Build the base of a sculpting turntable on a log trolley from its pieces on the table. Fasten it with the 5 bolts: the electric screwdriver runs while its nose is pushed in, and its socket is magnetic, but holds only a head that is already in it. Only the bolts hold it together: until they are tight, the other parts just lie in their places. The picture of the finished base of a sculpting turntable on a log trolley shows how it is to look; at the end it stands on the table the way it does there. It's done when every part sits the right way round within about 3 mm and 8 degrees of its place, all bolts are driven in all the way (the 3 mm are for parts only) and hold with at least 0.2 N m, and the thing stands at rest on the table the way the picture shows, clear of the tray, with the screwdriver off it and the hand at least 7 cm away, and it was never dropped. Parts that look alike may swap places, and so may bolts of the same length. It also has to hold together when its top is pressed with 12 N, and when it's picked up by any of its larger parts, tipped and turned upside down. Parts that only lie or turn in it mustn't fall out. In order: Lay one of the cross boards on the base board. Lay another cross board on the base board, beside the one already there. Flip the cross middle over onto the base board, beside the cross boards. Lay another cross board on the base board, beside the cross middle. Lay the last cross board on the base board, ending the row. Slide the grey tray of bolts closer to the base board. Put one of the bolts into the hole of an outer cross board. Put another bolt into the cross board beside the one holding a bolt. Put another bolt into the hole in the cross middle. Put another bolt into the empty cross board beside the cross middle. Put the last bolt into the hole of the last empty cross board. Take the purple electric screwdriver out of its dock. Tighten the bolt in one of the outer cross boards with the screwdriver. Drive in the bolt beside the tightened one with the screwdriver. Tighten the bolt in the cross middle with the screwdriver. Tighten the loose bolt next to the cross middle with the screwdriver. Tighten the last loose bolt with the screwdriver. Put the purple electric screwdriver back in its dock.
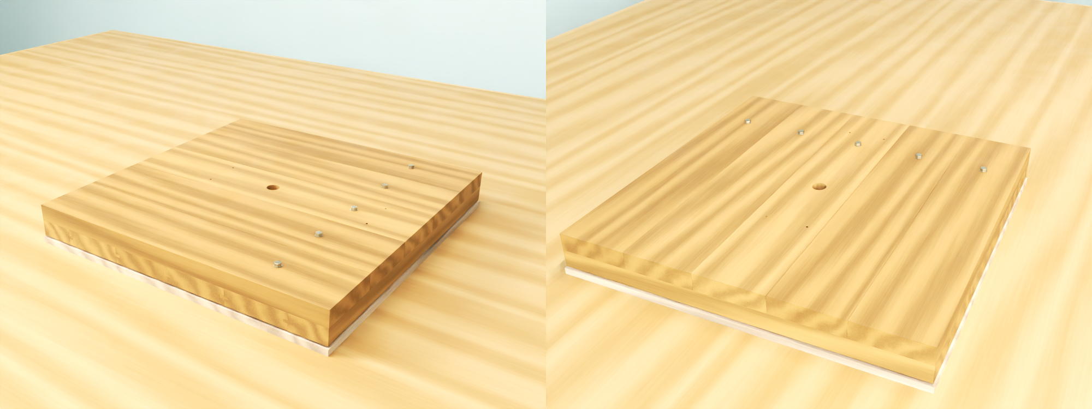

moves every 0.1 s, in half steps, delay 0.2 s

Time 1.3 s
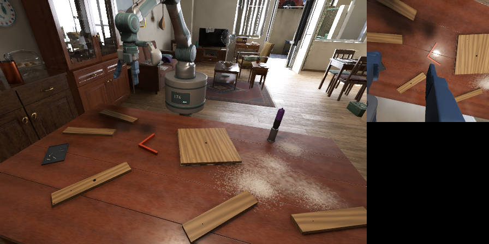C530 R443565456501600500596499474090e482464535

R502498501
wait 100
E495490
E482465
E465434
E454413
E454412
E466435
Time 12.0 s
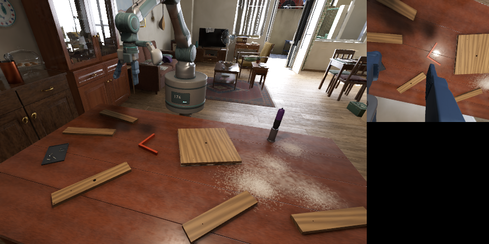C530 R443565456501600500597499474090e482464535

hold
hold
hold
hold
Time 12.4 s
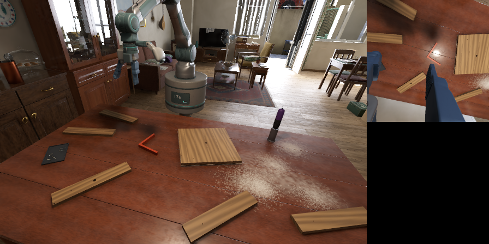C530 R443565456501600500596499474090e482464535

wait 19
E500501
E500511
E500535
E500569
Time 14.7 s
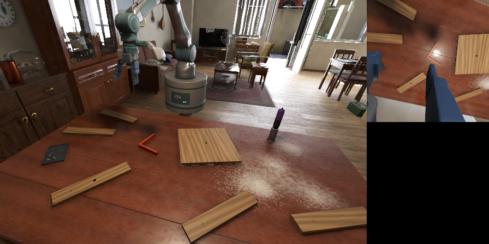C530 R443565456501600500597499474090e482464535

E500604
E500631
E500646
E500645
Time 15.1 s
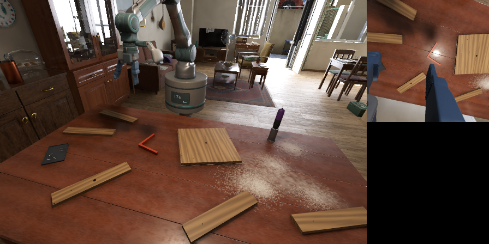C530 R443565456501600500596499474090e482464535

E500631
E500603
E500566
hold
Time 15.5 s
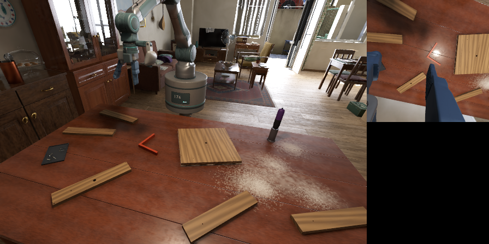C530 R443565456501600500596499474090e482464535

hold
hold
hold
hold
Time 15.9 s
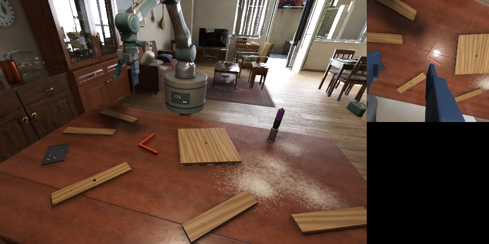C530 R443565456501600500596499474090e482464535

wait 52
R501500502
R501508502e499514496
R501522504e499528496
R503536503e499544496
R502546501e499554496
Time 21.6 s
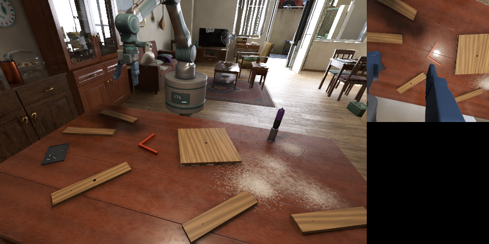C530 R443566456501600500597499474090e482464535

R502556501e499564496
R502564501e499572496
R502570501e499582498
R502572501e501590502
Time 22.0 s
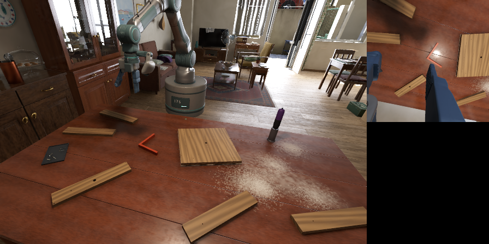C530 R443577456501600500596499474090e482473535

R501572504e504596505
R501568504e505600509
R501560504e506600513
R502552501e508598514
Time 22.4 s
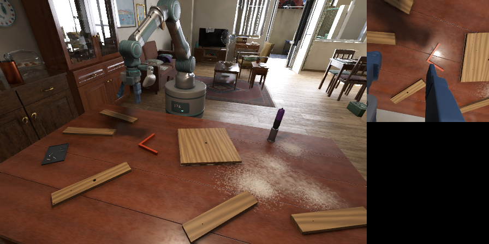C530 R443592456501600500596499474090e481485533

R502540501e509592516
R502528501e509580516
R502514501e509564516
Re508546512
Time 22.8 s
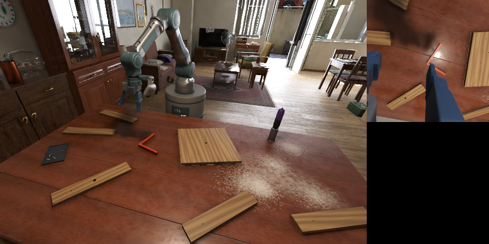C530 R443603456501600500596499474090e481495532

hold
R501496502
hold
hold
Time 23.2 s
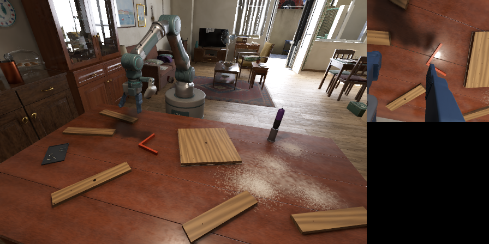C530 R443604456501600500596499474090e482502535

hold
hold
hold
hold
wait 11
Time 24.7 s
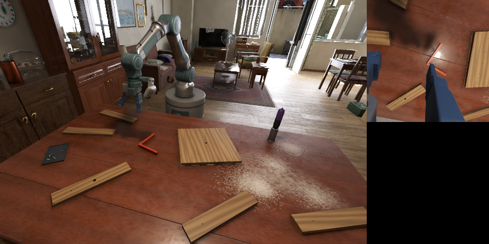C530 R443604456501600500596499474090e482502535

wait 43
R501498502
R495500504500504500500
R487504506499508498500
R473508508499516498500
R457514509498522499500
R442518511497528497500
R433522515496534495500
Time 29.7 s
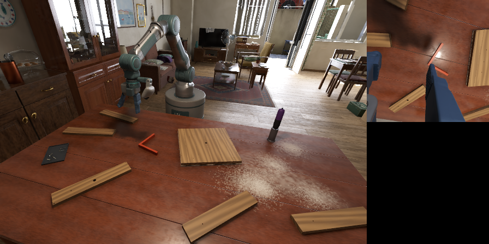C530 R440605457502600500595498468090e480503534

R426524516498538495500
R423526513497540495495
R423526513498540497500
R423526514498540497500
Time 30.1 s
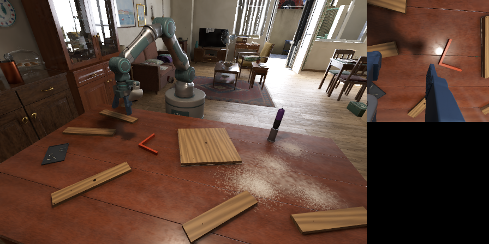C530 R427610459505600497585495448090e472506533

R422524513497540497500
R421526513496540496500
R421526513496540496500
R423526514498540496493
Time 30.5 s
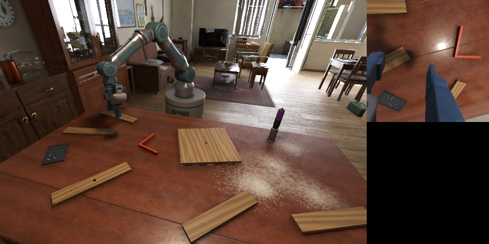C530 R411615461507600494567491426085e462513532

R425526513498540496500
R422526512497540496500
R421526514497540496500
R422524513497540497500
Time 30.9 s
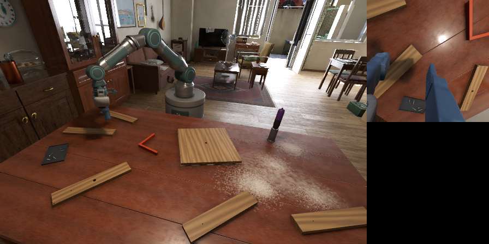C530 R395621463509599490543488411078e452521532

R425524513497538497500
R429522513497536497500
R440520511496532497500
R453516510496526498500
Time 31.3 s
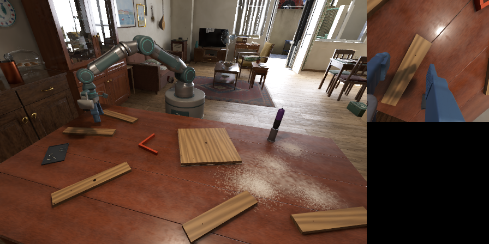C530 R379627466509599486517485403078e442531532

R468510507498516500500
R480504504500510500500
hold
R500498502
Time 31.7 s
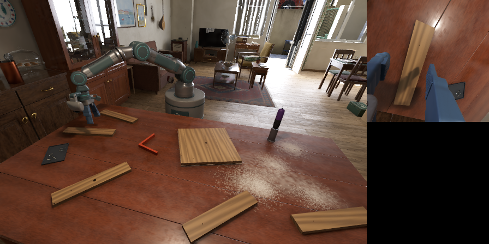C530 R368631467509598483498483401078e435538533

R502496502
hold
hold
hold
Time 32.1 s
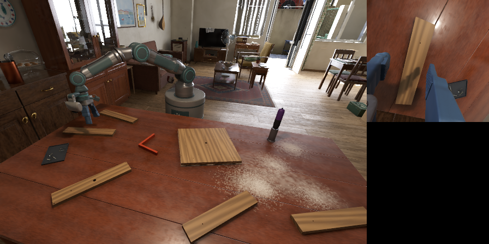C530 R367631467509598483496483401078e435540533

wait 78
R504498502
R504504500
R504514498
R506526496498502500500
R508536496498502502500
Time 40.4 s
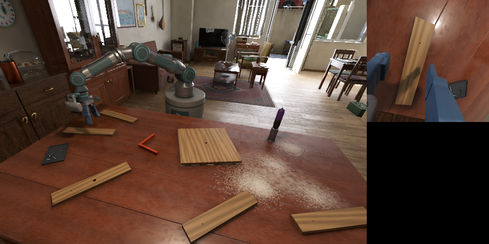C530 R367632467508598483496483401078e435540533

R510546495
R510550495
R508546496
R506536498500502500500
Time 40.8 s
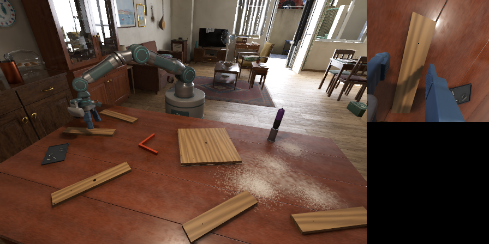C530 R368640466508598483496483402078e434542531

R504526500
R502518500
R502510502
hold
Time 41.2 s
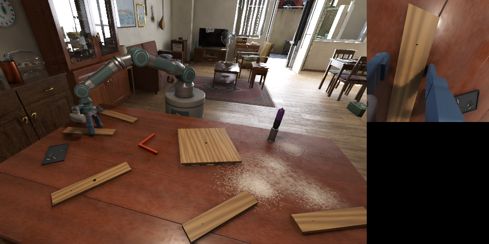C530 R368648465508598483495483402078e433546530

R502500502
hold
hold
hold
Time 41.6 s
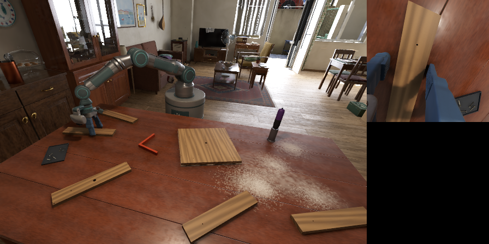C530 R368649465508598483495483402078e433547530

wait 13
R502498504
R505500508498498502500
R505500508498498502472
hold
hold
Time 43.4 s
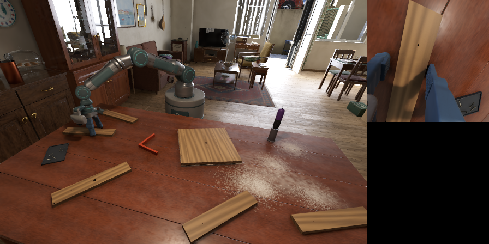C530 R369650466507598482495482402078e433546530

hold
hold
hold
hold
hold
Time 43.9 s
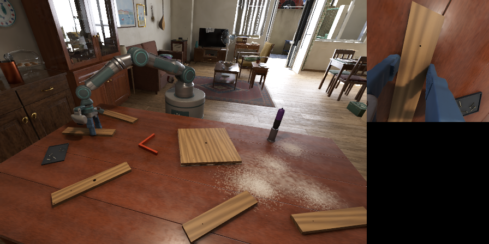C530 R369650466507598482495482402060e433546530

hold
hold
R502498502
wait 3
R502496502
R502490502
R502480502
R502466500
R502456500
R504454502502498500500
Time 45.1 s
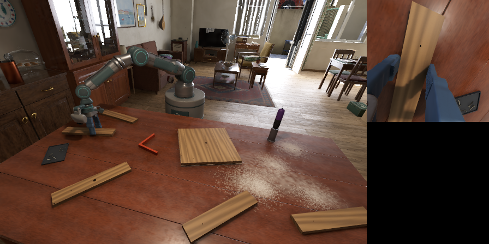C530 R369648466507598482496482402060e433545530

R508458502502496502500
R518468501500490502500
R528478503500484504500
R540488505502476506500
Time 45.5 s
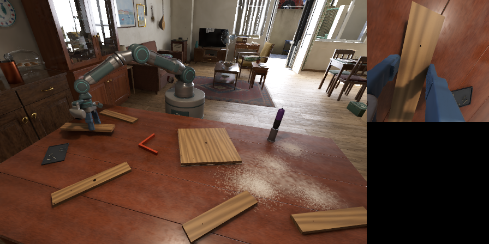C530 R369640466507598482497483402060e435541531

R550490504502470506500
R558492503502464508500
R562492503503462508500
R564492503503460507500
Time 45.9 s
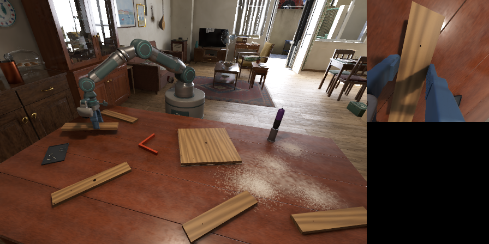C530 R377639466507599484516483403060e439534531

R565494502502460507500
R565494502502460507500
R566494503503462508500
R565492504504462506500
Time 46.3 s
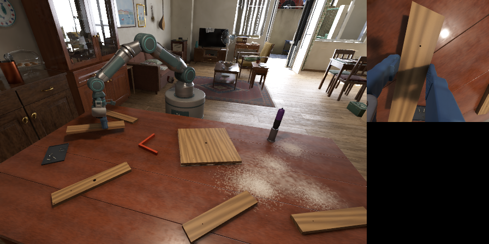C530 R390638467505599487543486411060e446526531

R565494504503460506500
R565496504504460505500
R564496503503460505500
R562494503503462506500
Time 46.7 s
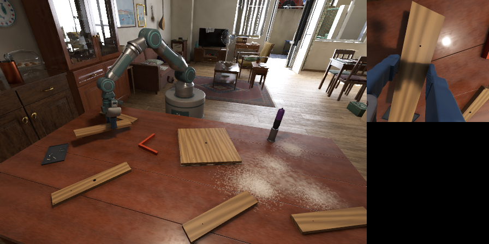C530 R403638467503599490567490426060e454520531

R564494504503460506500
R565494504503460503500
R564496504504460502500
R562494503505462504500
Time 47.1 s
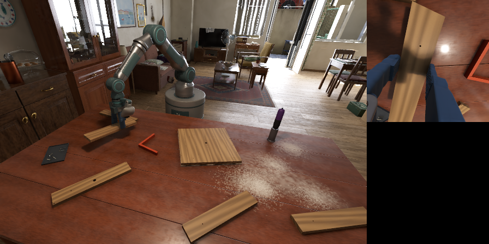C530 R415638467502600493585495447060e461515530

R563494502504462504500
R565494501503460503500
R564494502503460503500
R565494503503460503500
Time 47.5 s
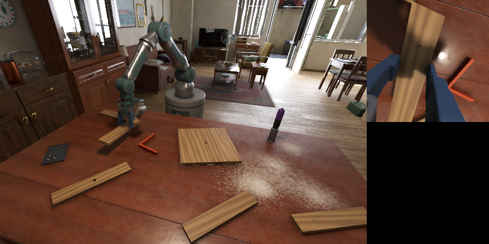C530 R428637468501600496596498472060e468511530

R565492503505462503500
R564492502504460502500
R564494502504460502500
R562494503504460502500
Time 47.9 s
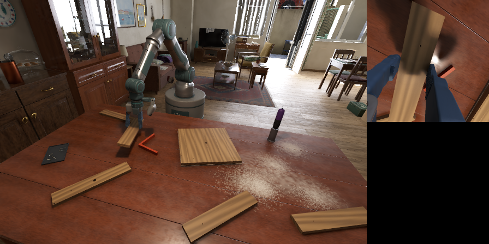C530 R441637468499600499600501500060e475508530

R562494503504462500500
R563494502506462501500
R564494502506460502500
R565494503504460499500
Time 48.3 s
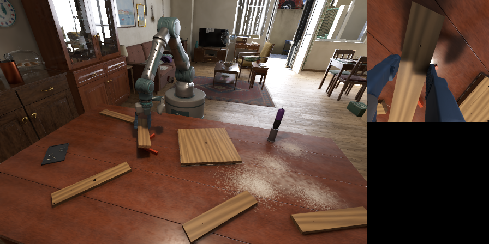C530 R453636468498600502596501528060e481505530

R564494503504460500500
R562494502504462500500
R563496503505460499500
R564494503506460499500
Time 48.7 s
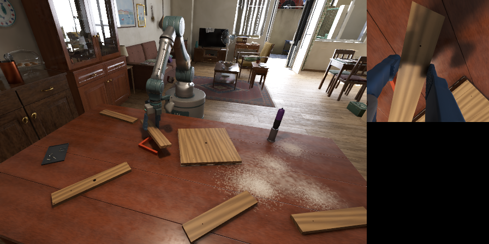C530 R466636469496600505584500554060e488504529

R564494503506460499500
R565494503507462498500
R564498504506462497500
R562496504506462498500
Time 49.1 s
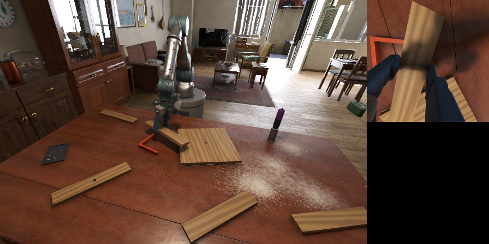C530 R478635469494599508566497575060e495503529

R562496505505460497500
R563494504507460496500
R563496504507462496500
R562496502507462497500
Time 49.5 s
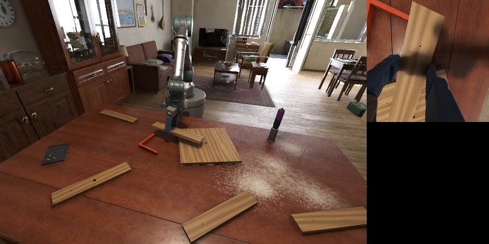C530 R491635469493599511542493590060e501503528

R561496504507462495500
R559494504507462494500
R556494503505464495500
R549494502505470495500
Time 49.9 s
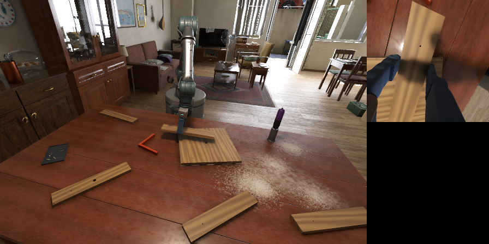C530 R504635470491599515516487598060e508503527

R538494501504476498500
R524494502502484498500
R514496502500490498500
R506496502
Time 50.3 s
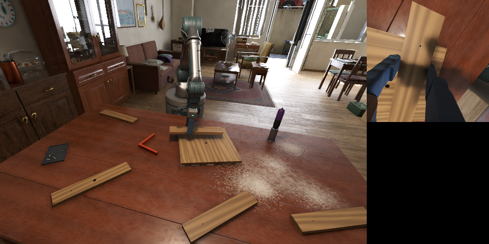C530 R513634470490598516496483598060e513504527

hold
hold
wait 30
R502500506
R507502512
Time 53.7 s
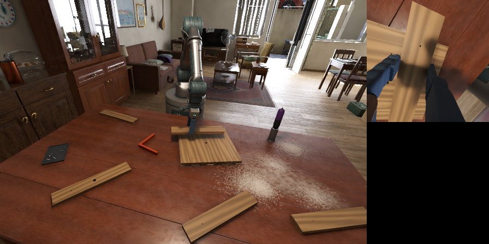C530 R514634470490598516493483598060e514504527

R519508523500500498500
R528512534
R534518542502500498500
R535522546
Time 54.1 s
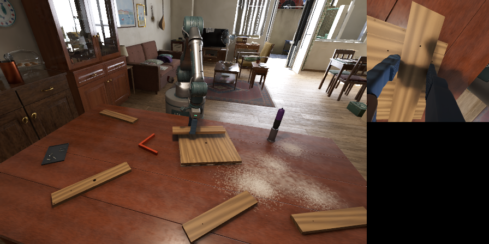C530 R517636473491598517493483598060e515503527

R530522540502500498500
R520518529
R511512517
R504506508
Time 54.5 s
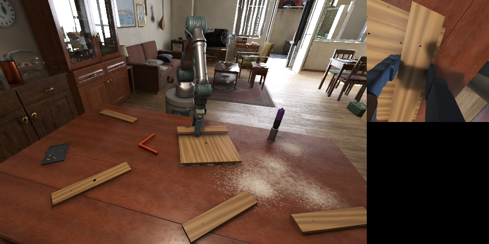C530 R523641481491598518493482598060e518503528

R500502502
hold
hold
hold
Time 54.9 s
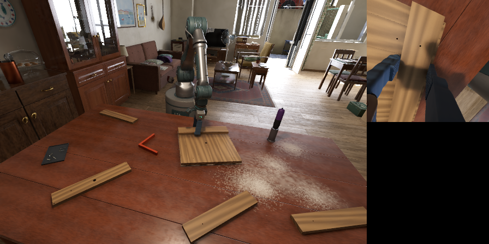C530 R524643482491598518493481598060e519504527

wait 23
R498496504500500500500
R497496510
R497496514502500502500
R499496516
R499496514
R499496512
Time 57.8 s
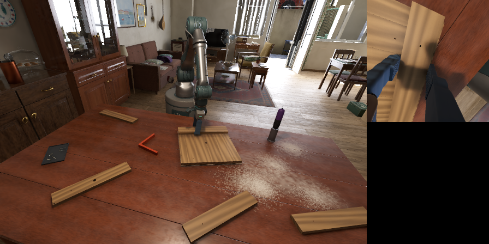C530 R524643483490598519493481598060e519504528

R500498508
hold
R500500502
R498500502
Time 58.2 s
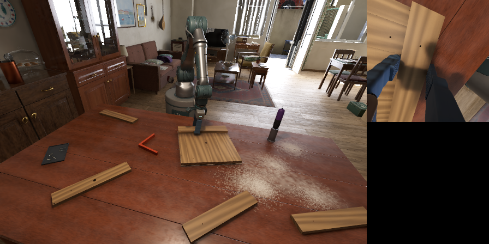C530 R524643485490598519493480598060e520503528

R498500502
R498500502
R500500502
hold
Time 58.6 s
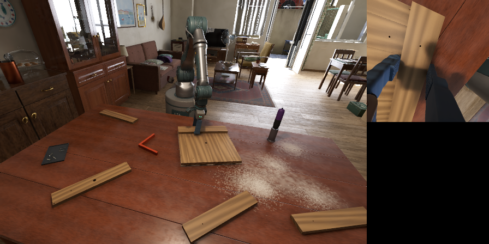C530 R524643485490598519493480598060e519503528

R500500502500500500514
R498498502500500500505
R498498502
hold
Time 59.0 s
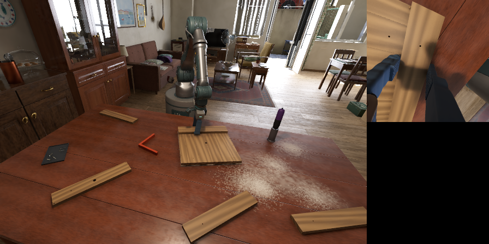C530 R524644485490598519493480598060e519504528

hold
R500498504
R500498506
R500498508
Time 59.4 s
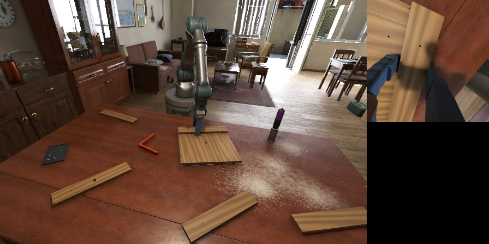C530 R524644485490598519493480598065e519504528

R498496508
R498496508
hold
R500498506
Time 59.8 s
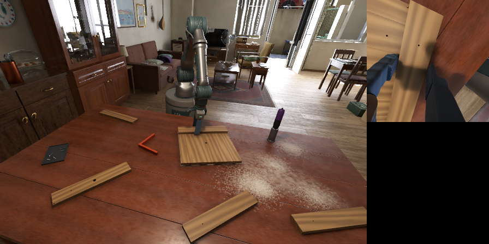C530 R524644486490598519493480598065e520503528

R500498504500500500506
hold
hold
hold
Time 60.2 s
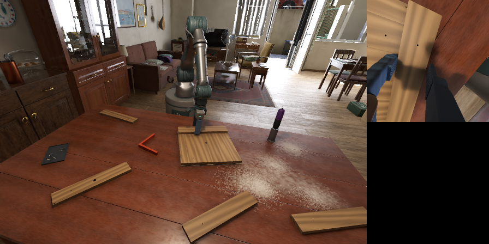C530 R524644487490598519493480598066e519503529

hold
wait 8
R498496502
R498492502
R498484502
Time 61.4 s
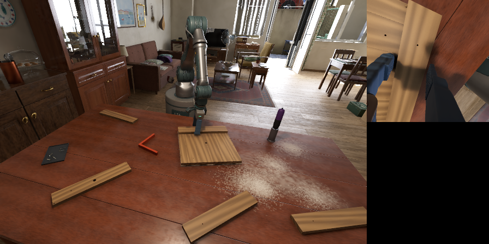C530 R524644487490598519493480598072e520503528

R496474500
R485464489498500500500
R473456478498500500506
R464454472496500500500
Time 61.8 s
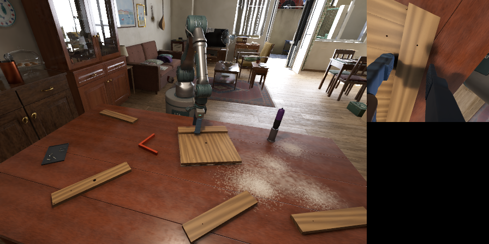C530 R524641487490598519493480598072e519502530

R462458470
R468470474496500500500
R477480481
R489490491
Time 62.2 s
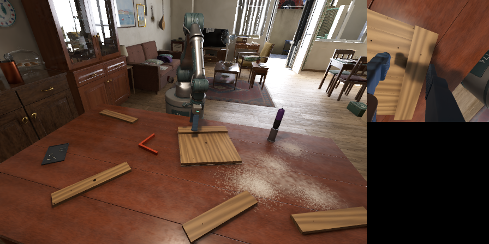C530 R518633481491598517493482598078e515499534

hold
hold
hold
hold
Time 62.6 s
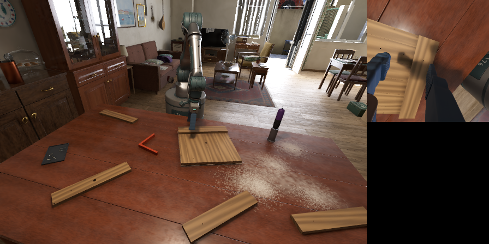C530 R515631479491598516493483598078e513499534

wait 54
R496498502
R494498504498504500500
R488498503498510500500
R480496503496516502500
R470496503496522502500
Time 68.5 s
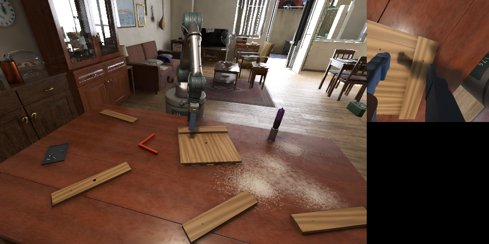C530 R514631479491598516494484599078e513499534

R460496506494528504500
R454498508494534504500
R451498509492538505500
R451498508492538503500
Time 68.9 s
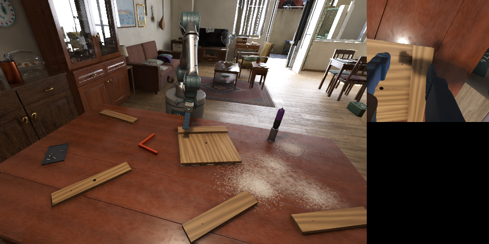C530 R508631479491599514511487598078e511498535

R448498508493538504500
R450498508493538504500
R450498508493538505500
R451498509493538503500
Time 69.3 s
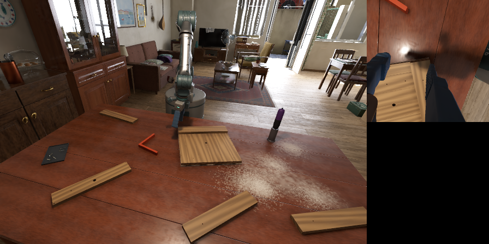C530 R498631480493599511537492592078e506497537

R451498510493540504500
R452498511493540504500
R453498510494538502500
R452498509494538502500
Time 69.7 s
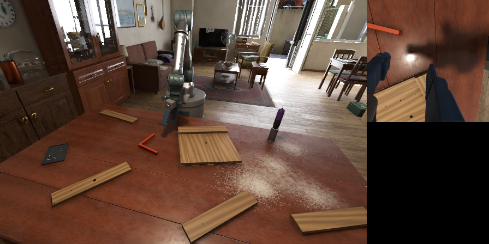C530 R488631482493599509562497579078e502496539

R450498512494538503500
R451498512494538503500
R452498513493538502500
R453498511493540503500
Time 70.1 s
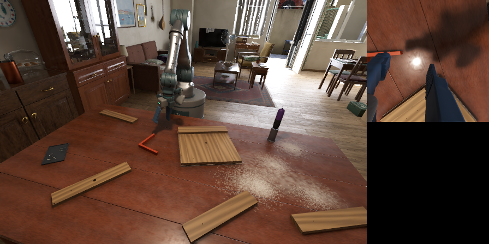C530 R478631484494600506580501560078e497495541

R452496514495540501500
R452496512493538501500
R452496512493538501500
R454498516494538500500
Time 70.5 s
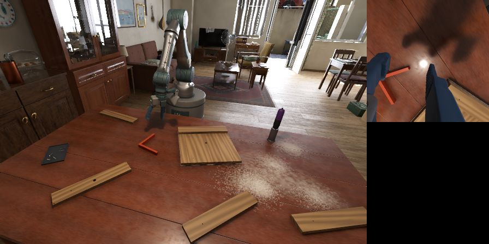C530 R468631486495600504594503535078e493495542

R456498517496540501500
R454498516494540501500
R454498515494538501500
R453498516494538500500
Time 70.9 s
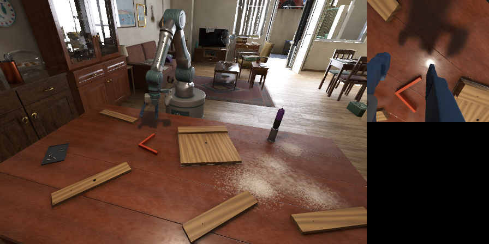C530 R459631488496600501600504508078e489495545

R454498515496538500500
R455498516496540498500
R456496517494540499500
R455496517494540499500
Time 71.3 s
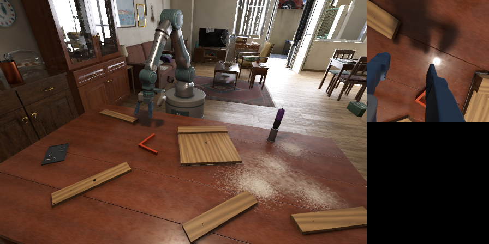C530 R449631491496600498598503481078e484495546

R455496516496538499500
R455498516495538498500
R455498517495538498500
R455498518495538498500
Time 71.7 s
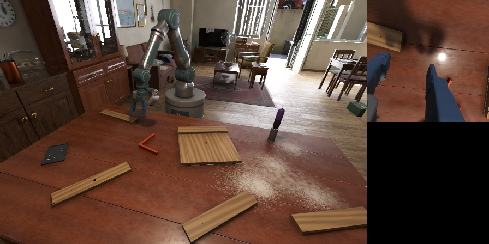C530 R440631494497600496589500455078e480496548

R457498518496538498500
R456498518496540498500
R456498520495540497500
R456498519494538497500
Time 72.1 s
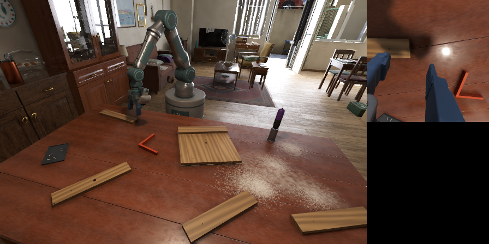C530 R430631497498600493573496432078e475496550

R458498522495538496500
R459498519498538496500
R458496521496540495500
R457496520496540495500
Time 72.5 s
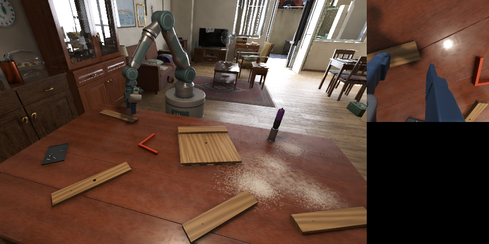C530 R421631501499599490552492415078e471497552

R457496522495538496500
R458498521497538497500
R458498521497538495500
R458498524497538495500
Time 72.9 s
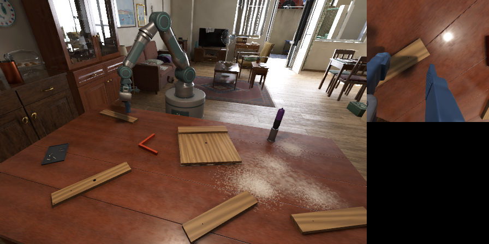C530 R412631505500599487527488404078e466499554

R458496524495538495500
R460496525496540494500
R458496524496540494500
R457498523498538494500
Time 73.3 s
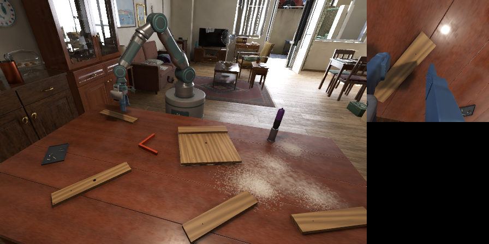C530 R403631509500599485499485401078e461500556

R461498524497536494500
R464496524497534495500
R470496519496530495500
R475496515499522496500
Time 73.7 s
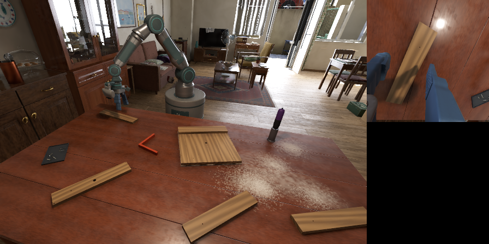C530 R395631514501598483472483405078e456502558

R485498510499514498500
R492498508500508500500
R500498504500504500500
hold
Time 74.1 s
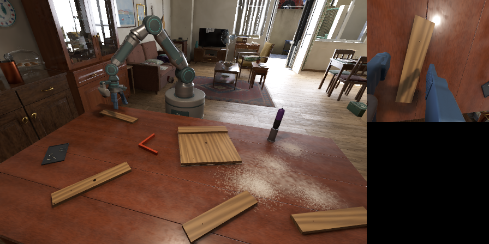C530 R390631517501598481459483411078e453504560

hold
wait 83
R502502499
R504510498
R506522495
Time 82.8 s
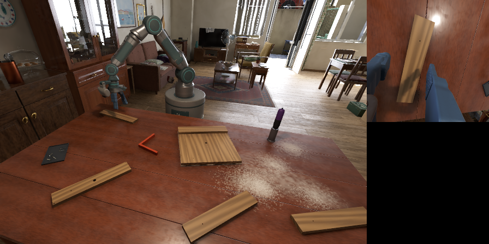C530 R390631517501598481458483411078e453504560

R510534493
R512544492
R510550493498500501500
R508548494
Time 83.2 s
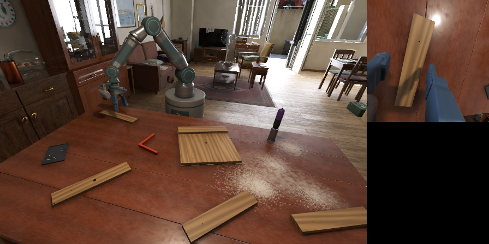C530 R391635516501598481458484411078e451506559

R506542495
R505532497
R504524500
R503514501
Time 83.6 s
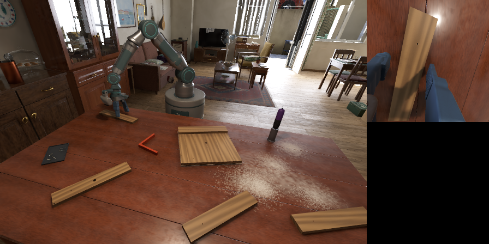C530 R392645514501598481458483411078e447510555

R503508501
hold
hold
hold
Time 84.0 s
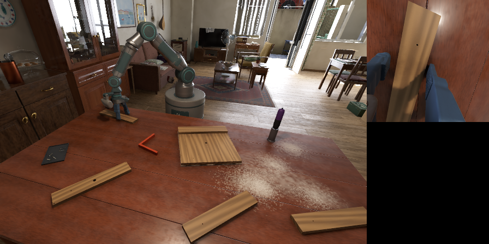C530 R392649514501598481458483411078e445512554

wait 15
R504500503501498502500
R504502505501498502472
R504500505501498502500
hold
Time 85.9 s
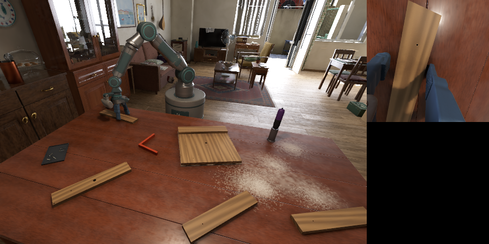C530 R392650514500598481458483411078e445512554

hold
hold
hold
hold
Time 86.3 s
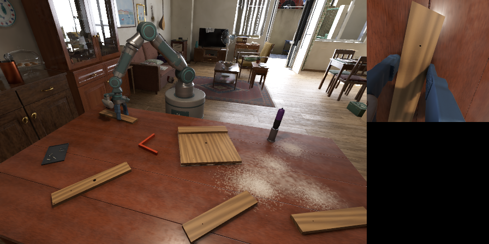C530 R392650514500598481459483410060e445512554

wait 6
R503496501
R503490501
R503480501
R501466502
R501458502
R503454501501498502500
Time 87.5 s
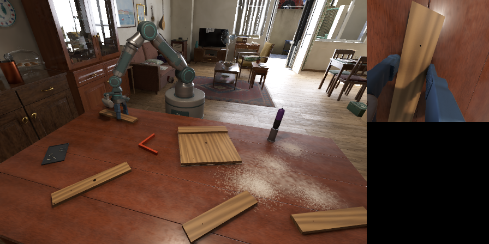C530 R393648514500598481459483410060e446511554

R505458497501496502500
R513468494501490502500
R520480491502484504500
R532490488502476505500
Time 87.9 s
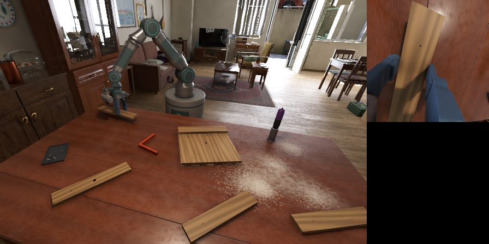C530 R393640514500598481461483410060e450507556

R539494485503470507500
R544494481505464507500
R548494478504462507500
R551496479506462507500
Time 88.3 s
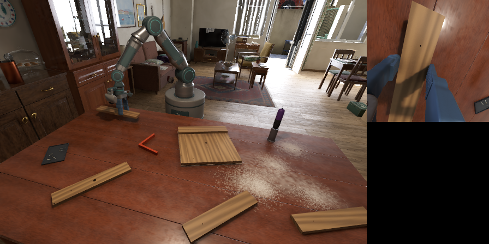C530 R399639511499598483478483404060e454505555

R550494479505462505500
R549494478504462506500
R548494478504460506500
R550496479504460506500
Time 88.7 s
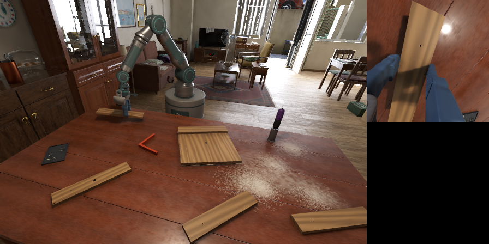C530 R409638506499599486506486401060e460503553

R548494478503462507500
R547494480505462505500
R548494479505462506500
R548494479505460504500
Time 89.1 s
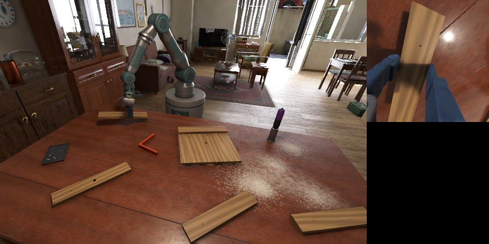C530 R418638502498599488533490406060e465501550

R549494478505460504500
R548494478504460505500
R549494477504462505500
R549494479505462504500
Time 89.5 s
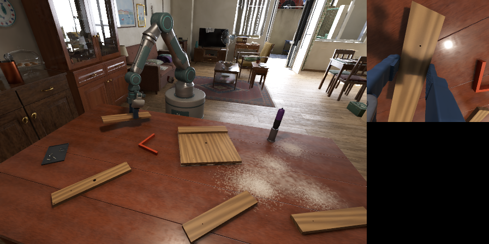C530 R428638497498600491558494419060e470500547

R548494478505462504500
R550496479506460503500
R549496477504460502500
R548496477504462502500
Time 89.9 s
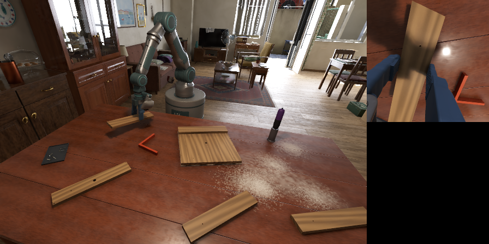C530 R437637492497600494578499438060e475499545

R547496477504462502500
R548496479504460503500
R547494479505460502500
R550494480505462502500
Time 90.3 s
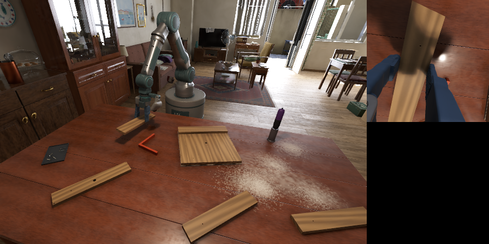C530 R446637488496600497592502462060e480499542

R550494478505462503500
R549494479504460501500
R548494479504460501500
R547496479504462500500
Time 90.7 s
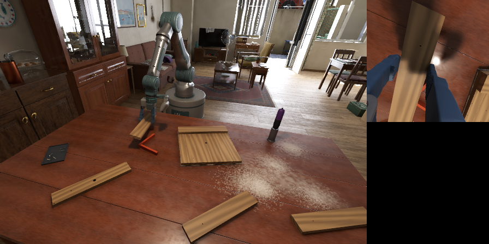C530 R456637483495600499599505489060e484499539

R548496478506462500500
R548494477506462500500
R547494478506460501500
R546494477504460499500
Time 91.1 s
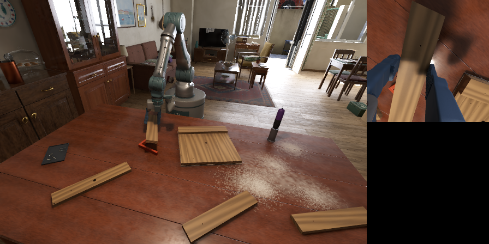C530 R466636479495600503598505517060e489499536

R546494478505460497500
R546494479505462498500
R548496480505462498500
R548496478505462498500
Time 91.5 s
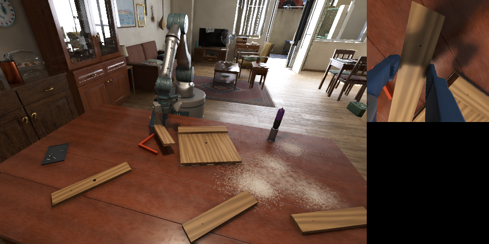C530 R475636474494600505590503544060e494500533

R547496477506462499500
R546494477504460498500
R546496479505460497500
R546496478506462497500
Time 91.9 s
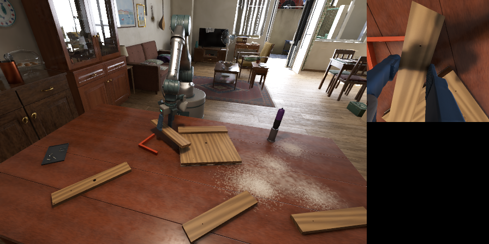C530 R484636469493599508575500567060e498502529

R545496478506462497500
R547494478505462496500
R547496480507462495500
R548496479506462494500
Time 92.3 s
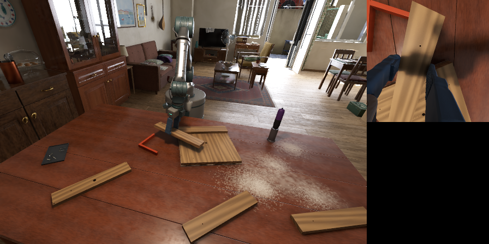C530 R494635465492599511553495585060e503504526

R547496479506460495500
R545494479505460496500
R546494478505462496500
R545494480505464495500
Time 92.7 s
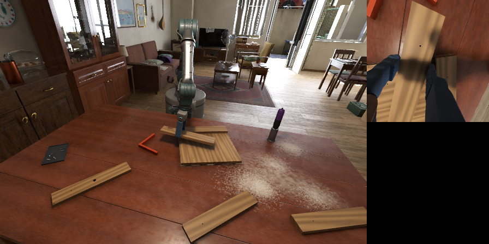C530 R503635460492599514528489595060e508507522

R539494482505466495500
R532496484505470495500
R525494486504478496500
R518496494502486496500
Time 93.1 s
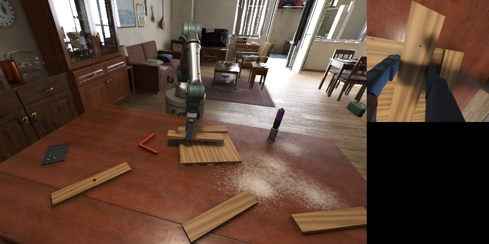C530 R512635456491598516502485599060e512510519

R510496496500492498500
R504496500
hold
hold
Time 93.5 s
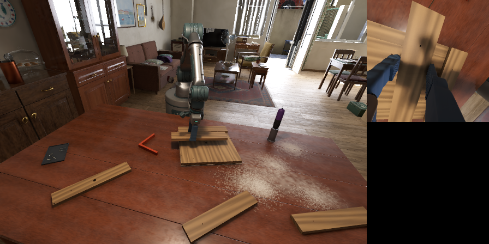C530 R515634454491598516493483598060e514511518

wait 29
R502498506
R507500510502498498500
R517504521504498498500
R526508532508500501500
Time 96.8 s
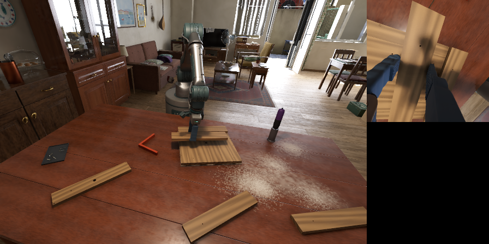C530 R516634454491598517493483598060e514511518

R533512542510500501500
R535514546512500501500
R529514544510500499500
R522514537508500499500
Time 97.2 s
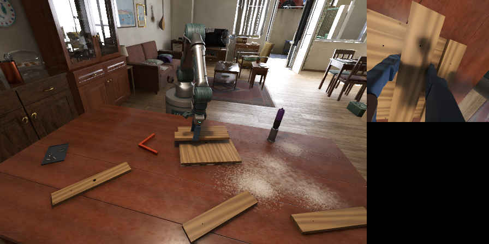C530 R521637460490597521492478597060e517512518

R510510529
R505508522
R499504514
R500500508
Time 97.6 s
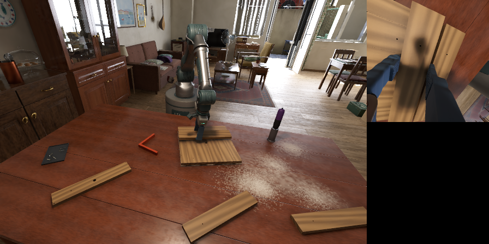C530 R525640467490596527492472596060e520512517

R498498506
hold
hold
hold
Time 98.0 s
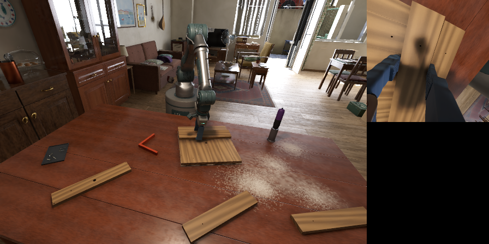C530 R525641469490596527492472596060e520512518

hold
hold
R500496502
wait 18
R498496504500502500500
R498498508
R498500508
R500500506500500500500
R500500502
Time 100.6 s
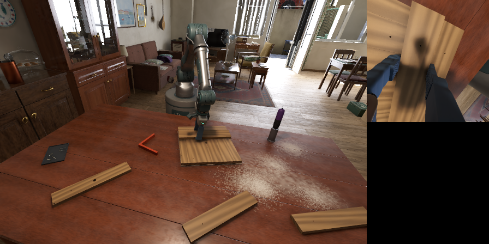C530 R525641469490596527493472596060e520512518

hold
R498500502
R498500502
hold
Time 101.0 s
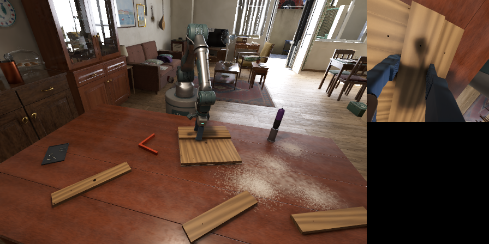C530 R525642470490596528493472596060e520512518

R498500502500500500515
R500498502500500500505
hold
hold
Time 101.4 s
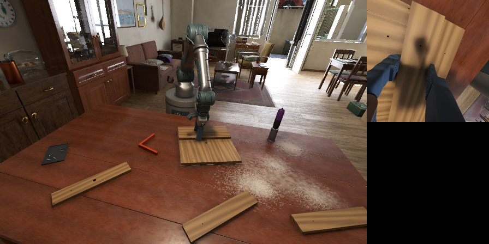C530 R525642470490596528493472596060e520512517

hold
hold
hold
R498496504
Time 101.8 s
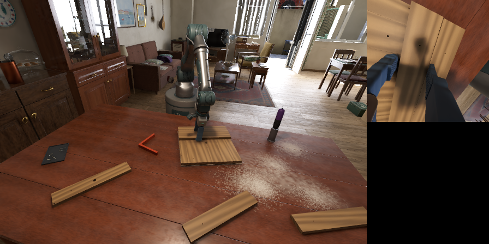C530 R525642470490596528493472596065e520512517

R498496506
R498494508
hold
R500496508
hold
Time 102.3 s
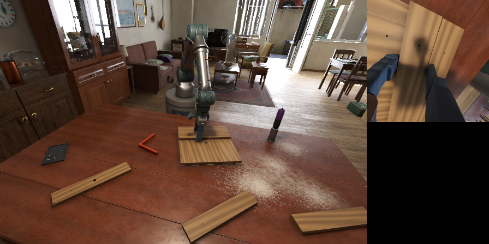C530 R525642470490596528493472596065e520512518

R498498506
R498498504500500500506
hold
hold
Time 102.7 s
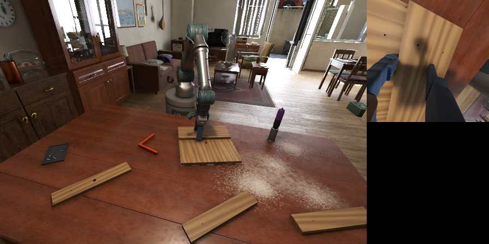C530 R525642471490596527493472596066e520511518

hold
hold
hold
hold
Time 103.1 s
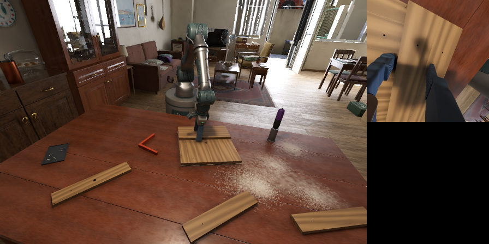C530 R525642471490596528493472596072e520511518

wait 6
R498494502
R498492502
R498486502
R498478500
R488468491496500500500
R477462483492500500507
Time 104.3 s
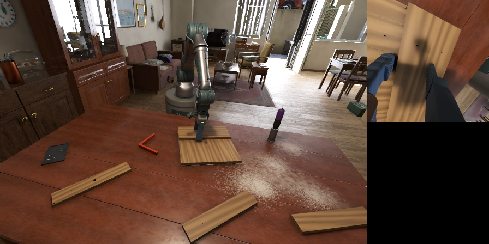C530 R525640471490596528493472596072e520511519

R467460474488500499500
R461464470486500499500
R465474472488500499500
R473482479490498499500
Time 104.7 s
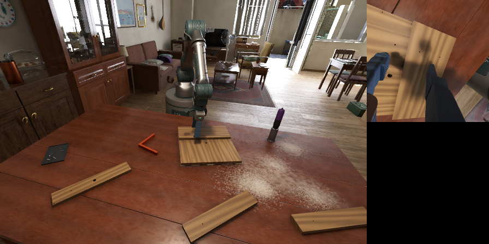C530 R520634467491597522493477597079e517507522

R487490489
R494494498
hold
hold
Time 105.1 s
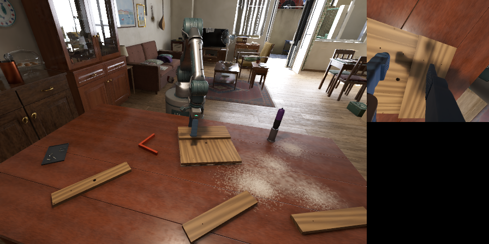C530 R516631463491598516492483598079e514505525

hold
R500496502
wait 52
R498498502
R494498500498504502500
R490498495496506504500
R483498487494512506500
R475498481492516506500
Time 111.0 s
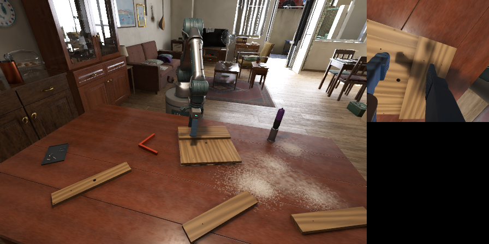C530 R515631463490598516494484598079e514505524

R465500471490524508500
R456500466486528510500
R452500462485532513500
R452500461483534514500
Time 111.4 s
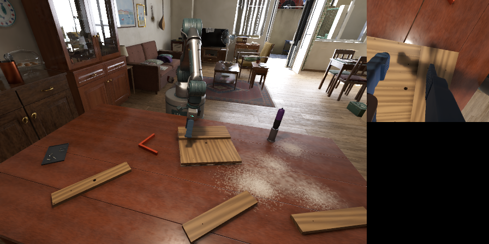C530 R510631458487599512508489599079e513506524

R451500459482534513500
R450498460482532510500
R451498460480532510500
R449500459480534509500
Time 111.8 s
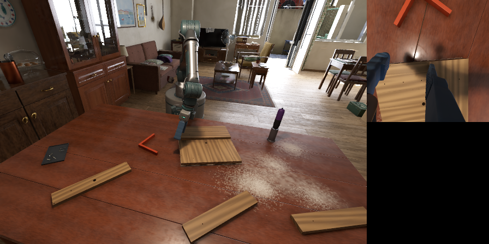C530 R500632449481598504531502595079e510508521

R452500460481534510500
R452498457478532509500
R452498461477532509500
R450498461478532507500
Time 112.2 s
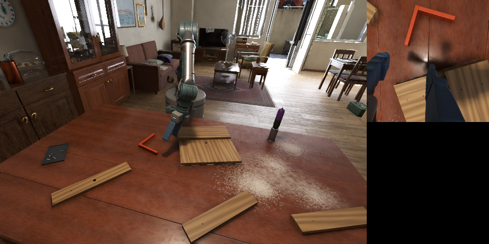C530 R491632441474597497552516584079e508510518

R451498459478532507500
R452500459477532507500
R451500461476532507500
R452498461476532505500
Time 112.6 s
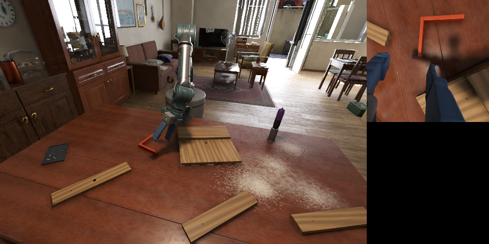C530 R481632432468594489568531566079e505513515

R451496459475532502500
R450498460475530504500
R451498458473530504500
R453498458473530503500
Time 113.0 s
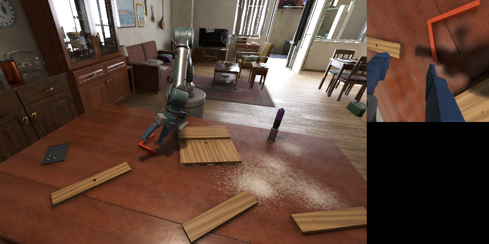C530 R471632424462591482580542543079e502517512

R450498458472530501500
R450498460473528501500
R452498459472528500500
R453496460470528500500
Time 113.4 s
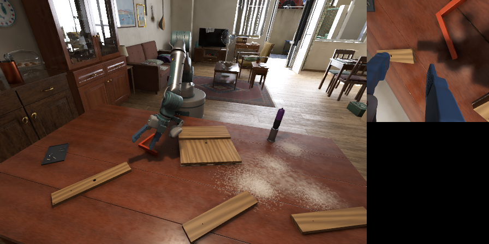C530 R461633415456586475586548517079e499521509

R451498460471528500500
R452498459471528499500
R453500460470526498500
R451498462470526498500
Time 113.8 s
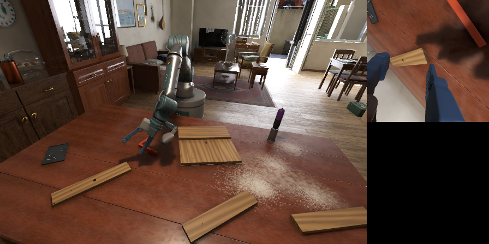C530 R451633406451581468587549491079e495526505

R452498463470526497500
R452496459468526498500
R452498460468524498500
R450496460468524496500
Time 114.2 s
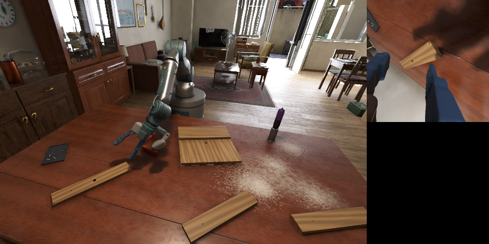C530 R441633398446575462584542465079e492532502

R452496461467522495500
R453496461467522495500
R454498461466522493500
R453496460467522493500
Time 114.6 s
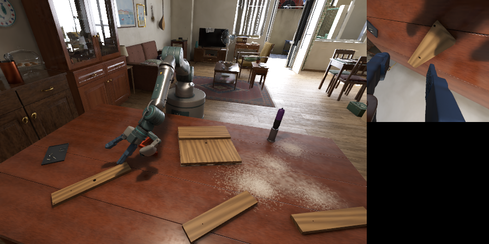C530 R431633389442568456577529443079e488539498

R455498462467520494500
R455498465468518494500
R460498471472516494500
R467496475476512496500
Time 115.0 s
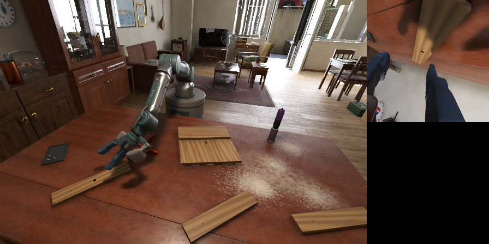C530 R422633381438561451568511428079e484548495

R480496480483508497500
R489498488490506499500
R496496495494502501500
R500498500497500501500
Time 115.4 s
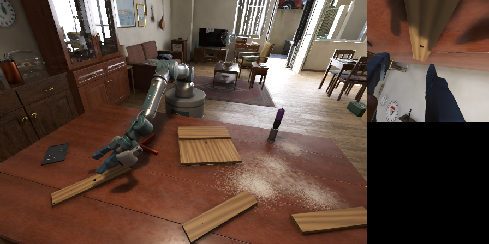C530 R416633376435556448562498421078e481556493

hold
hold
hold
hold
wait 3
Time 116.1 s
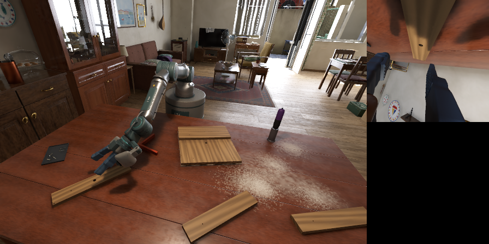C530 R415633375435555447561497421079e481557493

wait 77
R497504501
R495512497
R489526491
R487534487499502502500
R484544487
R488546490
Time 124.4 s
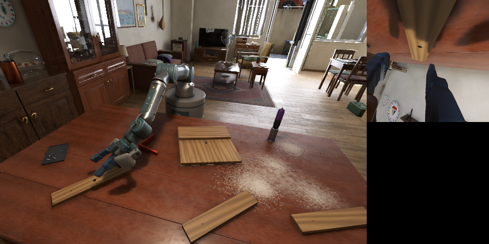C530 R414636374435555447561497421078e480561492

R492538495
R498528499
R501516503
R502510504
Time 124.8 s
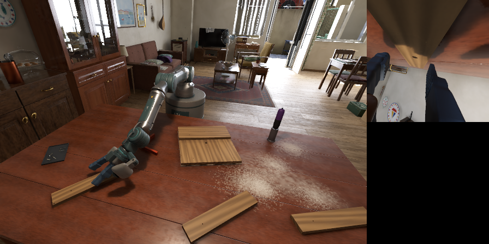C530 R411645371434554448561497420079e479574490

R501502503
hold
hold
hold
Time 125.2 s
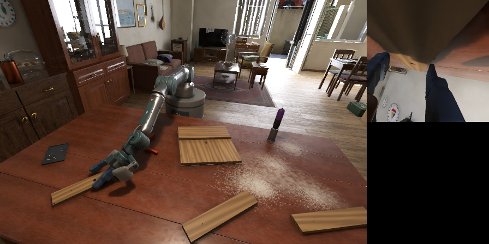C530 R411648371434554448561497421079e479577489

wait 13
R501498506
R501502510
R500504512500500500472
hold
hold
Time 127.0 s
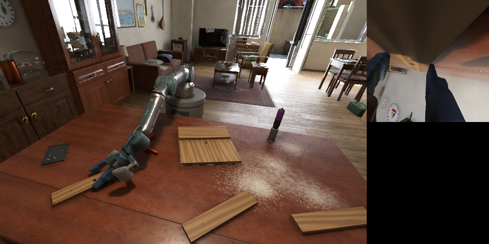C530 R411649371434554447561497421079e479576489

hold
hold
hold
hold
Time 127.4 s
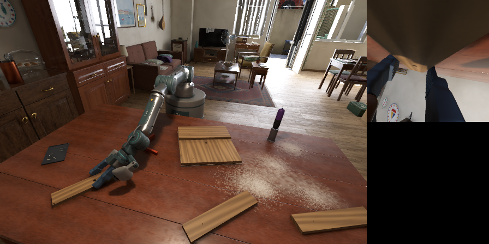C530 R411649372434554448561497421062e479576490

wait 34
R502500504
hold
hold
R502498504
R502494504
R502486504
R503472502
R502460504
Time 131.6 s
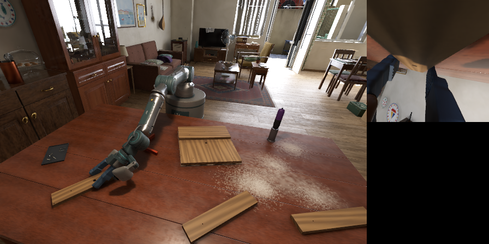C530 R411649372434554448561497421061e479576490

R502454504
R502454508503500499500
R500460514507496497500
R500464522511494498500
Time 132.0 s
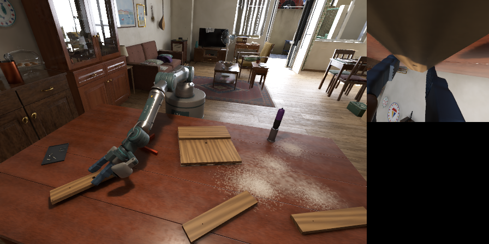C530 R411643372435554447561496421061e479571490

R499472533518490495500
R503474540523488493500
R501472554528484489500
R501470562530482490500
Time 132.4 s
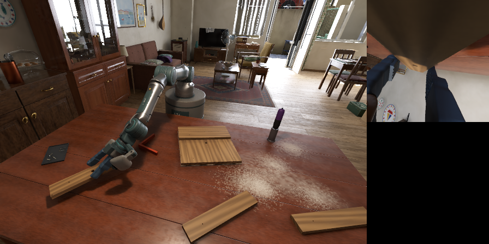C530 R411637375438560449564501423061e478562492

R498466572533482489500
R498466578534482488500
R498466584534480489500
R497464589533480489500
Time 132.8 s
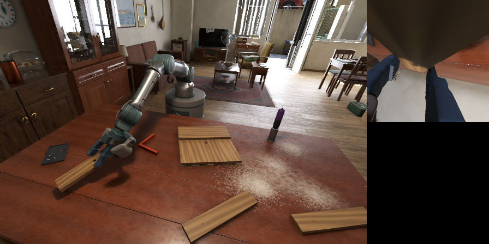C530 R411631386448573455573510432061e475548498

R496462594535482489500
R494460599537482488500
R494462602534482489500
R496464604534480488500
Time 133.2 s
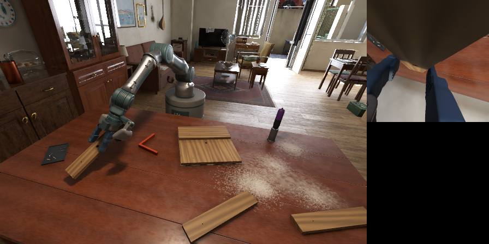C530 R410625403460585467582518446061e472535506

R495466607534480489500
R496464607536482488500
R496464607536482489500
R498466608536482488500
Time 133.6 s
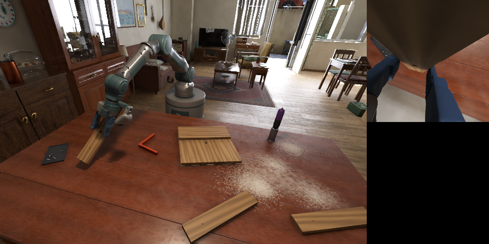C530 R409618423470594482590522463061e470525514

R496470606535482490500
R496472603535482489500
R496476598535480490500
R496476595537480489500
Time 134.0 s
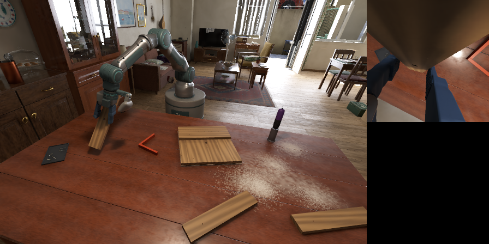C530 R408612444479598501596521480061e468519521

R497478591537482490500
R495480588535482490500
R496482582536482489500
R495484576534482490500
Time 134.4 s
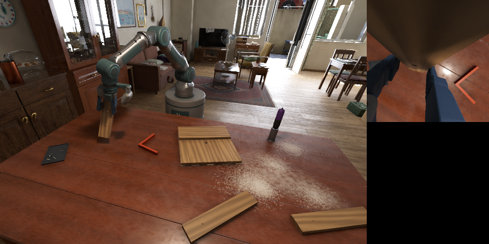C530 R407608463485596522599516498061e467516525

R495490566532482491500
R497498556531484492500
R499508542525486493500
R499518530519490495500
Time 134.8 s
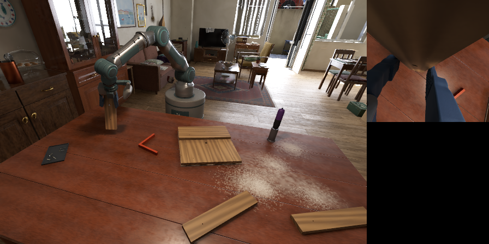C530 R406606478488591541599507514061e465516525

R500522520513494496500
R501522513506496499500
R503518505502498500500
R503512503
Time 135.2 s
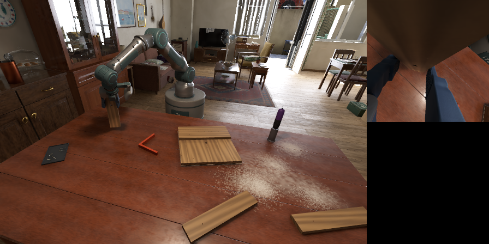C530 R405609484489585552598500522061e463519523

R502504500
hold
hold
hold
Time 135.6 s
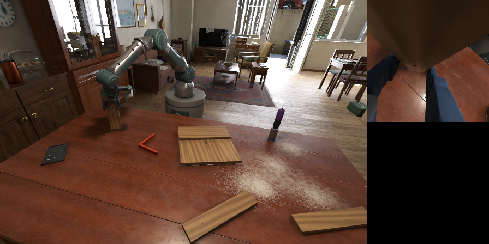C530 R405613485488584553597499522061e463521522

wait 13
R501498502
R501500502500498500500
R503502503
R504504501500496500500
R504504501
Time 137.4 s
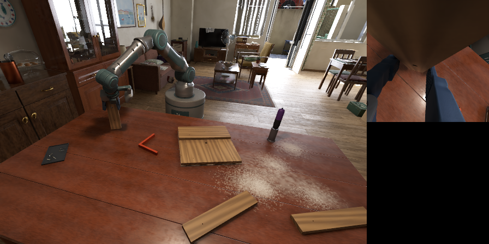C530 R405613485488584553597499523061e463521522

R504506501
R501506502
R501506502
R501504502
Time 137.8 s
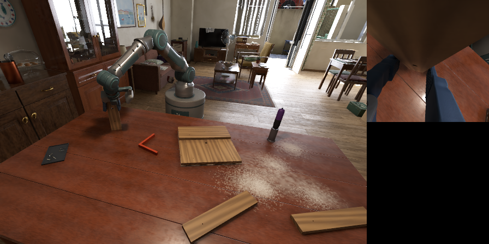C530 R405615485488584553597499524061e463521522

R504504501
R502496500
hold
R501496502
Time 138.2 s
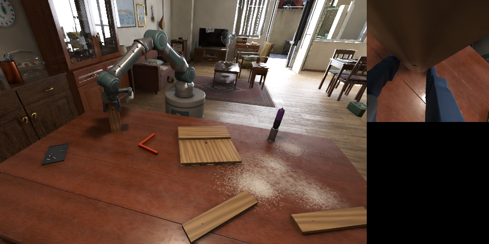C530 R405616485487584553597499524061e463521522

R503496503
hold
hold
hold
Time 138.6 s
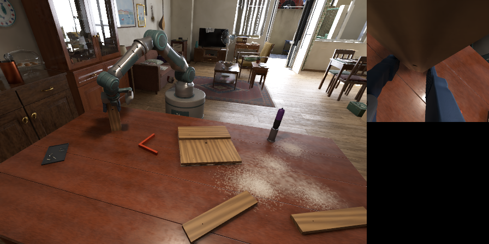C530 R405616485488584552597499524061e463521522

hold
hold
R503498503500500500517
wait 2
R502496500
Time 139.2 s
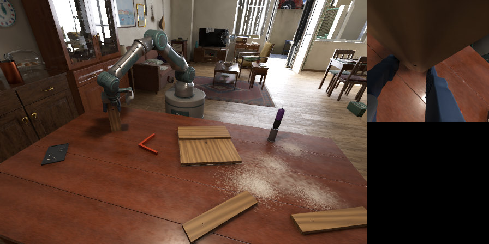C530 R405616485488584552597499524063e463521522

hold
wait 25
R504498501
R507498498
R508498494
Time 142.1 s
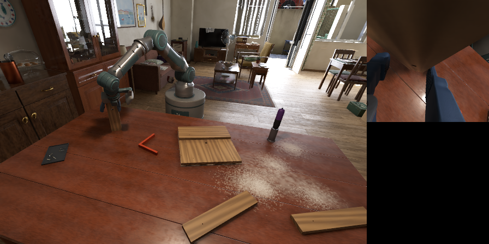C530 R405616485488584553597499524078e463521522

R511496482
R513496472
R516494463498498500500
R516492463
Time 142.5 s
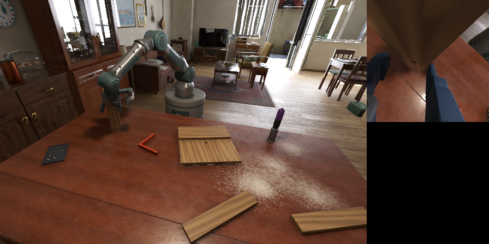C530 R407616482488584552597499524078e463522521

R513476466494500498500
R509460475490500497500
R504438486485500496500
R503420497481500493500
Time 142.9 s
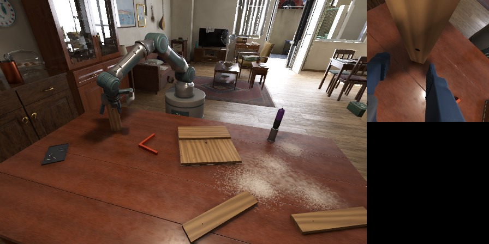C530 R409613475488586550597499525078e464525518

R501404504477500492500
R500394508475498491500
R499388510474498491500
R499388512472498490500
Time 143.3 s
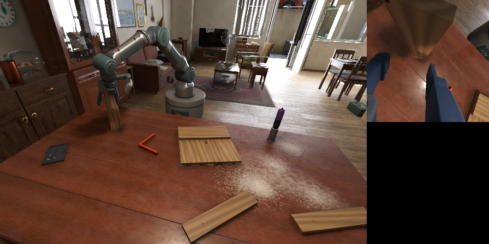C530 R409597474492592538597498526078e466517525

R500388515470500489500
R500388515468500489500
R497392516468498489500
R497396518466498488500
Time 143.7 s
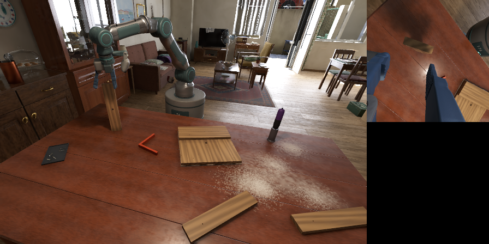C530 R408575476498598519596496527078e469506537

R498406520464498487500
R498412522464498487500
R497428524462498486500
R497440522462500486500
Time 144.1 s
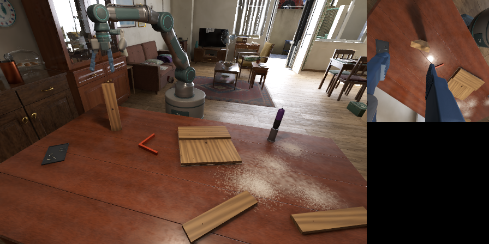C530 R407555480507600495595495530078e470499549

R497458524462500486500
R497472524462498488500
R496492526462498488500
R496506526462498488500
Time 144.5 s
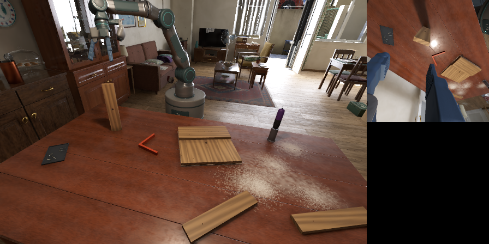C530 R406544484516594469594495532078e472495559

R496526526463498486500
R496540526463498486500
R498558527463498486500
R496570526462498488500
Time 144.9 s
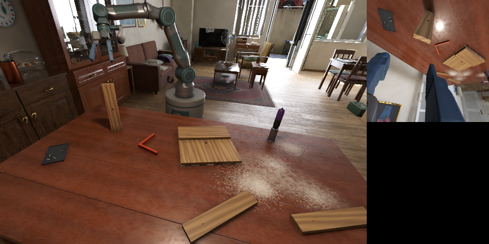C530 R405547489525581446593495535078e473492568

R496584526464500488500
R494592525466500489500
R497598522468498489500
R497602520470498490500
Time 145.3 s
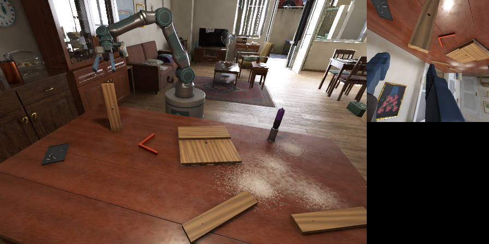C530 R403563494531562428593497537078e469493572

R499604516472498490500
R499604516472498490500
R499604515474498491500
R500602513476500491500
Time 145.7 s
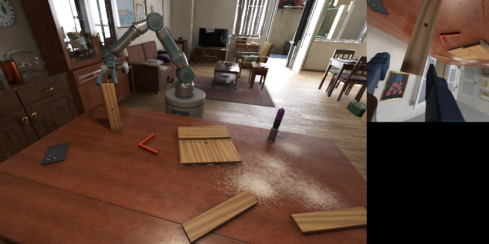C530 R402584497536542417592498539078e455499572

R502602511476500491500
R502602511476498491500
R501596509477498492500
R502584501481500493500
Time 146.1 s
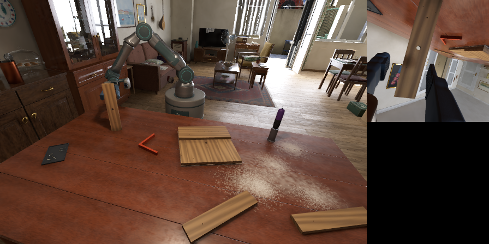C530 R401605500539524411592500540078e438513571

R506564496485500494500
R507546492489500496500
R506528491
R505514491498500499500
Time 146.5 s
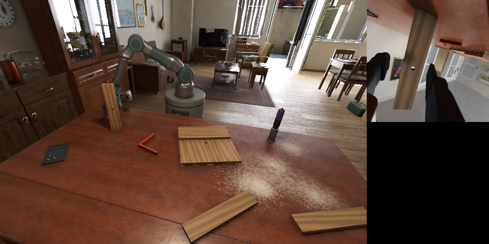C530 R401621500541511409591500541078e424531569

R503502493
hold
hold
hold
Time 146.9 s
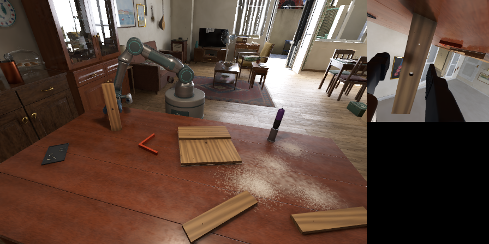C530 R402624498541509409591500541078e421536567

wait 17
R505498498498500499500
R507498492
R511500483
R515498476
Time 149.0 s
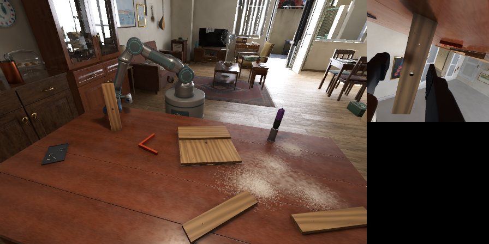C530 R402624498541509409591500541078e421536567

R517500470498500499500
R515498470
R513500475
R509496480
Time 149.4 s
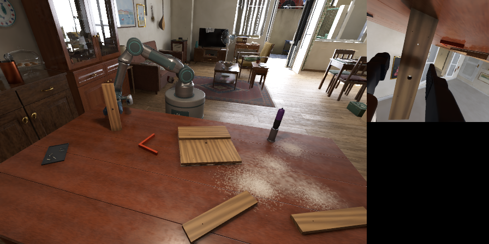C530 R404625493541508409591500541078e422536564

R506496487
R504496491
hold
hold
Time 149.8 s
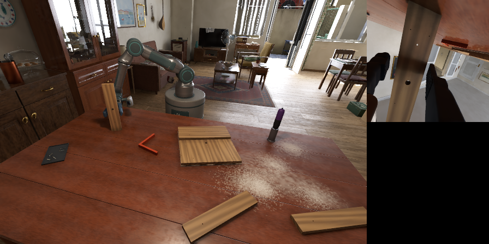C530 R406625488541507409591500541078e422536561

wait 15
R502498501
R498498499
R496498498502500501472
hold
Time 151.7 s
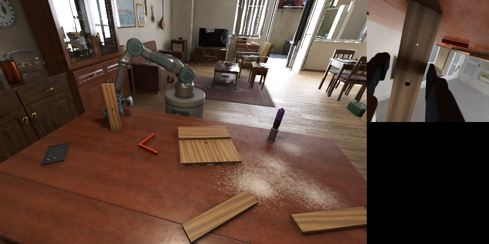C530 R406625488541507409591500541078e422536560

hold
hold
hold
hold
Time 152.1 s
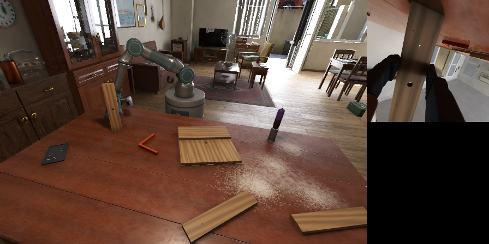C530 R405625487541508409591500541061e423536560

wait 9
R502492501
R503486499
R503474499
R504464502
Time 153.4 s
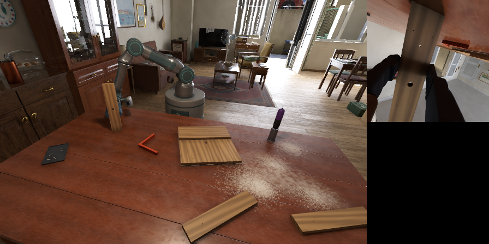C530 R405625487541508409591500541060e423536560

R504456502499500502500
R504454502499498502500
R512462499502496505500
R519474495504492510500
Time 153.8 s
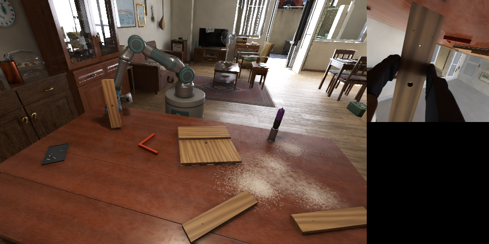C530 R405618487540509409591500541060e425532561

R531484490509488516500
R540492485513484520500
R553494478516482523500
R564498476519480527500
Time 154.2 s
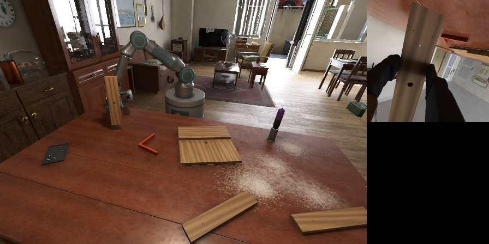C530 R409614486545516412588505546060e430525561

R572498473519478529500
R577500470518478530500
R581502467519478527500
R588504466519478527500
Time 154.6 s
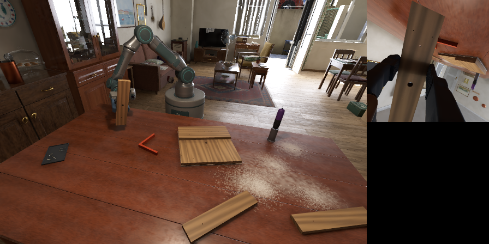C530 R422614480552536423579513560060e439517556

R591504463520478529500
R593506464520478528500
R595506462520478529500
R594510461517478528500
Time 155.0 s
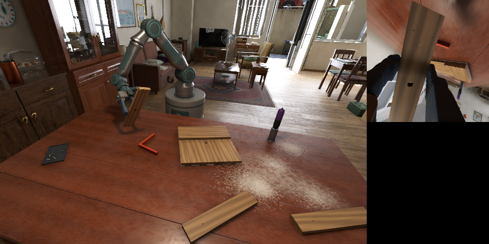C530 R440616473554556437566518573060e453508550

R598510458517478528500
R600512458518478527500
R602512459520478527500
R599514460517478528500
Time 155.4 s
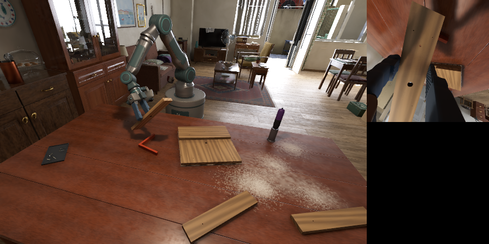C530 R459619464550574454550518585060e468502544

R597516460516478526500
R596518459518478526500
R595518460519478526500
R591518460518478527500
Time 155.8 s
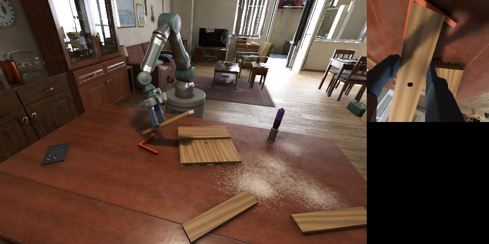C530 R478622456540588473533514593060e482500537

R584518464518480527500
R579518467517480527500
R574516468516478526500
R571516470518478526500
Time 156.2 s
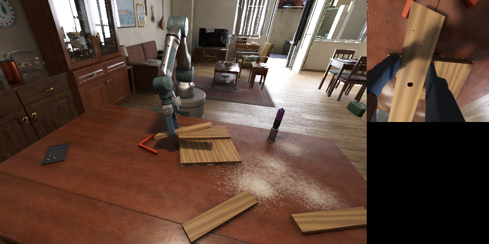C530 R496627448524597491517505598060e494504528

R562518474519478526500
R555516478518480525500
R543514482515482521500
R532510486512484518500
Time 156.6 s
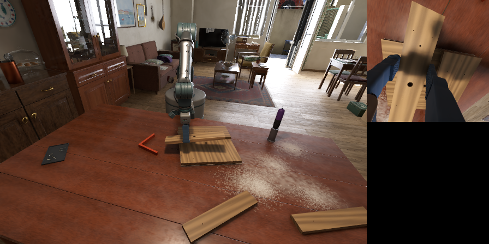C530 R510631442505600507501493600060e506511517

R520508490508488514500
R512504494506492508500
R506500500
R502498502
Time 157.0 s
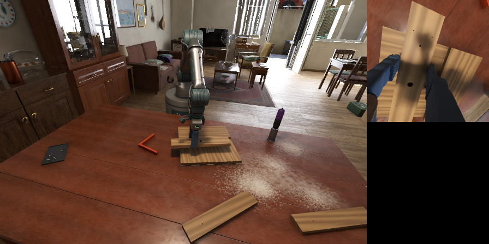C530 R516634439492599515493484599060e514519510

hold
R500496502500500500500
hold
hold
R498496502
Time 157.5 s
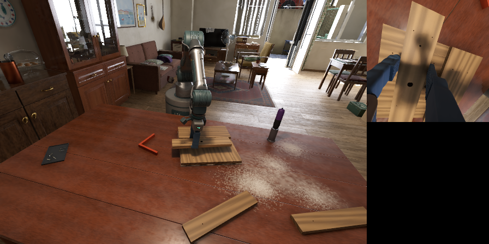C530 R517634439491598516492483598060e515520509

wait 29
R500496504
R503498508500500500500
R509502515502500500500
R518506523506500500500
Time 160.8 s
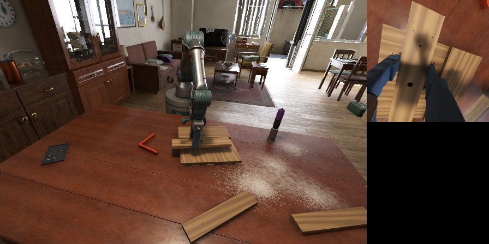C530 R517634439491598516492483598060e515520509

R526510534510500501500
R531514542512500501500
R533516548514500501500
R527514544512500501500
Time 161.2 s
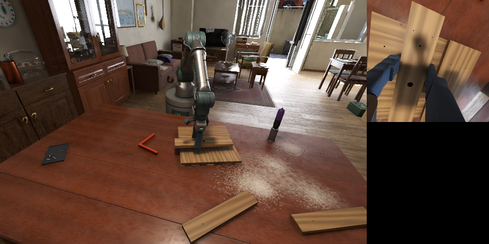C530 R521636444490597521492478597060e517521509

R518512535508500500500
R506508526
R501506520
R499502512
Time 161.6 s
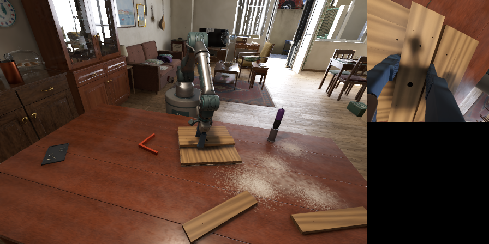C530 R526640451489595528493471595060e521521509

R500500508
hold
hold
hold
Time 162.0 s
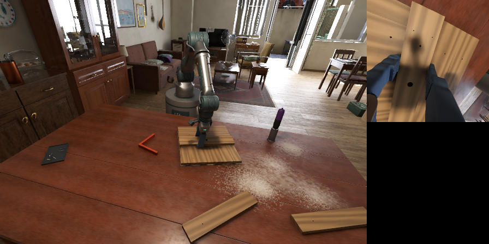C530 R526641453489595528493471595060e521521509

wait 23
R500498504
R500498506500502500500
R500498508
R498498506
R498500504
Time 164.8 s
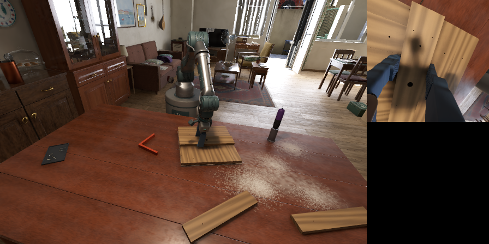C530 R526641454489595528494471595060e521521509

R500502502
hold
R500500502
hold
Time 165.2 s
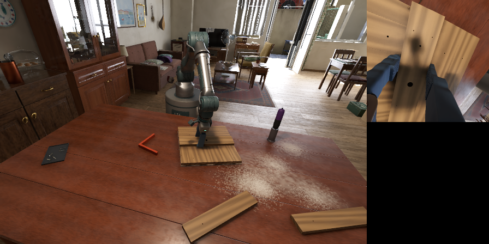C530 R526642454490595529494471595060e521521509

hold
R498498502500500500514
R498498502500500500505
hold
hold
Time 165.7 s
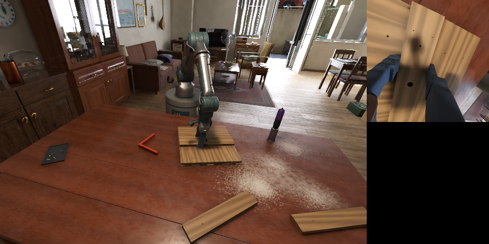C530 R526642454490595528493471595060e521521509

hold
hold
R500496504
R500496506
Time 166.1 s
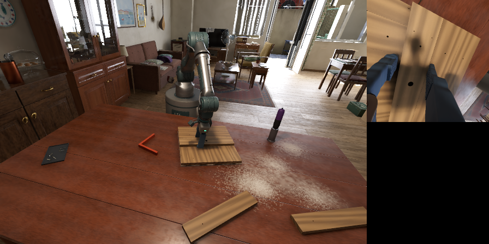C530 R526643454490595529493471595066e521521509

R500494508
hold
R498496508
R498498508
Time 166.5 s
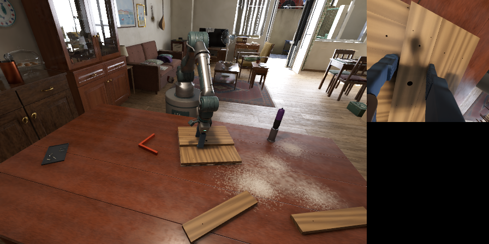C530 R526642455490595529494471595065e521521509

hold
R500496504
R500496504500500500506
hold
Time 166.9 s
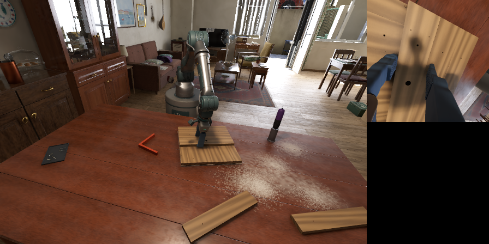C530 R526642456490595528493471595066e521520510

hold
hold
hold
hold
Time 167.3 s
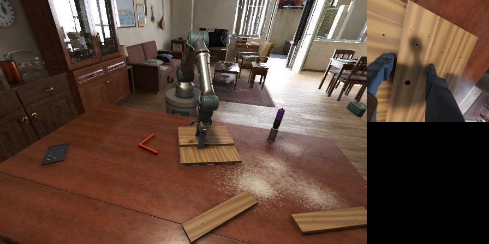C530 R526642456489595529493471595072e521520510

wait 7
R498496502
R498492502
R498482500
R494472498496500500500
R482464489492500500500
R471458481490500500506
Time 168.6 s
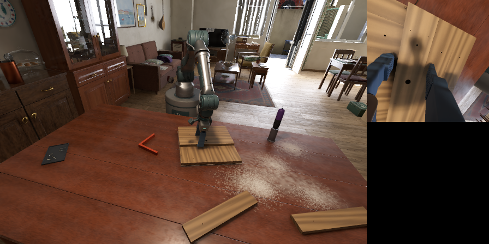C530 R526640456490595528493471595072e521519511

R461460470488500499500
R462466468486500499500
R469478474486498499500
R479486485
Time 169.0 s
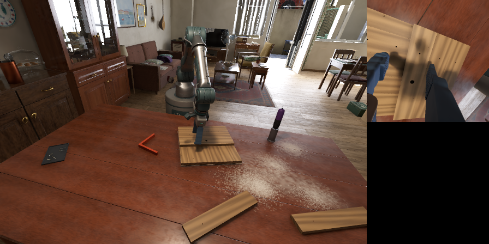C530 R520633451490597521493478597078e518515514

R488492493496500500500
hold
hold
hold
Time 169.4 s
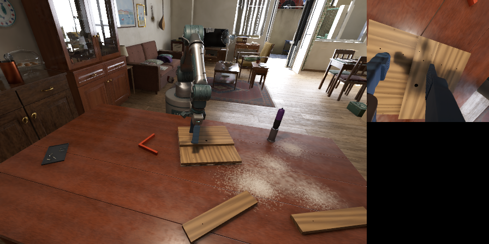C530 R517631448490598516493483598078e515513515

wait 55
R494496498498498500500
R489496491498498502500
R475494480496496506500
R462494467495494510500
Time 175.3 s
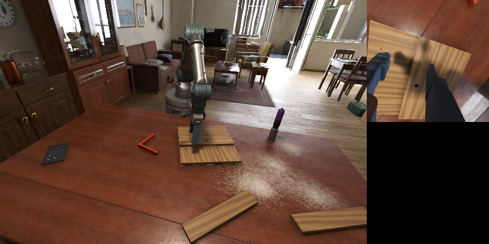C530 R516631447490598515492484598078e515513516

R447492454493490514500
R435492440492486519500
R427492430490484521500
R421490425489484523500
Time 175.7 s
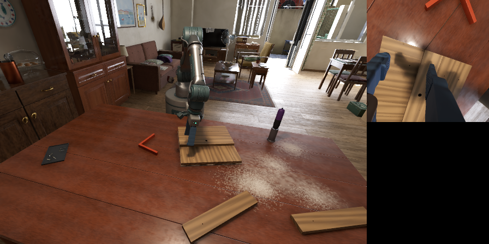C530 R508630439482598511488486598078e514515513

R417488424488484522500
R416486425487484524500
R418486425487482524500
R419484425488482524500
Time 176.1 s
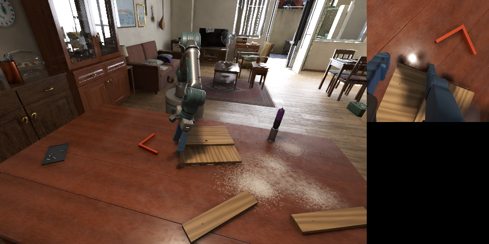C530 R493628424467594503479490597078e511522508

R419484424487482524500
R419486423487484523500
R418488422488484523500
R420488422487484523500
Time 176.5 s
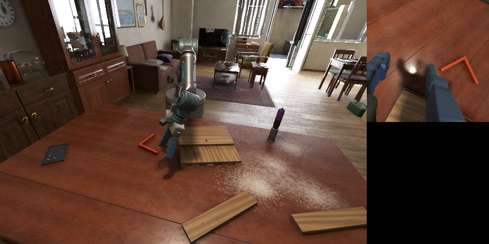C530 R477626409454588491469493595078e508529502

R423486423489482524500
R424484427488484523500
R435486435488486521500
R448488448489488517500
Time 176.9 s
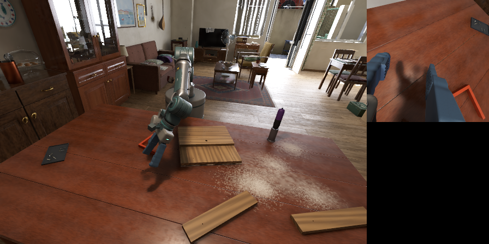C530 R461624393443579480460494591078e503539497

R462490465494490512500
R474492477495492509500
R486496488
hold
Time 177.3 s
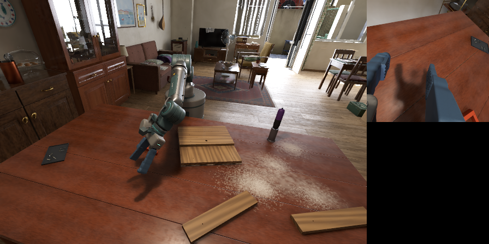C530 R451622383437572472454494589078e500547493

hold
hold
hold
hold
hold
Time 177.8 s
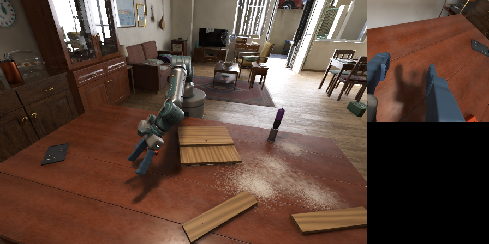C530 R450622382436571470453495588078e499549492

hold
B500502500
B500509500
R501496503 B501520500
B502531500
B502541500
B502550500
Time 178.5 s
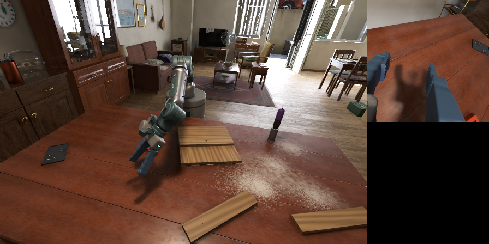C530 R453622381436571470453495588078e503549491

B502558500
B503565500
B503570500
B503573501
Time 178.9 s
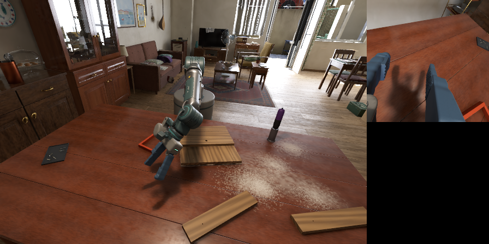C530 R471622375436571470453495588078e521549485

B503574501
B503573500
B503571500
B503567500
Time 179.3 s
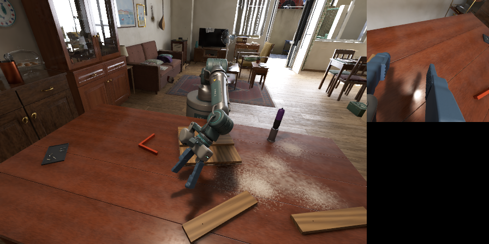C530 R499622366436571470453495588078e548549477

B502562500
B502555500
B502546501
B502536501
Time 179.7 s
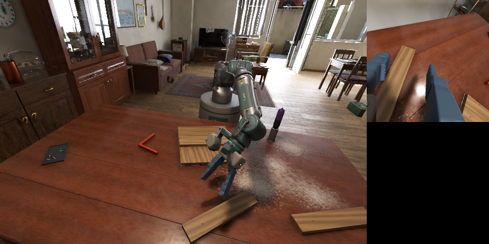C530 R525622358436571470453495588078e574549469

B501526500
B501515500
hold
hold
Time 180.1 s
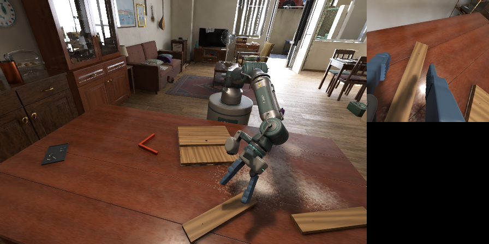C530 R540622353436571470453494588078e589549464

hold
hold
hold
hold
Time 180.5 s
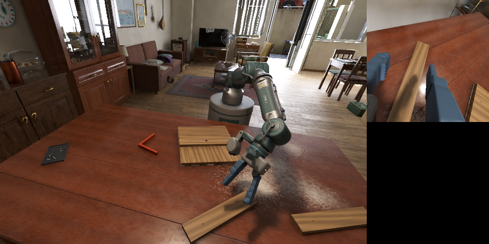C530 R541622353436571470453495588078e591549463

hold
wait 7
R500504504
R500512504
R498522503
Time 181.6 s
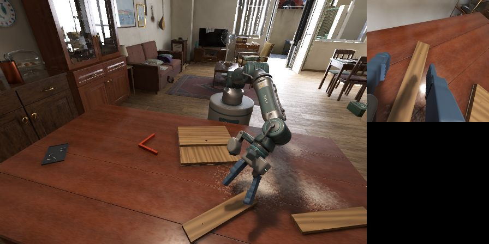C530 R541622353436571470453495588078e591549463

R498528503
R497530505
R499530506
R497522505
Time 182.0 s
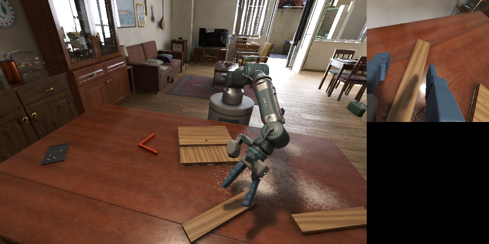C530 R541626353436571470453495588078e590550463

R498518503
R498508503
hold
hold
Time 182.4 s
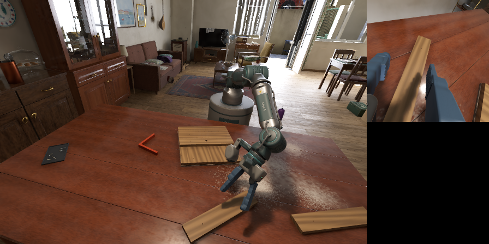C530 R541632353436571470453495588078e590553462

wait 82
R496502502
R492508502
R485520498
R480528495
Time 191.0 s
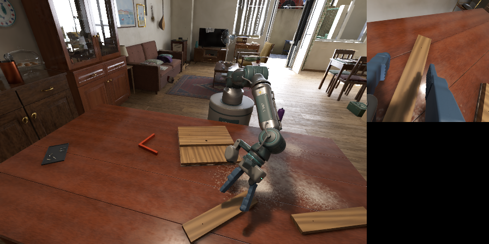C530 R541632353436571470453495588078e590553462

R476536493
R475540495
R480540495
R485536498
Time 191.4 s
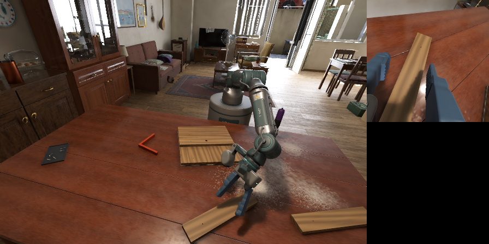C530 R537638352436571470453494588078e588559460

R493528500
R496518502
R501512503
R499506502
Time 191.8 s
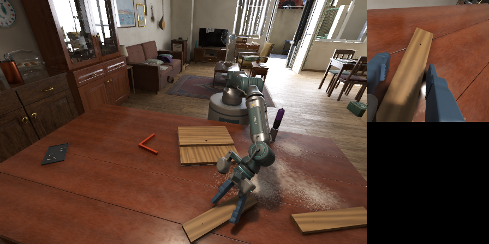C530 R534646351436571470453495588078e586566459

hold
R500498504
hold
hold
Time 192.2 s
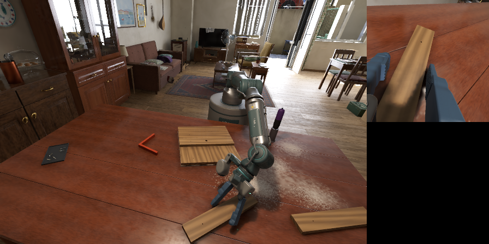C530 R534648351436571470453495588078e586568458

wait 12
R501498503
R502500501
R503502499500502500472
hold
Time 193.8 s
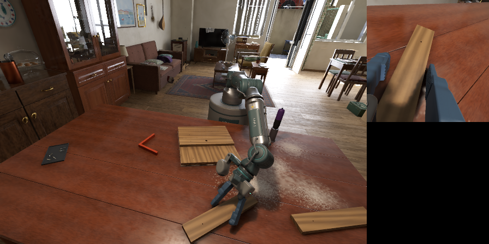C530 R534648351436571470453495588078e586568459

R502500501
hold
hold
hold
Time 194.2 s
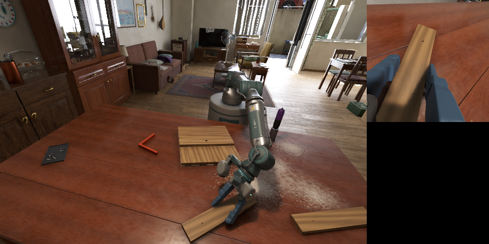C530 R534649350436571471454494588061e587570458

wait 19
R500494504
R500488504
R501478503
R501466503
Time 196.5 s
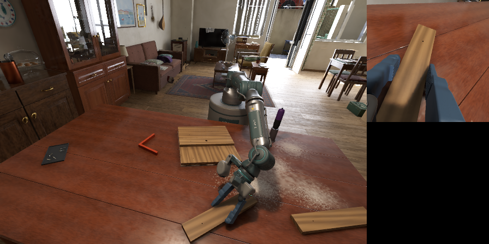C530 R534649350436571471454494588061e587570458

R501460505
R500456507
R503460515498502499500
R507468527498508499500
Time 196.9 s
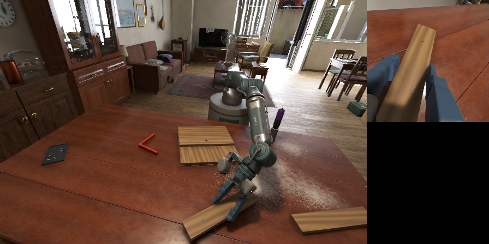C530 R534644350436571471454495588061e587566459

R515478546500512500500
R523490563500518500500
R530496581500524500500
R536498597500528500500
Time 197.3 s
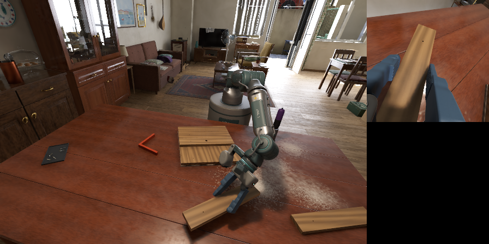C530 R535638355435571473457495590061e588557461

R538496607500532500500
R539498610501532498500
R537500605502532499500
R536504597502530499500
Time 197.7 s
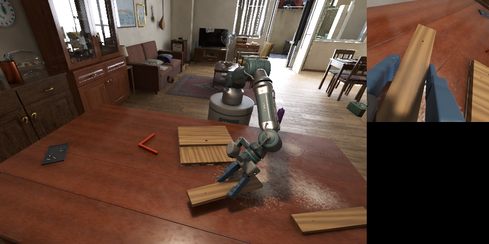C530 R542638373431570484474496596061e593544465

R533510584502526500500
R525518568502520500500
R517524548500514500500
R510526529500510498500
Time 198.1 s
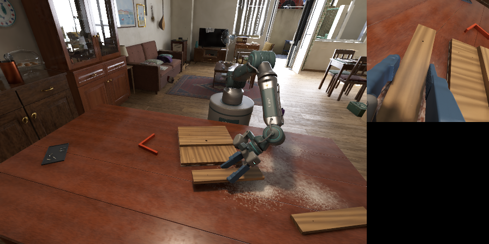C530 R549639392429571499493495600061e597536469

R505522516
R500514506
R500508504
hold
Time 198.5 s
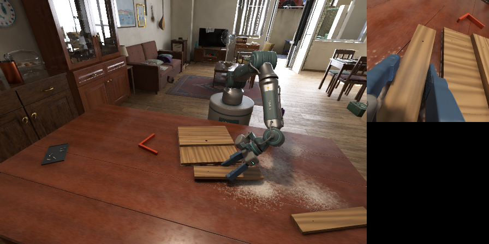C530 R552645398429571504501495600061e598537468

hold
hold
hold
hold
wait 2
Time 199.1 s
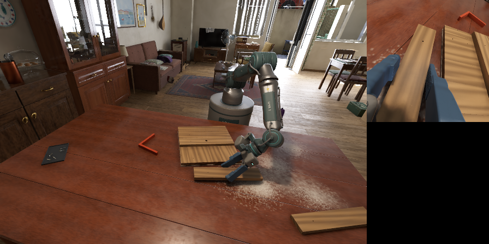C530 R552646399430571504501495600061e598538468

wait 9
R500498502
R500500502
R500504502
R500506502
R500506502500502502500
R500506502
R500506502
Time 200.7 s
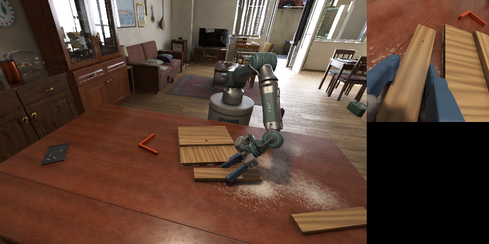C530 R552648399430571504501495600061e598539468

R498506504
R498506504
R498506504
R498496502
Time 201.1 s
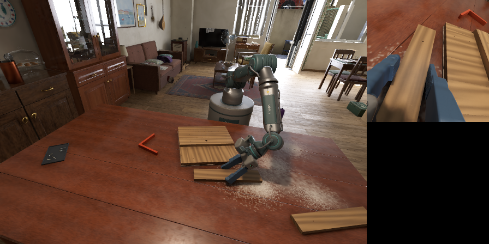C530 R552649398429571505502495600061e598540467

hold
hold
hold
hold
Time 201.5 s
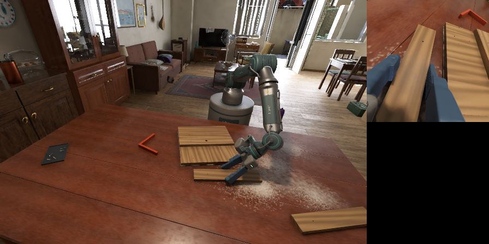C530 R552649398429570505502495600061e598540467

hold
hold
hold
R500498504500500500517
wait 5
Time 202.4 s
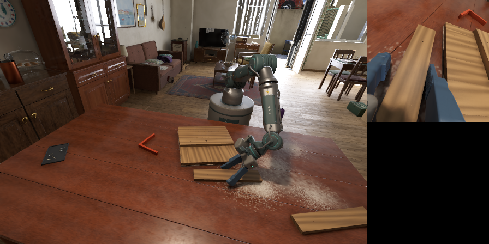C530 R552649399429570505502495600078e598540467

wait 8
R498496504
R498494504
R498488506
R500480506
R500470506
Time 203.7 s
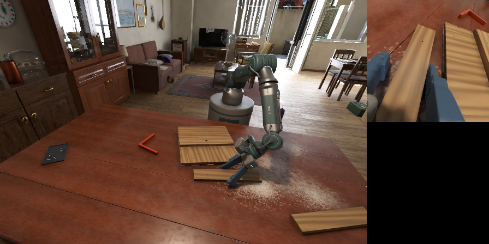C530 R552649399429570505502495600078e598540467

R500460504500500498500
R498456504
R496456504500500494500
R494460502502500490500
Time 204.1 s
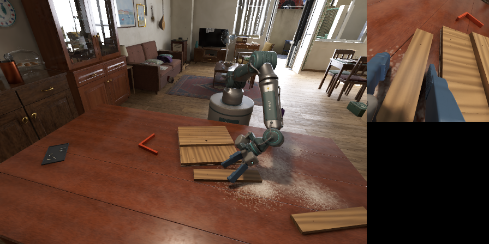C530 R552644400429571505501495600078e598536469

R492464500502502484500
R490474500503502476500
R486478500503504470500
R484480500505504466500
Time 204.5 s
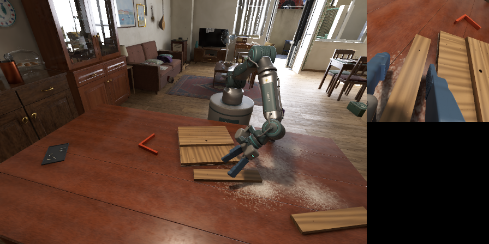C530 R551637400434575506501493600078e596531472

R484478500507504464500
R484478500505504462500
R484478500505504460500
R484480498505504462500
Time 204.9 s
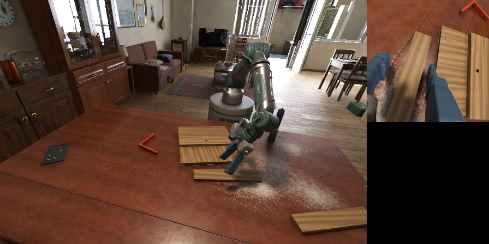C530 R549633399452587510502490599078e589528474

R486482498504504464500
R490488500504504468500
R492496500504502476500
R494502500502502482500
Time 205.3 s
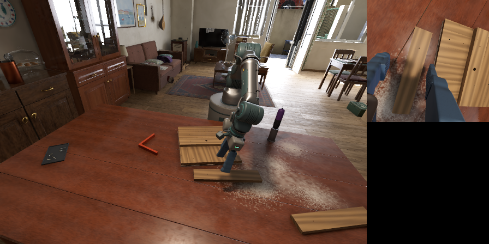C530 R546629398477596514501486599078e580530475

R496504500500502488500
R498506502
R500506504
hold
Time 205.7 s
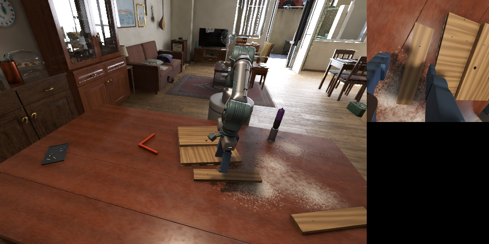C530 R544629398491598516500484599078e575533474

hold
R500496502500500500500
hold
hold
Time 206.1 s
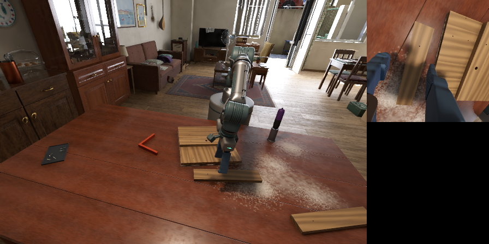C530 R544630398491598516501484599078e574534474

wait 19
R502500502
R502506504
R502516506
R502528506
R502540508
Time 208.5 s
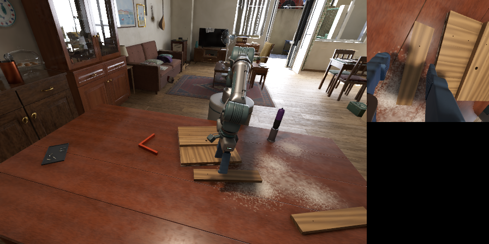C530 R544631398492598516500484599078e574534474

R504550510502500500500
R504552510
R504548508
R502538506
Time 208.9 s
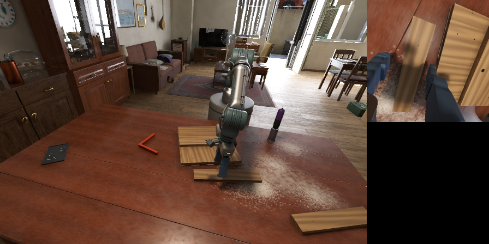C530 R545639399492598516501483599078e574536472

R502530506
R500520504
R500510502
R500504502
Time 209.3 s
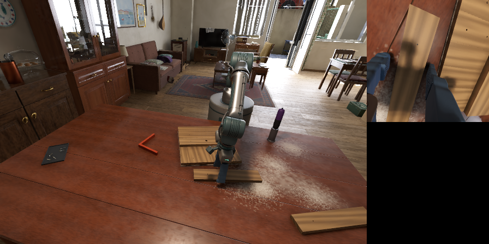C530 R545647400492598517501483599078e574540471

hold
hold
hold
R500498502500502500500
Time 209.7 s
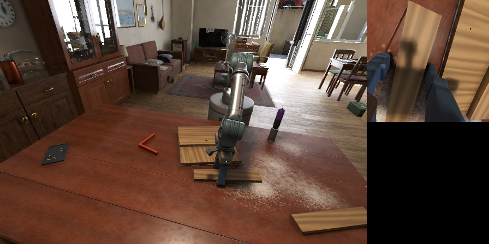C530 R545649400492598517501483599078e574541470

hold
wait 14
R502498498498500500500
R502502494498500500472
hold
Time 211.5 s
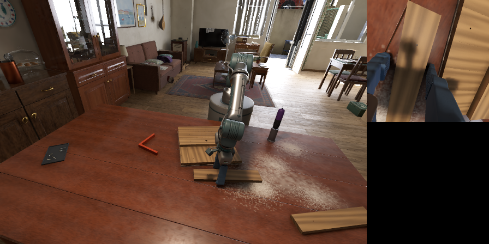C530 R545650400492598517501483599078e573541470

hold
hold
hold
hold
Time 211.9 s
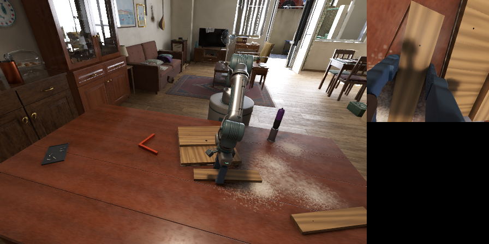C530 R545650399492598516501484599061e573542470

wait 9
R502492502
R502486502
R502474500
R500464502
R500456502
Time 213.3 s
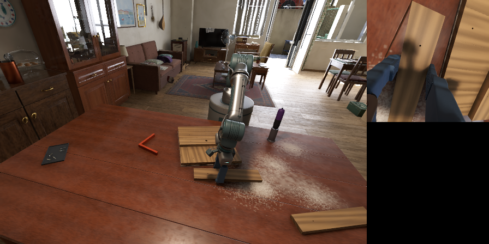C530 R545649399492598517501484599060e574541470

R498454504
R492454510498498500500
R482456518
R469458529500496498500
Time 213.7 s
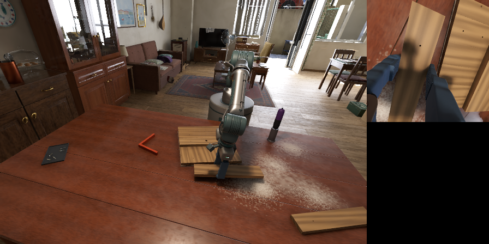C530 R545642399492598516501484599060e574537472

R457464539502496498500
R442470550502496500500
R432474560500496500500
R427484565500494500500
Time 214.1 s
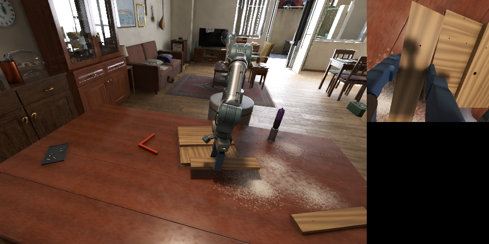C530 R539635404492598516499484599060e572531476

R429494563500494500500
R440504554500494500500
R452508544500496500500
R468508530
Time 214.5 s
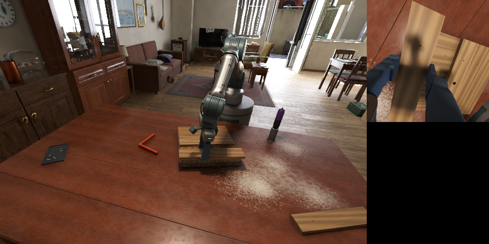C530 R525632416491598516495484599060e565524484

R481506519500498500500
R491502512
R498498506
hold
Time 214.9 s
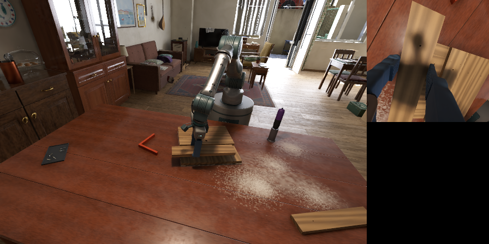C530 R517634423491598516493484598060e562523486

hold
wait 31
R504498504500500500500
R509500509502500500500
R519502519506500500500
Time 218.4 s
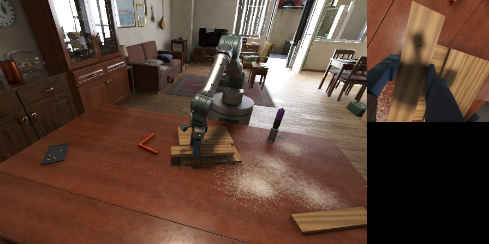C530 R517634423491598516492484598060e561523487

R530506530508500501500
R538510538510500501500
R541514545512500501500
R537514542512500501500
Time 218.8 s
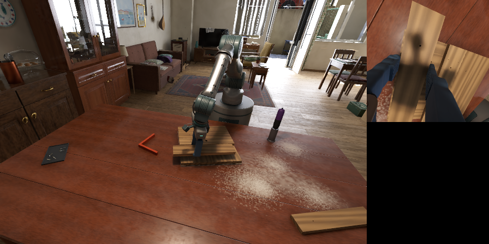C530 R520636427490598519492480598060e563522487

R530512538508500500500
R516510531
R507508522502500498500
R503504514
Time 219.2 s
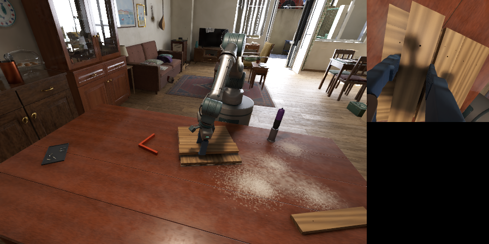C530 R527639435489596526493473596060e566520487

R502502508
hold
hold
R502496502
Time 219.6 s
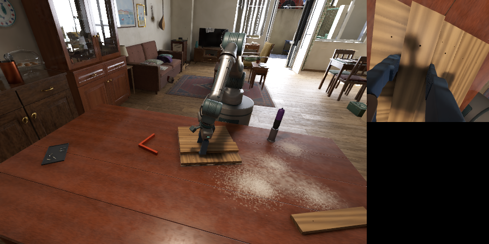C530 R528641438490596527492472596060e566519488

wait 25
R502498504
R502500508498500500500
R502500508
hold
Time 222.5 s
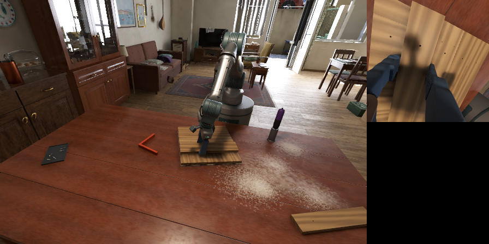C530 R528641438490596527492472596060e566519488

R502500502
hold
R502502502
hold
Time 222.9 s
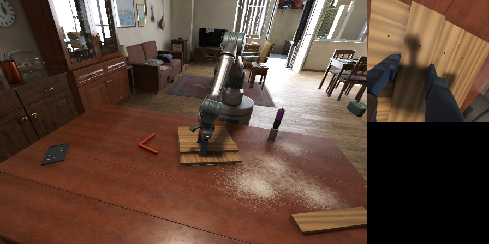C530 R528642439490596526493473596061e566519488

R502500502
R502498502500500500515
R502498502500500500504
hold
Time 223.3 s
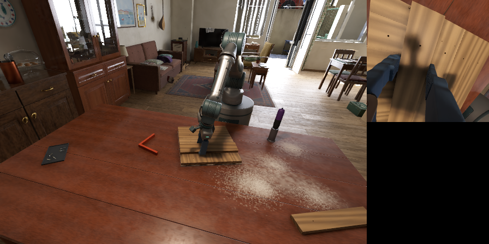C530 R528642439490596526493473596060e566519488

hold
R500496504
R500496508
hold
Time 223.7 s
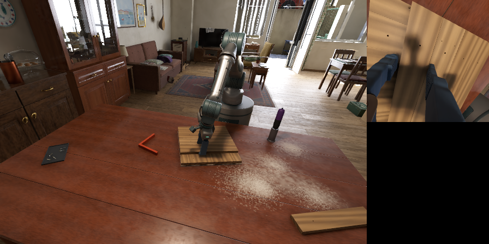C530 R528642439490596526493473596065e566519488

R502496506
R502496506
hold
R502496504500500502507
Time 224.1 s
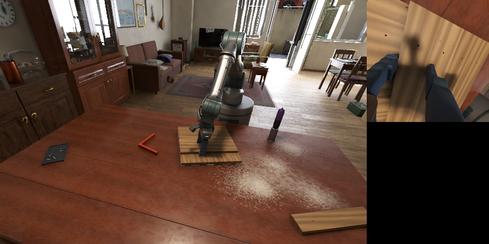C530 R527642440490596526493473596065e566519489

hold
hold
hold
hold
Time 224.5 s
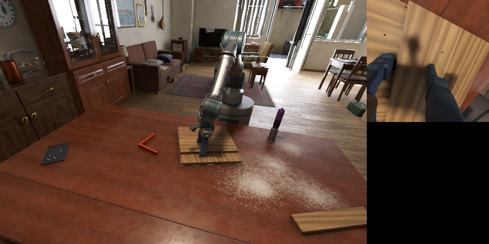C530 R527642441489596526493473596072e566518489

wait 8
R502496502
R500494502
R500486500
R498478498
R491468489496500500500
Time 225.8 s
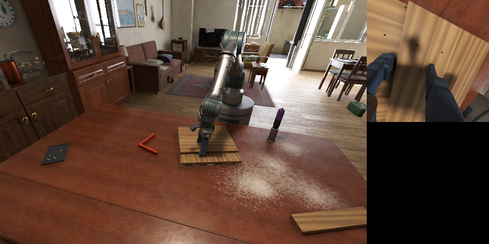C530 R527642441489596526493473596072e566518489

R479460481492500498506
R468458472488500497500
R464462468488500499500
R468472472490500499500
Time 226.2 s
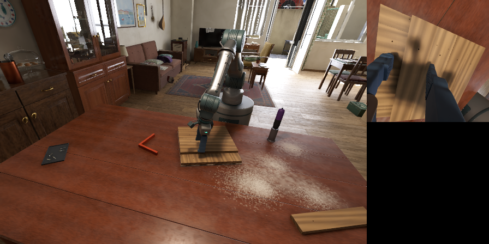C530 R524635438490597523493476597072e566516491

R477482479492500500500
R487490489
hold
hold
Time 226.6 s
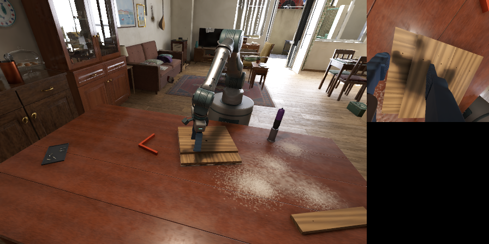C530 R518631432491598517492483598078e563516492

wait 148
R504498500498500502500
R510496495
R519496485498498506500
R530494472497498510500
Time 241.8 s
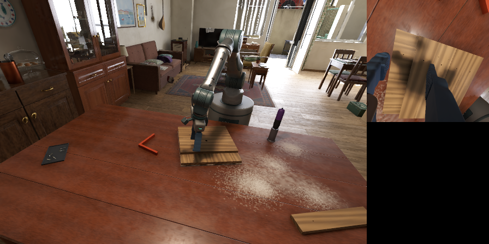C530 R518631432490598516493483598078e563516493

R543492461497498514500
R556488446497498516500
R565488435495496520500
R572488427494494522500
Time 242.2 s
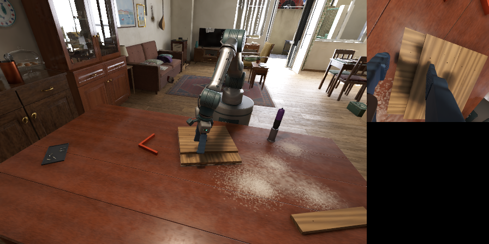C530 R523630427485598514493484599078e567516491

R574488426492496523500
R577488427494496524500
R578488425494496523500
R576486425494494523500
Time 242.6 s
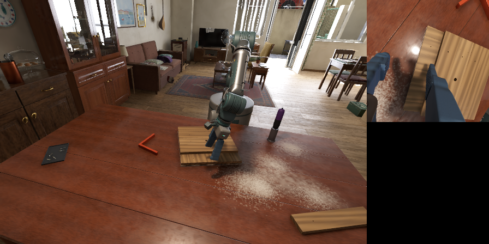C530 R537628413470595510492487599078e578518485

R575488426491496523500
R573488426493496523500
R574488424493496523500
R574488425493494523500
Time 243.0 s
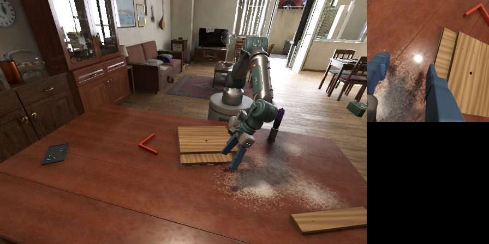C530 R552626397455589506491489599078e590524478

R574488427493494523500
R570488429493496523500
R566488433493496521500
R555488443493496517500
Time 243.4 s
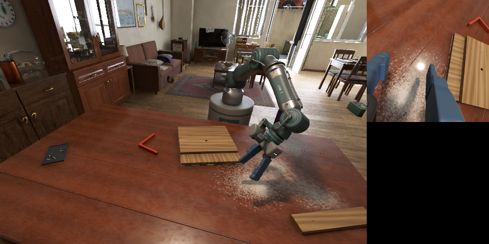C530 R567624382441581501490492599078e602535470

R541490457496496514500
R526494474497498510500
R515496484
hold
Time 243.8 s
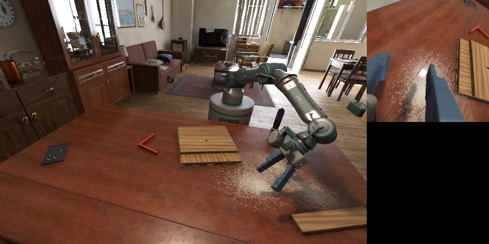C530 R579622370432573497489494599078e611550463

R500496500500498502500
hold
hold
hold
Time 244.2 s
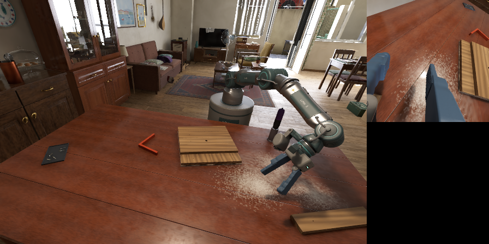C530 R581622367430571496488494599078e613555462

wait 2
B500501500
B500508500
B500520500
B500534500
B500546500
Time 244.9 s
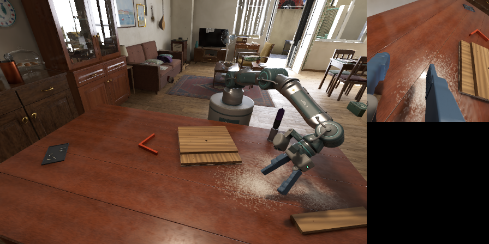C530 R582622367430571495488494599078e614555462

B500555500
B500562500
B501568500
B501570500
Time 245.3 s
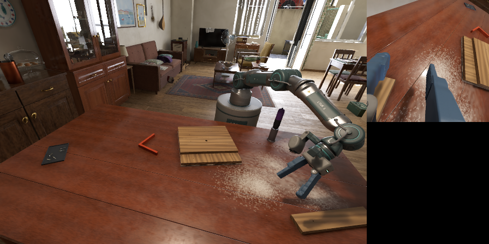C530 R598622363430571495488494599078e630555457

B500570500
B500566500
B500560500
B501551500
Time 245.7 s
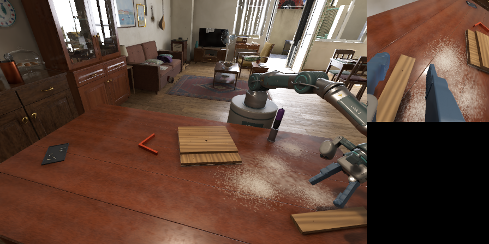C530 R625622355429571496488494599078e657555450

B500540500
B500528500
B500514500
hold
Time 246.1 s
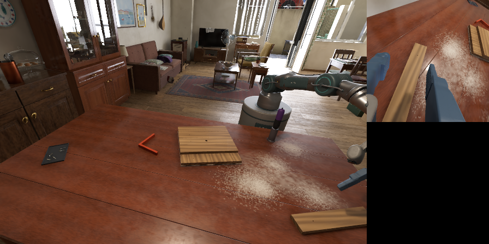C530 R645622350429571496488494599078e677555445

hold
hold
hold
hold
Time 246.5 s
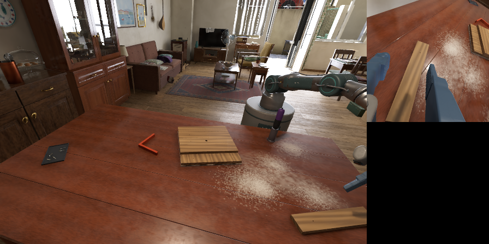C530 R648622349429571496488494599078e680554444

hold
hold
hold
hold
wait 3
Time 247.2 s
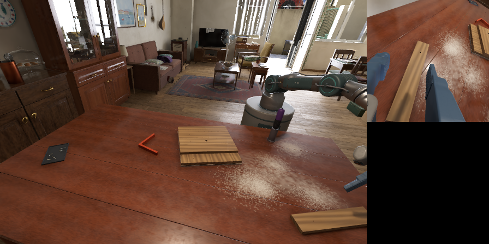C530 R648622349429571496488494599078e681555444

hold
R497500504
R497508504
R497516504
R497524504
R497528504
R497532506
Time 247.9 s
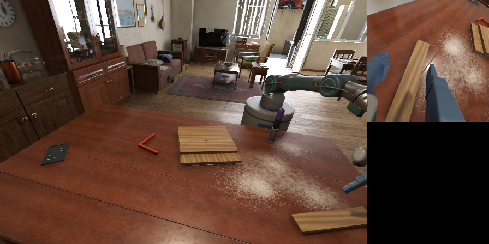C530 R648624349429571496488494599078e681555443

R497528506
R497522504498500500500
R497514504
R499506504
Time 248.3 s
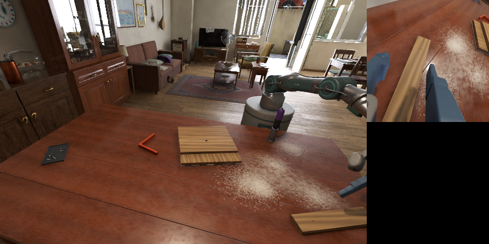C530 R648631349429571496488494599078e681558443

hold
hold
hold
hold
hold
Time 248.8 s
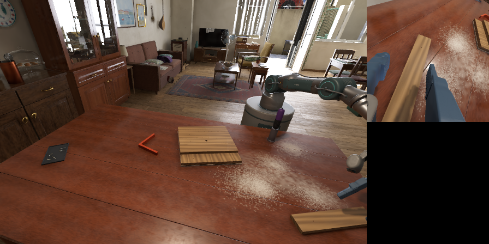C530 R648632349429571495488495599078e681559443

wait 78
R495502503
R491510503
R481526503
R475538502
R473546504500502498500
R477546502
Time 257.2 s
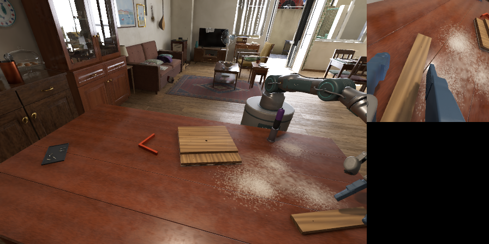C530 R646636349429571495488495599078e680560442

R483542503
R490532502
R495520503
R497512504
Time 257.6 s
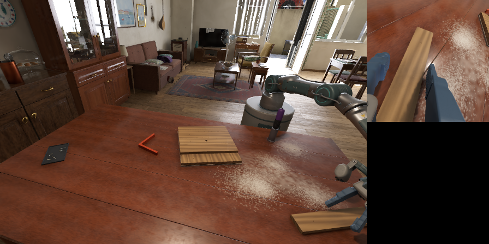C530 R642646349430571496489495599078e677566440

hold
hold
hold
hold
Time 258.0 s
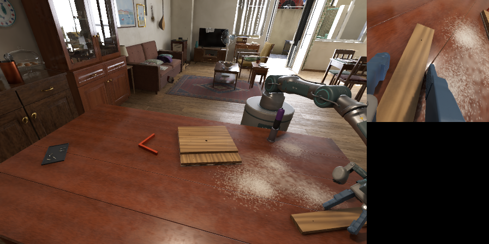C530 R642648349430571496489495599078e677568440

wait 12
R500498502
R500500500500498500500
R500502498
R498500500500498500500
hold
hold
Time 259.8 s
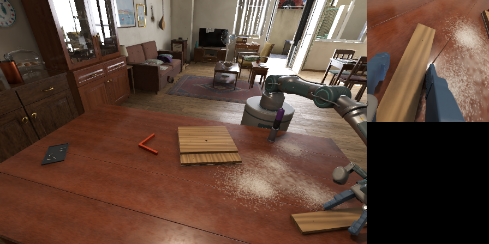C530 R642649348430571496488495599078e677568440

R499498504500500500472
hold
hold
hold
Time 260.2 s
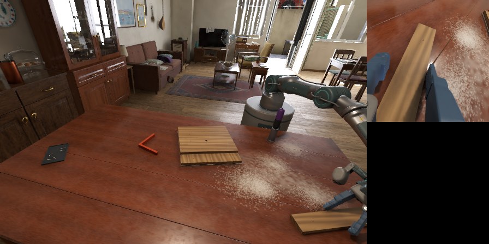C530 R642649348430571495488494599078e677569440

hold
hold
hold
hold
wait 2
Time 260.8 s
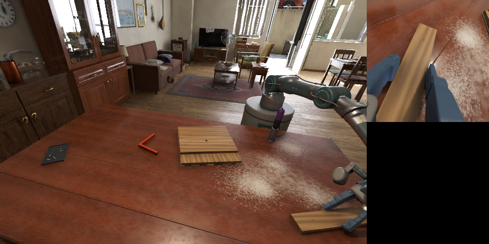C530 R642649348430571495488494599061e677569440

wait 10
R497494504
R497488504
R500476502
R500464502
R499456504498500500500
R497452506
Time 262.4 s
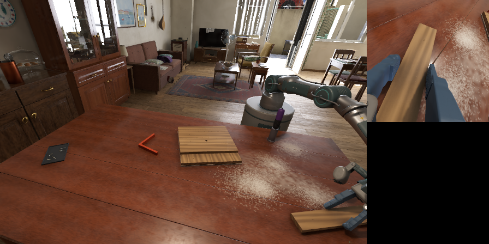C530 R642647348430571496488494599061e677568440

R490454512498502500500
R478462525500506500500
R464466537500510500500
R448470549500514500500
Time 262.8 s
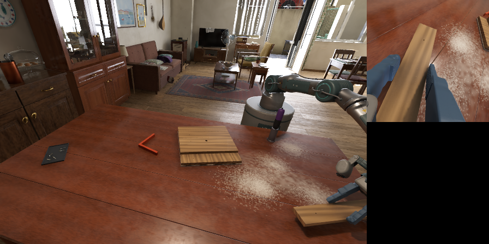C530 R641639349430571496488495599061e677561441

R436468560500518500500
R426468571500522500500
R423464575500524500500
R419464577500524500500
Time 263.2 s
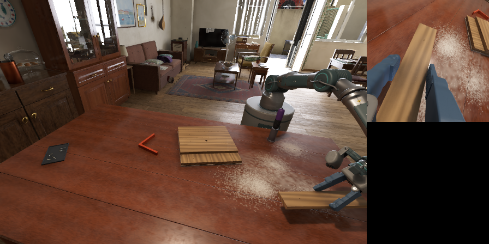C530 R630633359430571503498495600061e672550444

R421464577500524500500
R424466574500522500500
R432470567500520500500
R443474556500516502500
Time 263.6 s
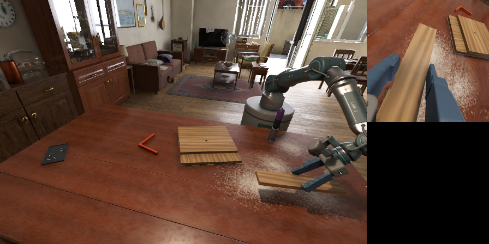C530 R614627374431571514515495599061e663538450

R458480541500512502500
R473484528500508500500
R485488515500506500500
hold
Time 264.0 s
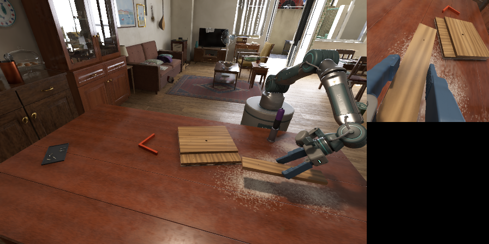C530 R603623384433571521525495597061e657532454

hold
R501498504
hold
hold
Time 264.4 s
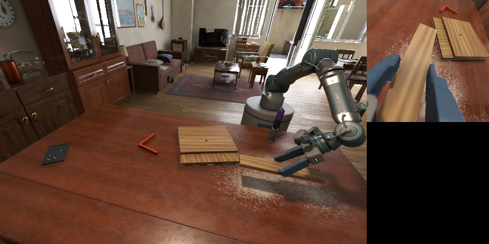C530 R602622385433571522526495596061e656531454

hold
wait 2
B500494500
B500480500
R497496503 B500464500
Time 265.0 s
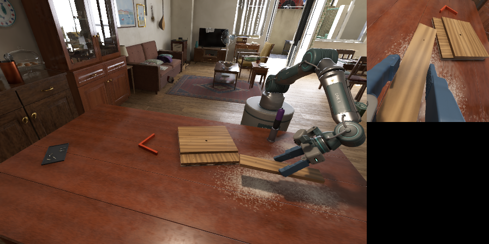C530 R602622386433571522526495596061e656531455

B499454500
B499455500
R502496501 B500466501
B500483500
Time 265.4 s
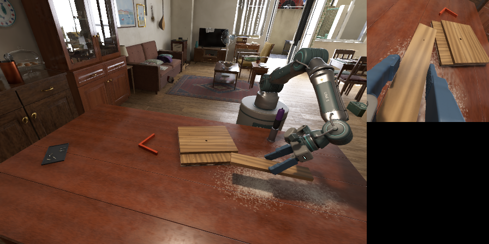C530 R590622389433571522526495596061e644531458

hold
hold
hold
hold
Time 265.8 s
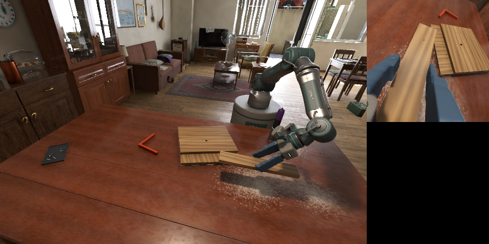C530 R582622391433571522526495596061e636531460

hold
hold
hold
hold
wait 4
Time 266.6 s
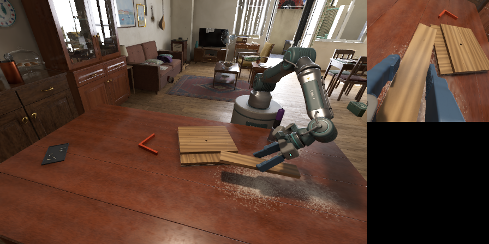C530 R582622391433571522526495596061e636531460

hold
R500502502
R500508502
R500522502
R500534502
R500550502
R500560500
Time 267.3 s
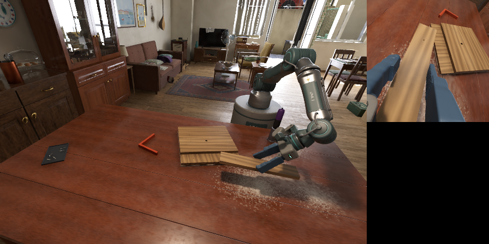C530 R582624391433571522527495596061e636532459

R500564502
R500562502
R500550502
R500536502
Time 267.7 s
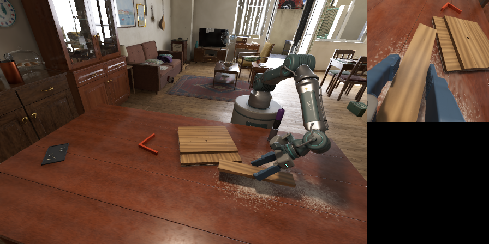C530 R582636391433571523527494596061e635538456

R500524502
R500514502
R500506502
hold
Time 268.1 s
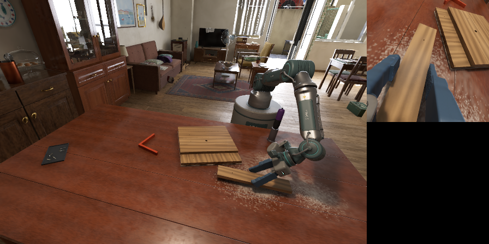C530 R582645391433571522526495596061e635543453

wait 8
R500496502
hold
hold
hold
hold
hold
hold
hold
R500498502
R500502502
R500506502
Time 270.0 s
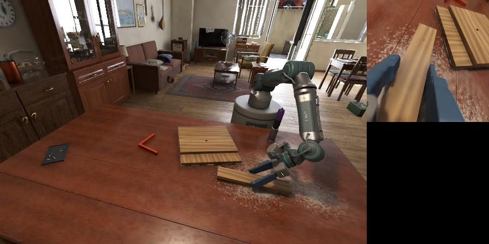C530 R582646391433571522526495596061e635544453

R499508502
R499506502
R500504502
R500504502
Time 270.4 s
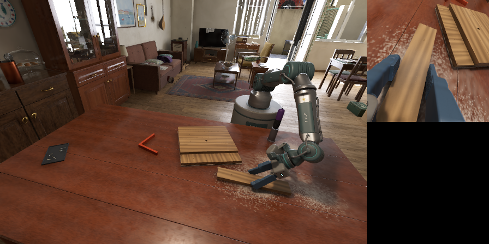C530 R582648391433571522526495596061e635545453

R500504502
R500506502
R500496502
hold
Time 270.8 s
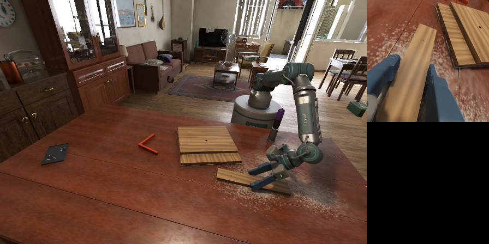C530 R582649391433571522526495596061e635546452

hold
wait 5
R499498502500500500517
hold
hold
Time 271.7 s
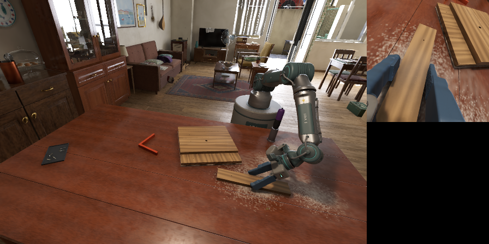C530 R582649391433571522526495596061e635546452

hold
hold
hold
hold
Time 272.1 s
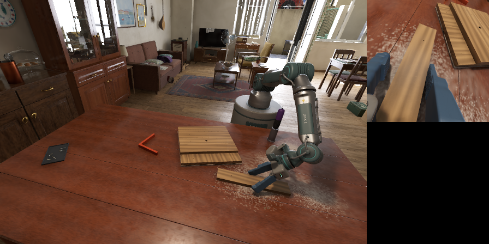C530 R582649391433571522526494596078e635546452

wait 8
R501494504
R501490504
R501480506
R501470506
R501460506
R499456504500500498500
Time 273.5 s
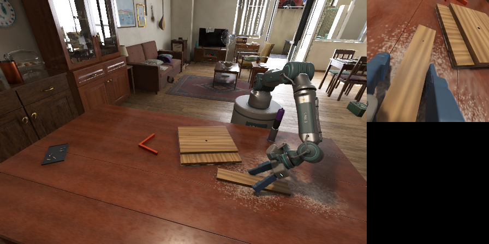C530 R582648391433571522526495596078e635544453

R497456503499500494500
R495460503500502490500
R493466504498502484500
R490474502497502478500
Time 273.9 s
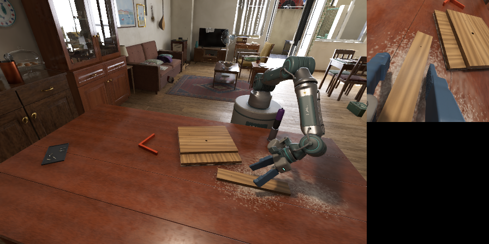C530 R582640392434572522526495596078e635539456

R488476503496504472500
R486480503496504466500
R484480504497504462500
R483480506497504462500
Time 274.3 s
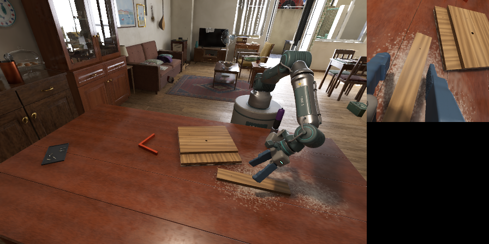C530 R581635392445581522527492596078e631534459

R484478504495506462500
R486478503495506462500
R486480501495504464500
R488488501496502468500
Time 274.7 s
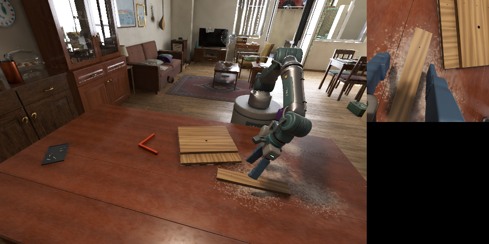C530 R578631392469593521527488596078e622531462

R492496502497502474500
R495502503497502482500
R497504503499502488500
R499504502
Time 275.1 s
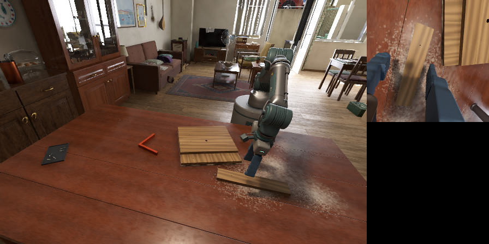C530 R575628392490598519526484595078e614533464

R502506501
hold
hold
hold
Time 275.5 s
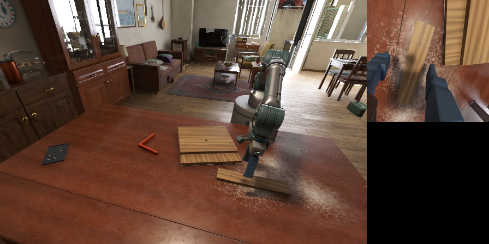C530 R574630392496598518526483595078e612535464

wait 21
R501500504
R501506504
R502518506
R500530508499502498500
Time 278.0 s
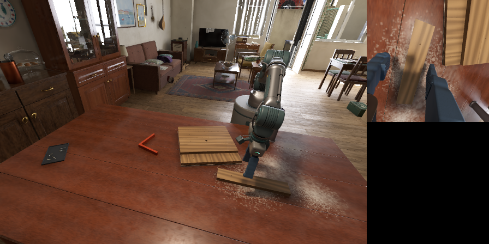C530 R574630393496598518526483595078e612535464

R501542510
R499550513
R501552510
R500548508
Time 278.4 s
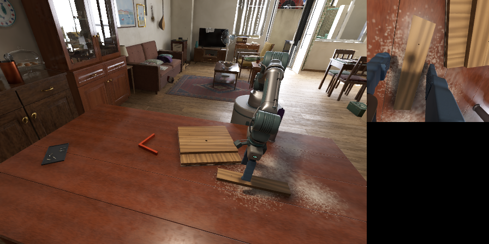C530 R574638394497598518526483595078e611537463

R502540506
R501528502
R501516502
R501510502
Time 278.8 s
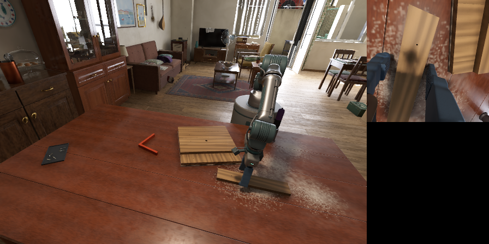C530 R574647395497598518526483595078e610540462

hold
R502500501
hold
hold
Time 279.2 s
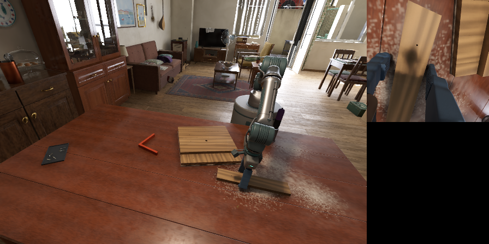C530 R574650395497598518526483595078e610542461

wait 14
R500498500
R499502496499500502500
R499502496499500502472
hold
hold
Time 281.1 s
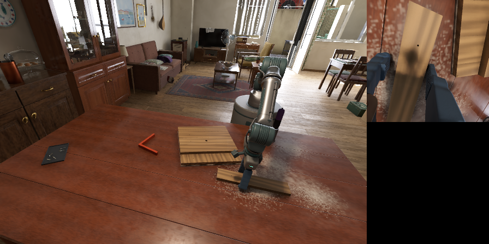C530 R574650394496598518526484595078e610542461

hold
hold
hold
hold
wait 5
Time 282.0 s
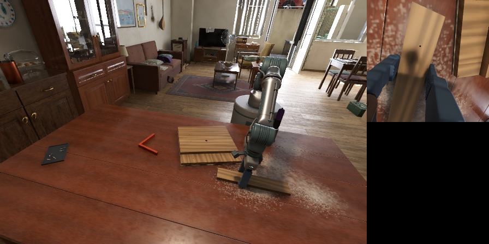C530 R574650394496598518527484595060e610542460

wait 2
R501494502
R501488502
R500478500500500500500
R502468501
R501460502
R501458504
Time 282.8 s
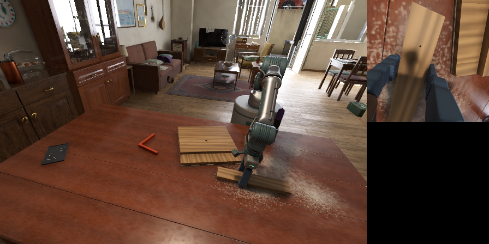C530 R574648394496598518527484595060e610542461

R491460505500498500500
R480466510500496500500
R464476519500494500500
R447484527499492498500
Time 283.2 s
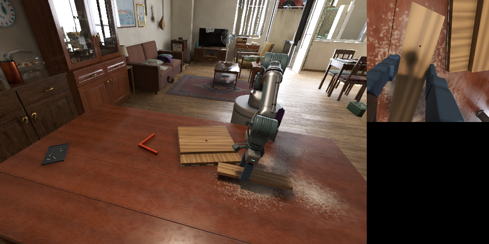C530 R573641394495598518526484595060e610538463

R432488532499488498500
R417488539500486500500
R409490543498484502500
R405488545498484500500
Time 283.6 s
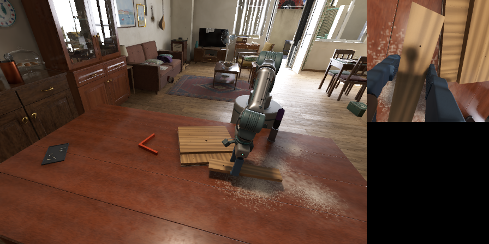C530 R561638400495598518519483597060e606537466

R406486546500484500500
R405486545500484500500
R406488544500482502500
R409488543500484500500
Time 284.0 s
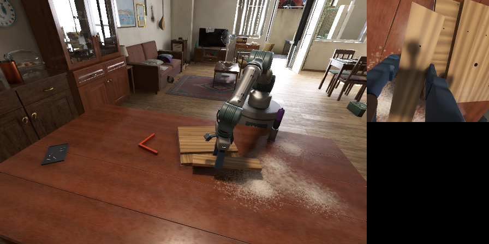C530 R542636408494598517508484598060e597537470

R418488538500486500500
R432490531500488502500
R450492524500490502500
R469492517
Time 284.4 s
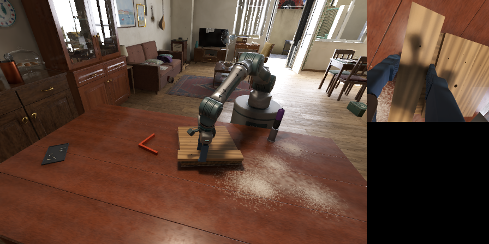C530 R523635416492598516497484599060e588541475

R481494511500498500500
hold
hold
hold
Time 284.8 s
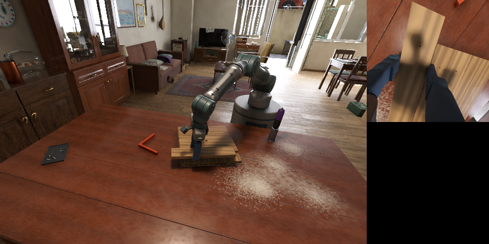C530 R517634419491598516493483598060e584543477

hold
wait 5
R502494502498498500500
hold
hold
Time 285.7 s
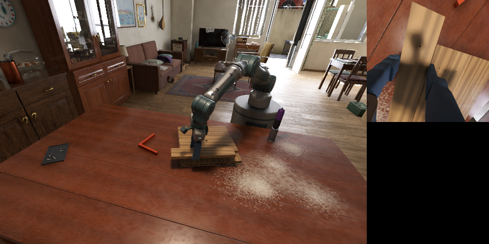C530 R517634419491598516493483598060e584543477

R504496500
hold
hold
hold
hold
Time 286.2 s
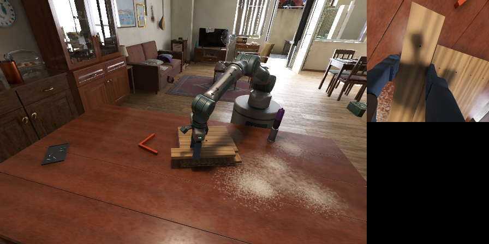C530 R517634419491598515492484598060e584542477

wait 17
R506498502
R512500503502500500500
R522502501506500500500
R534506502510500501500
R542512503512500501500
R544514505512500501500
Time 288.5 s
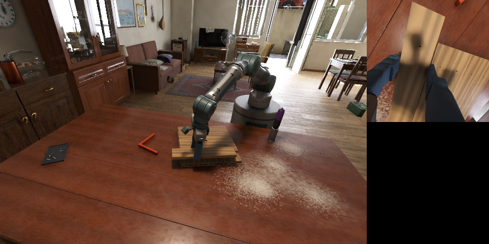C530 R519635419490598517492482598060e585542476

R540514506510500501500
R529512512508500498500
R519508513
R509506515502500500500
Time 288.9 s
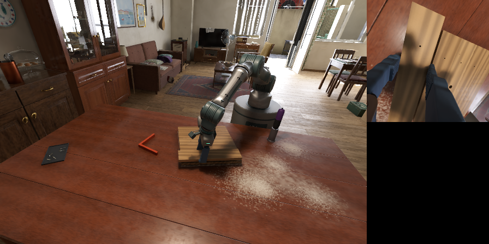C530 R526638420489596525493474596060e589542473

R503504512
R502502508
hold
hold
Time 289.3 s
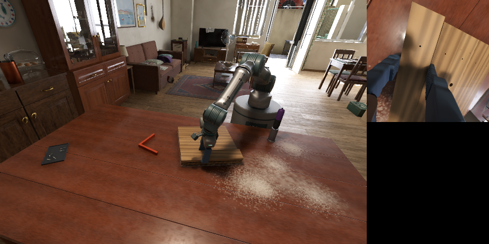C530 R529641422489596527493472596060e590541473

R504496502
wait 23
R502496504
R502498508
R503500510
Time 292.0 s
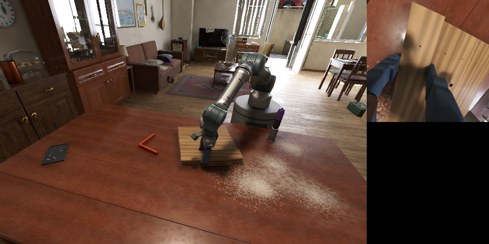C530 R529641422489596527493472596060e590541473

hold
R502498502
R502498502
R502500502
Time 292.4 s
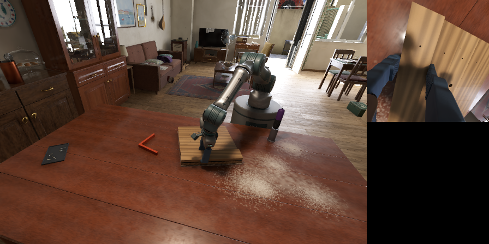C530 R529642423490596527493472596060e590540474

R502500502500498500500
hold
hold
R502498502500498500514
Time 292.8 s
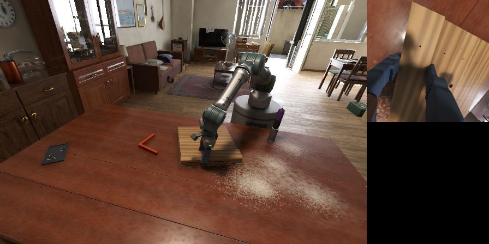C530 R529642423490596527493472596060e589540474

R502498502500498500504
hold
hold
hold
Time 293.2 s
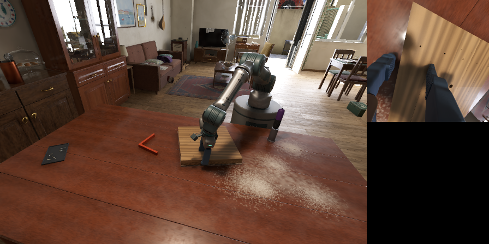C530 R528642424490596527492472596074e589541474

hold
R504496502
R502494504
R502494506
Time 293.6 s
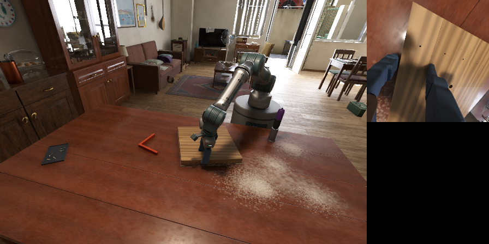C530 R528642424490596527492472596065e589541474

R502494506
R502494506
R502494506
hold
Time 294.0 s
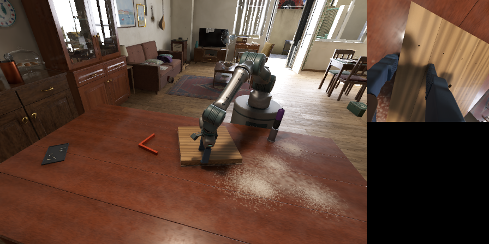C530 R528642424490596527492472596065e589540474

hold
R504498504500500500507
hold
hold
R502496502
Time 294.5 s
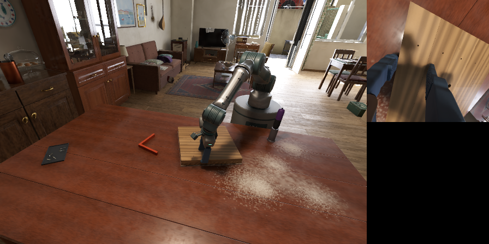C530 R528642425490596527492472596065e589539475

hold
hold
hold
hold
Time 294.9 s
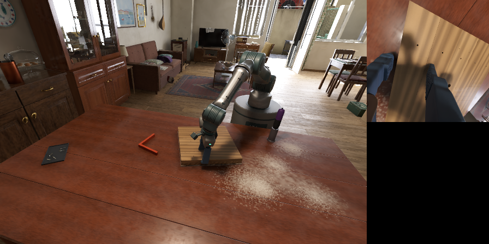C530 R528642425490596527492472596072e589539475

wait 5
R502494502
R502490502
R502482500
R496474496498500502500
R487466487494500502500
R475460478490502499506
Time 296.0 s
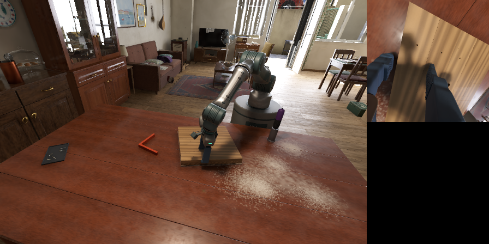C530 R528640425490596527492472596072e589539475

R468460472486502499500
R468466470486500499500
R473476474488500499500
R483484483492500499500
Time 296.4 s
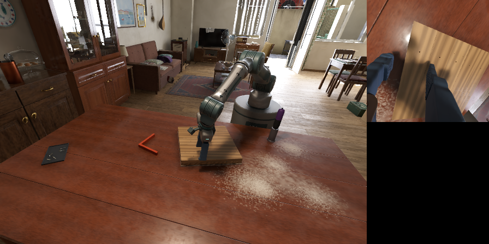C530 R524634421490597522493478597076e588539476

R492492493
hold
hold
R502496502
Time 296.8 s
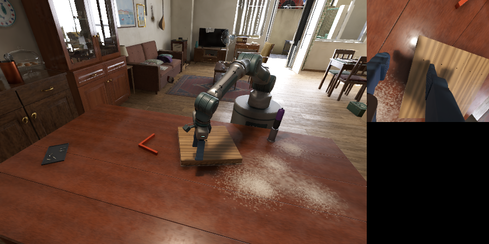C530 R519630417491598516492483598078e586541476

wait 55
R502496500498502502500
R502496500498506502500
R502496500498512502500
R500498500496518502500
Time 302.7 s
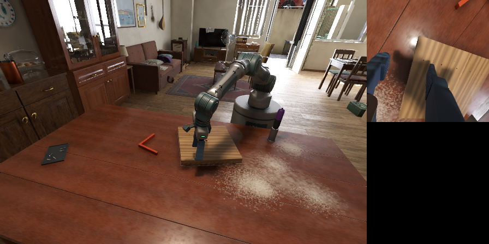C530 R519630417490598515493484598078e586541476

R500498498494526504500
R498496498492532504500
R498494498490536505500
R498494498489538505500
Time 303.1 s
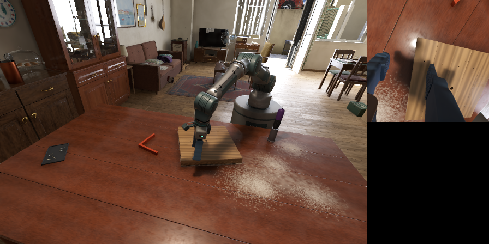C530 R519630416490599514505486599078e586541476

R499494496489538504500
R499494496491538504500
R497494497490538503500
R499494496491538504500
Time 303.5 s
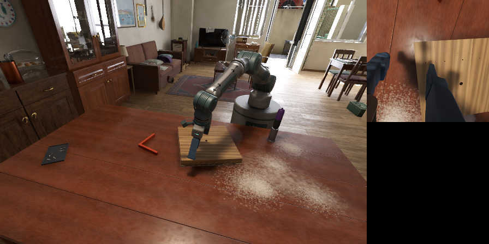C530 R518630415491599510531494595078e586540477

R498494496490538503500
R500496496490538503500
R498496497489538502500
R498494497488540501500
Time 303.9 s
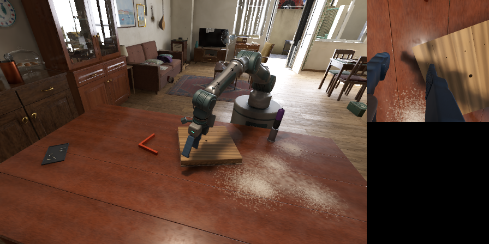C530 R517630414490599506555500583078e585539478

R497494497490540501500
R499494496490538501500
R500496497492538501500
R500494497490538500500
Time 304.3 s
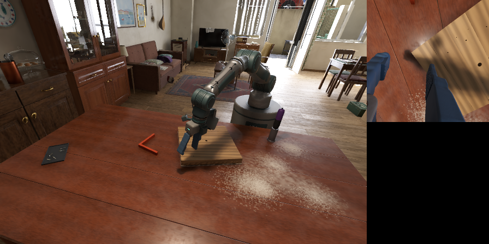C530 R516629413491600502576506565078e585538479

R497494498488538500500
R497494498489538499500
R498494499490538498500
R500496496490538498500
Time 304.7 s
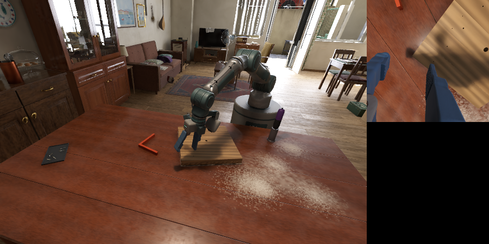C530 R516629412490600498590510542078e585537480

R499494496490540499500
R499494496490540498500
R499494496490538498500
R498496496490538497500
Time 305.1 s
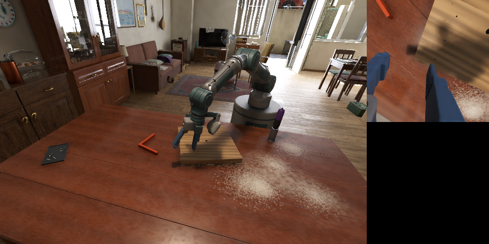C530 R515629411491599493598510515078e584536481

R498494496490538498500
R498494498490538496500
R498494498489538495500
R498496498489538494500
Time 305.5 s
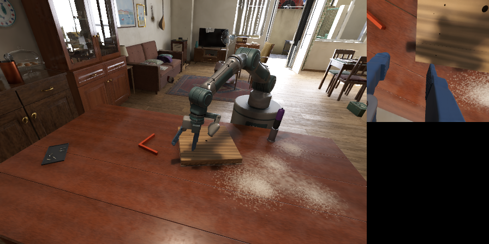C530 R514628410490599490599508487078e584536482

R497496497490538494500
R499494496490538495500
R498494496490538496500
R498494496490538494500
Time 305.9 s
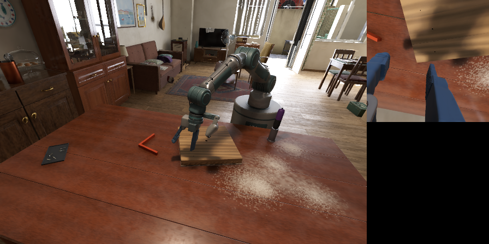C530 R513628409491598485592502460078e583535483

R500494496490538492500
R499494496490538493500
R497494497489538493500
R497494497490538493500
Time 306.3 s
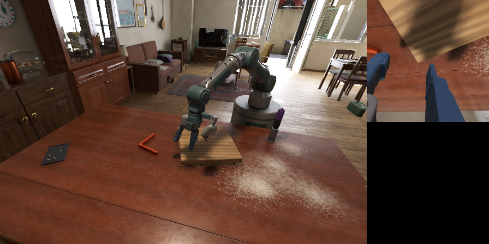C530 R512627408491598481578495437078e583535484

R498496496491538492500
R500496497490536493500
R499494497489536491500
R497492496490538490500
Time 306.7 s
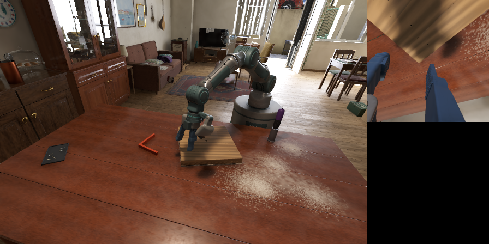C530 R511627407491597477558487419078e583534484

R497494497489538491500
R497494497491538490500
R499492498490536491500
R498494498490536490500
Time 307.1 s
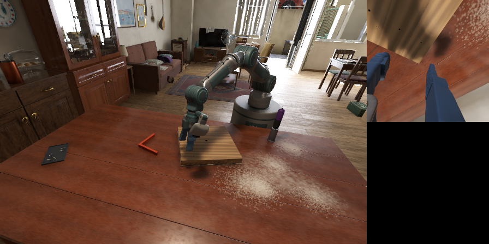C530 R510626406491596473534478409078e582534485

R499496496489536489500
R498496496491536487500
R498496496490536488500
R498494496489538487500
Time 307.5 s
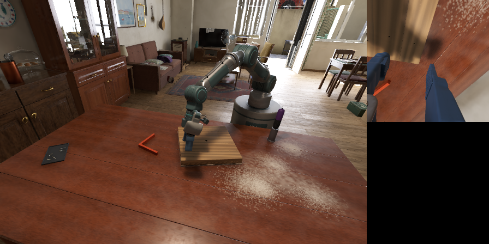C530 R509626405491595469507470405078e582533486

R500494498490536487500
R499494496491536488500
R499494496490536486500
R497494497489536487500
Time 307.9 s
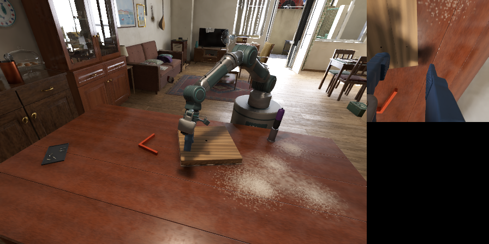C530 R508625404491593465479464409078e581533487

R497494499489536485500
R499494498490536485500
R498494497491536485500
R498494497490534485500
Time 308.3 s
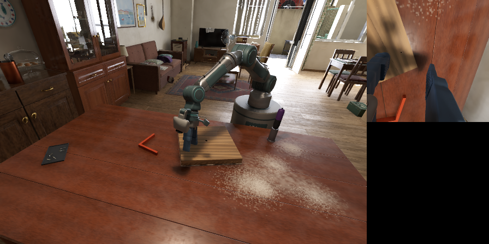C530 R508625403491592461454461420078e581533488

R498494497490534485500
R499494499491534484500
R499494496491534483500
R498496496490534484500
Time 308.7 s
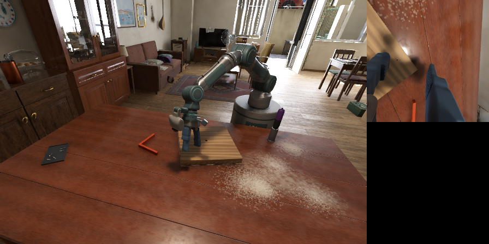C530 R507624402491590457432463437078e580532488

R498494496491534483500
R499494497490534483500
R499494497489534482500
R499494497489534481500
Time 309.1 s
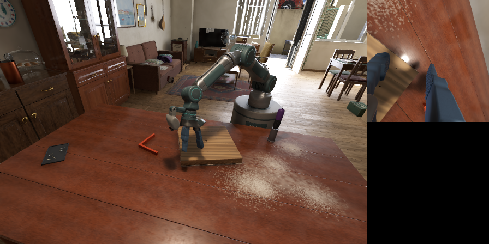C530 R506624401491588454415469458078e580533489

R497494497491534481500
R497494497489534482500
R499494496491534481500
R499494496490534480500
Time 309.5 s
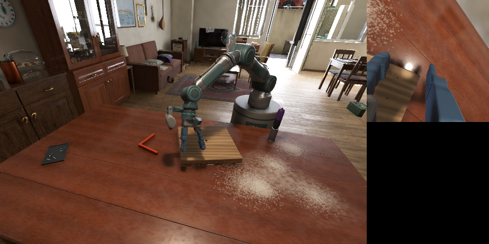C530 R505623400491586450404479482078e579533490

R498494496490532479500
R498494498491532480500
R498492496491532480500
R500494496490530481500
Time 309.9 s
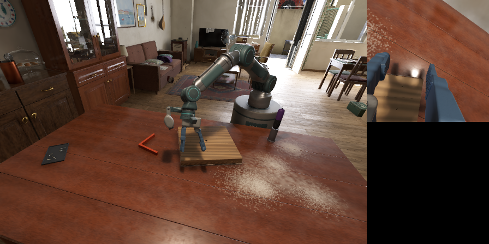C530 R504623399491584447400493506078e579533490

R500494498491526483500
R500496500492522485503
R500494500494516489500
R500496500497510493497
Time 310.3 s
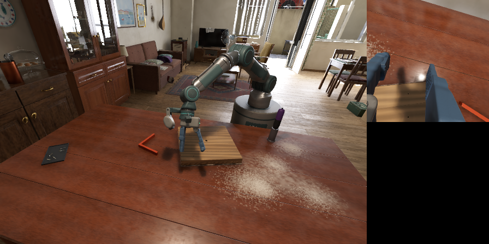C530 R503623398491582443404508527078e578533491

R502496499498506496500
hold
hold
hold
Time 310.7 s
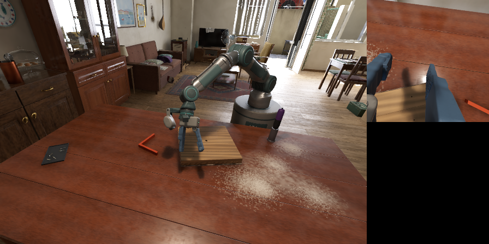C530 R503622398491581442407514535075e578533491

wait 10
B500496500
B500489500
B500481500
B500474500
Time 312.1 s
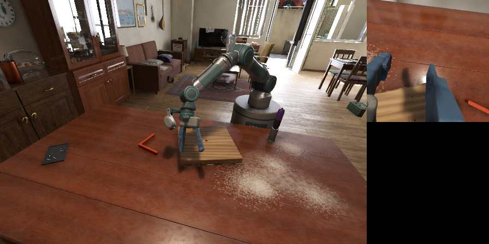C530 R503622398490581442407514535076e578533491

B500468500
B500461500
B499454500
B499448500
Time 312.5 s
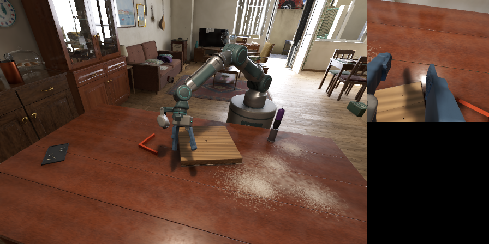C530 R493622400490581442407514535076e568533493

B500443500
B500438500
B500434500
B499430499
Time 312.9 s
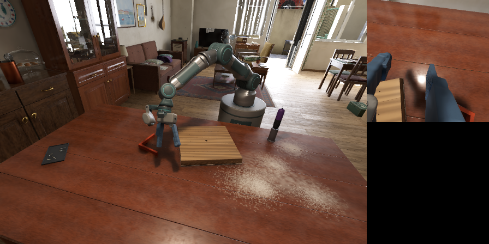C530 R474622406490581442407514535076e549533499

B499427499
B499424500
B500423500
B500422500
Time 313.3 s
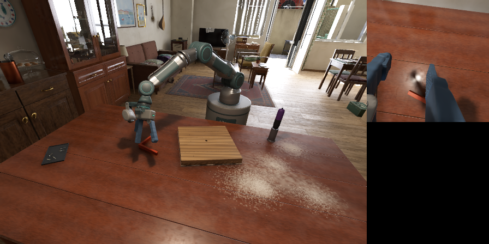C530 R447622413490581442408514535076e522533506

B500421500
B499421500
B499422499
B499424499
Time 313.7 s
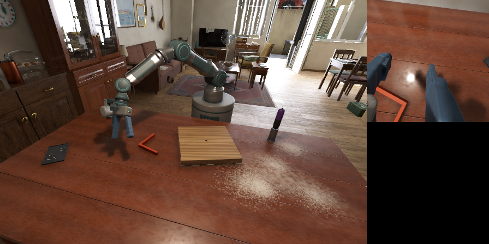C530 R417622421490581442408514535076e492533514

B500426500
B500429500
B500433500
B500437500
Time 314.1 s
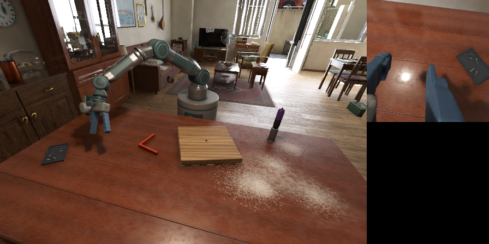C530 R387622430490581442408514535076e463533523

R504496503 B500442500
B499448500
B499454500
B500459500
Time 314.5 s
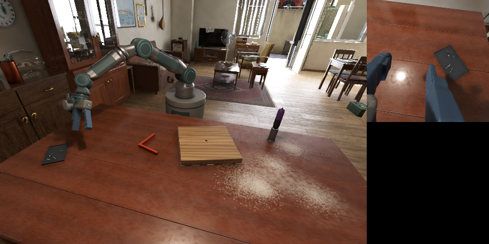C530 R362622437490581442408514535076e438533529

B500466500
B500473500
B500480500
B500487500
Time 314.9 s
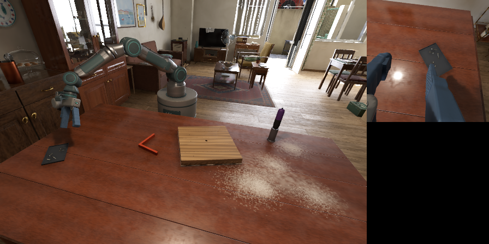C530 R346622441490581442408514535076e421533534

hold
hold
hold
hold
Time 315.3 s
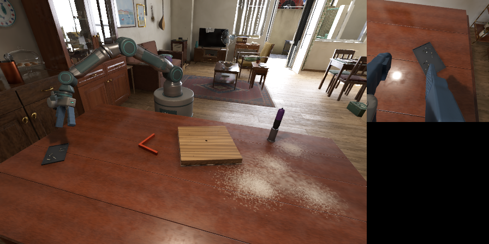C530 R340622443490581442408514535076e416533536

hold
hold
hold
hold
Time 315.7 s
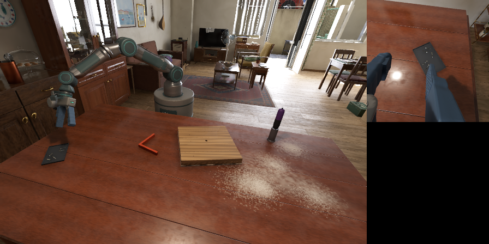C530 R341622443490581442408514535076e416533536

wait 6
R503500501
R503506501
R503512501
R503516501
R501518502
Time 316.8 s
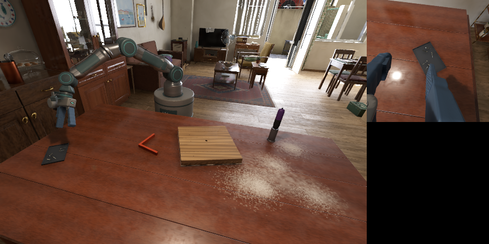C530 R341623443490581442408514535076e416533535

R501518502
R500516500
R502514499
hold
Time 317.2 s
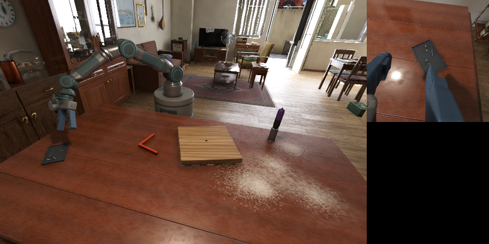C530 R340628443490581442408514535076e415535535

R503500501
hold
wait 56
R503502501
R502510499
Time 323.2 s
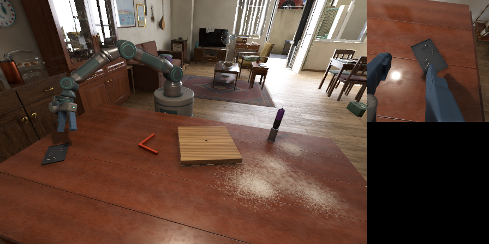C530 R340629442490581442408514535076e414537534

R501524497
R499536494
R498548492
R498552492
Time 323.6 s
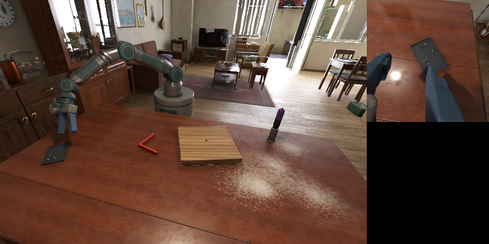C530 R340633442490581442408514535076e414538534

R499548494
R500538496
R501528497
R502520499
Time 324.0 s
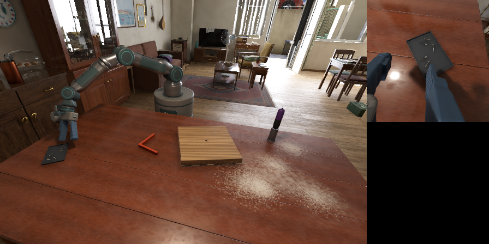C530 R339644440491581442408514535076e411545531

R503516501
R502514504
R502510504
R503506503
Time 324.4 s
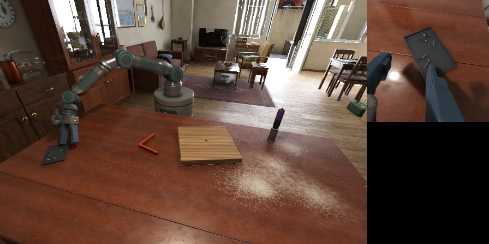C530 R339648439490581442408514535076e410549530

R503502501
hold
hold
hold
hold
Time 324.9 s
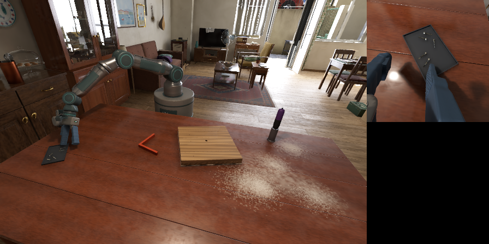C530 R339650440490581442408514535076e410550530

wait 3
R503502501
R503506501
R503508501
R503510501
R504510503
R507510506
R511512508
R517512512
R524512518
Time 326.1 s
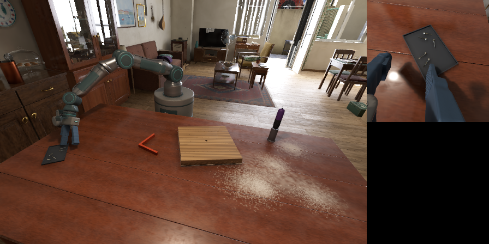C530 R339650440490580442408514535076e410550530

R532512522
R539512528
R545512534
R549512539
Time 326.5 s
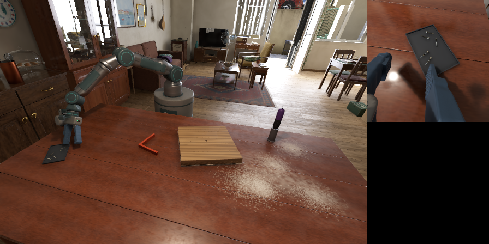C530 R342650442489580441408514536076e411546530

R553512542
R554512541
R554512541
R555512543
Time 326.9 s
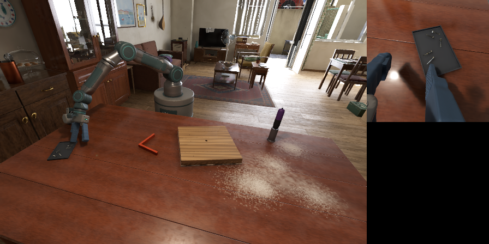C530 R350650448489580441408513536076e414539533

R554512541
R556512544
R556512544
R555512543
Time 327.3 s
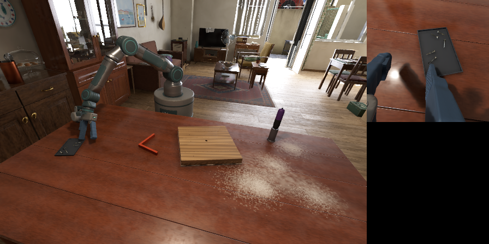C530 R358650454488580441408513536076e417531535

R555512543
R555512543
R555512543
R557512542
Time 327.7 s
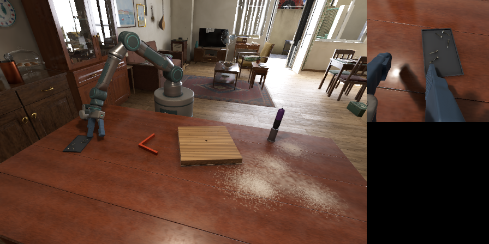C530 R367650461489580441407513536076e421525538

R558512544
R557512542
R557512542
R556512540
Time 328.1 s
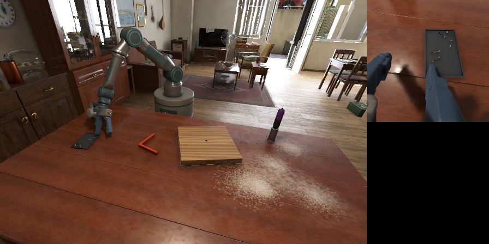C530 R376650468489580441407513536076e424520540

R554510541
R554510541
R556510540
R556510540
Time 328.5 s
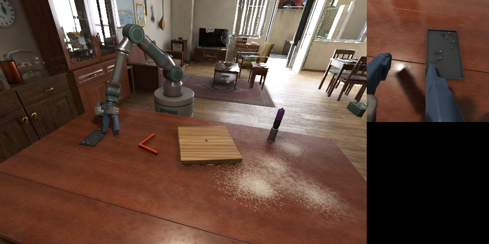C530 R384650474489580441408513536076e427516542

R554510541
R554510541
R554510539
R549510534
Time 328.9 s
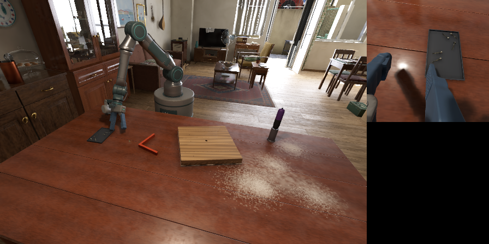C530 R393650481488580441408513536076e430512545

R543510531
R533510524
R526510519
R519510513
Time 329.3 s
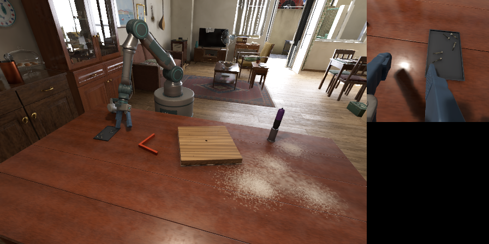C530 R400650486488580441408513536076e433509546

hold
hold
hold
hold
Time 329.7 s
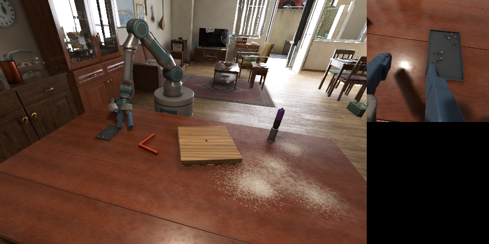C530 R401650487488580441407513536076e433509547

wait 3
R513510509
R513506509
R516500510
R516490510
R516480510
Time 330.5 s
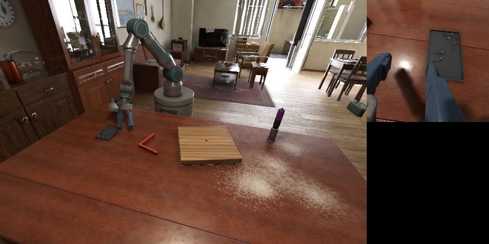C530 R401650487489580441407513536076e433509547

R510472508
R504468505504500498500
R497474499506498499500
R493478494508498498500
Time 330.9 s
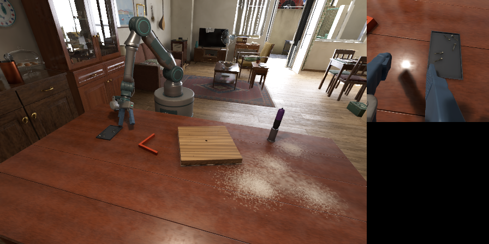C530 R403646489490581442408514536076e436506549

R488484492510498498500
R483486492512498497500
R481486491514498498500
R479486492514498498500
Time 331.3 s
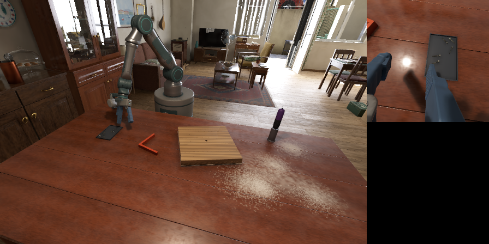C530 R401642488492584447407513535076e439503551

R478486490513498499500
R479488491513500499505
R479486491514500498500
R479486491514498498500
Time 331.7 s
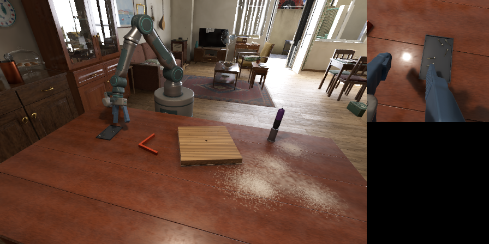C530 R397640486494589455407511535076e440503550

R474484489517498499500
R470482489521498498500
R462476485525496497500
R455476483528496495507
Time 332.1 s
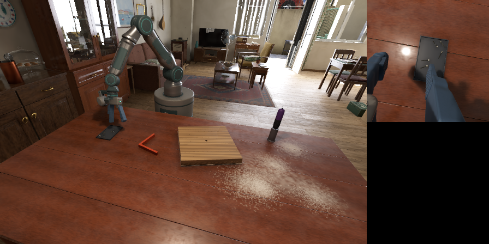C530 R392637483495594465407508535081e440504548

R450472480533496496500
R448470479533496497500
R453470481531496497500
R459476487525498498500
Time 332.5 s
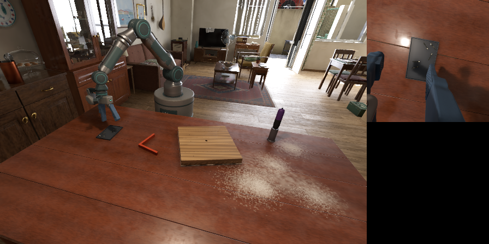C530 R382633479499599484406504533087e436509543

R473482490518498498500
R484486495510498499500
R495492497506500500500
hold
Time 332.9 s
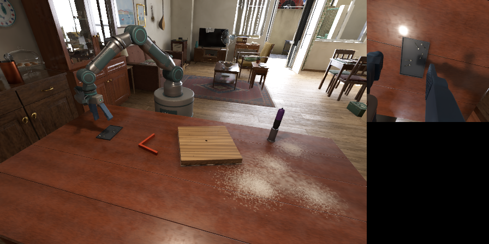C530 R374628476502600500405501532088e432516536

hold
hold
hold
hold
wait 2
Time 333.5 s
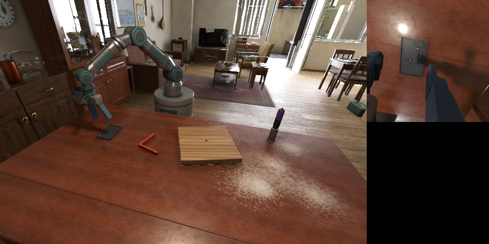C530 R374628476502600502405501532088e431518535

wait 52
R503496501498496501500
R504498501498492501500
R507500502500484500500
R509502501500478500495
R511502501500470500500
R513504501500466500500
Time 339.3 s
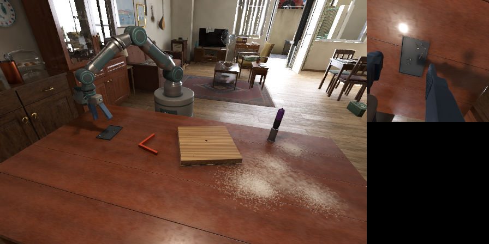C530 R374628476501600502404501527088e431518535

R514506500500462500500
R514506501500460500494
R514506501500460500500
R514504503500460500500
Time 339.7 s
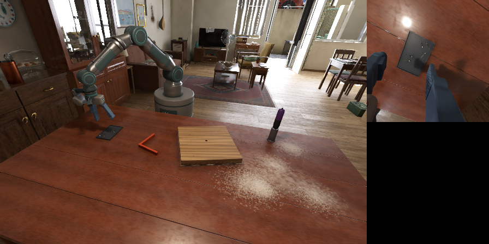C530 R376630476501600502400501504083e432517535

R514506501500460502500
R516506501500460502493
R516506502500460500500
R515504501498460499500
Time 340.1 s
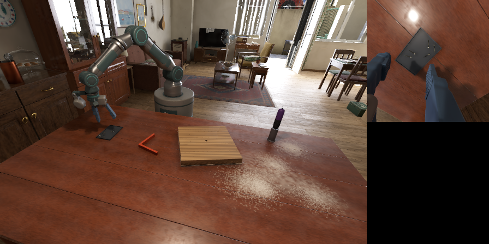C530 R379631476500600502403501476077e433517534

R514504502498460499500
R515504501500460500494
R513504501500460500500
R513506502500460500500
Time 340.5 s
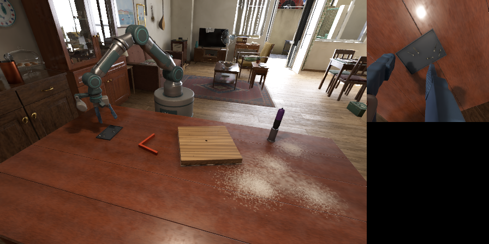C530 R381633476500600502414500449070e435516534

R514506501500460500500
R516506501500460500494
R514504500500460500500
R514504501500460500500
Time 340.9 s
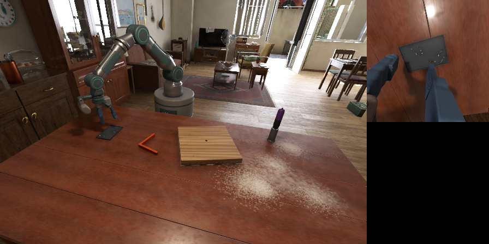C530 R384635476499600502432501427064e436516534

R514506502500460500500
R515506502500460500493
R514506502500460500500
R513506501500460500500
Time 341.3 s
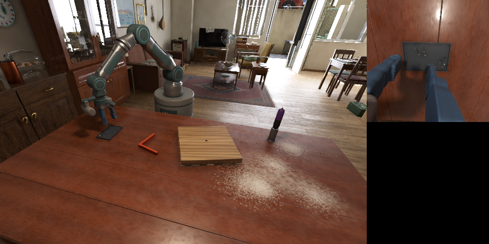C530 R386636476498600501455501411058e437515534

R513506502500460500500
R515506502500460500494
R516504501498460500500
R516504500500460500500
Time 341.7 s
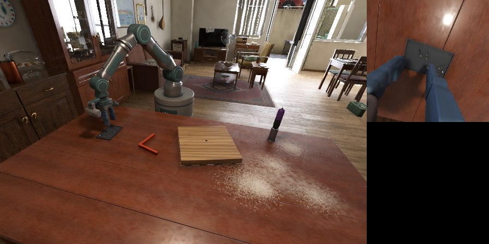C530 R389638476498600501482501402051e438515533

R514504501500460500500
R514506500500460500494
R516506502500460500500
R516506501500460500500
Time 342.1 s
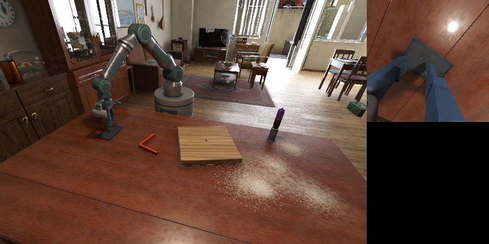C530 R391640476498600500510501401045e439514533

R514506501500460500500
R513506500500460500491
R514506502500460500500
R515508501500462500500
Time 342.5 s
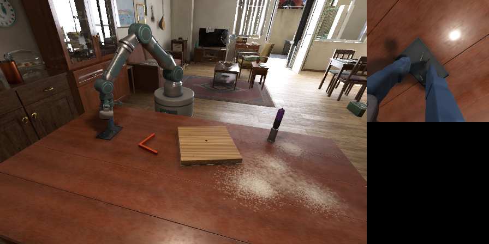C530 R394642476498600500538500407039e440514533

R513512501498466499500
R510516500498474499500
R506520502500482500500
R506520502500488500500
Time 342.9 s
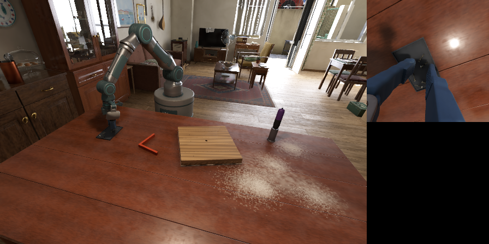C530 R396644475498600499561500421030e440514532

R506516502
R503510503500498500500
hold
hold
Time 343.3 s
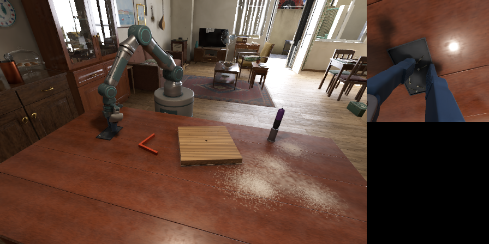C530 R397648476499600498568500427030e439516530

hold
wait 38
R499498501
R496498502
R493498502
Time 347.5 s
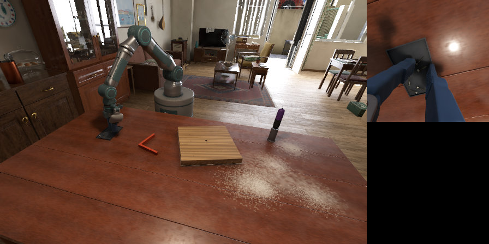C530 R397649476499600499568500427030e439517530

R492498503501500499500
R490498505
R490500505
R490498505500498500500
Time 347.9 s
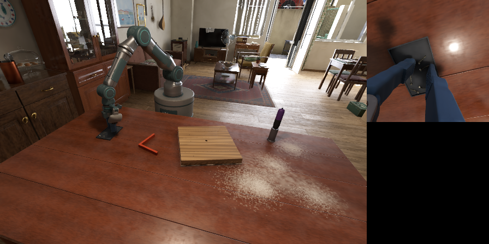C530 R395649476499600499568500427030e438517530

R493500504
R496502502
R499504501
R500504500
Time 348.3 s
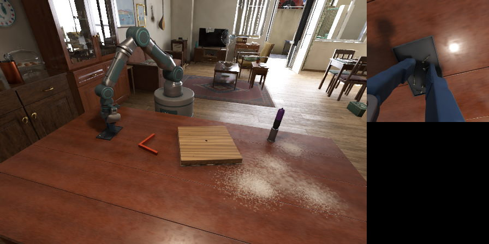C530 R393650477500600499569500428030e436518530

R501506501
R503508500
R503506500
R501496501
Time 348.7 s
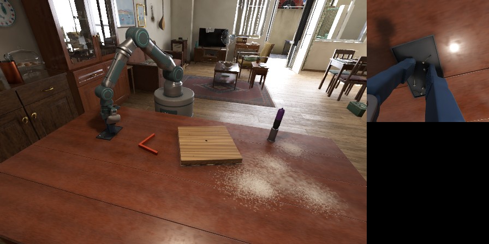C530 R393651476500600499569500428030e436519530

hold
hold
R504498501
hold
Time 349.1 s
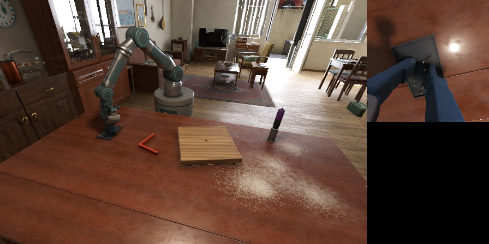C530 R393651476500600500569500428030e436519530

hold
hold
hold
hold
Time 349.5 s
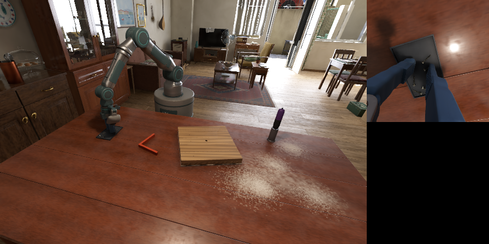C530 R393651476500600499569500428030e436519530

hold
R501498501501500499500
hold
R499498504501500499500
R497498509501500499500
R493498513
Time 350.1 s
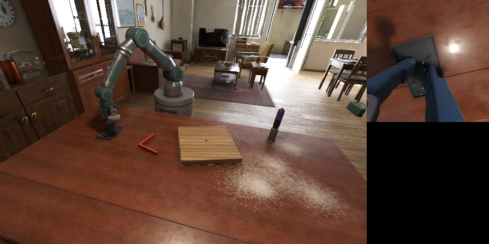C530 R393651476500600500569500428030e436520529

R490498513
R493496510
R497492506
R501484501499498499500
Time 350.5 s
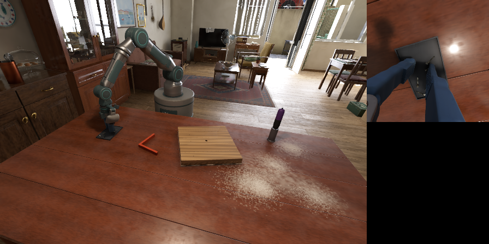C530 R391651478501600501569500428030e434520530

R503476500497492500500
R506468497494482500500
R508464494492474500500
R512466492489468500500
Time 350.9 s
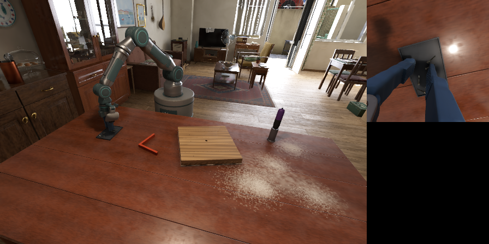C530 R391648479501600500571499430030e435518532

R512472492489464499500
R514486492487464500500
R514498493488464501500
R515510494488466500500
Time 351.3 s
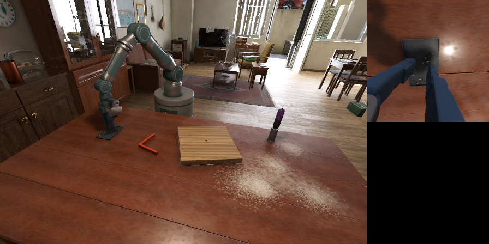C530 R393642477503600493586494449030e437514535

R513518494490466498500
R509520496491474499500
R506514498494482500500
R504506501
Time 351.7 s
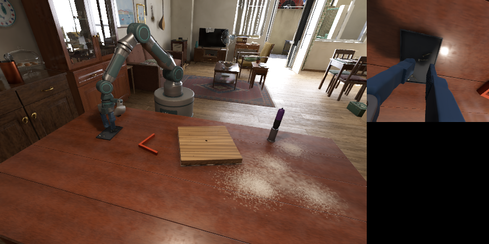C530 R395645475506599486595490471030e437514536

hold
R502498501500500500500
hold
hold
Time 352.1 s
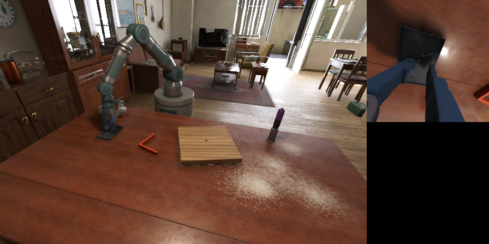C530 R396647475506599484597490476030e436515535

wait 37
R502498501500498500500
R503500503500496500500
R503502503500492500500
R503504505500486500500
R503506505498482500500
R503506505498482500500
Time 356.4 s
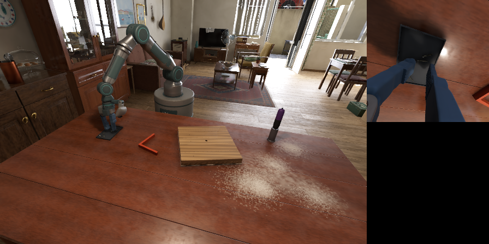C530 R396647475507599485597490479030e435515535

R503506506500486500500
R503506504500492500500
R502506502
R502506502
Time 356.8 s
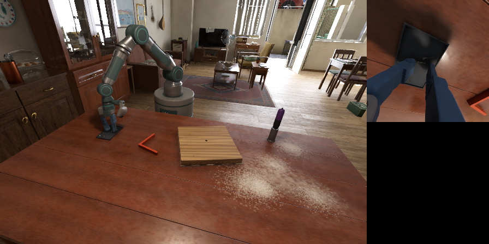C530 R396649476509598485599490491030e434516535

R502506500
R502508502
R504506502
R504504502
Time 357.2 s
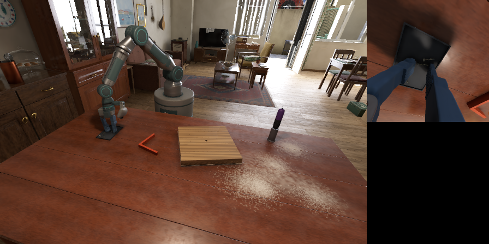C530 R396651476509598485599490492030e434517534

R502498502
hold
hold
hold
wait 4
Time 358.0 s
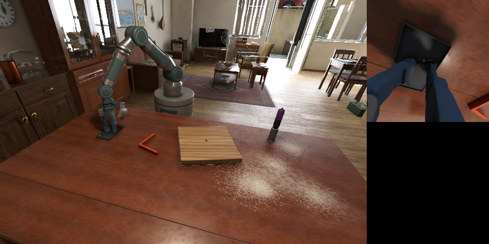C530 R396652476509598485599490492030e433517534

hold
hold
R504500502
R504500502500500502496
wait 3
R502500502500500498496
hold
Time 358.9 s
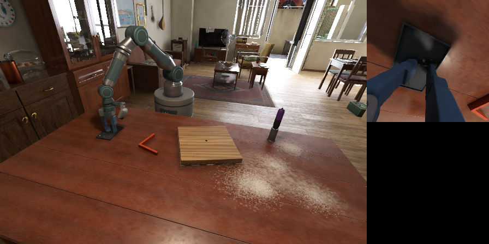C530 R396652476508599485599491492026e434517534

R502500502500500500497
hold
hold
hold
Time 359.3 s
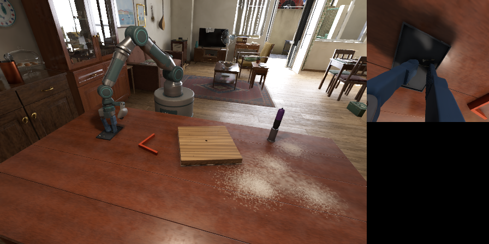C530 R396652476509599485599490492023e434517534

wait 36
R502498502
R502494500
R502486500
R502478500
R502472502
R506468501
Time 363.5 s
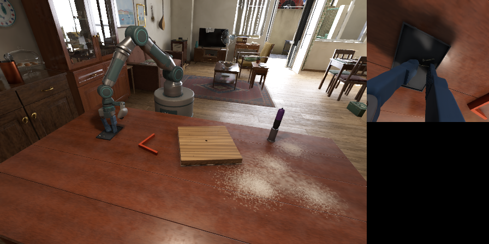C530 R396651476509599485599490492023e434517534

R516468500
R534472498500498500500
R554474494
R574476494500496500500
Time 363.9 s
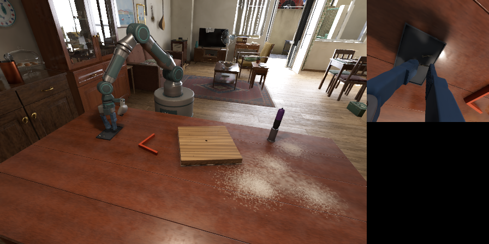C530 R398645476509599485599490492023e436514536

R592476492500496500500
R604476496
R612476496500496500500
R614478498
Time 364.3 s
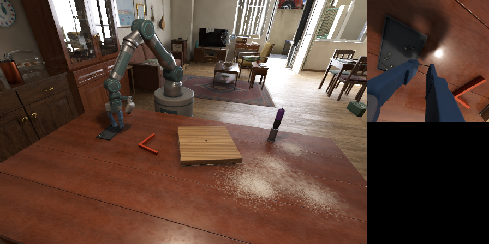C530 R411641475509599485599490494023e445508537

R614482499500496498500
R614484502
R615484504500498498500
R615486505500498498500
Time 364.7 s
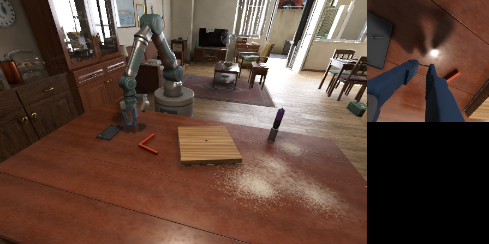C530 R433637474508599486600491496023e457502539

R614488503500496498500
R614488501
R612488502
R612488505500498498500
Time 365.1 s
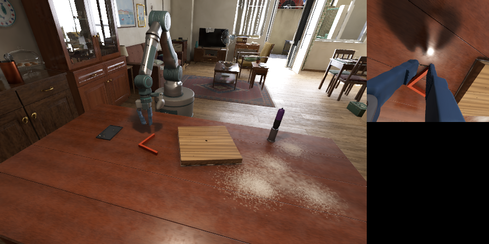C530 R456635475509599486600491498023e469498541

R612488507
R612490507500496498500
R612492508
R614494506
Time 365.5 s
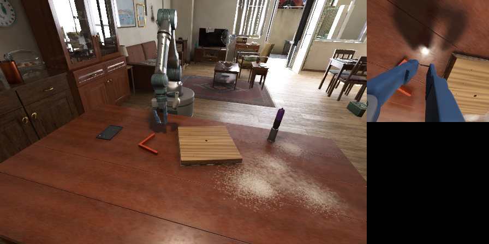C530 R479633475509599486600491499023e479495544

R616494507500498498500
R614494507500496498500
R614496509
R612498510500498498500
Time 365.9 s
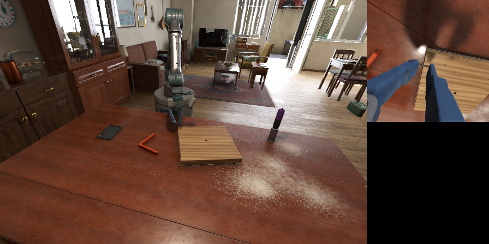C530 R502632476509599486600491500023e489494545

R614498513500498498500
R612500515500496498500
R612500516
R610502516500496498500
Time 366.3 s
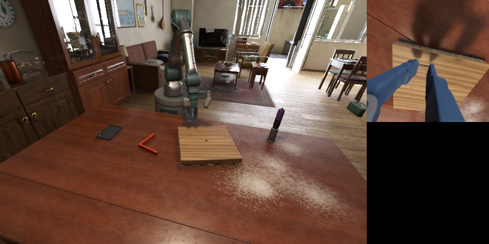C530 R524632478509599487600491502023e499495545

R602506517500496498500
R588514517
R568520514500498496500
R548522509
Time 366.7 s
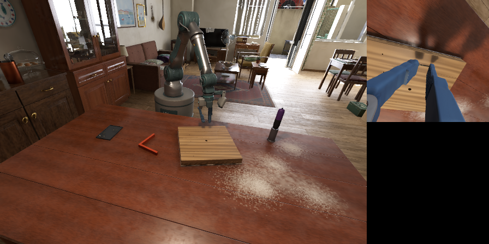C530 R546633482509599487600492505023e509498545

R528518507500498498500
R512514504
R502508504
hold
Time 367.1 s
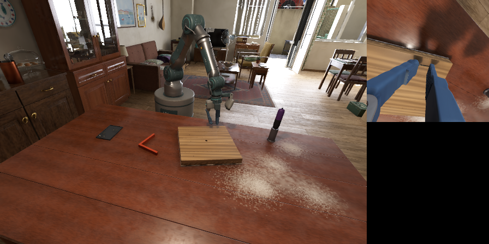C530 R557637484510599487599491506023e516501543

hold
hold
hold
hold
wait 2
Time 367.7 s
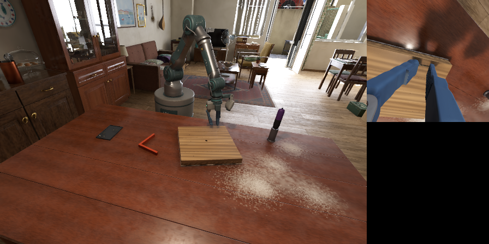C530 R558639484510599487599490506023e517502542

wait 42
R498500502
R496504504
R494506504500498498500
R494508506
R494508504
R498508504
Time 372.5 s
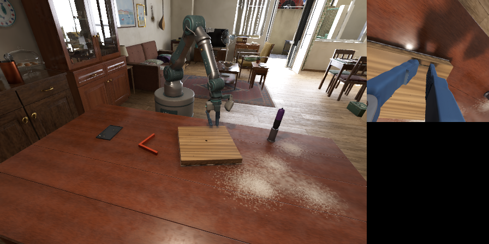C530 R557640484511599487599490507023e517502542

R500508502
R500506502
R498506502
R498506502
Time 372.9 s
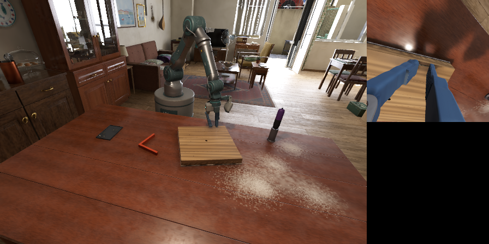C530 R557642484511599487599490507023e517503541

R498506502
R498498502
hold
hold
hold
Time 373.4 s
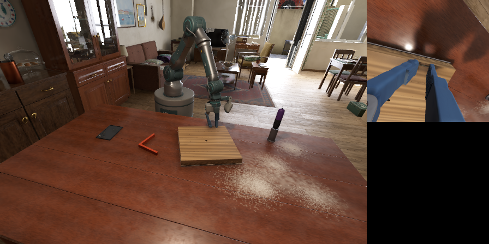C530 R557643484511599487599490507023e517503540

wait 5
R500498504498500500507
hold
hold
hold
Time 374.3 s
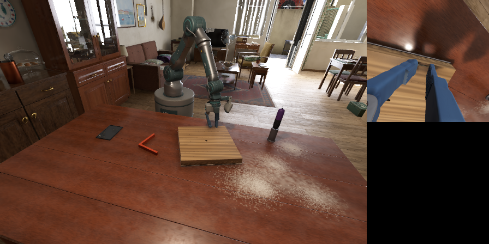C530 R557643484511598487599489507031e517503540

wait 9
R500494500
R500492500
R498486502500498500500
R498482504500494500500
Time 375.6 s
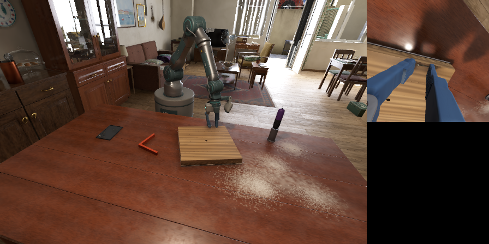C530 R557642484511598487599490507030e517503541

R498480504500488502500
R498482502500482502500
R496488504500474504500
R492492503500468504497
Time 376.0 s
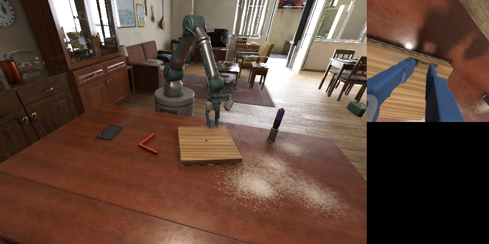C530 R557640485511599487599490513030e516502542

R491496505499464504500
R493498504499462504500
R492498506500462506500
R493498506500462506500
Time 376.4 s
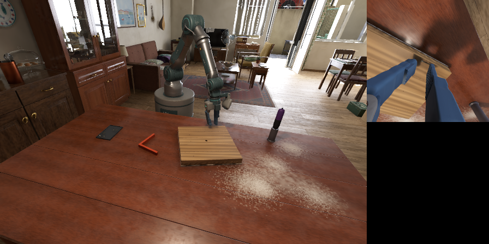C530 R555639485511599490594493535027e515501542

R493498506499462506500
R492498507500462504495
R491498506499462504500
R491498506499462504500
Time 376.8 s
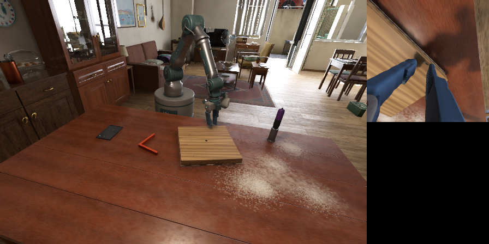C530 R554639486510599492581497558027e515501542

R490498505499462504505
R490498504500464506500
R491498505500464506500
R492498503499462506496
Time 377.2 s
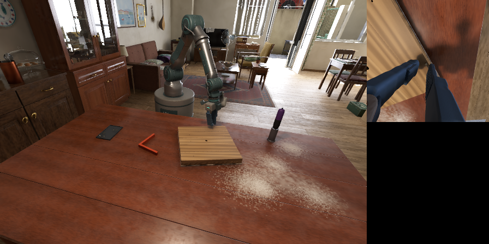C530 R553639486509599494563499578022e515501542

R492498506499462506500
R491498505500462504500
R491500504500462504500
R491498504500462504500
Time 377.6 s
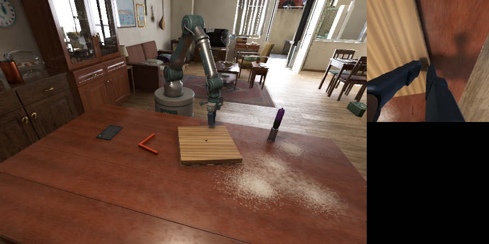C530 R551639487506600496540502592018e515502541

R491498505500462506500
R493498506499464506496
R493502505499466504500
R492502505498470504500
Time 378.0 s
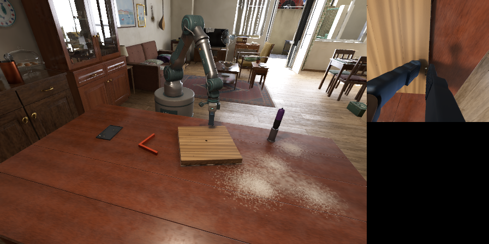C530 R550639488503600497514502599013e515502541

R494504504500478504500
R496506502500484502500
R498506502
R498504502
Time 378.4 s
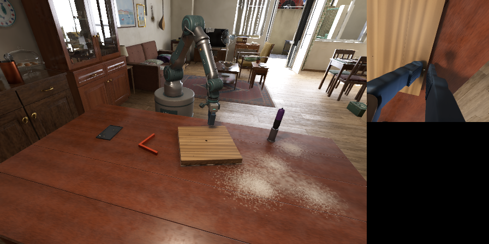C530 R549640488501600497495503600014e515502541

hold
hold
hold
hold
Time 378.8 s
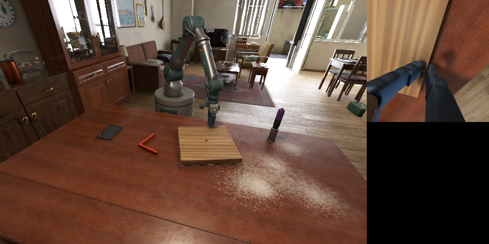C530 R549641488501600497493503600014e516503540

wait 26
R498498502498498500500
R498502502492500501500
R496506502484500501500
R498506502480500500500
R498504502480500498500
R500502500486500499500
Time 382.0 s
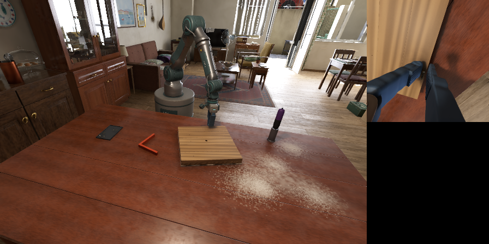C530 R548643488501600490493510599014e516502541

R500504500
R500506500
R500506502
R498506502
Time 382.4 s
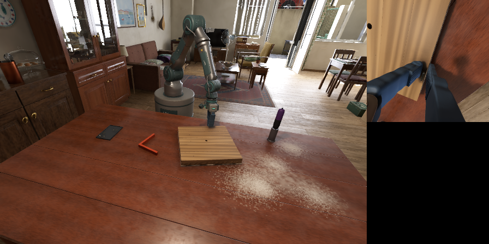C530 R548644488501598482493518598014e517501543

R498506502
R498506502
R500506502
R500504502
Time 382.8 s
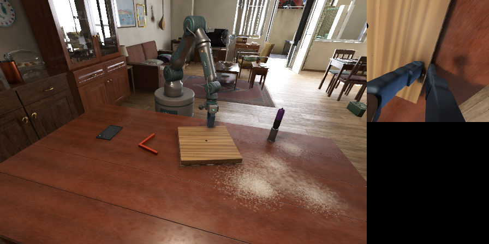C530 R548646487501598482493518598014e518502542

R500498502
hold
hold
hold
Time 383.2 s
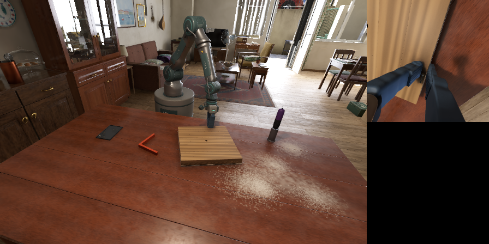C530 R548646487501598482493518598014e518503541

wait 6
R498500502500500500486
hold
hold
hold
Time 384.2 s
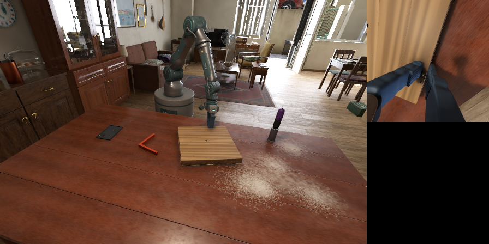C530 R548646487501598482493518598010e518503541

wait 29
R500498502
R500496502
R500492504
R500484504
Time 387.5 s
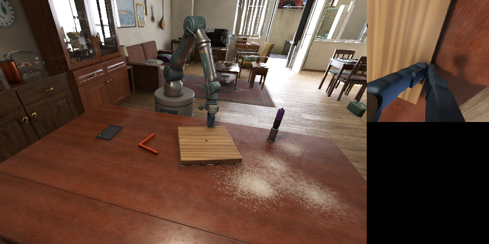C530 R548646487501598483493518598005e518503541

R497476506
R497470506
R498466504500500502500
R494468501500500504500
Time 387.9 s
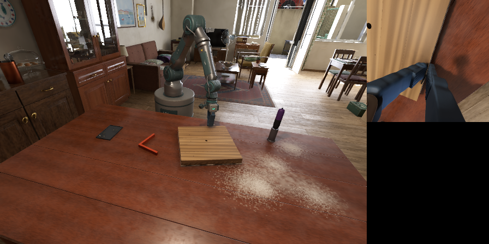C530 R548643488501598482493518598005e517501543

R488474499499498510500
R482482496498496516500
R476488495497496524500
R469492492496494532500
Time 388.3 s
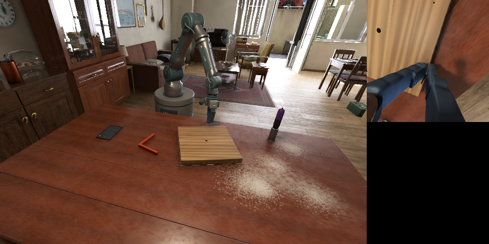C530 R547638488497598482491518598005e515499546

R463492491496494536500
R461492491495494538500
R459490490494494540500
R459490490494492540500
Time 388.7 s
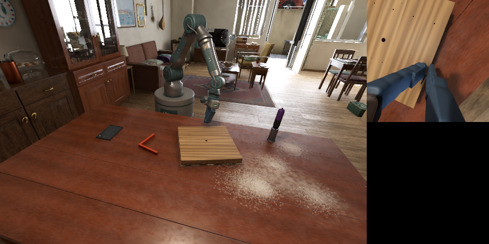C530 R540636486477595480484517597005e518500546

R459488489495492540500
R459488488495494540500
R461488490496494540500
R461488492495494540500
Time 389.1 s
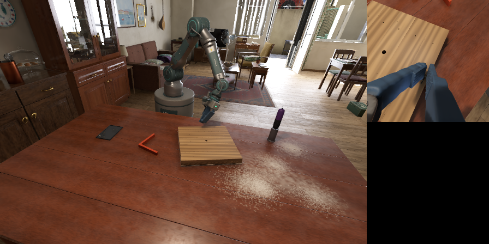C530 R532635483454585475474514596005e523504544

R461488491495494540500
R461488490495492538500
R461488490496492538500
R461486491495492540500
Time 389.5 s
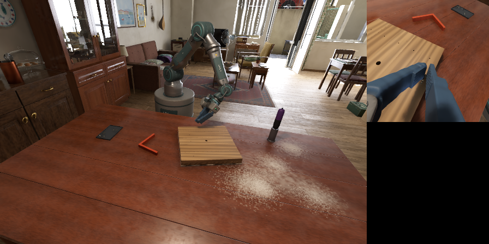C530 R525633481434569471467509594005e530509540

R463486490495494541500
R463486489495494539500
R463486490496494539500
R464488492495492537500
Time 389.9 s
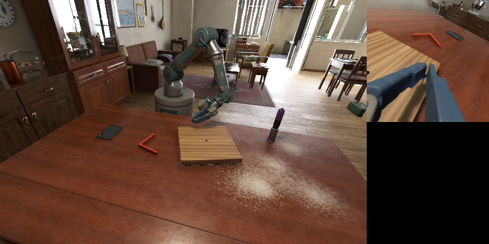C530 R517631478420549465461501592005e536516536

R470494493495494533500
R476500494496494528500
R481508496498496520500
R487512498498498513500
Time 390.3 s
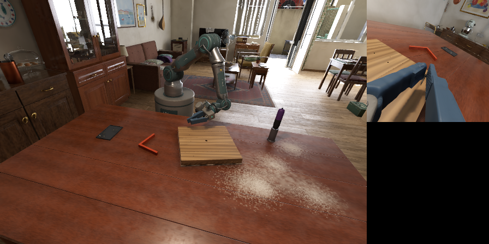C530 R511629476412527461458494590005e540524531

R492512501
R497510500
R499506502
hold
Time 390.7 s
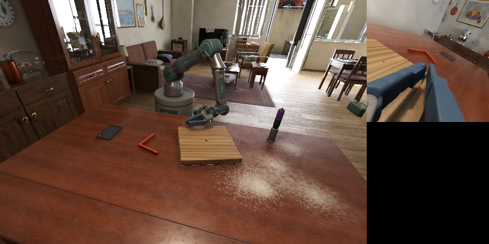C530 R509632476411519459457491590005e543531528

hold
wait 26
R499500502
R500502503
R501504506
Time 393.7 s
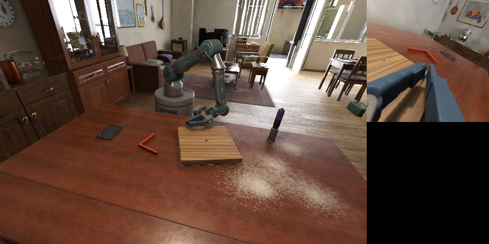C530 R509633475411520459457491590005e543531527

R501504506
R499506504
R499506502
R499504502
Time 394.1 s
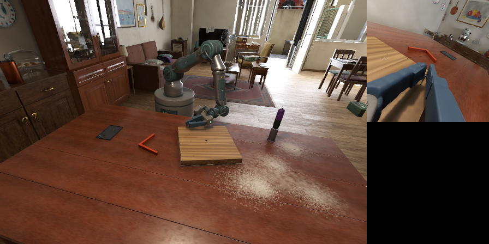C530 R509634476411520459457491590005e544532527

R499502502
R499502502
R499502502
R499502504
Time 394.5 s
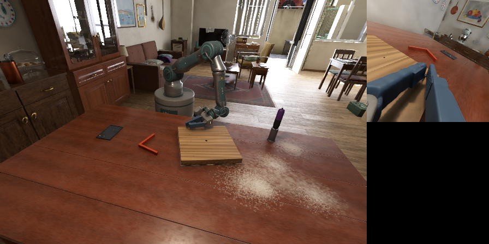C530 R509635476411520459457491590005e544534526

R499498502
hold
R499498502
hold
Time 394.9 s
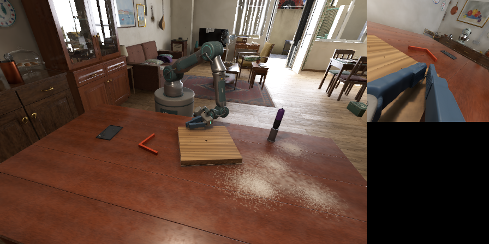C530 R509636476411520459457491590005e545534526

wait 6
R497498503499500502500
hold
R496498502
hold
R494498501
hold
R494498501
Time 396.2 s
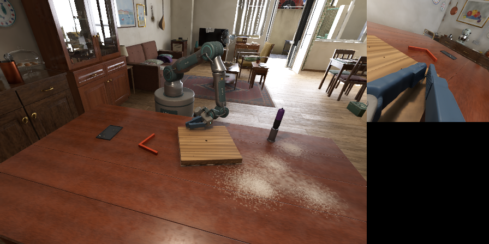C530 R509636476411519459457492590005e544534526

R496500502
R496498502
R496498502
hold
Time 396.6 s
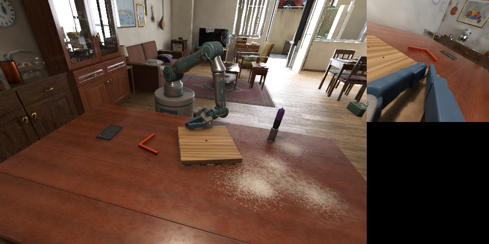C530 R508636476411519459457491590005e544534526

R497498500
hold
R497500500
R499500502
R499502502
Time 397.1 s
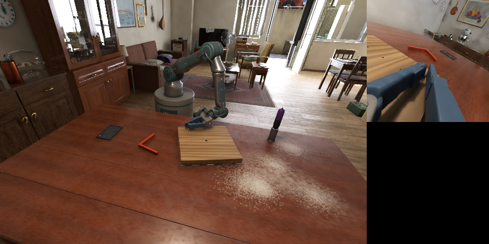C530 R508636475411519459457491590005e544534526

R499502502
R500502503
R500502503
hold
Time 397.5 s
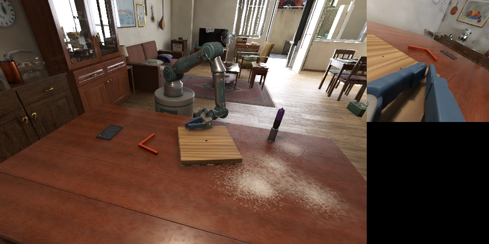C530 R508637475411519459457491590005e544535525

R500500503
R500500503
hold
R500500503
hold
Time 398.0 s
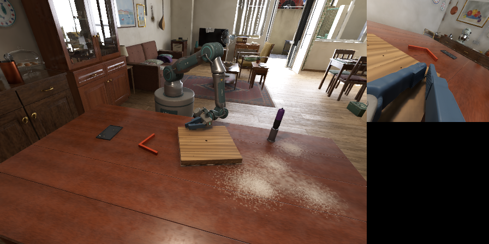C530 R508637476411519459457491590005e545535525

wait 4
R500498503500498503514
R500498503500498503508
hold
R499498504499500502500
hold
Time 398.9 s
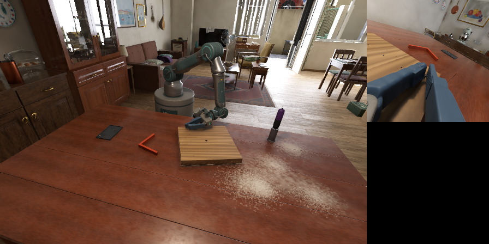C530 R508637475411520459457491590006e545535525

hold
hold
hold
hold
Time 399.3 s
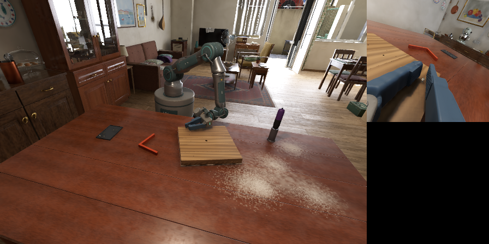C530 R508637476411520459457491590014e545535525

hold
hold
hold
hold
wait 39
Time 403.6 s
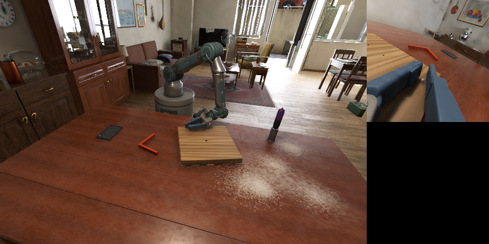C530 R508637476411520459457491590014e545535525

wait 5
R499496502
R499492502
R499482502
R499474504
R497468503
R495466503498502499500
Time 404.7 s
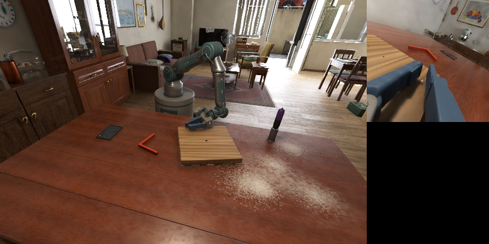C530 R508636476411519459457491590014e544534526

R486472501498504496500
R473480502496508492500
R456492502495514486500
R443500502492518480500
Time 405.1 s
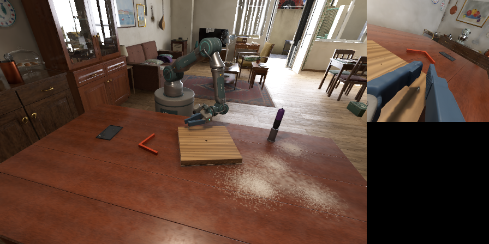C530 R507630476411521460458493591014e542529528

R429506504490522476500
R421506505490524474503
R419508506490526472500
R417508505490526469500
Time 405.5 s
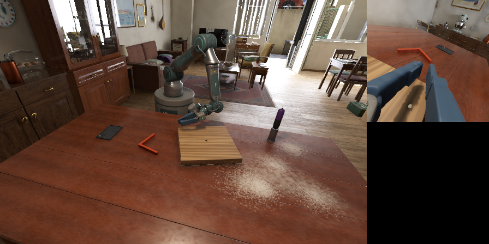C530 R495631476410531471470503595014e533524525

R419508507489526471500
R420508507489528470500
R420508509491528470500
R420508509489526471504
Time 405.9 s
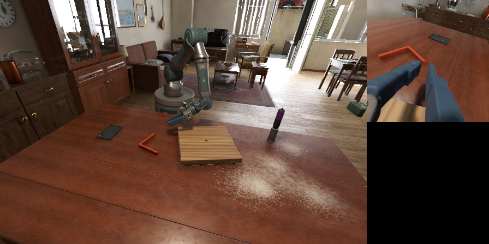C530 R478633477413547484490514598017e519517523

R420508509489526471500
R420508510490526472500
R421506508489526470500
R421506510488526470500
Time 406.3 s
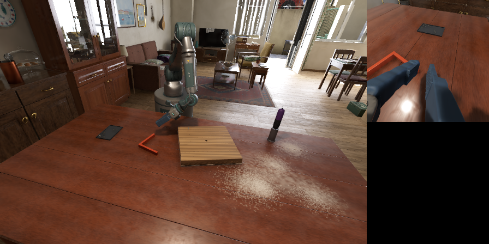C530 R462635478423564496512521597021e503511524

R423506511489526472500
R423508510490526472503
R423508507490526471500
R424506507489526472500
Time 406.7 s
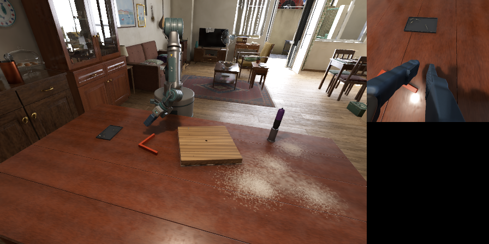C530 R447637479437578504534523591021e488506526

R424506509488526472500
R425506509488526472500
R424504511489526471500
R426504513489526470506
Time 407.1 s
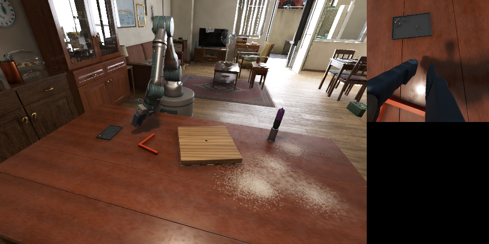C530 R431639481455589507555521581024e473504530

R427506513488526471500
R426508512488526473500
R428508511490524473500
R430506510490524475500
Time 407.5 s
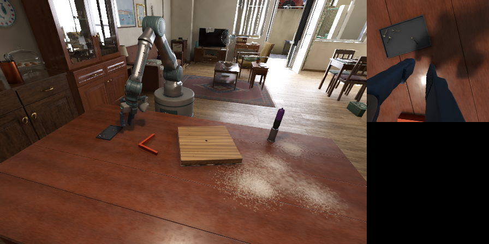C530 R416641483476597507572513568030e459505533

R440510510491522477500
R451516508492518481500
R468520505495512487500
R479518503497508493500
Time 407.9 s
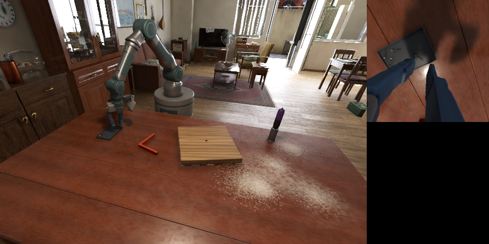C530 R403643484495600502584503555030e446508535

R492514502499504497500
R499510502
hold
R503500502
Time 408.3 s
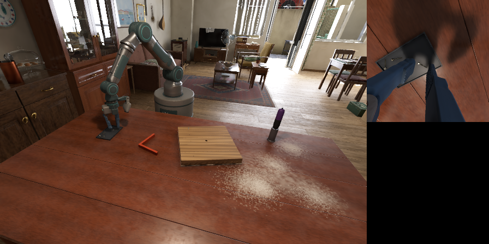C530 R398647484500600501586500551030e440512535

hold
hold
R502498501
hold
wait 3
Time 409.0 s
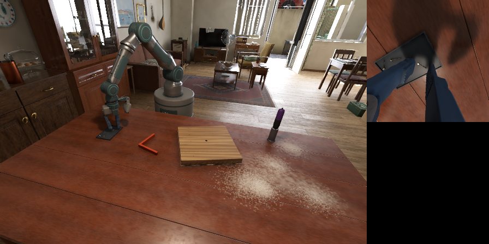C530 R399648485500600501586500551030e439513534

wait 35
R500498500
R498500499
R494500499498502499500
R492500498
R490500497
R493500496500502500500
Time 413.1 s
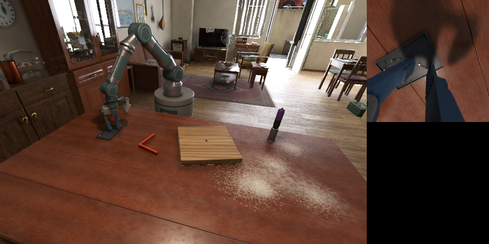C530 R398648484500600500587500550030e439513534

R493500496500504500500
R493502496
R493502496499504502500
R493502496
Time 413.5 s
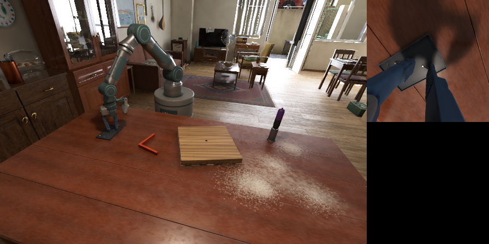C530 R396649483500600500587499549030e437515534

R496504498
R497506501
R502506501
R502506501498500499500
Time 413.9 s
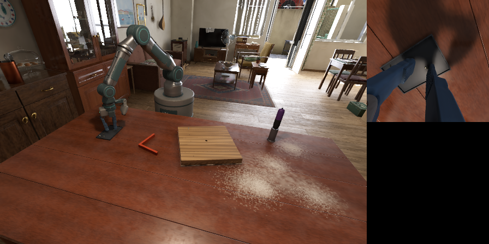C530 R394650482500600500588500547030e436516533

R502506501
R502498501500500500500
hold
hold
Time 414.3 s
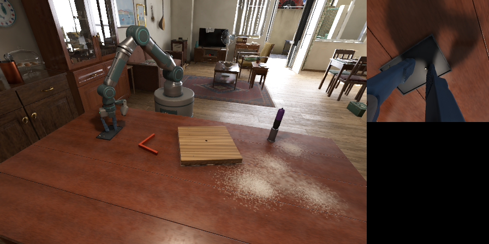C530 R394651482500600499588500547030e436517532

hold
hold
hold
hold
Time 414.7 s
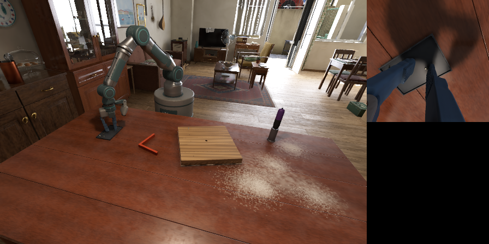C530 R394651482500600500588500547030e436517532

hold
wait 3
R500498500498502499500
R496498498
R493498496
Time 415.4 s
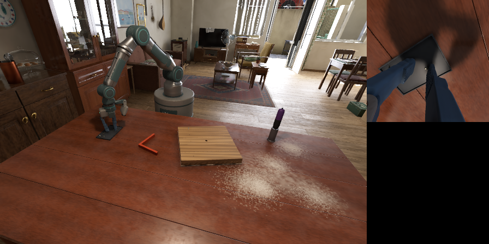C530 R394651482500600500588500547030e436517532

R491498495
R489498494
R490494497
R497492501
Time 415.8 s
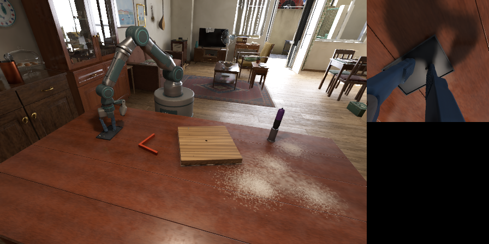C530 R392651481501600499588500547030e435517532

R506486505505504498500
R513482509512508499500
R520482515519514498500
R524484519521516497500
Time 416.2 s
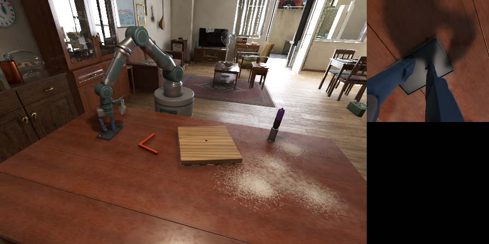C530 R392650481502600502589498545030e435518532

R522488519519514498500
R516492513513510499500
hold
R504496501503502499500
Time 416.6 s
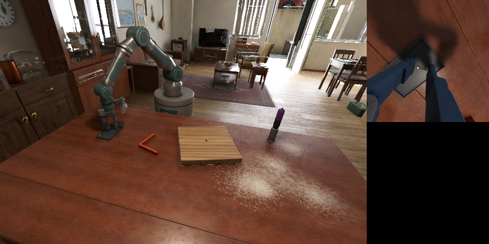C530 R396647484504599514593492536030e437518530

R502496501
hold
hold
hold
hold
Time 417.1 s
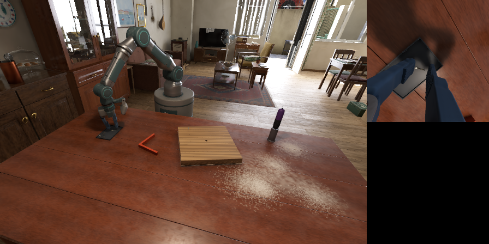C530 R396647485505599516594490534030e437518530

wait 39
R502500501500502500500
R502502501500504500500
R502506501500508500500
R504508501500510500500
R504508501500508500500
R502508501500506500500
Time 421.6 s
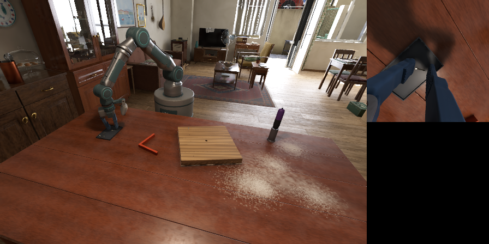C530 R396648485505599516595490530030e436519529

R502508501
R502510501
R502508501
R502506501
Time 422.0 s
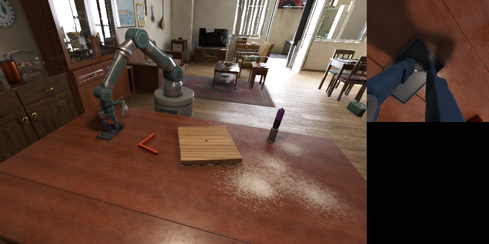C530 R396650485506599516596490527030e435520529

R502504501
R502498501
hold
hold
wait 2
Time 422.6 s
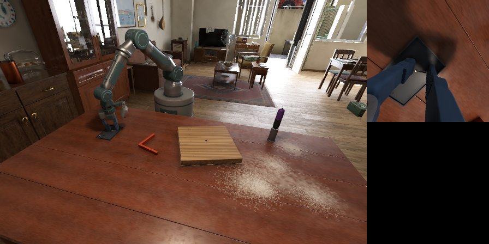C530 R396652484506599516596490527030e435521528

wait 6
R501500502500500500495
hold
hold
hold
R501500502502500501496
hold
hold
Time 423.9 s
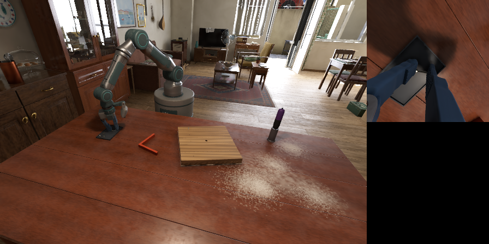C530 R396652484506599516596490527025e435521528

hold
R501502502499500502497
hold
hold
hold
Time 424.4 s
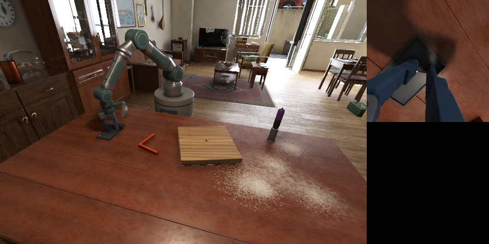C530 R396652485506598516596490527023e435521528

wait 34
R501500502
R501496502
R501490502
R503480503
R504472501500502500500
R506468500
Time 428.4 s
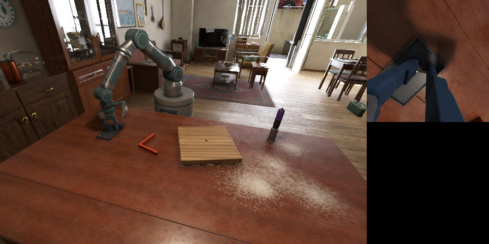C530 R396651485506599516596490527023e435521528

R511470499500504500500
R526472497500510500500
R543476495500518500500
R563480493500526500500
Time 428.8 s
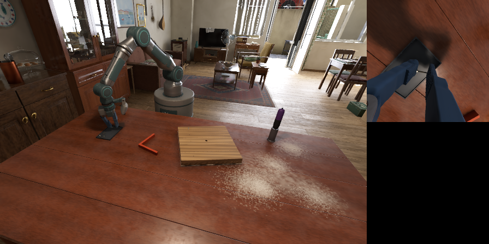C530 R398645484506599516596490525023e437518530

R580480490500530500500
R597480490500534500500
R608480488500534500500
R612480490500534498500
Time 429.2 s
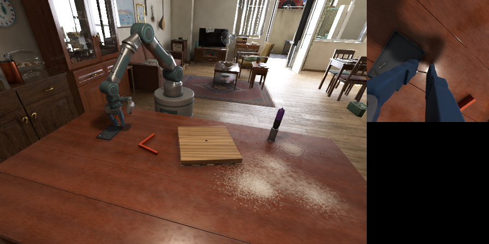C530 R411641482508599515599490507023e443513531

R614480489500532498500
R614482493500530498500
R616484494500530498500
R615486494500528498500
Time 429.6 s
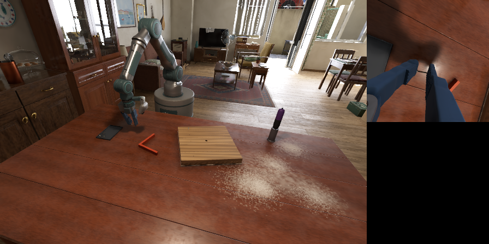C530 R433638480511599513598491484023e454507532

R614486492500526498500
R615488492499526498500
R614488494499526498500
R614488495499526498500
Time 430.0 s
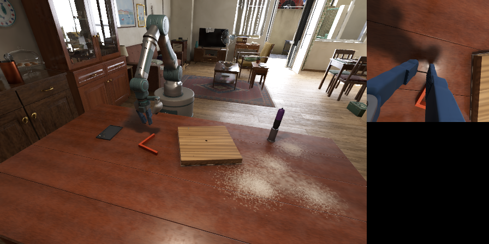C530 R456636479514599510593491465023e465503534

R614488494499526498500
R614490495499524498500
R614492494499524498500
R614492497499524498500
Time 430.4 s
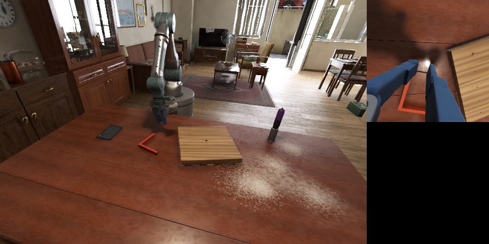C530 R479634477515599508585491448023e476500536

R614492496499524498500
R615492496499524498500
R614494496500526497500
R613496497500526497500
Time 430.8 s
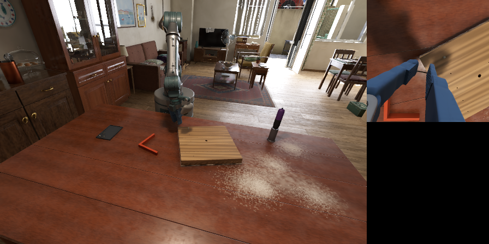C530 R502633476516599505575491435023e486499537

R612496496499526499500
R613496498499526499500
R613498498500528497500
R611498499500530497500
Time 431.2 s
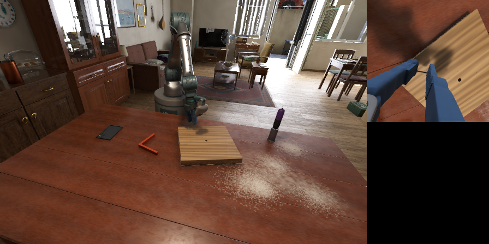C530 R524632476516599502562491422023e496499538

R612500499499530497500
R612500500498532499500
R612502503498534499500
R607504503499534497500
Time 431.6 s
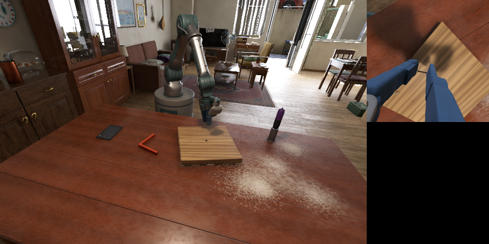C530 R547633475517599499545491411023e507501538

R597508504499534497500
R581512503499530497500
R565516504499526498500
R544518505500518498500
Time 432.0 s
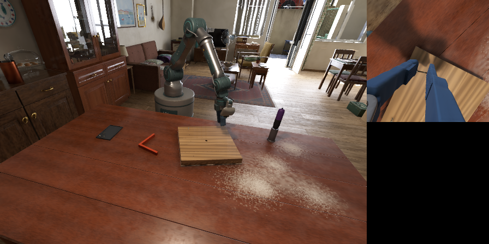C530 R568634476516599494522491403023e518505538

R526518502500512498500
R510514501
R502508502498502500500
R500502504
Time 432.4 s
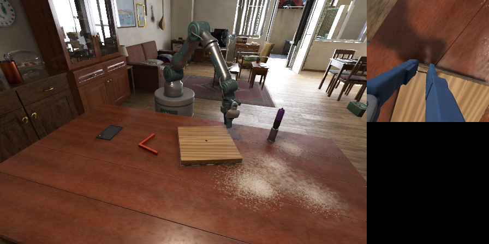C530 R576638476515599493510491401023e524509536

hold
hold
hold
hold
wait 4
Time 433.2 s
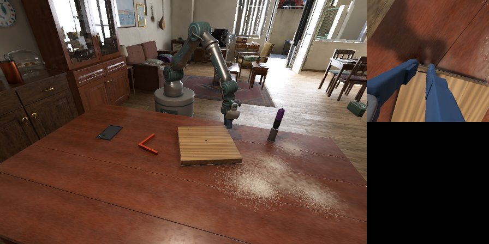C530 R576639476515599492510490401023e525510536

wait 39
R496500500500502500500
R494502497500506500500
R494506497
R496506502
R498506504
R500506504
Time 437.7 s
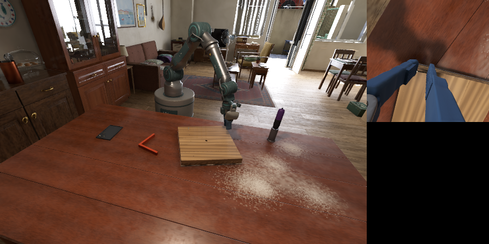C530 R576641476515599492507491401023e525510535

R500506502
R500506502
R498504502
R498504502
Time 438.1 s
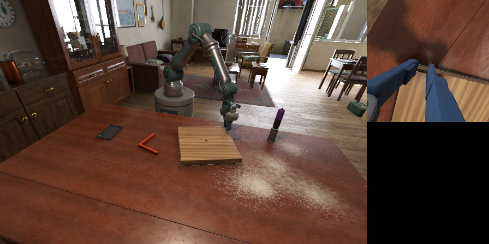C530 R576642476515599492507491401023e526511535

R498496502
hold
hold
hold
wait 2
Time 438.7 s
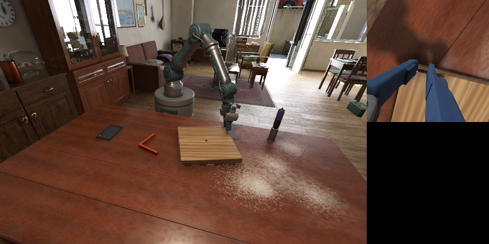C530 R575643476515599492507491401023e526511535

hold
R500498502
R500498502500500500507
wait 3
R498498502500500498500
hold
hold
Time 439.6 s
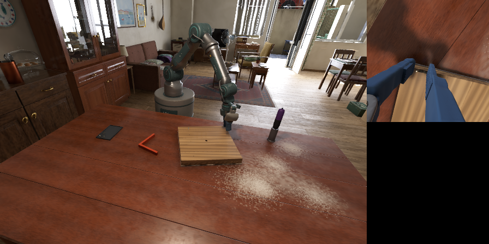C530 R576643476515599492507491401030e526511534

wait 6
R500496502
R498494502
R498490502
R498484502500498500500
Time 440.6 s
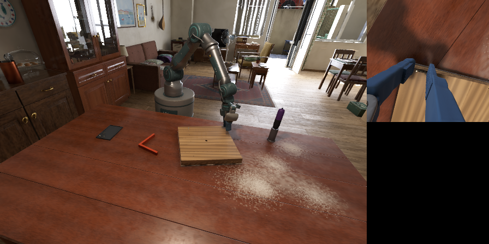C530 R576643476516598492507491401030e526511534

R500482502500494502500
R500480504500488502500
R499484506500480502500
R499488508500472504500
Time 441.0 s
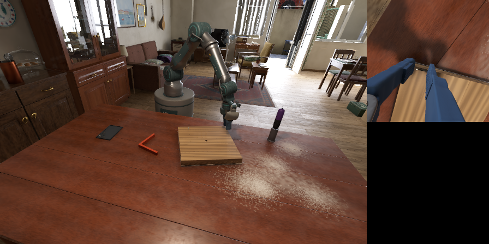C530 R575640476515599493510491401030e525510535

R499492508499466504496
R500496508499464504500
R497498510499464504500
R497498509498462506506
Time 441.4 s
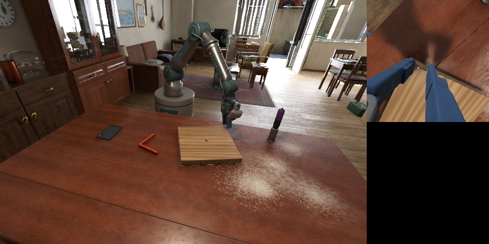C530 R576638477514599495530491405030e525510536

R496498509500462506500
R497498510500462504500
R498498508500462504496
R498498511499462504500
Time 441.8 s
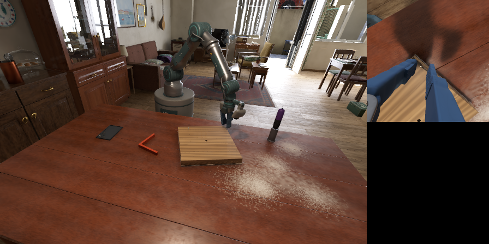C530 R575639478511599498554492416026e525510536

R498498509499464504500
R498498509499464504500
R497498508500462506500
R498498510500462506500
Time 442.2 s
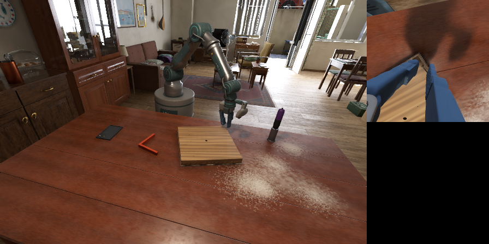C530 R575639480508600500574494433022e526511536

R499498508499462506496
R498496508499462506500
R499496510498462505500
R498496510500464504506
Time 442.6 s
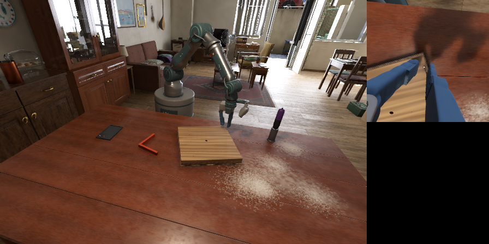C530 R575639481504600501590497456022e527511536

R497498510500464504500
R497498509499462504500
R496500509499462504497
R497500509499466504500
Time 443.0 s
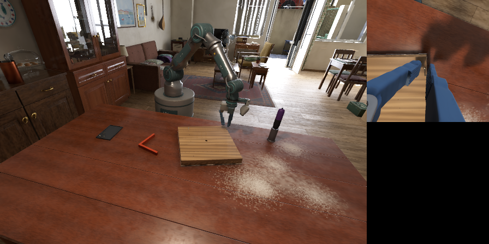C530 R575639483501600502598500480018e529511536

R499502506498472504500
R498504506500478504500
R498504504500486502500
R498504502
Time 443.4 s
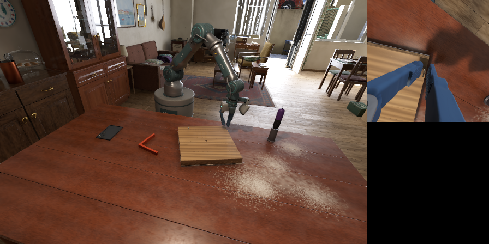C530 R575640484497600500600503503014e530511537

R500502502
R500500502500500500500
hold
R498498502
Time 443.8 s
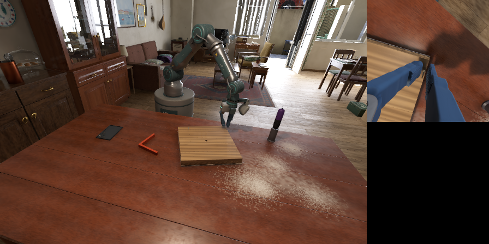C530 R575641484497600501600503507014e530512537

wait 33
R498500504500500504500
R498506504497500512500
R500508502497500516500
R500508502496500520500
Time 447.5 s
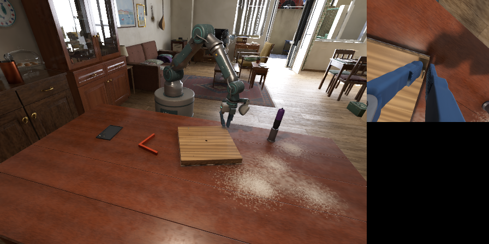C530 R574641484496600501600504507014e531512537

R500504502496500520500
R498506502498500516500
R498504502
R496506502
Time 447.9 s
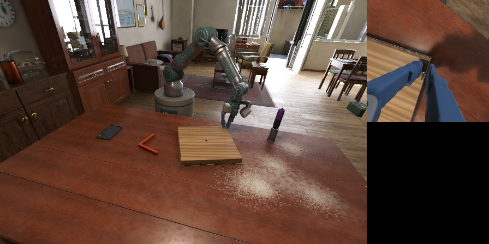C530 R574643484483599499598517507014e536516536

R496506502
R498506502
R498506502
R500506502
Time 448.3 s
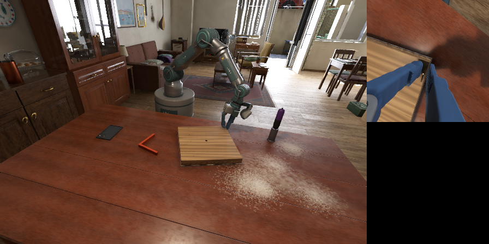C530 R574645484480598499598520507014e537518536

R500506502
R498498502
hold
hold
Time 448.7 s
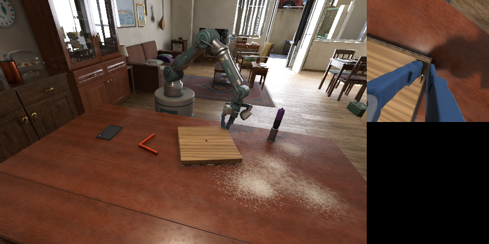C530 R574646484480598499598520507014e538519535

R500498502
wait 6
R498498502
R498500502500500498486
hold
hold
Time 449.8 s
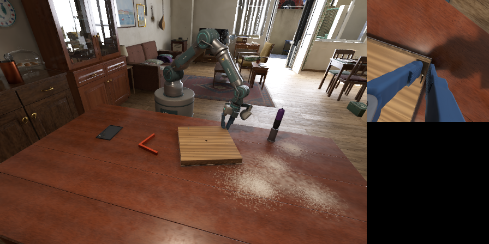C530 R574646484480598499598520507014e538519535

hold
hold
hold
hold
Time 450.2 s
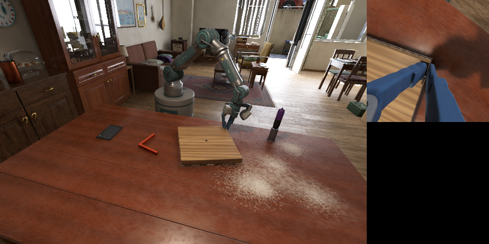C530 R574646484480598499598520507006e538519535

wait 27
R498498502
R498496502
R500492502
R502482502
R502472502
R502466502
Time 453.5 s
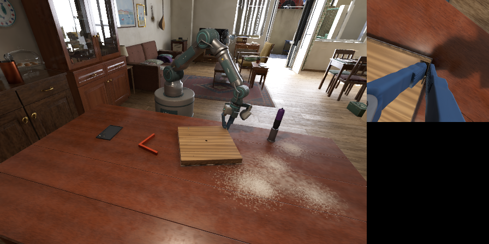C530 R574646484480598499598520507006e537518535

R498468502
R494470501504504498500
R484476498509508495500
R476484496513510491500
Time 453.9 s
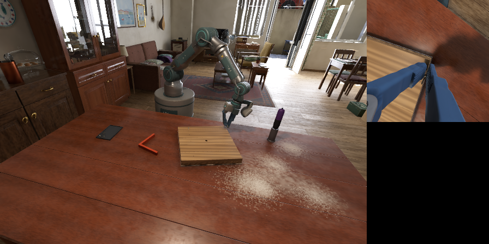C530 R574640484481598499598519507006e536516537

R468490494519514487500
R460492492523518485500
R456492489527522483500
R454492488528522482500
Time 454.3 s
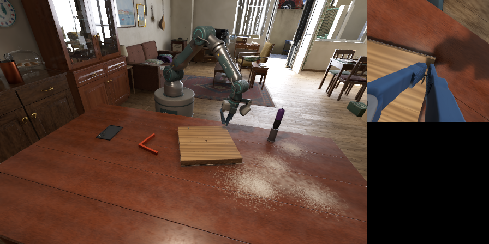C530 R570637483486599508599514502006e531514535

R455492488529522481500
R455490490529522482500
R456490489528522481500
R456490489528522482500
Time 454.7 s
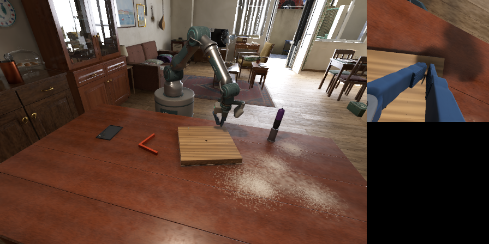C530 R562636480501596528599502488006e522516527

R455492486527522483500
R454492488529522481500
R454490489528522480500
R455490488528522481500
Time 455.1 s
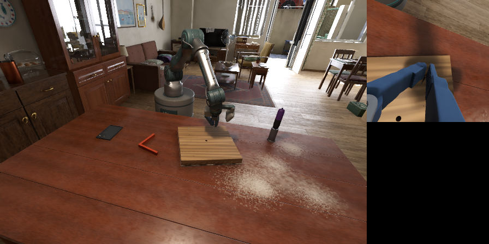C530 R553635477519588544596493473006e513519518

R455488485528522483500
R455490487527522482500
R455490485527522481500
R454488485529522481500
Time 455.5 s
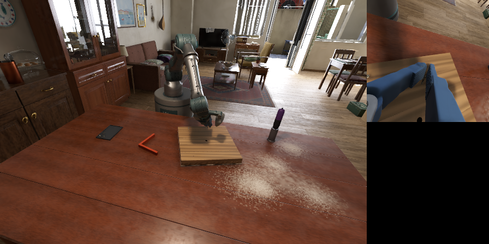C530 R544633474537574556589488456006e503525510

R455488484529522482500
R454488485528522481500
R455488486529522482500
R456488485528522481500
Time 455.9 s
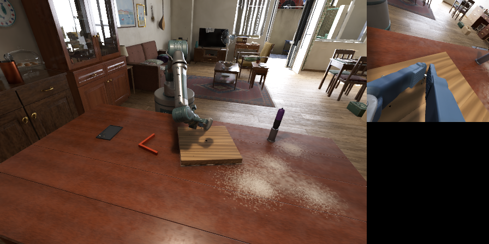C530 R535631470555557561579487441006e492533503

R456488484527522482500
R457490484526522481500
R460494485523520484500
R468502488519516486500
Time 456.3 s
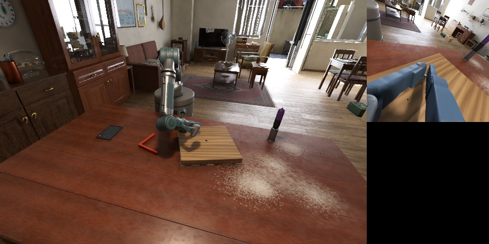C530 R526629466570537561568491427006e482541498

R478508491514512489500
R486514497510506493500
R490512499506504497500
R496510502
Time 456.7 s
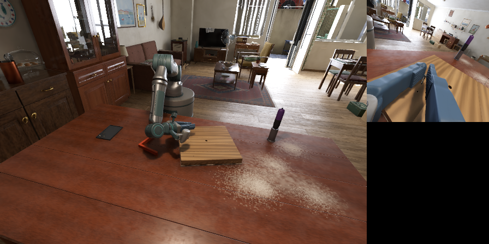C530 R519630463580522556558495419006e474549495

R499506502
hold
hold
hold
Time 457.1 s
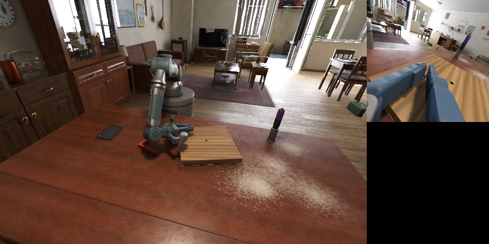C530 R518632463581519555556497418006e473552494

hold
R500498503
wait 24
R499500502
R499502502
R497504500
R497504500
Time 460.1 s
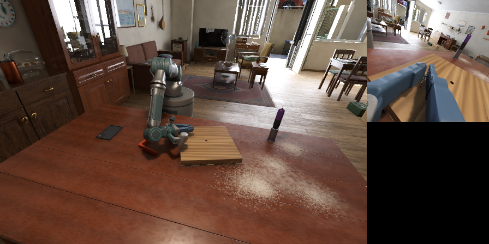C530 R518633463581519555557497418006e473553494

R497506500
R499504502
R500504503
R500502503
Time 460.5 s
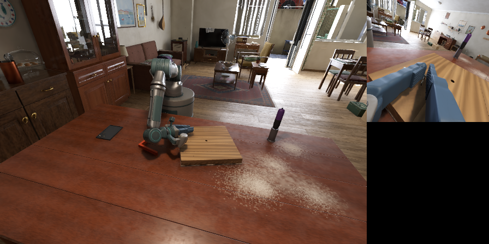C530 R518634463581519555557497418006e473554494

R500502503
R499502502
R499502502
R499502502
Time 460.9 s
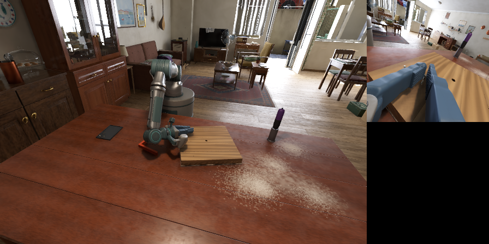C530 R518635463581519555557497418006e473555493

R500504503
R499498502
R500498503
hold
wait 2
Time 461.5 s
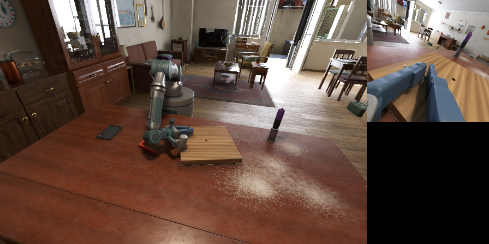C530 R518636462581519555556497418006e473555493

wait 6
R502498504500498500500
hold
hold
R502500504
R503498505
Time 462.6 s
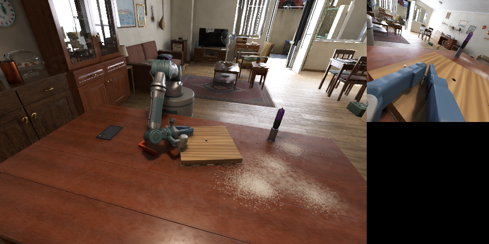C530 R518636463581519556557497418006e473555493

hold
R505500504
hold
hold
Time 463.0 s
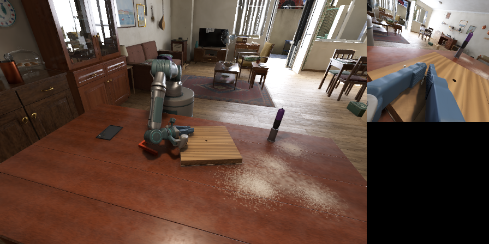C530 R519636463581519556557497418006e473555493

R502496504
R502498504
hold
R503500505
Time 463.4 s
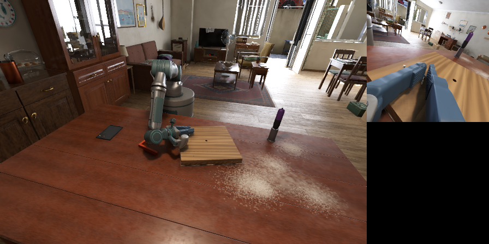C530 R519636463581519556557497418006e474555493

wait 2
R502500504
R502502504
hold
R500502503
hold
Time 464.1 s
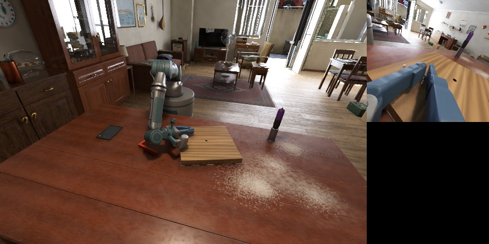C530 R519636463581520556557497418006e474555493

hold
R500500503
hold
R500500503
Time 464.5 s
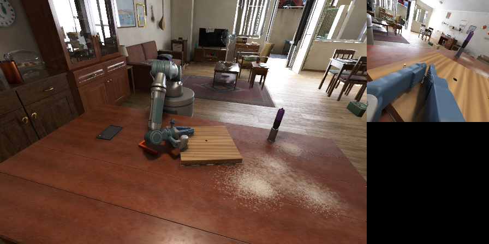C530 R519637463581519556557497418006e474556493

hold
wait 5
R500498503498500499514
R500498503498500499508
hold
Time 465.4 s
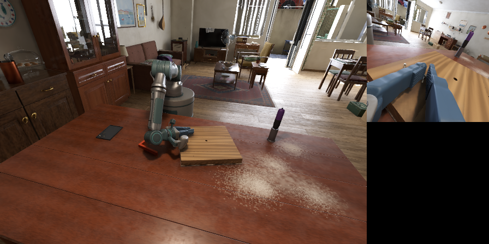C530 R519637463581519556557497418006e473556493

hold
hold
hold
hold
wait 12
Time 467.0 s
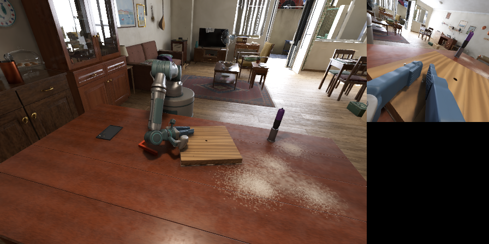C530 R519637463581519556557496418014e473556493

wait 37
R500496503
R502492501
R502486501
R500478503
R500472503
R499468502
R489470501499500502500
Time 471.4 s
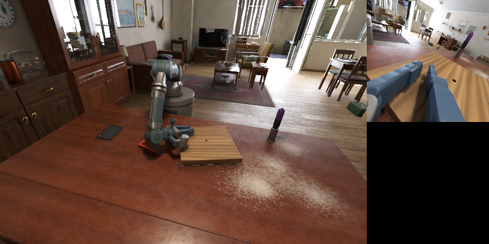C530 R519635463581519556557496418014e474555493

R475476504495498503500
R456484504489494506500
R439494505485492511500
R419504503481490515500
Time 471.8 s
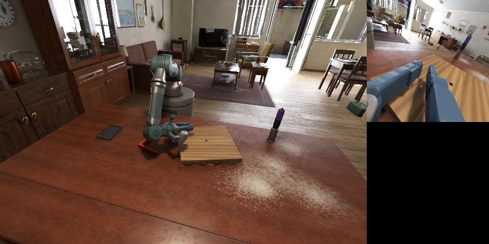C530 R517630463580521556558495418014e473550495

R404508506477488517504
R394510504474486519500
R391510503472484520500
R389510504471484521500
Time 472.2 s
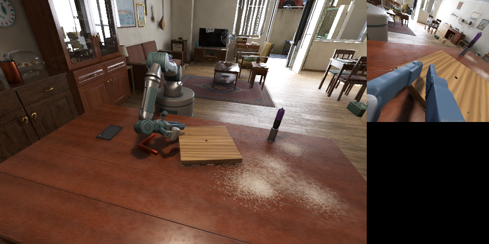C530 R502631464575535557563491423014e467546498

R388512506472484522500
R388512503471484521500
R386514501470484521504
R387512500471484521500
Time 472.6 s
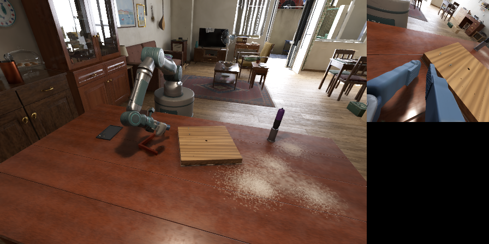C530 R480633464563555555572486432018e460540502

R388510501472484522500
R389510501471484522500
R388510501471486521500
R389510500471486522500
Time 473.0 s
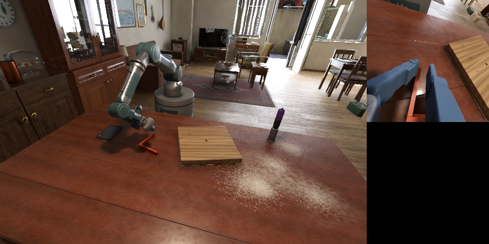C530 R457636464549573548580484443022e453535507

R388508501471484522504
R388508499471484523500
R388506501471486522500
R391506499470486522500
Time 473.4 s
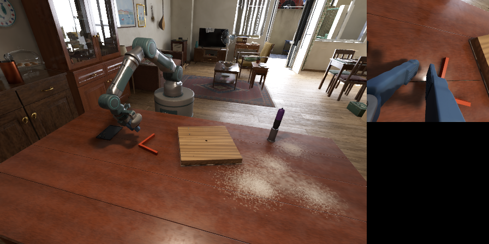C530 R435638464533587536588485454022e447530513

R389506498470486523500
R392510497472486522500
R395510498471486521504
R409514499475486519500
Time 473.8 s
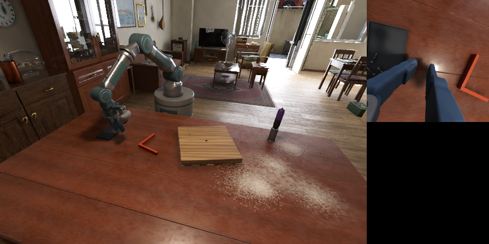C530 R412640464518596521593490465026e442526519

R425518500480490517500
R446520499485492513500
R465520499490496509500
R482516501493498506500
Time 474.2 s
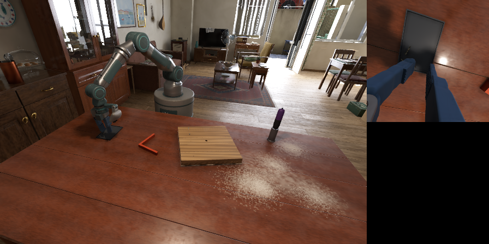C530 R393643463505600505597497475030e436525524

R494512501
hold
R502500500
hold
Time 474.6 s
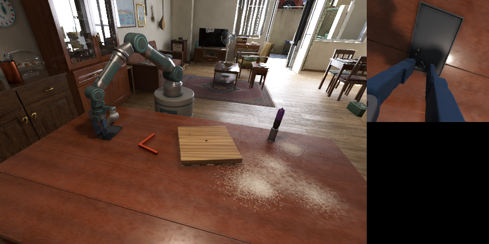C530 R388647463501600500597499477030e434526524

hold
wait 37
R501498504
R499498504
R498500507500502500500
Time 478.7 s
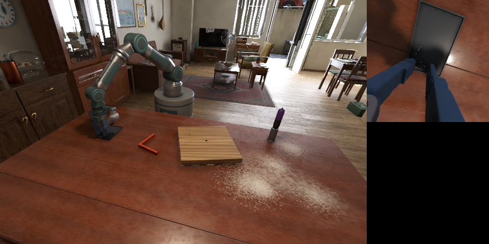C530 R387648463501600500597499477030e434526524

R496502507
R494504508500504500500
R492502508
R494502508500504500500
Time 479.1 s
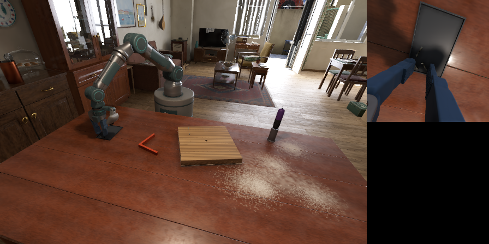C530 R387648464501600500597499476030e433526524

R496504507
R499506504
R501508502
R502508499
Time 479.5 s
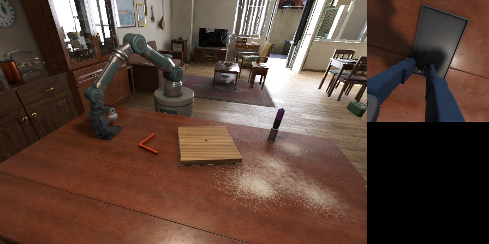C530 R385649465501600500596499474030e432527525

R502508501
R502496501
hold
hold
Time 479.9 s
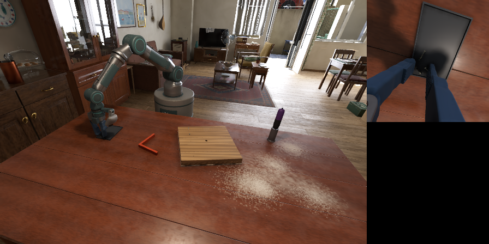C530 R385651465501600500596499474030e431528524

R502498501
hold
hold
hold
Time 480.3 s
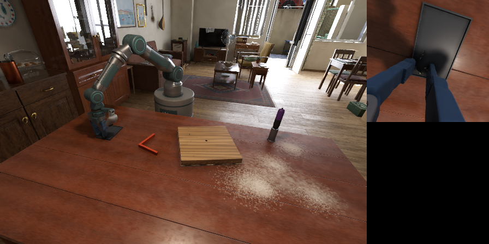C530 R385651465501600500596499474030e432528524

hold
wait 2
R502498501499502502500
R501496502
R499496502
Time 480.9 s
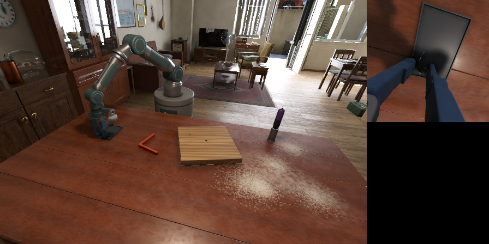C530 R385651465501600500596499474030e432528524

R492498502
R490498503
R491496505
R495494504
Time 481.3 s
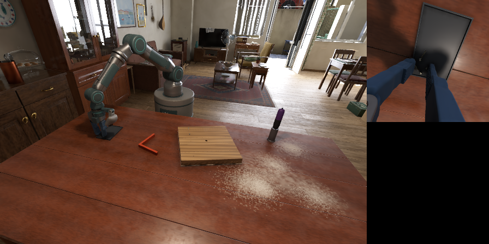C530 R384651466500600500596500473030e431528525

R499488502
R500480500500498500500
R500476500500496500500
R500478500500496500500
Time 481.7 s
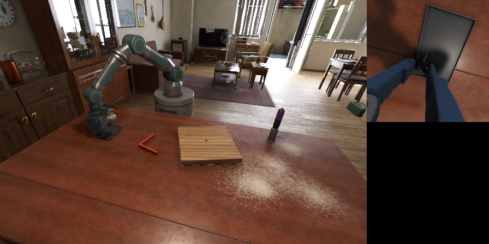C530 R382650466500600500596500473030e431528525

R500482500500496500500
hold
hold
hold
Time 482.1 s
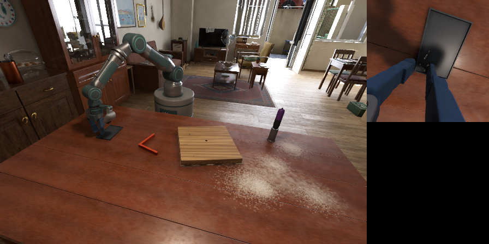C530 R382647466500600500597500475030e431526526

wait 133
R502496501500498500500
R502496501500496500500
R501496504500492500500
R501498506501486498500
R504498509501478496500
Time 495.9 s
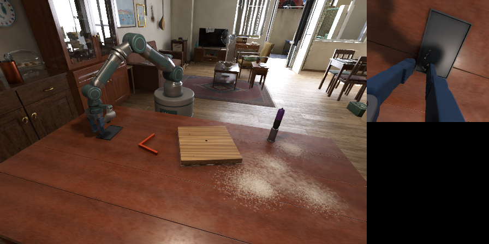C530 R382646466500600500597500477030e431526526

R504498509501472496500
R504496512503468493500
R503496514503464494500
R503498514504462494500
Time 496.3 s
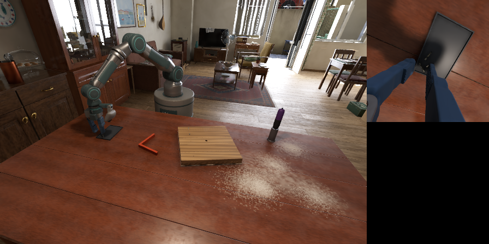C530 R382646467503600501600497491030e431527526

R506500514504462492500
R505500514503462492500
R504498515503462492500
R503496515504462493500
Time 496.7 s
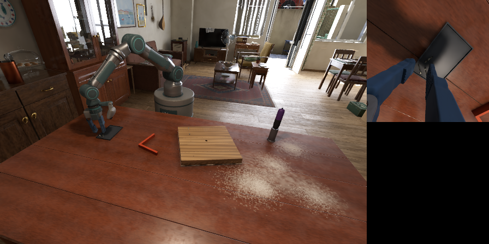C530 R382646469507600504598493516030e429528526

R502496513504462493500
R501498513503462492500
R502498514503462493500
R503498515504462493500
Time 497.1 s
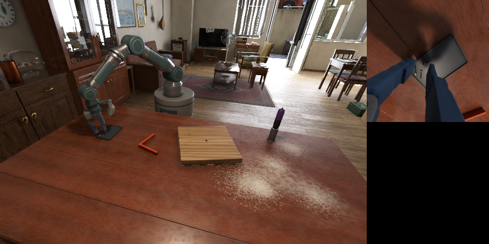C530 R383646472511599509590487542030e428529526

R503498514503462495500
R502498514502462494500
R503498515504464493500
R502498515504466493500
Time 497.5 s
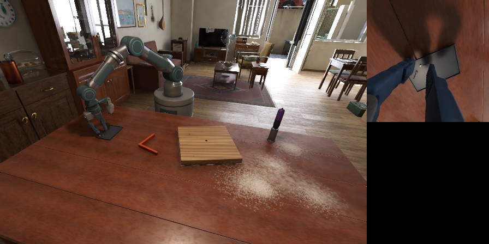C530 R383646474512598514575482564030e428530526

R503496511503472494500
R502496509502478496500
R502496506500486497500
R502498503500490500500
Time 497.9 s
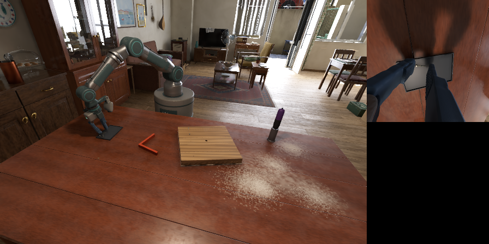C530 R383647477513597519557477579030e427531525

R502496503500496500500
hold
hold
hold
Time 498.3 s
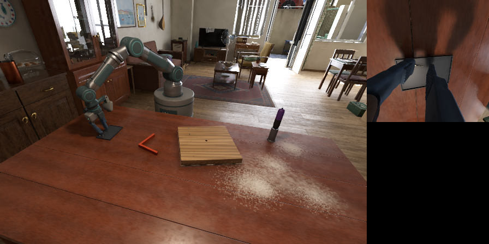C530 R383647478513597520550476583030e427531525

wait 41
R501500502
R501502502500502500500
R501506504500506500500
R500510507501508502500
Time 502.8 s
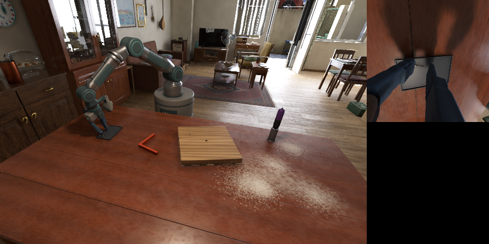C530 R383647478513597520550476583030e427532525

R498512508501510502500
R501512504
R501508504
hold
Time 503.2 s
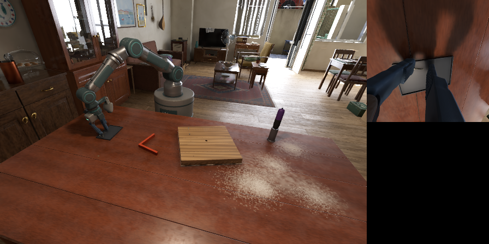C530 R382649479514597520555476580030e426533525

R505500504
R508500507
R508500511
R512500516
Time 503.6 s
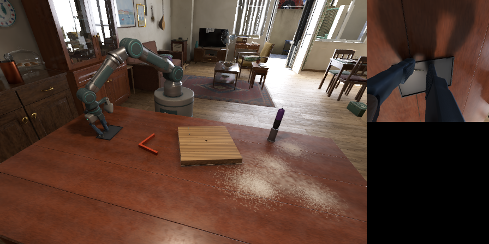C530 R382650479513597520555476580030e426533525

R514500519
R513500518
R512498516
R508496511
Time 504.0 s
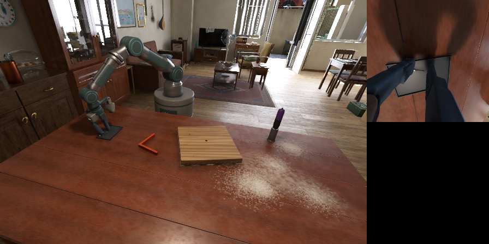C530 R384650482513597519555476580030e427531526

R506492505499500498500
R506488498493500498500
R508484491486498498500
R510482487478498497500
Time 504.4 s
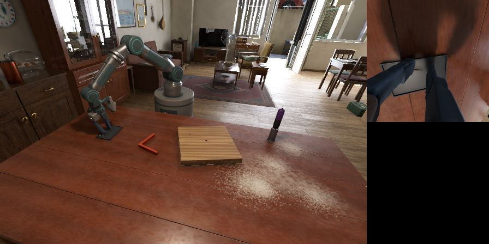C530 R385650483514597519555476580030e427529527

R512484486475498496500
R510490490478498496500
R509494491486498498500
hold
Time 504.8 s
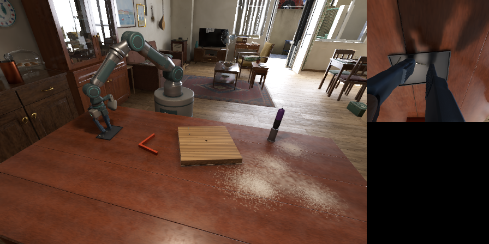C530 R387647480516599505553487584030e428524531

R504496499497500499500
hold
hold
hold
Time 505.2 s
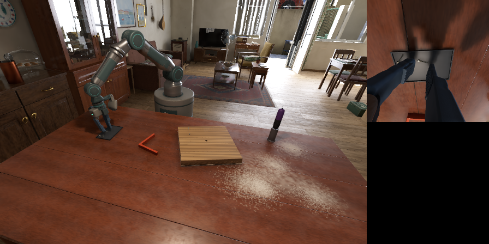C530 R388647480517599501553491584030e428523532

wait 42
R503500501500502500500
R503502501500504500500
R504506499500508500500
R504506499500512500500
R503508500500510500500
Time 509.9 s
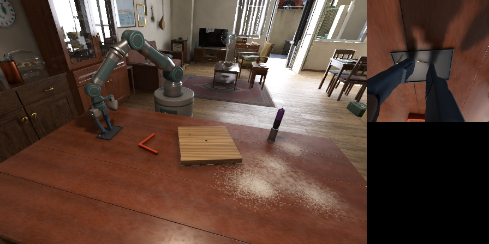C530 R388647480517599500554490583030e428523532

R503508500500508500500
R503508500
R503508500
R501508502
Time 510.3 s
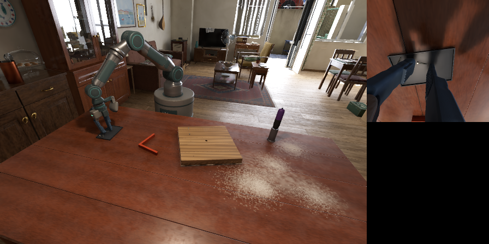C530 R388650479517599499560490580030e428524532

R501508502
R501506502
R501504502
R501498502
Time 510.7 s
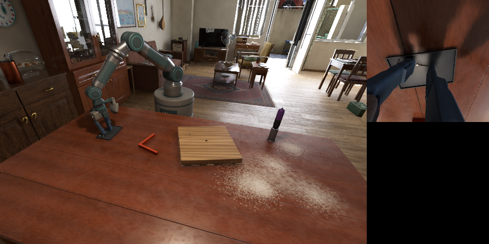C530 R388652479517599499560490579030e427525531

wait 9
R504500502500500500495
hold
hold
R503500500500500500506
R503500500500500500497
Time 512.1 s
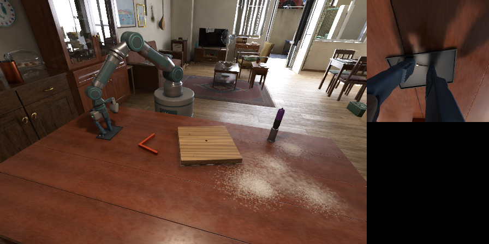C530 R388652479517599499560490580030e427525531

hold
hold
R503500500499500498506
R503500500499500498507
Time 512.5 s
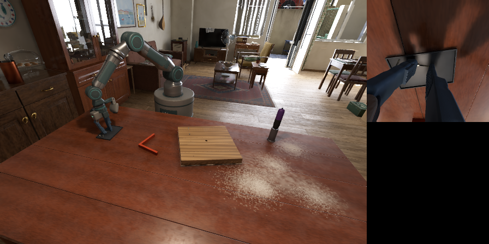C530 R388652479517599500560490580025e427525531

hold
hold
hold
hold
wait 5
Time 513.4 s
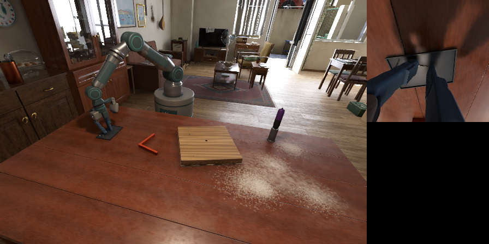C530 R388652479518598499560490579023e427525531

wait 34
R504496502
R504490502
R501480502
R501470502
R506468501
R514470499500502500500
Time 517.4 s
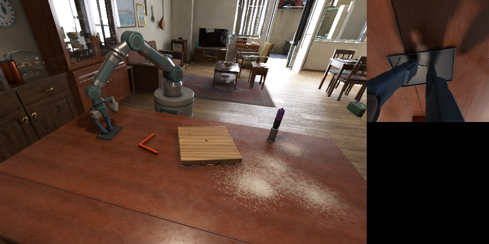C530 R388650479518598499560490580023e427524532

R529474495500506500500
R546476494500510500500
R566476492500514500500
R583478492500516500500
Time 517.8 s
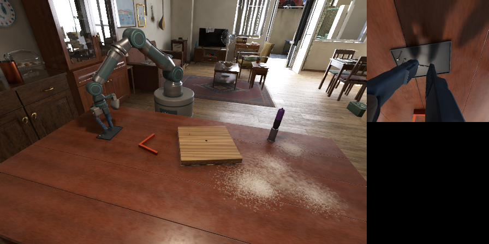C530 R392644479518598499562490578023e430520533

R600478490500518500500
R608478490500518500500
R612478494500516500500
R612480496500516497500
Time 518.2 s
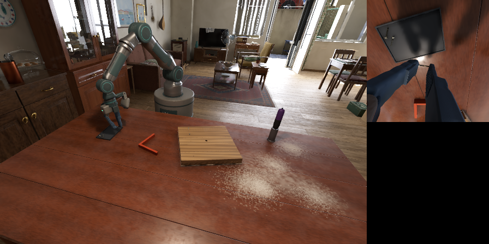C530 R409640477517599497571491570023e439513534

R613482497500516497500
R612484498500514497500
R614486499500514500500
R613486501500514500500
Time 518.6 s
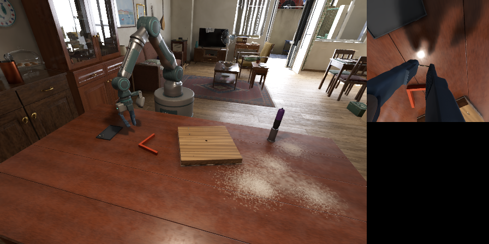C530 R431637476516599495578490562023e452505536

R615486502498512499500
R615486503499512497500
R614488503499512497500
R615490503501512498500
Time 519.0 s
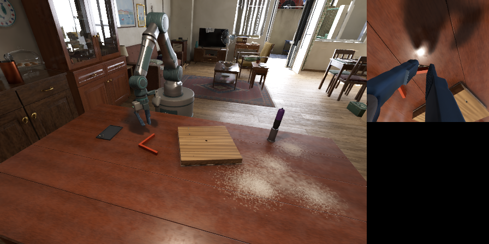C530 R454635475515599493584491554023e464500539

R613490504499512497500
R610492506499512497500
R609492506499512497500
R611494504500512500500
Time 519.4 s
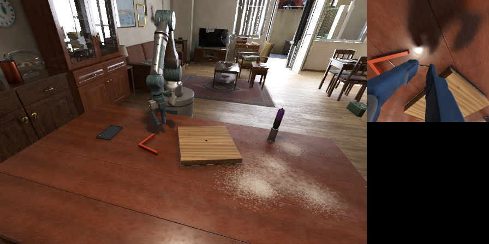C530 R477633476515599492588491546023e475497541

R612494504501514498500
R612496506499514497500
R611496507499514497500
R612498509499512497500
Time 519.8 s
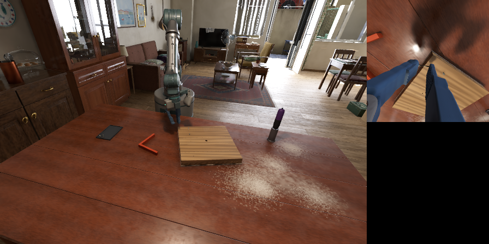C530 R499632477514599491592491538023e485495543

R611498510501514498500
R611500514501514498500
R611500513499516498500
R610502514499516498500
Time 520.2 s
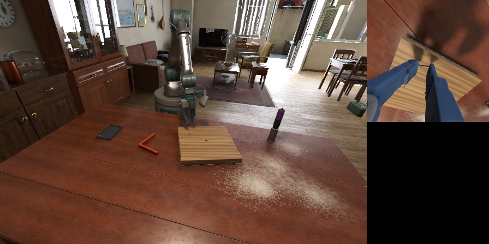C530 R521633479513599490595491528023e496495544

R607504516500518498500
R601508517500518498500
R587514516500516498500
R569518515498514498500
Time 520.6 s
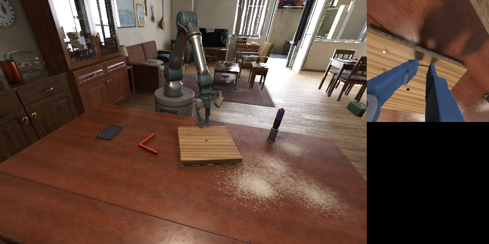C530 R543634482511599488598491517023e506497544

R547518511500510498500
R529516508500508498500
R514512505
R504508502
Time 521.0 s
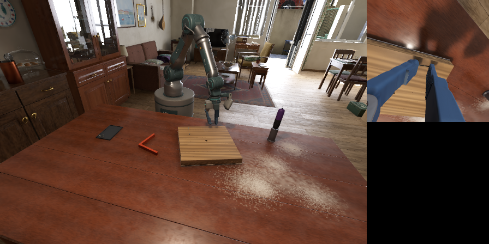C530 R556638484510599487599490508023e515500543

hold
hold
hold
hold
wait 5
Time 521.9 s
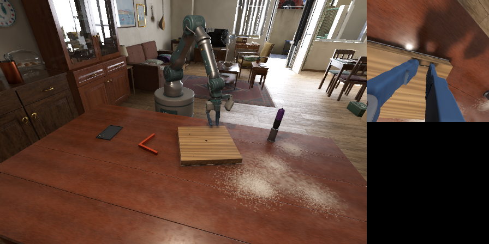C530 R557639484511599487599490507023e517502542

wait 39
R498502504500502500500
R498504504500504500500
R498506504
R498506504
R498506502
R500506502
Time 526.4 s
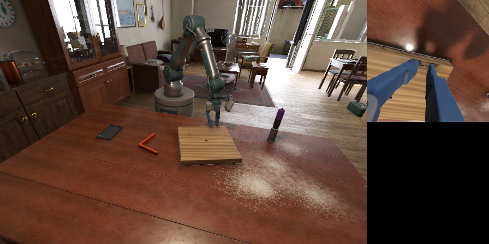C530 R557640484511599487599490505023e517502542

R500506502
R500506502
R498506502
R498498502
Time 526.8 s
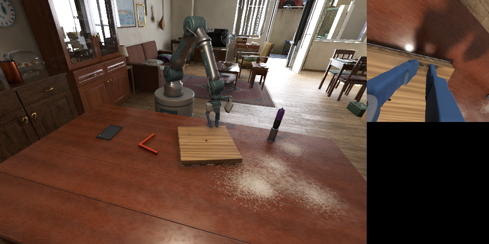C530 R557642484511599487599490505023e518503541

hold
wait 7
R498498502500500500514
R498498502500500500507
hold
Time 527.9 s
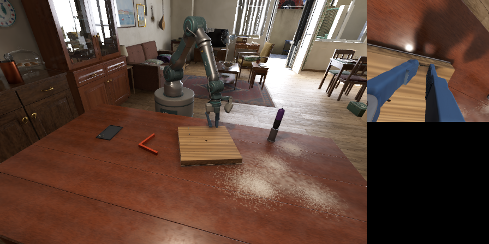C530 R557643484511599487599490505023e518503541

hold
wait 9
R500496502
R500494502
R500492502
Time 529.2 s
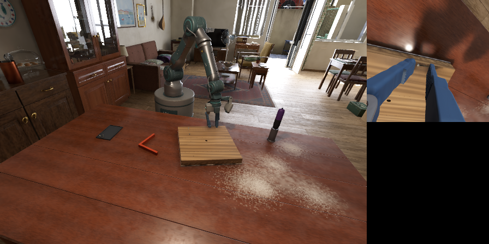C530 R557643484511599487599490505030e518503541

R500486502498498500500
R500482504498494500500
R498480504500488502500
R496482504500482502500
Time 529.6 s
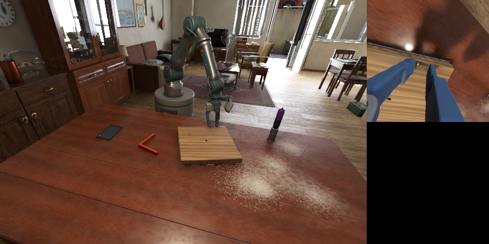C530 R557641484511599486599490506030e517503541

R494488502500472504500
R493492505500466504497
R493496505499464506500
R491498504499462506500
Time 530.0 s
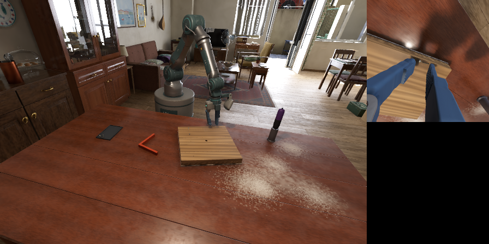C530 R557639485511599488597492521030e516501543

R491500504501462504500
R492500505500462504500
R493498506500462504500
R493498505499462506496
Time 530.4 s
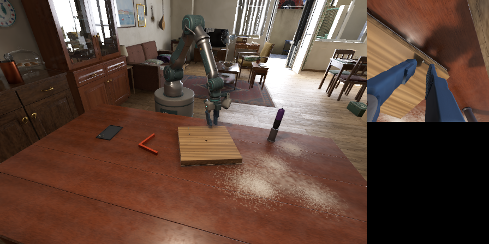C530 R555639485510599491589495545027e516501542

R492498505500462504500
R491498506501462506500
R490498505500462506500
R493498504500462506500
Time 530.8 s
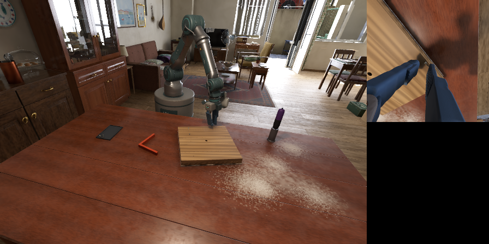C530 R554639486509599493574498568023e515501542

R491498505500462506500
R491498505499462506495
R491498504499462506500
R491498505500462504500
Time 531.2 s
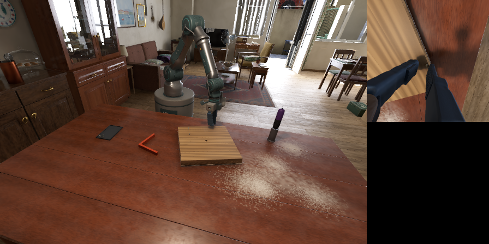C530 R552639487506600495553501585017e515502541

R492498506500462504500
R491498506500462504500
R493498504499462504500
R493498504499462504496
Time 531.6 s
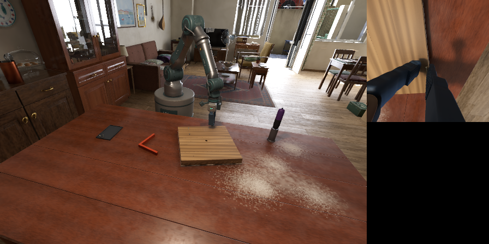C530 R551639487504600496528502596018e515502541

R492500503499464504500
R492502503500470504500
R494504502500478504500
R494506502500484502500
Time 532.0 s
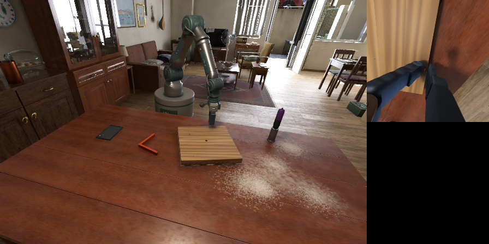C530 R550640488502600497502503600014e515502541

R496506504
R498504504500496500500
hold
hold
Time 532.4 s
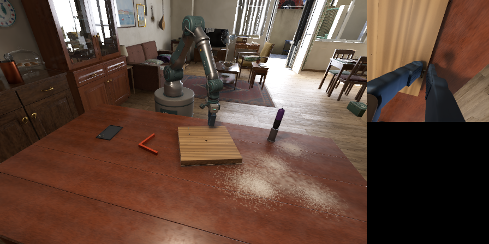C530 R549641488501600497493503600014e516503540

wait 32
R498498502498500500500
R498502500490502501500
R496506500482502500500
R498506502478502500500
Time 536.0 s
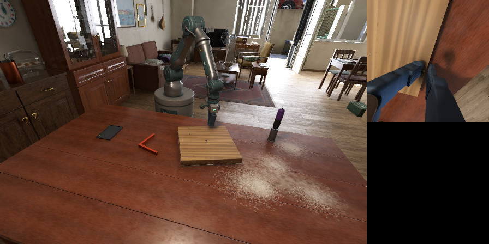C530 R549641488501600496492504600014e516503540

R498504502478500498500
R500504502486500499500
R500504502
R500506500
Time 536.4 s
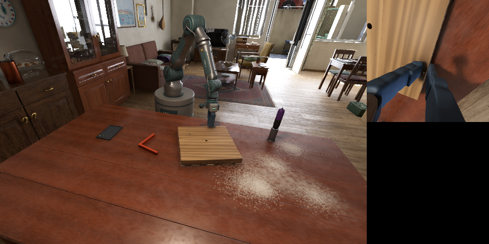C530 R548643488501598482493518598014e517501543

R500506500
R498506500
R498506502
R498506502
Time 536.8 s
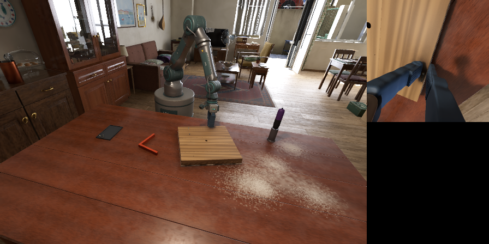C530 R549645487501598481493519598014e518502542

R500506504
R500504502
R500498502
hold
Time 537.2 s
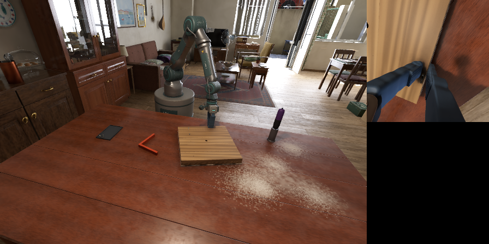C530 R548646487501598481494519598014e518503542

hold
hold
hold
hold
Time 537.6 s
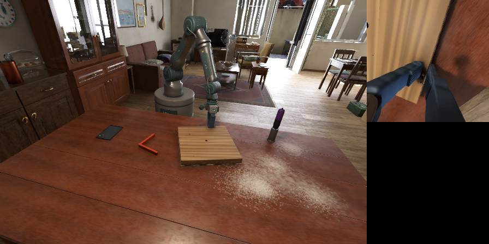C530 R549646487501598481493519598014e518503542

hold
hold
hold
hold
R498500502500500500486
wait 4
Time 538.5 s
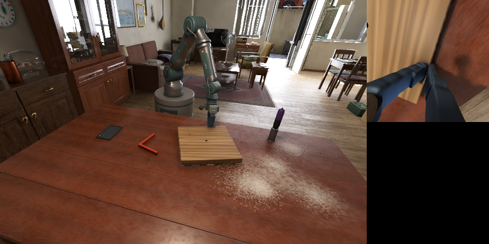C530 R549646487501598481493519598006e518503542

hold
hold
hold
hold
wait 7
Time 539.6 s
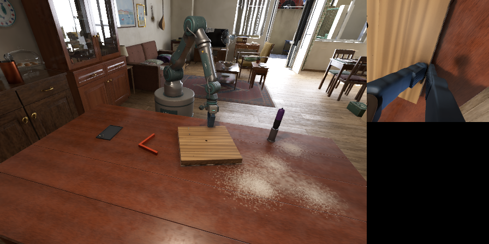C530 R549646487501598481493519598005e518503542

hold
hold
hold
hold
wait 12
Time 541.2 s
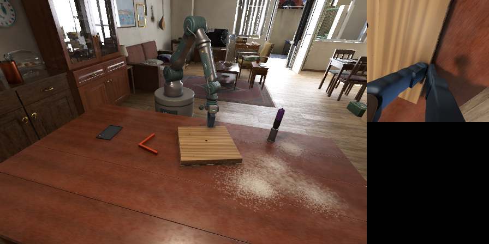C530 R549646487501598481493519598005e518503542

hold
R500496502
R500490504
R500482504
R499472506
R498468504
R496466502500500502500
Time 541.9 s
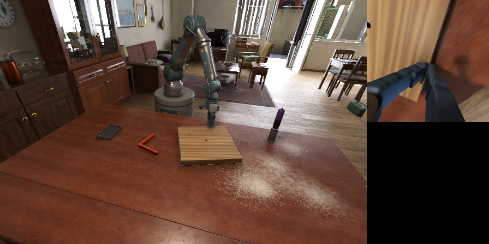C530 R549644488501598481493519598005e518502543

R492470495501500506500
R487476489501500512500
R478484480502500520500
R470490473503500528500
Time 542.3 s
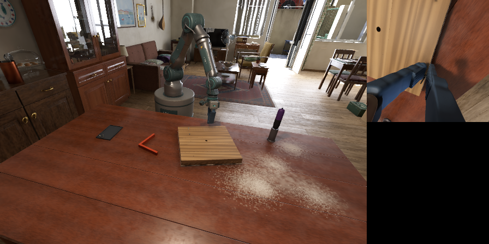C530 R548638487499598482493518598005e515499546

R465492466503500534500
R462492460502500538500
R458490458502500540500
R456490457504500543500
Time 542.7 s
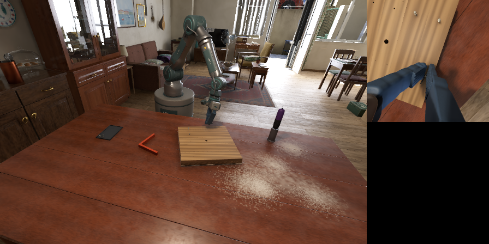C530 R542637481480597484489514598005e518502543

R456490457504500543500
R458490457502500542500
R458488459501500542500
R458488459503500543500
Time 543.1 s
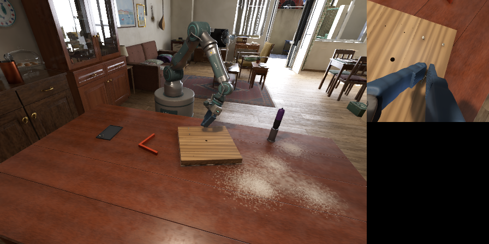C530 R534635472454588488487507599005e524509535

R457486459503500543500
R457486456503500541500
R457484458503498541500
R460486458504498541500
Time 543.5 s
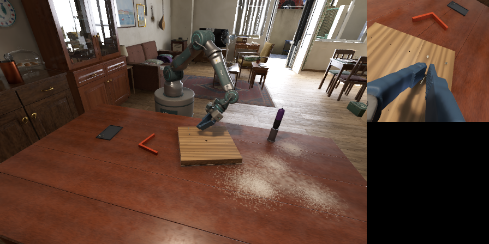C530 R526633463431571490486500599005e530520527

R460486459503498543500
R461488458504500542500
R463488462504500540500
R467494465504500536500
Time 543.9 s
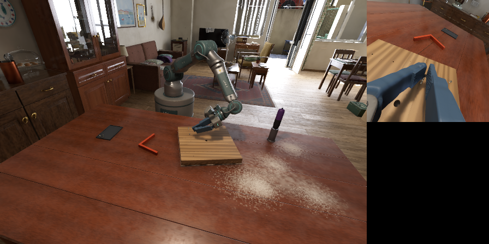C530 R518630454414550491486493599005e533532519

R473500472502498530500
R479508481501498523500
R485512488501498515500
R491512495501498509500
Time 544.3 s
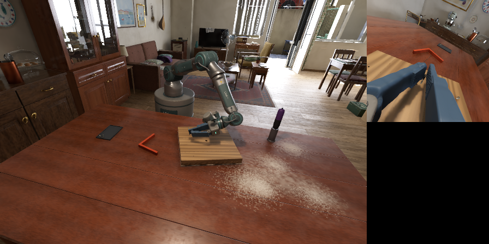C530 R512630447405530493489488599005e535545512

R496510498
R499506502
hold
hold
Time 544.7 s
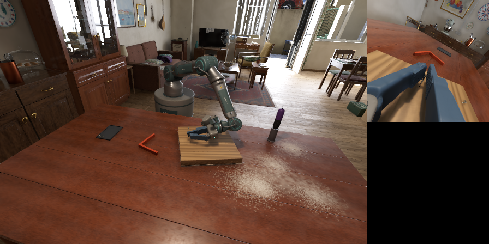C530 R510633446403524492489486598005e536551509

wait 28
R498500504
R498502504
R500504504
R501504503
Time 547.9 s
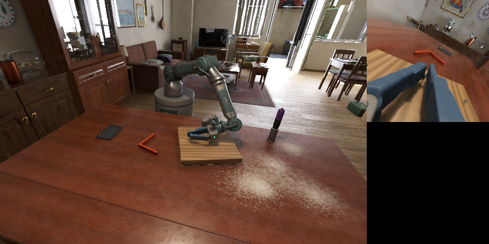C530 R510633446403524492489487598005e536552509

R501504503
R499504502
R498504504
R498504504
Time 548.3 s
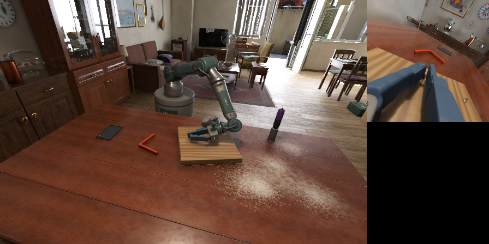C530 R511635446403524492489487598005e536553509

R498502504
R499502502
R499502502
R499498502
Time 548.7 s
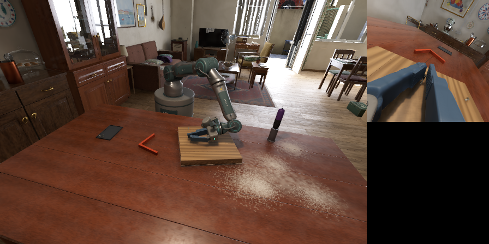C530 R511636446403524492489487598005e537554509

hold
hold
hold
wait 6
R497498501
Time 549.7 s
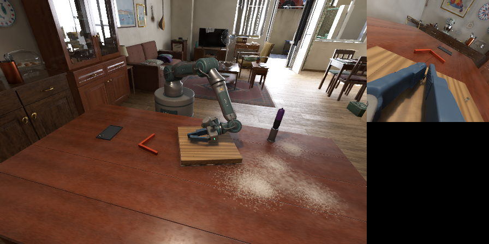C530 R511636446403524492489486598005e537554509

hold
R495498502
R495498502
R495498502
R495498502
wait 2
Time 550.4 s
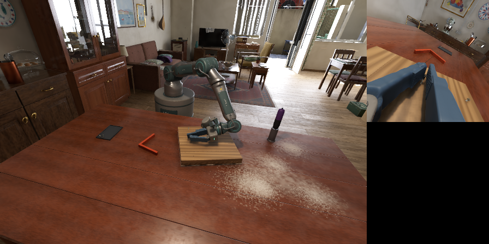C530 R510636446403524492488487598005e536553509

R497498501
hold
R495500502
hold
R497500503
R497500501500502500500
R499500502
R499500502
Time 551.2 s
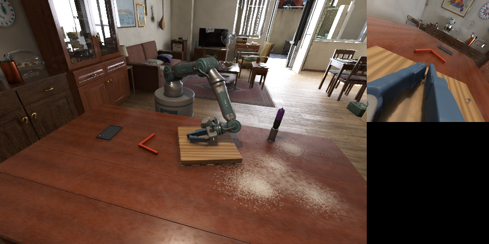C530 R510636446403525492488487598005e536554508

R499500502
R499500502
hold
R499500502
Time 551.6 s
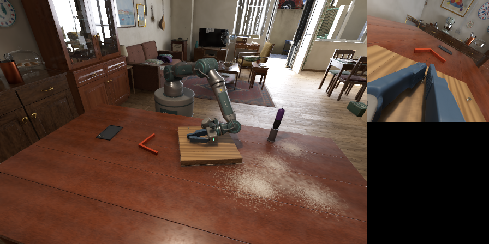C530 R510637446403525493489486598005e536555508

hold
hold
hold
hold
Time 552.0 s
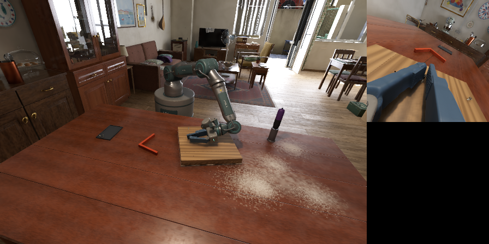C530 R510637446403524493489486598005e536555508

hold
hold
hold
R499496502498500499514
R499496502498500499508
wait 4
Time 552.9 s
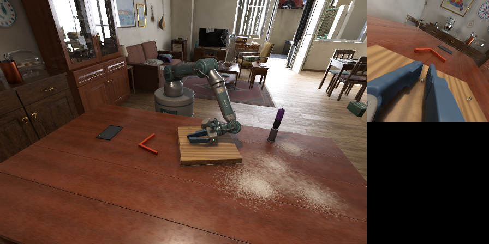C530 R510637446403525493489487599014e536555508

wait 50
R498496504
R498492504
R498482504
R498474504
R497468503
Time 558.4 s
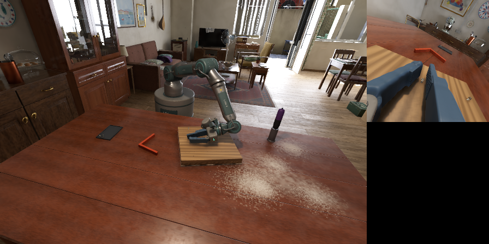C530 R510637446403525493489487599014e536554508

R497468503
R490470502497504501500
R483476504494508500500
R472486506488514497500
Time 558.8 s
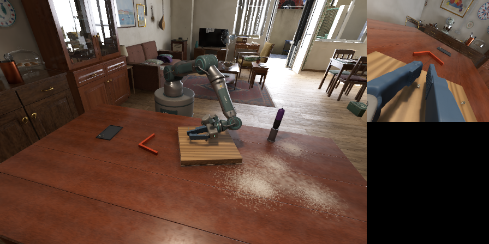C530 R510631446403525493489487599014e535550509

R462494510484520497500
R451500512482526497500
R446502512478530499500
R442502512476530497500
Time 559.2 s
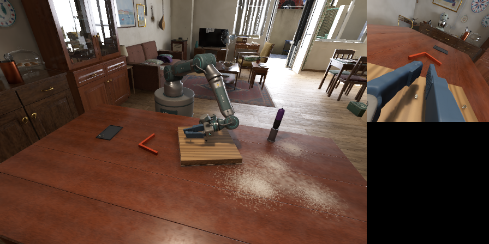C530 R504629447403526501500496600014e532548508

R441502514475530497500
R442500515476530496500
R441502515475532497503
R441502514475532496500
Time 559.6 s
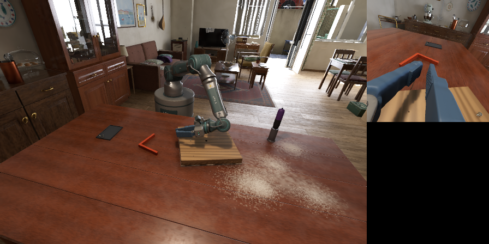C530 R493630449406529517521512597014e525549504

R441504513475532496500
R444504513476532495500
R444504514477532495500
R443502512475530496500
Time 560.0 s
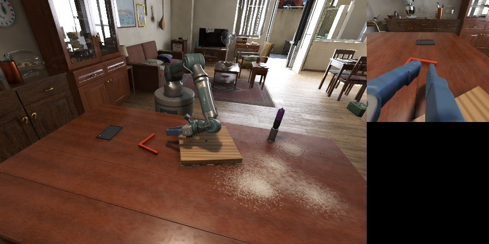C530 R481631452412536532542527587017e516547501

R442502512476530496500
R443504512477530497500
R442506511476530495500
R443506510475530497500
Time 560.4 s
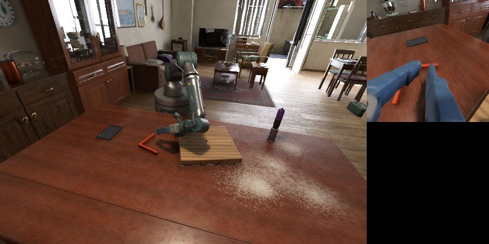C530 R470633454421544543560538570017e506545499

R442506511476532497504
R444504511476532496500
R445504510474530495500
R446504511474530495500
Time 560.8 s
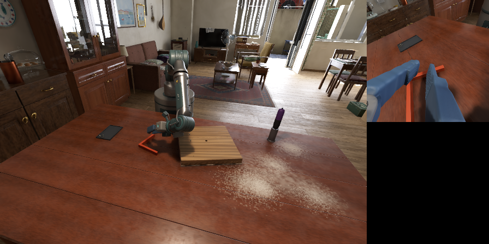C530 R458634455433554551574547548021e495543498

R445504510476530496500
R444504511476532495500
R444504509476532497500
R445504510476530496500
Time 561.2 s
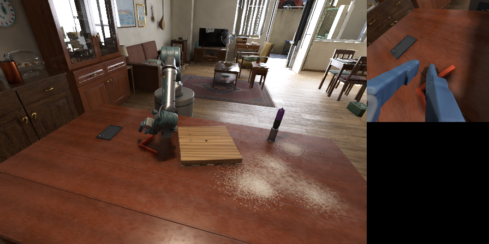C530 R448636457446564554583551522021e485539499

R444504507475530495500
R445504508475530496500
R443504509475530498504
R444504508474530497500
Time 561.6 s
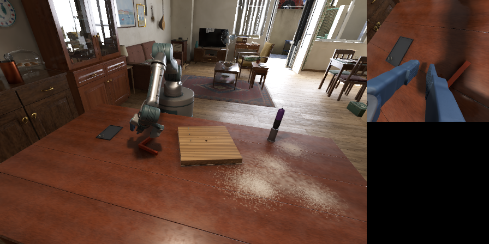C530 R436637458460575553587550495021e474535502

R444502508475532496500
R445504507474532495500
R443504506476530496500
R445502506476530497500
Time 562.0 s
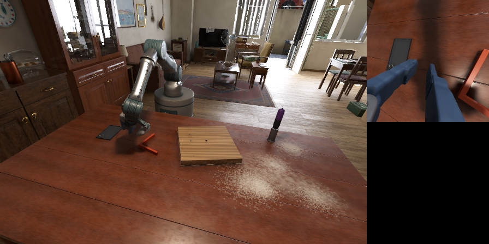C530 R425638460473584547583545468025e464532506

R446504506476530498500
R445504507475532498500
R443502507475530496500
R443502506476530496500
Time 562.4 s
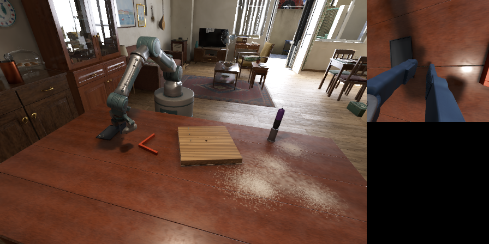C530 R414640460484592536575535444025e454529511

R445502505476530498505
R446504503475532497500
R445502505474532496500
R445504505475530496500
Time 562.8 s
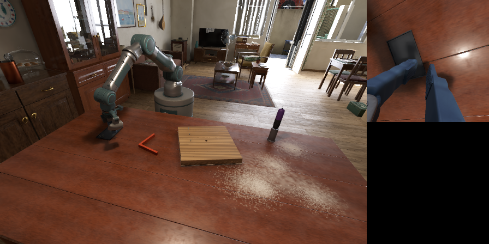C530 R402641461493597523561522424025e446527516

R446504504478528497500
R456510504479524499500
R465514502482520500500
R477516502487514498500
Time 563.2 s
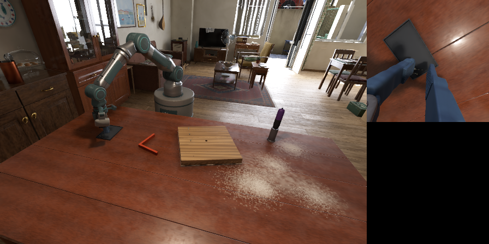C530 R391642462499600508544507410030e438526522

R484516502494510499500
R493514501
R500510500
hold
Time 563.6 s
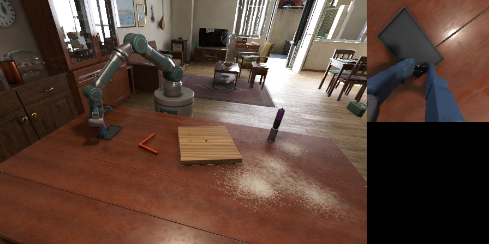C530 R386646462500600500535500406030e433527524

R502500501
R504498501498500499500
hold
hold
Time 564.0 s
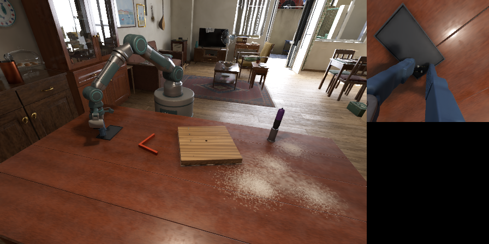C530 R385647462500600500535500406030e433528523

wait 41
R501498503
R500498504
R502500507
R501500509
R500500511
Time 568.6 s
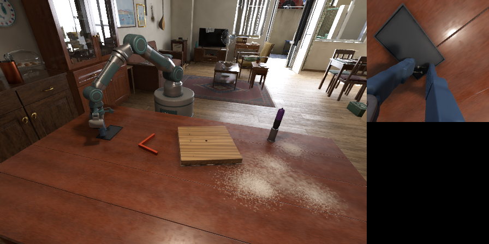C530 R386648462501600500535500406030e433528524

R500500511
R500502511
R500502513501500503500
R500502513
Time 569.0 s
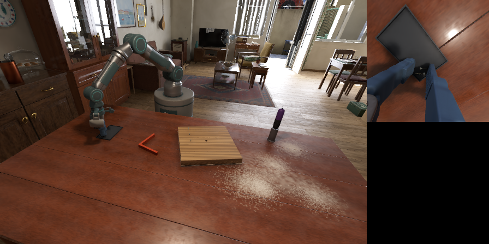C530 R385648464501600500535499406030e433527524

R502500511
R501502509
R502504507
R502506505
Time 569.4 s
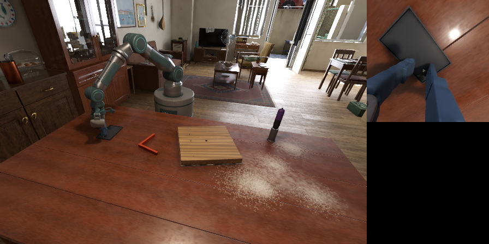C530 R385649466500600500535500406030e432526525

R501506503
R502506501
R502508501
R502496501
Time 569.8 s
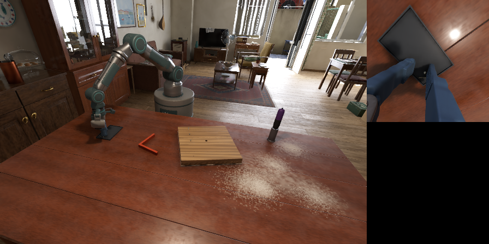C530 R385651467500600500535500406030e432527525

hold
R502496501
hold
hold
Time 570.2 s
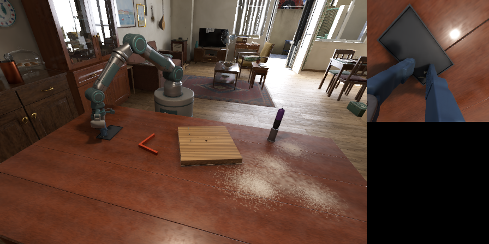C530 R385651466500600500535500406030e432527525

hold
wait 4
R502498501498498499500
R503498503
R502498507
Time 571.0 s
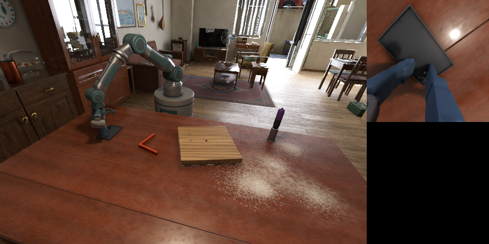C530 R385651466500600500535500406030e432527525

R500498511
R497498514
R494496515
R495496513
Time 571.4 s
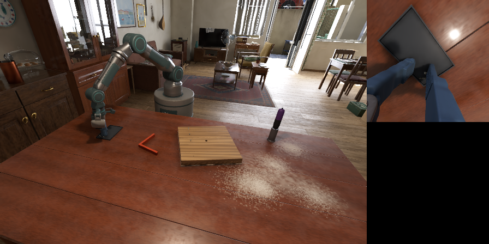C530 R385651467500600499536499407030e432527525

R498494510
R502490505500498500500
R504486500499496497500
R507484492499490491500
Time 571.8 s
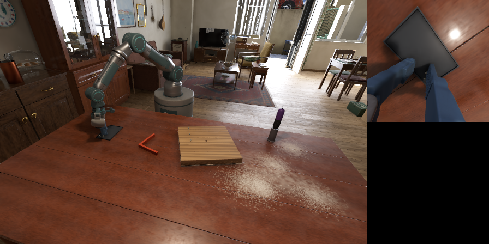C530 R384651470500600499536499407030e431526527

R511484487497484486500
R514486482497478481500
R515488482498478481500
R512492486499482484500
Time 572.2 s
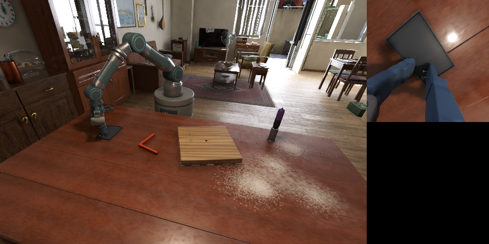C530 R385648468505600499542497409030e430526527

R508494493499488490500
R505494499499494495500
hold
hold
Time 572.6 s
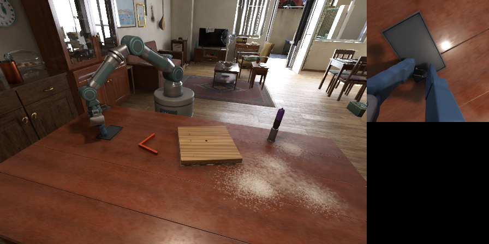C530 R387647465516599499552491415030e428530526

hold
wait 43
R502500501
R502502501
R502506501
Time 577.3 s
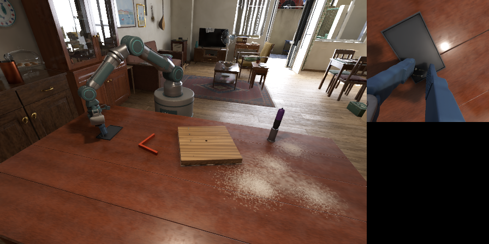C530 R387647465517598499553490416030e428530526

R502506501
R502508501
R500508500
R502508501
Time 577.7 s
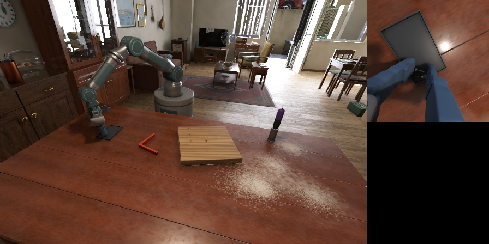C530 R387649465517598499553490416030e428531525

R502508501
R503508502
R502508501
R503506502
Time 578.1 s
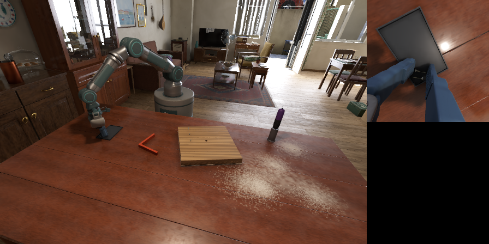C530 R387651465517598499553490416030e427532525

R502504501
R502498501
hold
hold
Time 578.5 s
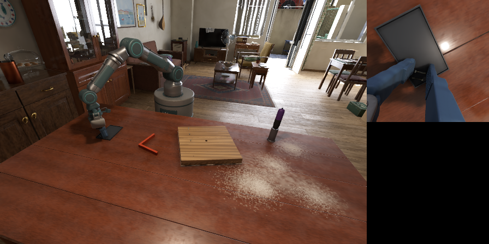C530 R387652465517599499553490416030e427533524

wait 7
R503500502500500500495
hold
hold
R503500502500500500505
hold
hold
hold
hold
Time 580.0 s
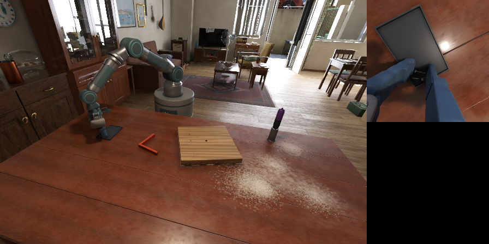C530 R386652465517599498553489416030e427532525

R503500502500500500496
hold
hold
hold
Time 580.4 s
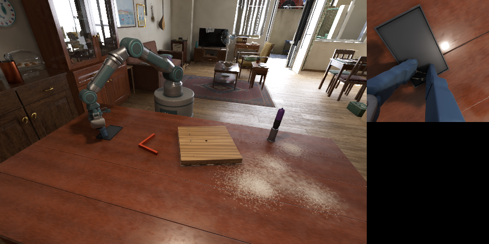C530 R387652465517599498553489416024e427532525

hold
R502500501502500501497
hold
hold
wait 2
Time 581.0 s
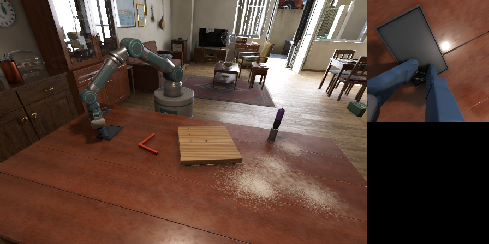C530 R387652465516599499553490416023e427532524

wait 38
R503498502
R503492502
R503484502
R502474501
R504468500500498500500
R510466499
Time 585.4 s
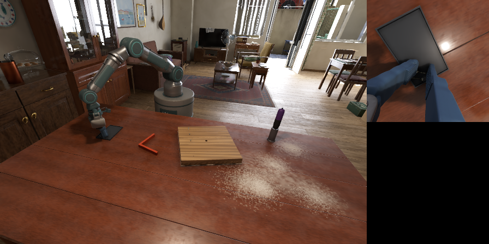C530 R387651465517599499553490416023e427532525

R523470501500494500500
R541476502500488500500
R563478505500482500500
R581478505500480500500
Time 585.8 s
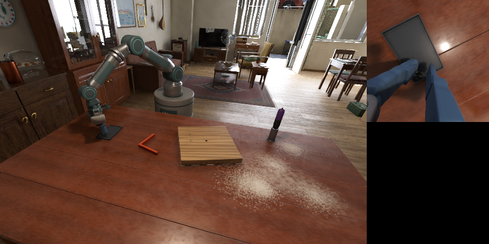C530 R388645465517599499554490417023e429528526

R597478507500478500500
R606478508500478500500
R610480510501478498500
R612480512501478499500
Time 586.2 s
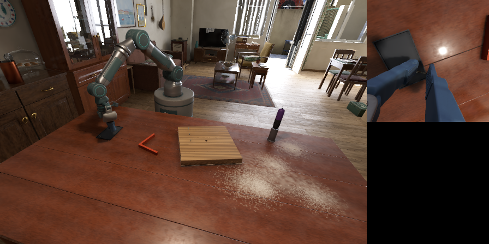C530 R403641466516599501565490425023e438520527

R612482513500478497500
R616484513499480499500
R615486515500482500500
R615486513502484499500
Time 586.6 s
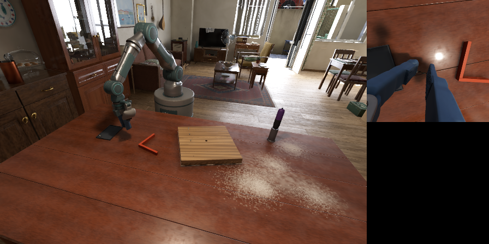C530 R425638468516599504576490436023e450512528

R614486515500484497500
R614486516500484497500
R612488517499482498500
R611488516500484500500
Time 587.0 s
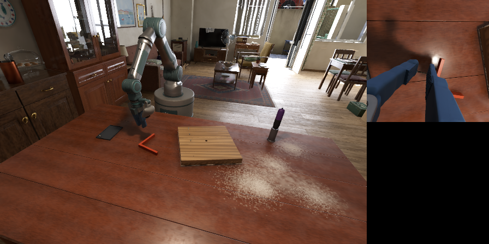C530 R448636470515599506583490445023e462506531

R611490517500484500500
R611490517501484497500
R611490516501484497500
R610490517501484497500
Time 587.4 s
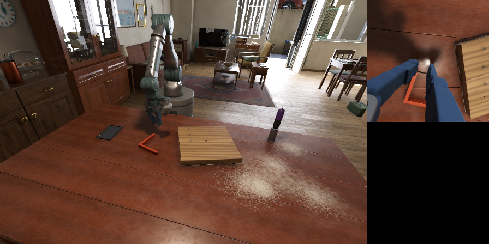C530 R471634474514599508589491455023e474501534

R613492519499484498500
R613494519499482498500
R611498519499482498500
R609500519501482497500
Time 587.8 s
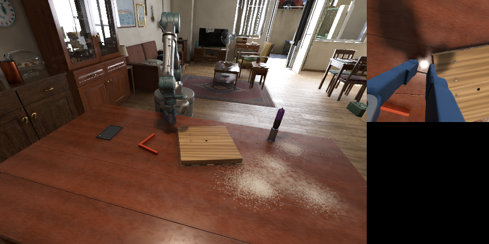C530 R493632477513599510594491466023e484499536

R608500519501482498500
R610498519499482498500
R611498520500480498500
R612500521500480498500
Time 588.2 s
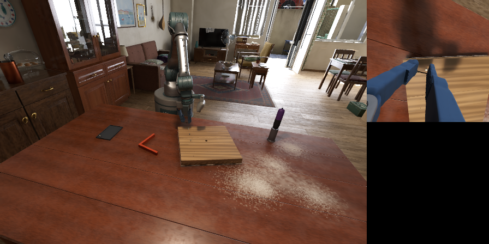C530 R516633481512599511597491478023e495499537

R609504524502478498500
R607506524500476498500
R596512521500476498500
R581516517500480496500
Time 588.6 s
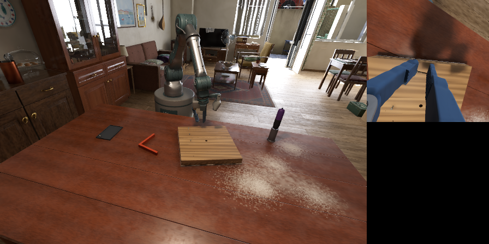C530 R538633485510599513599491492023e506501538

R556520515500484496500
R538518510500488498500
R520516505
R508512503
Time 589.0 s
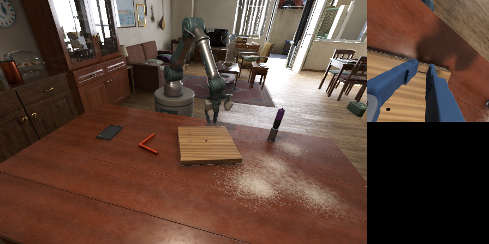C530 R555637489508599514599491507023e516505537

hold
R498500502
hold
hold
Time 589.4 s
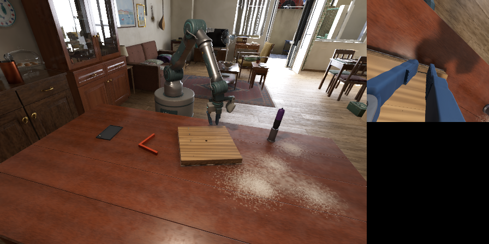C530 R558640489508599515599491510023e518507535

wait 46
R498498502
R494500503
R492504503502500500500
R494506503
R498506502
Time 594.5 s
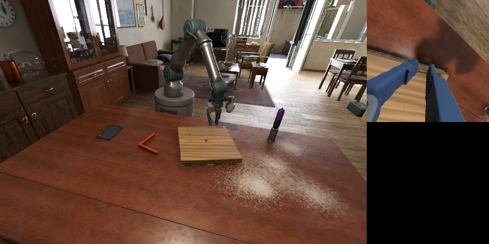C530 R557640489508599515599490510023e518507535

R498506502
R498506502
R498506502
R500506502
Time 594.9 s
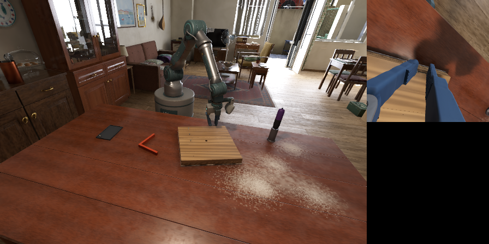C530 R556642489508598516599490510023e518508534

R500506502
R500498502
hold
hold
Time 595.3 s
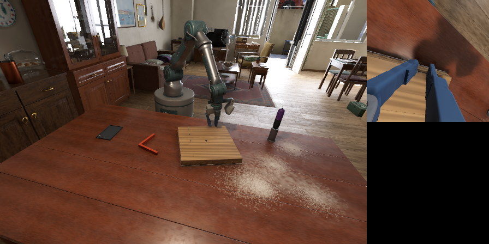C530 R556643489508598515599490510023e518508533

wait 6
R500498504500500500507
hold
hold
hold
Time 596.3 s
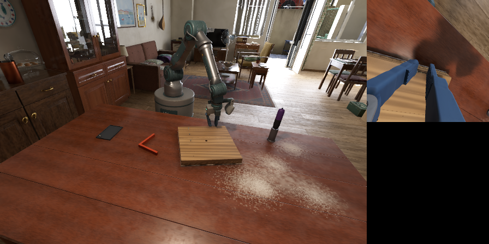C530 R556643489508598516599490510023e518508534

hold
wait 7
R498496502
hold
R500492502
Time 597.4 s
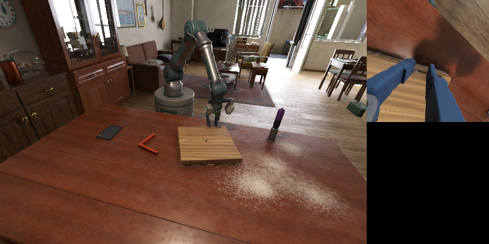C530 R557643489508598516599491510030e518508534

R500486502498498500500
R500480502498494500500
R498480502498486498500
R496482502498478498500
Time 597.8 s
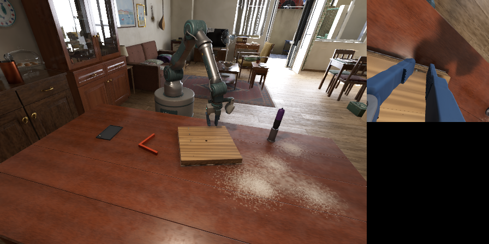C530 R557641489508599515599491511030e518508534

R494488501496470499500
R492492501494466501496
R492498500494462499500
R491498501494460498500
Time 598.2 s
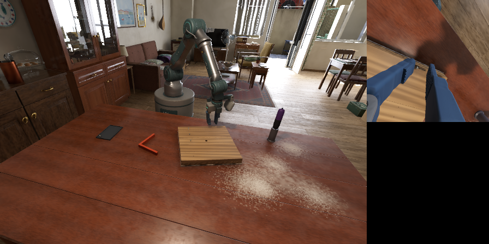C530 R556638489506599514596490527030e517506536

R491498501496460500500
R490498502496460500500
R490498501494460499500
R490498501494460498495
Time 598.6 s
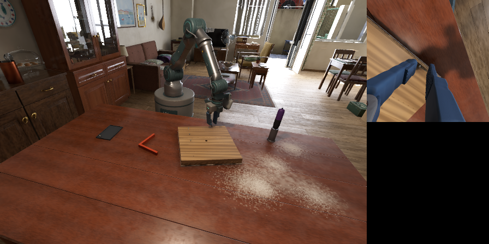C530 R554639489503599512585491553026e517505537

R492496501494462498500
R492498500494462500500
R492498500494460500500
R493498501494460500500
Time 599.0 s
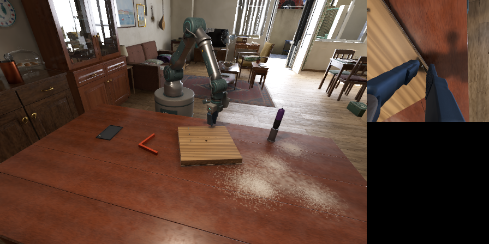C530 R553639489501600509567493574021e517505538

R493498500494460499500
R491498501494460499492
R491498500495460498500
R492498501493462499500
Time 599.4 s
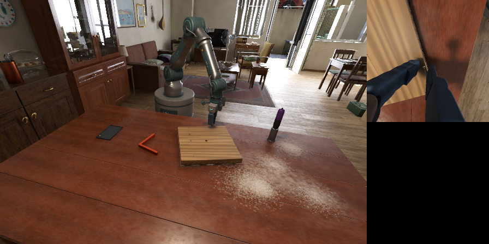C530 R551639488500600505543496590021e517504539

R492498501494462500500
R494498500494460500500
R494500499496462499500
R492502501496466499500
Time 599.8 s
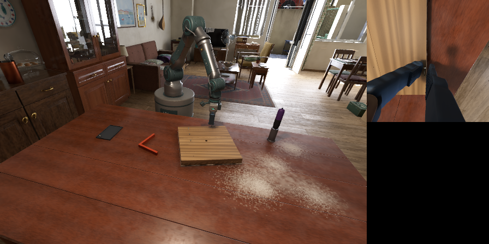C530 R550639488500600501517500599013e516503540

R494504502496474498500
R496506502496482500500
R498506502498490500500
R498504502
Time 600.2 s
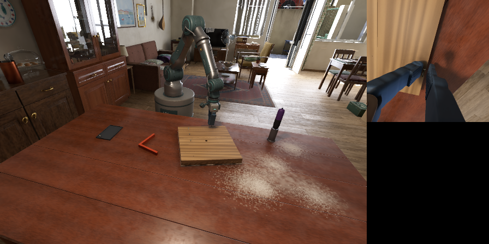C530 R549640488501600498495502600013e516502541

hold
hold
hold
hold
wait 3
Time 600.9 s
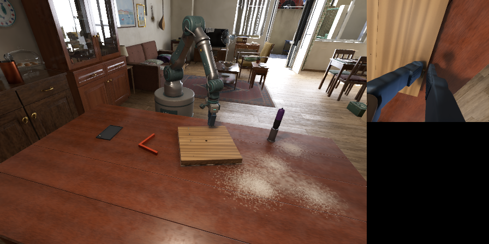C530 R549641488501600497492503600013e516503540

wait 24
R498500502496500500500
R498506502490500499500
R496508502484500501500
R498506502480500500500
R498504502480502498500
R500504502
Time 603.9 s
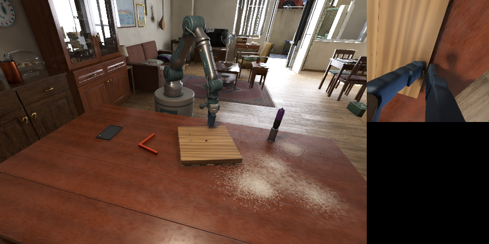C530 R548643488501600491492509599013e516502541

R500504500494500499500
R500506500
R498506500
R498506502
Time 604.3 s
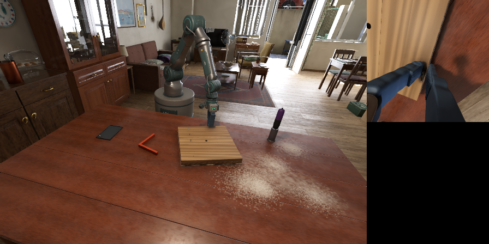C530 R548644488501598482493518598013e517502543

R500506502
R500508504
R500508502
R500498502
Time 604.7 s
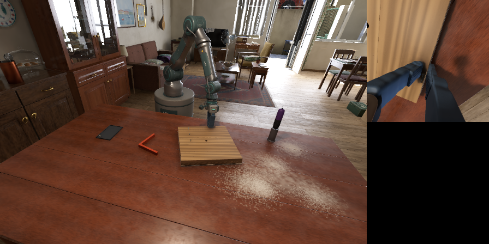C530 R548646487501598482493518598013e518503542

hold
hold
hold
hold
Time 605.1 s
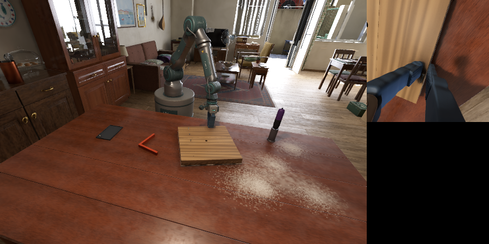C530 R549646487501598482493518598013e518503542

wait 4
R498498502
R498500502
R498500502500500500487
R498500502
hold
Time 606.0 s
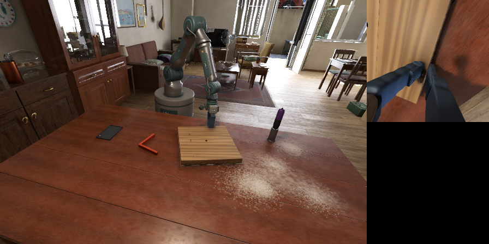C530 R549646487501598482493518598013e518503542

hold
hold
hold
hold
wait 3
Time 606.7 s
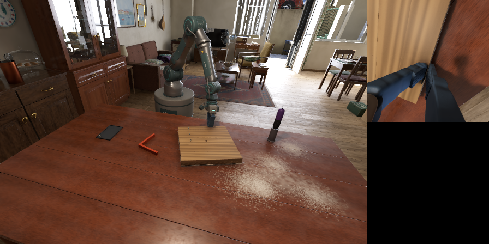C530 R548646487501598482493518598006e518503541

hold
hold
hold
hold
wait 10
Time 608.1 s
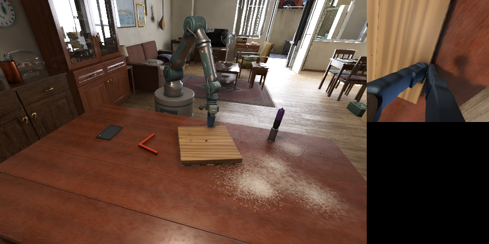C530 R548646487501598482493518598006e518503541

hold
hold
hold
hold
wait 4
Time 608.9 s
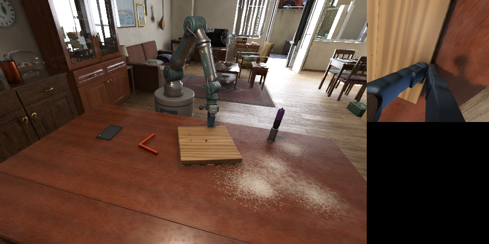C530 R548646487501598482493518598006e518503541

hold
R498496502
R498492502
R500482504
R499472506
R499466506
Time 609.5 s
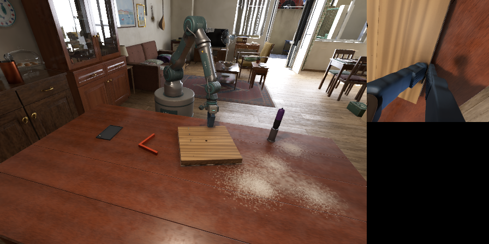C530 R548646487501598482493518598006e518503542

R496466500502500502500
R493470493501500506500
R486476482501502512500
R480484474500502520500
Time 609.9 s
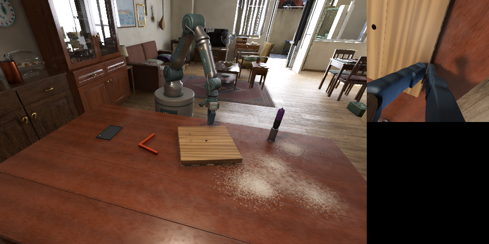C530 R548640488501598482493518598006e516500545

R474490461501502528500
R466492451501502534500
R461492444503502538500
R459490442503502540500
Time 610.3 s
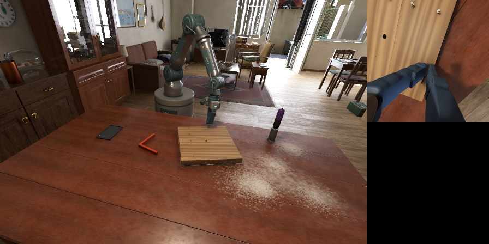C530 R545637483488598484492515598006e517501543

R459490442501500542500
R459488442501500542500
R459488442500502542500
R459488440502502542500
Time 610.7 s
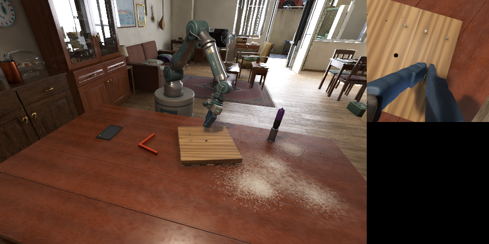C530 R537636471463592486489510599006e523509535

R459488440502502542500
R459488440503500540500
R459488442500500540500
R459486444500500542500
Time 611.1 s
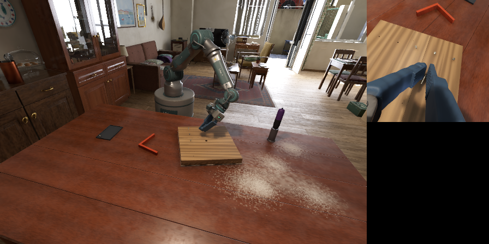C530 R529634459439578489488505599006e528521525

R460486444502500542500
R460486443501500542500
R461488443501500540500
R463490445501500540500
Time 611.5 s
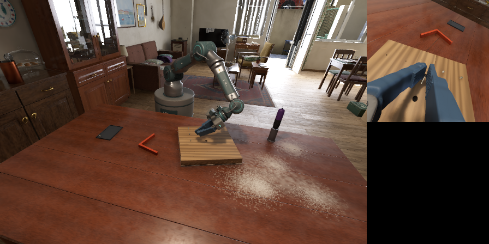C530 R521631447420559491488500599006e532535516

R467494451503500537500
R472502461501500531500
R479508472500500522500
R485512483501500515500
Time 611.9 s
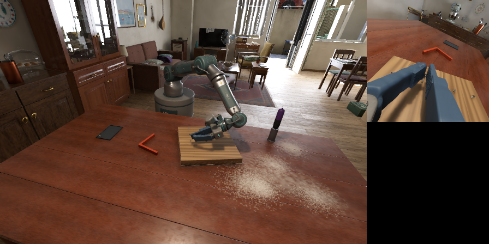C530 R514630435407536493490495599006e534553507

R490512490500500508500
R495510497
R498504501500498502500
R499500504500498500500
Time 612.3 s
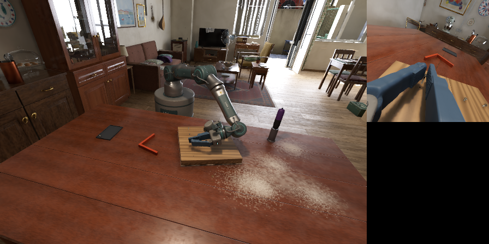C530 R511632431403525494492493599006e534564504

hold
hold
hold
hold
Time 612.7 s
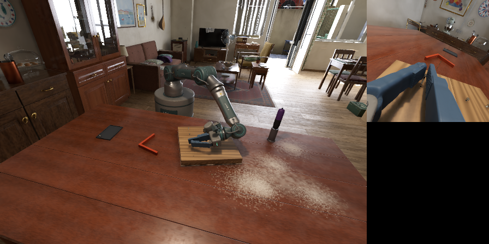C530 R511633430403524493491493599006e534565504

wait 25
R500500502
R501502504
R503504505
R503504505
R501504504
R499502504
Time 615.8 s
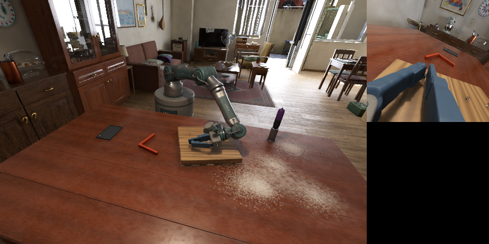C530 R512634431403524493491493599006e535565504

R497502503
R497502503
R498502501
R500502502
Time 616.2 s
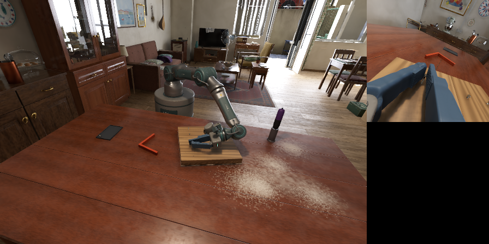C530 R512635431403524493491493599005e535566504

hold
R500496502
hold
hold
hold
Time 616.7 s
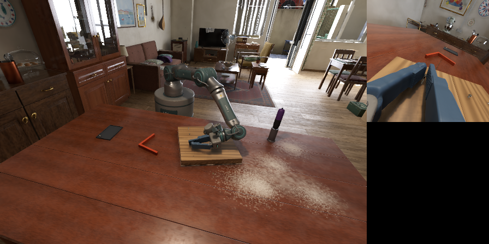C530 R512636431403524493491493599005e535567504

hold
hold
R497498503
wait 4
R500500502
hold
R500498502
hold
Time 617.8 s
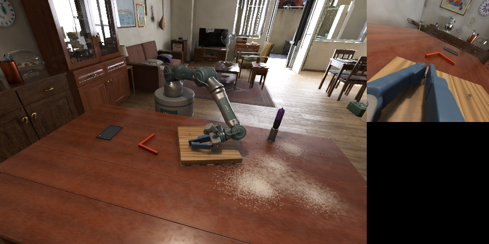C530 R512636431403524493491493599005e535567504

hold
hold
hold
hold
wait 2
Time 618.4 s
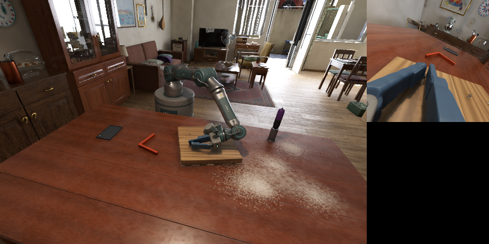C530 R512636431403524493491493599005e535567504

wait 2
R499498504
R497498503
hold
R495498503
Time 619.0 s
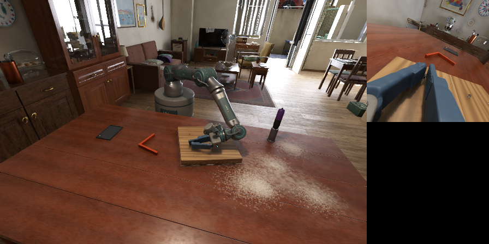C530 R512636431403524493491493599005e535567504

hold
R495498503
R495498503
hold
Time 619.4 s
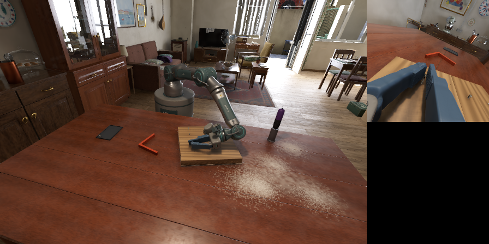C530 R512636431403524493491493599005e535566504

R495498503
hold
R497498503
R498500501
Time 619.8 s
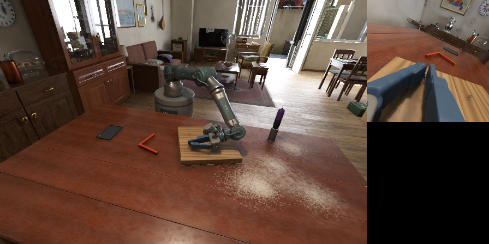C530 R511636431403524493491493599005e534566504

hold
R497502503
R499502504
R499502504
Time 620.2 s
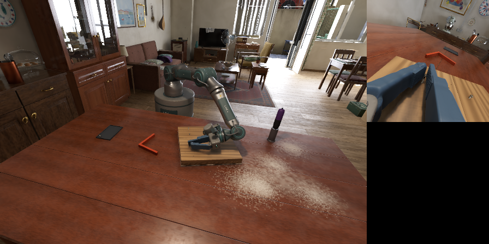C530 R511637431403524493491493599005e534567503

R500500502
R500500502
hold
R499500504
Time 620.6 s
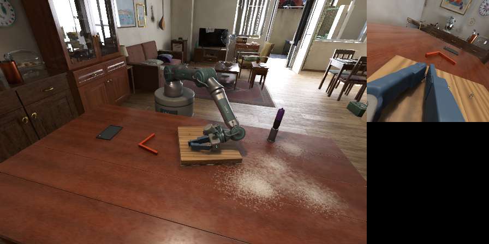C530 R511638431403524493491493599005e535567503

hold
hold
hold
hold
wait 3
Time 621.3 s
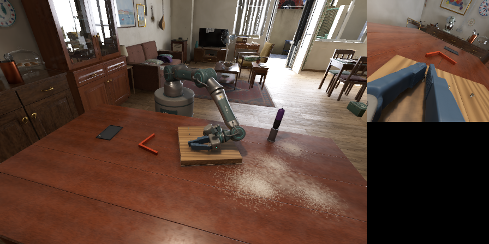C530 R511638431403524493491493599006e535568503

R499498504500500500514
R499498504500500500508
hold
hold
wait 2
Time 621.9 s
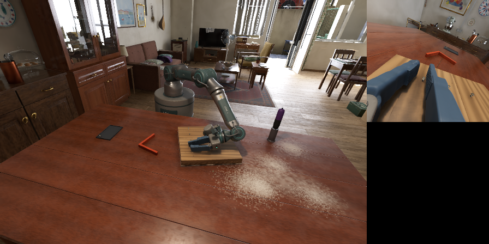C530 R512638431403524493491493599015e535568503

hold
hold
hold
hold
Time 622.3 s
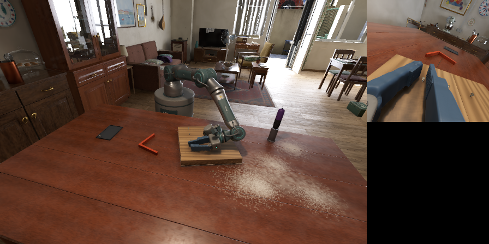C530 R512638431403524493491493599014e535568503

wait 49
R500494502
R500488502
R499480504
R497472503
R497466503
R495468503499502498500
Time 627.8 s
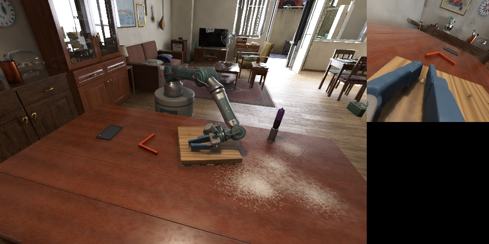C530 R512636431403524493491493599014e535567504

R486474505495506497500
R476480506491508494500
R465490511487512491500
R457496516481516489500
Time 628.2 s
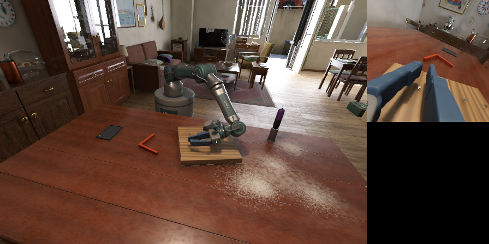C530 R510631431403526494493496600014e534562504

R447502519477522486500
R441502518475524485500
R440502520475526484500
R443502520473526485500
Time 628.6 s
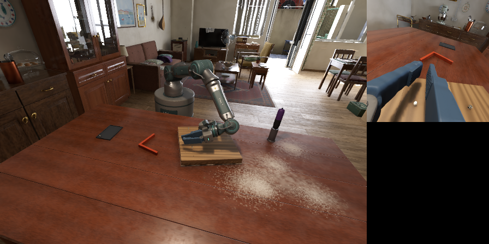C530 R501631434406533502505509599014e528556503

R443504520473528487500
R445504519474528489503
R445504518475528490500
R448502517474528489500
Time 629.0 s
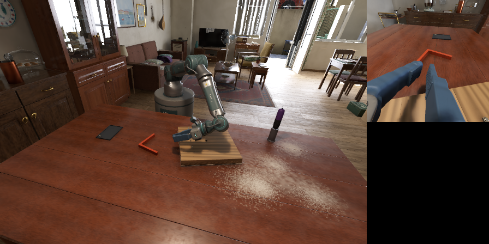C530 R490632437410543512525526593014e520549502

R451502517475528490500
R451502516474530489500
R452502516474530491500
R451502516476530492500
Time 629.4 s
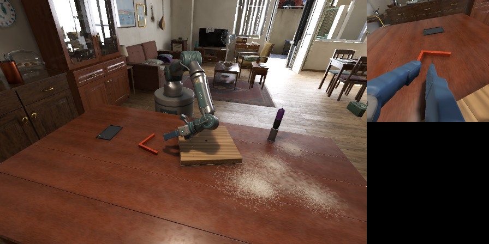C530 R479633440417552521544539581017e512544501

R453502517476530494500
R453502514476532493500
R453500515476532495500
R454502516476530495500
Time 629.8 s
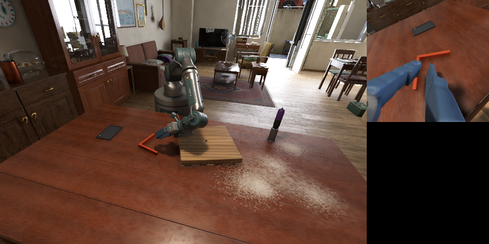C530 R470634443425560528562549562017e504540501

R454502516477530494500
R454502514478532496500
R456502514478534497500
R457502513478532496504
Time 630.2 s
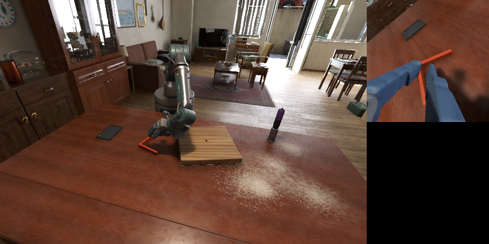C530 R461635446434568533575554538017e496536501

R456502514478532498500
R457502514478534499500
R458502514480534498500
R457500513480534497500
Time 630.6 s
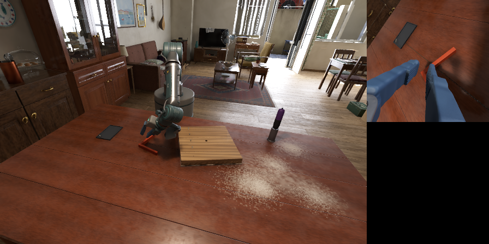C530 R452636448443574537581557511021e488534502

R457502514480534499500
R458502514480534500500
R460502512482534501500
R459500511481534500500
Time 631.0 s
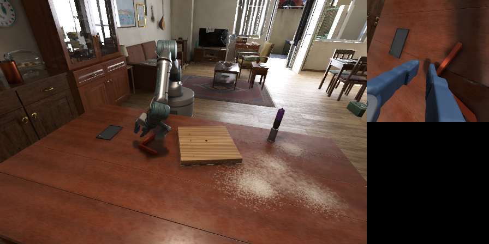C530 R444637450453580539581556483021e480532504

R459502511481534501500
R460500514480534500500
R460502514482536500500
R461502512484536500500
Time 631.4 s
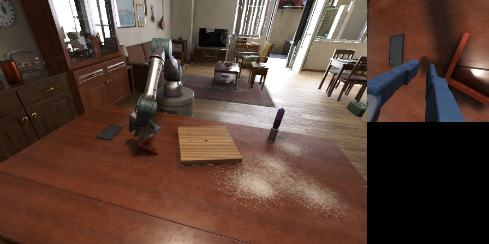C530 R435638452462584538574552457021e473530505

R459502512484536502500
R459500510483536501504
R461500511483536502500
R462502511484536502500
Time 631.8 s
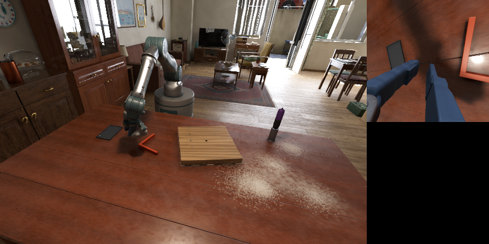C530 R427639454471589536560546434021e465529508

R460502511485536503500
R459500510484536501500
R460500511485536502500
R462500512486536501500
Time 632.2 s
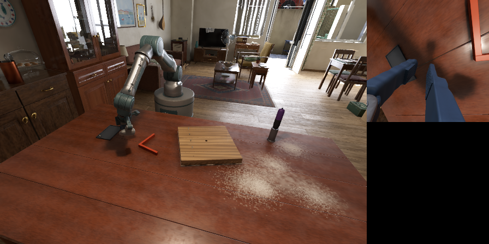C530 R419639456479592533540539417025e459528510

R462500511486536502500
R461500509487536502500
R462500510487536502500
R461502510485536501500
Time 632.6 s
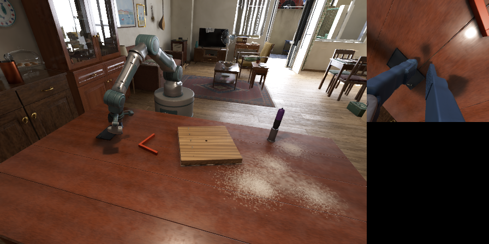C530 R411640458486595528516530406025e452527513

R462502511486538502500
R461500511488538501500
R462500508488538502500
R463500509488536501500
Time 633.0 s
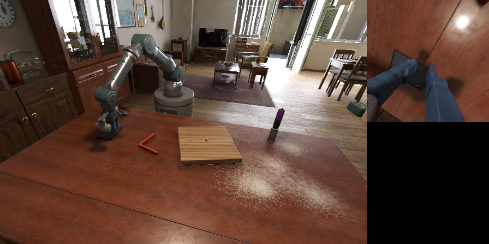C530 R403641459492597522491521403025e446526516

R461500510488536502500
R461500511488538503505
R461500509488538501500
R461500510487538500500
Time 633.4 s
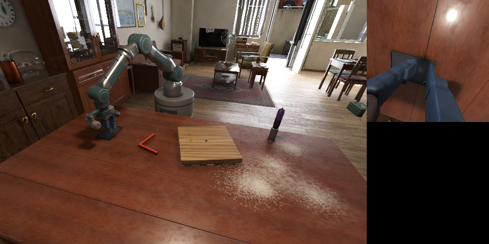C530 R395641461496599516466513407025e441527519

R460500509487538501500
R462500510489538501500
R463500510488536500500
R464504509490534500500
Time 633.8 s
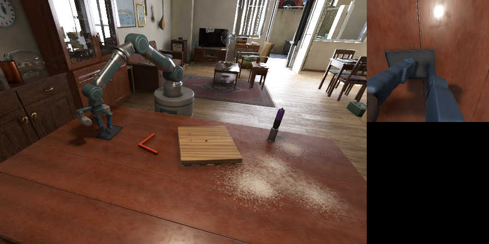C530 R386642463499600508442506419030e436527522

R470510508490528501500
R477516505493522501500
R485516505496516502500
R492514503497510500500
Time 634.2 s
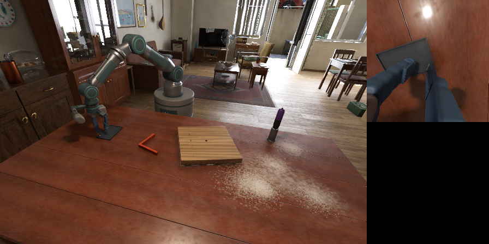C530 R379644464500600501425501434030e431528525

R496512502
R502508501
hold
hold
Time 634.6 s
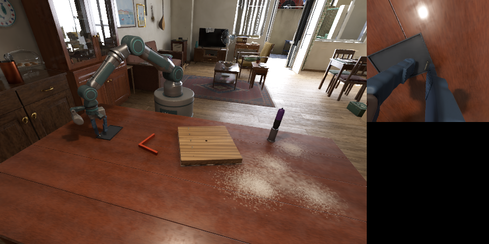C530 R377647464500600500421500438030e429529525

R502498501
hold
hold
hold
hold
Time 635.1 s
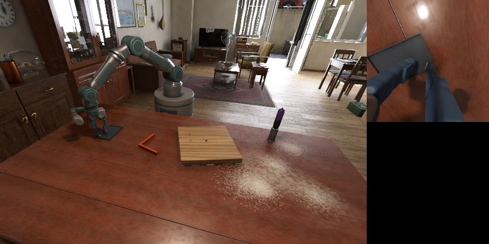C530 R377648464500600500421500438030e429530525

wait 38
R503498500
R504500498500502500500
R505502497
R504504495500502500500
R504506495500502500500
R504508498
R503506500
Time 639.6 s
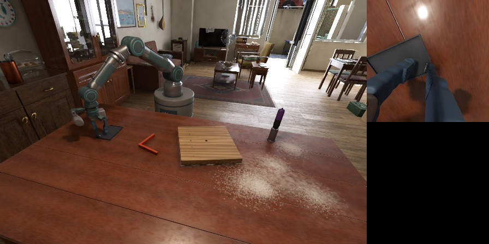C530 R378649463500600500421500439030e429531524

R502506501
R502506501
R503508502
R503506502
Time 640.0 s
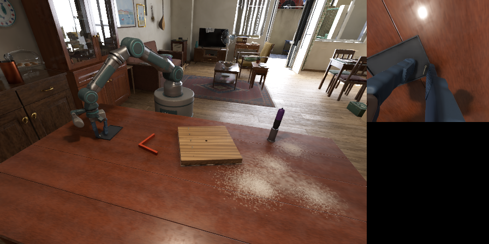C530 R378651463500600500420500440030e428532523

R502496501
hold
hold
R503498502
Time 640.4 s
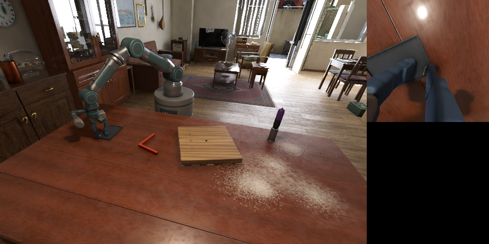C530 R378651463500600500420500440030e428532523

hold
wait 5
R503496502499502502500
hold
R506496505
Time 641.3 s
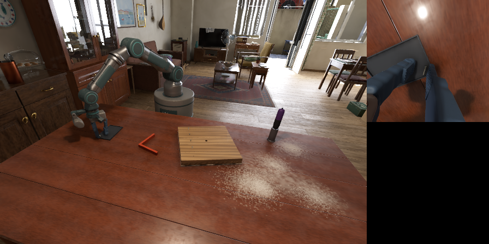C530 R378651463500600500420500440030e428532523

R510496507
R514496511
R518498513
R518498513
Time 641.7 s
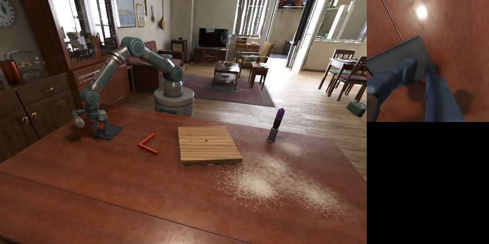C530 R379651464500600499420499440030e429531524

R518498513
R519498514
R521498515
R519498514
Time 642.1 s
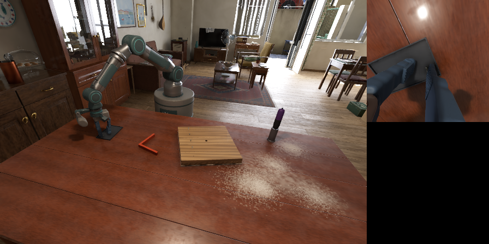C530 R382651466499600499420499440030e430528525

R519498514
R519498514
R518498513
R514498511
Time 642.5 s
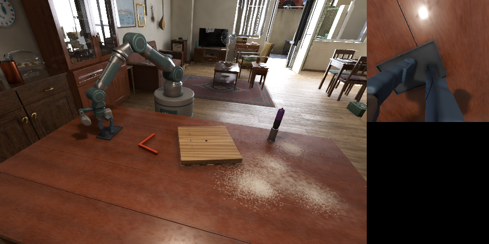C530 R385651469499600499420499440030e432525526

R510496507
R505490504500504500500
R498486499497508500500
R494484495493516502500
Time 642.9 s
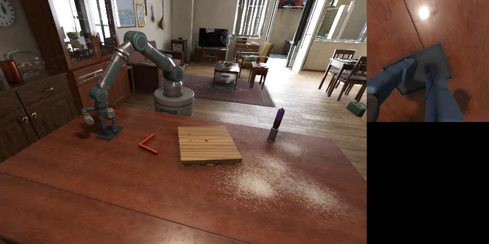C530 R388651471500600499420499440030e433524527

R490486493490522503500
R488488492487530501500
R488490493486534501500
R487490491485534503500
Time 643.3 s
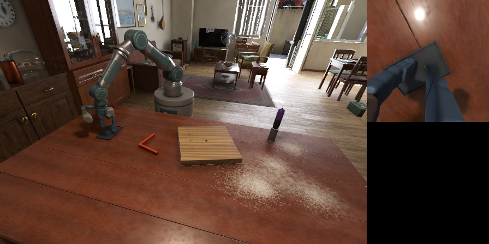C530 R386649470498600496414496449030e434522528

R488490493486530503500
R493492495490522503500
R494494498493514502500
R501496498
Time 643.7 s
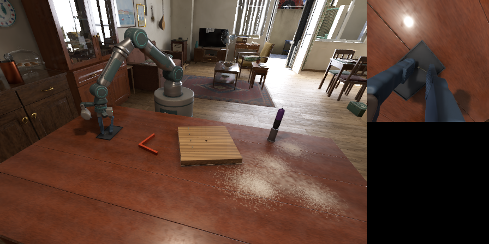C530 R384647468495599487405491470030e433520531

hold
R502496500500500500500
hold
hold
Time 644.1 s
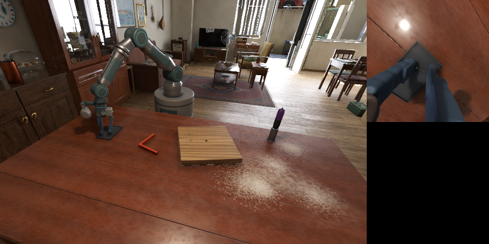C530 R383647467494599484403490477030e433519531

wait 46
R501498502500504500500
R501500502500508500500
R501502504500514500500
R501504504500522500500
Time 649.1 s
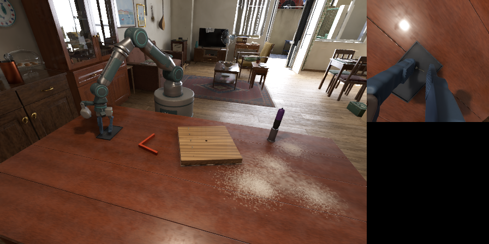C530 R383647467494599485403490478030e433519531

R499506506500526500500
R499508504500524500500
R500508504500518500500
R502506504
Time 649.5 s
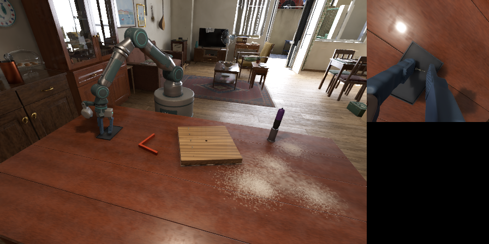C530 R382648468492599486401491493030e433520531

R502506502500504502500
R502506502
R502506500
R502506502
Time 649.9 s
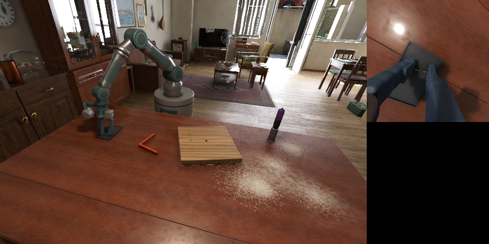C530 R382651469490599486400490500030e433521530

R502504502
R502496502
hold
hold
hold
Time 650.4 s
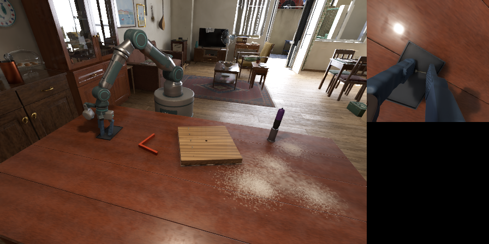C530 R382652469490599486401490500030e433521530

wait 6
R502498500
R502500500500500500495
hold
R502500502
hold
R502500502498500500496
hold
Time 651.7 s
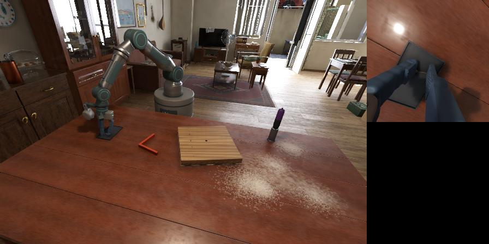C530 R382652468490599486400490500025e433522530

hold
hold
R502500502500500500497
hold
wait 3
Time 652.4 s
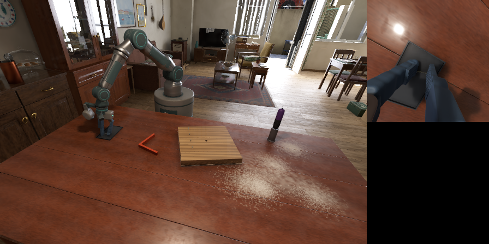C530 R382652468490599486400490500023e433521530

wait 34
R502496502
R502492502
R502482502
R502474500
R504470500500498500500
R508470502
R522472502500492500500
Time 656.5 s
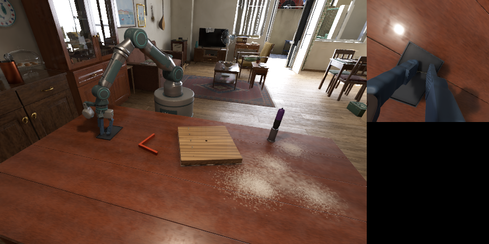C530 R382649469490599486400490500023e433520531

R538474502500486500500
R560478504500478500500
R576478504500474500500
R594480505500470500500
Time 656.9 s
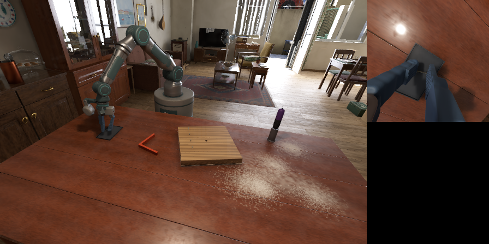C530 R386644469491599485401490494023e437516533

R604478505500468500500
R611480506500468498500
R614480505501470498500
R614482505501472498500
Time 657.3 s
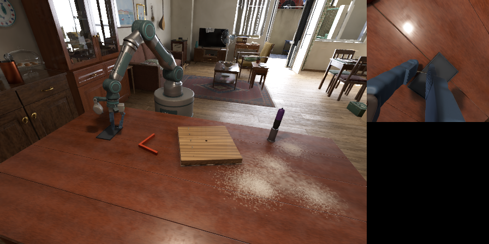C530 R403640469494598484404490475023e446509535

R616482505501474498500
R616486505501474498500
R615490503501476498500
R614490503501476498500
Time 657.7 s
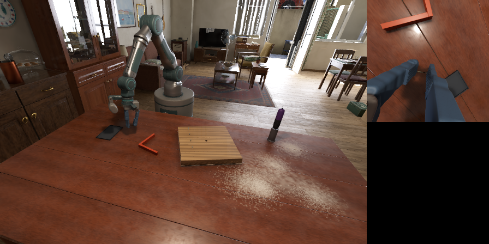C530 R426637470497599483411490456023e457502538

R615490504499476497500
R615488504498476499500
R615490505500478497500
R616490505500478497500
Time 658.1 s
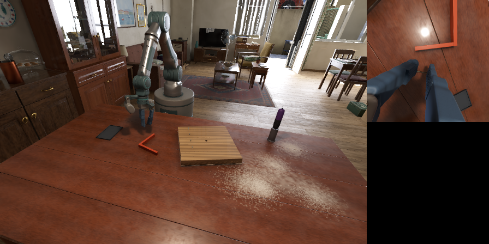C530 R449635471500599483420490441023e468499540

R615492507500478497500
R615492505500478500500
R616494506501478499500
R616494504500478497500
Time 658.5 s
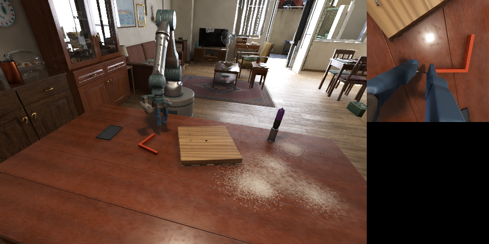C530 R472634472503599483430490430023e478496542

R613494503500478497500
R612494503500478497500
R614496503500478497500
R614496505501478497500
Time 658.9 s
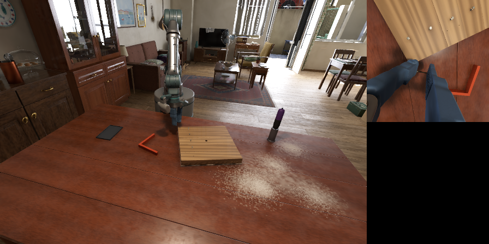C530 R495633472505599484441490420023e487495543

R614496505499476498500
R613496505499476498500
R614496507501476497500
R615496507500474496500
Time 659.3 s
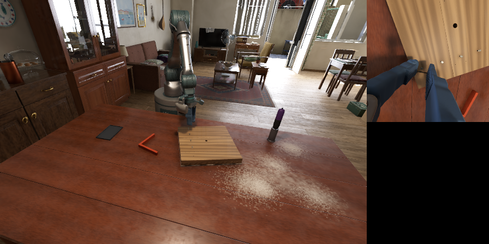C530 R517633473507599485455490411023e497496542

R615498507500474496500
R615500506499472498500
R614504505499470498500
R611506505500468498500
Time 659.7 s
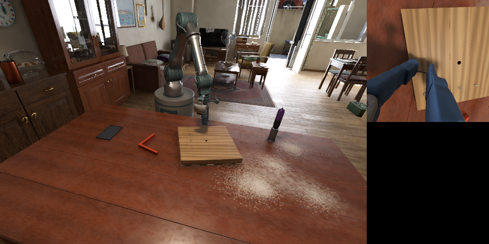C530 R540632474511599487471491405023e506499542

R605506504500468498500
R591510504500470498500
R577516504500472498500
R554518503500478498500
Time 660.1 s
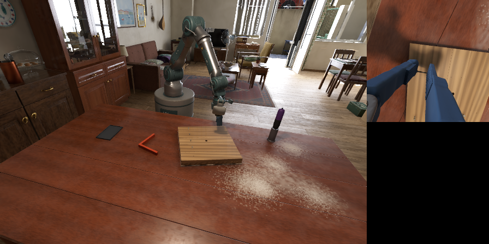C530 R563634475513599489492490401023e517504539

R536516503500486498500
R518514501500492498500
R508510501
R502504502
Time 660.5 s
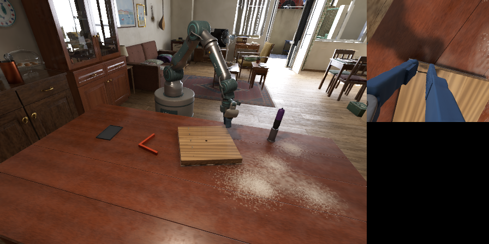C530 R575637476514599492508491401023e524509537

hold
R498498502
hold
hold
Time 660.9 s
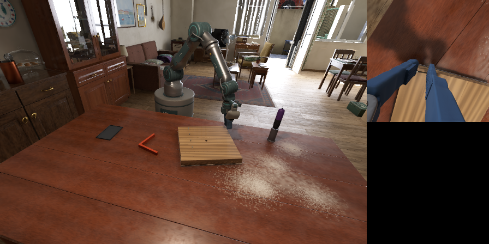C530 R576639476515599492510491401023e525510536

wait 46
R498498504
R496500504500502498500
R495502506500504498500
R496504504
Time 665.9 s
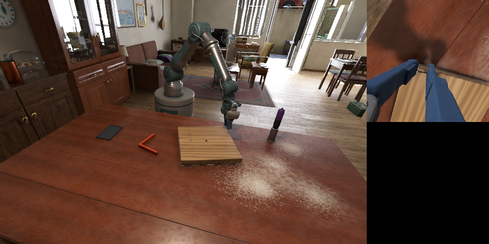C530 R576639476515599492509491401023e525510536

R498506504
R498508504
R498506504
R498506502
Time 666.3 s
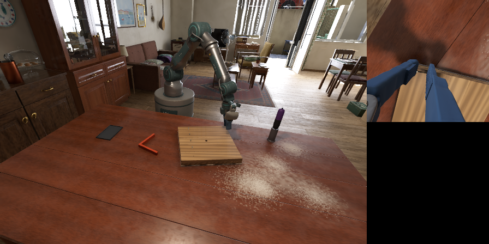C530 R576641476516598492508491401023e525510535

R500506502
R500506502
R500498502
hold
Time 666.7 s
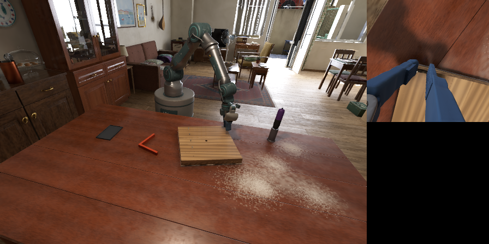C530 R575643476516598492508491401023e525511535

hold
hold
hold
hold
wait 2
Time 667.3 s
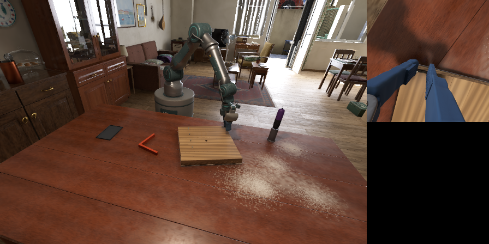C530 R575643476516598492508491401023e526511535

hold
R500498502500500500507
hold
hold
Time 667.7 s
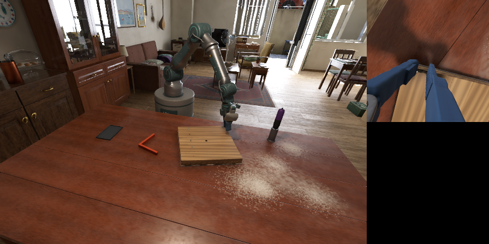C530 R575643476516598492508491401023e526511535

hold
hold
hold
hold
hold
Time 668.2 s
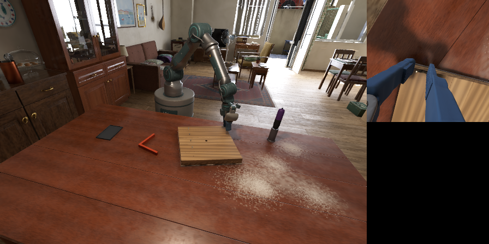C530 R576643476515598492508491401030e526511535

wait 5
R498496502
R498494502
R498490502
R500486502500498500500
R500480502500494502500
R500480504500486502500
R499482506500478502500
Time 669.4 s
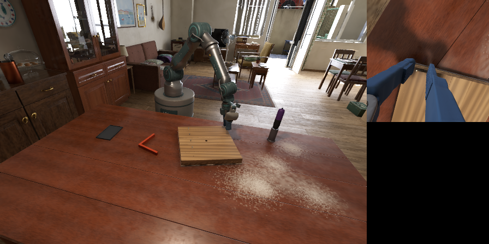C530 R576641476515599492509491401030e525510535

R497488508500470504500
R499492508499464506496
R498496510499460506500
R499498510498460506500
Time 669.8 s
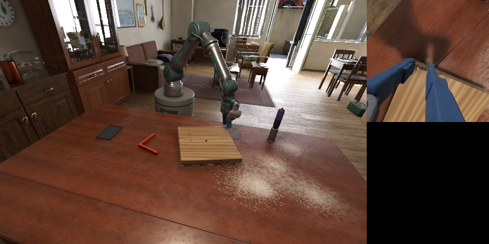C530 R575638477514599495525491404030e525509536

R498498510499460504506
R498498510500460504500
R497498510500460504500
R497498508498460506496
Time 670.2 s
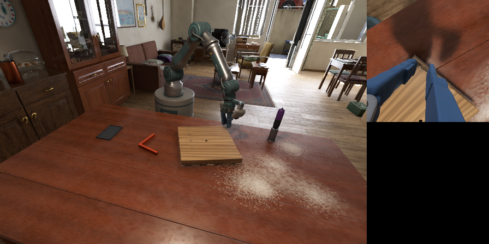C530 R575638478512599497552492415026e525510536

R497498510498460506500
R498498509499460504500
R499498510500460506500
R498498510500460506500
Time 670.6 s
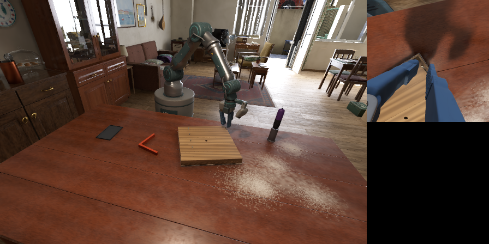C530 R575639480508600499574494433022e526510536

R497498510499460506500
R496498509499460506492
R498498508498460505500
R500498509498460505500
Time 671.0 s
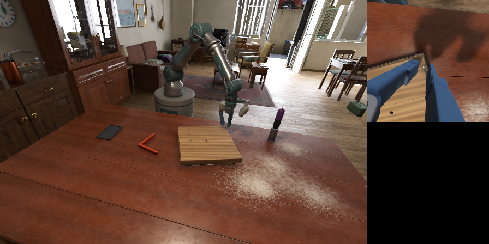C530 R575639481504600501590496456022e527511536

R499498509499460504500
R496498509499462504500
R495500507499462504500
R497502508499466504500
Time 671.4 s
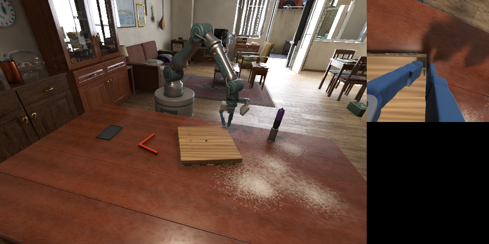C530 R575639483501600501599500483014e529511537

R499504508498474504500
R500506506500482504500
R500504504500490502500
R498504502
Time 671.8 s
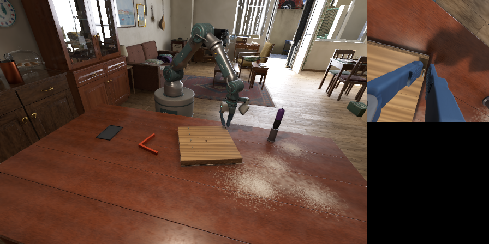C530 R575640484498600500600503505014e530511537

R498500502
hold
hold
hold
hold
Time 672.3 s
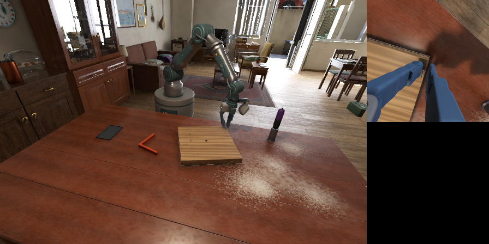C530 R575641484497600500600503507014e531512537

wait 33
R498498502500500502500
R498502502499500508500
R498508502499500514500
R498510504499500518500
R498506504498500520500
R498504502498500518500
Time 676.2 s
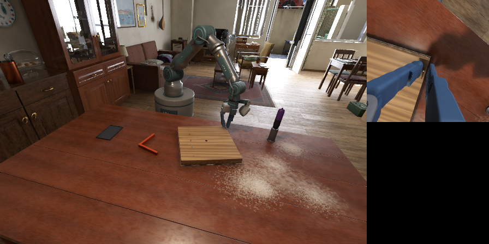C530 R574643484490600500599510507014e532514537

R498504502
R498506504
R496506504
R498506504
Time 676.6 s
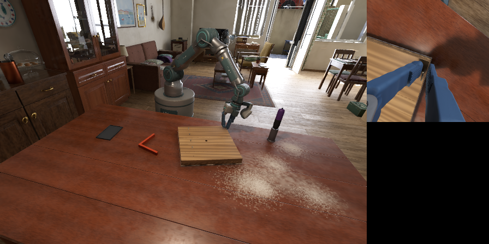C530 R574644484481598499598519507014e537517536

R498506502
R498506502
R498506502
R500504502
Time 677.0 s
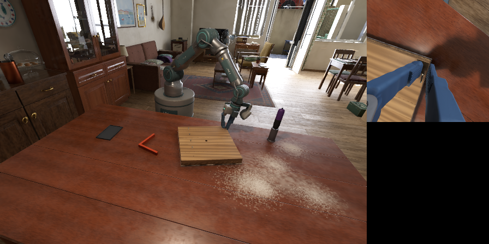C530 R574646484481598499598519507014e537518536

R500496502
hold
hold
R498498502
hold
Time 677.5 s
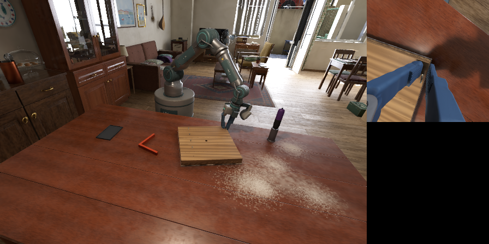C530 R574646484481598499598519507014e537518535

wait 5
R498500502500500500486
hold
hold
hold
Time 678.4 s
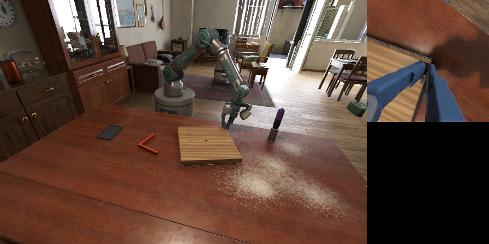C530 R574646484481598499598519507006e537518535

hold
hold
hold
hold
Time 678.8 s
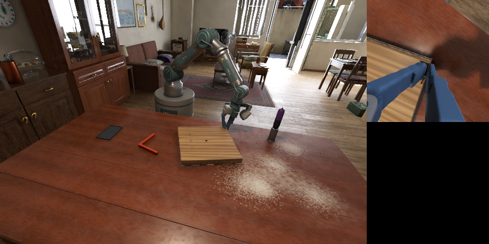C530 R574646484481598499598519507006e537518535

hold
hold
hold
hold
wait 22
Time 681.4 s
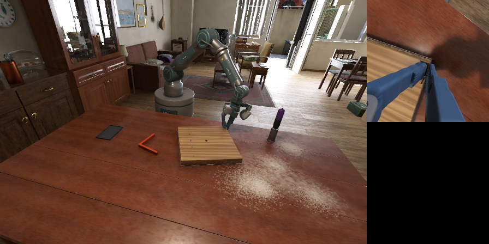C530 R574646484481598499598519507006e537518535

R500496502
R500494502
R502486502
R502476502
R502468502
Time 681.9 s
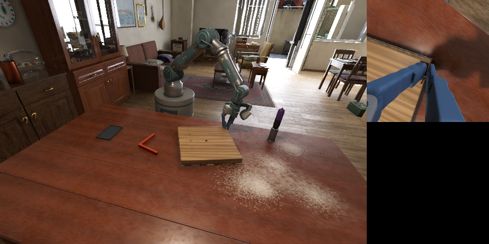C530 R574646484481598499598519507006e537518535

R500466502
R496468498502504498500
R491472491505506494500
R484482482509512491500
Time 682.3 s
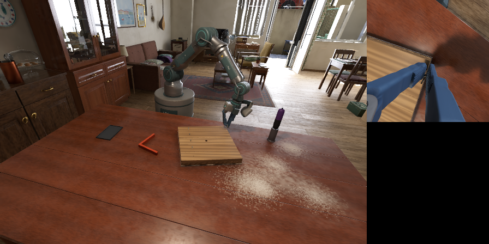C530 R574640484481598499598519507006e536516537

R478490476511516485500
R470494468515520481500
R465494461516524478500
R463494459520526478500
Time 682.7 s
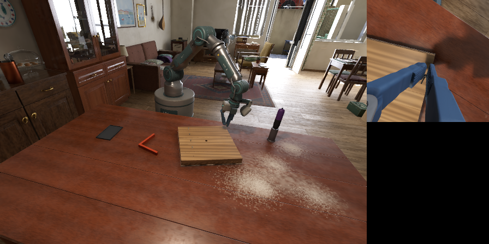C530 R571637480489599507599511499006e532515534

R465494458521526477500
R465492458519526476500
R465490457519526477500
R465492458518526478500
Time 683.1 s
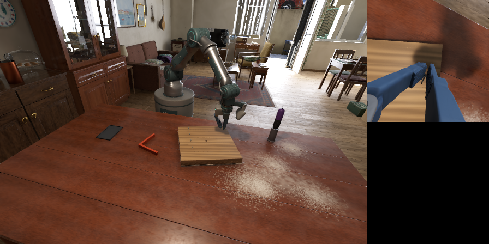C530 R564636471507598521598497482006e523517526

R465492457519526477500
R465492458520526475500
R464490457520526477500
R464490456519526478500
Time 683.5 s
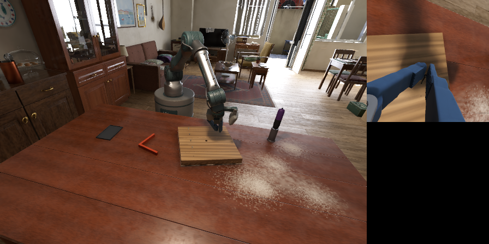C530 R557635462527591530592485463006e514521517

R463490455518526477500
R463492455519526475500
R464490456519528476500
R466490455518528476500
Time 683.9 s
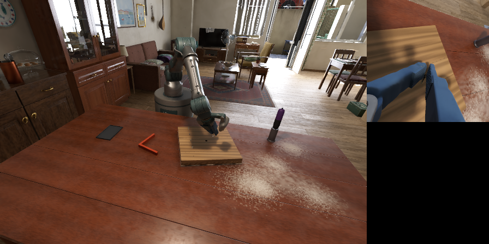C530 R550634452547581535581478445006e504528508

R464490454519526477500
R464490454519526475500
R463490453520526476500
R463490453519528475500
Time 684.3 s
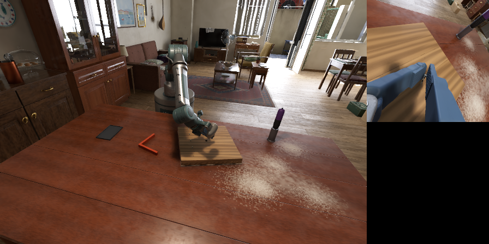C530 R543632443565567535565475428006e494537501

R463490453519526476500
R462490453519526477500
R463488452518526476500
R463488452519528477500
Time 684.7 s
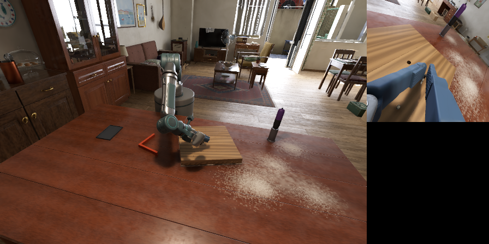C530 R536631433581551530546476415006e485547496

R464488453518528476500
R464492455518526476500
R465496459518524478500
R470502465514520481500
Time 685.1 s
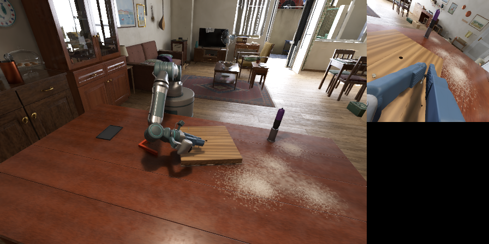C530 R528629422592533519526482405006e477558492

R477506474510516485500
R486510482506512492500
R491512490504508495500
R497510497
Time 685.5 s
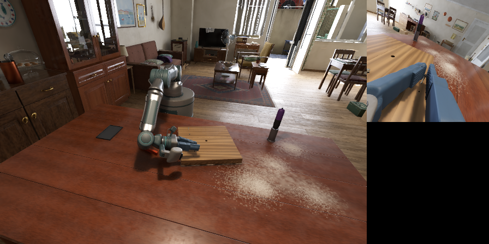C530 R523630415597521510512490401006e471567491

R499508502
hold
R501500504
hold
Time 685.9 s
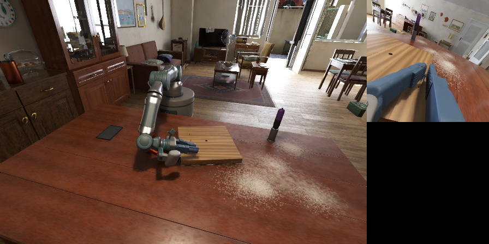C530 R522632414598519508510491401006e470570490

hold
R499496502
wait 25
R499498504
R497500503
R494504504
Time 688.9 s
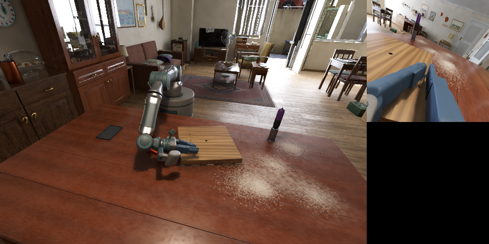C530 R522633414598519508510491401006e470571490

R492504504
R494504504
R497504503
R501504504
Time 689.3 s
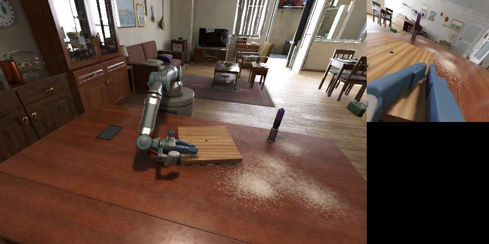C530 R521634414598519508510491401006e470571490

R501504503
R501502503
R499502502
R499500504
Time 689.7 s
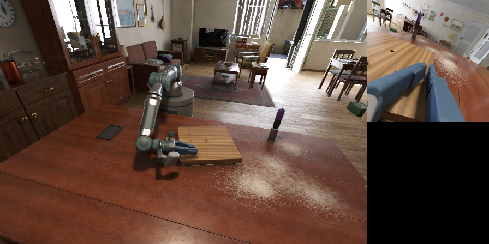C530 R521635414598519508510491401006e470572490

R499500504
R499502504
R499504502
R499496502
hold
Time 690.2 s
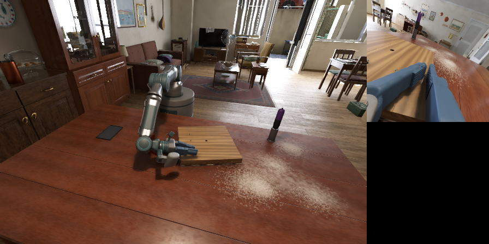C530 R521636414598519508510490401006e469573490

hold
hold
hold
hold
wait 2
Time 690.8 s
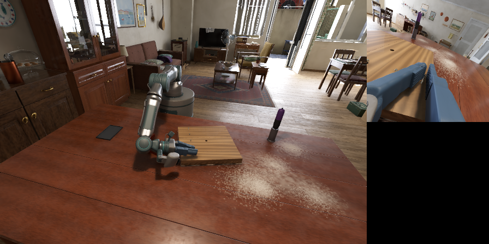C530 R521636414598519508510491401006e469573490

hold
R501498504
R499500504
R499502502
R499504502
R499496502
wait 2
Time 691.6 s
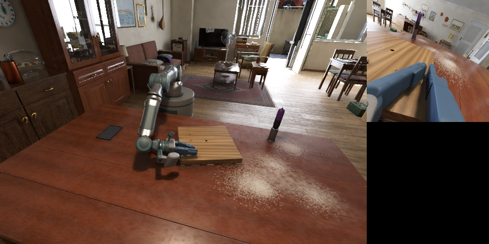C530 R521636414598519508510491401006e469574490

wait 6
R501498503
R501500503
R503500503
hold
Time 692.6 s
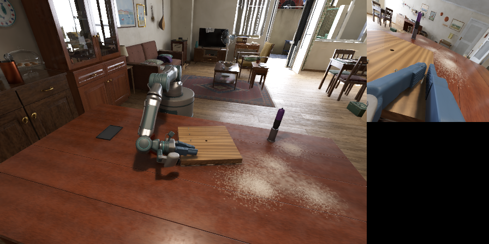C530 R521636414598519508510491401006e470573490

R503500503
hold
R505500504
hold
R505500504
R505500504
hold
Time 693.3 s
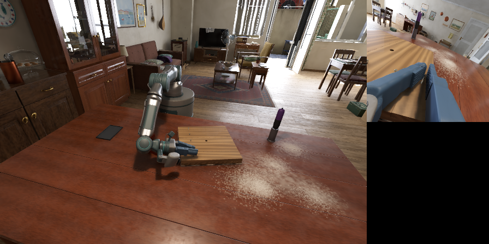C530 R522636414598519508510490401006e470573490

R505500504
hold
hold
hold
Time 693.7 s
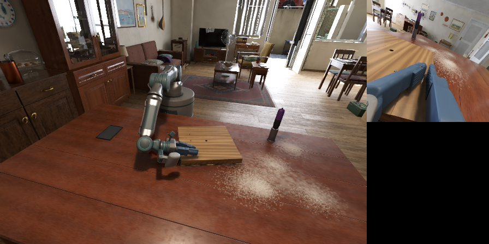C530 R522636414598519508510490401006e470573490

R503498503
R501500503
hold
R501502503
R499500502
R499500502
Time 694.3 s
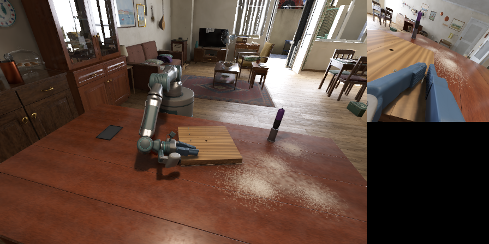C530 R522636414598520508510491401006e470573490

R499500502
R499500502
R499502502
hold
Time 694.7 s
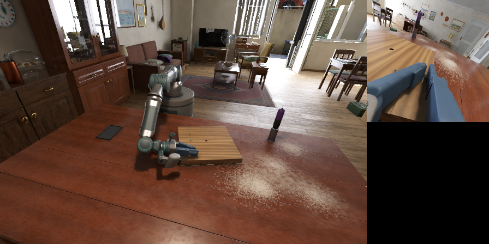C530 R522637414598519508510491401006e470574490

hold
hold
hold
hold
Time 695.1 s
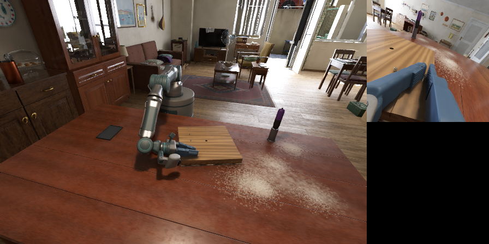C530 R522638414598519508510491401006e470575490

hold
hold
R499496504500500500514
R499496504500500500508
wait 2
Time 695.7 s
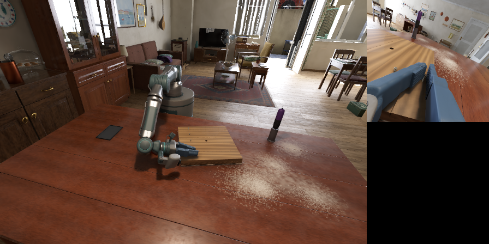C530 R522638414598519508510491401009e470575490

hold
R501498503
hold
hold
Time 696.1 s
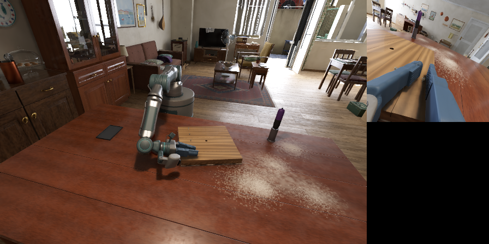C530 R522638414598519508510491401014e470574490

hold
hold
hold
hold
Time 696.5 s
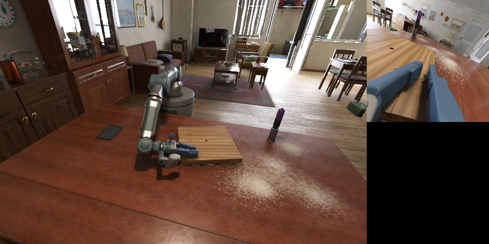C530 R522638414598519508510491401014e470575490

hold
hold
hold
hold
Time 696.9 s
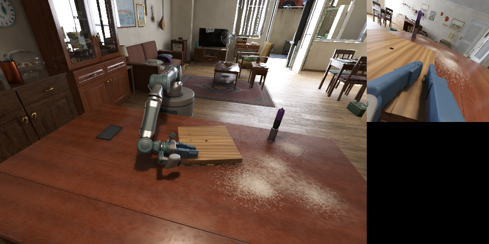C530 R522638414598519508510491401014e470575490

hold
hold
hold
hold
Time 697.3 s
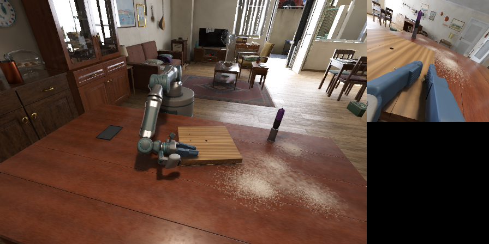C530 R522638414598519508510491401014e470575490

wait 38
R499496502
R499492502
R499488504
R499480504
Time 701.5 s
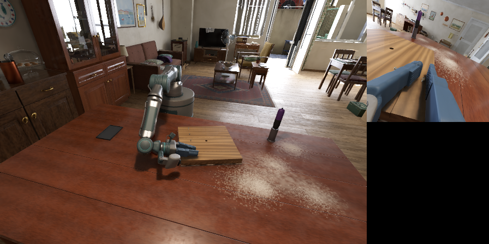C530 R522638414598519508510491401014e470575490

R499472504
R501466503
R507466505
R518470510
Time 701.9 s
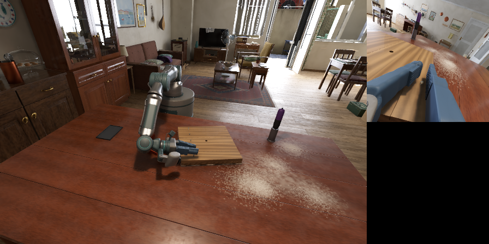C530 R522634414598519508510491401014e470572490

R532474518499500502507
R551482524501500503500
R567486532501500504513
R584492539502500507500
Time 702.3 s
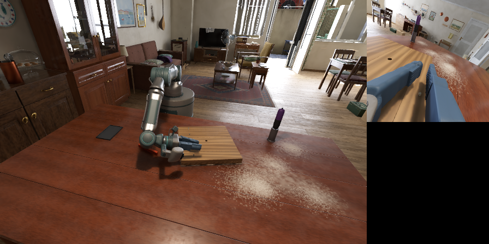C530 R527629416598520508510491401014e472565491

R593490545502500507507
R599490545502500507500
R600488545502500507508
R597488547502500509500
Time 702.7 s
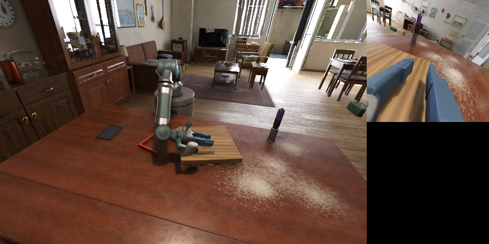C530 R544627424597524508510493401034e481554493

R598488547502500509507
R598488547500500508500
R599488546501502506508
R599488547503502507500
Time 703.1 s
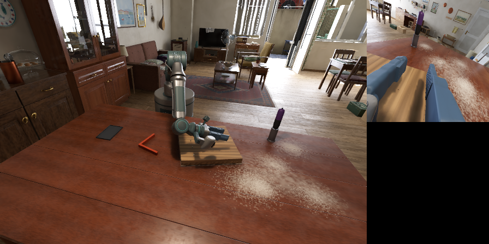C530 R564626433595529508510495401047e493544497

R599488548503500507507
R600488545501500506500
R600490546501500506507
R600488546501502506500
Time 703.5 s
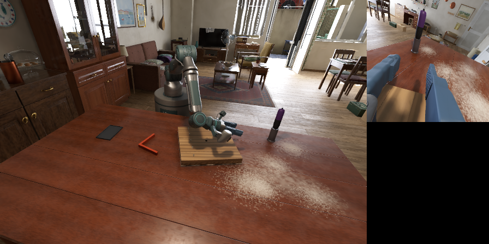C530 R585624442594533508509497400061e505537503

R598488546503500508507
R595486545501500508500
R590486543501500506506
R574490537502502504500
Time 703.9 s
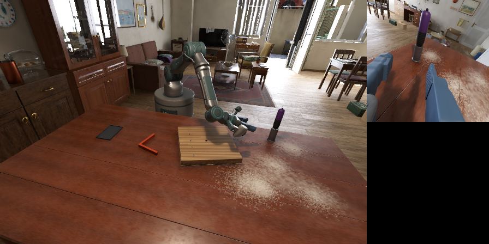C530 R605623450592538508509499400074e517533509

R558492526502502504500
R539494518
R523496512
R509496507
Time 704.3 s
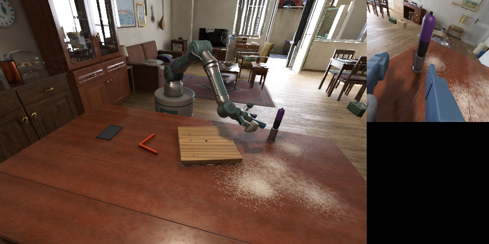C530 R620621457591541507508500400080e525532514

R502496504
hold
hold
hold
hold
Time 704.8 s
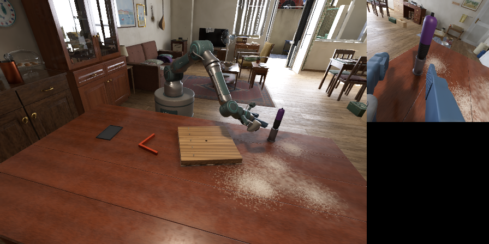C530 R622621458591541507508500400080e527532515

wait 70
R504496502
R512496505500500500488
R530496506
R544496507500500500483
R558498508
R563498511498500500494
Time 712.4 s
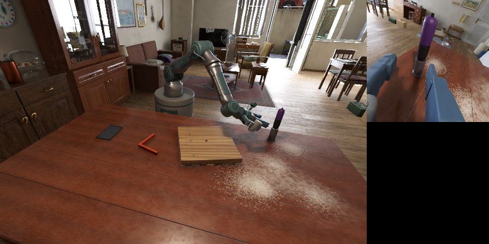C530 R625621458591541507508500400067e529533515

R561496511
R557496511
R547496510500500500500
R541496510
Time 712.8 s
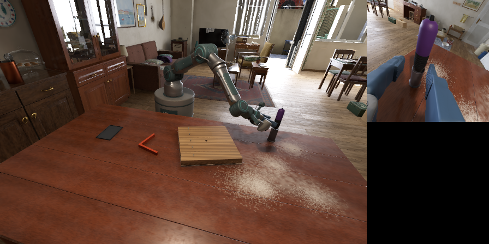C530 R637621459591542508508500400052e535537517

R530498507
R524496506
R514496505
R508496505
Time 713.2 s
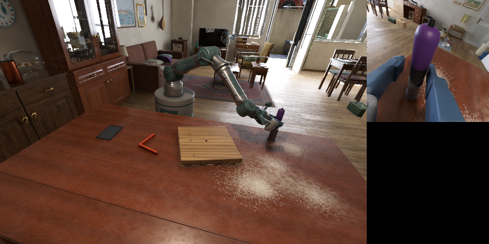C530 R646622461590542508509500400052e540540518

R502498504
hold
hold
hold
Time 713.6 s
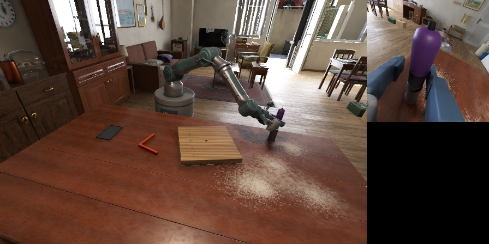C530 R648622461591542508509500400052e541541518

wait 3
R500496504500500500460
R500496504500500500460
R498496502500500500460
R498496502500500500467
hold
hold
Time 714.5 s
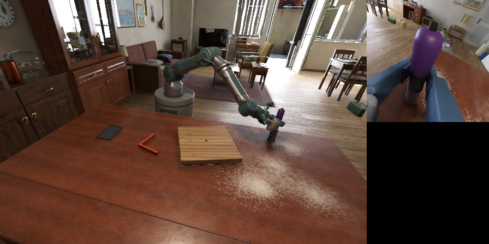C530 R648621462591542508509500400032e541541518

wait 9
R498494500
R498490500
R498480500
R498468500
R498454502
R498442504
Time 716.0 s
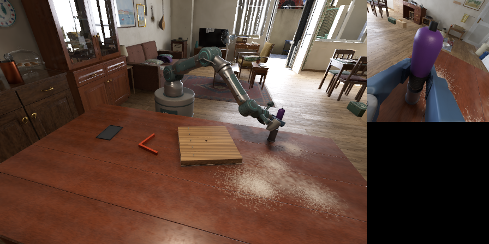C530 R648621461591542508508500400032e541540518

R498430506
R498422504
R496424504
R494428501
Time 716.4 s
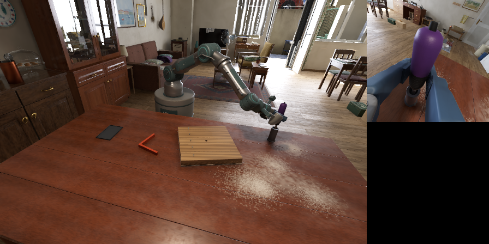C530 R648611461591542508508500400032e539535521

R482440504
R465450505
R441464507
R423474507
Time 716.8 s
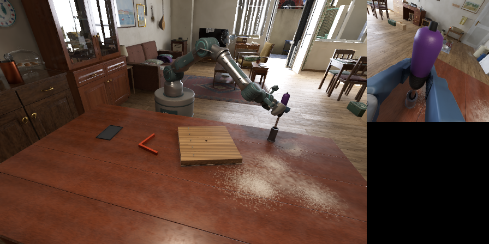C530 R647597461590542508508500400032e536528524

R407484512
R395488513
R388490515
R386492514
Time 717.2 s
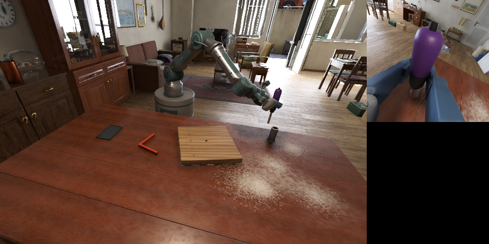C530 R633592463591541507508500400032e527519527

R386494514
R386498514
R387500512
R387500512
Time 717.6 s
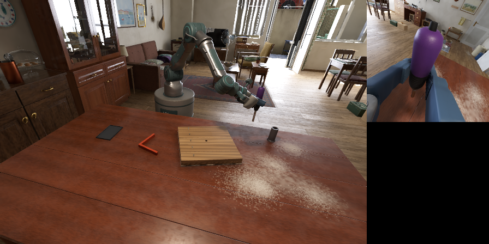C530 R611591465591541507508500400032e516510530

R385500512
R384500514
R384502514
R384504514
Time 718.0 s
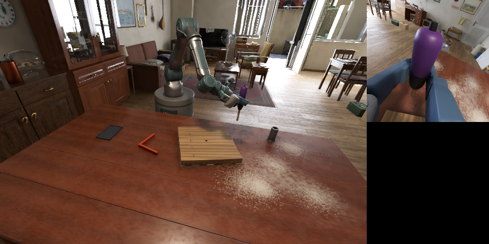C530 R588592467591541507508500400032e505505532

R384510514
R386514514
R386516514
R385516512
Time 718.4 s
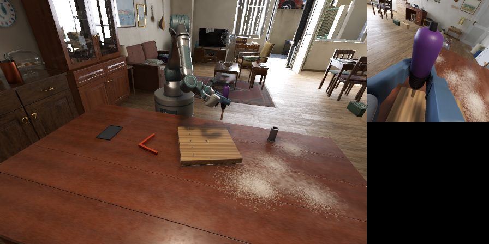C530 R565593469591542507508499400032e494502533

R387518512
R392522513
R407528512
R423532509
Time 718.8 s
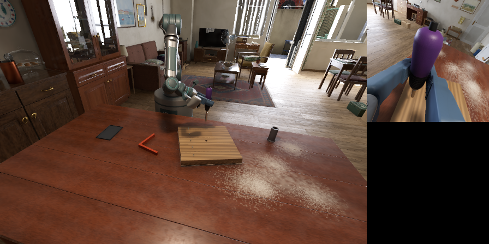C530 R542597471591541507508499400032e484501533

R445532507
R463528505
R480520504
R492512503
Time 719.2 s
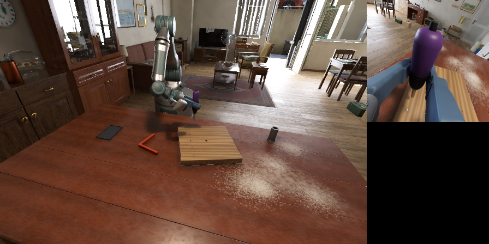C530 R526603473591541507508500400032e476504529

R498504502500502500500
hold
hold
hold
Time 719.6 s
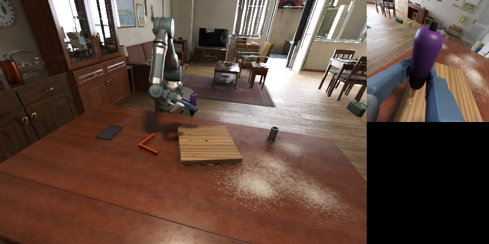C530 R524607473591542507508500400032e474506527

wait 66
R494498504500500502500
R488502503
R482506503
R478508502
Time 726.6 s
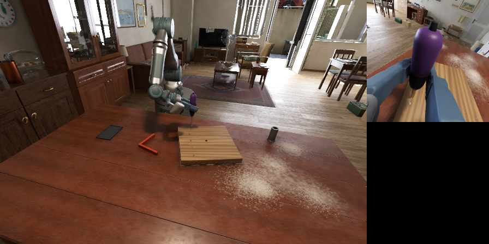C530 R524607473591542507507500400032e474506528

R482508502
R492506503
R498504502500500502500
hold
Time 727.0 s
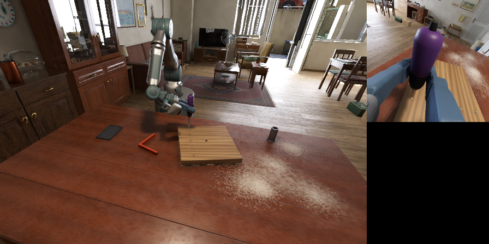C530 R520609473590542506507500400032e472507526

hold
hold
hold
hold
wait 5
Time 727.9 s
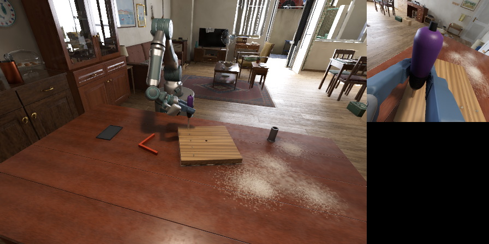C530 R520610473590543506507499400032e472507526

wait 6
R500500502
R502504502
R502506502
R500504502
R500504502
hold
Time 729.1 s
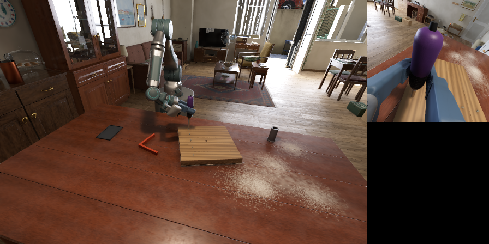C530 R520611473590543506507500400032e472508526

hold
R500502504
R500504504
hold
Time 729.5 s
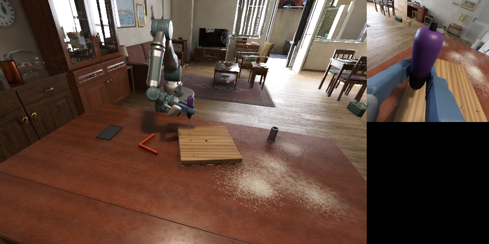C530 R520611473590543506507500400032e472508525

hold
R500502502
hold
hold
R500502502
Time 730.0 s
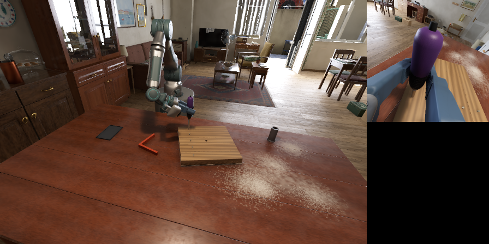C530 R520612473590543506507499400032e472508525

hold
R500504502
hold
hold
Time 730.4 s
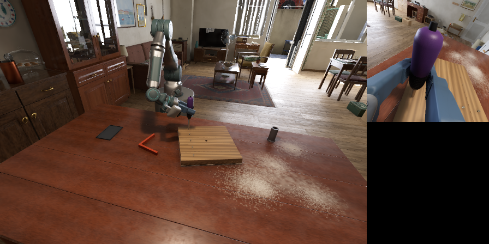C530 R520612473590543507507500400032e472508525

hold
hold
hold
R500504502
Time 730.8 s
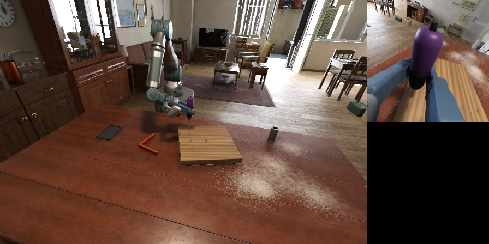C530 R520612473590543507507500400032e472508525

hold
hold
hold
hold
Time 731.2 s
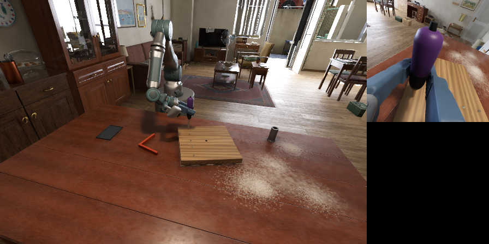C530 R520612473590543507507500400032e472509524

hold
hold
hold
R500504504
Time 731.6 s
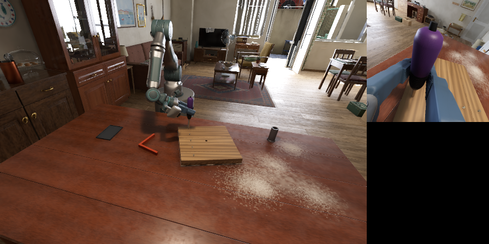C530 R520612473590543507507500400032e472509524

hold
hold
hold
R500502502
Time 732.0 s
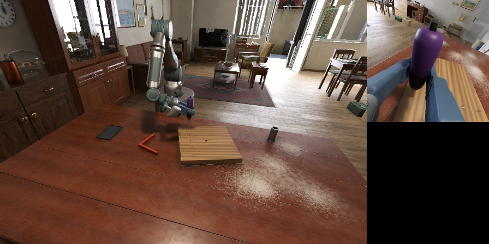C530 R520613473590543506507499400032e472509524

hold
hold
R500504502
hold
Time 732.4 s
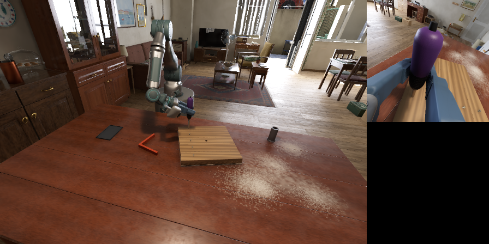C530 R520613473590543507507500400032e472509524

hold
hold
hold
hold
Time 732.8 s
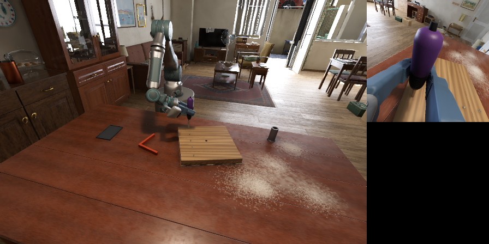C530 R520613473590543507507500400032e472509524

hold
hold
hold
R500504502
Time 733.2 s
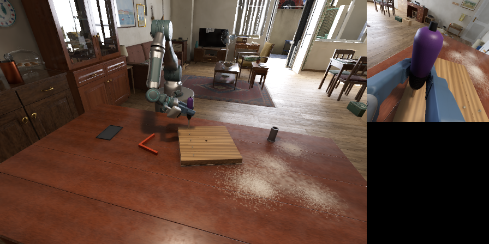C530 R520613473590543507507500400032e472509524

hold
hold
hold
hold
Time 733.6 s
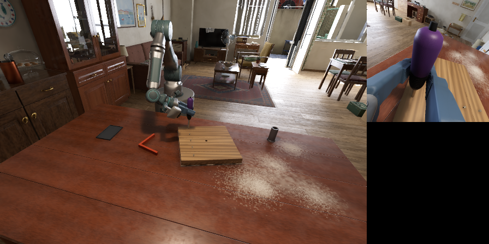C530 R520613473590543507507500400032e472509524

hold
hold
hold
R500504504
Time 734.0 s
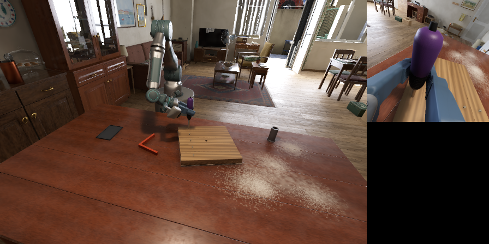C530 R520613473590543507507500400032e472509524

hold
R500502502
hold
R500502502
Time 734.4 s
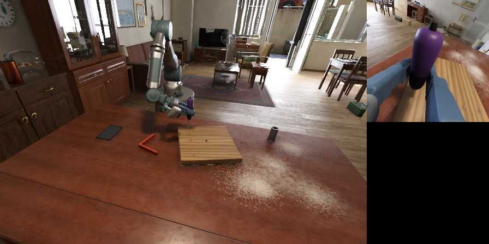C530 R520613473590543506507499400032e472509524

hold
hold
hold
R500504502
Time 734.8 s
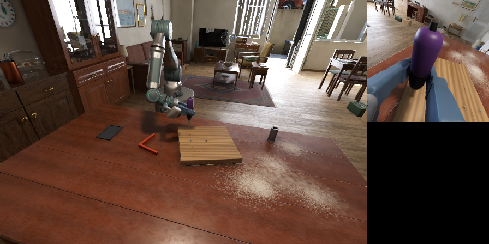C530 R520613473590543507507500400032e472509524

hold
R500502502
hold
hold
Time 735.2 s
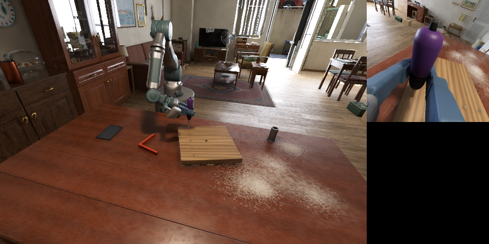C530 R520614473590542507507500400032e472509524

hold
hold
hold
hold
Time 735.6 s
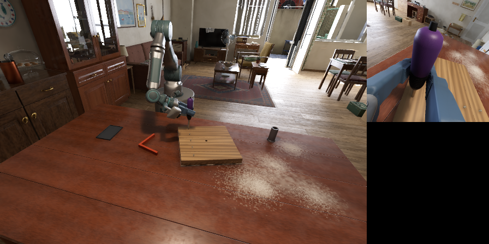C530 R520614473590543507507500400032e472509524

R500502504
hold
R500502502
hold
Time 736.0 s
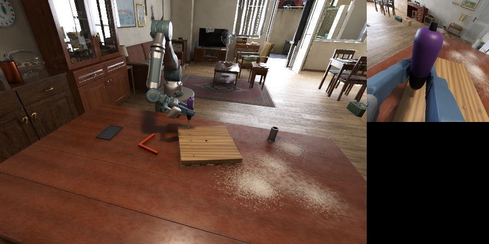C530 R520614473590543507507500400032e472509524

hold
hold
R500504502
hold
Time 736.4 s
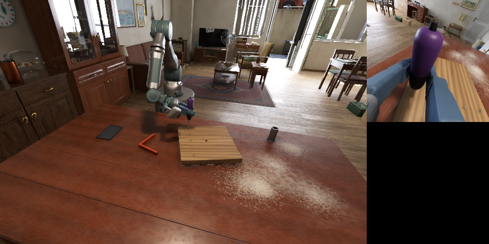C530 R520614473590543507507500400032e472509524

R500502502
hold
hold
R500504504
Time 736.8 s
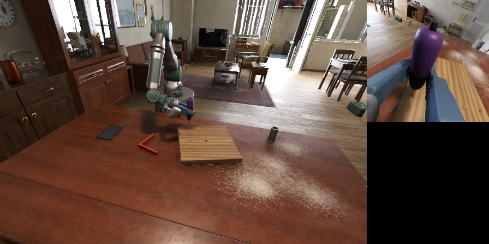C530 R520614473590542507507500400032e472509523

hold
hold
R500502502
hold
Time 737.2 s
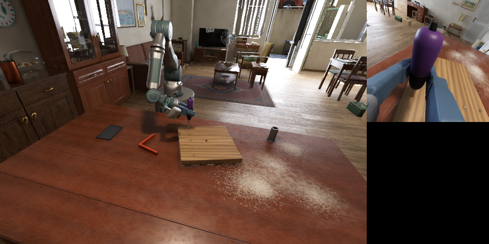C530 R520614473590542506507500400032e472509523

hold
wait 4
R500500504
R500494504
R500486502
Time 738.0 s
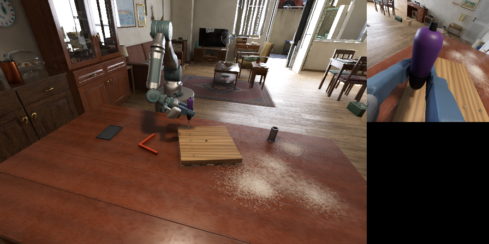C530 R520614473590542507507500400032e472509523

R500480502
R500474500
R502472496
R505478486
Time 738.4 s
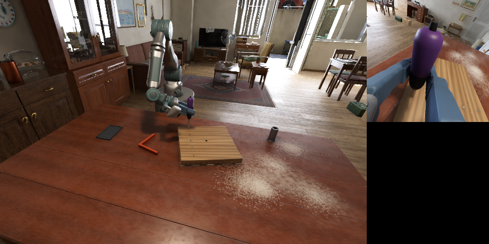C530 R520612473590543507507500400032e472508525

R508484473
R512490457500498498500
R514492449
R512494451500500498500
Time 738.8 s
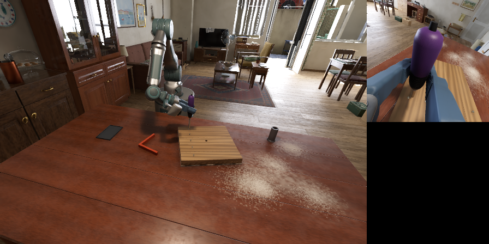C530 R521608469590543507508500400032e473507526

R510494461
R506496474
R505496486
hold
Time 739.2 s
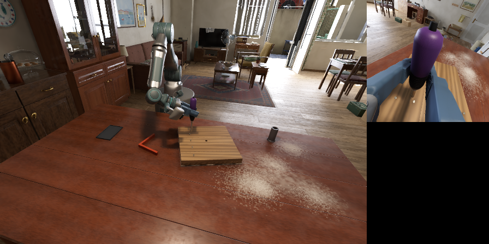C530 R524608459590542508509500400032e474512520

R500496500
hold
hold
hold
hold
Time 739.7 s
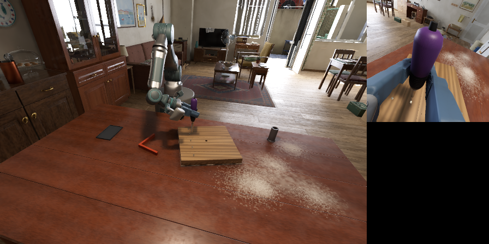C530 R524608458591542507508500400032e474513520

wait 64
R494498501
R488498499
R482502498502500500500
R482506498
R486506499
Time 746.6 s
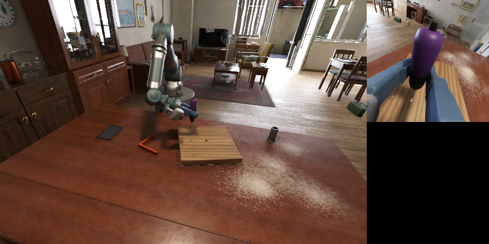C530 R523608457591542507508500400032e474513519

R494504500
R498500502
hold
hold
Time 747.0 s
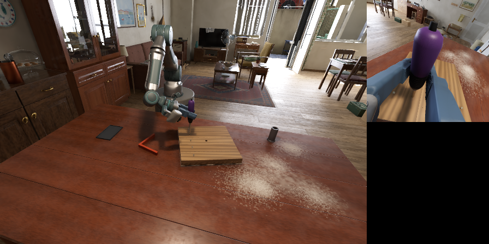C530 R521610457591542508508500400032e473514518

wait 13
R500498504
R500502504
R500504504
R498504502
R498504502
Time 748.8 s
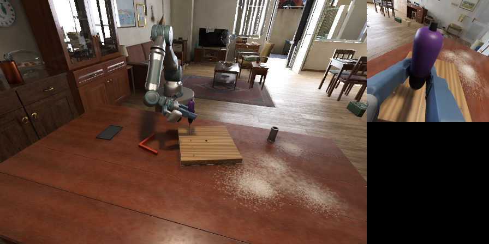C530 R521610457590542507508500400032e473515518

R498504502
R500506502
hold
hold
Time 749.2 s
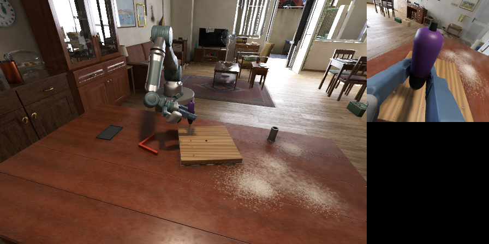C530 R521611457591542508508501400032e472516517

hold
hold
hold
R500504502
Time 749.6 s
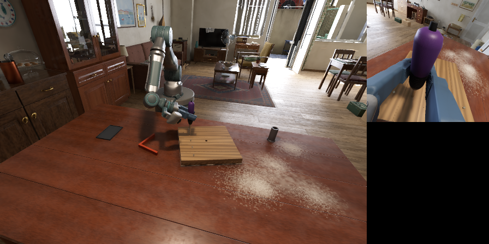C530 R521612457591542508508501400032e472516517

hold
hold
hold
hold
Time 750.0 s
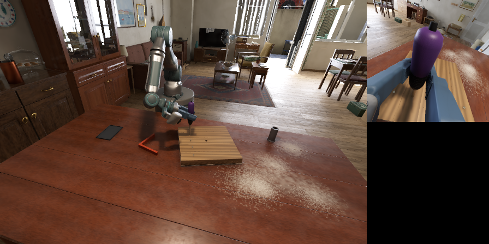C530 R521612457591542508508501400032e472516516

hold
hold
hold
hold
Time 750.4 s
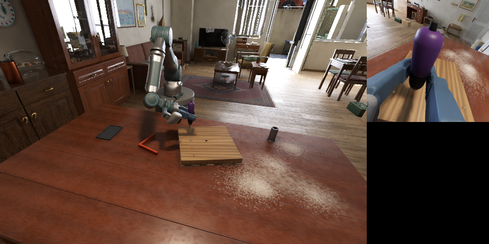C530 R521612457591542508508501400032e472516516

R500504504
hold
R500502502
hold
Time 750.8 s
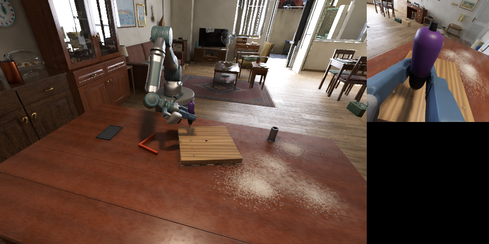C530 R521612457591542508508501400032e472516516

R500502502
hold
R500504504
hold
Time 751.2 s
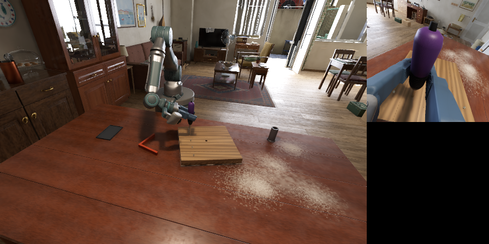C530 R521612457591542508508501400032e472516516

hold
R500502502
hold
hold
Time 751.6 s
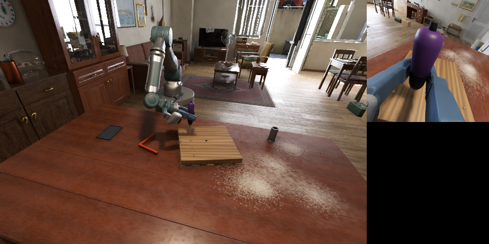C530 R521613457591542508508501400032e472516516

R500504502
hold
hold
hold
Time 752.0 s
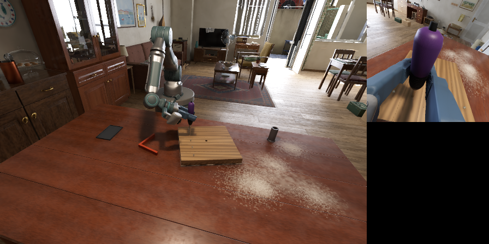C530 R521613457591542508508501400032e472516516

hold
hold
hold
hold
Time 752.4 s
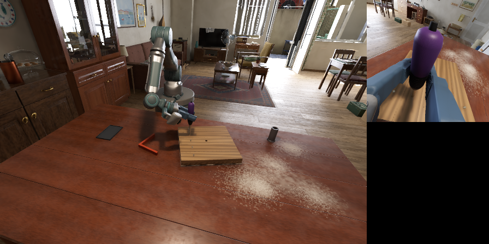C530 R521613457591542508508501400032e472516516

R500504502
hold
hold
hold
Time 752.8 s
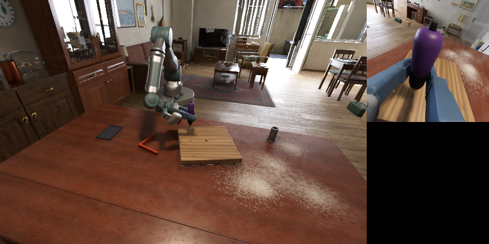C530 R521613457591542508508501400032e472517516

hold
hold
hold
R500504504
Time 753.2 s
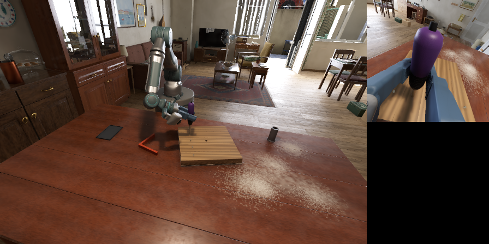C530 R521613457591542508508501400032e472517516

hold
hold
R500502502
hold
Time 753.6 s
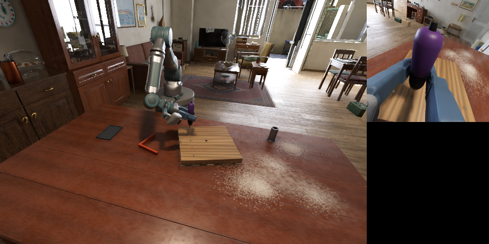C530 R521613457591542508508501400032e472517516

hold
R500504502
hold
hold
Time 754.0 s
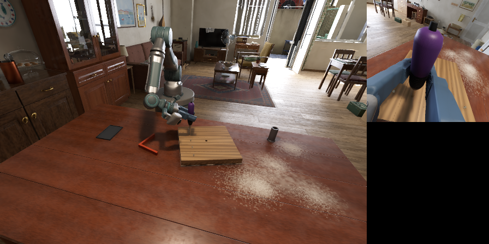C530 R521613457591542508508501400032e472517516

hold
hold
hold
R500504502
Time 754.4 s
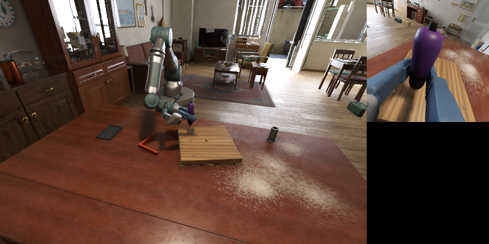C530 R521613457591542508508501400032e472517516

hold
hold
hold
hold
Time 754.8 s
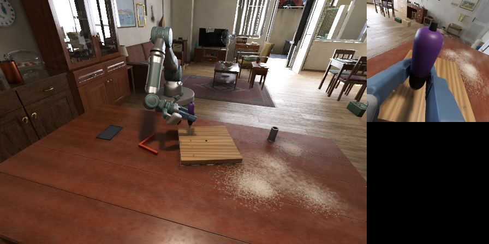C530 R521614457591542508508501400032e472517516

hold
R500504502
hold
hold
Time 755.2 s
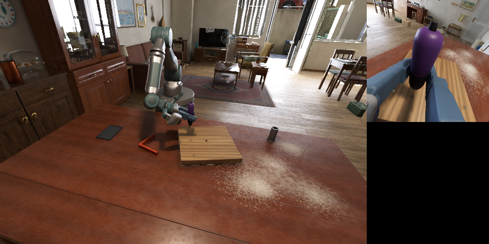C530 R521614457591542508508501400032e472517516

hold
hold
hold
R500504502
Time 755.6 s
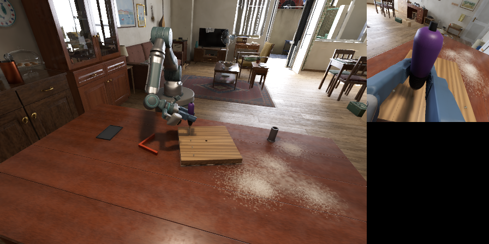C530 R521614457591542508508501400032e472517516

hold
hold
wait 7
R500500502
R500498504
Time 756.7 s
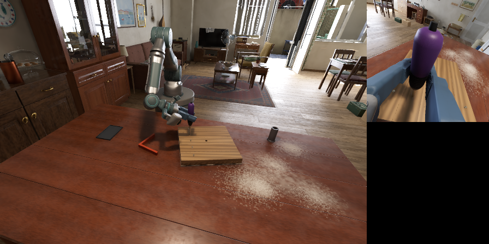C530 R521614457591542508508501400032e472517516

R500492504
R500484502
R500478500
R500470496
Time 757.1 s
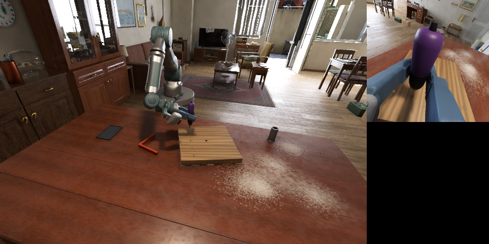C530 R521613457591542508508501400032e472516516

R503474490
R506480478
R511488463498502498500
R514492453
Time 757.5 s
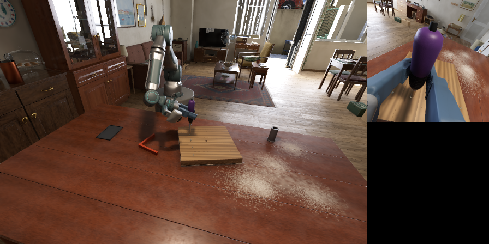C530 R521609455590542508508500400032e473515518

R516494451
R514494455
R511494469
R506494480498502500500
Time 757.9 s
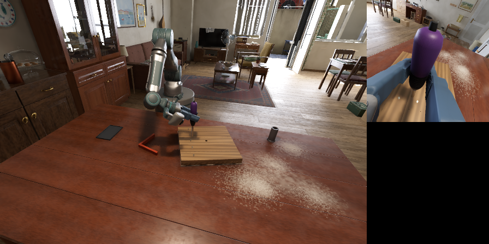C530 R524608446591541507508500400032e474518514

hold
hold
hold
R498496502
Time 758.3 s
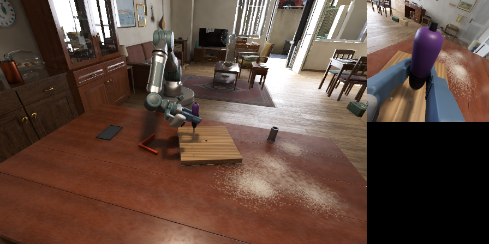C530 R525608442591541506507499400032e475521512

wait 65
R496498502
R492498503
R486500503502498500500
R482502502
R482506500
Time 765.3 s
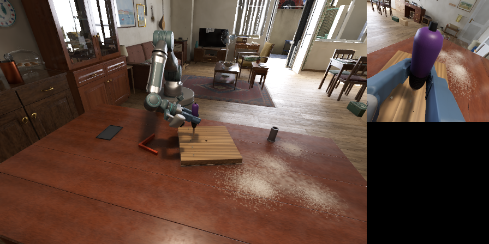C530 R525608442591541506507499400032e475521512

R490506501
R496502502
hold
hold
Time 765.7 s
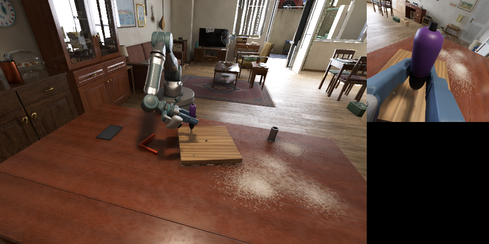C530 R522610442591541507508500400032e473523511

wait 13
R500498504
R500502504
R500504502
R498504502
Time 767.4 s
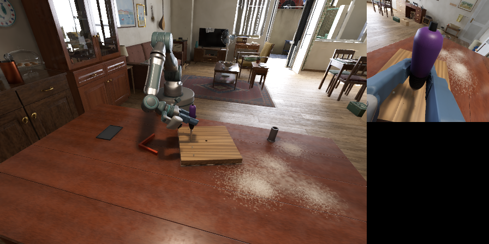C530 R522610442591541507508500400032e473523510

R498504502
hold
R500504502
hold
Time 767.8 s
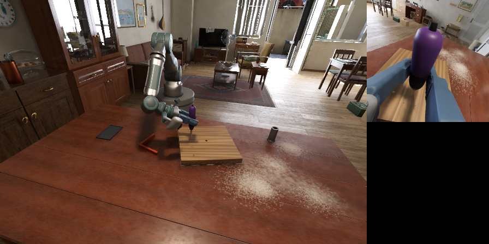C530 R522611442591541507508499400032e473523510

R500504504
hold
hold
hold
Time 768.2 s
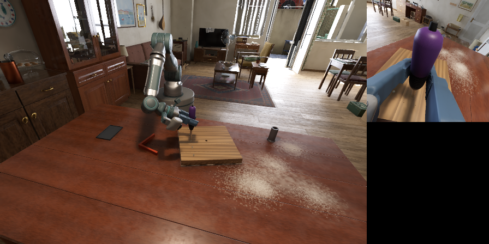C530 R521611442591542507508500400032e473524510

R502504500
hold
hold
hold
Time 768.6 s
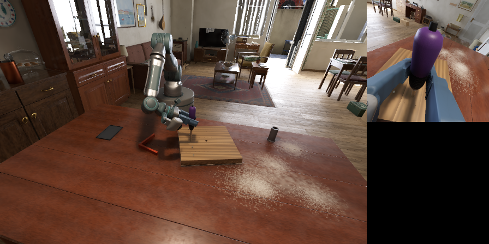C530 R522612442591541507508500400032e473524510

R500502504
hold
R500504502
hold
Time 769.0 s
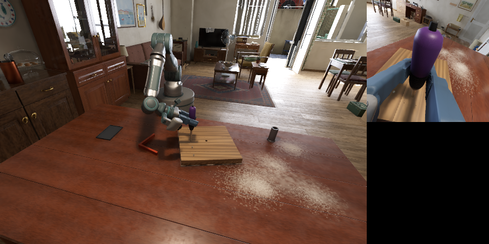C530 R522612442591541507508500400032e473524510

hold
hold
hold
R500504502
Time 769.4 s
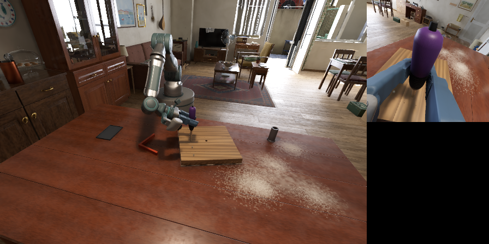C530 R522612442591541507508500400032e473524509

hold
hold
hold
hold
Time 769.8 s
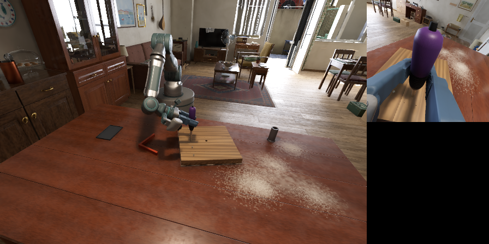C530 R522612442591541507508500400032e473524509

R500504502
hold
hold
hold
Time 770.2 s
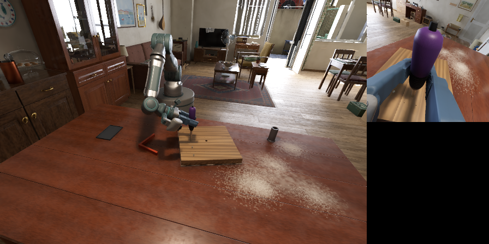C530 R522612442591541507508500400032e473524509

R500504502
hold
hold
hold
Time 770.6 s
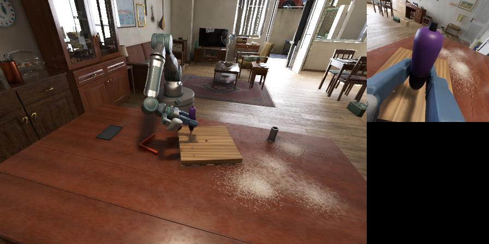C530 R522613442591541507508500400032e473525509

R500504502
hold
hold
hold
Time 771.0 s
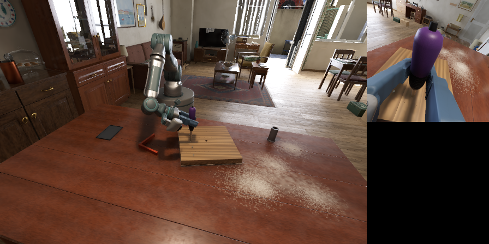C530 R522613442591541507508500400032e473525509

R500504502
hold
hold
R500504502
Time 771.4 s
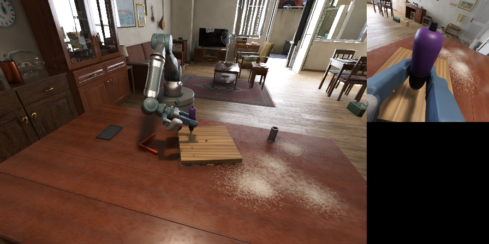C530 R522613442591541507508500400032e473525509

hold
hold
hold
R500504502
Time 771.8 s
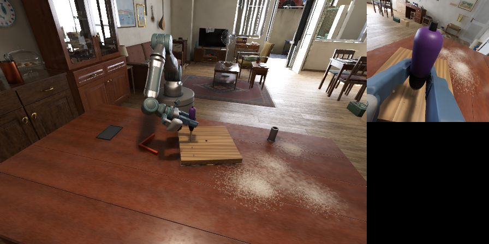C530 R522613442591541507508500400032e473525509

hold
hold
hold
hold
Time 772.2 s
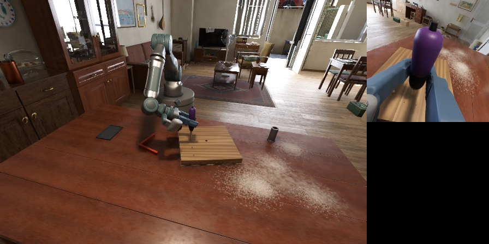C530 R522613442591541507508500400032e473525509

R500504502
hold
hold
hold
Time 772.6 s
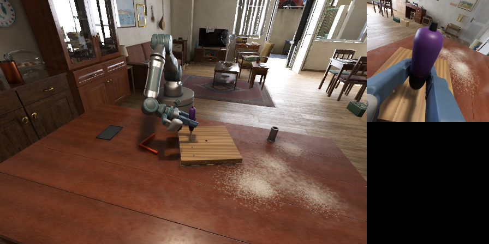C530 R522613442591541507508500400032e473525509

R500504502
hold
hold
hold
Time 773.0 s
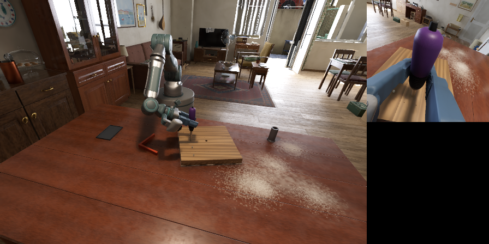C530 R522613442591541507508500400032e473525509

hold
R500504502
hold
hold
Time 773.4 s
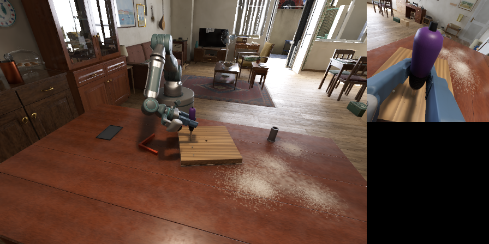C530 R522613442591541507508501400032e473525509

hold
R500504502
hold
hold
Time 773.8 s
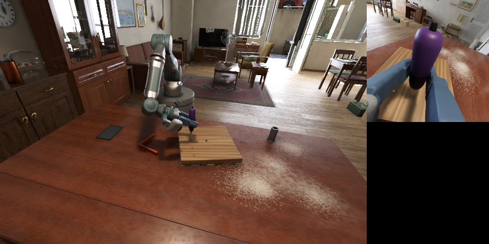C530 R522614442591541507508501400032e473525509

hold
hold
R500504502
hold
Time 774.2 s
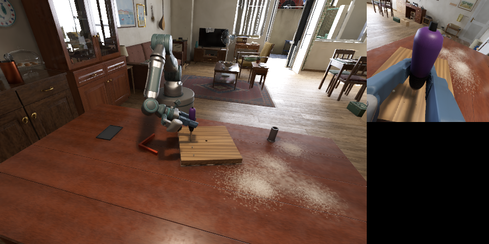C530 R522614442591541507508501400032e473525509

hold
hold
hold
hold
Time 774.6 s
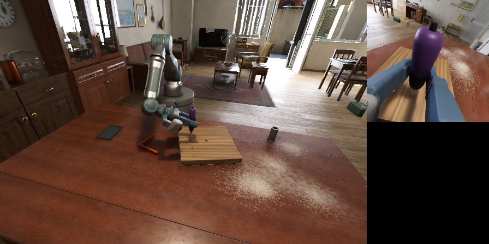C530 R522614442591541508509500400032e473525509

hold
hold
hold
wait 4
R500500502
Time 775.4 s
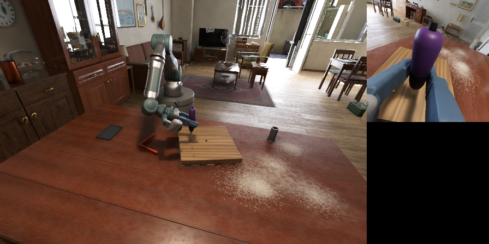C530 R522614442591541507508501400032e473525509

R500496502
R500488502
R500482502
R500474500
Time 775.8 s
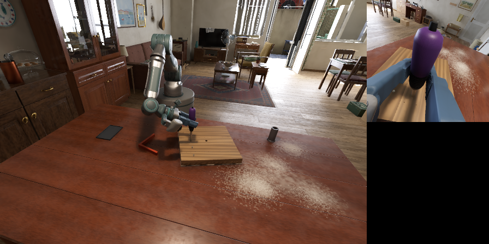C530 R522613442591541507508501400032e473525509

R502468494
R505476486
R508484475
R512490459
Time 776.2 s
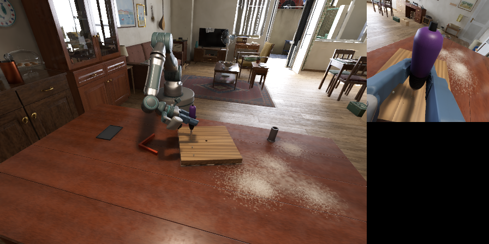C530 R522610441591542507508499400032e473523510

R512492451
R512494451
R511494461498502500500
R508494473
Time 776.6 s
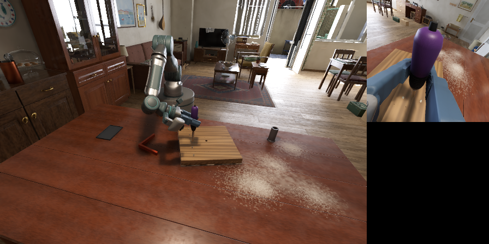C530 R524608433591542508508500400032e474527507

R505494484
hold
hold
hold
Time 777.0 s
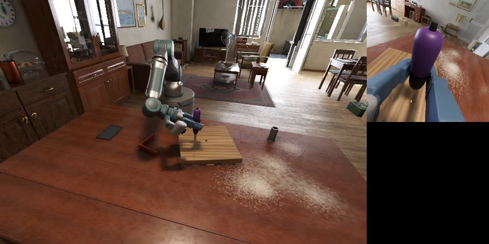C530 R526608427591542507508499400032e475532504

hold
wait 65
R496496502
R492498503
R486500503
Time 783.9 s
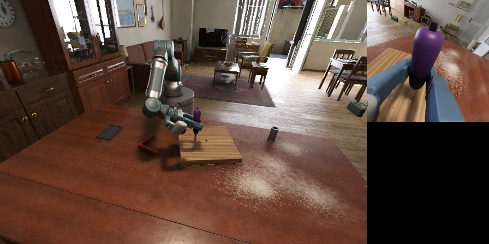C530 R526608427591542506508499400032e476532504

R482502502
R484504503502500500500
R490504503
R496504502
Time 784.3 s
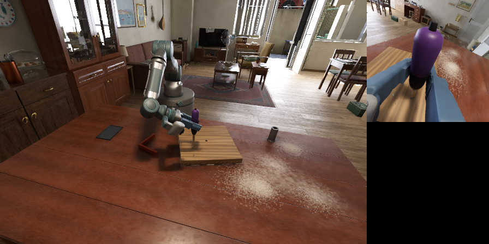C530 R524608426591542506508499400032e474532504

hold
hold
hold
hold
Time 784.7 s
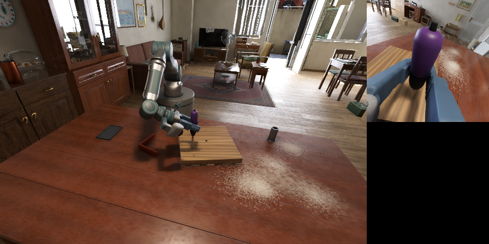C530 R523610426591542507508500400032e474533503

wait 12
R500500504
R500502506
R500506504
R498504504
R498506504
R498504504
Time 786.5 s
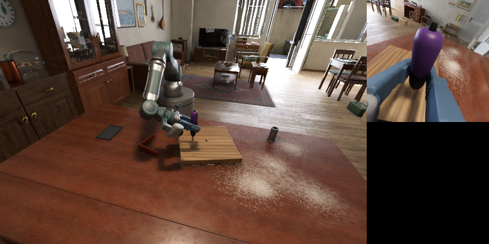C530 R523611427591542507507500400032e474534503

R500506502
R500504502
hold
R500504504
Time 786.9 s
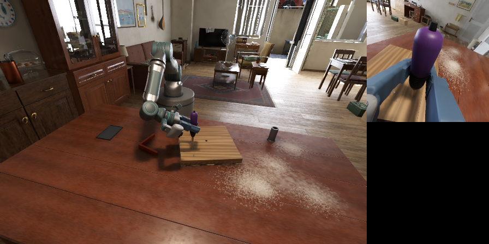C530 R523612427591542507507500400032e474534503

hold
hold
hold
hold
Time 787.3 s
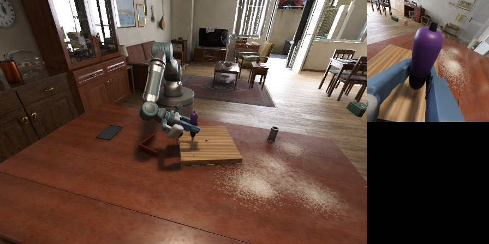C530 R523612427591542507508500400032e474534502

R500504504
hold
hold
R500504502
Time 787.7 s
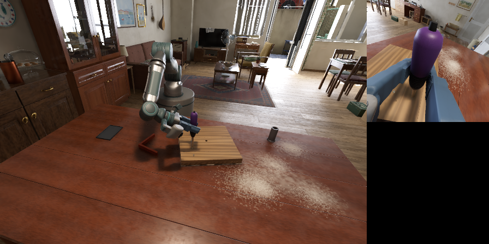C530 R523612427591542507508500400032e474535502

hold
R500504504
R500504504
hold
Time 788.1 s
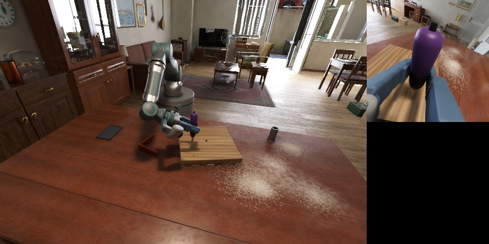C530 R523612426591542507508500400032e474535502

hold
R500504504
hold
hold
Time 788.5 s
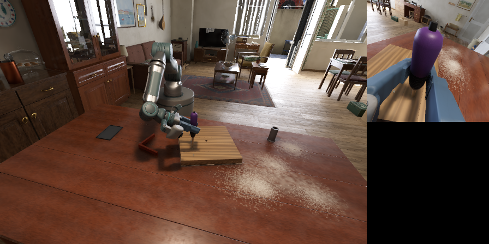C530 R523612427591542507508500400032e474535502

R500504504
hold
hold
R500506502
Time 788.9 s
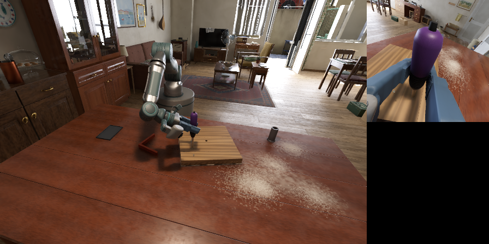C530 R523613427591541507508500400032e474535502

hold
R500504504
hold
R500504504
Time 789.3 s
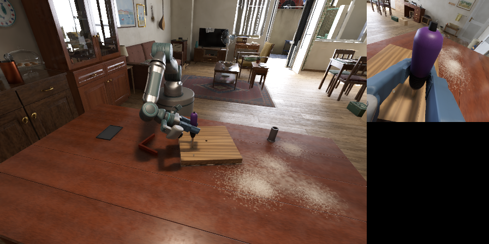C530 R523613426591541507508500400032e474535502

hold
hold
hold
hold
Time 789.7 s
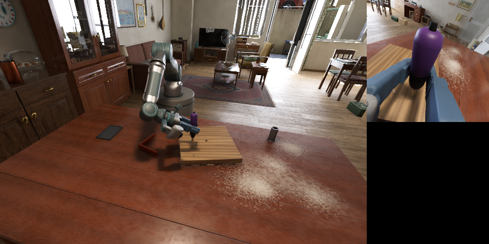C530 R523613427591541507508500400032e474535502

hold
R500504504
R500506504
hold
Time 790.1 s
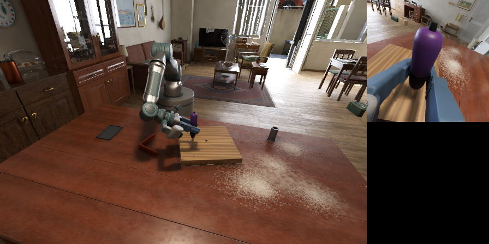C530 R523613427591541507508500400032e474535502

R500504504
hold
hold
hold
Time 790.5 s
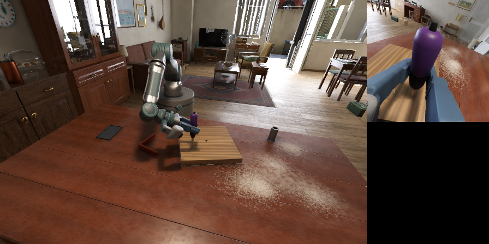C530 R523613427591541507508500400032e474535502

R500506504
hold
R500504502
hold
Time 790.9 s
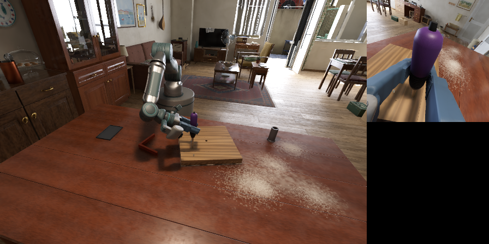C530 R523613427591542507508500400032e474535502

R500504504
R500506504
hold
hold
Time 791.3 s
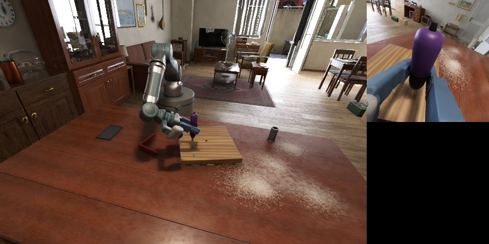C530 R523613426591542507508500400032e474535502

hold
hold
hold
hold
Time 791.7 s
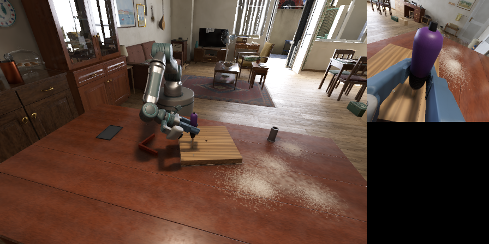C530 R523613426591541507508500400032e474535502

hold
hold
R500506504
hold
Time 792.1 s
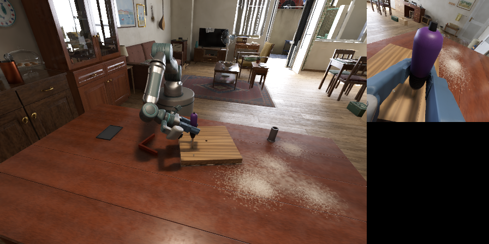C530 R523614426591542507508500400032e474535502

R500504504
hold
R500504504
hold
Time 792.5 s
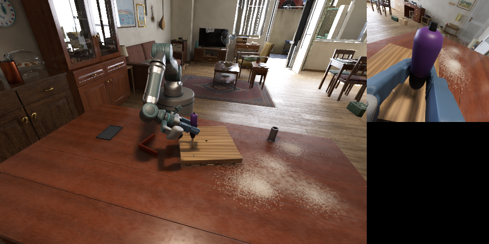C530 R523614427591541507508500400032e473535502

hold
R500506502
hold
hold
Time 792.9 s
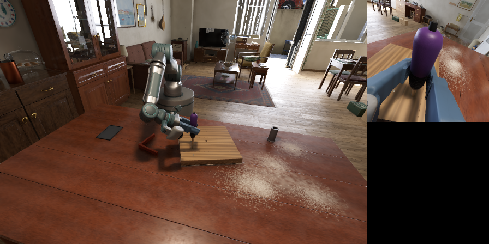C530 R523614427591542507508500400032e474536502

R500504504
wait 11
R500502504
R500500504
R500494504
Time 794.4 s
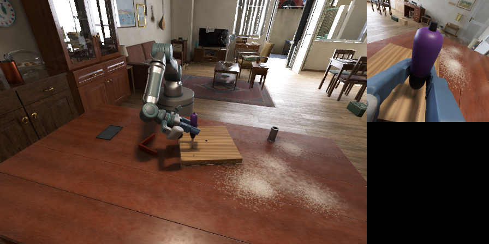C530 R523614427591542507508500400032e474536502

R500486504
R500480502
R500472500
R503470492
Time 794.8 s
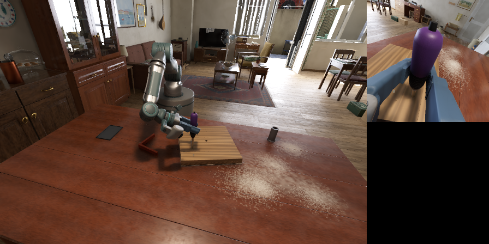C530 R523613427591542507507500400032e474535502

R505478482
R509486467
R514492453
R516494451
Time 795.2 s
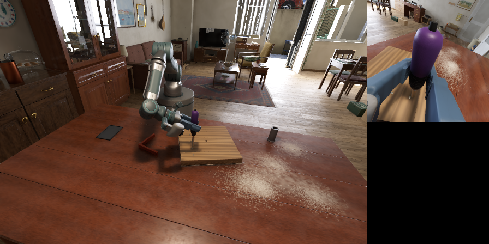C530 R524609424590542507508500400032e474534502

R514494455
R509492467
R506494478
R503496490
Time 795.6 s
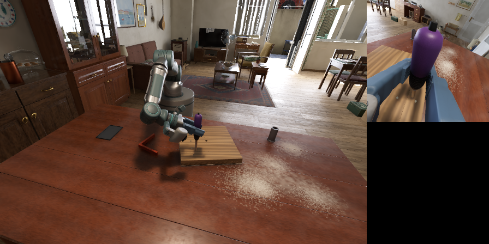C530 R527608414590542507508500400032e476543498

R500494498498500500500
hold
hold
hold
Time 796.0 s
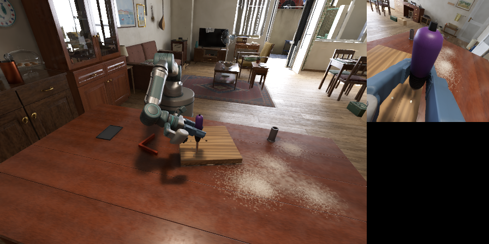C530 R527608411591542507508499400032e476547496

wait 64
R496496504
R492498503
R486500501502500500500
R482502500
R482504500
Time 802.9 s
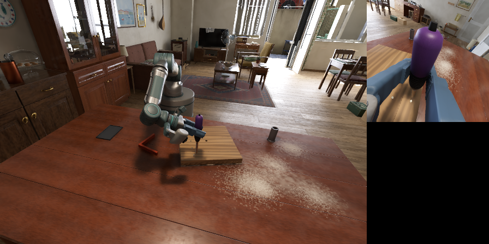C530 R527608411591542507508499400032e476547496

R488502501
R496500502
hold
hold
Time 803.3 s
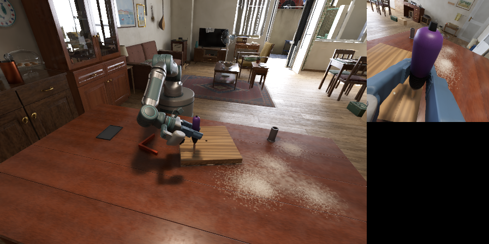C530 R524609411591542507508500400032e474549495

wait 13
R498496504
R498500504
R498504504
R500506504
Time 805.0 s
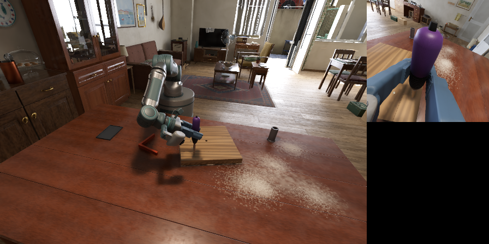C530 R524610411591542507508500400032e474549495

R500506504
R500508502
R498506502
hold
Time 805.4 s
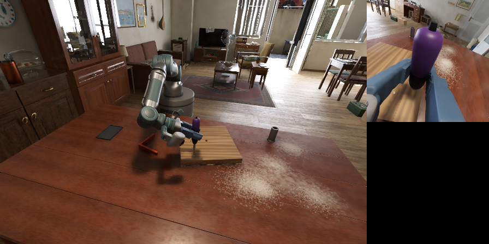C530 R524611411591542507508500400032e474550495

hold
R500504502
hold
R500504504
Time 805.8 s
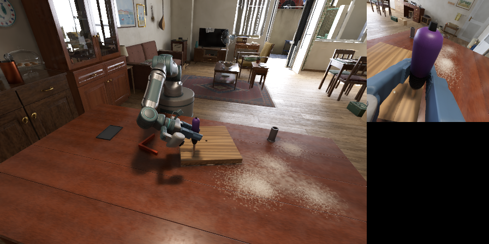C530 R524611411591542508508501400032e474551495

hold
R500502504
R500504502
hold
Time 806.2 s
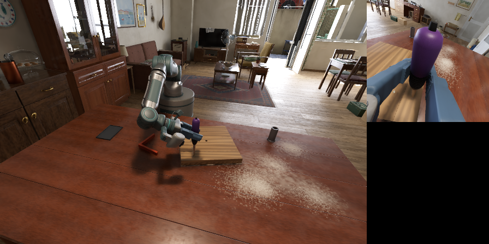C530 R524612411591542507508500400032e474551495

hold
hold
R500504504
hold
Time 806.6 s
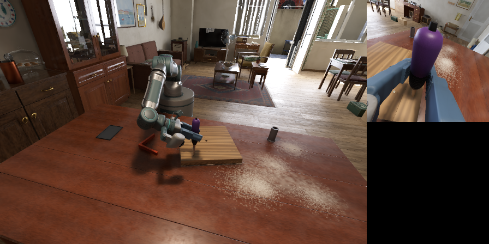C530 R524612411591542508508501400032e474551495

hold
hold
hold
R500504502
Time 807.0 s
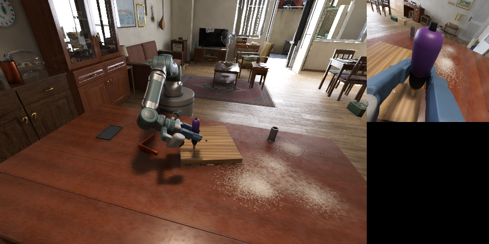C530 R524612411591542507508500400032e474551495

hold
hold
hold
hold
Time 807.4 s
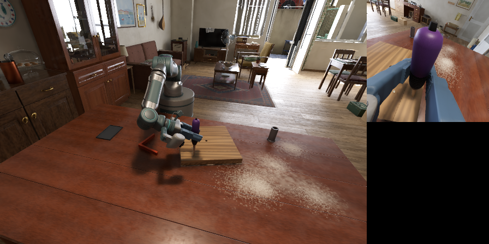C530 R524612411591542508508501400032e474551494

R500504504
hold
hold
hold
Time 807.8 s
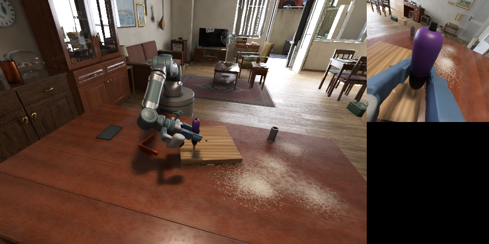C530 R524613411591542507508500400032e474551494

hold
hold
R500504502
hold
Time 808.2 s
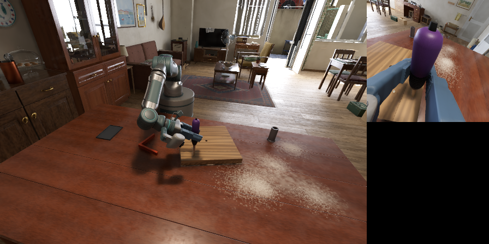C530 R524613411591542507508500400032e474551495

hold
hold
R500504504
hold
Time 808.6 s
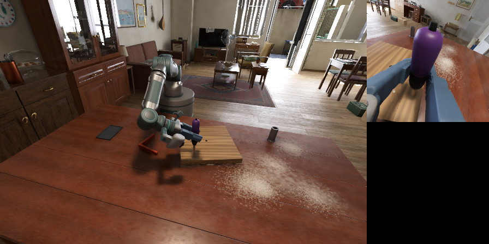C530 R524613411591542508508501400032e474552494

hold
hold
hold
R500504502
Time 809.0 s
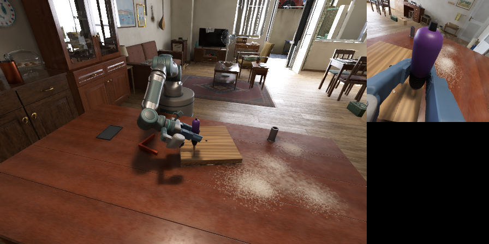C530 R524613411591542507508500400032e474551494

hold
hold
hold
hold
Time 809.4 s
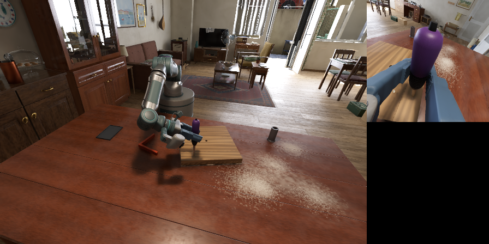C530 R524613411591542508508501400032e474552494

R500504504
hold
hold
hold
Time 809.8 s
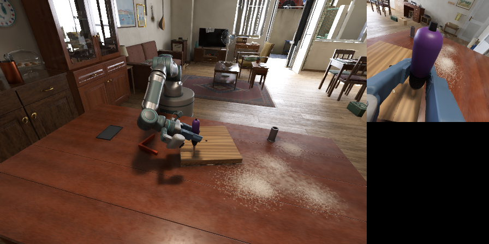C530 R524613411591542507508500400032e474552494

R500504502
hold
hold
hold
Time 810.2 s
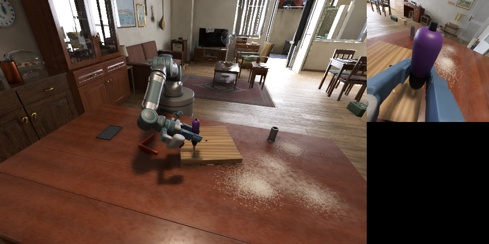C530 R524613411591542508508501400032e474552494

R500504504
hold
hold
hold
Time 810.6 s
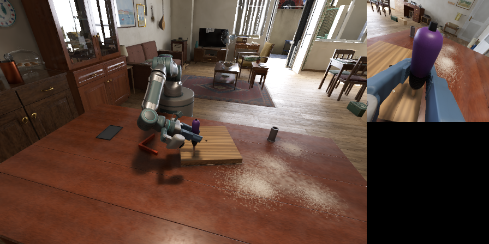C530 R524613411591542507508500400032e474552494

R500504502
hold
hold
R500504504
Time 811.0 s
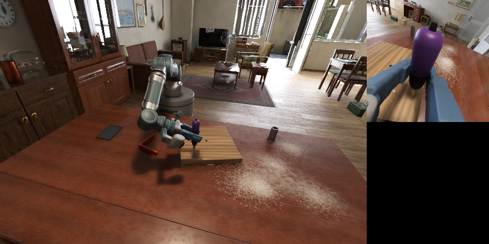C530 R524614411591542508508501400032e474552494

hold
hold
R500504502
hold
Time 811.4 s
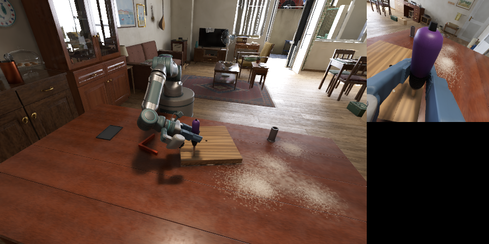C530 R524614411591542507508500400032e474552494

hold
hold
hold
R500504502
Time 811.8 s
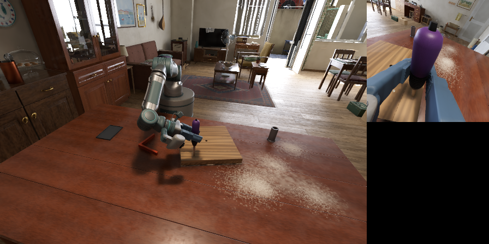C530 R524614411590542508509500400032e474552494

hold
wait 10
R500502504
R500498504
R500492502
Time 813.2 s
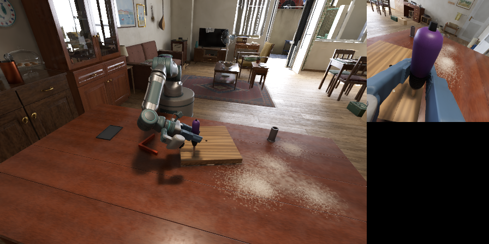C530 R524614411591542508508501400032e474552494

R500484502
R500478502
R502468504
R510464505
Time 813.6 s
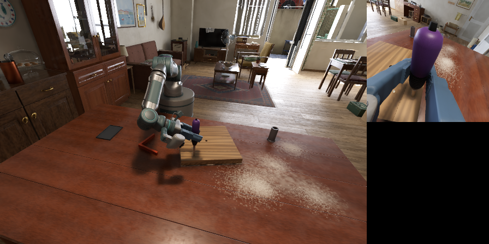C530 R524613411590542508508501400032e474551494

R518468505
R522472504
R522474506
R520480506498500498500
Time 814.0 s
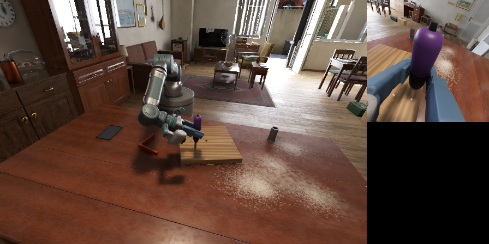C530 R526608411591542507508500400032e475548496

R514486505
R506492505
hold
hold
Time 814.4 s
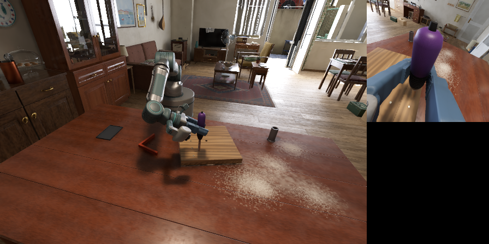C530 R530604411591541507508499400032e478545497

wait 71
R506494505
R513492509
R531490517
R548490525
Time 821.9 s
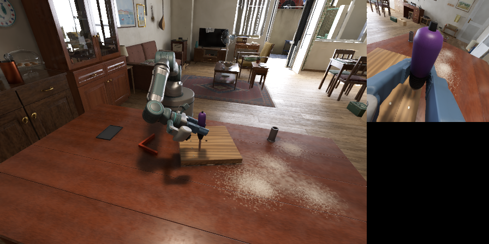C530 R531604412591541507508499400032e478545497

R569488533500500502500
R585486540
R594484545
R598486546
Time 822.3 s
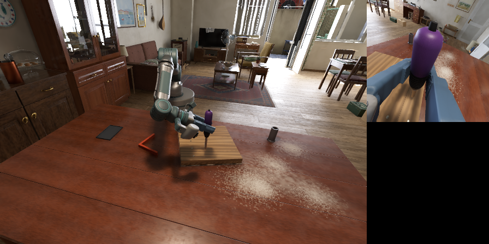C530 R540603415591541507508499400032e483539499

R598484545
R598484547
R600484547
R600484546
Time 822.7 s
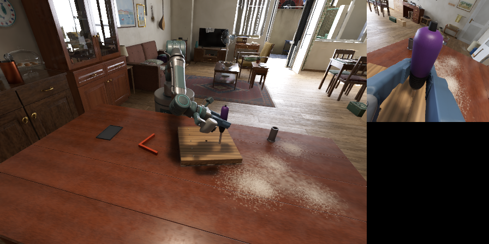C530 R560601424591542507508499400032e493531504

R600482545
R598482547
R598484547
R600484545
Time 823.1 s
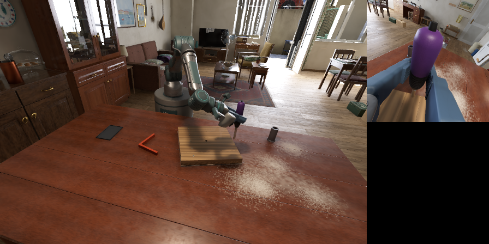C530 R581599433591542507508499400032e503526510

R602484546
R602482546
R602480547
R600480547
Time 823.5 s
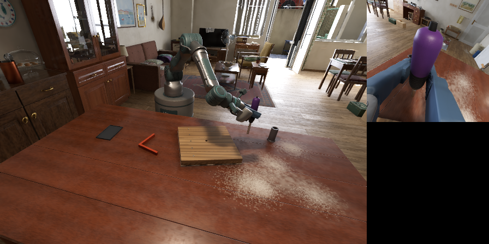C530 R602597441591542507508499400032e513523515

R600482547
R598482547
R596486547
R592486544
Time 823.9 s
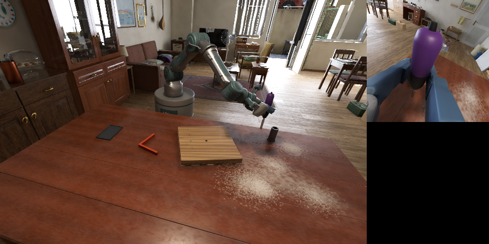C530 R623594451591542507508499400032e523523520

R579494537
R564500530
R542512520
R527522514
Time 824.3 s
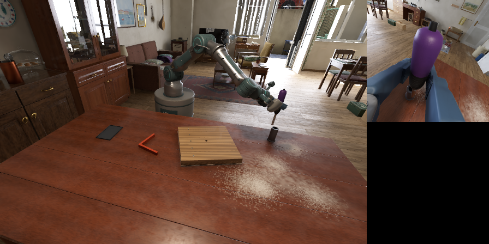C530 R642593459590542507508499400032e532524524

R511532507
R502538504
R498546504
R496548504
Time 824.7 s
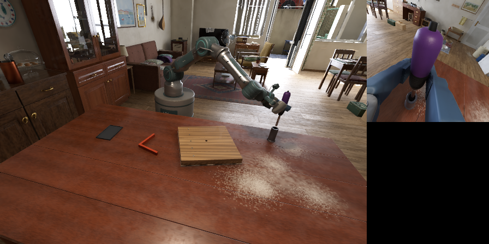C530 R648597462591542507508499400032e536528524

R498554504
R498552504
R498548504
R498540504
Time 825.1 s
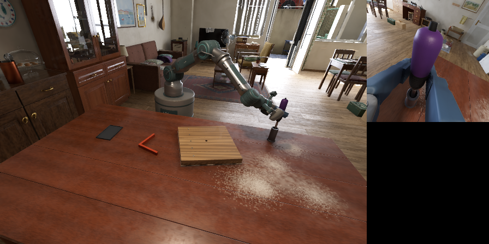C530 R648608462591542507508499400032e538533522

R498528502
R498516502
R498504502
hold
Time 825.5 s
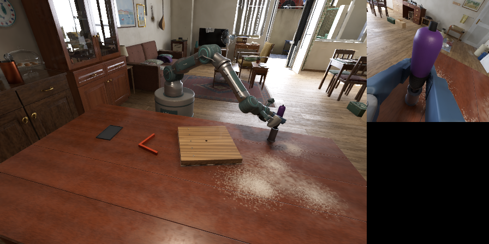C530 R648618462591542507508499400032e540538520

hold
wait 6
R498498504
R498500504
R498502504
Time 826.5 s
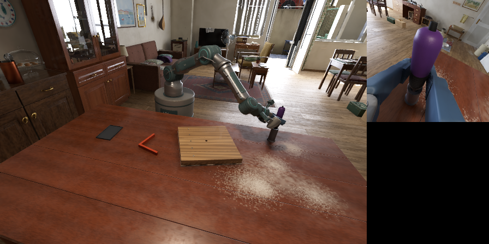C530 R648619462591542507508499400032e540538519

R498500502
R498500502
R498500502
R498500504
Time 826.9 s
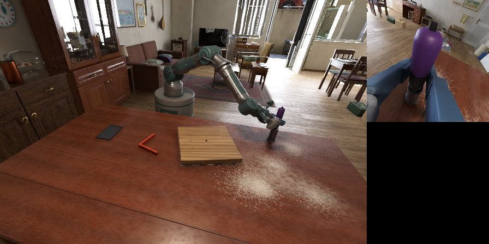C530 R648620462591542507508499400032e540539519

R500500504
R500500502
R498502502
R498502504
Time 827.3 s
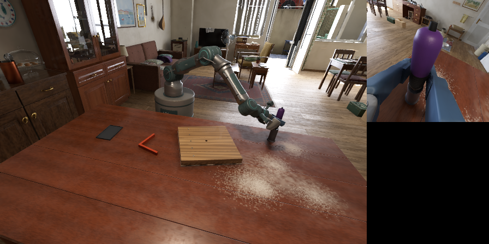C530 R648621462591542507508499400032e541539519

R498502504
hold
R498496502
hold
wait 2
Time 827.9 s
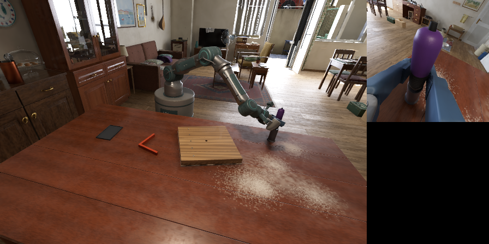C530 R648621462591542507508499400032e541540519

hold
hold
hold
hold
hold
R500496504500500500520
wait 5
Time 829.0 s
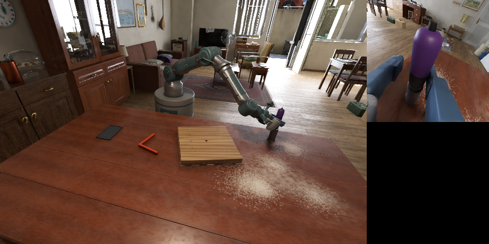C530 R648621462591542507508500400052e541540519

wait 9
R498498502
R496498502
R490498499
R482494498
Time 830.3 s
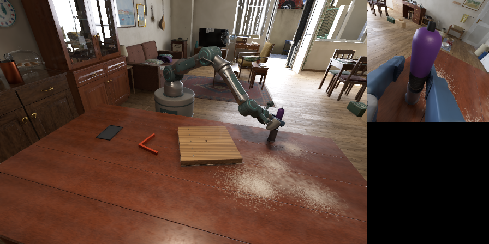C530 R648621462591542507508500400052e541540519

R468494497
R458492496
R448486495
R448476498
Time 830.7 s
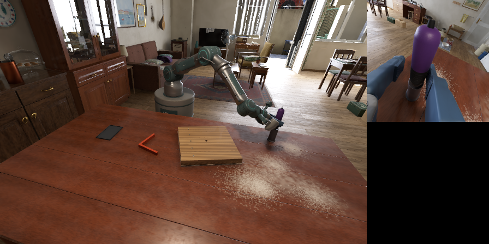C530 R645621461591542507508499400052e539539518

R450468498
R458470498
R470474499
R482478500
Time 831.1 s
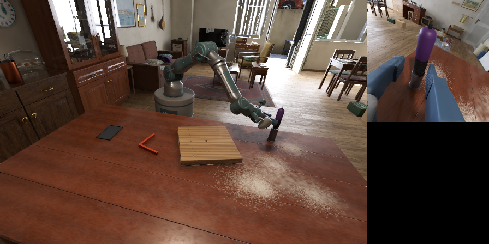C530 R635618460591542507507499400052e533533518

hold
R496494504
hold
R498496502
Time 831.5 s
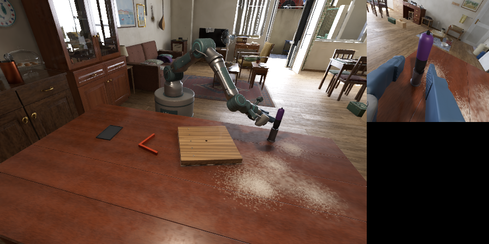C530 R631614460591542507508499400052e531529519

hold
hold
hold
hold
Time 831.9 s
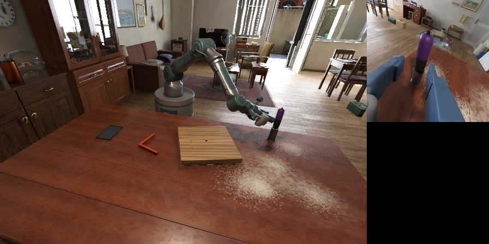C530 R631614459591542507508500400052e530529519

hold
hold
hold
hold
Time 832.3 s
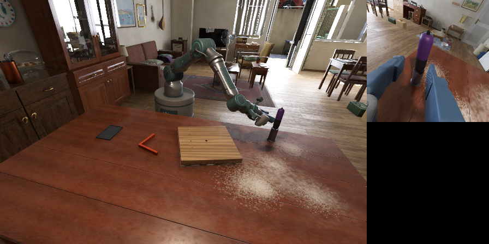C530 R631614459591542507508500400052e530530519

hold
hold
hold
hold
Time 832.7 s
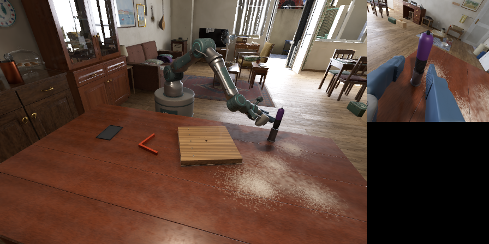C530 R631614459591542507508500400052e531530519

done
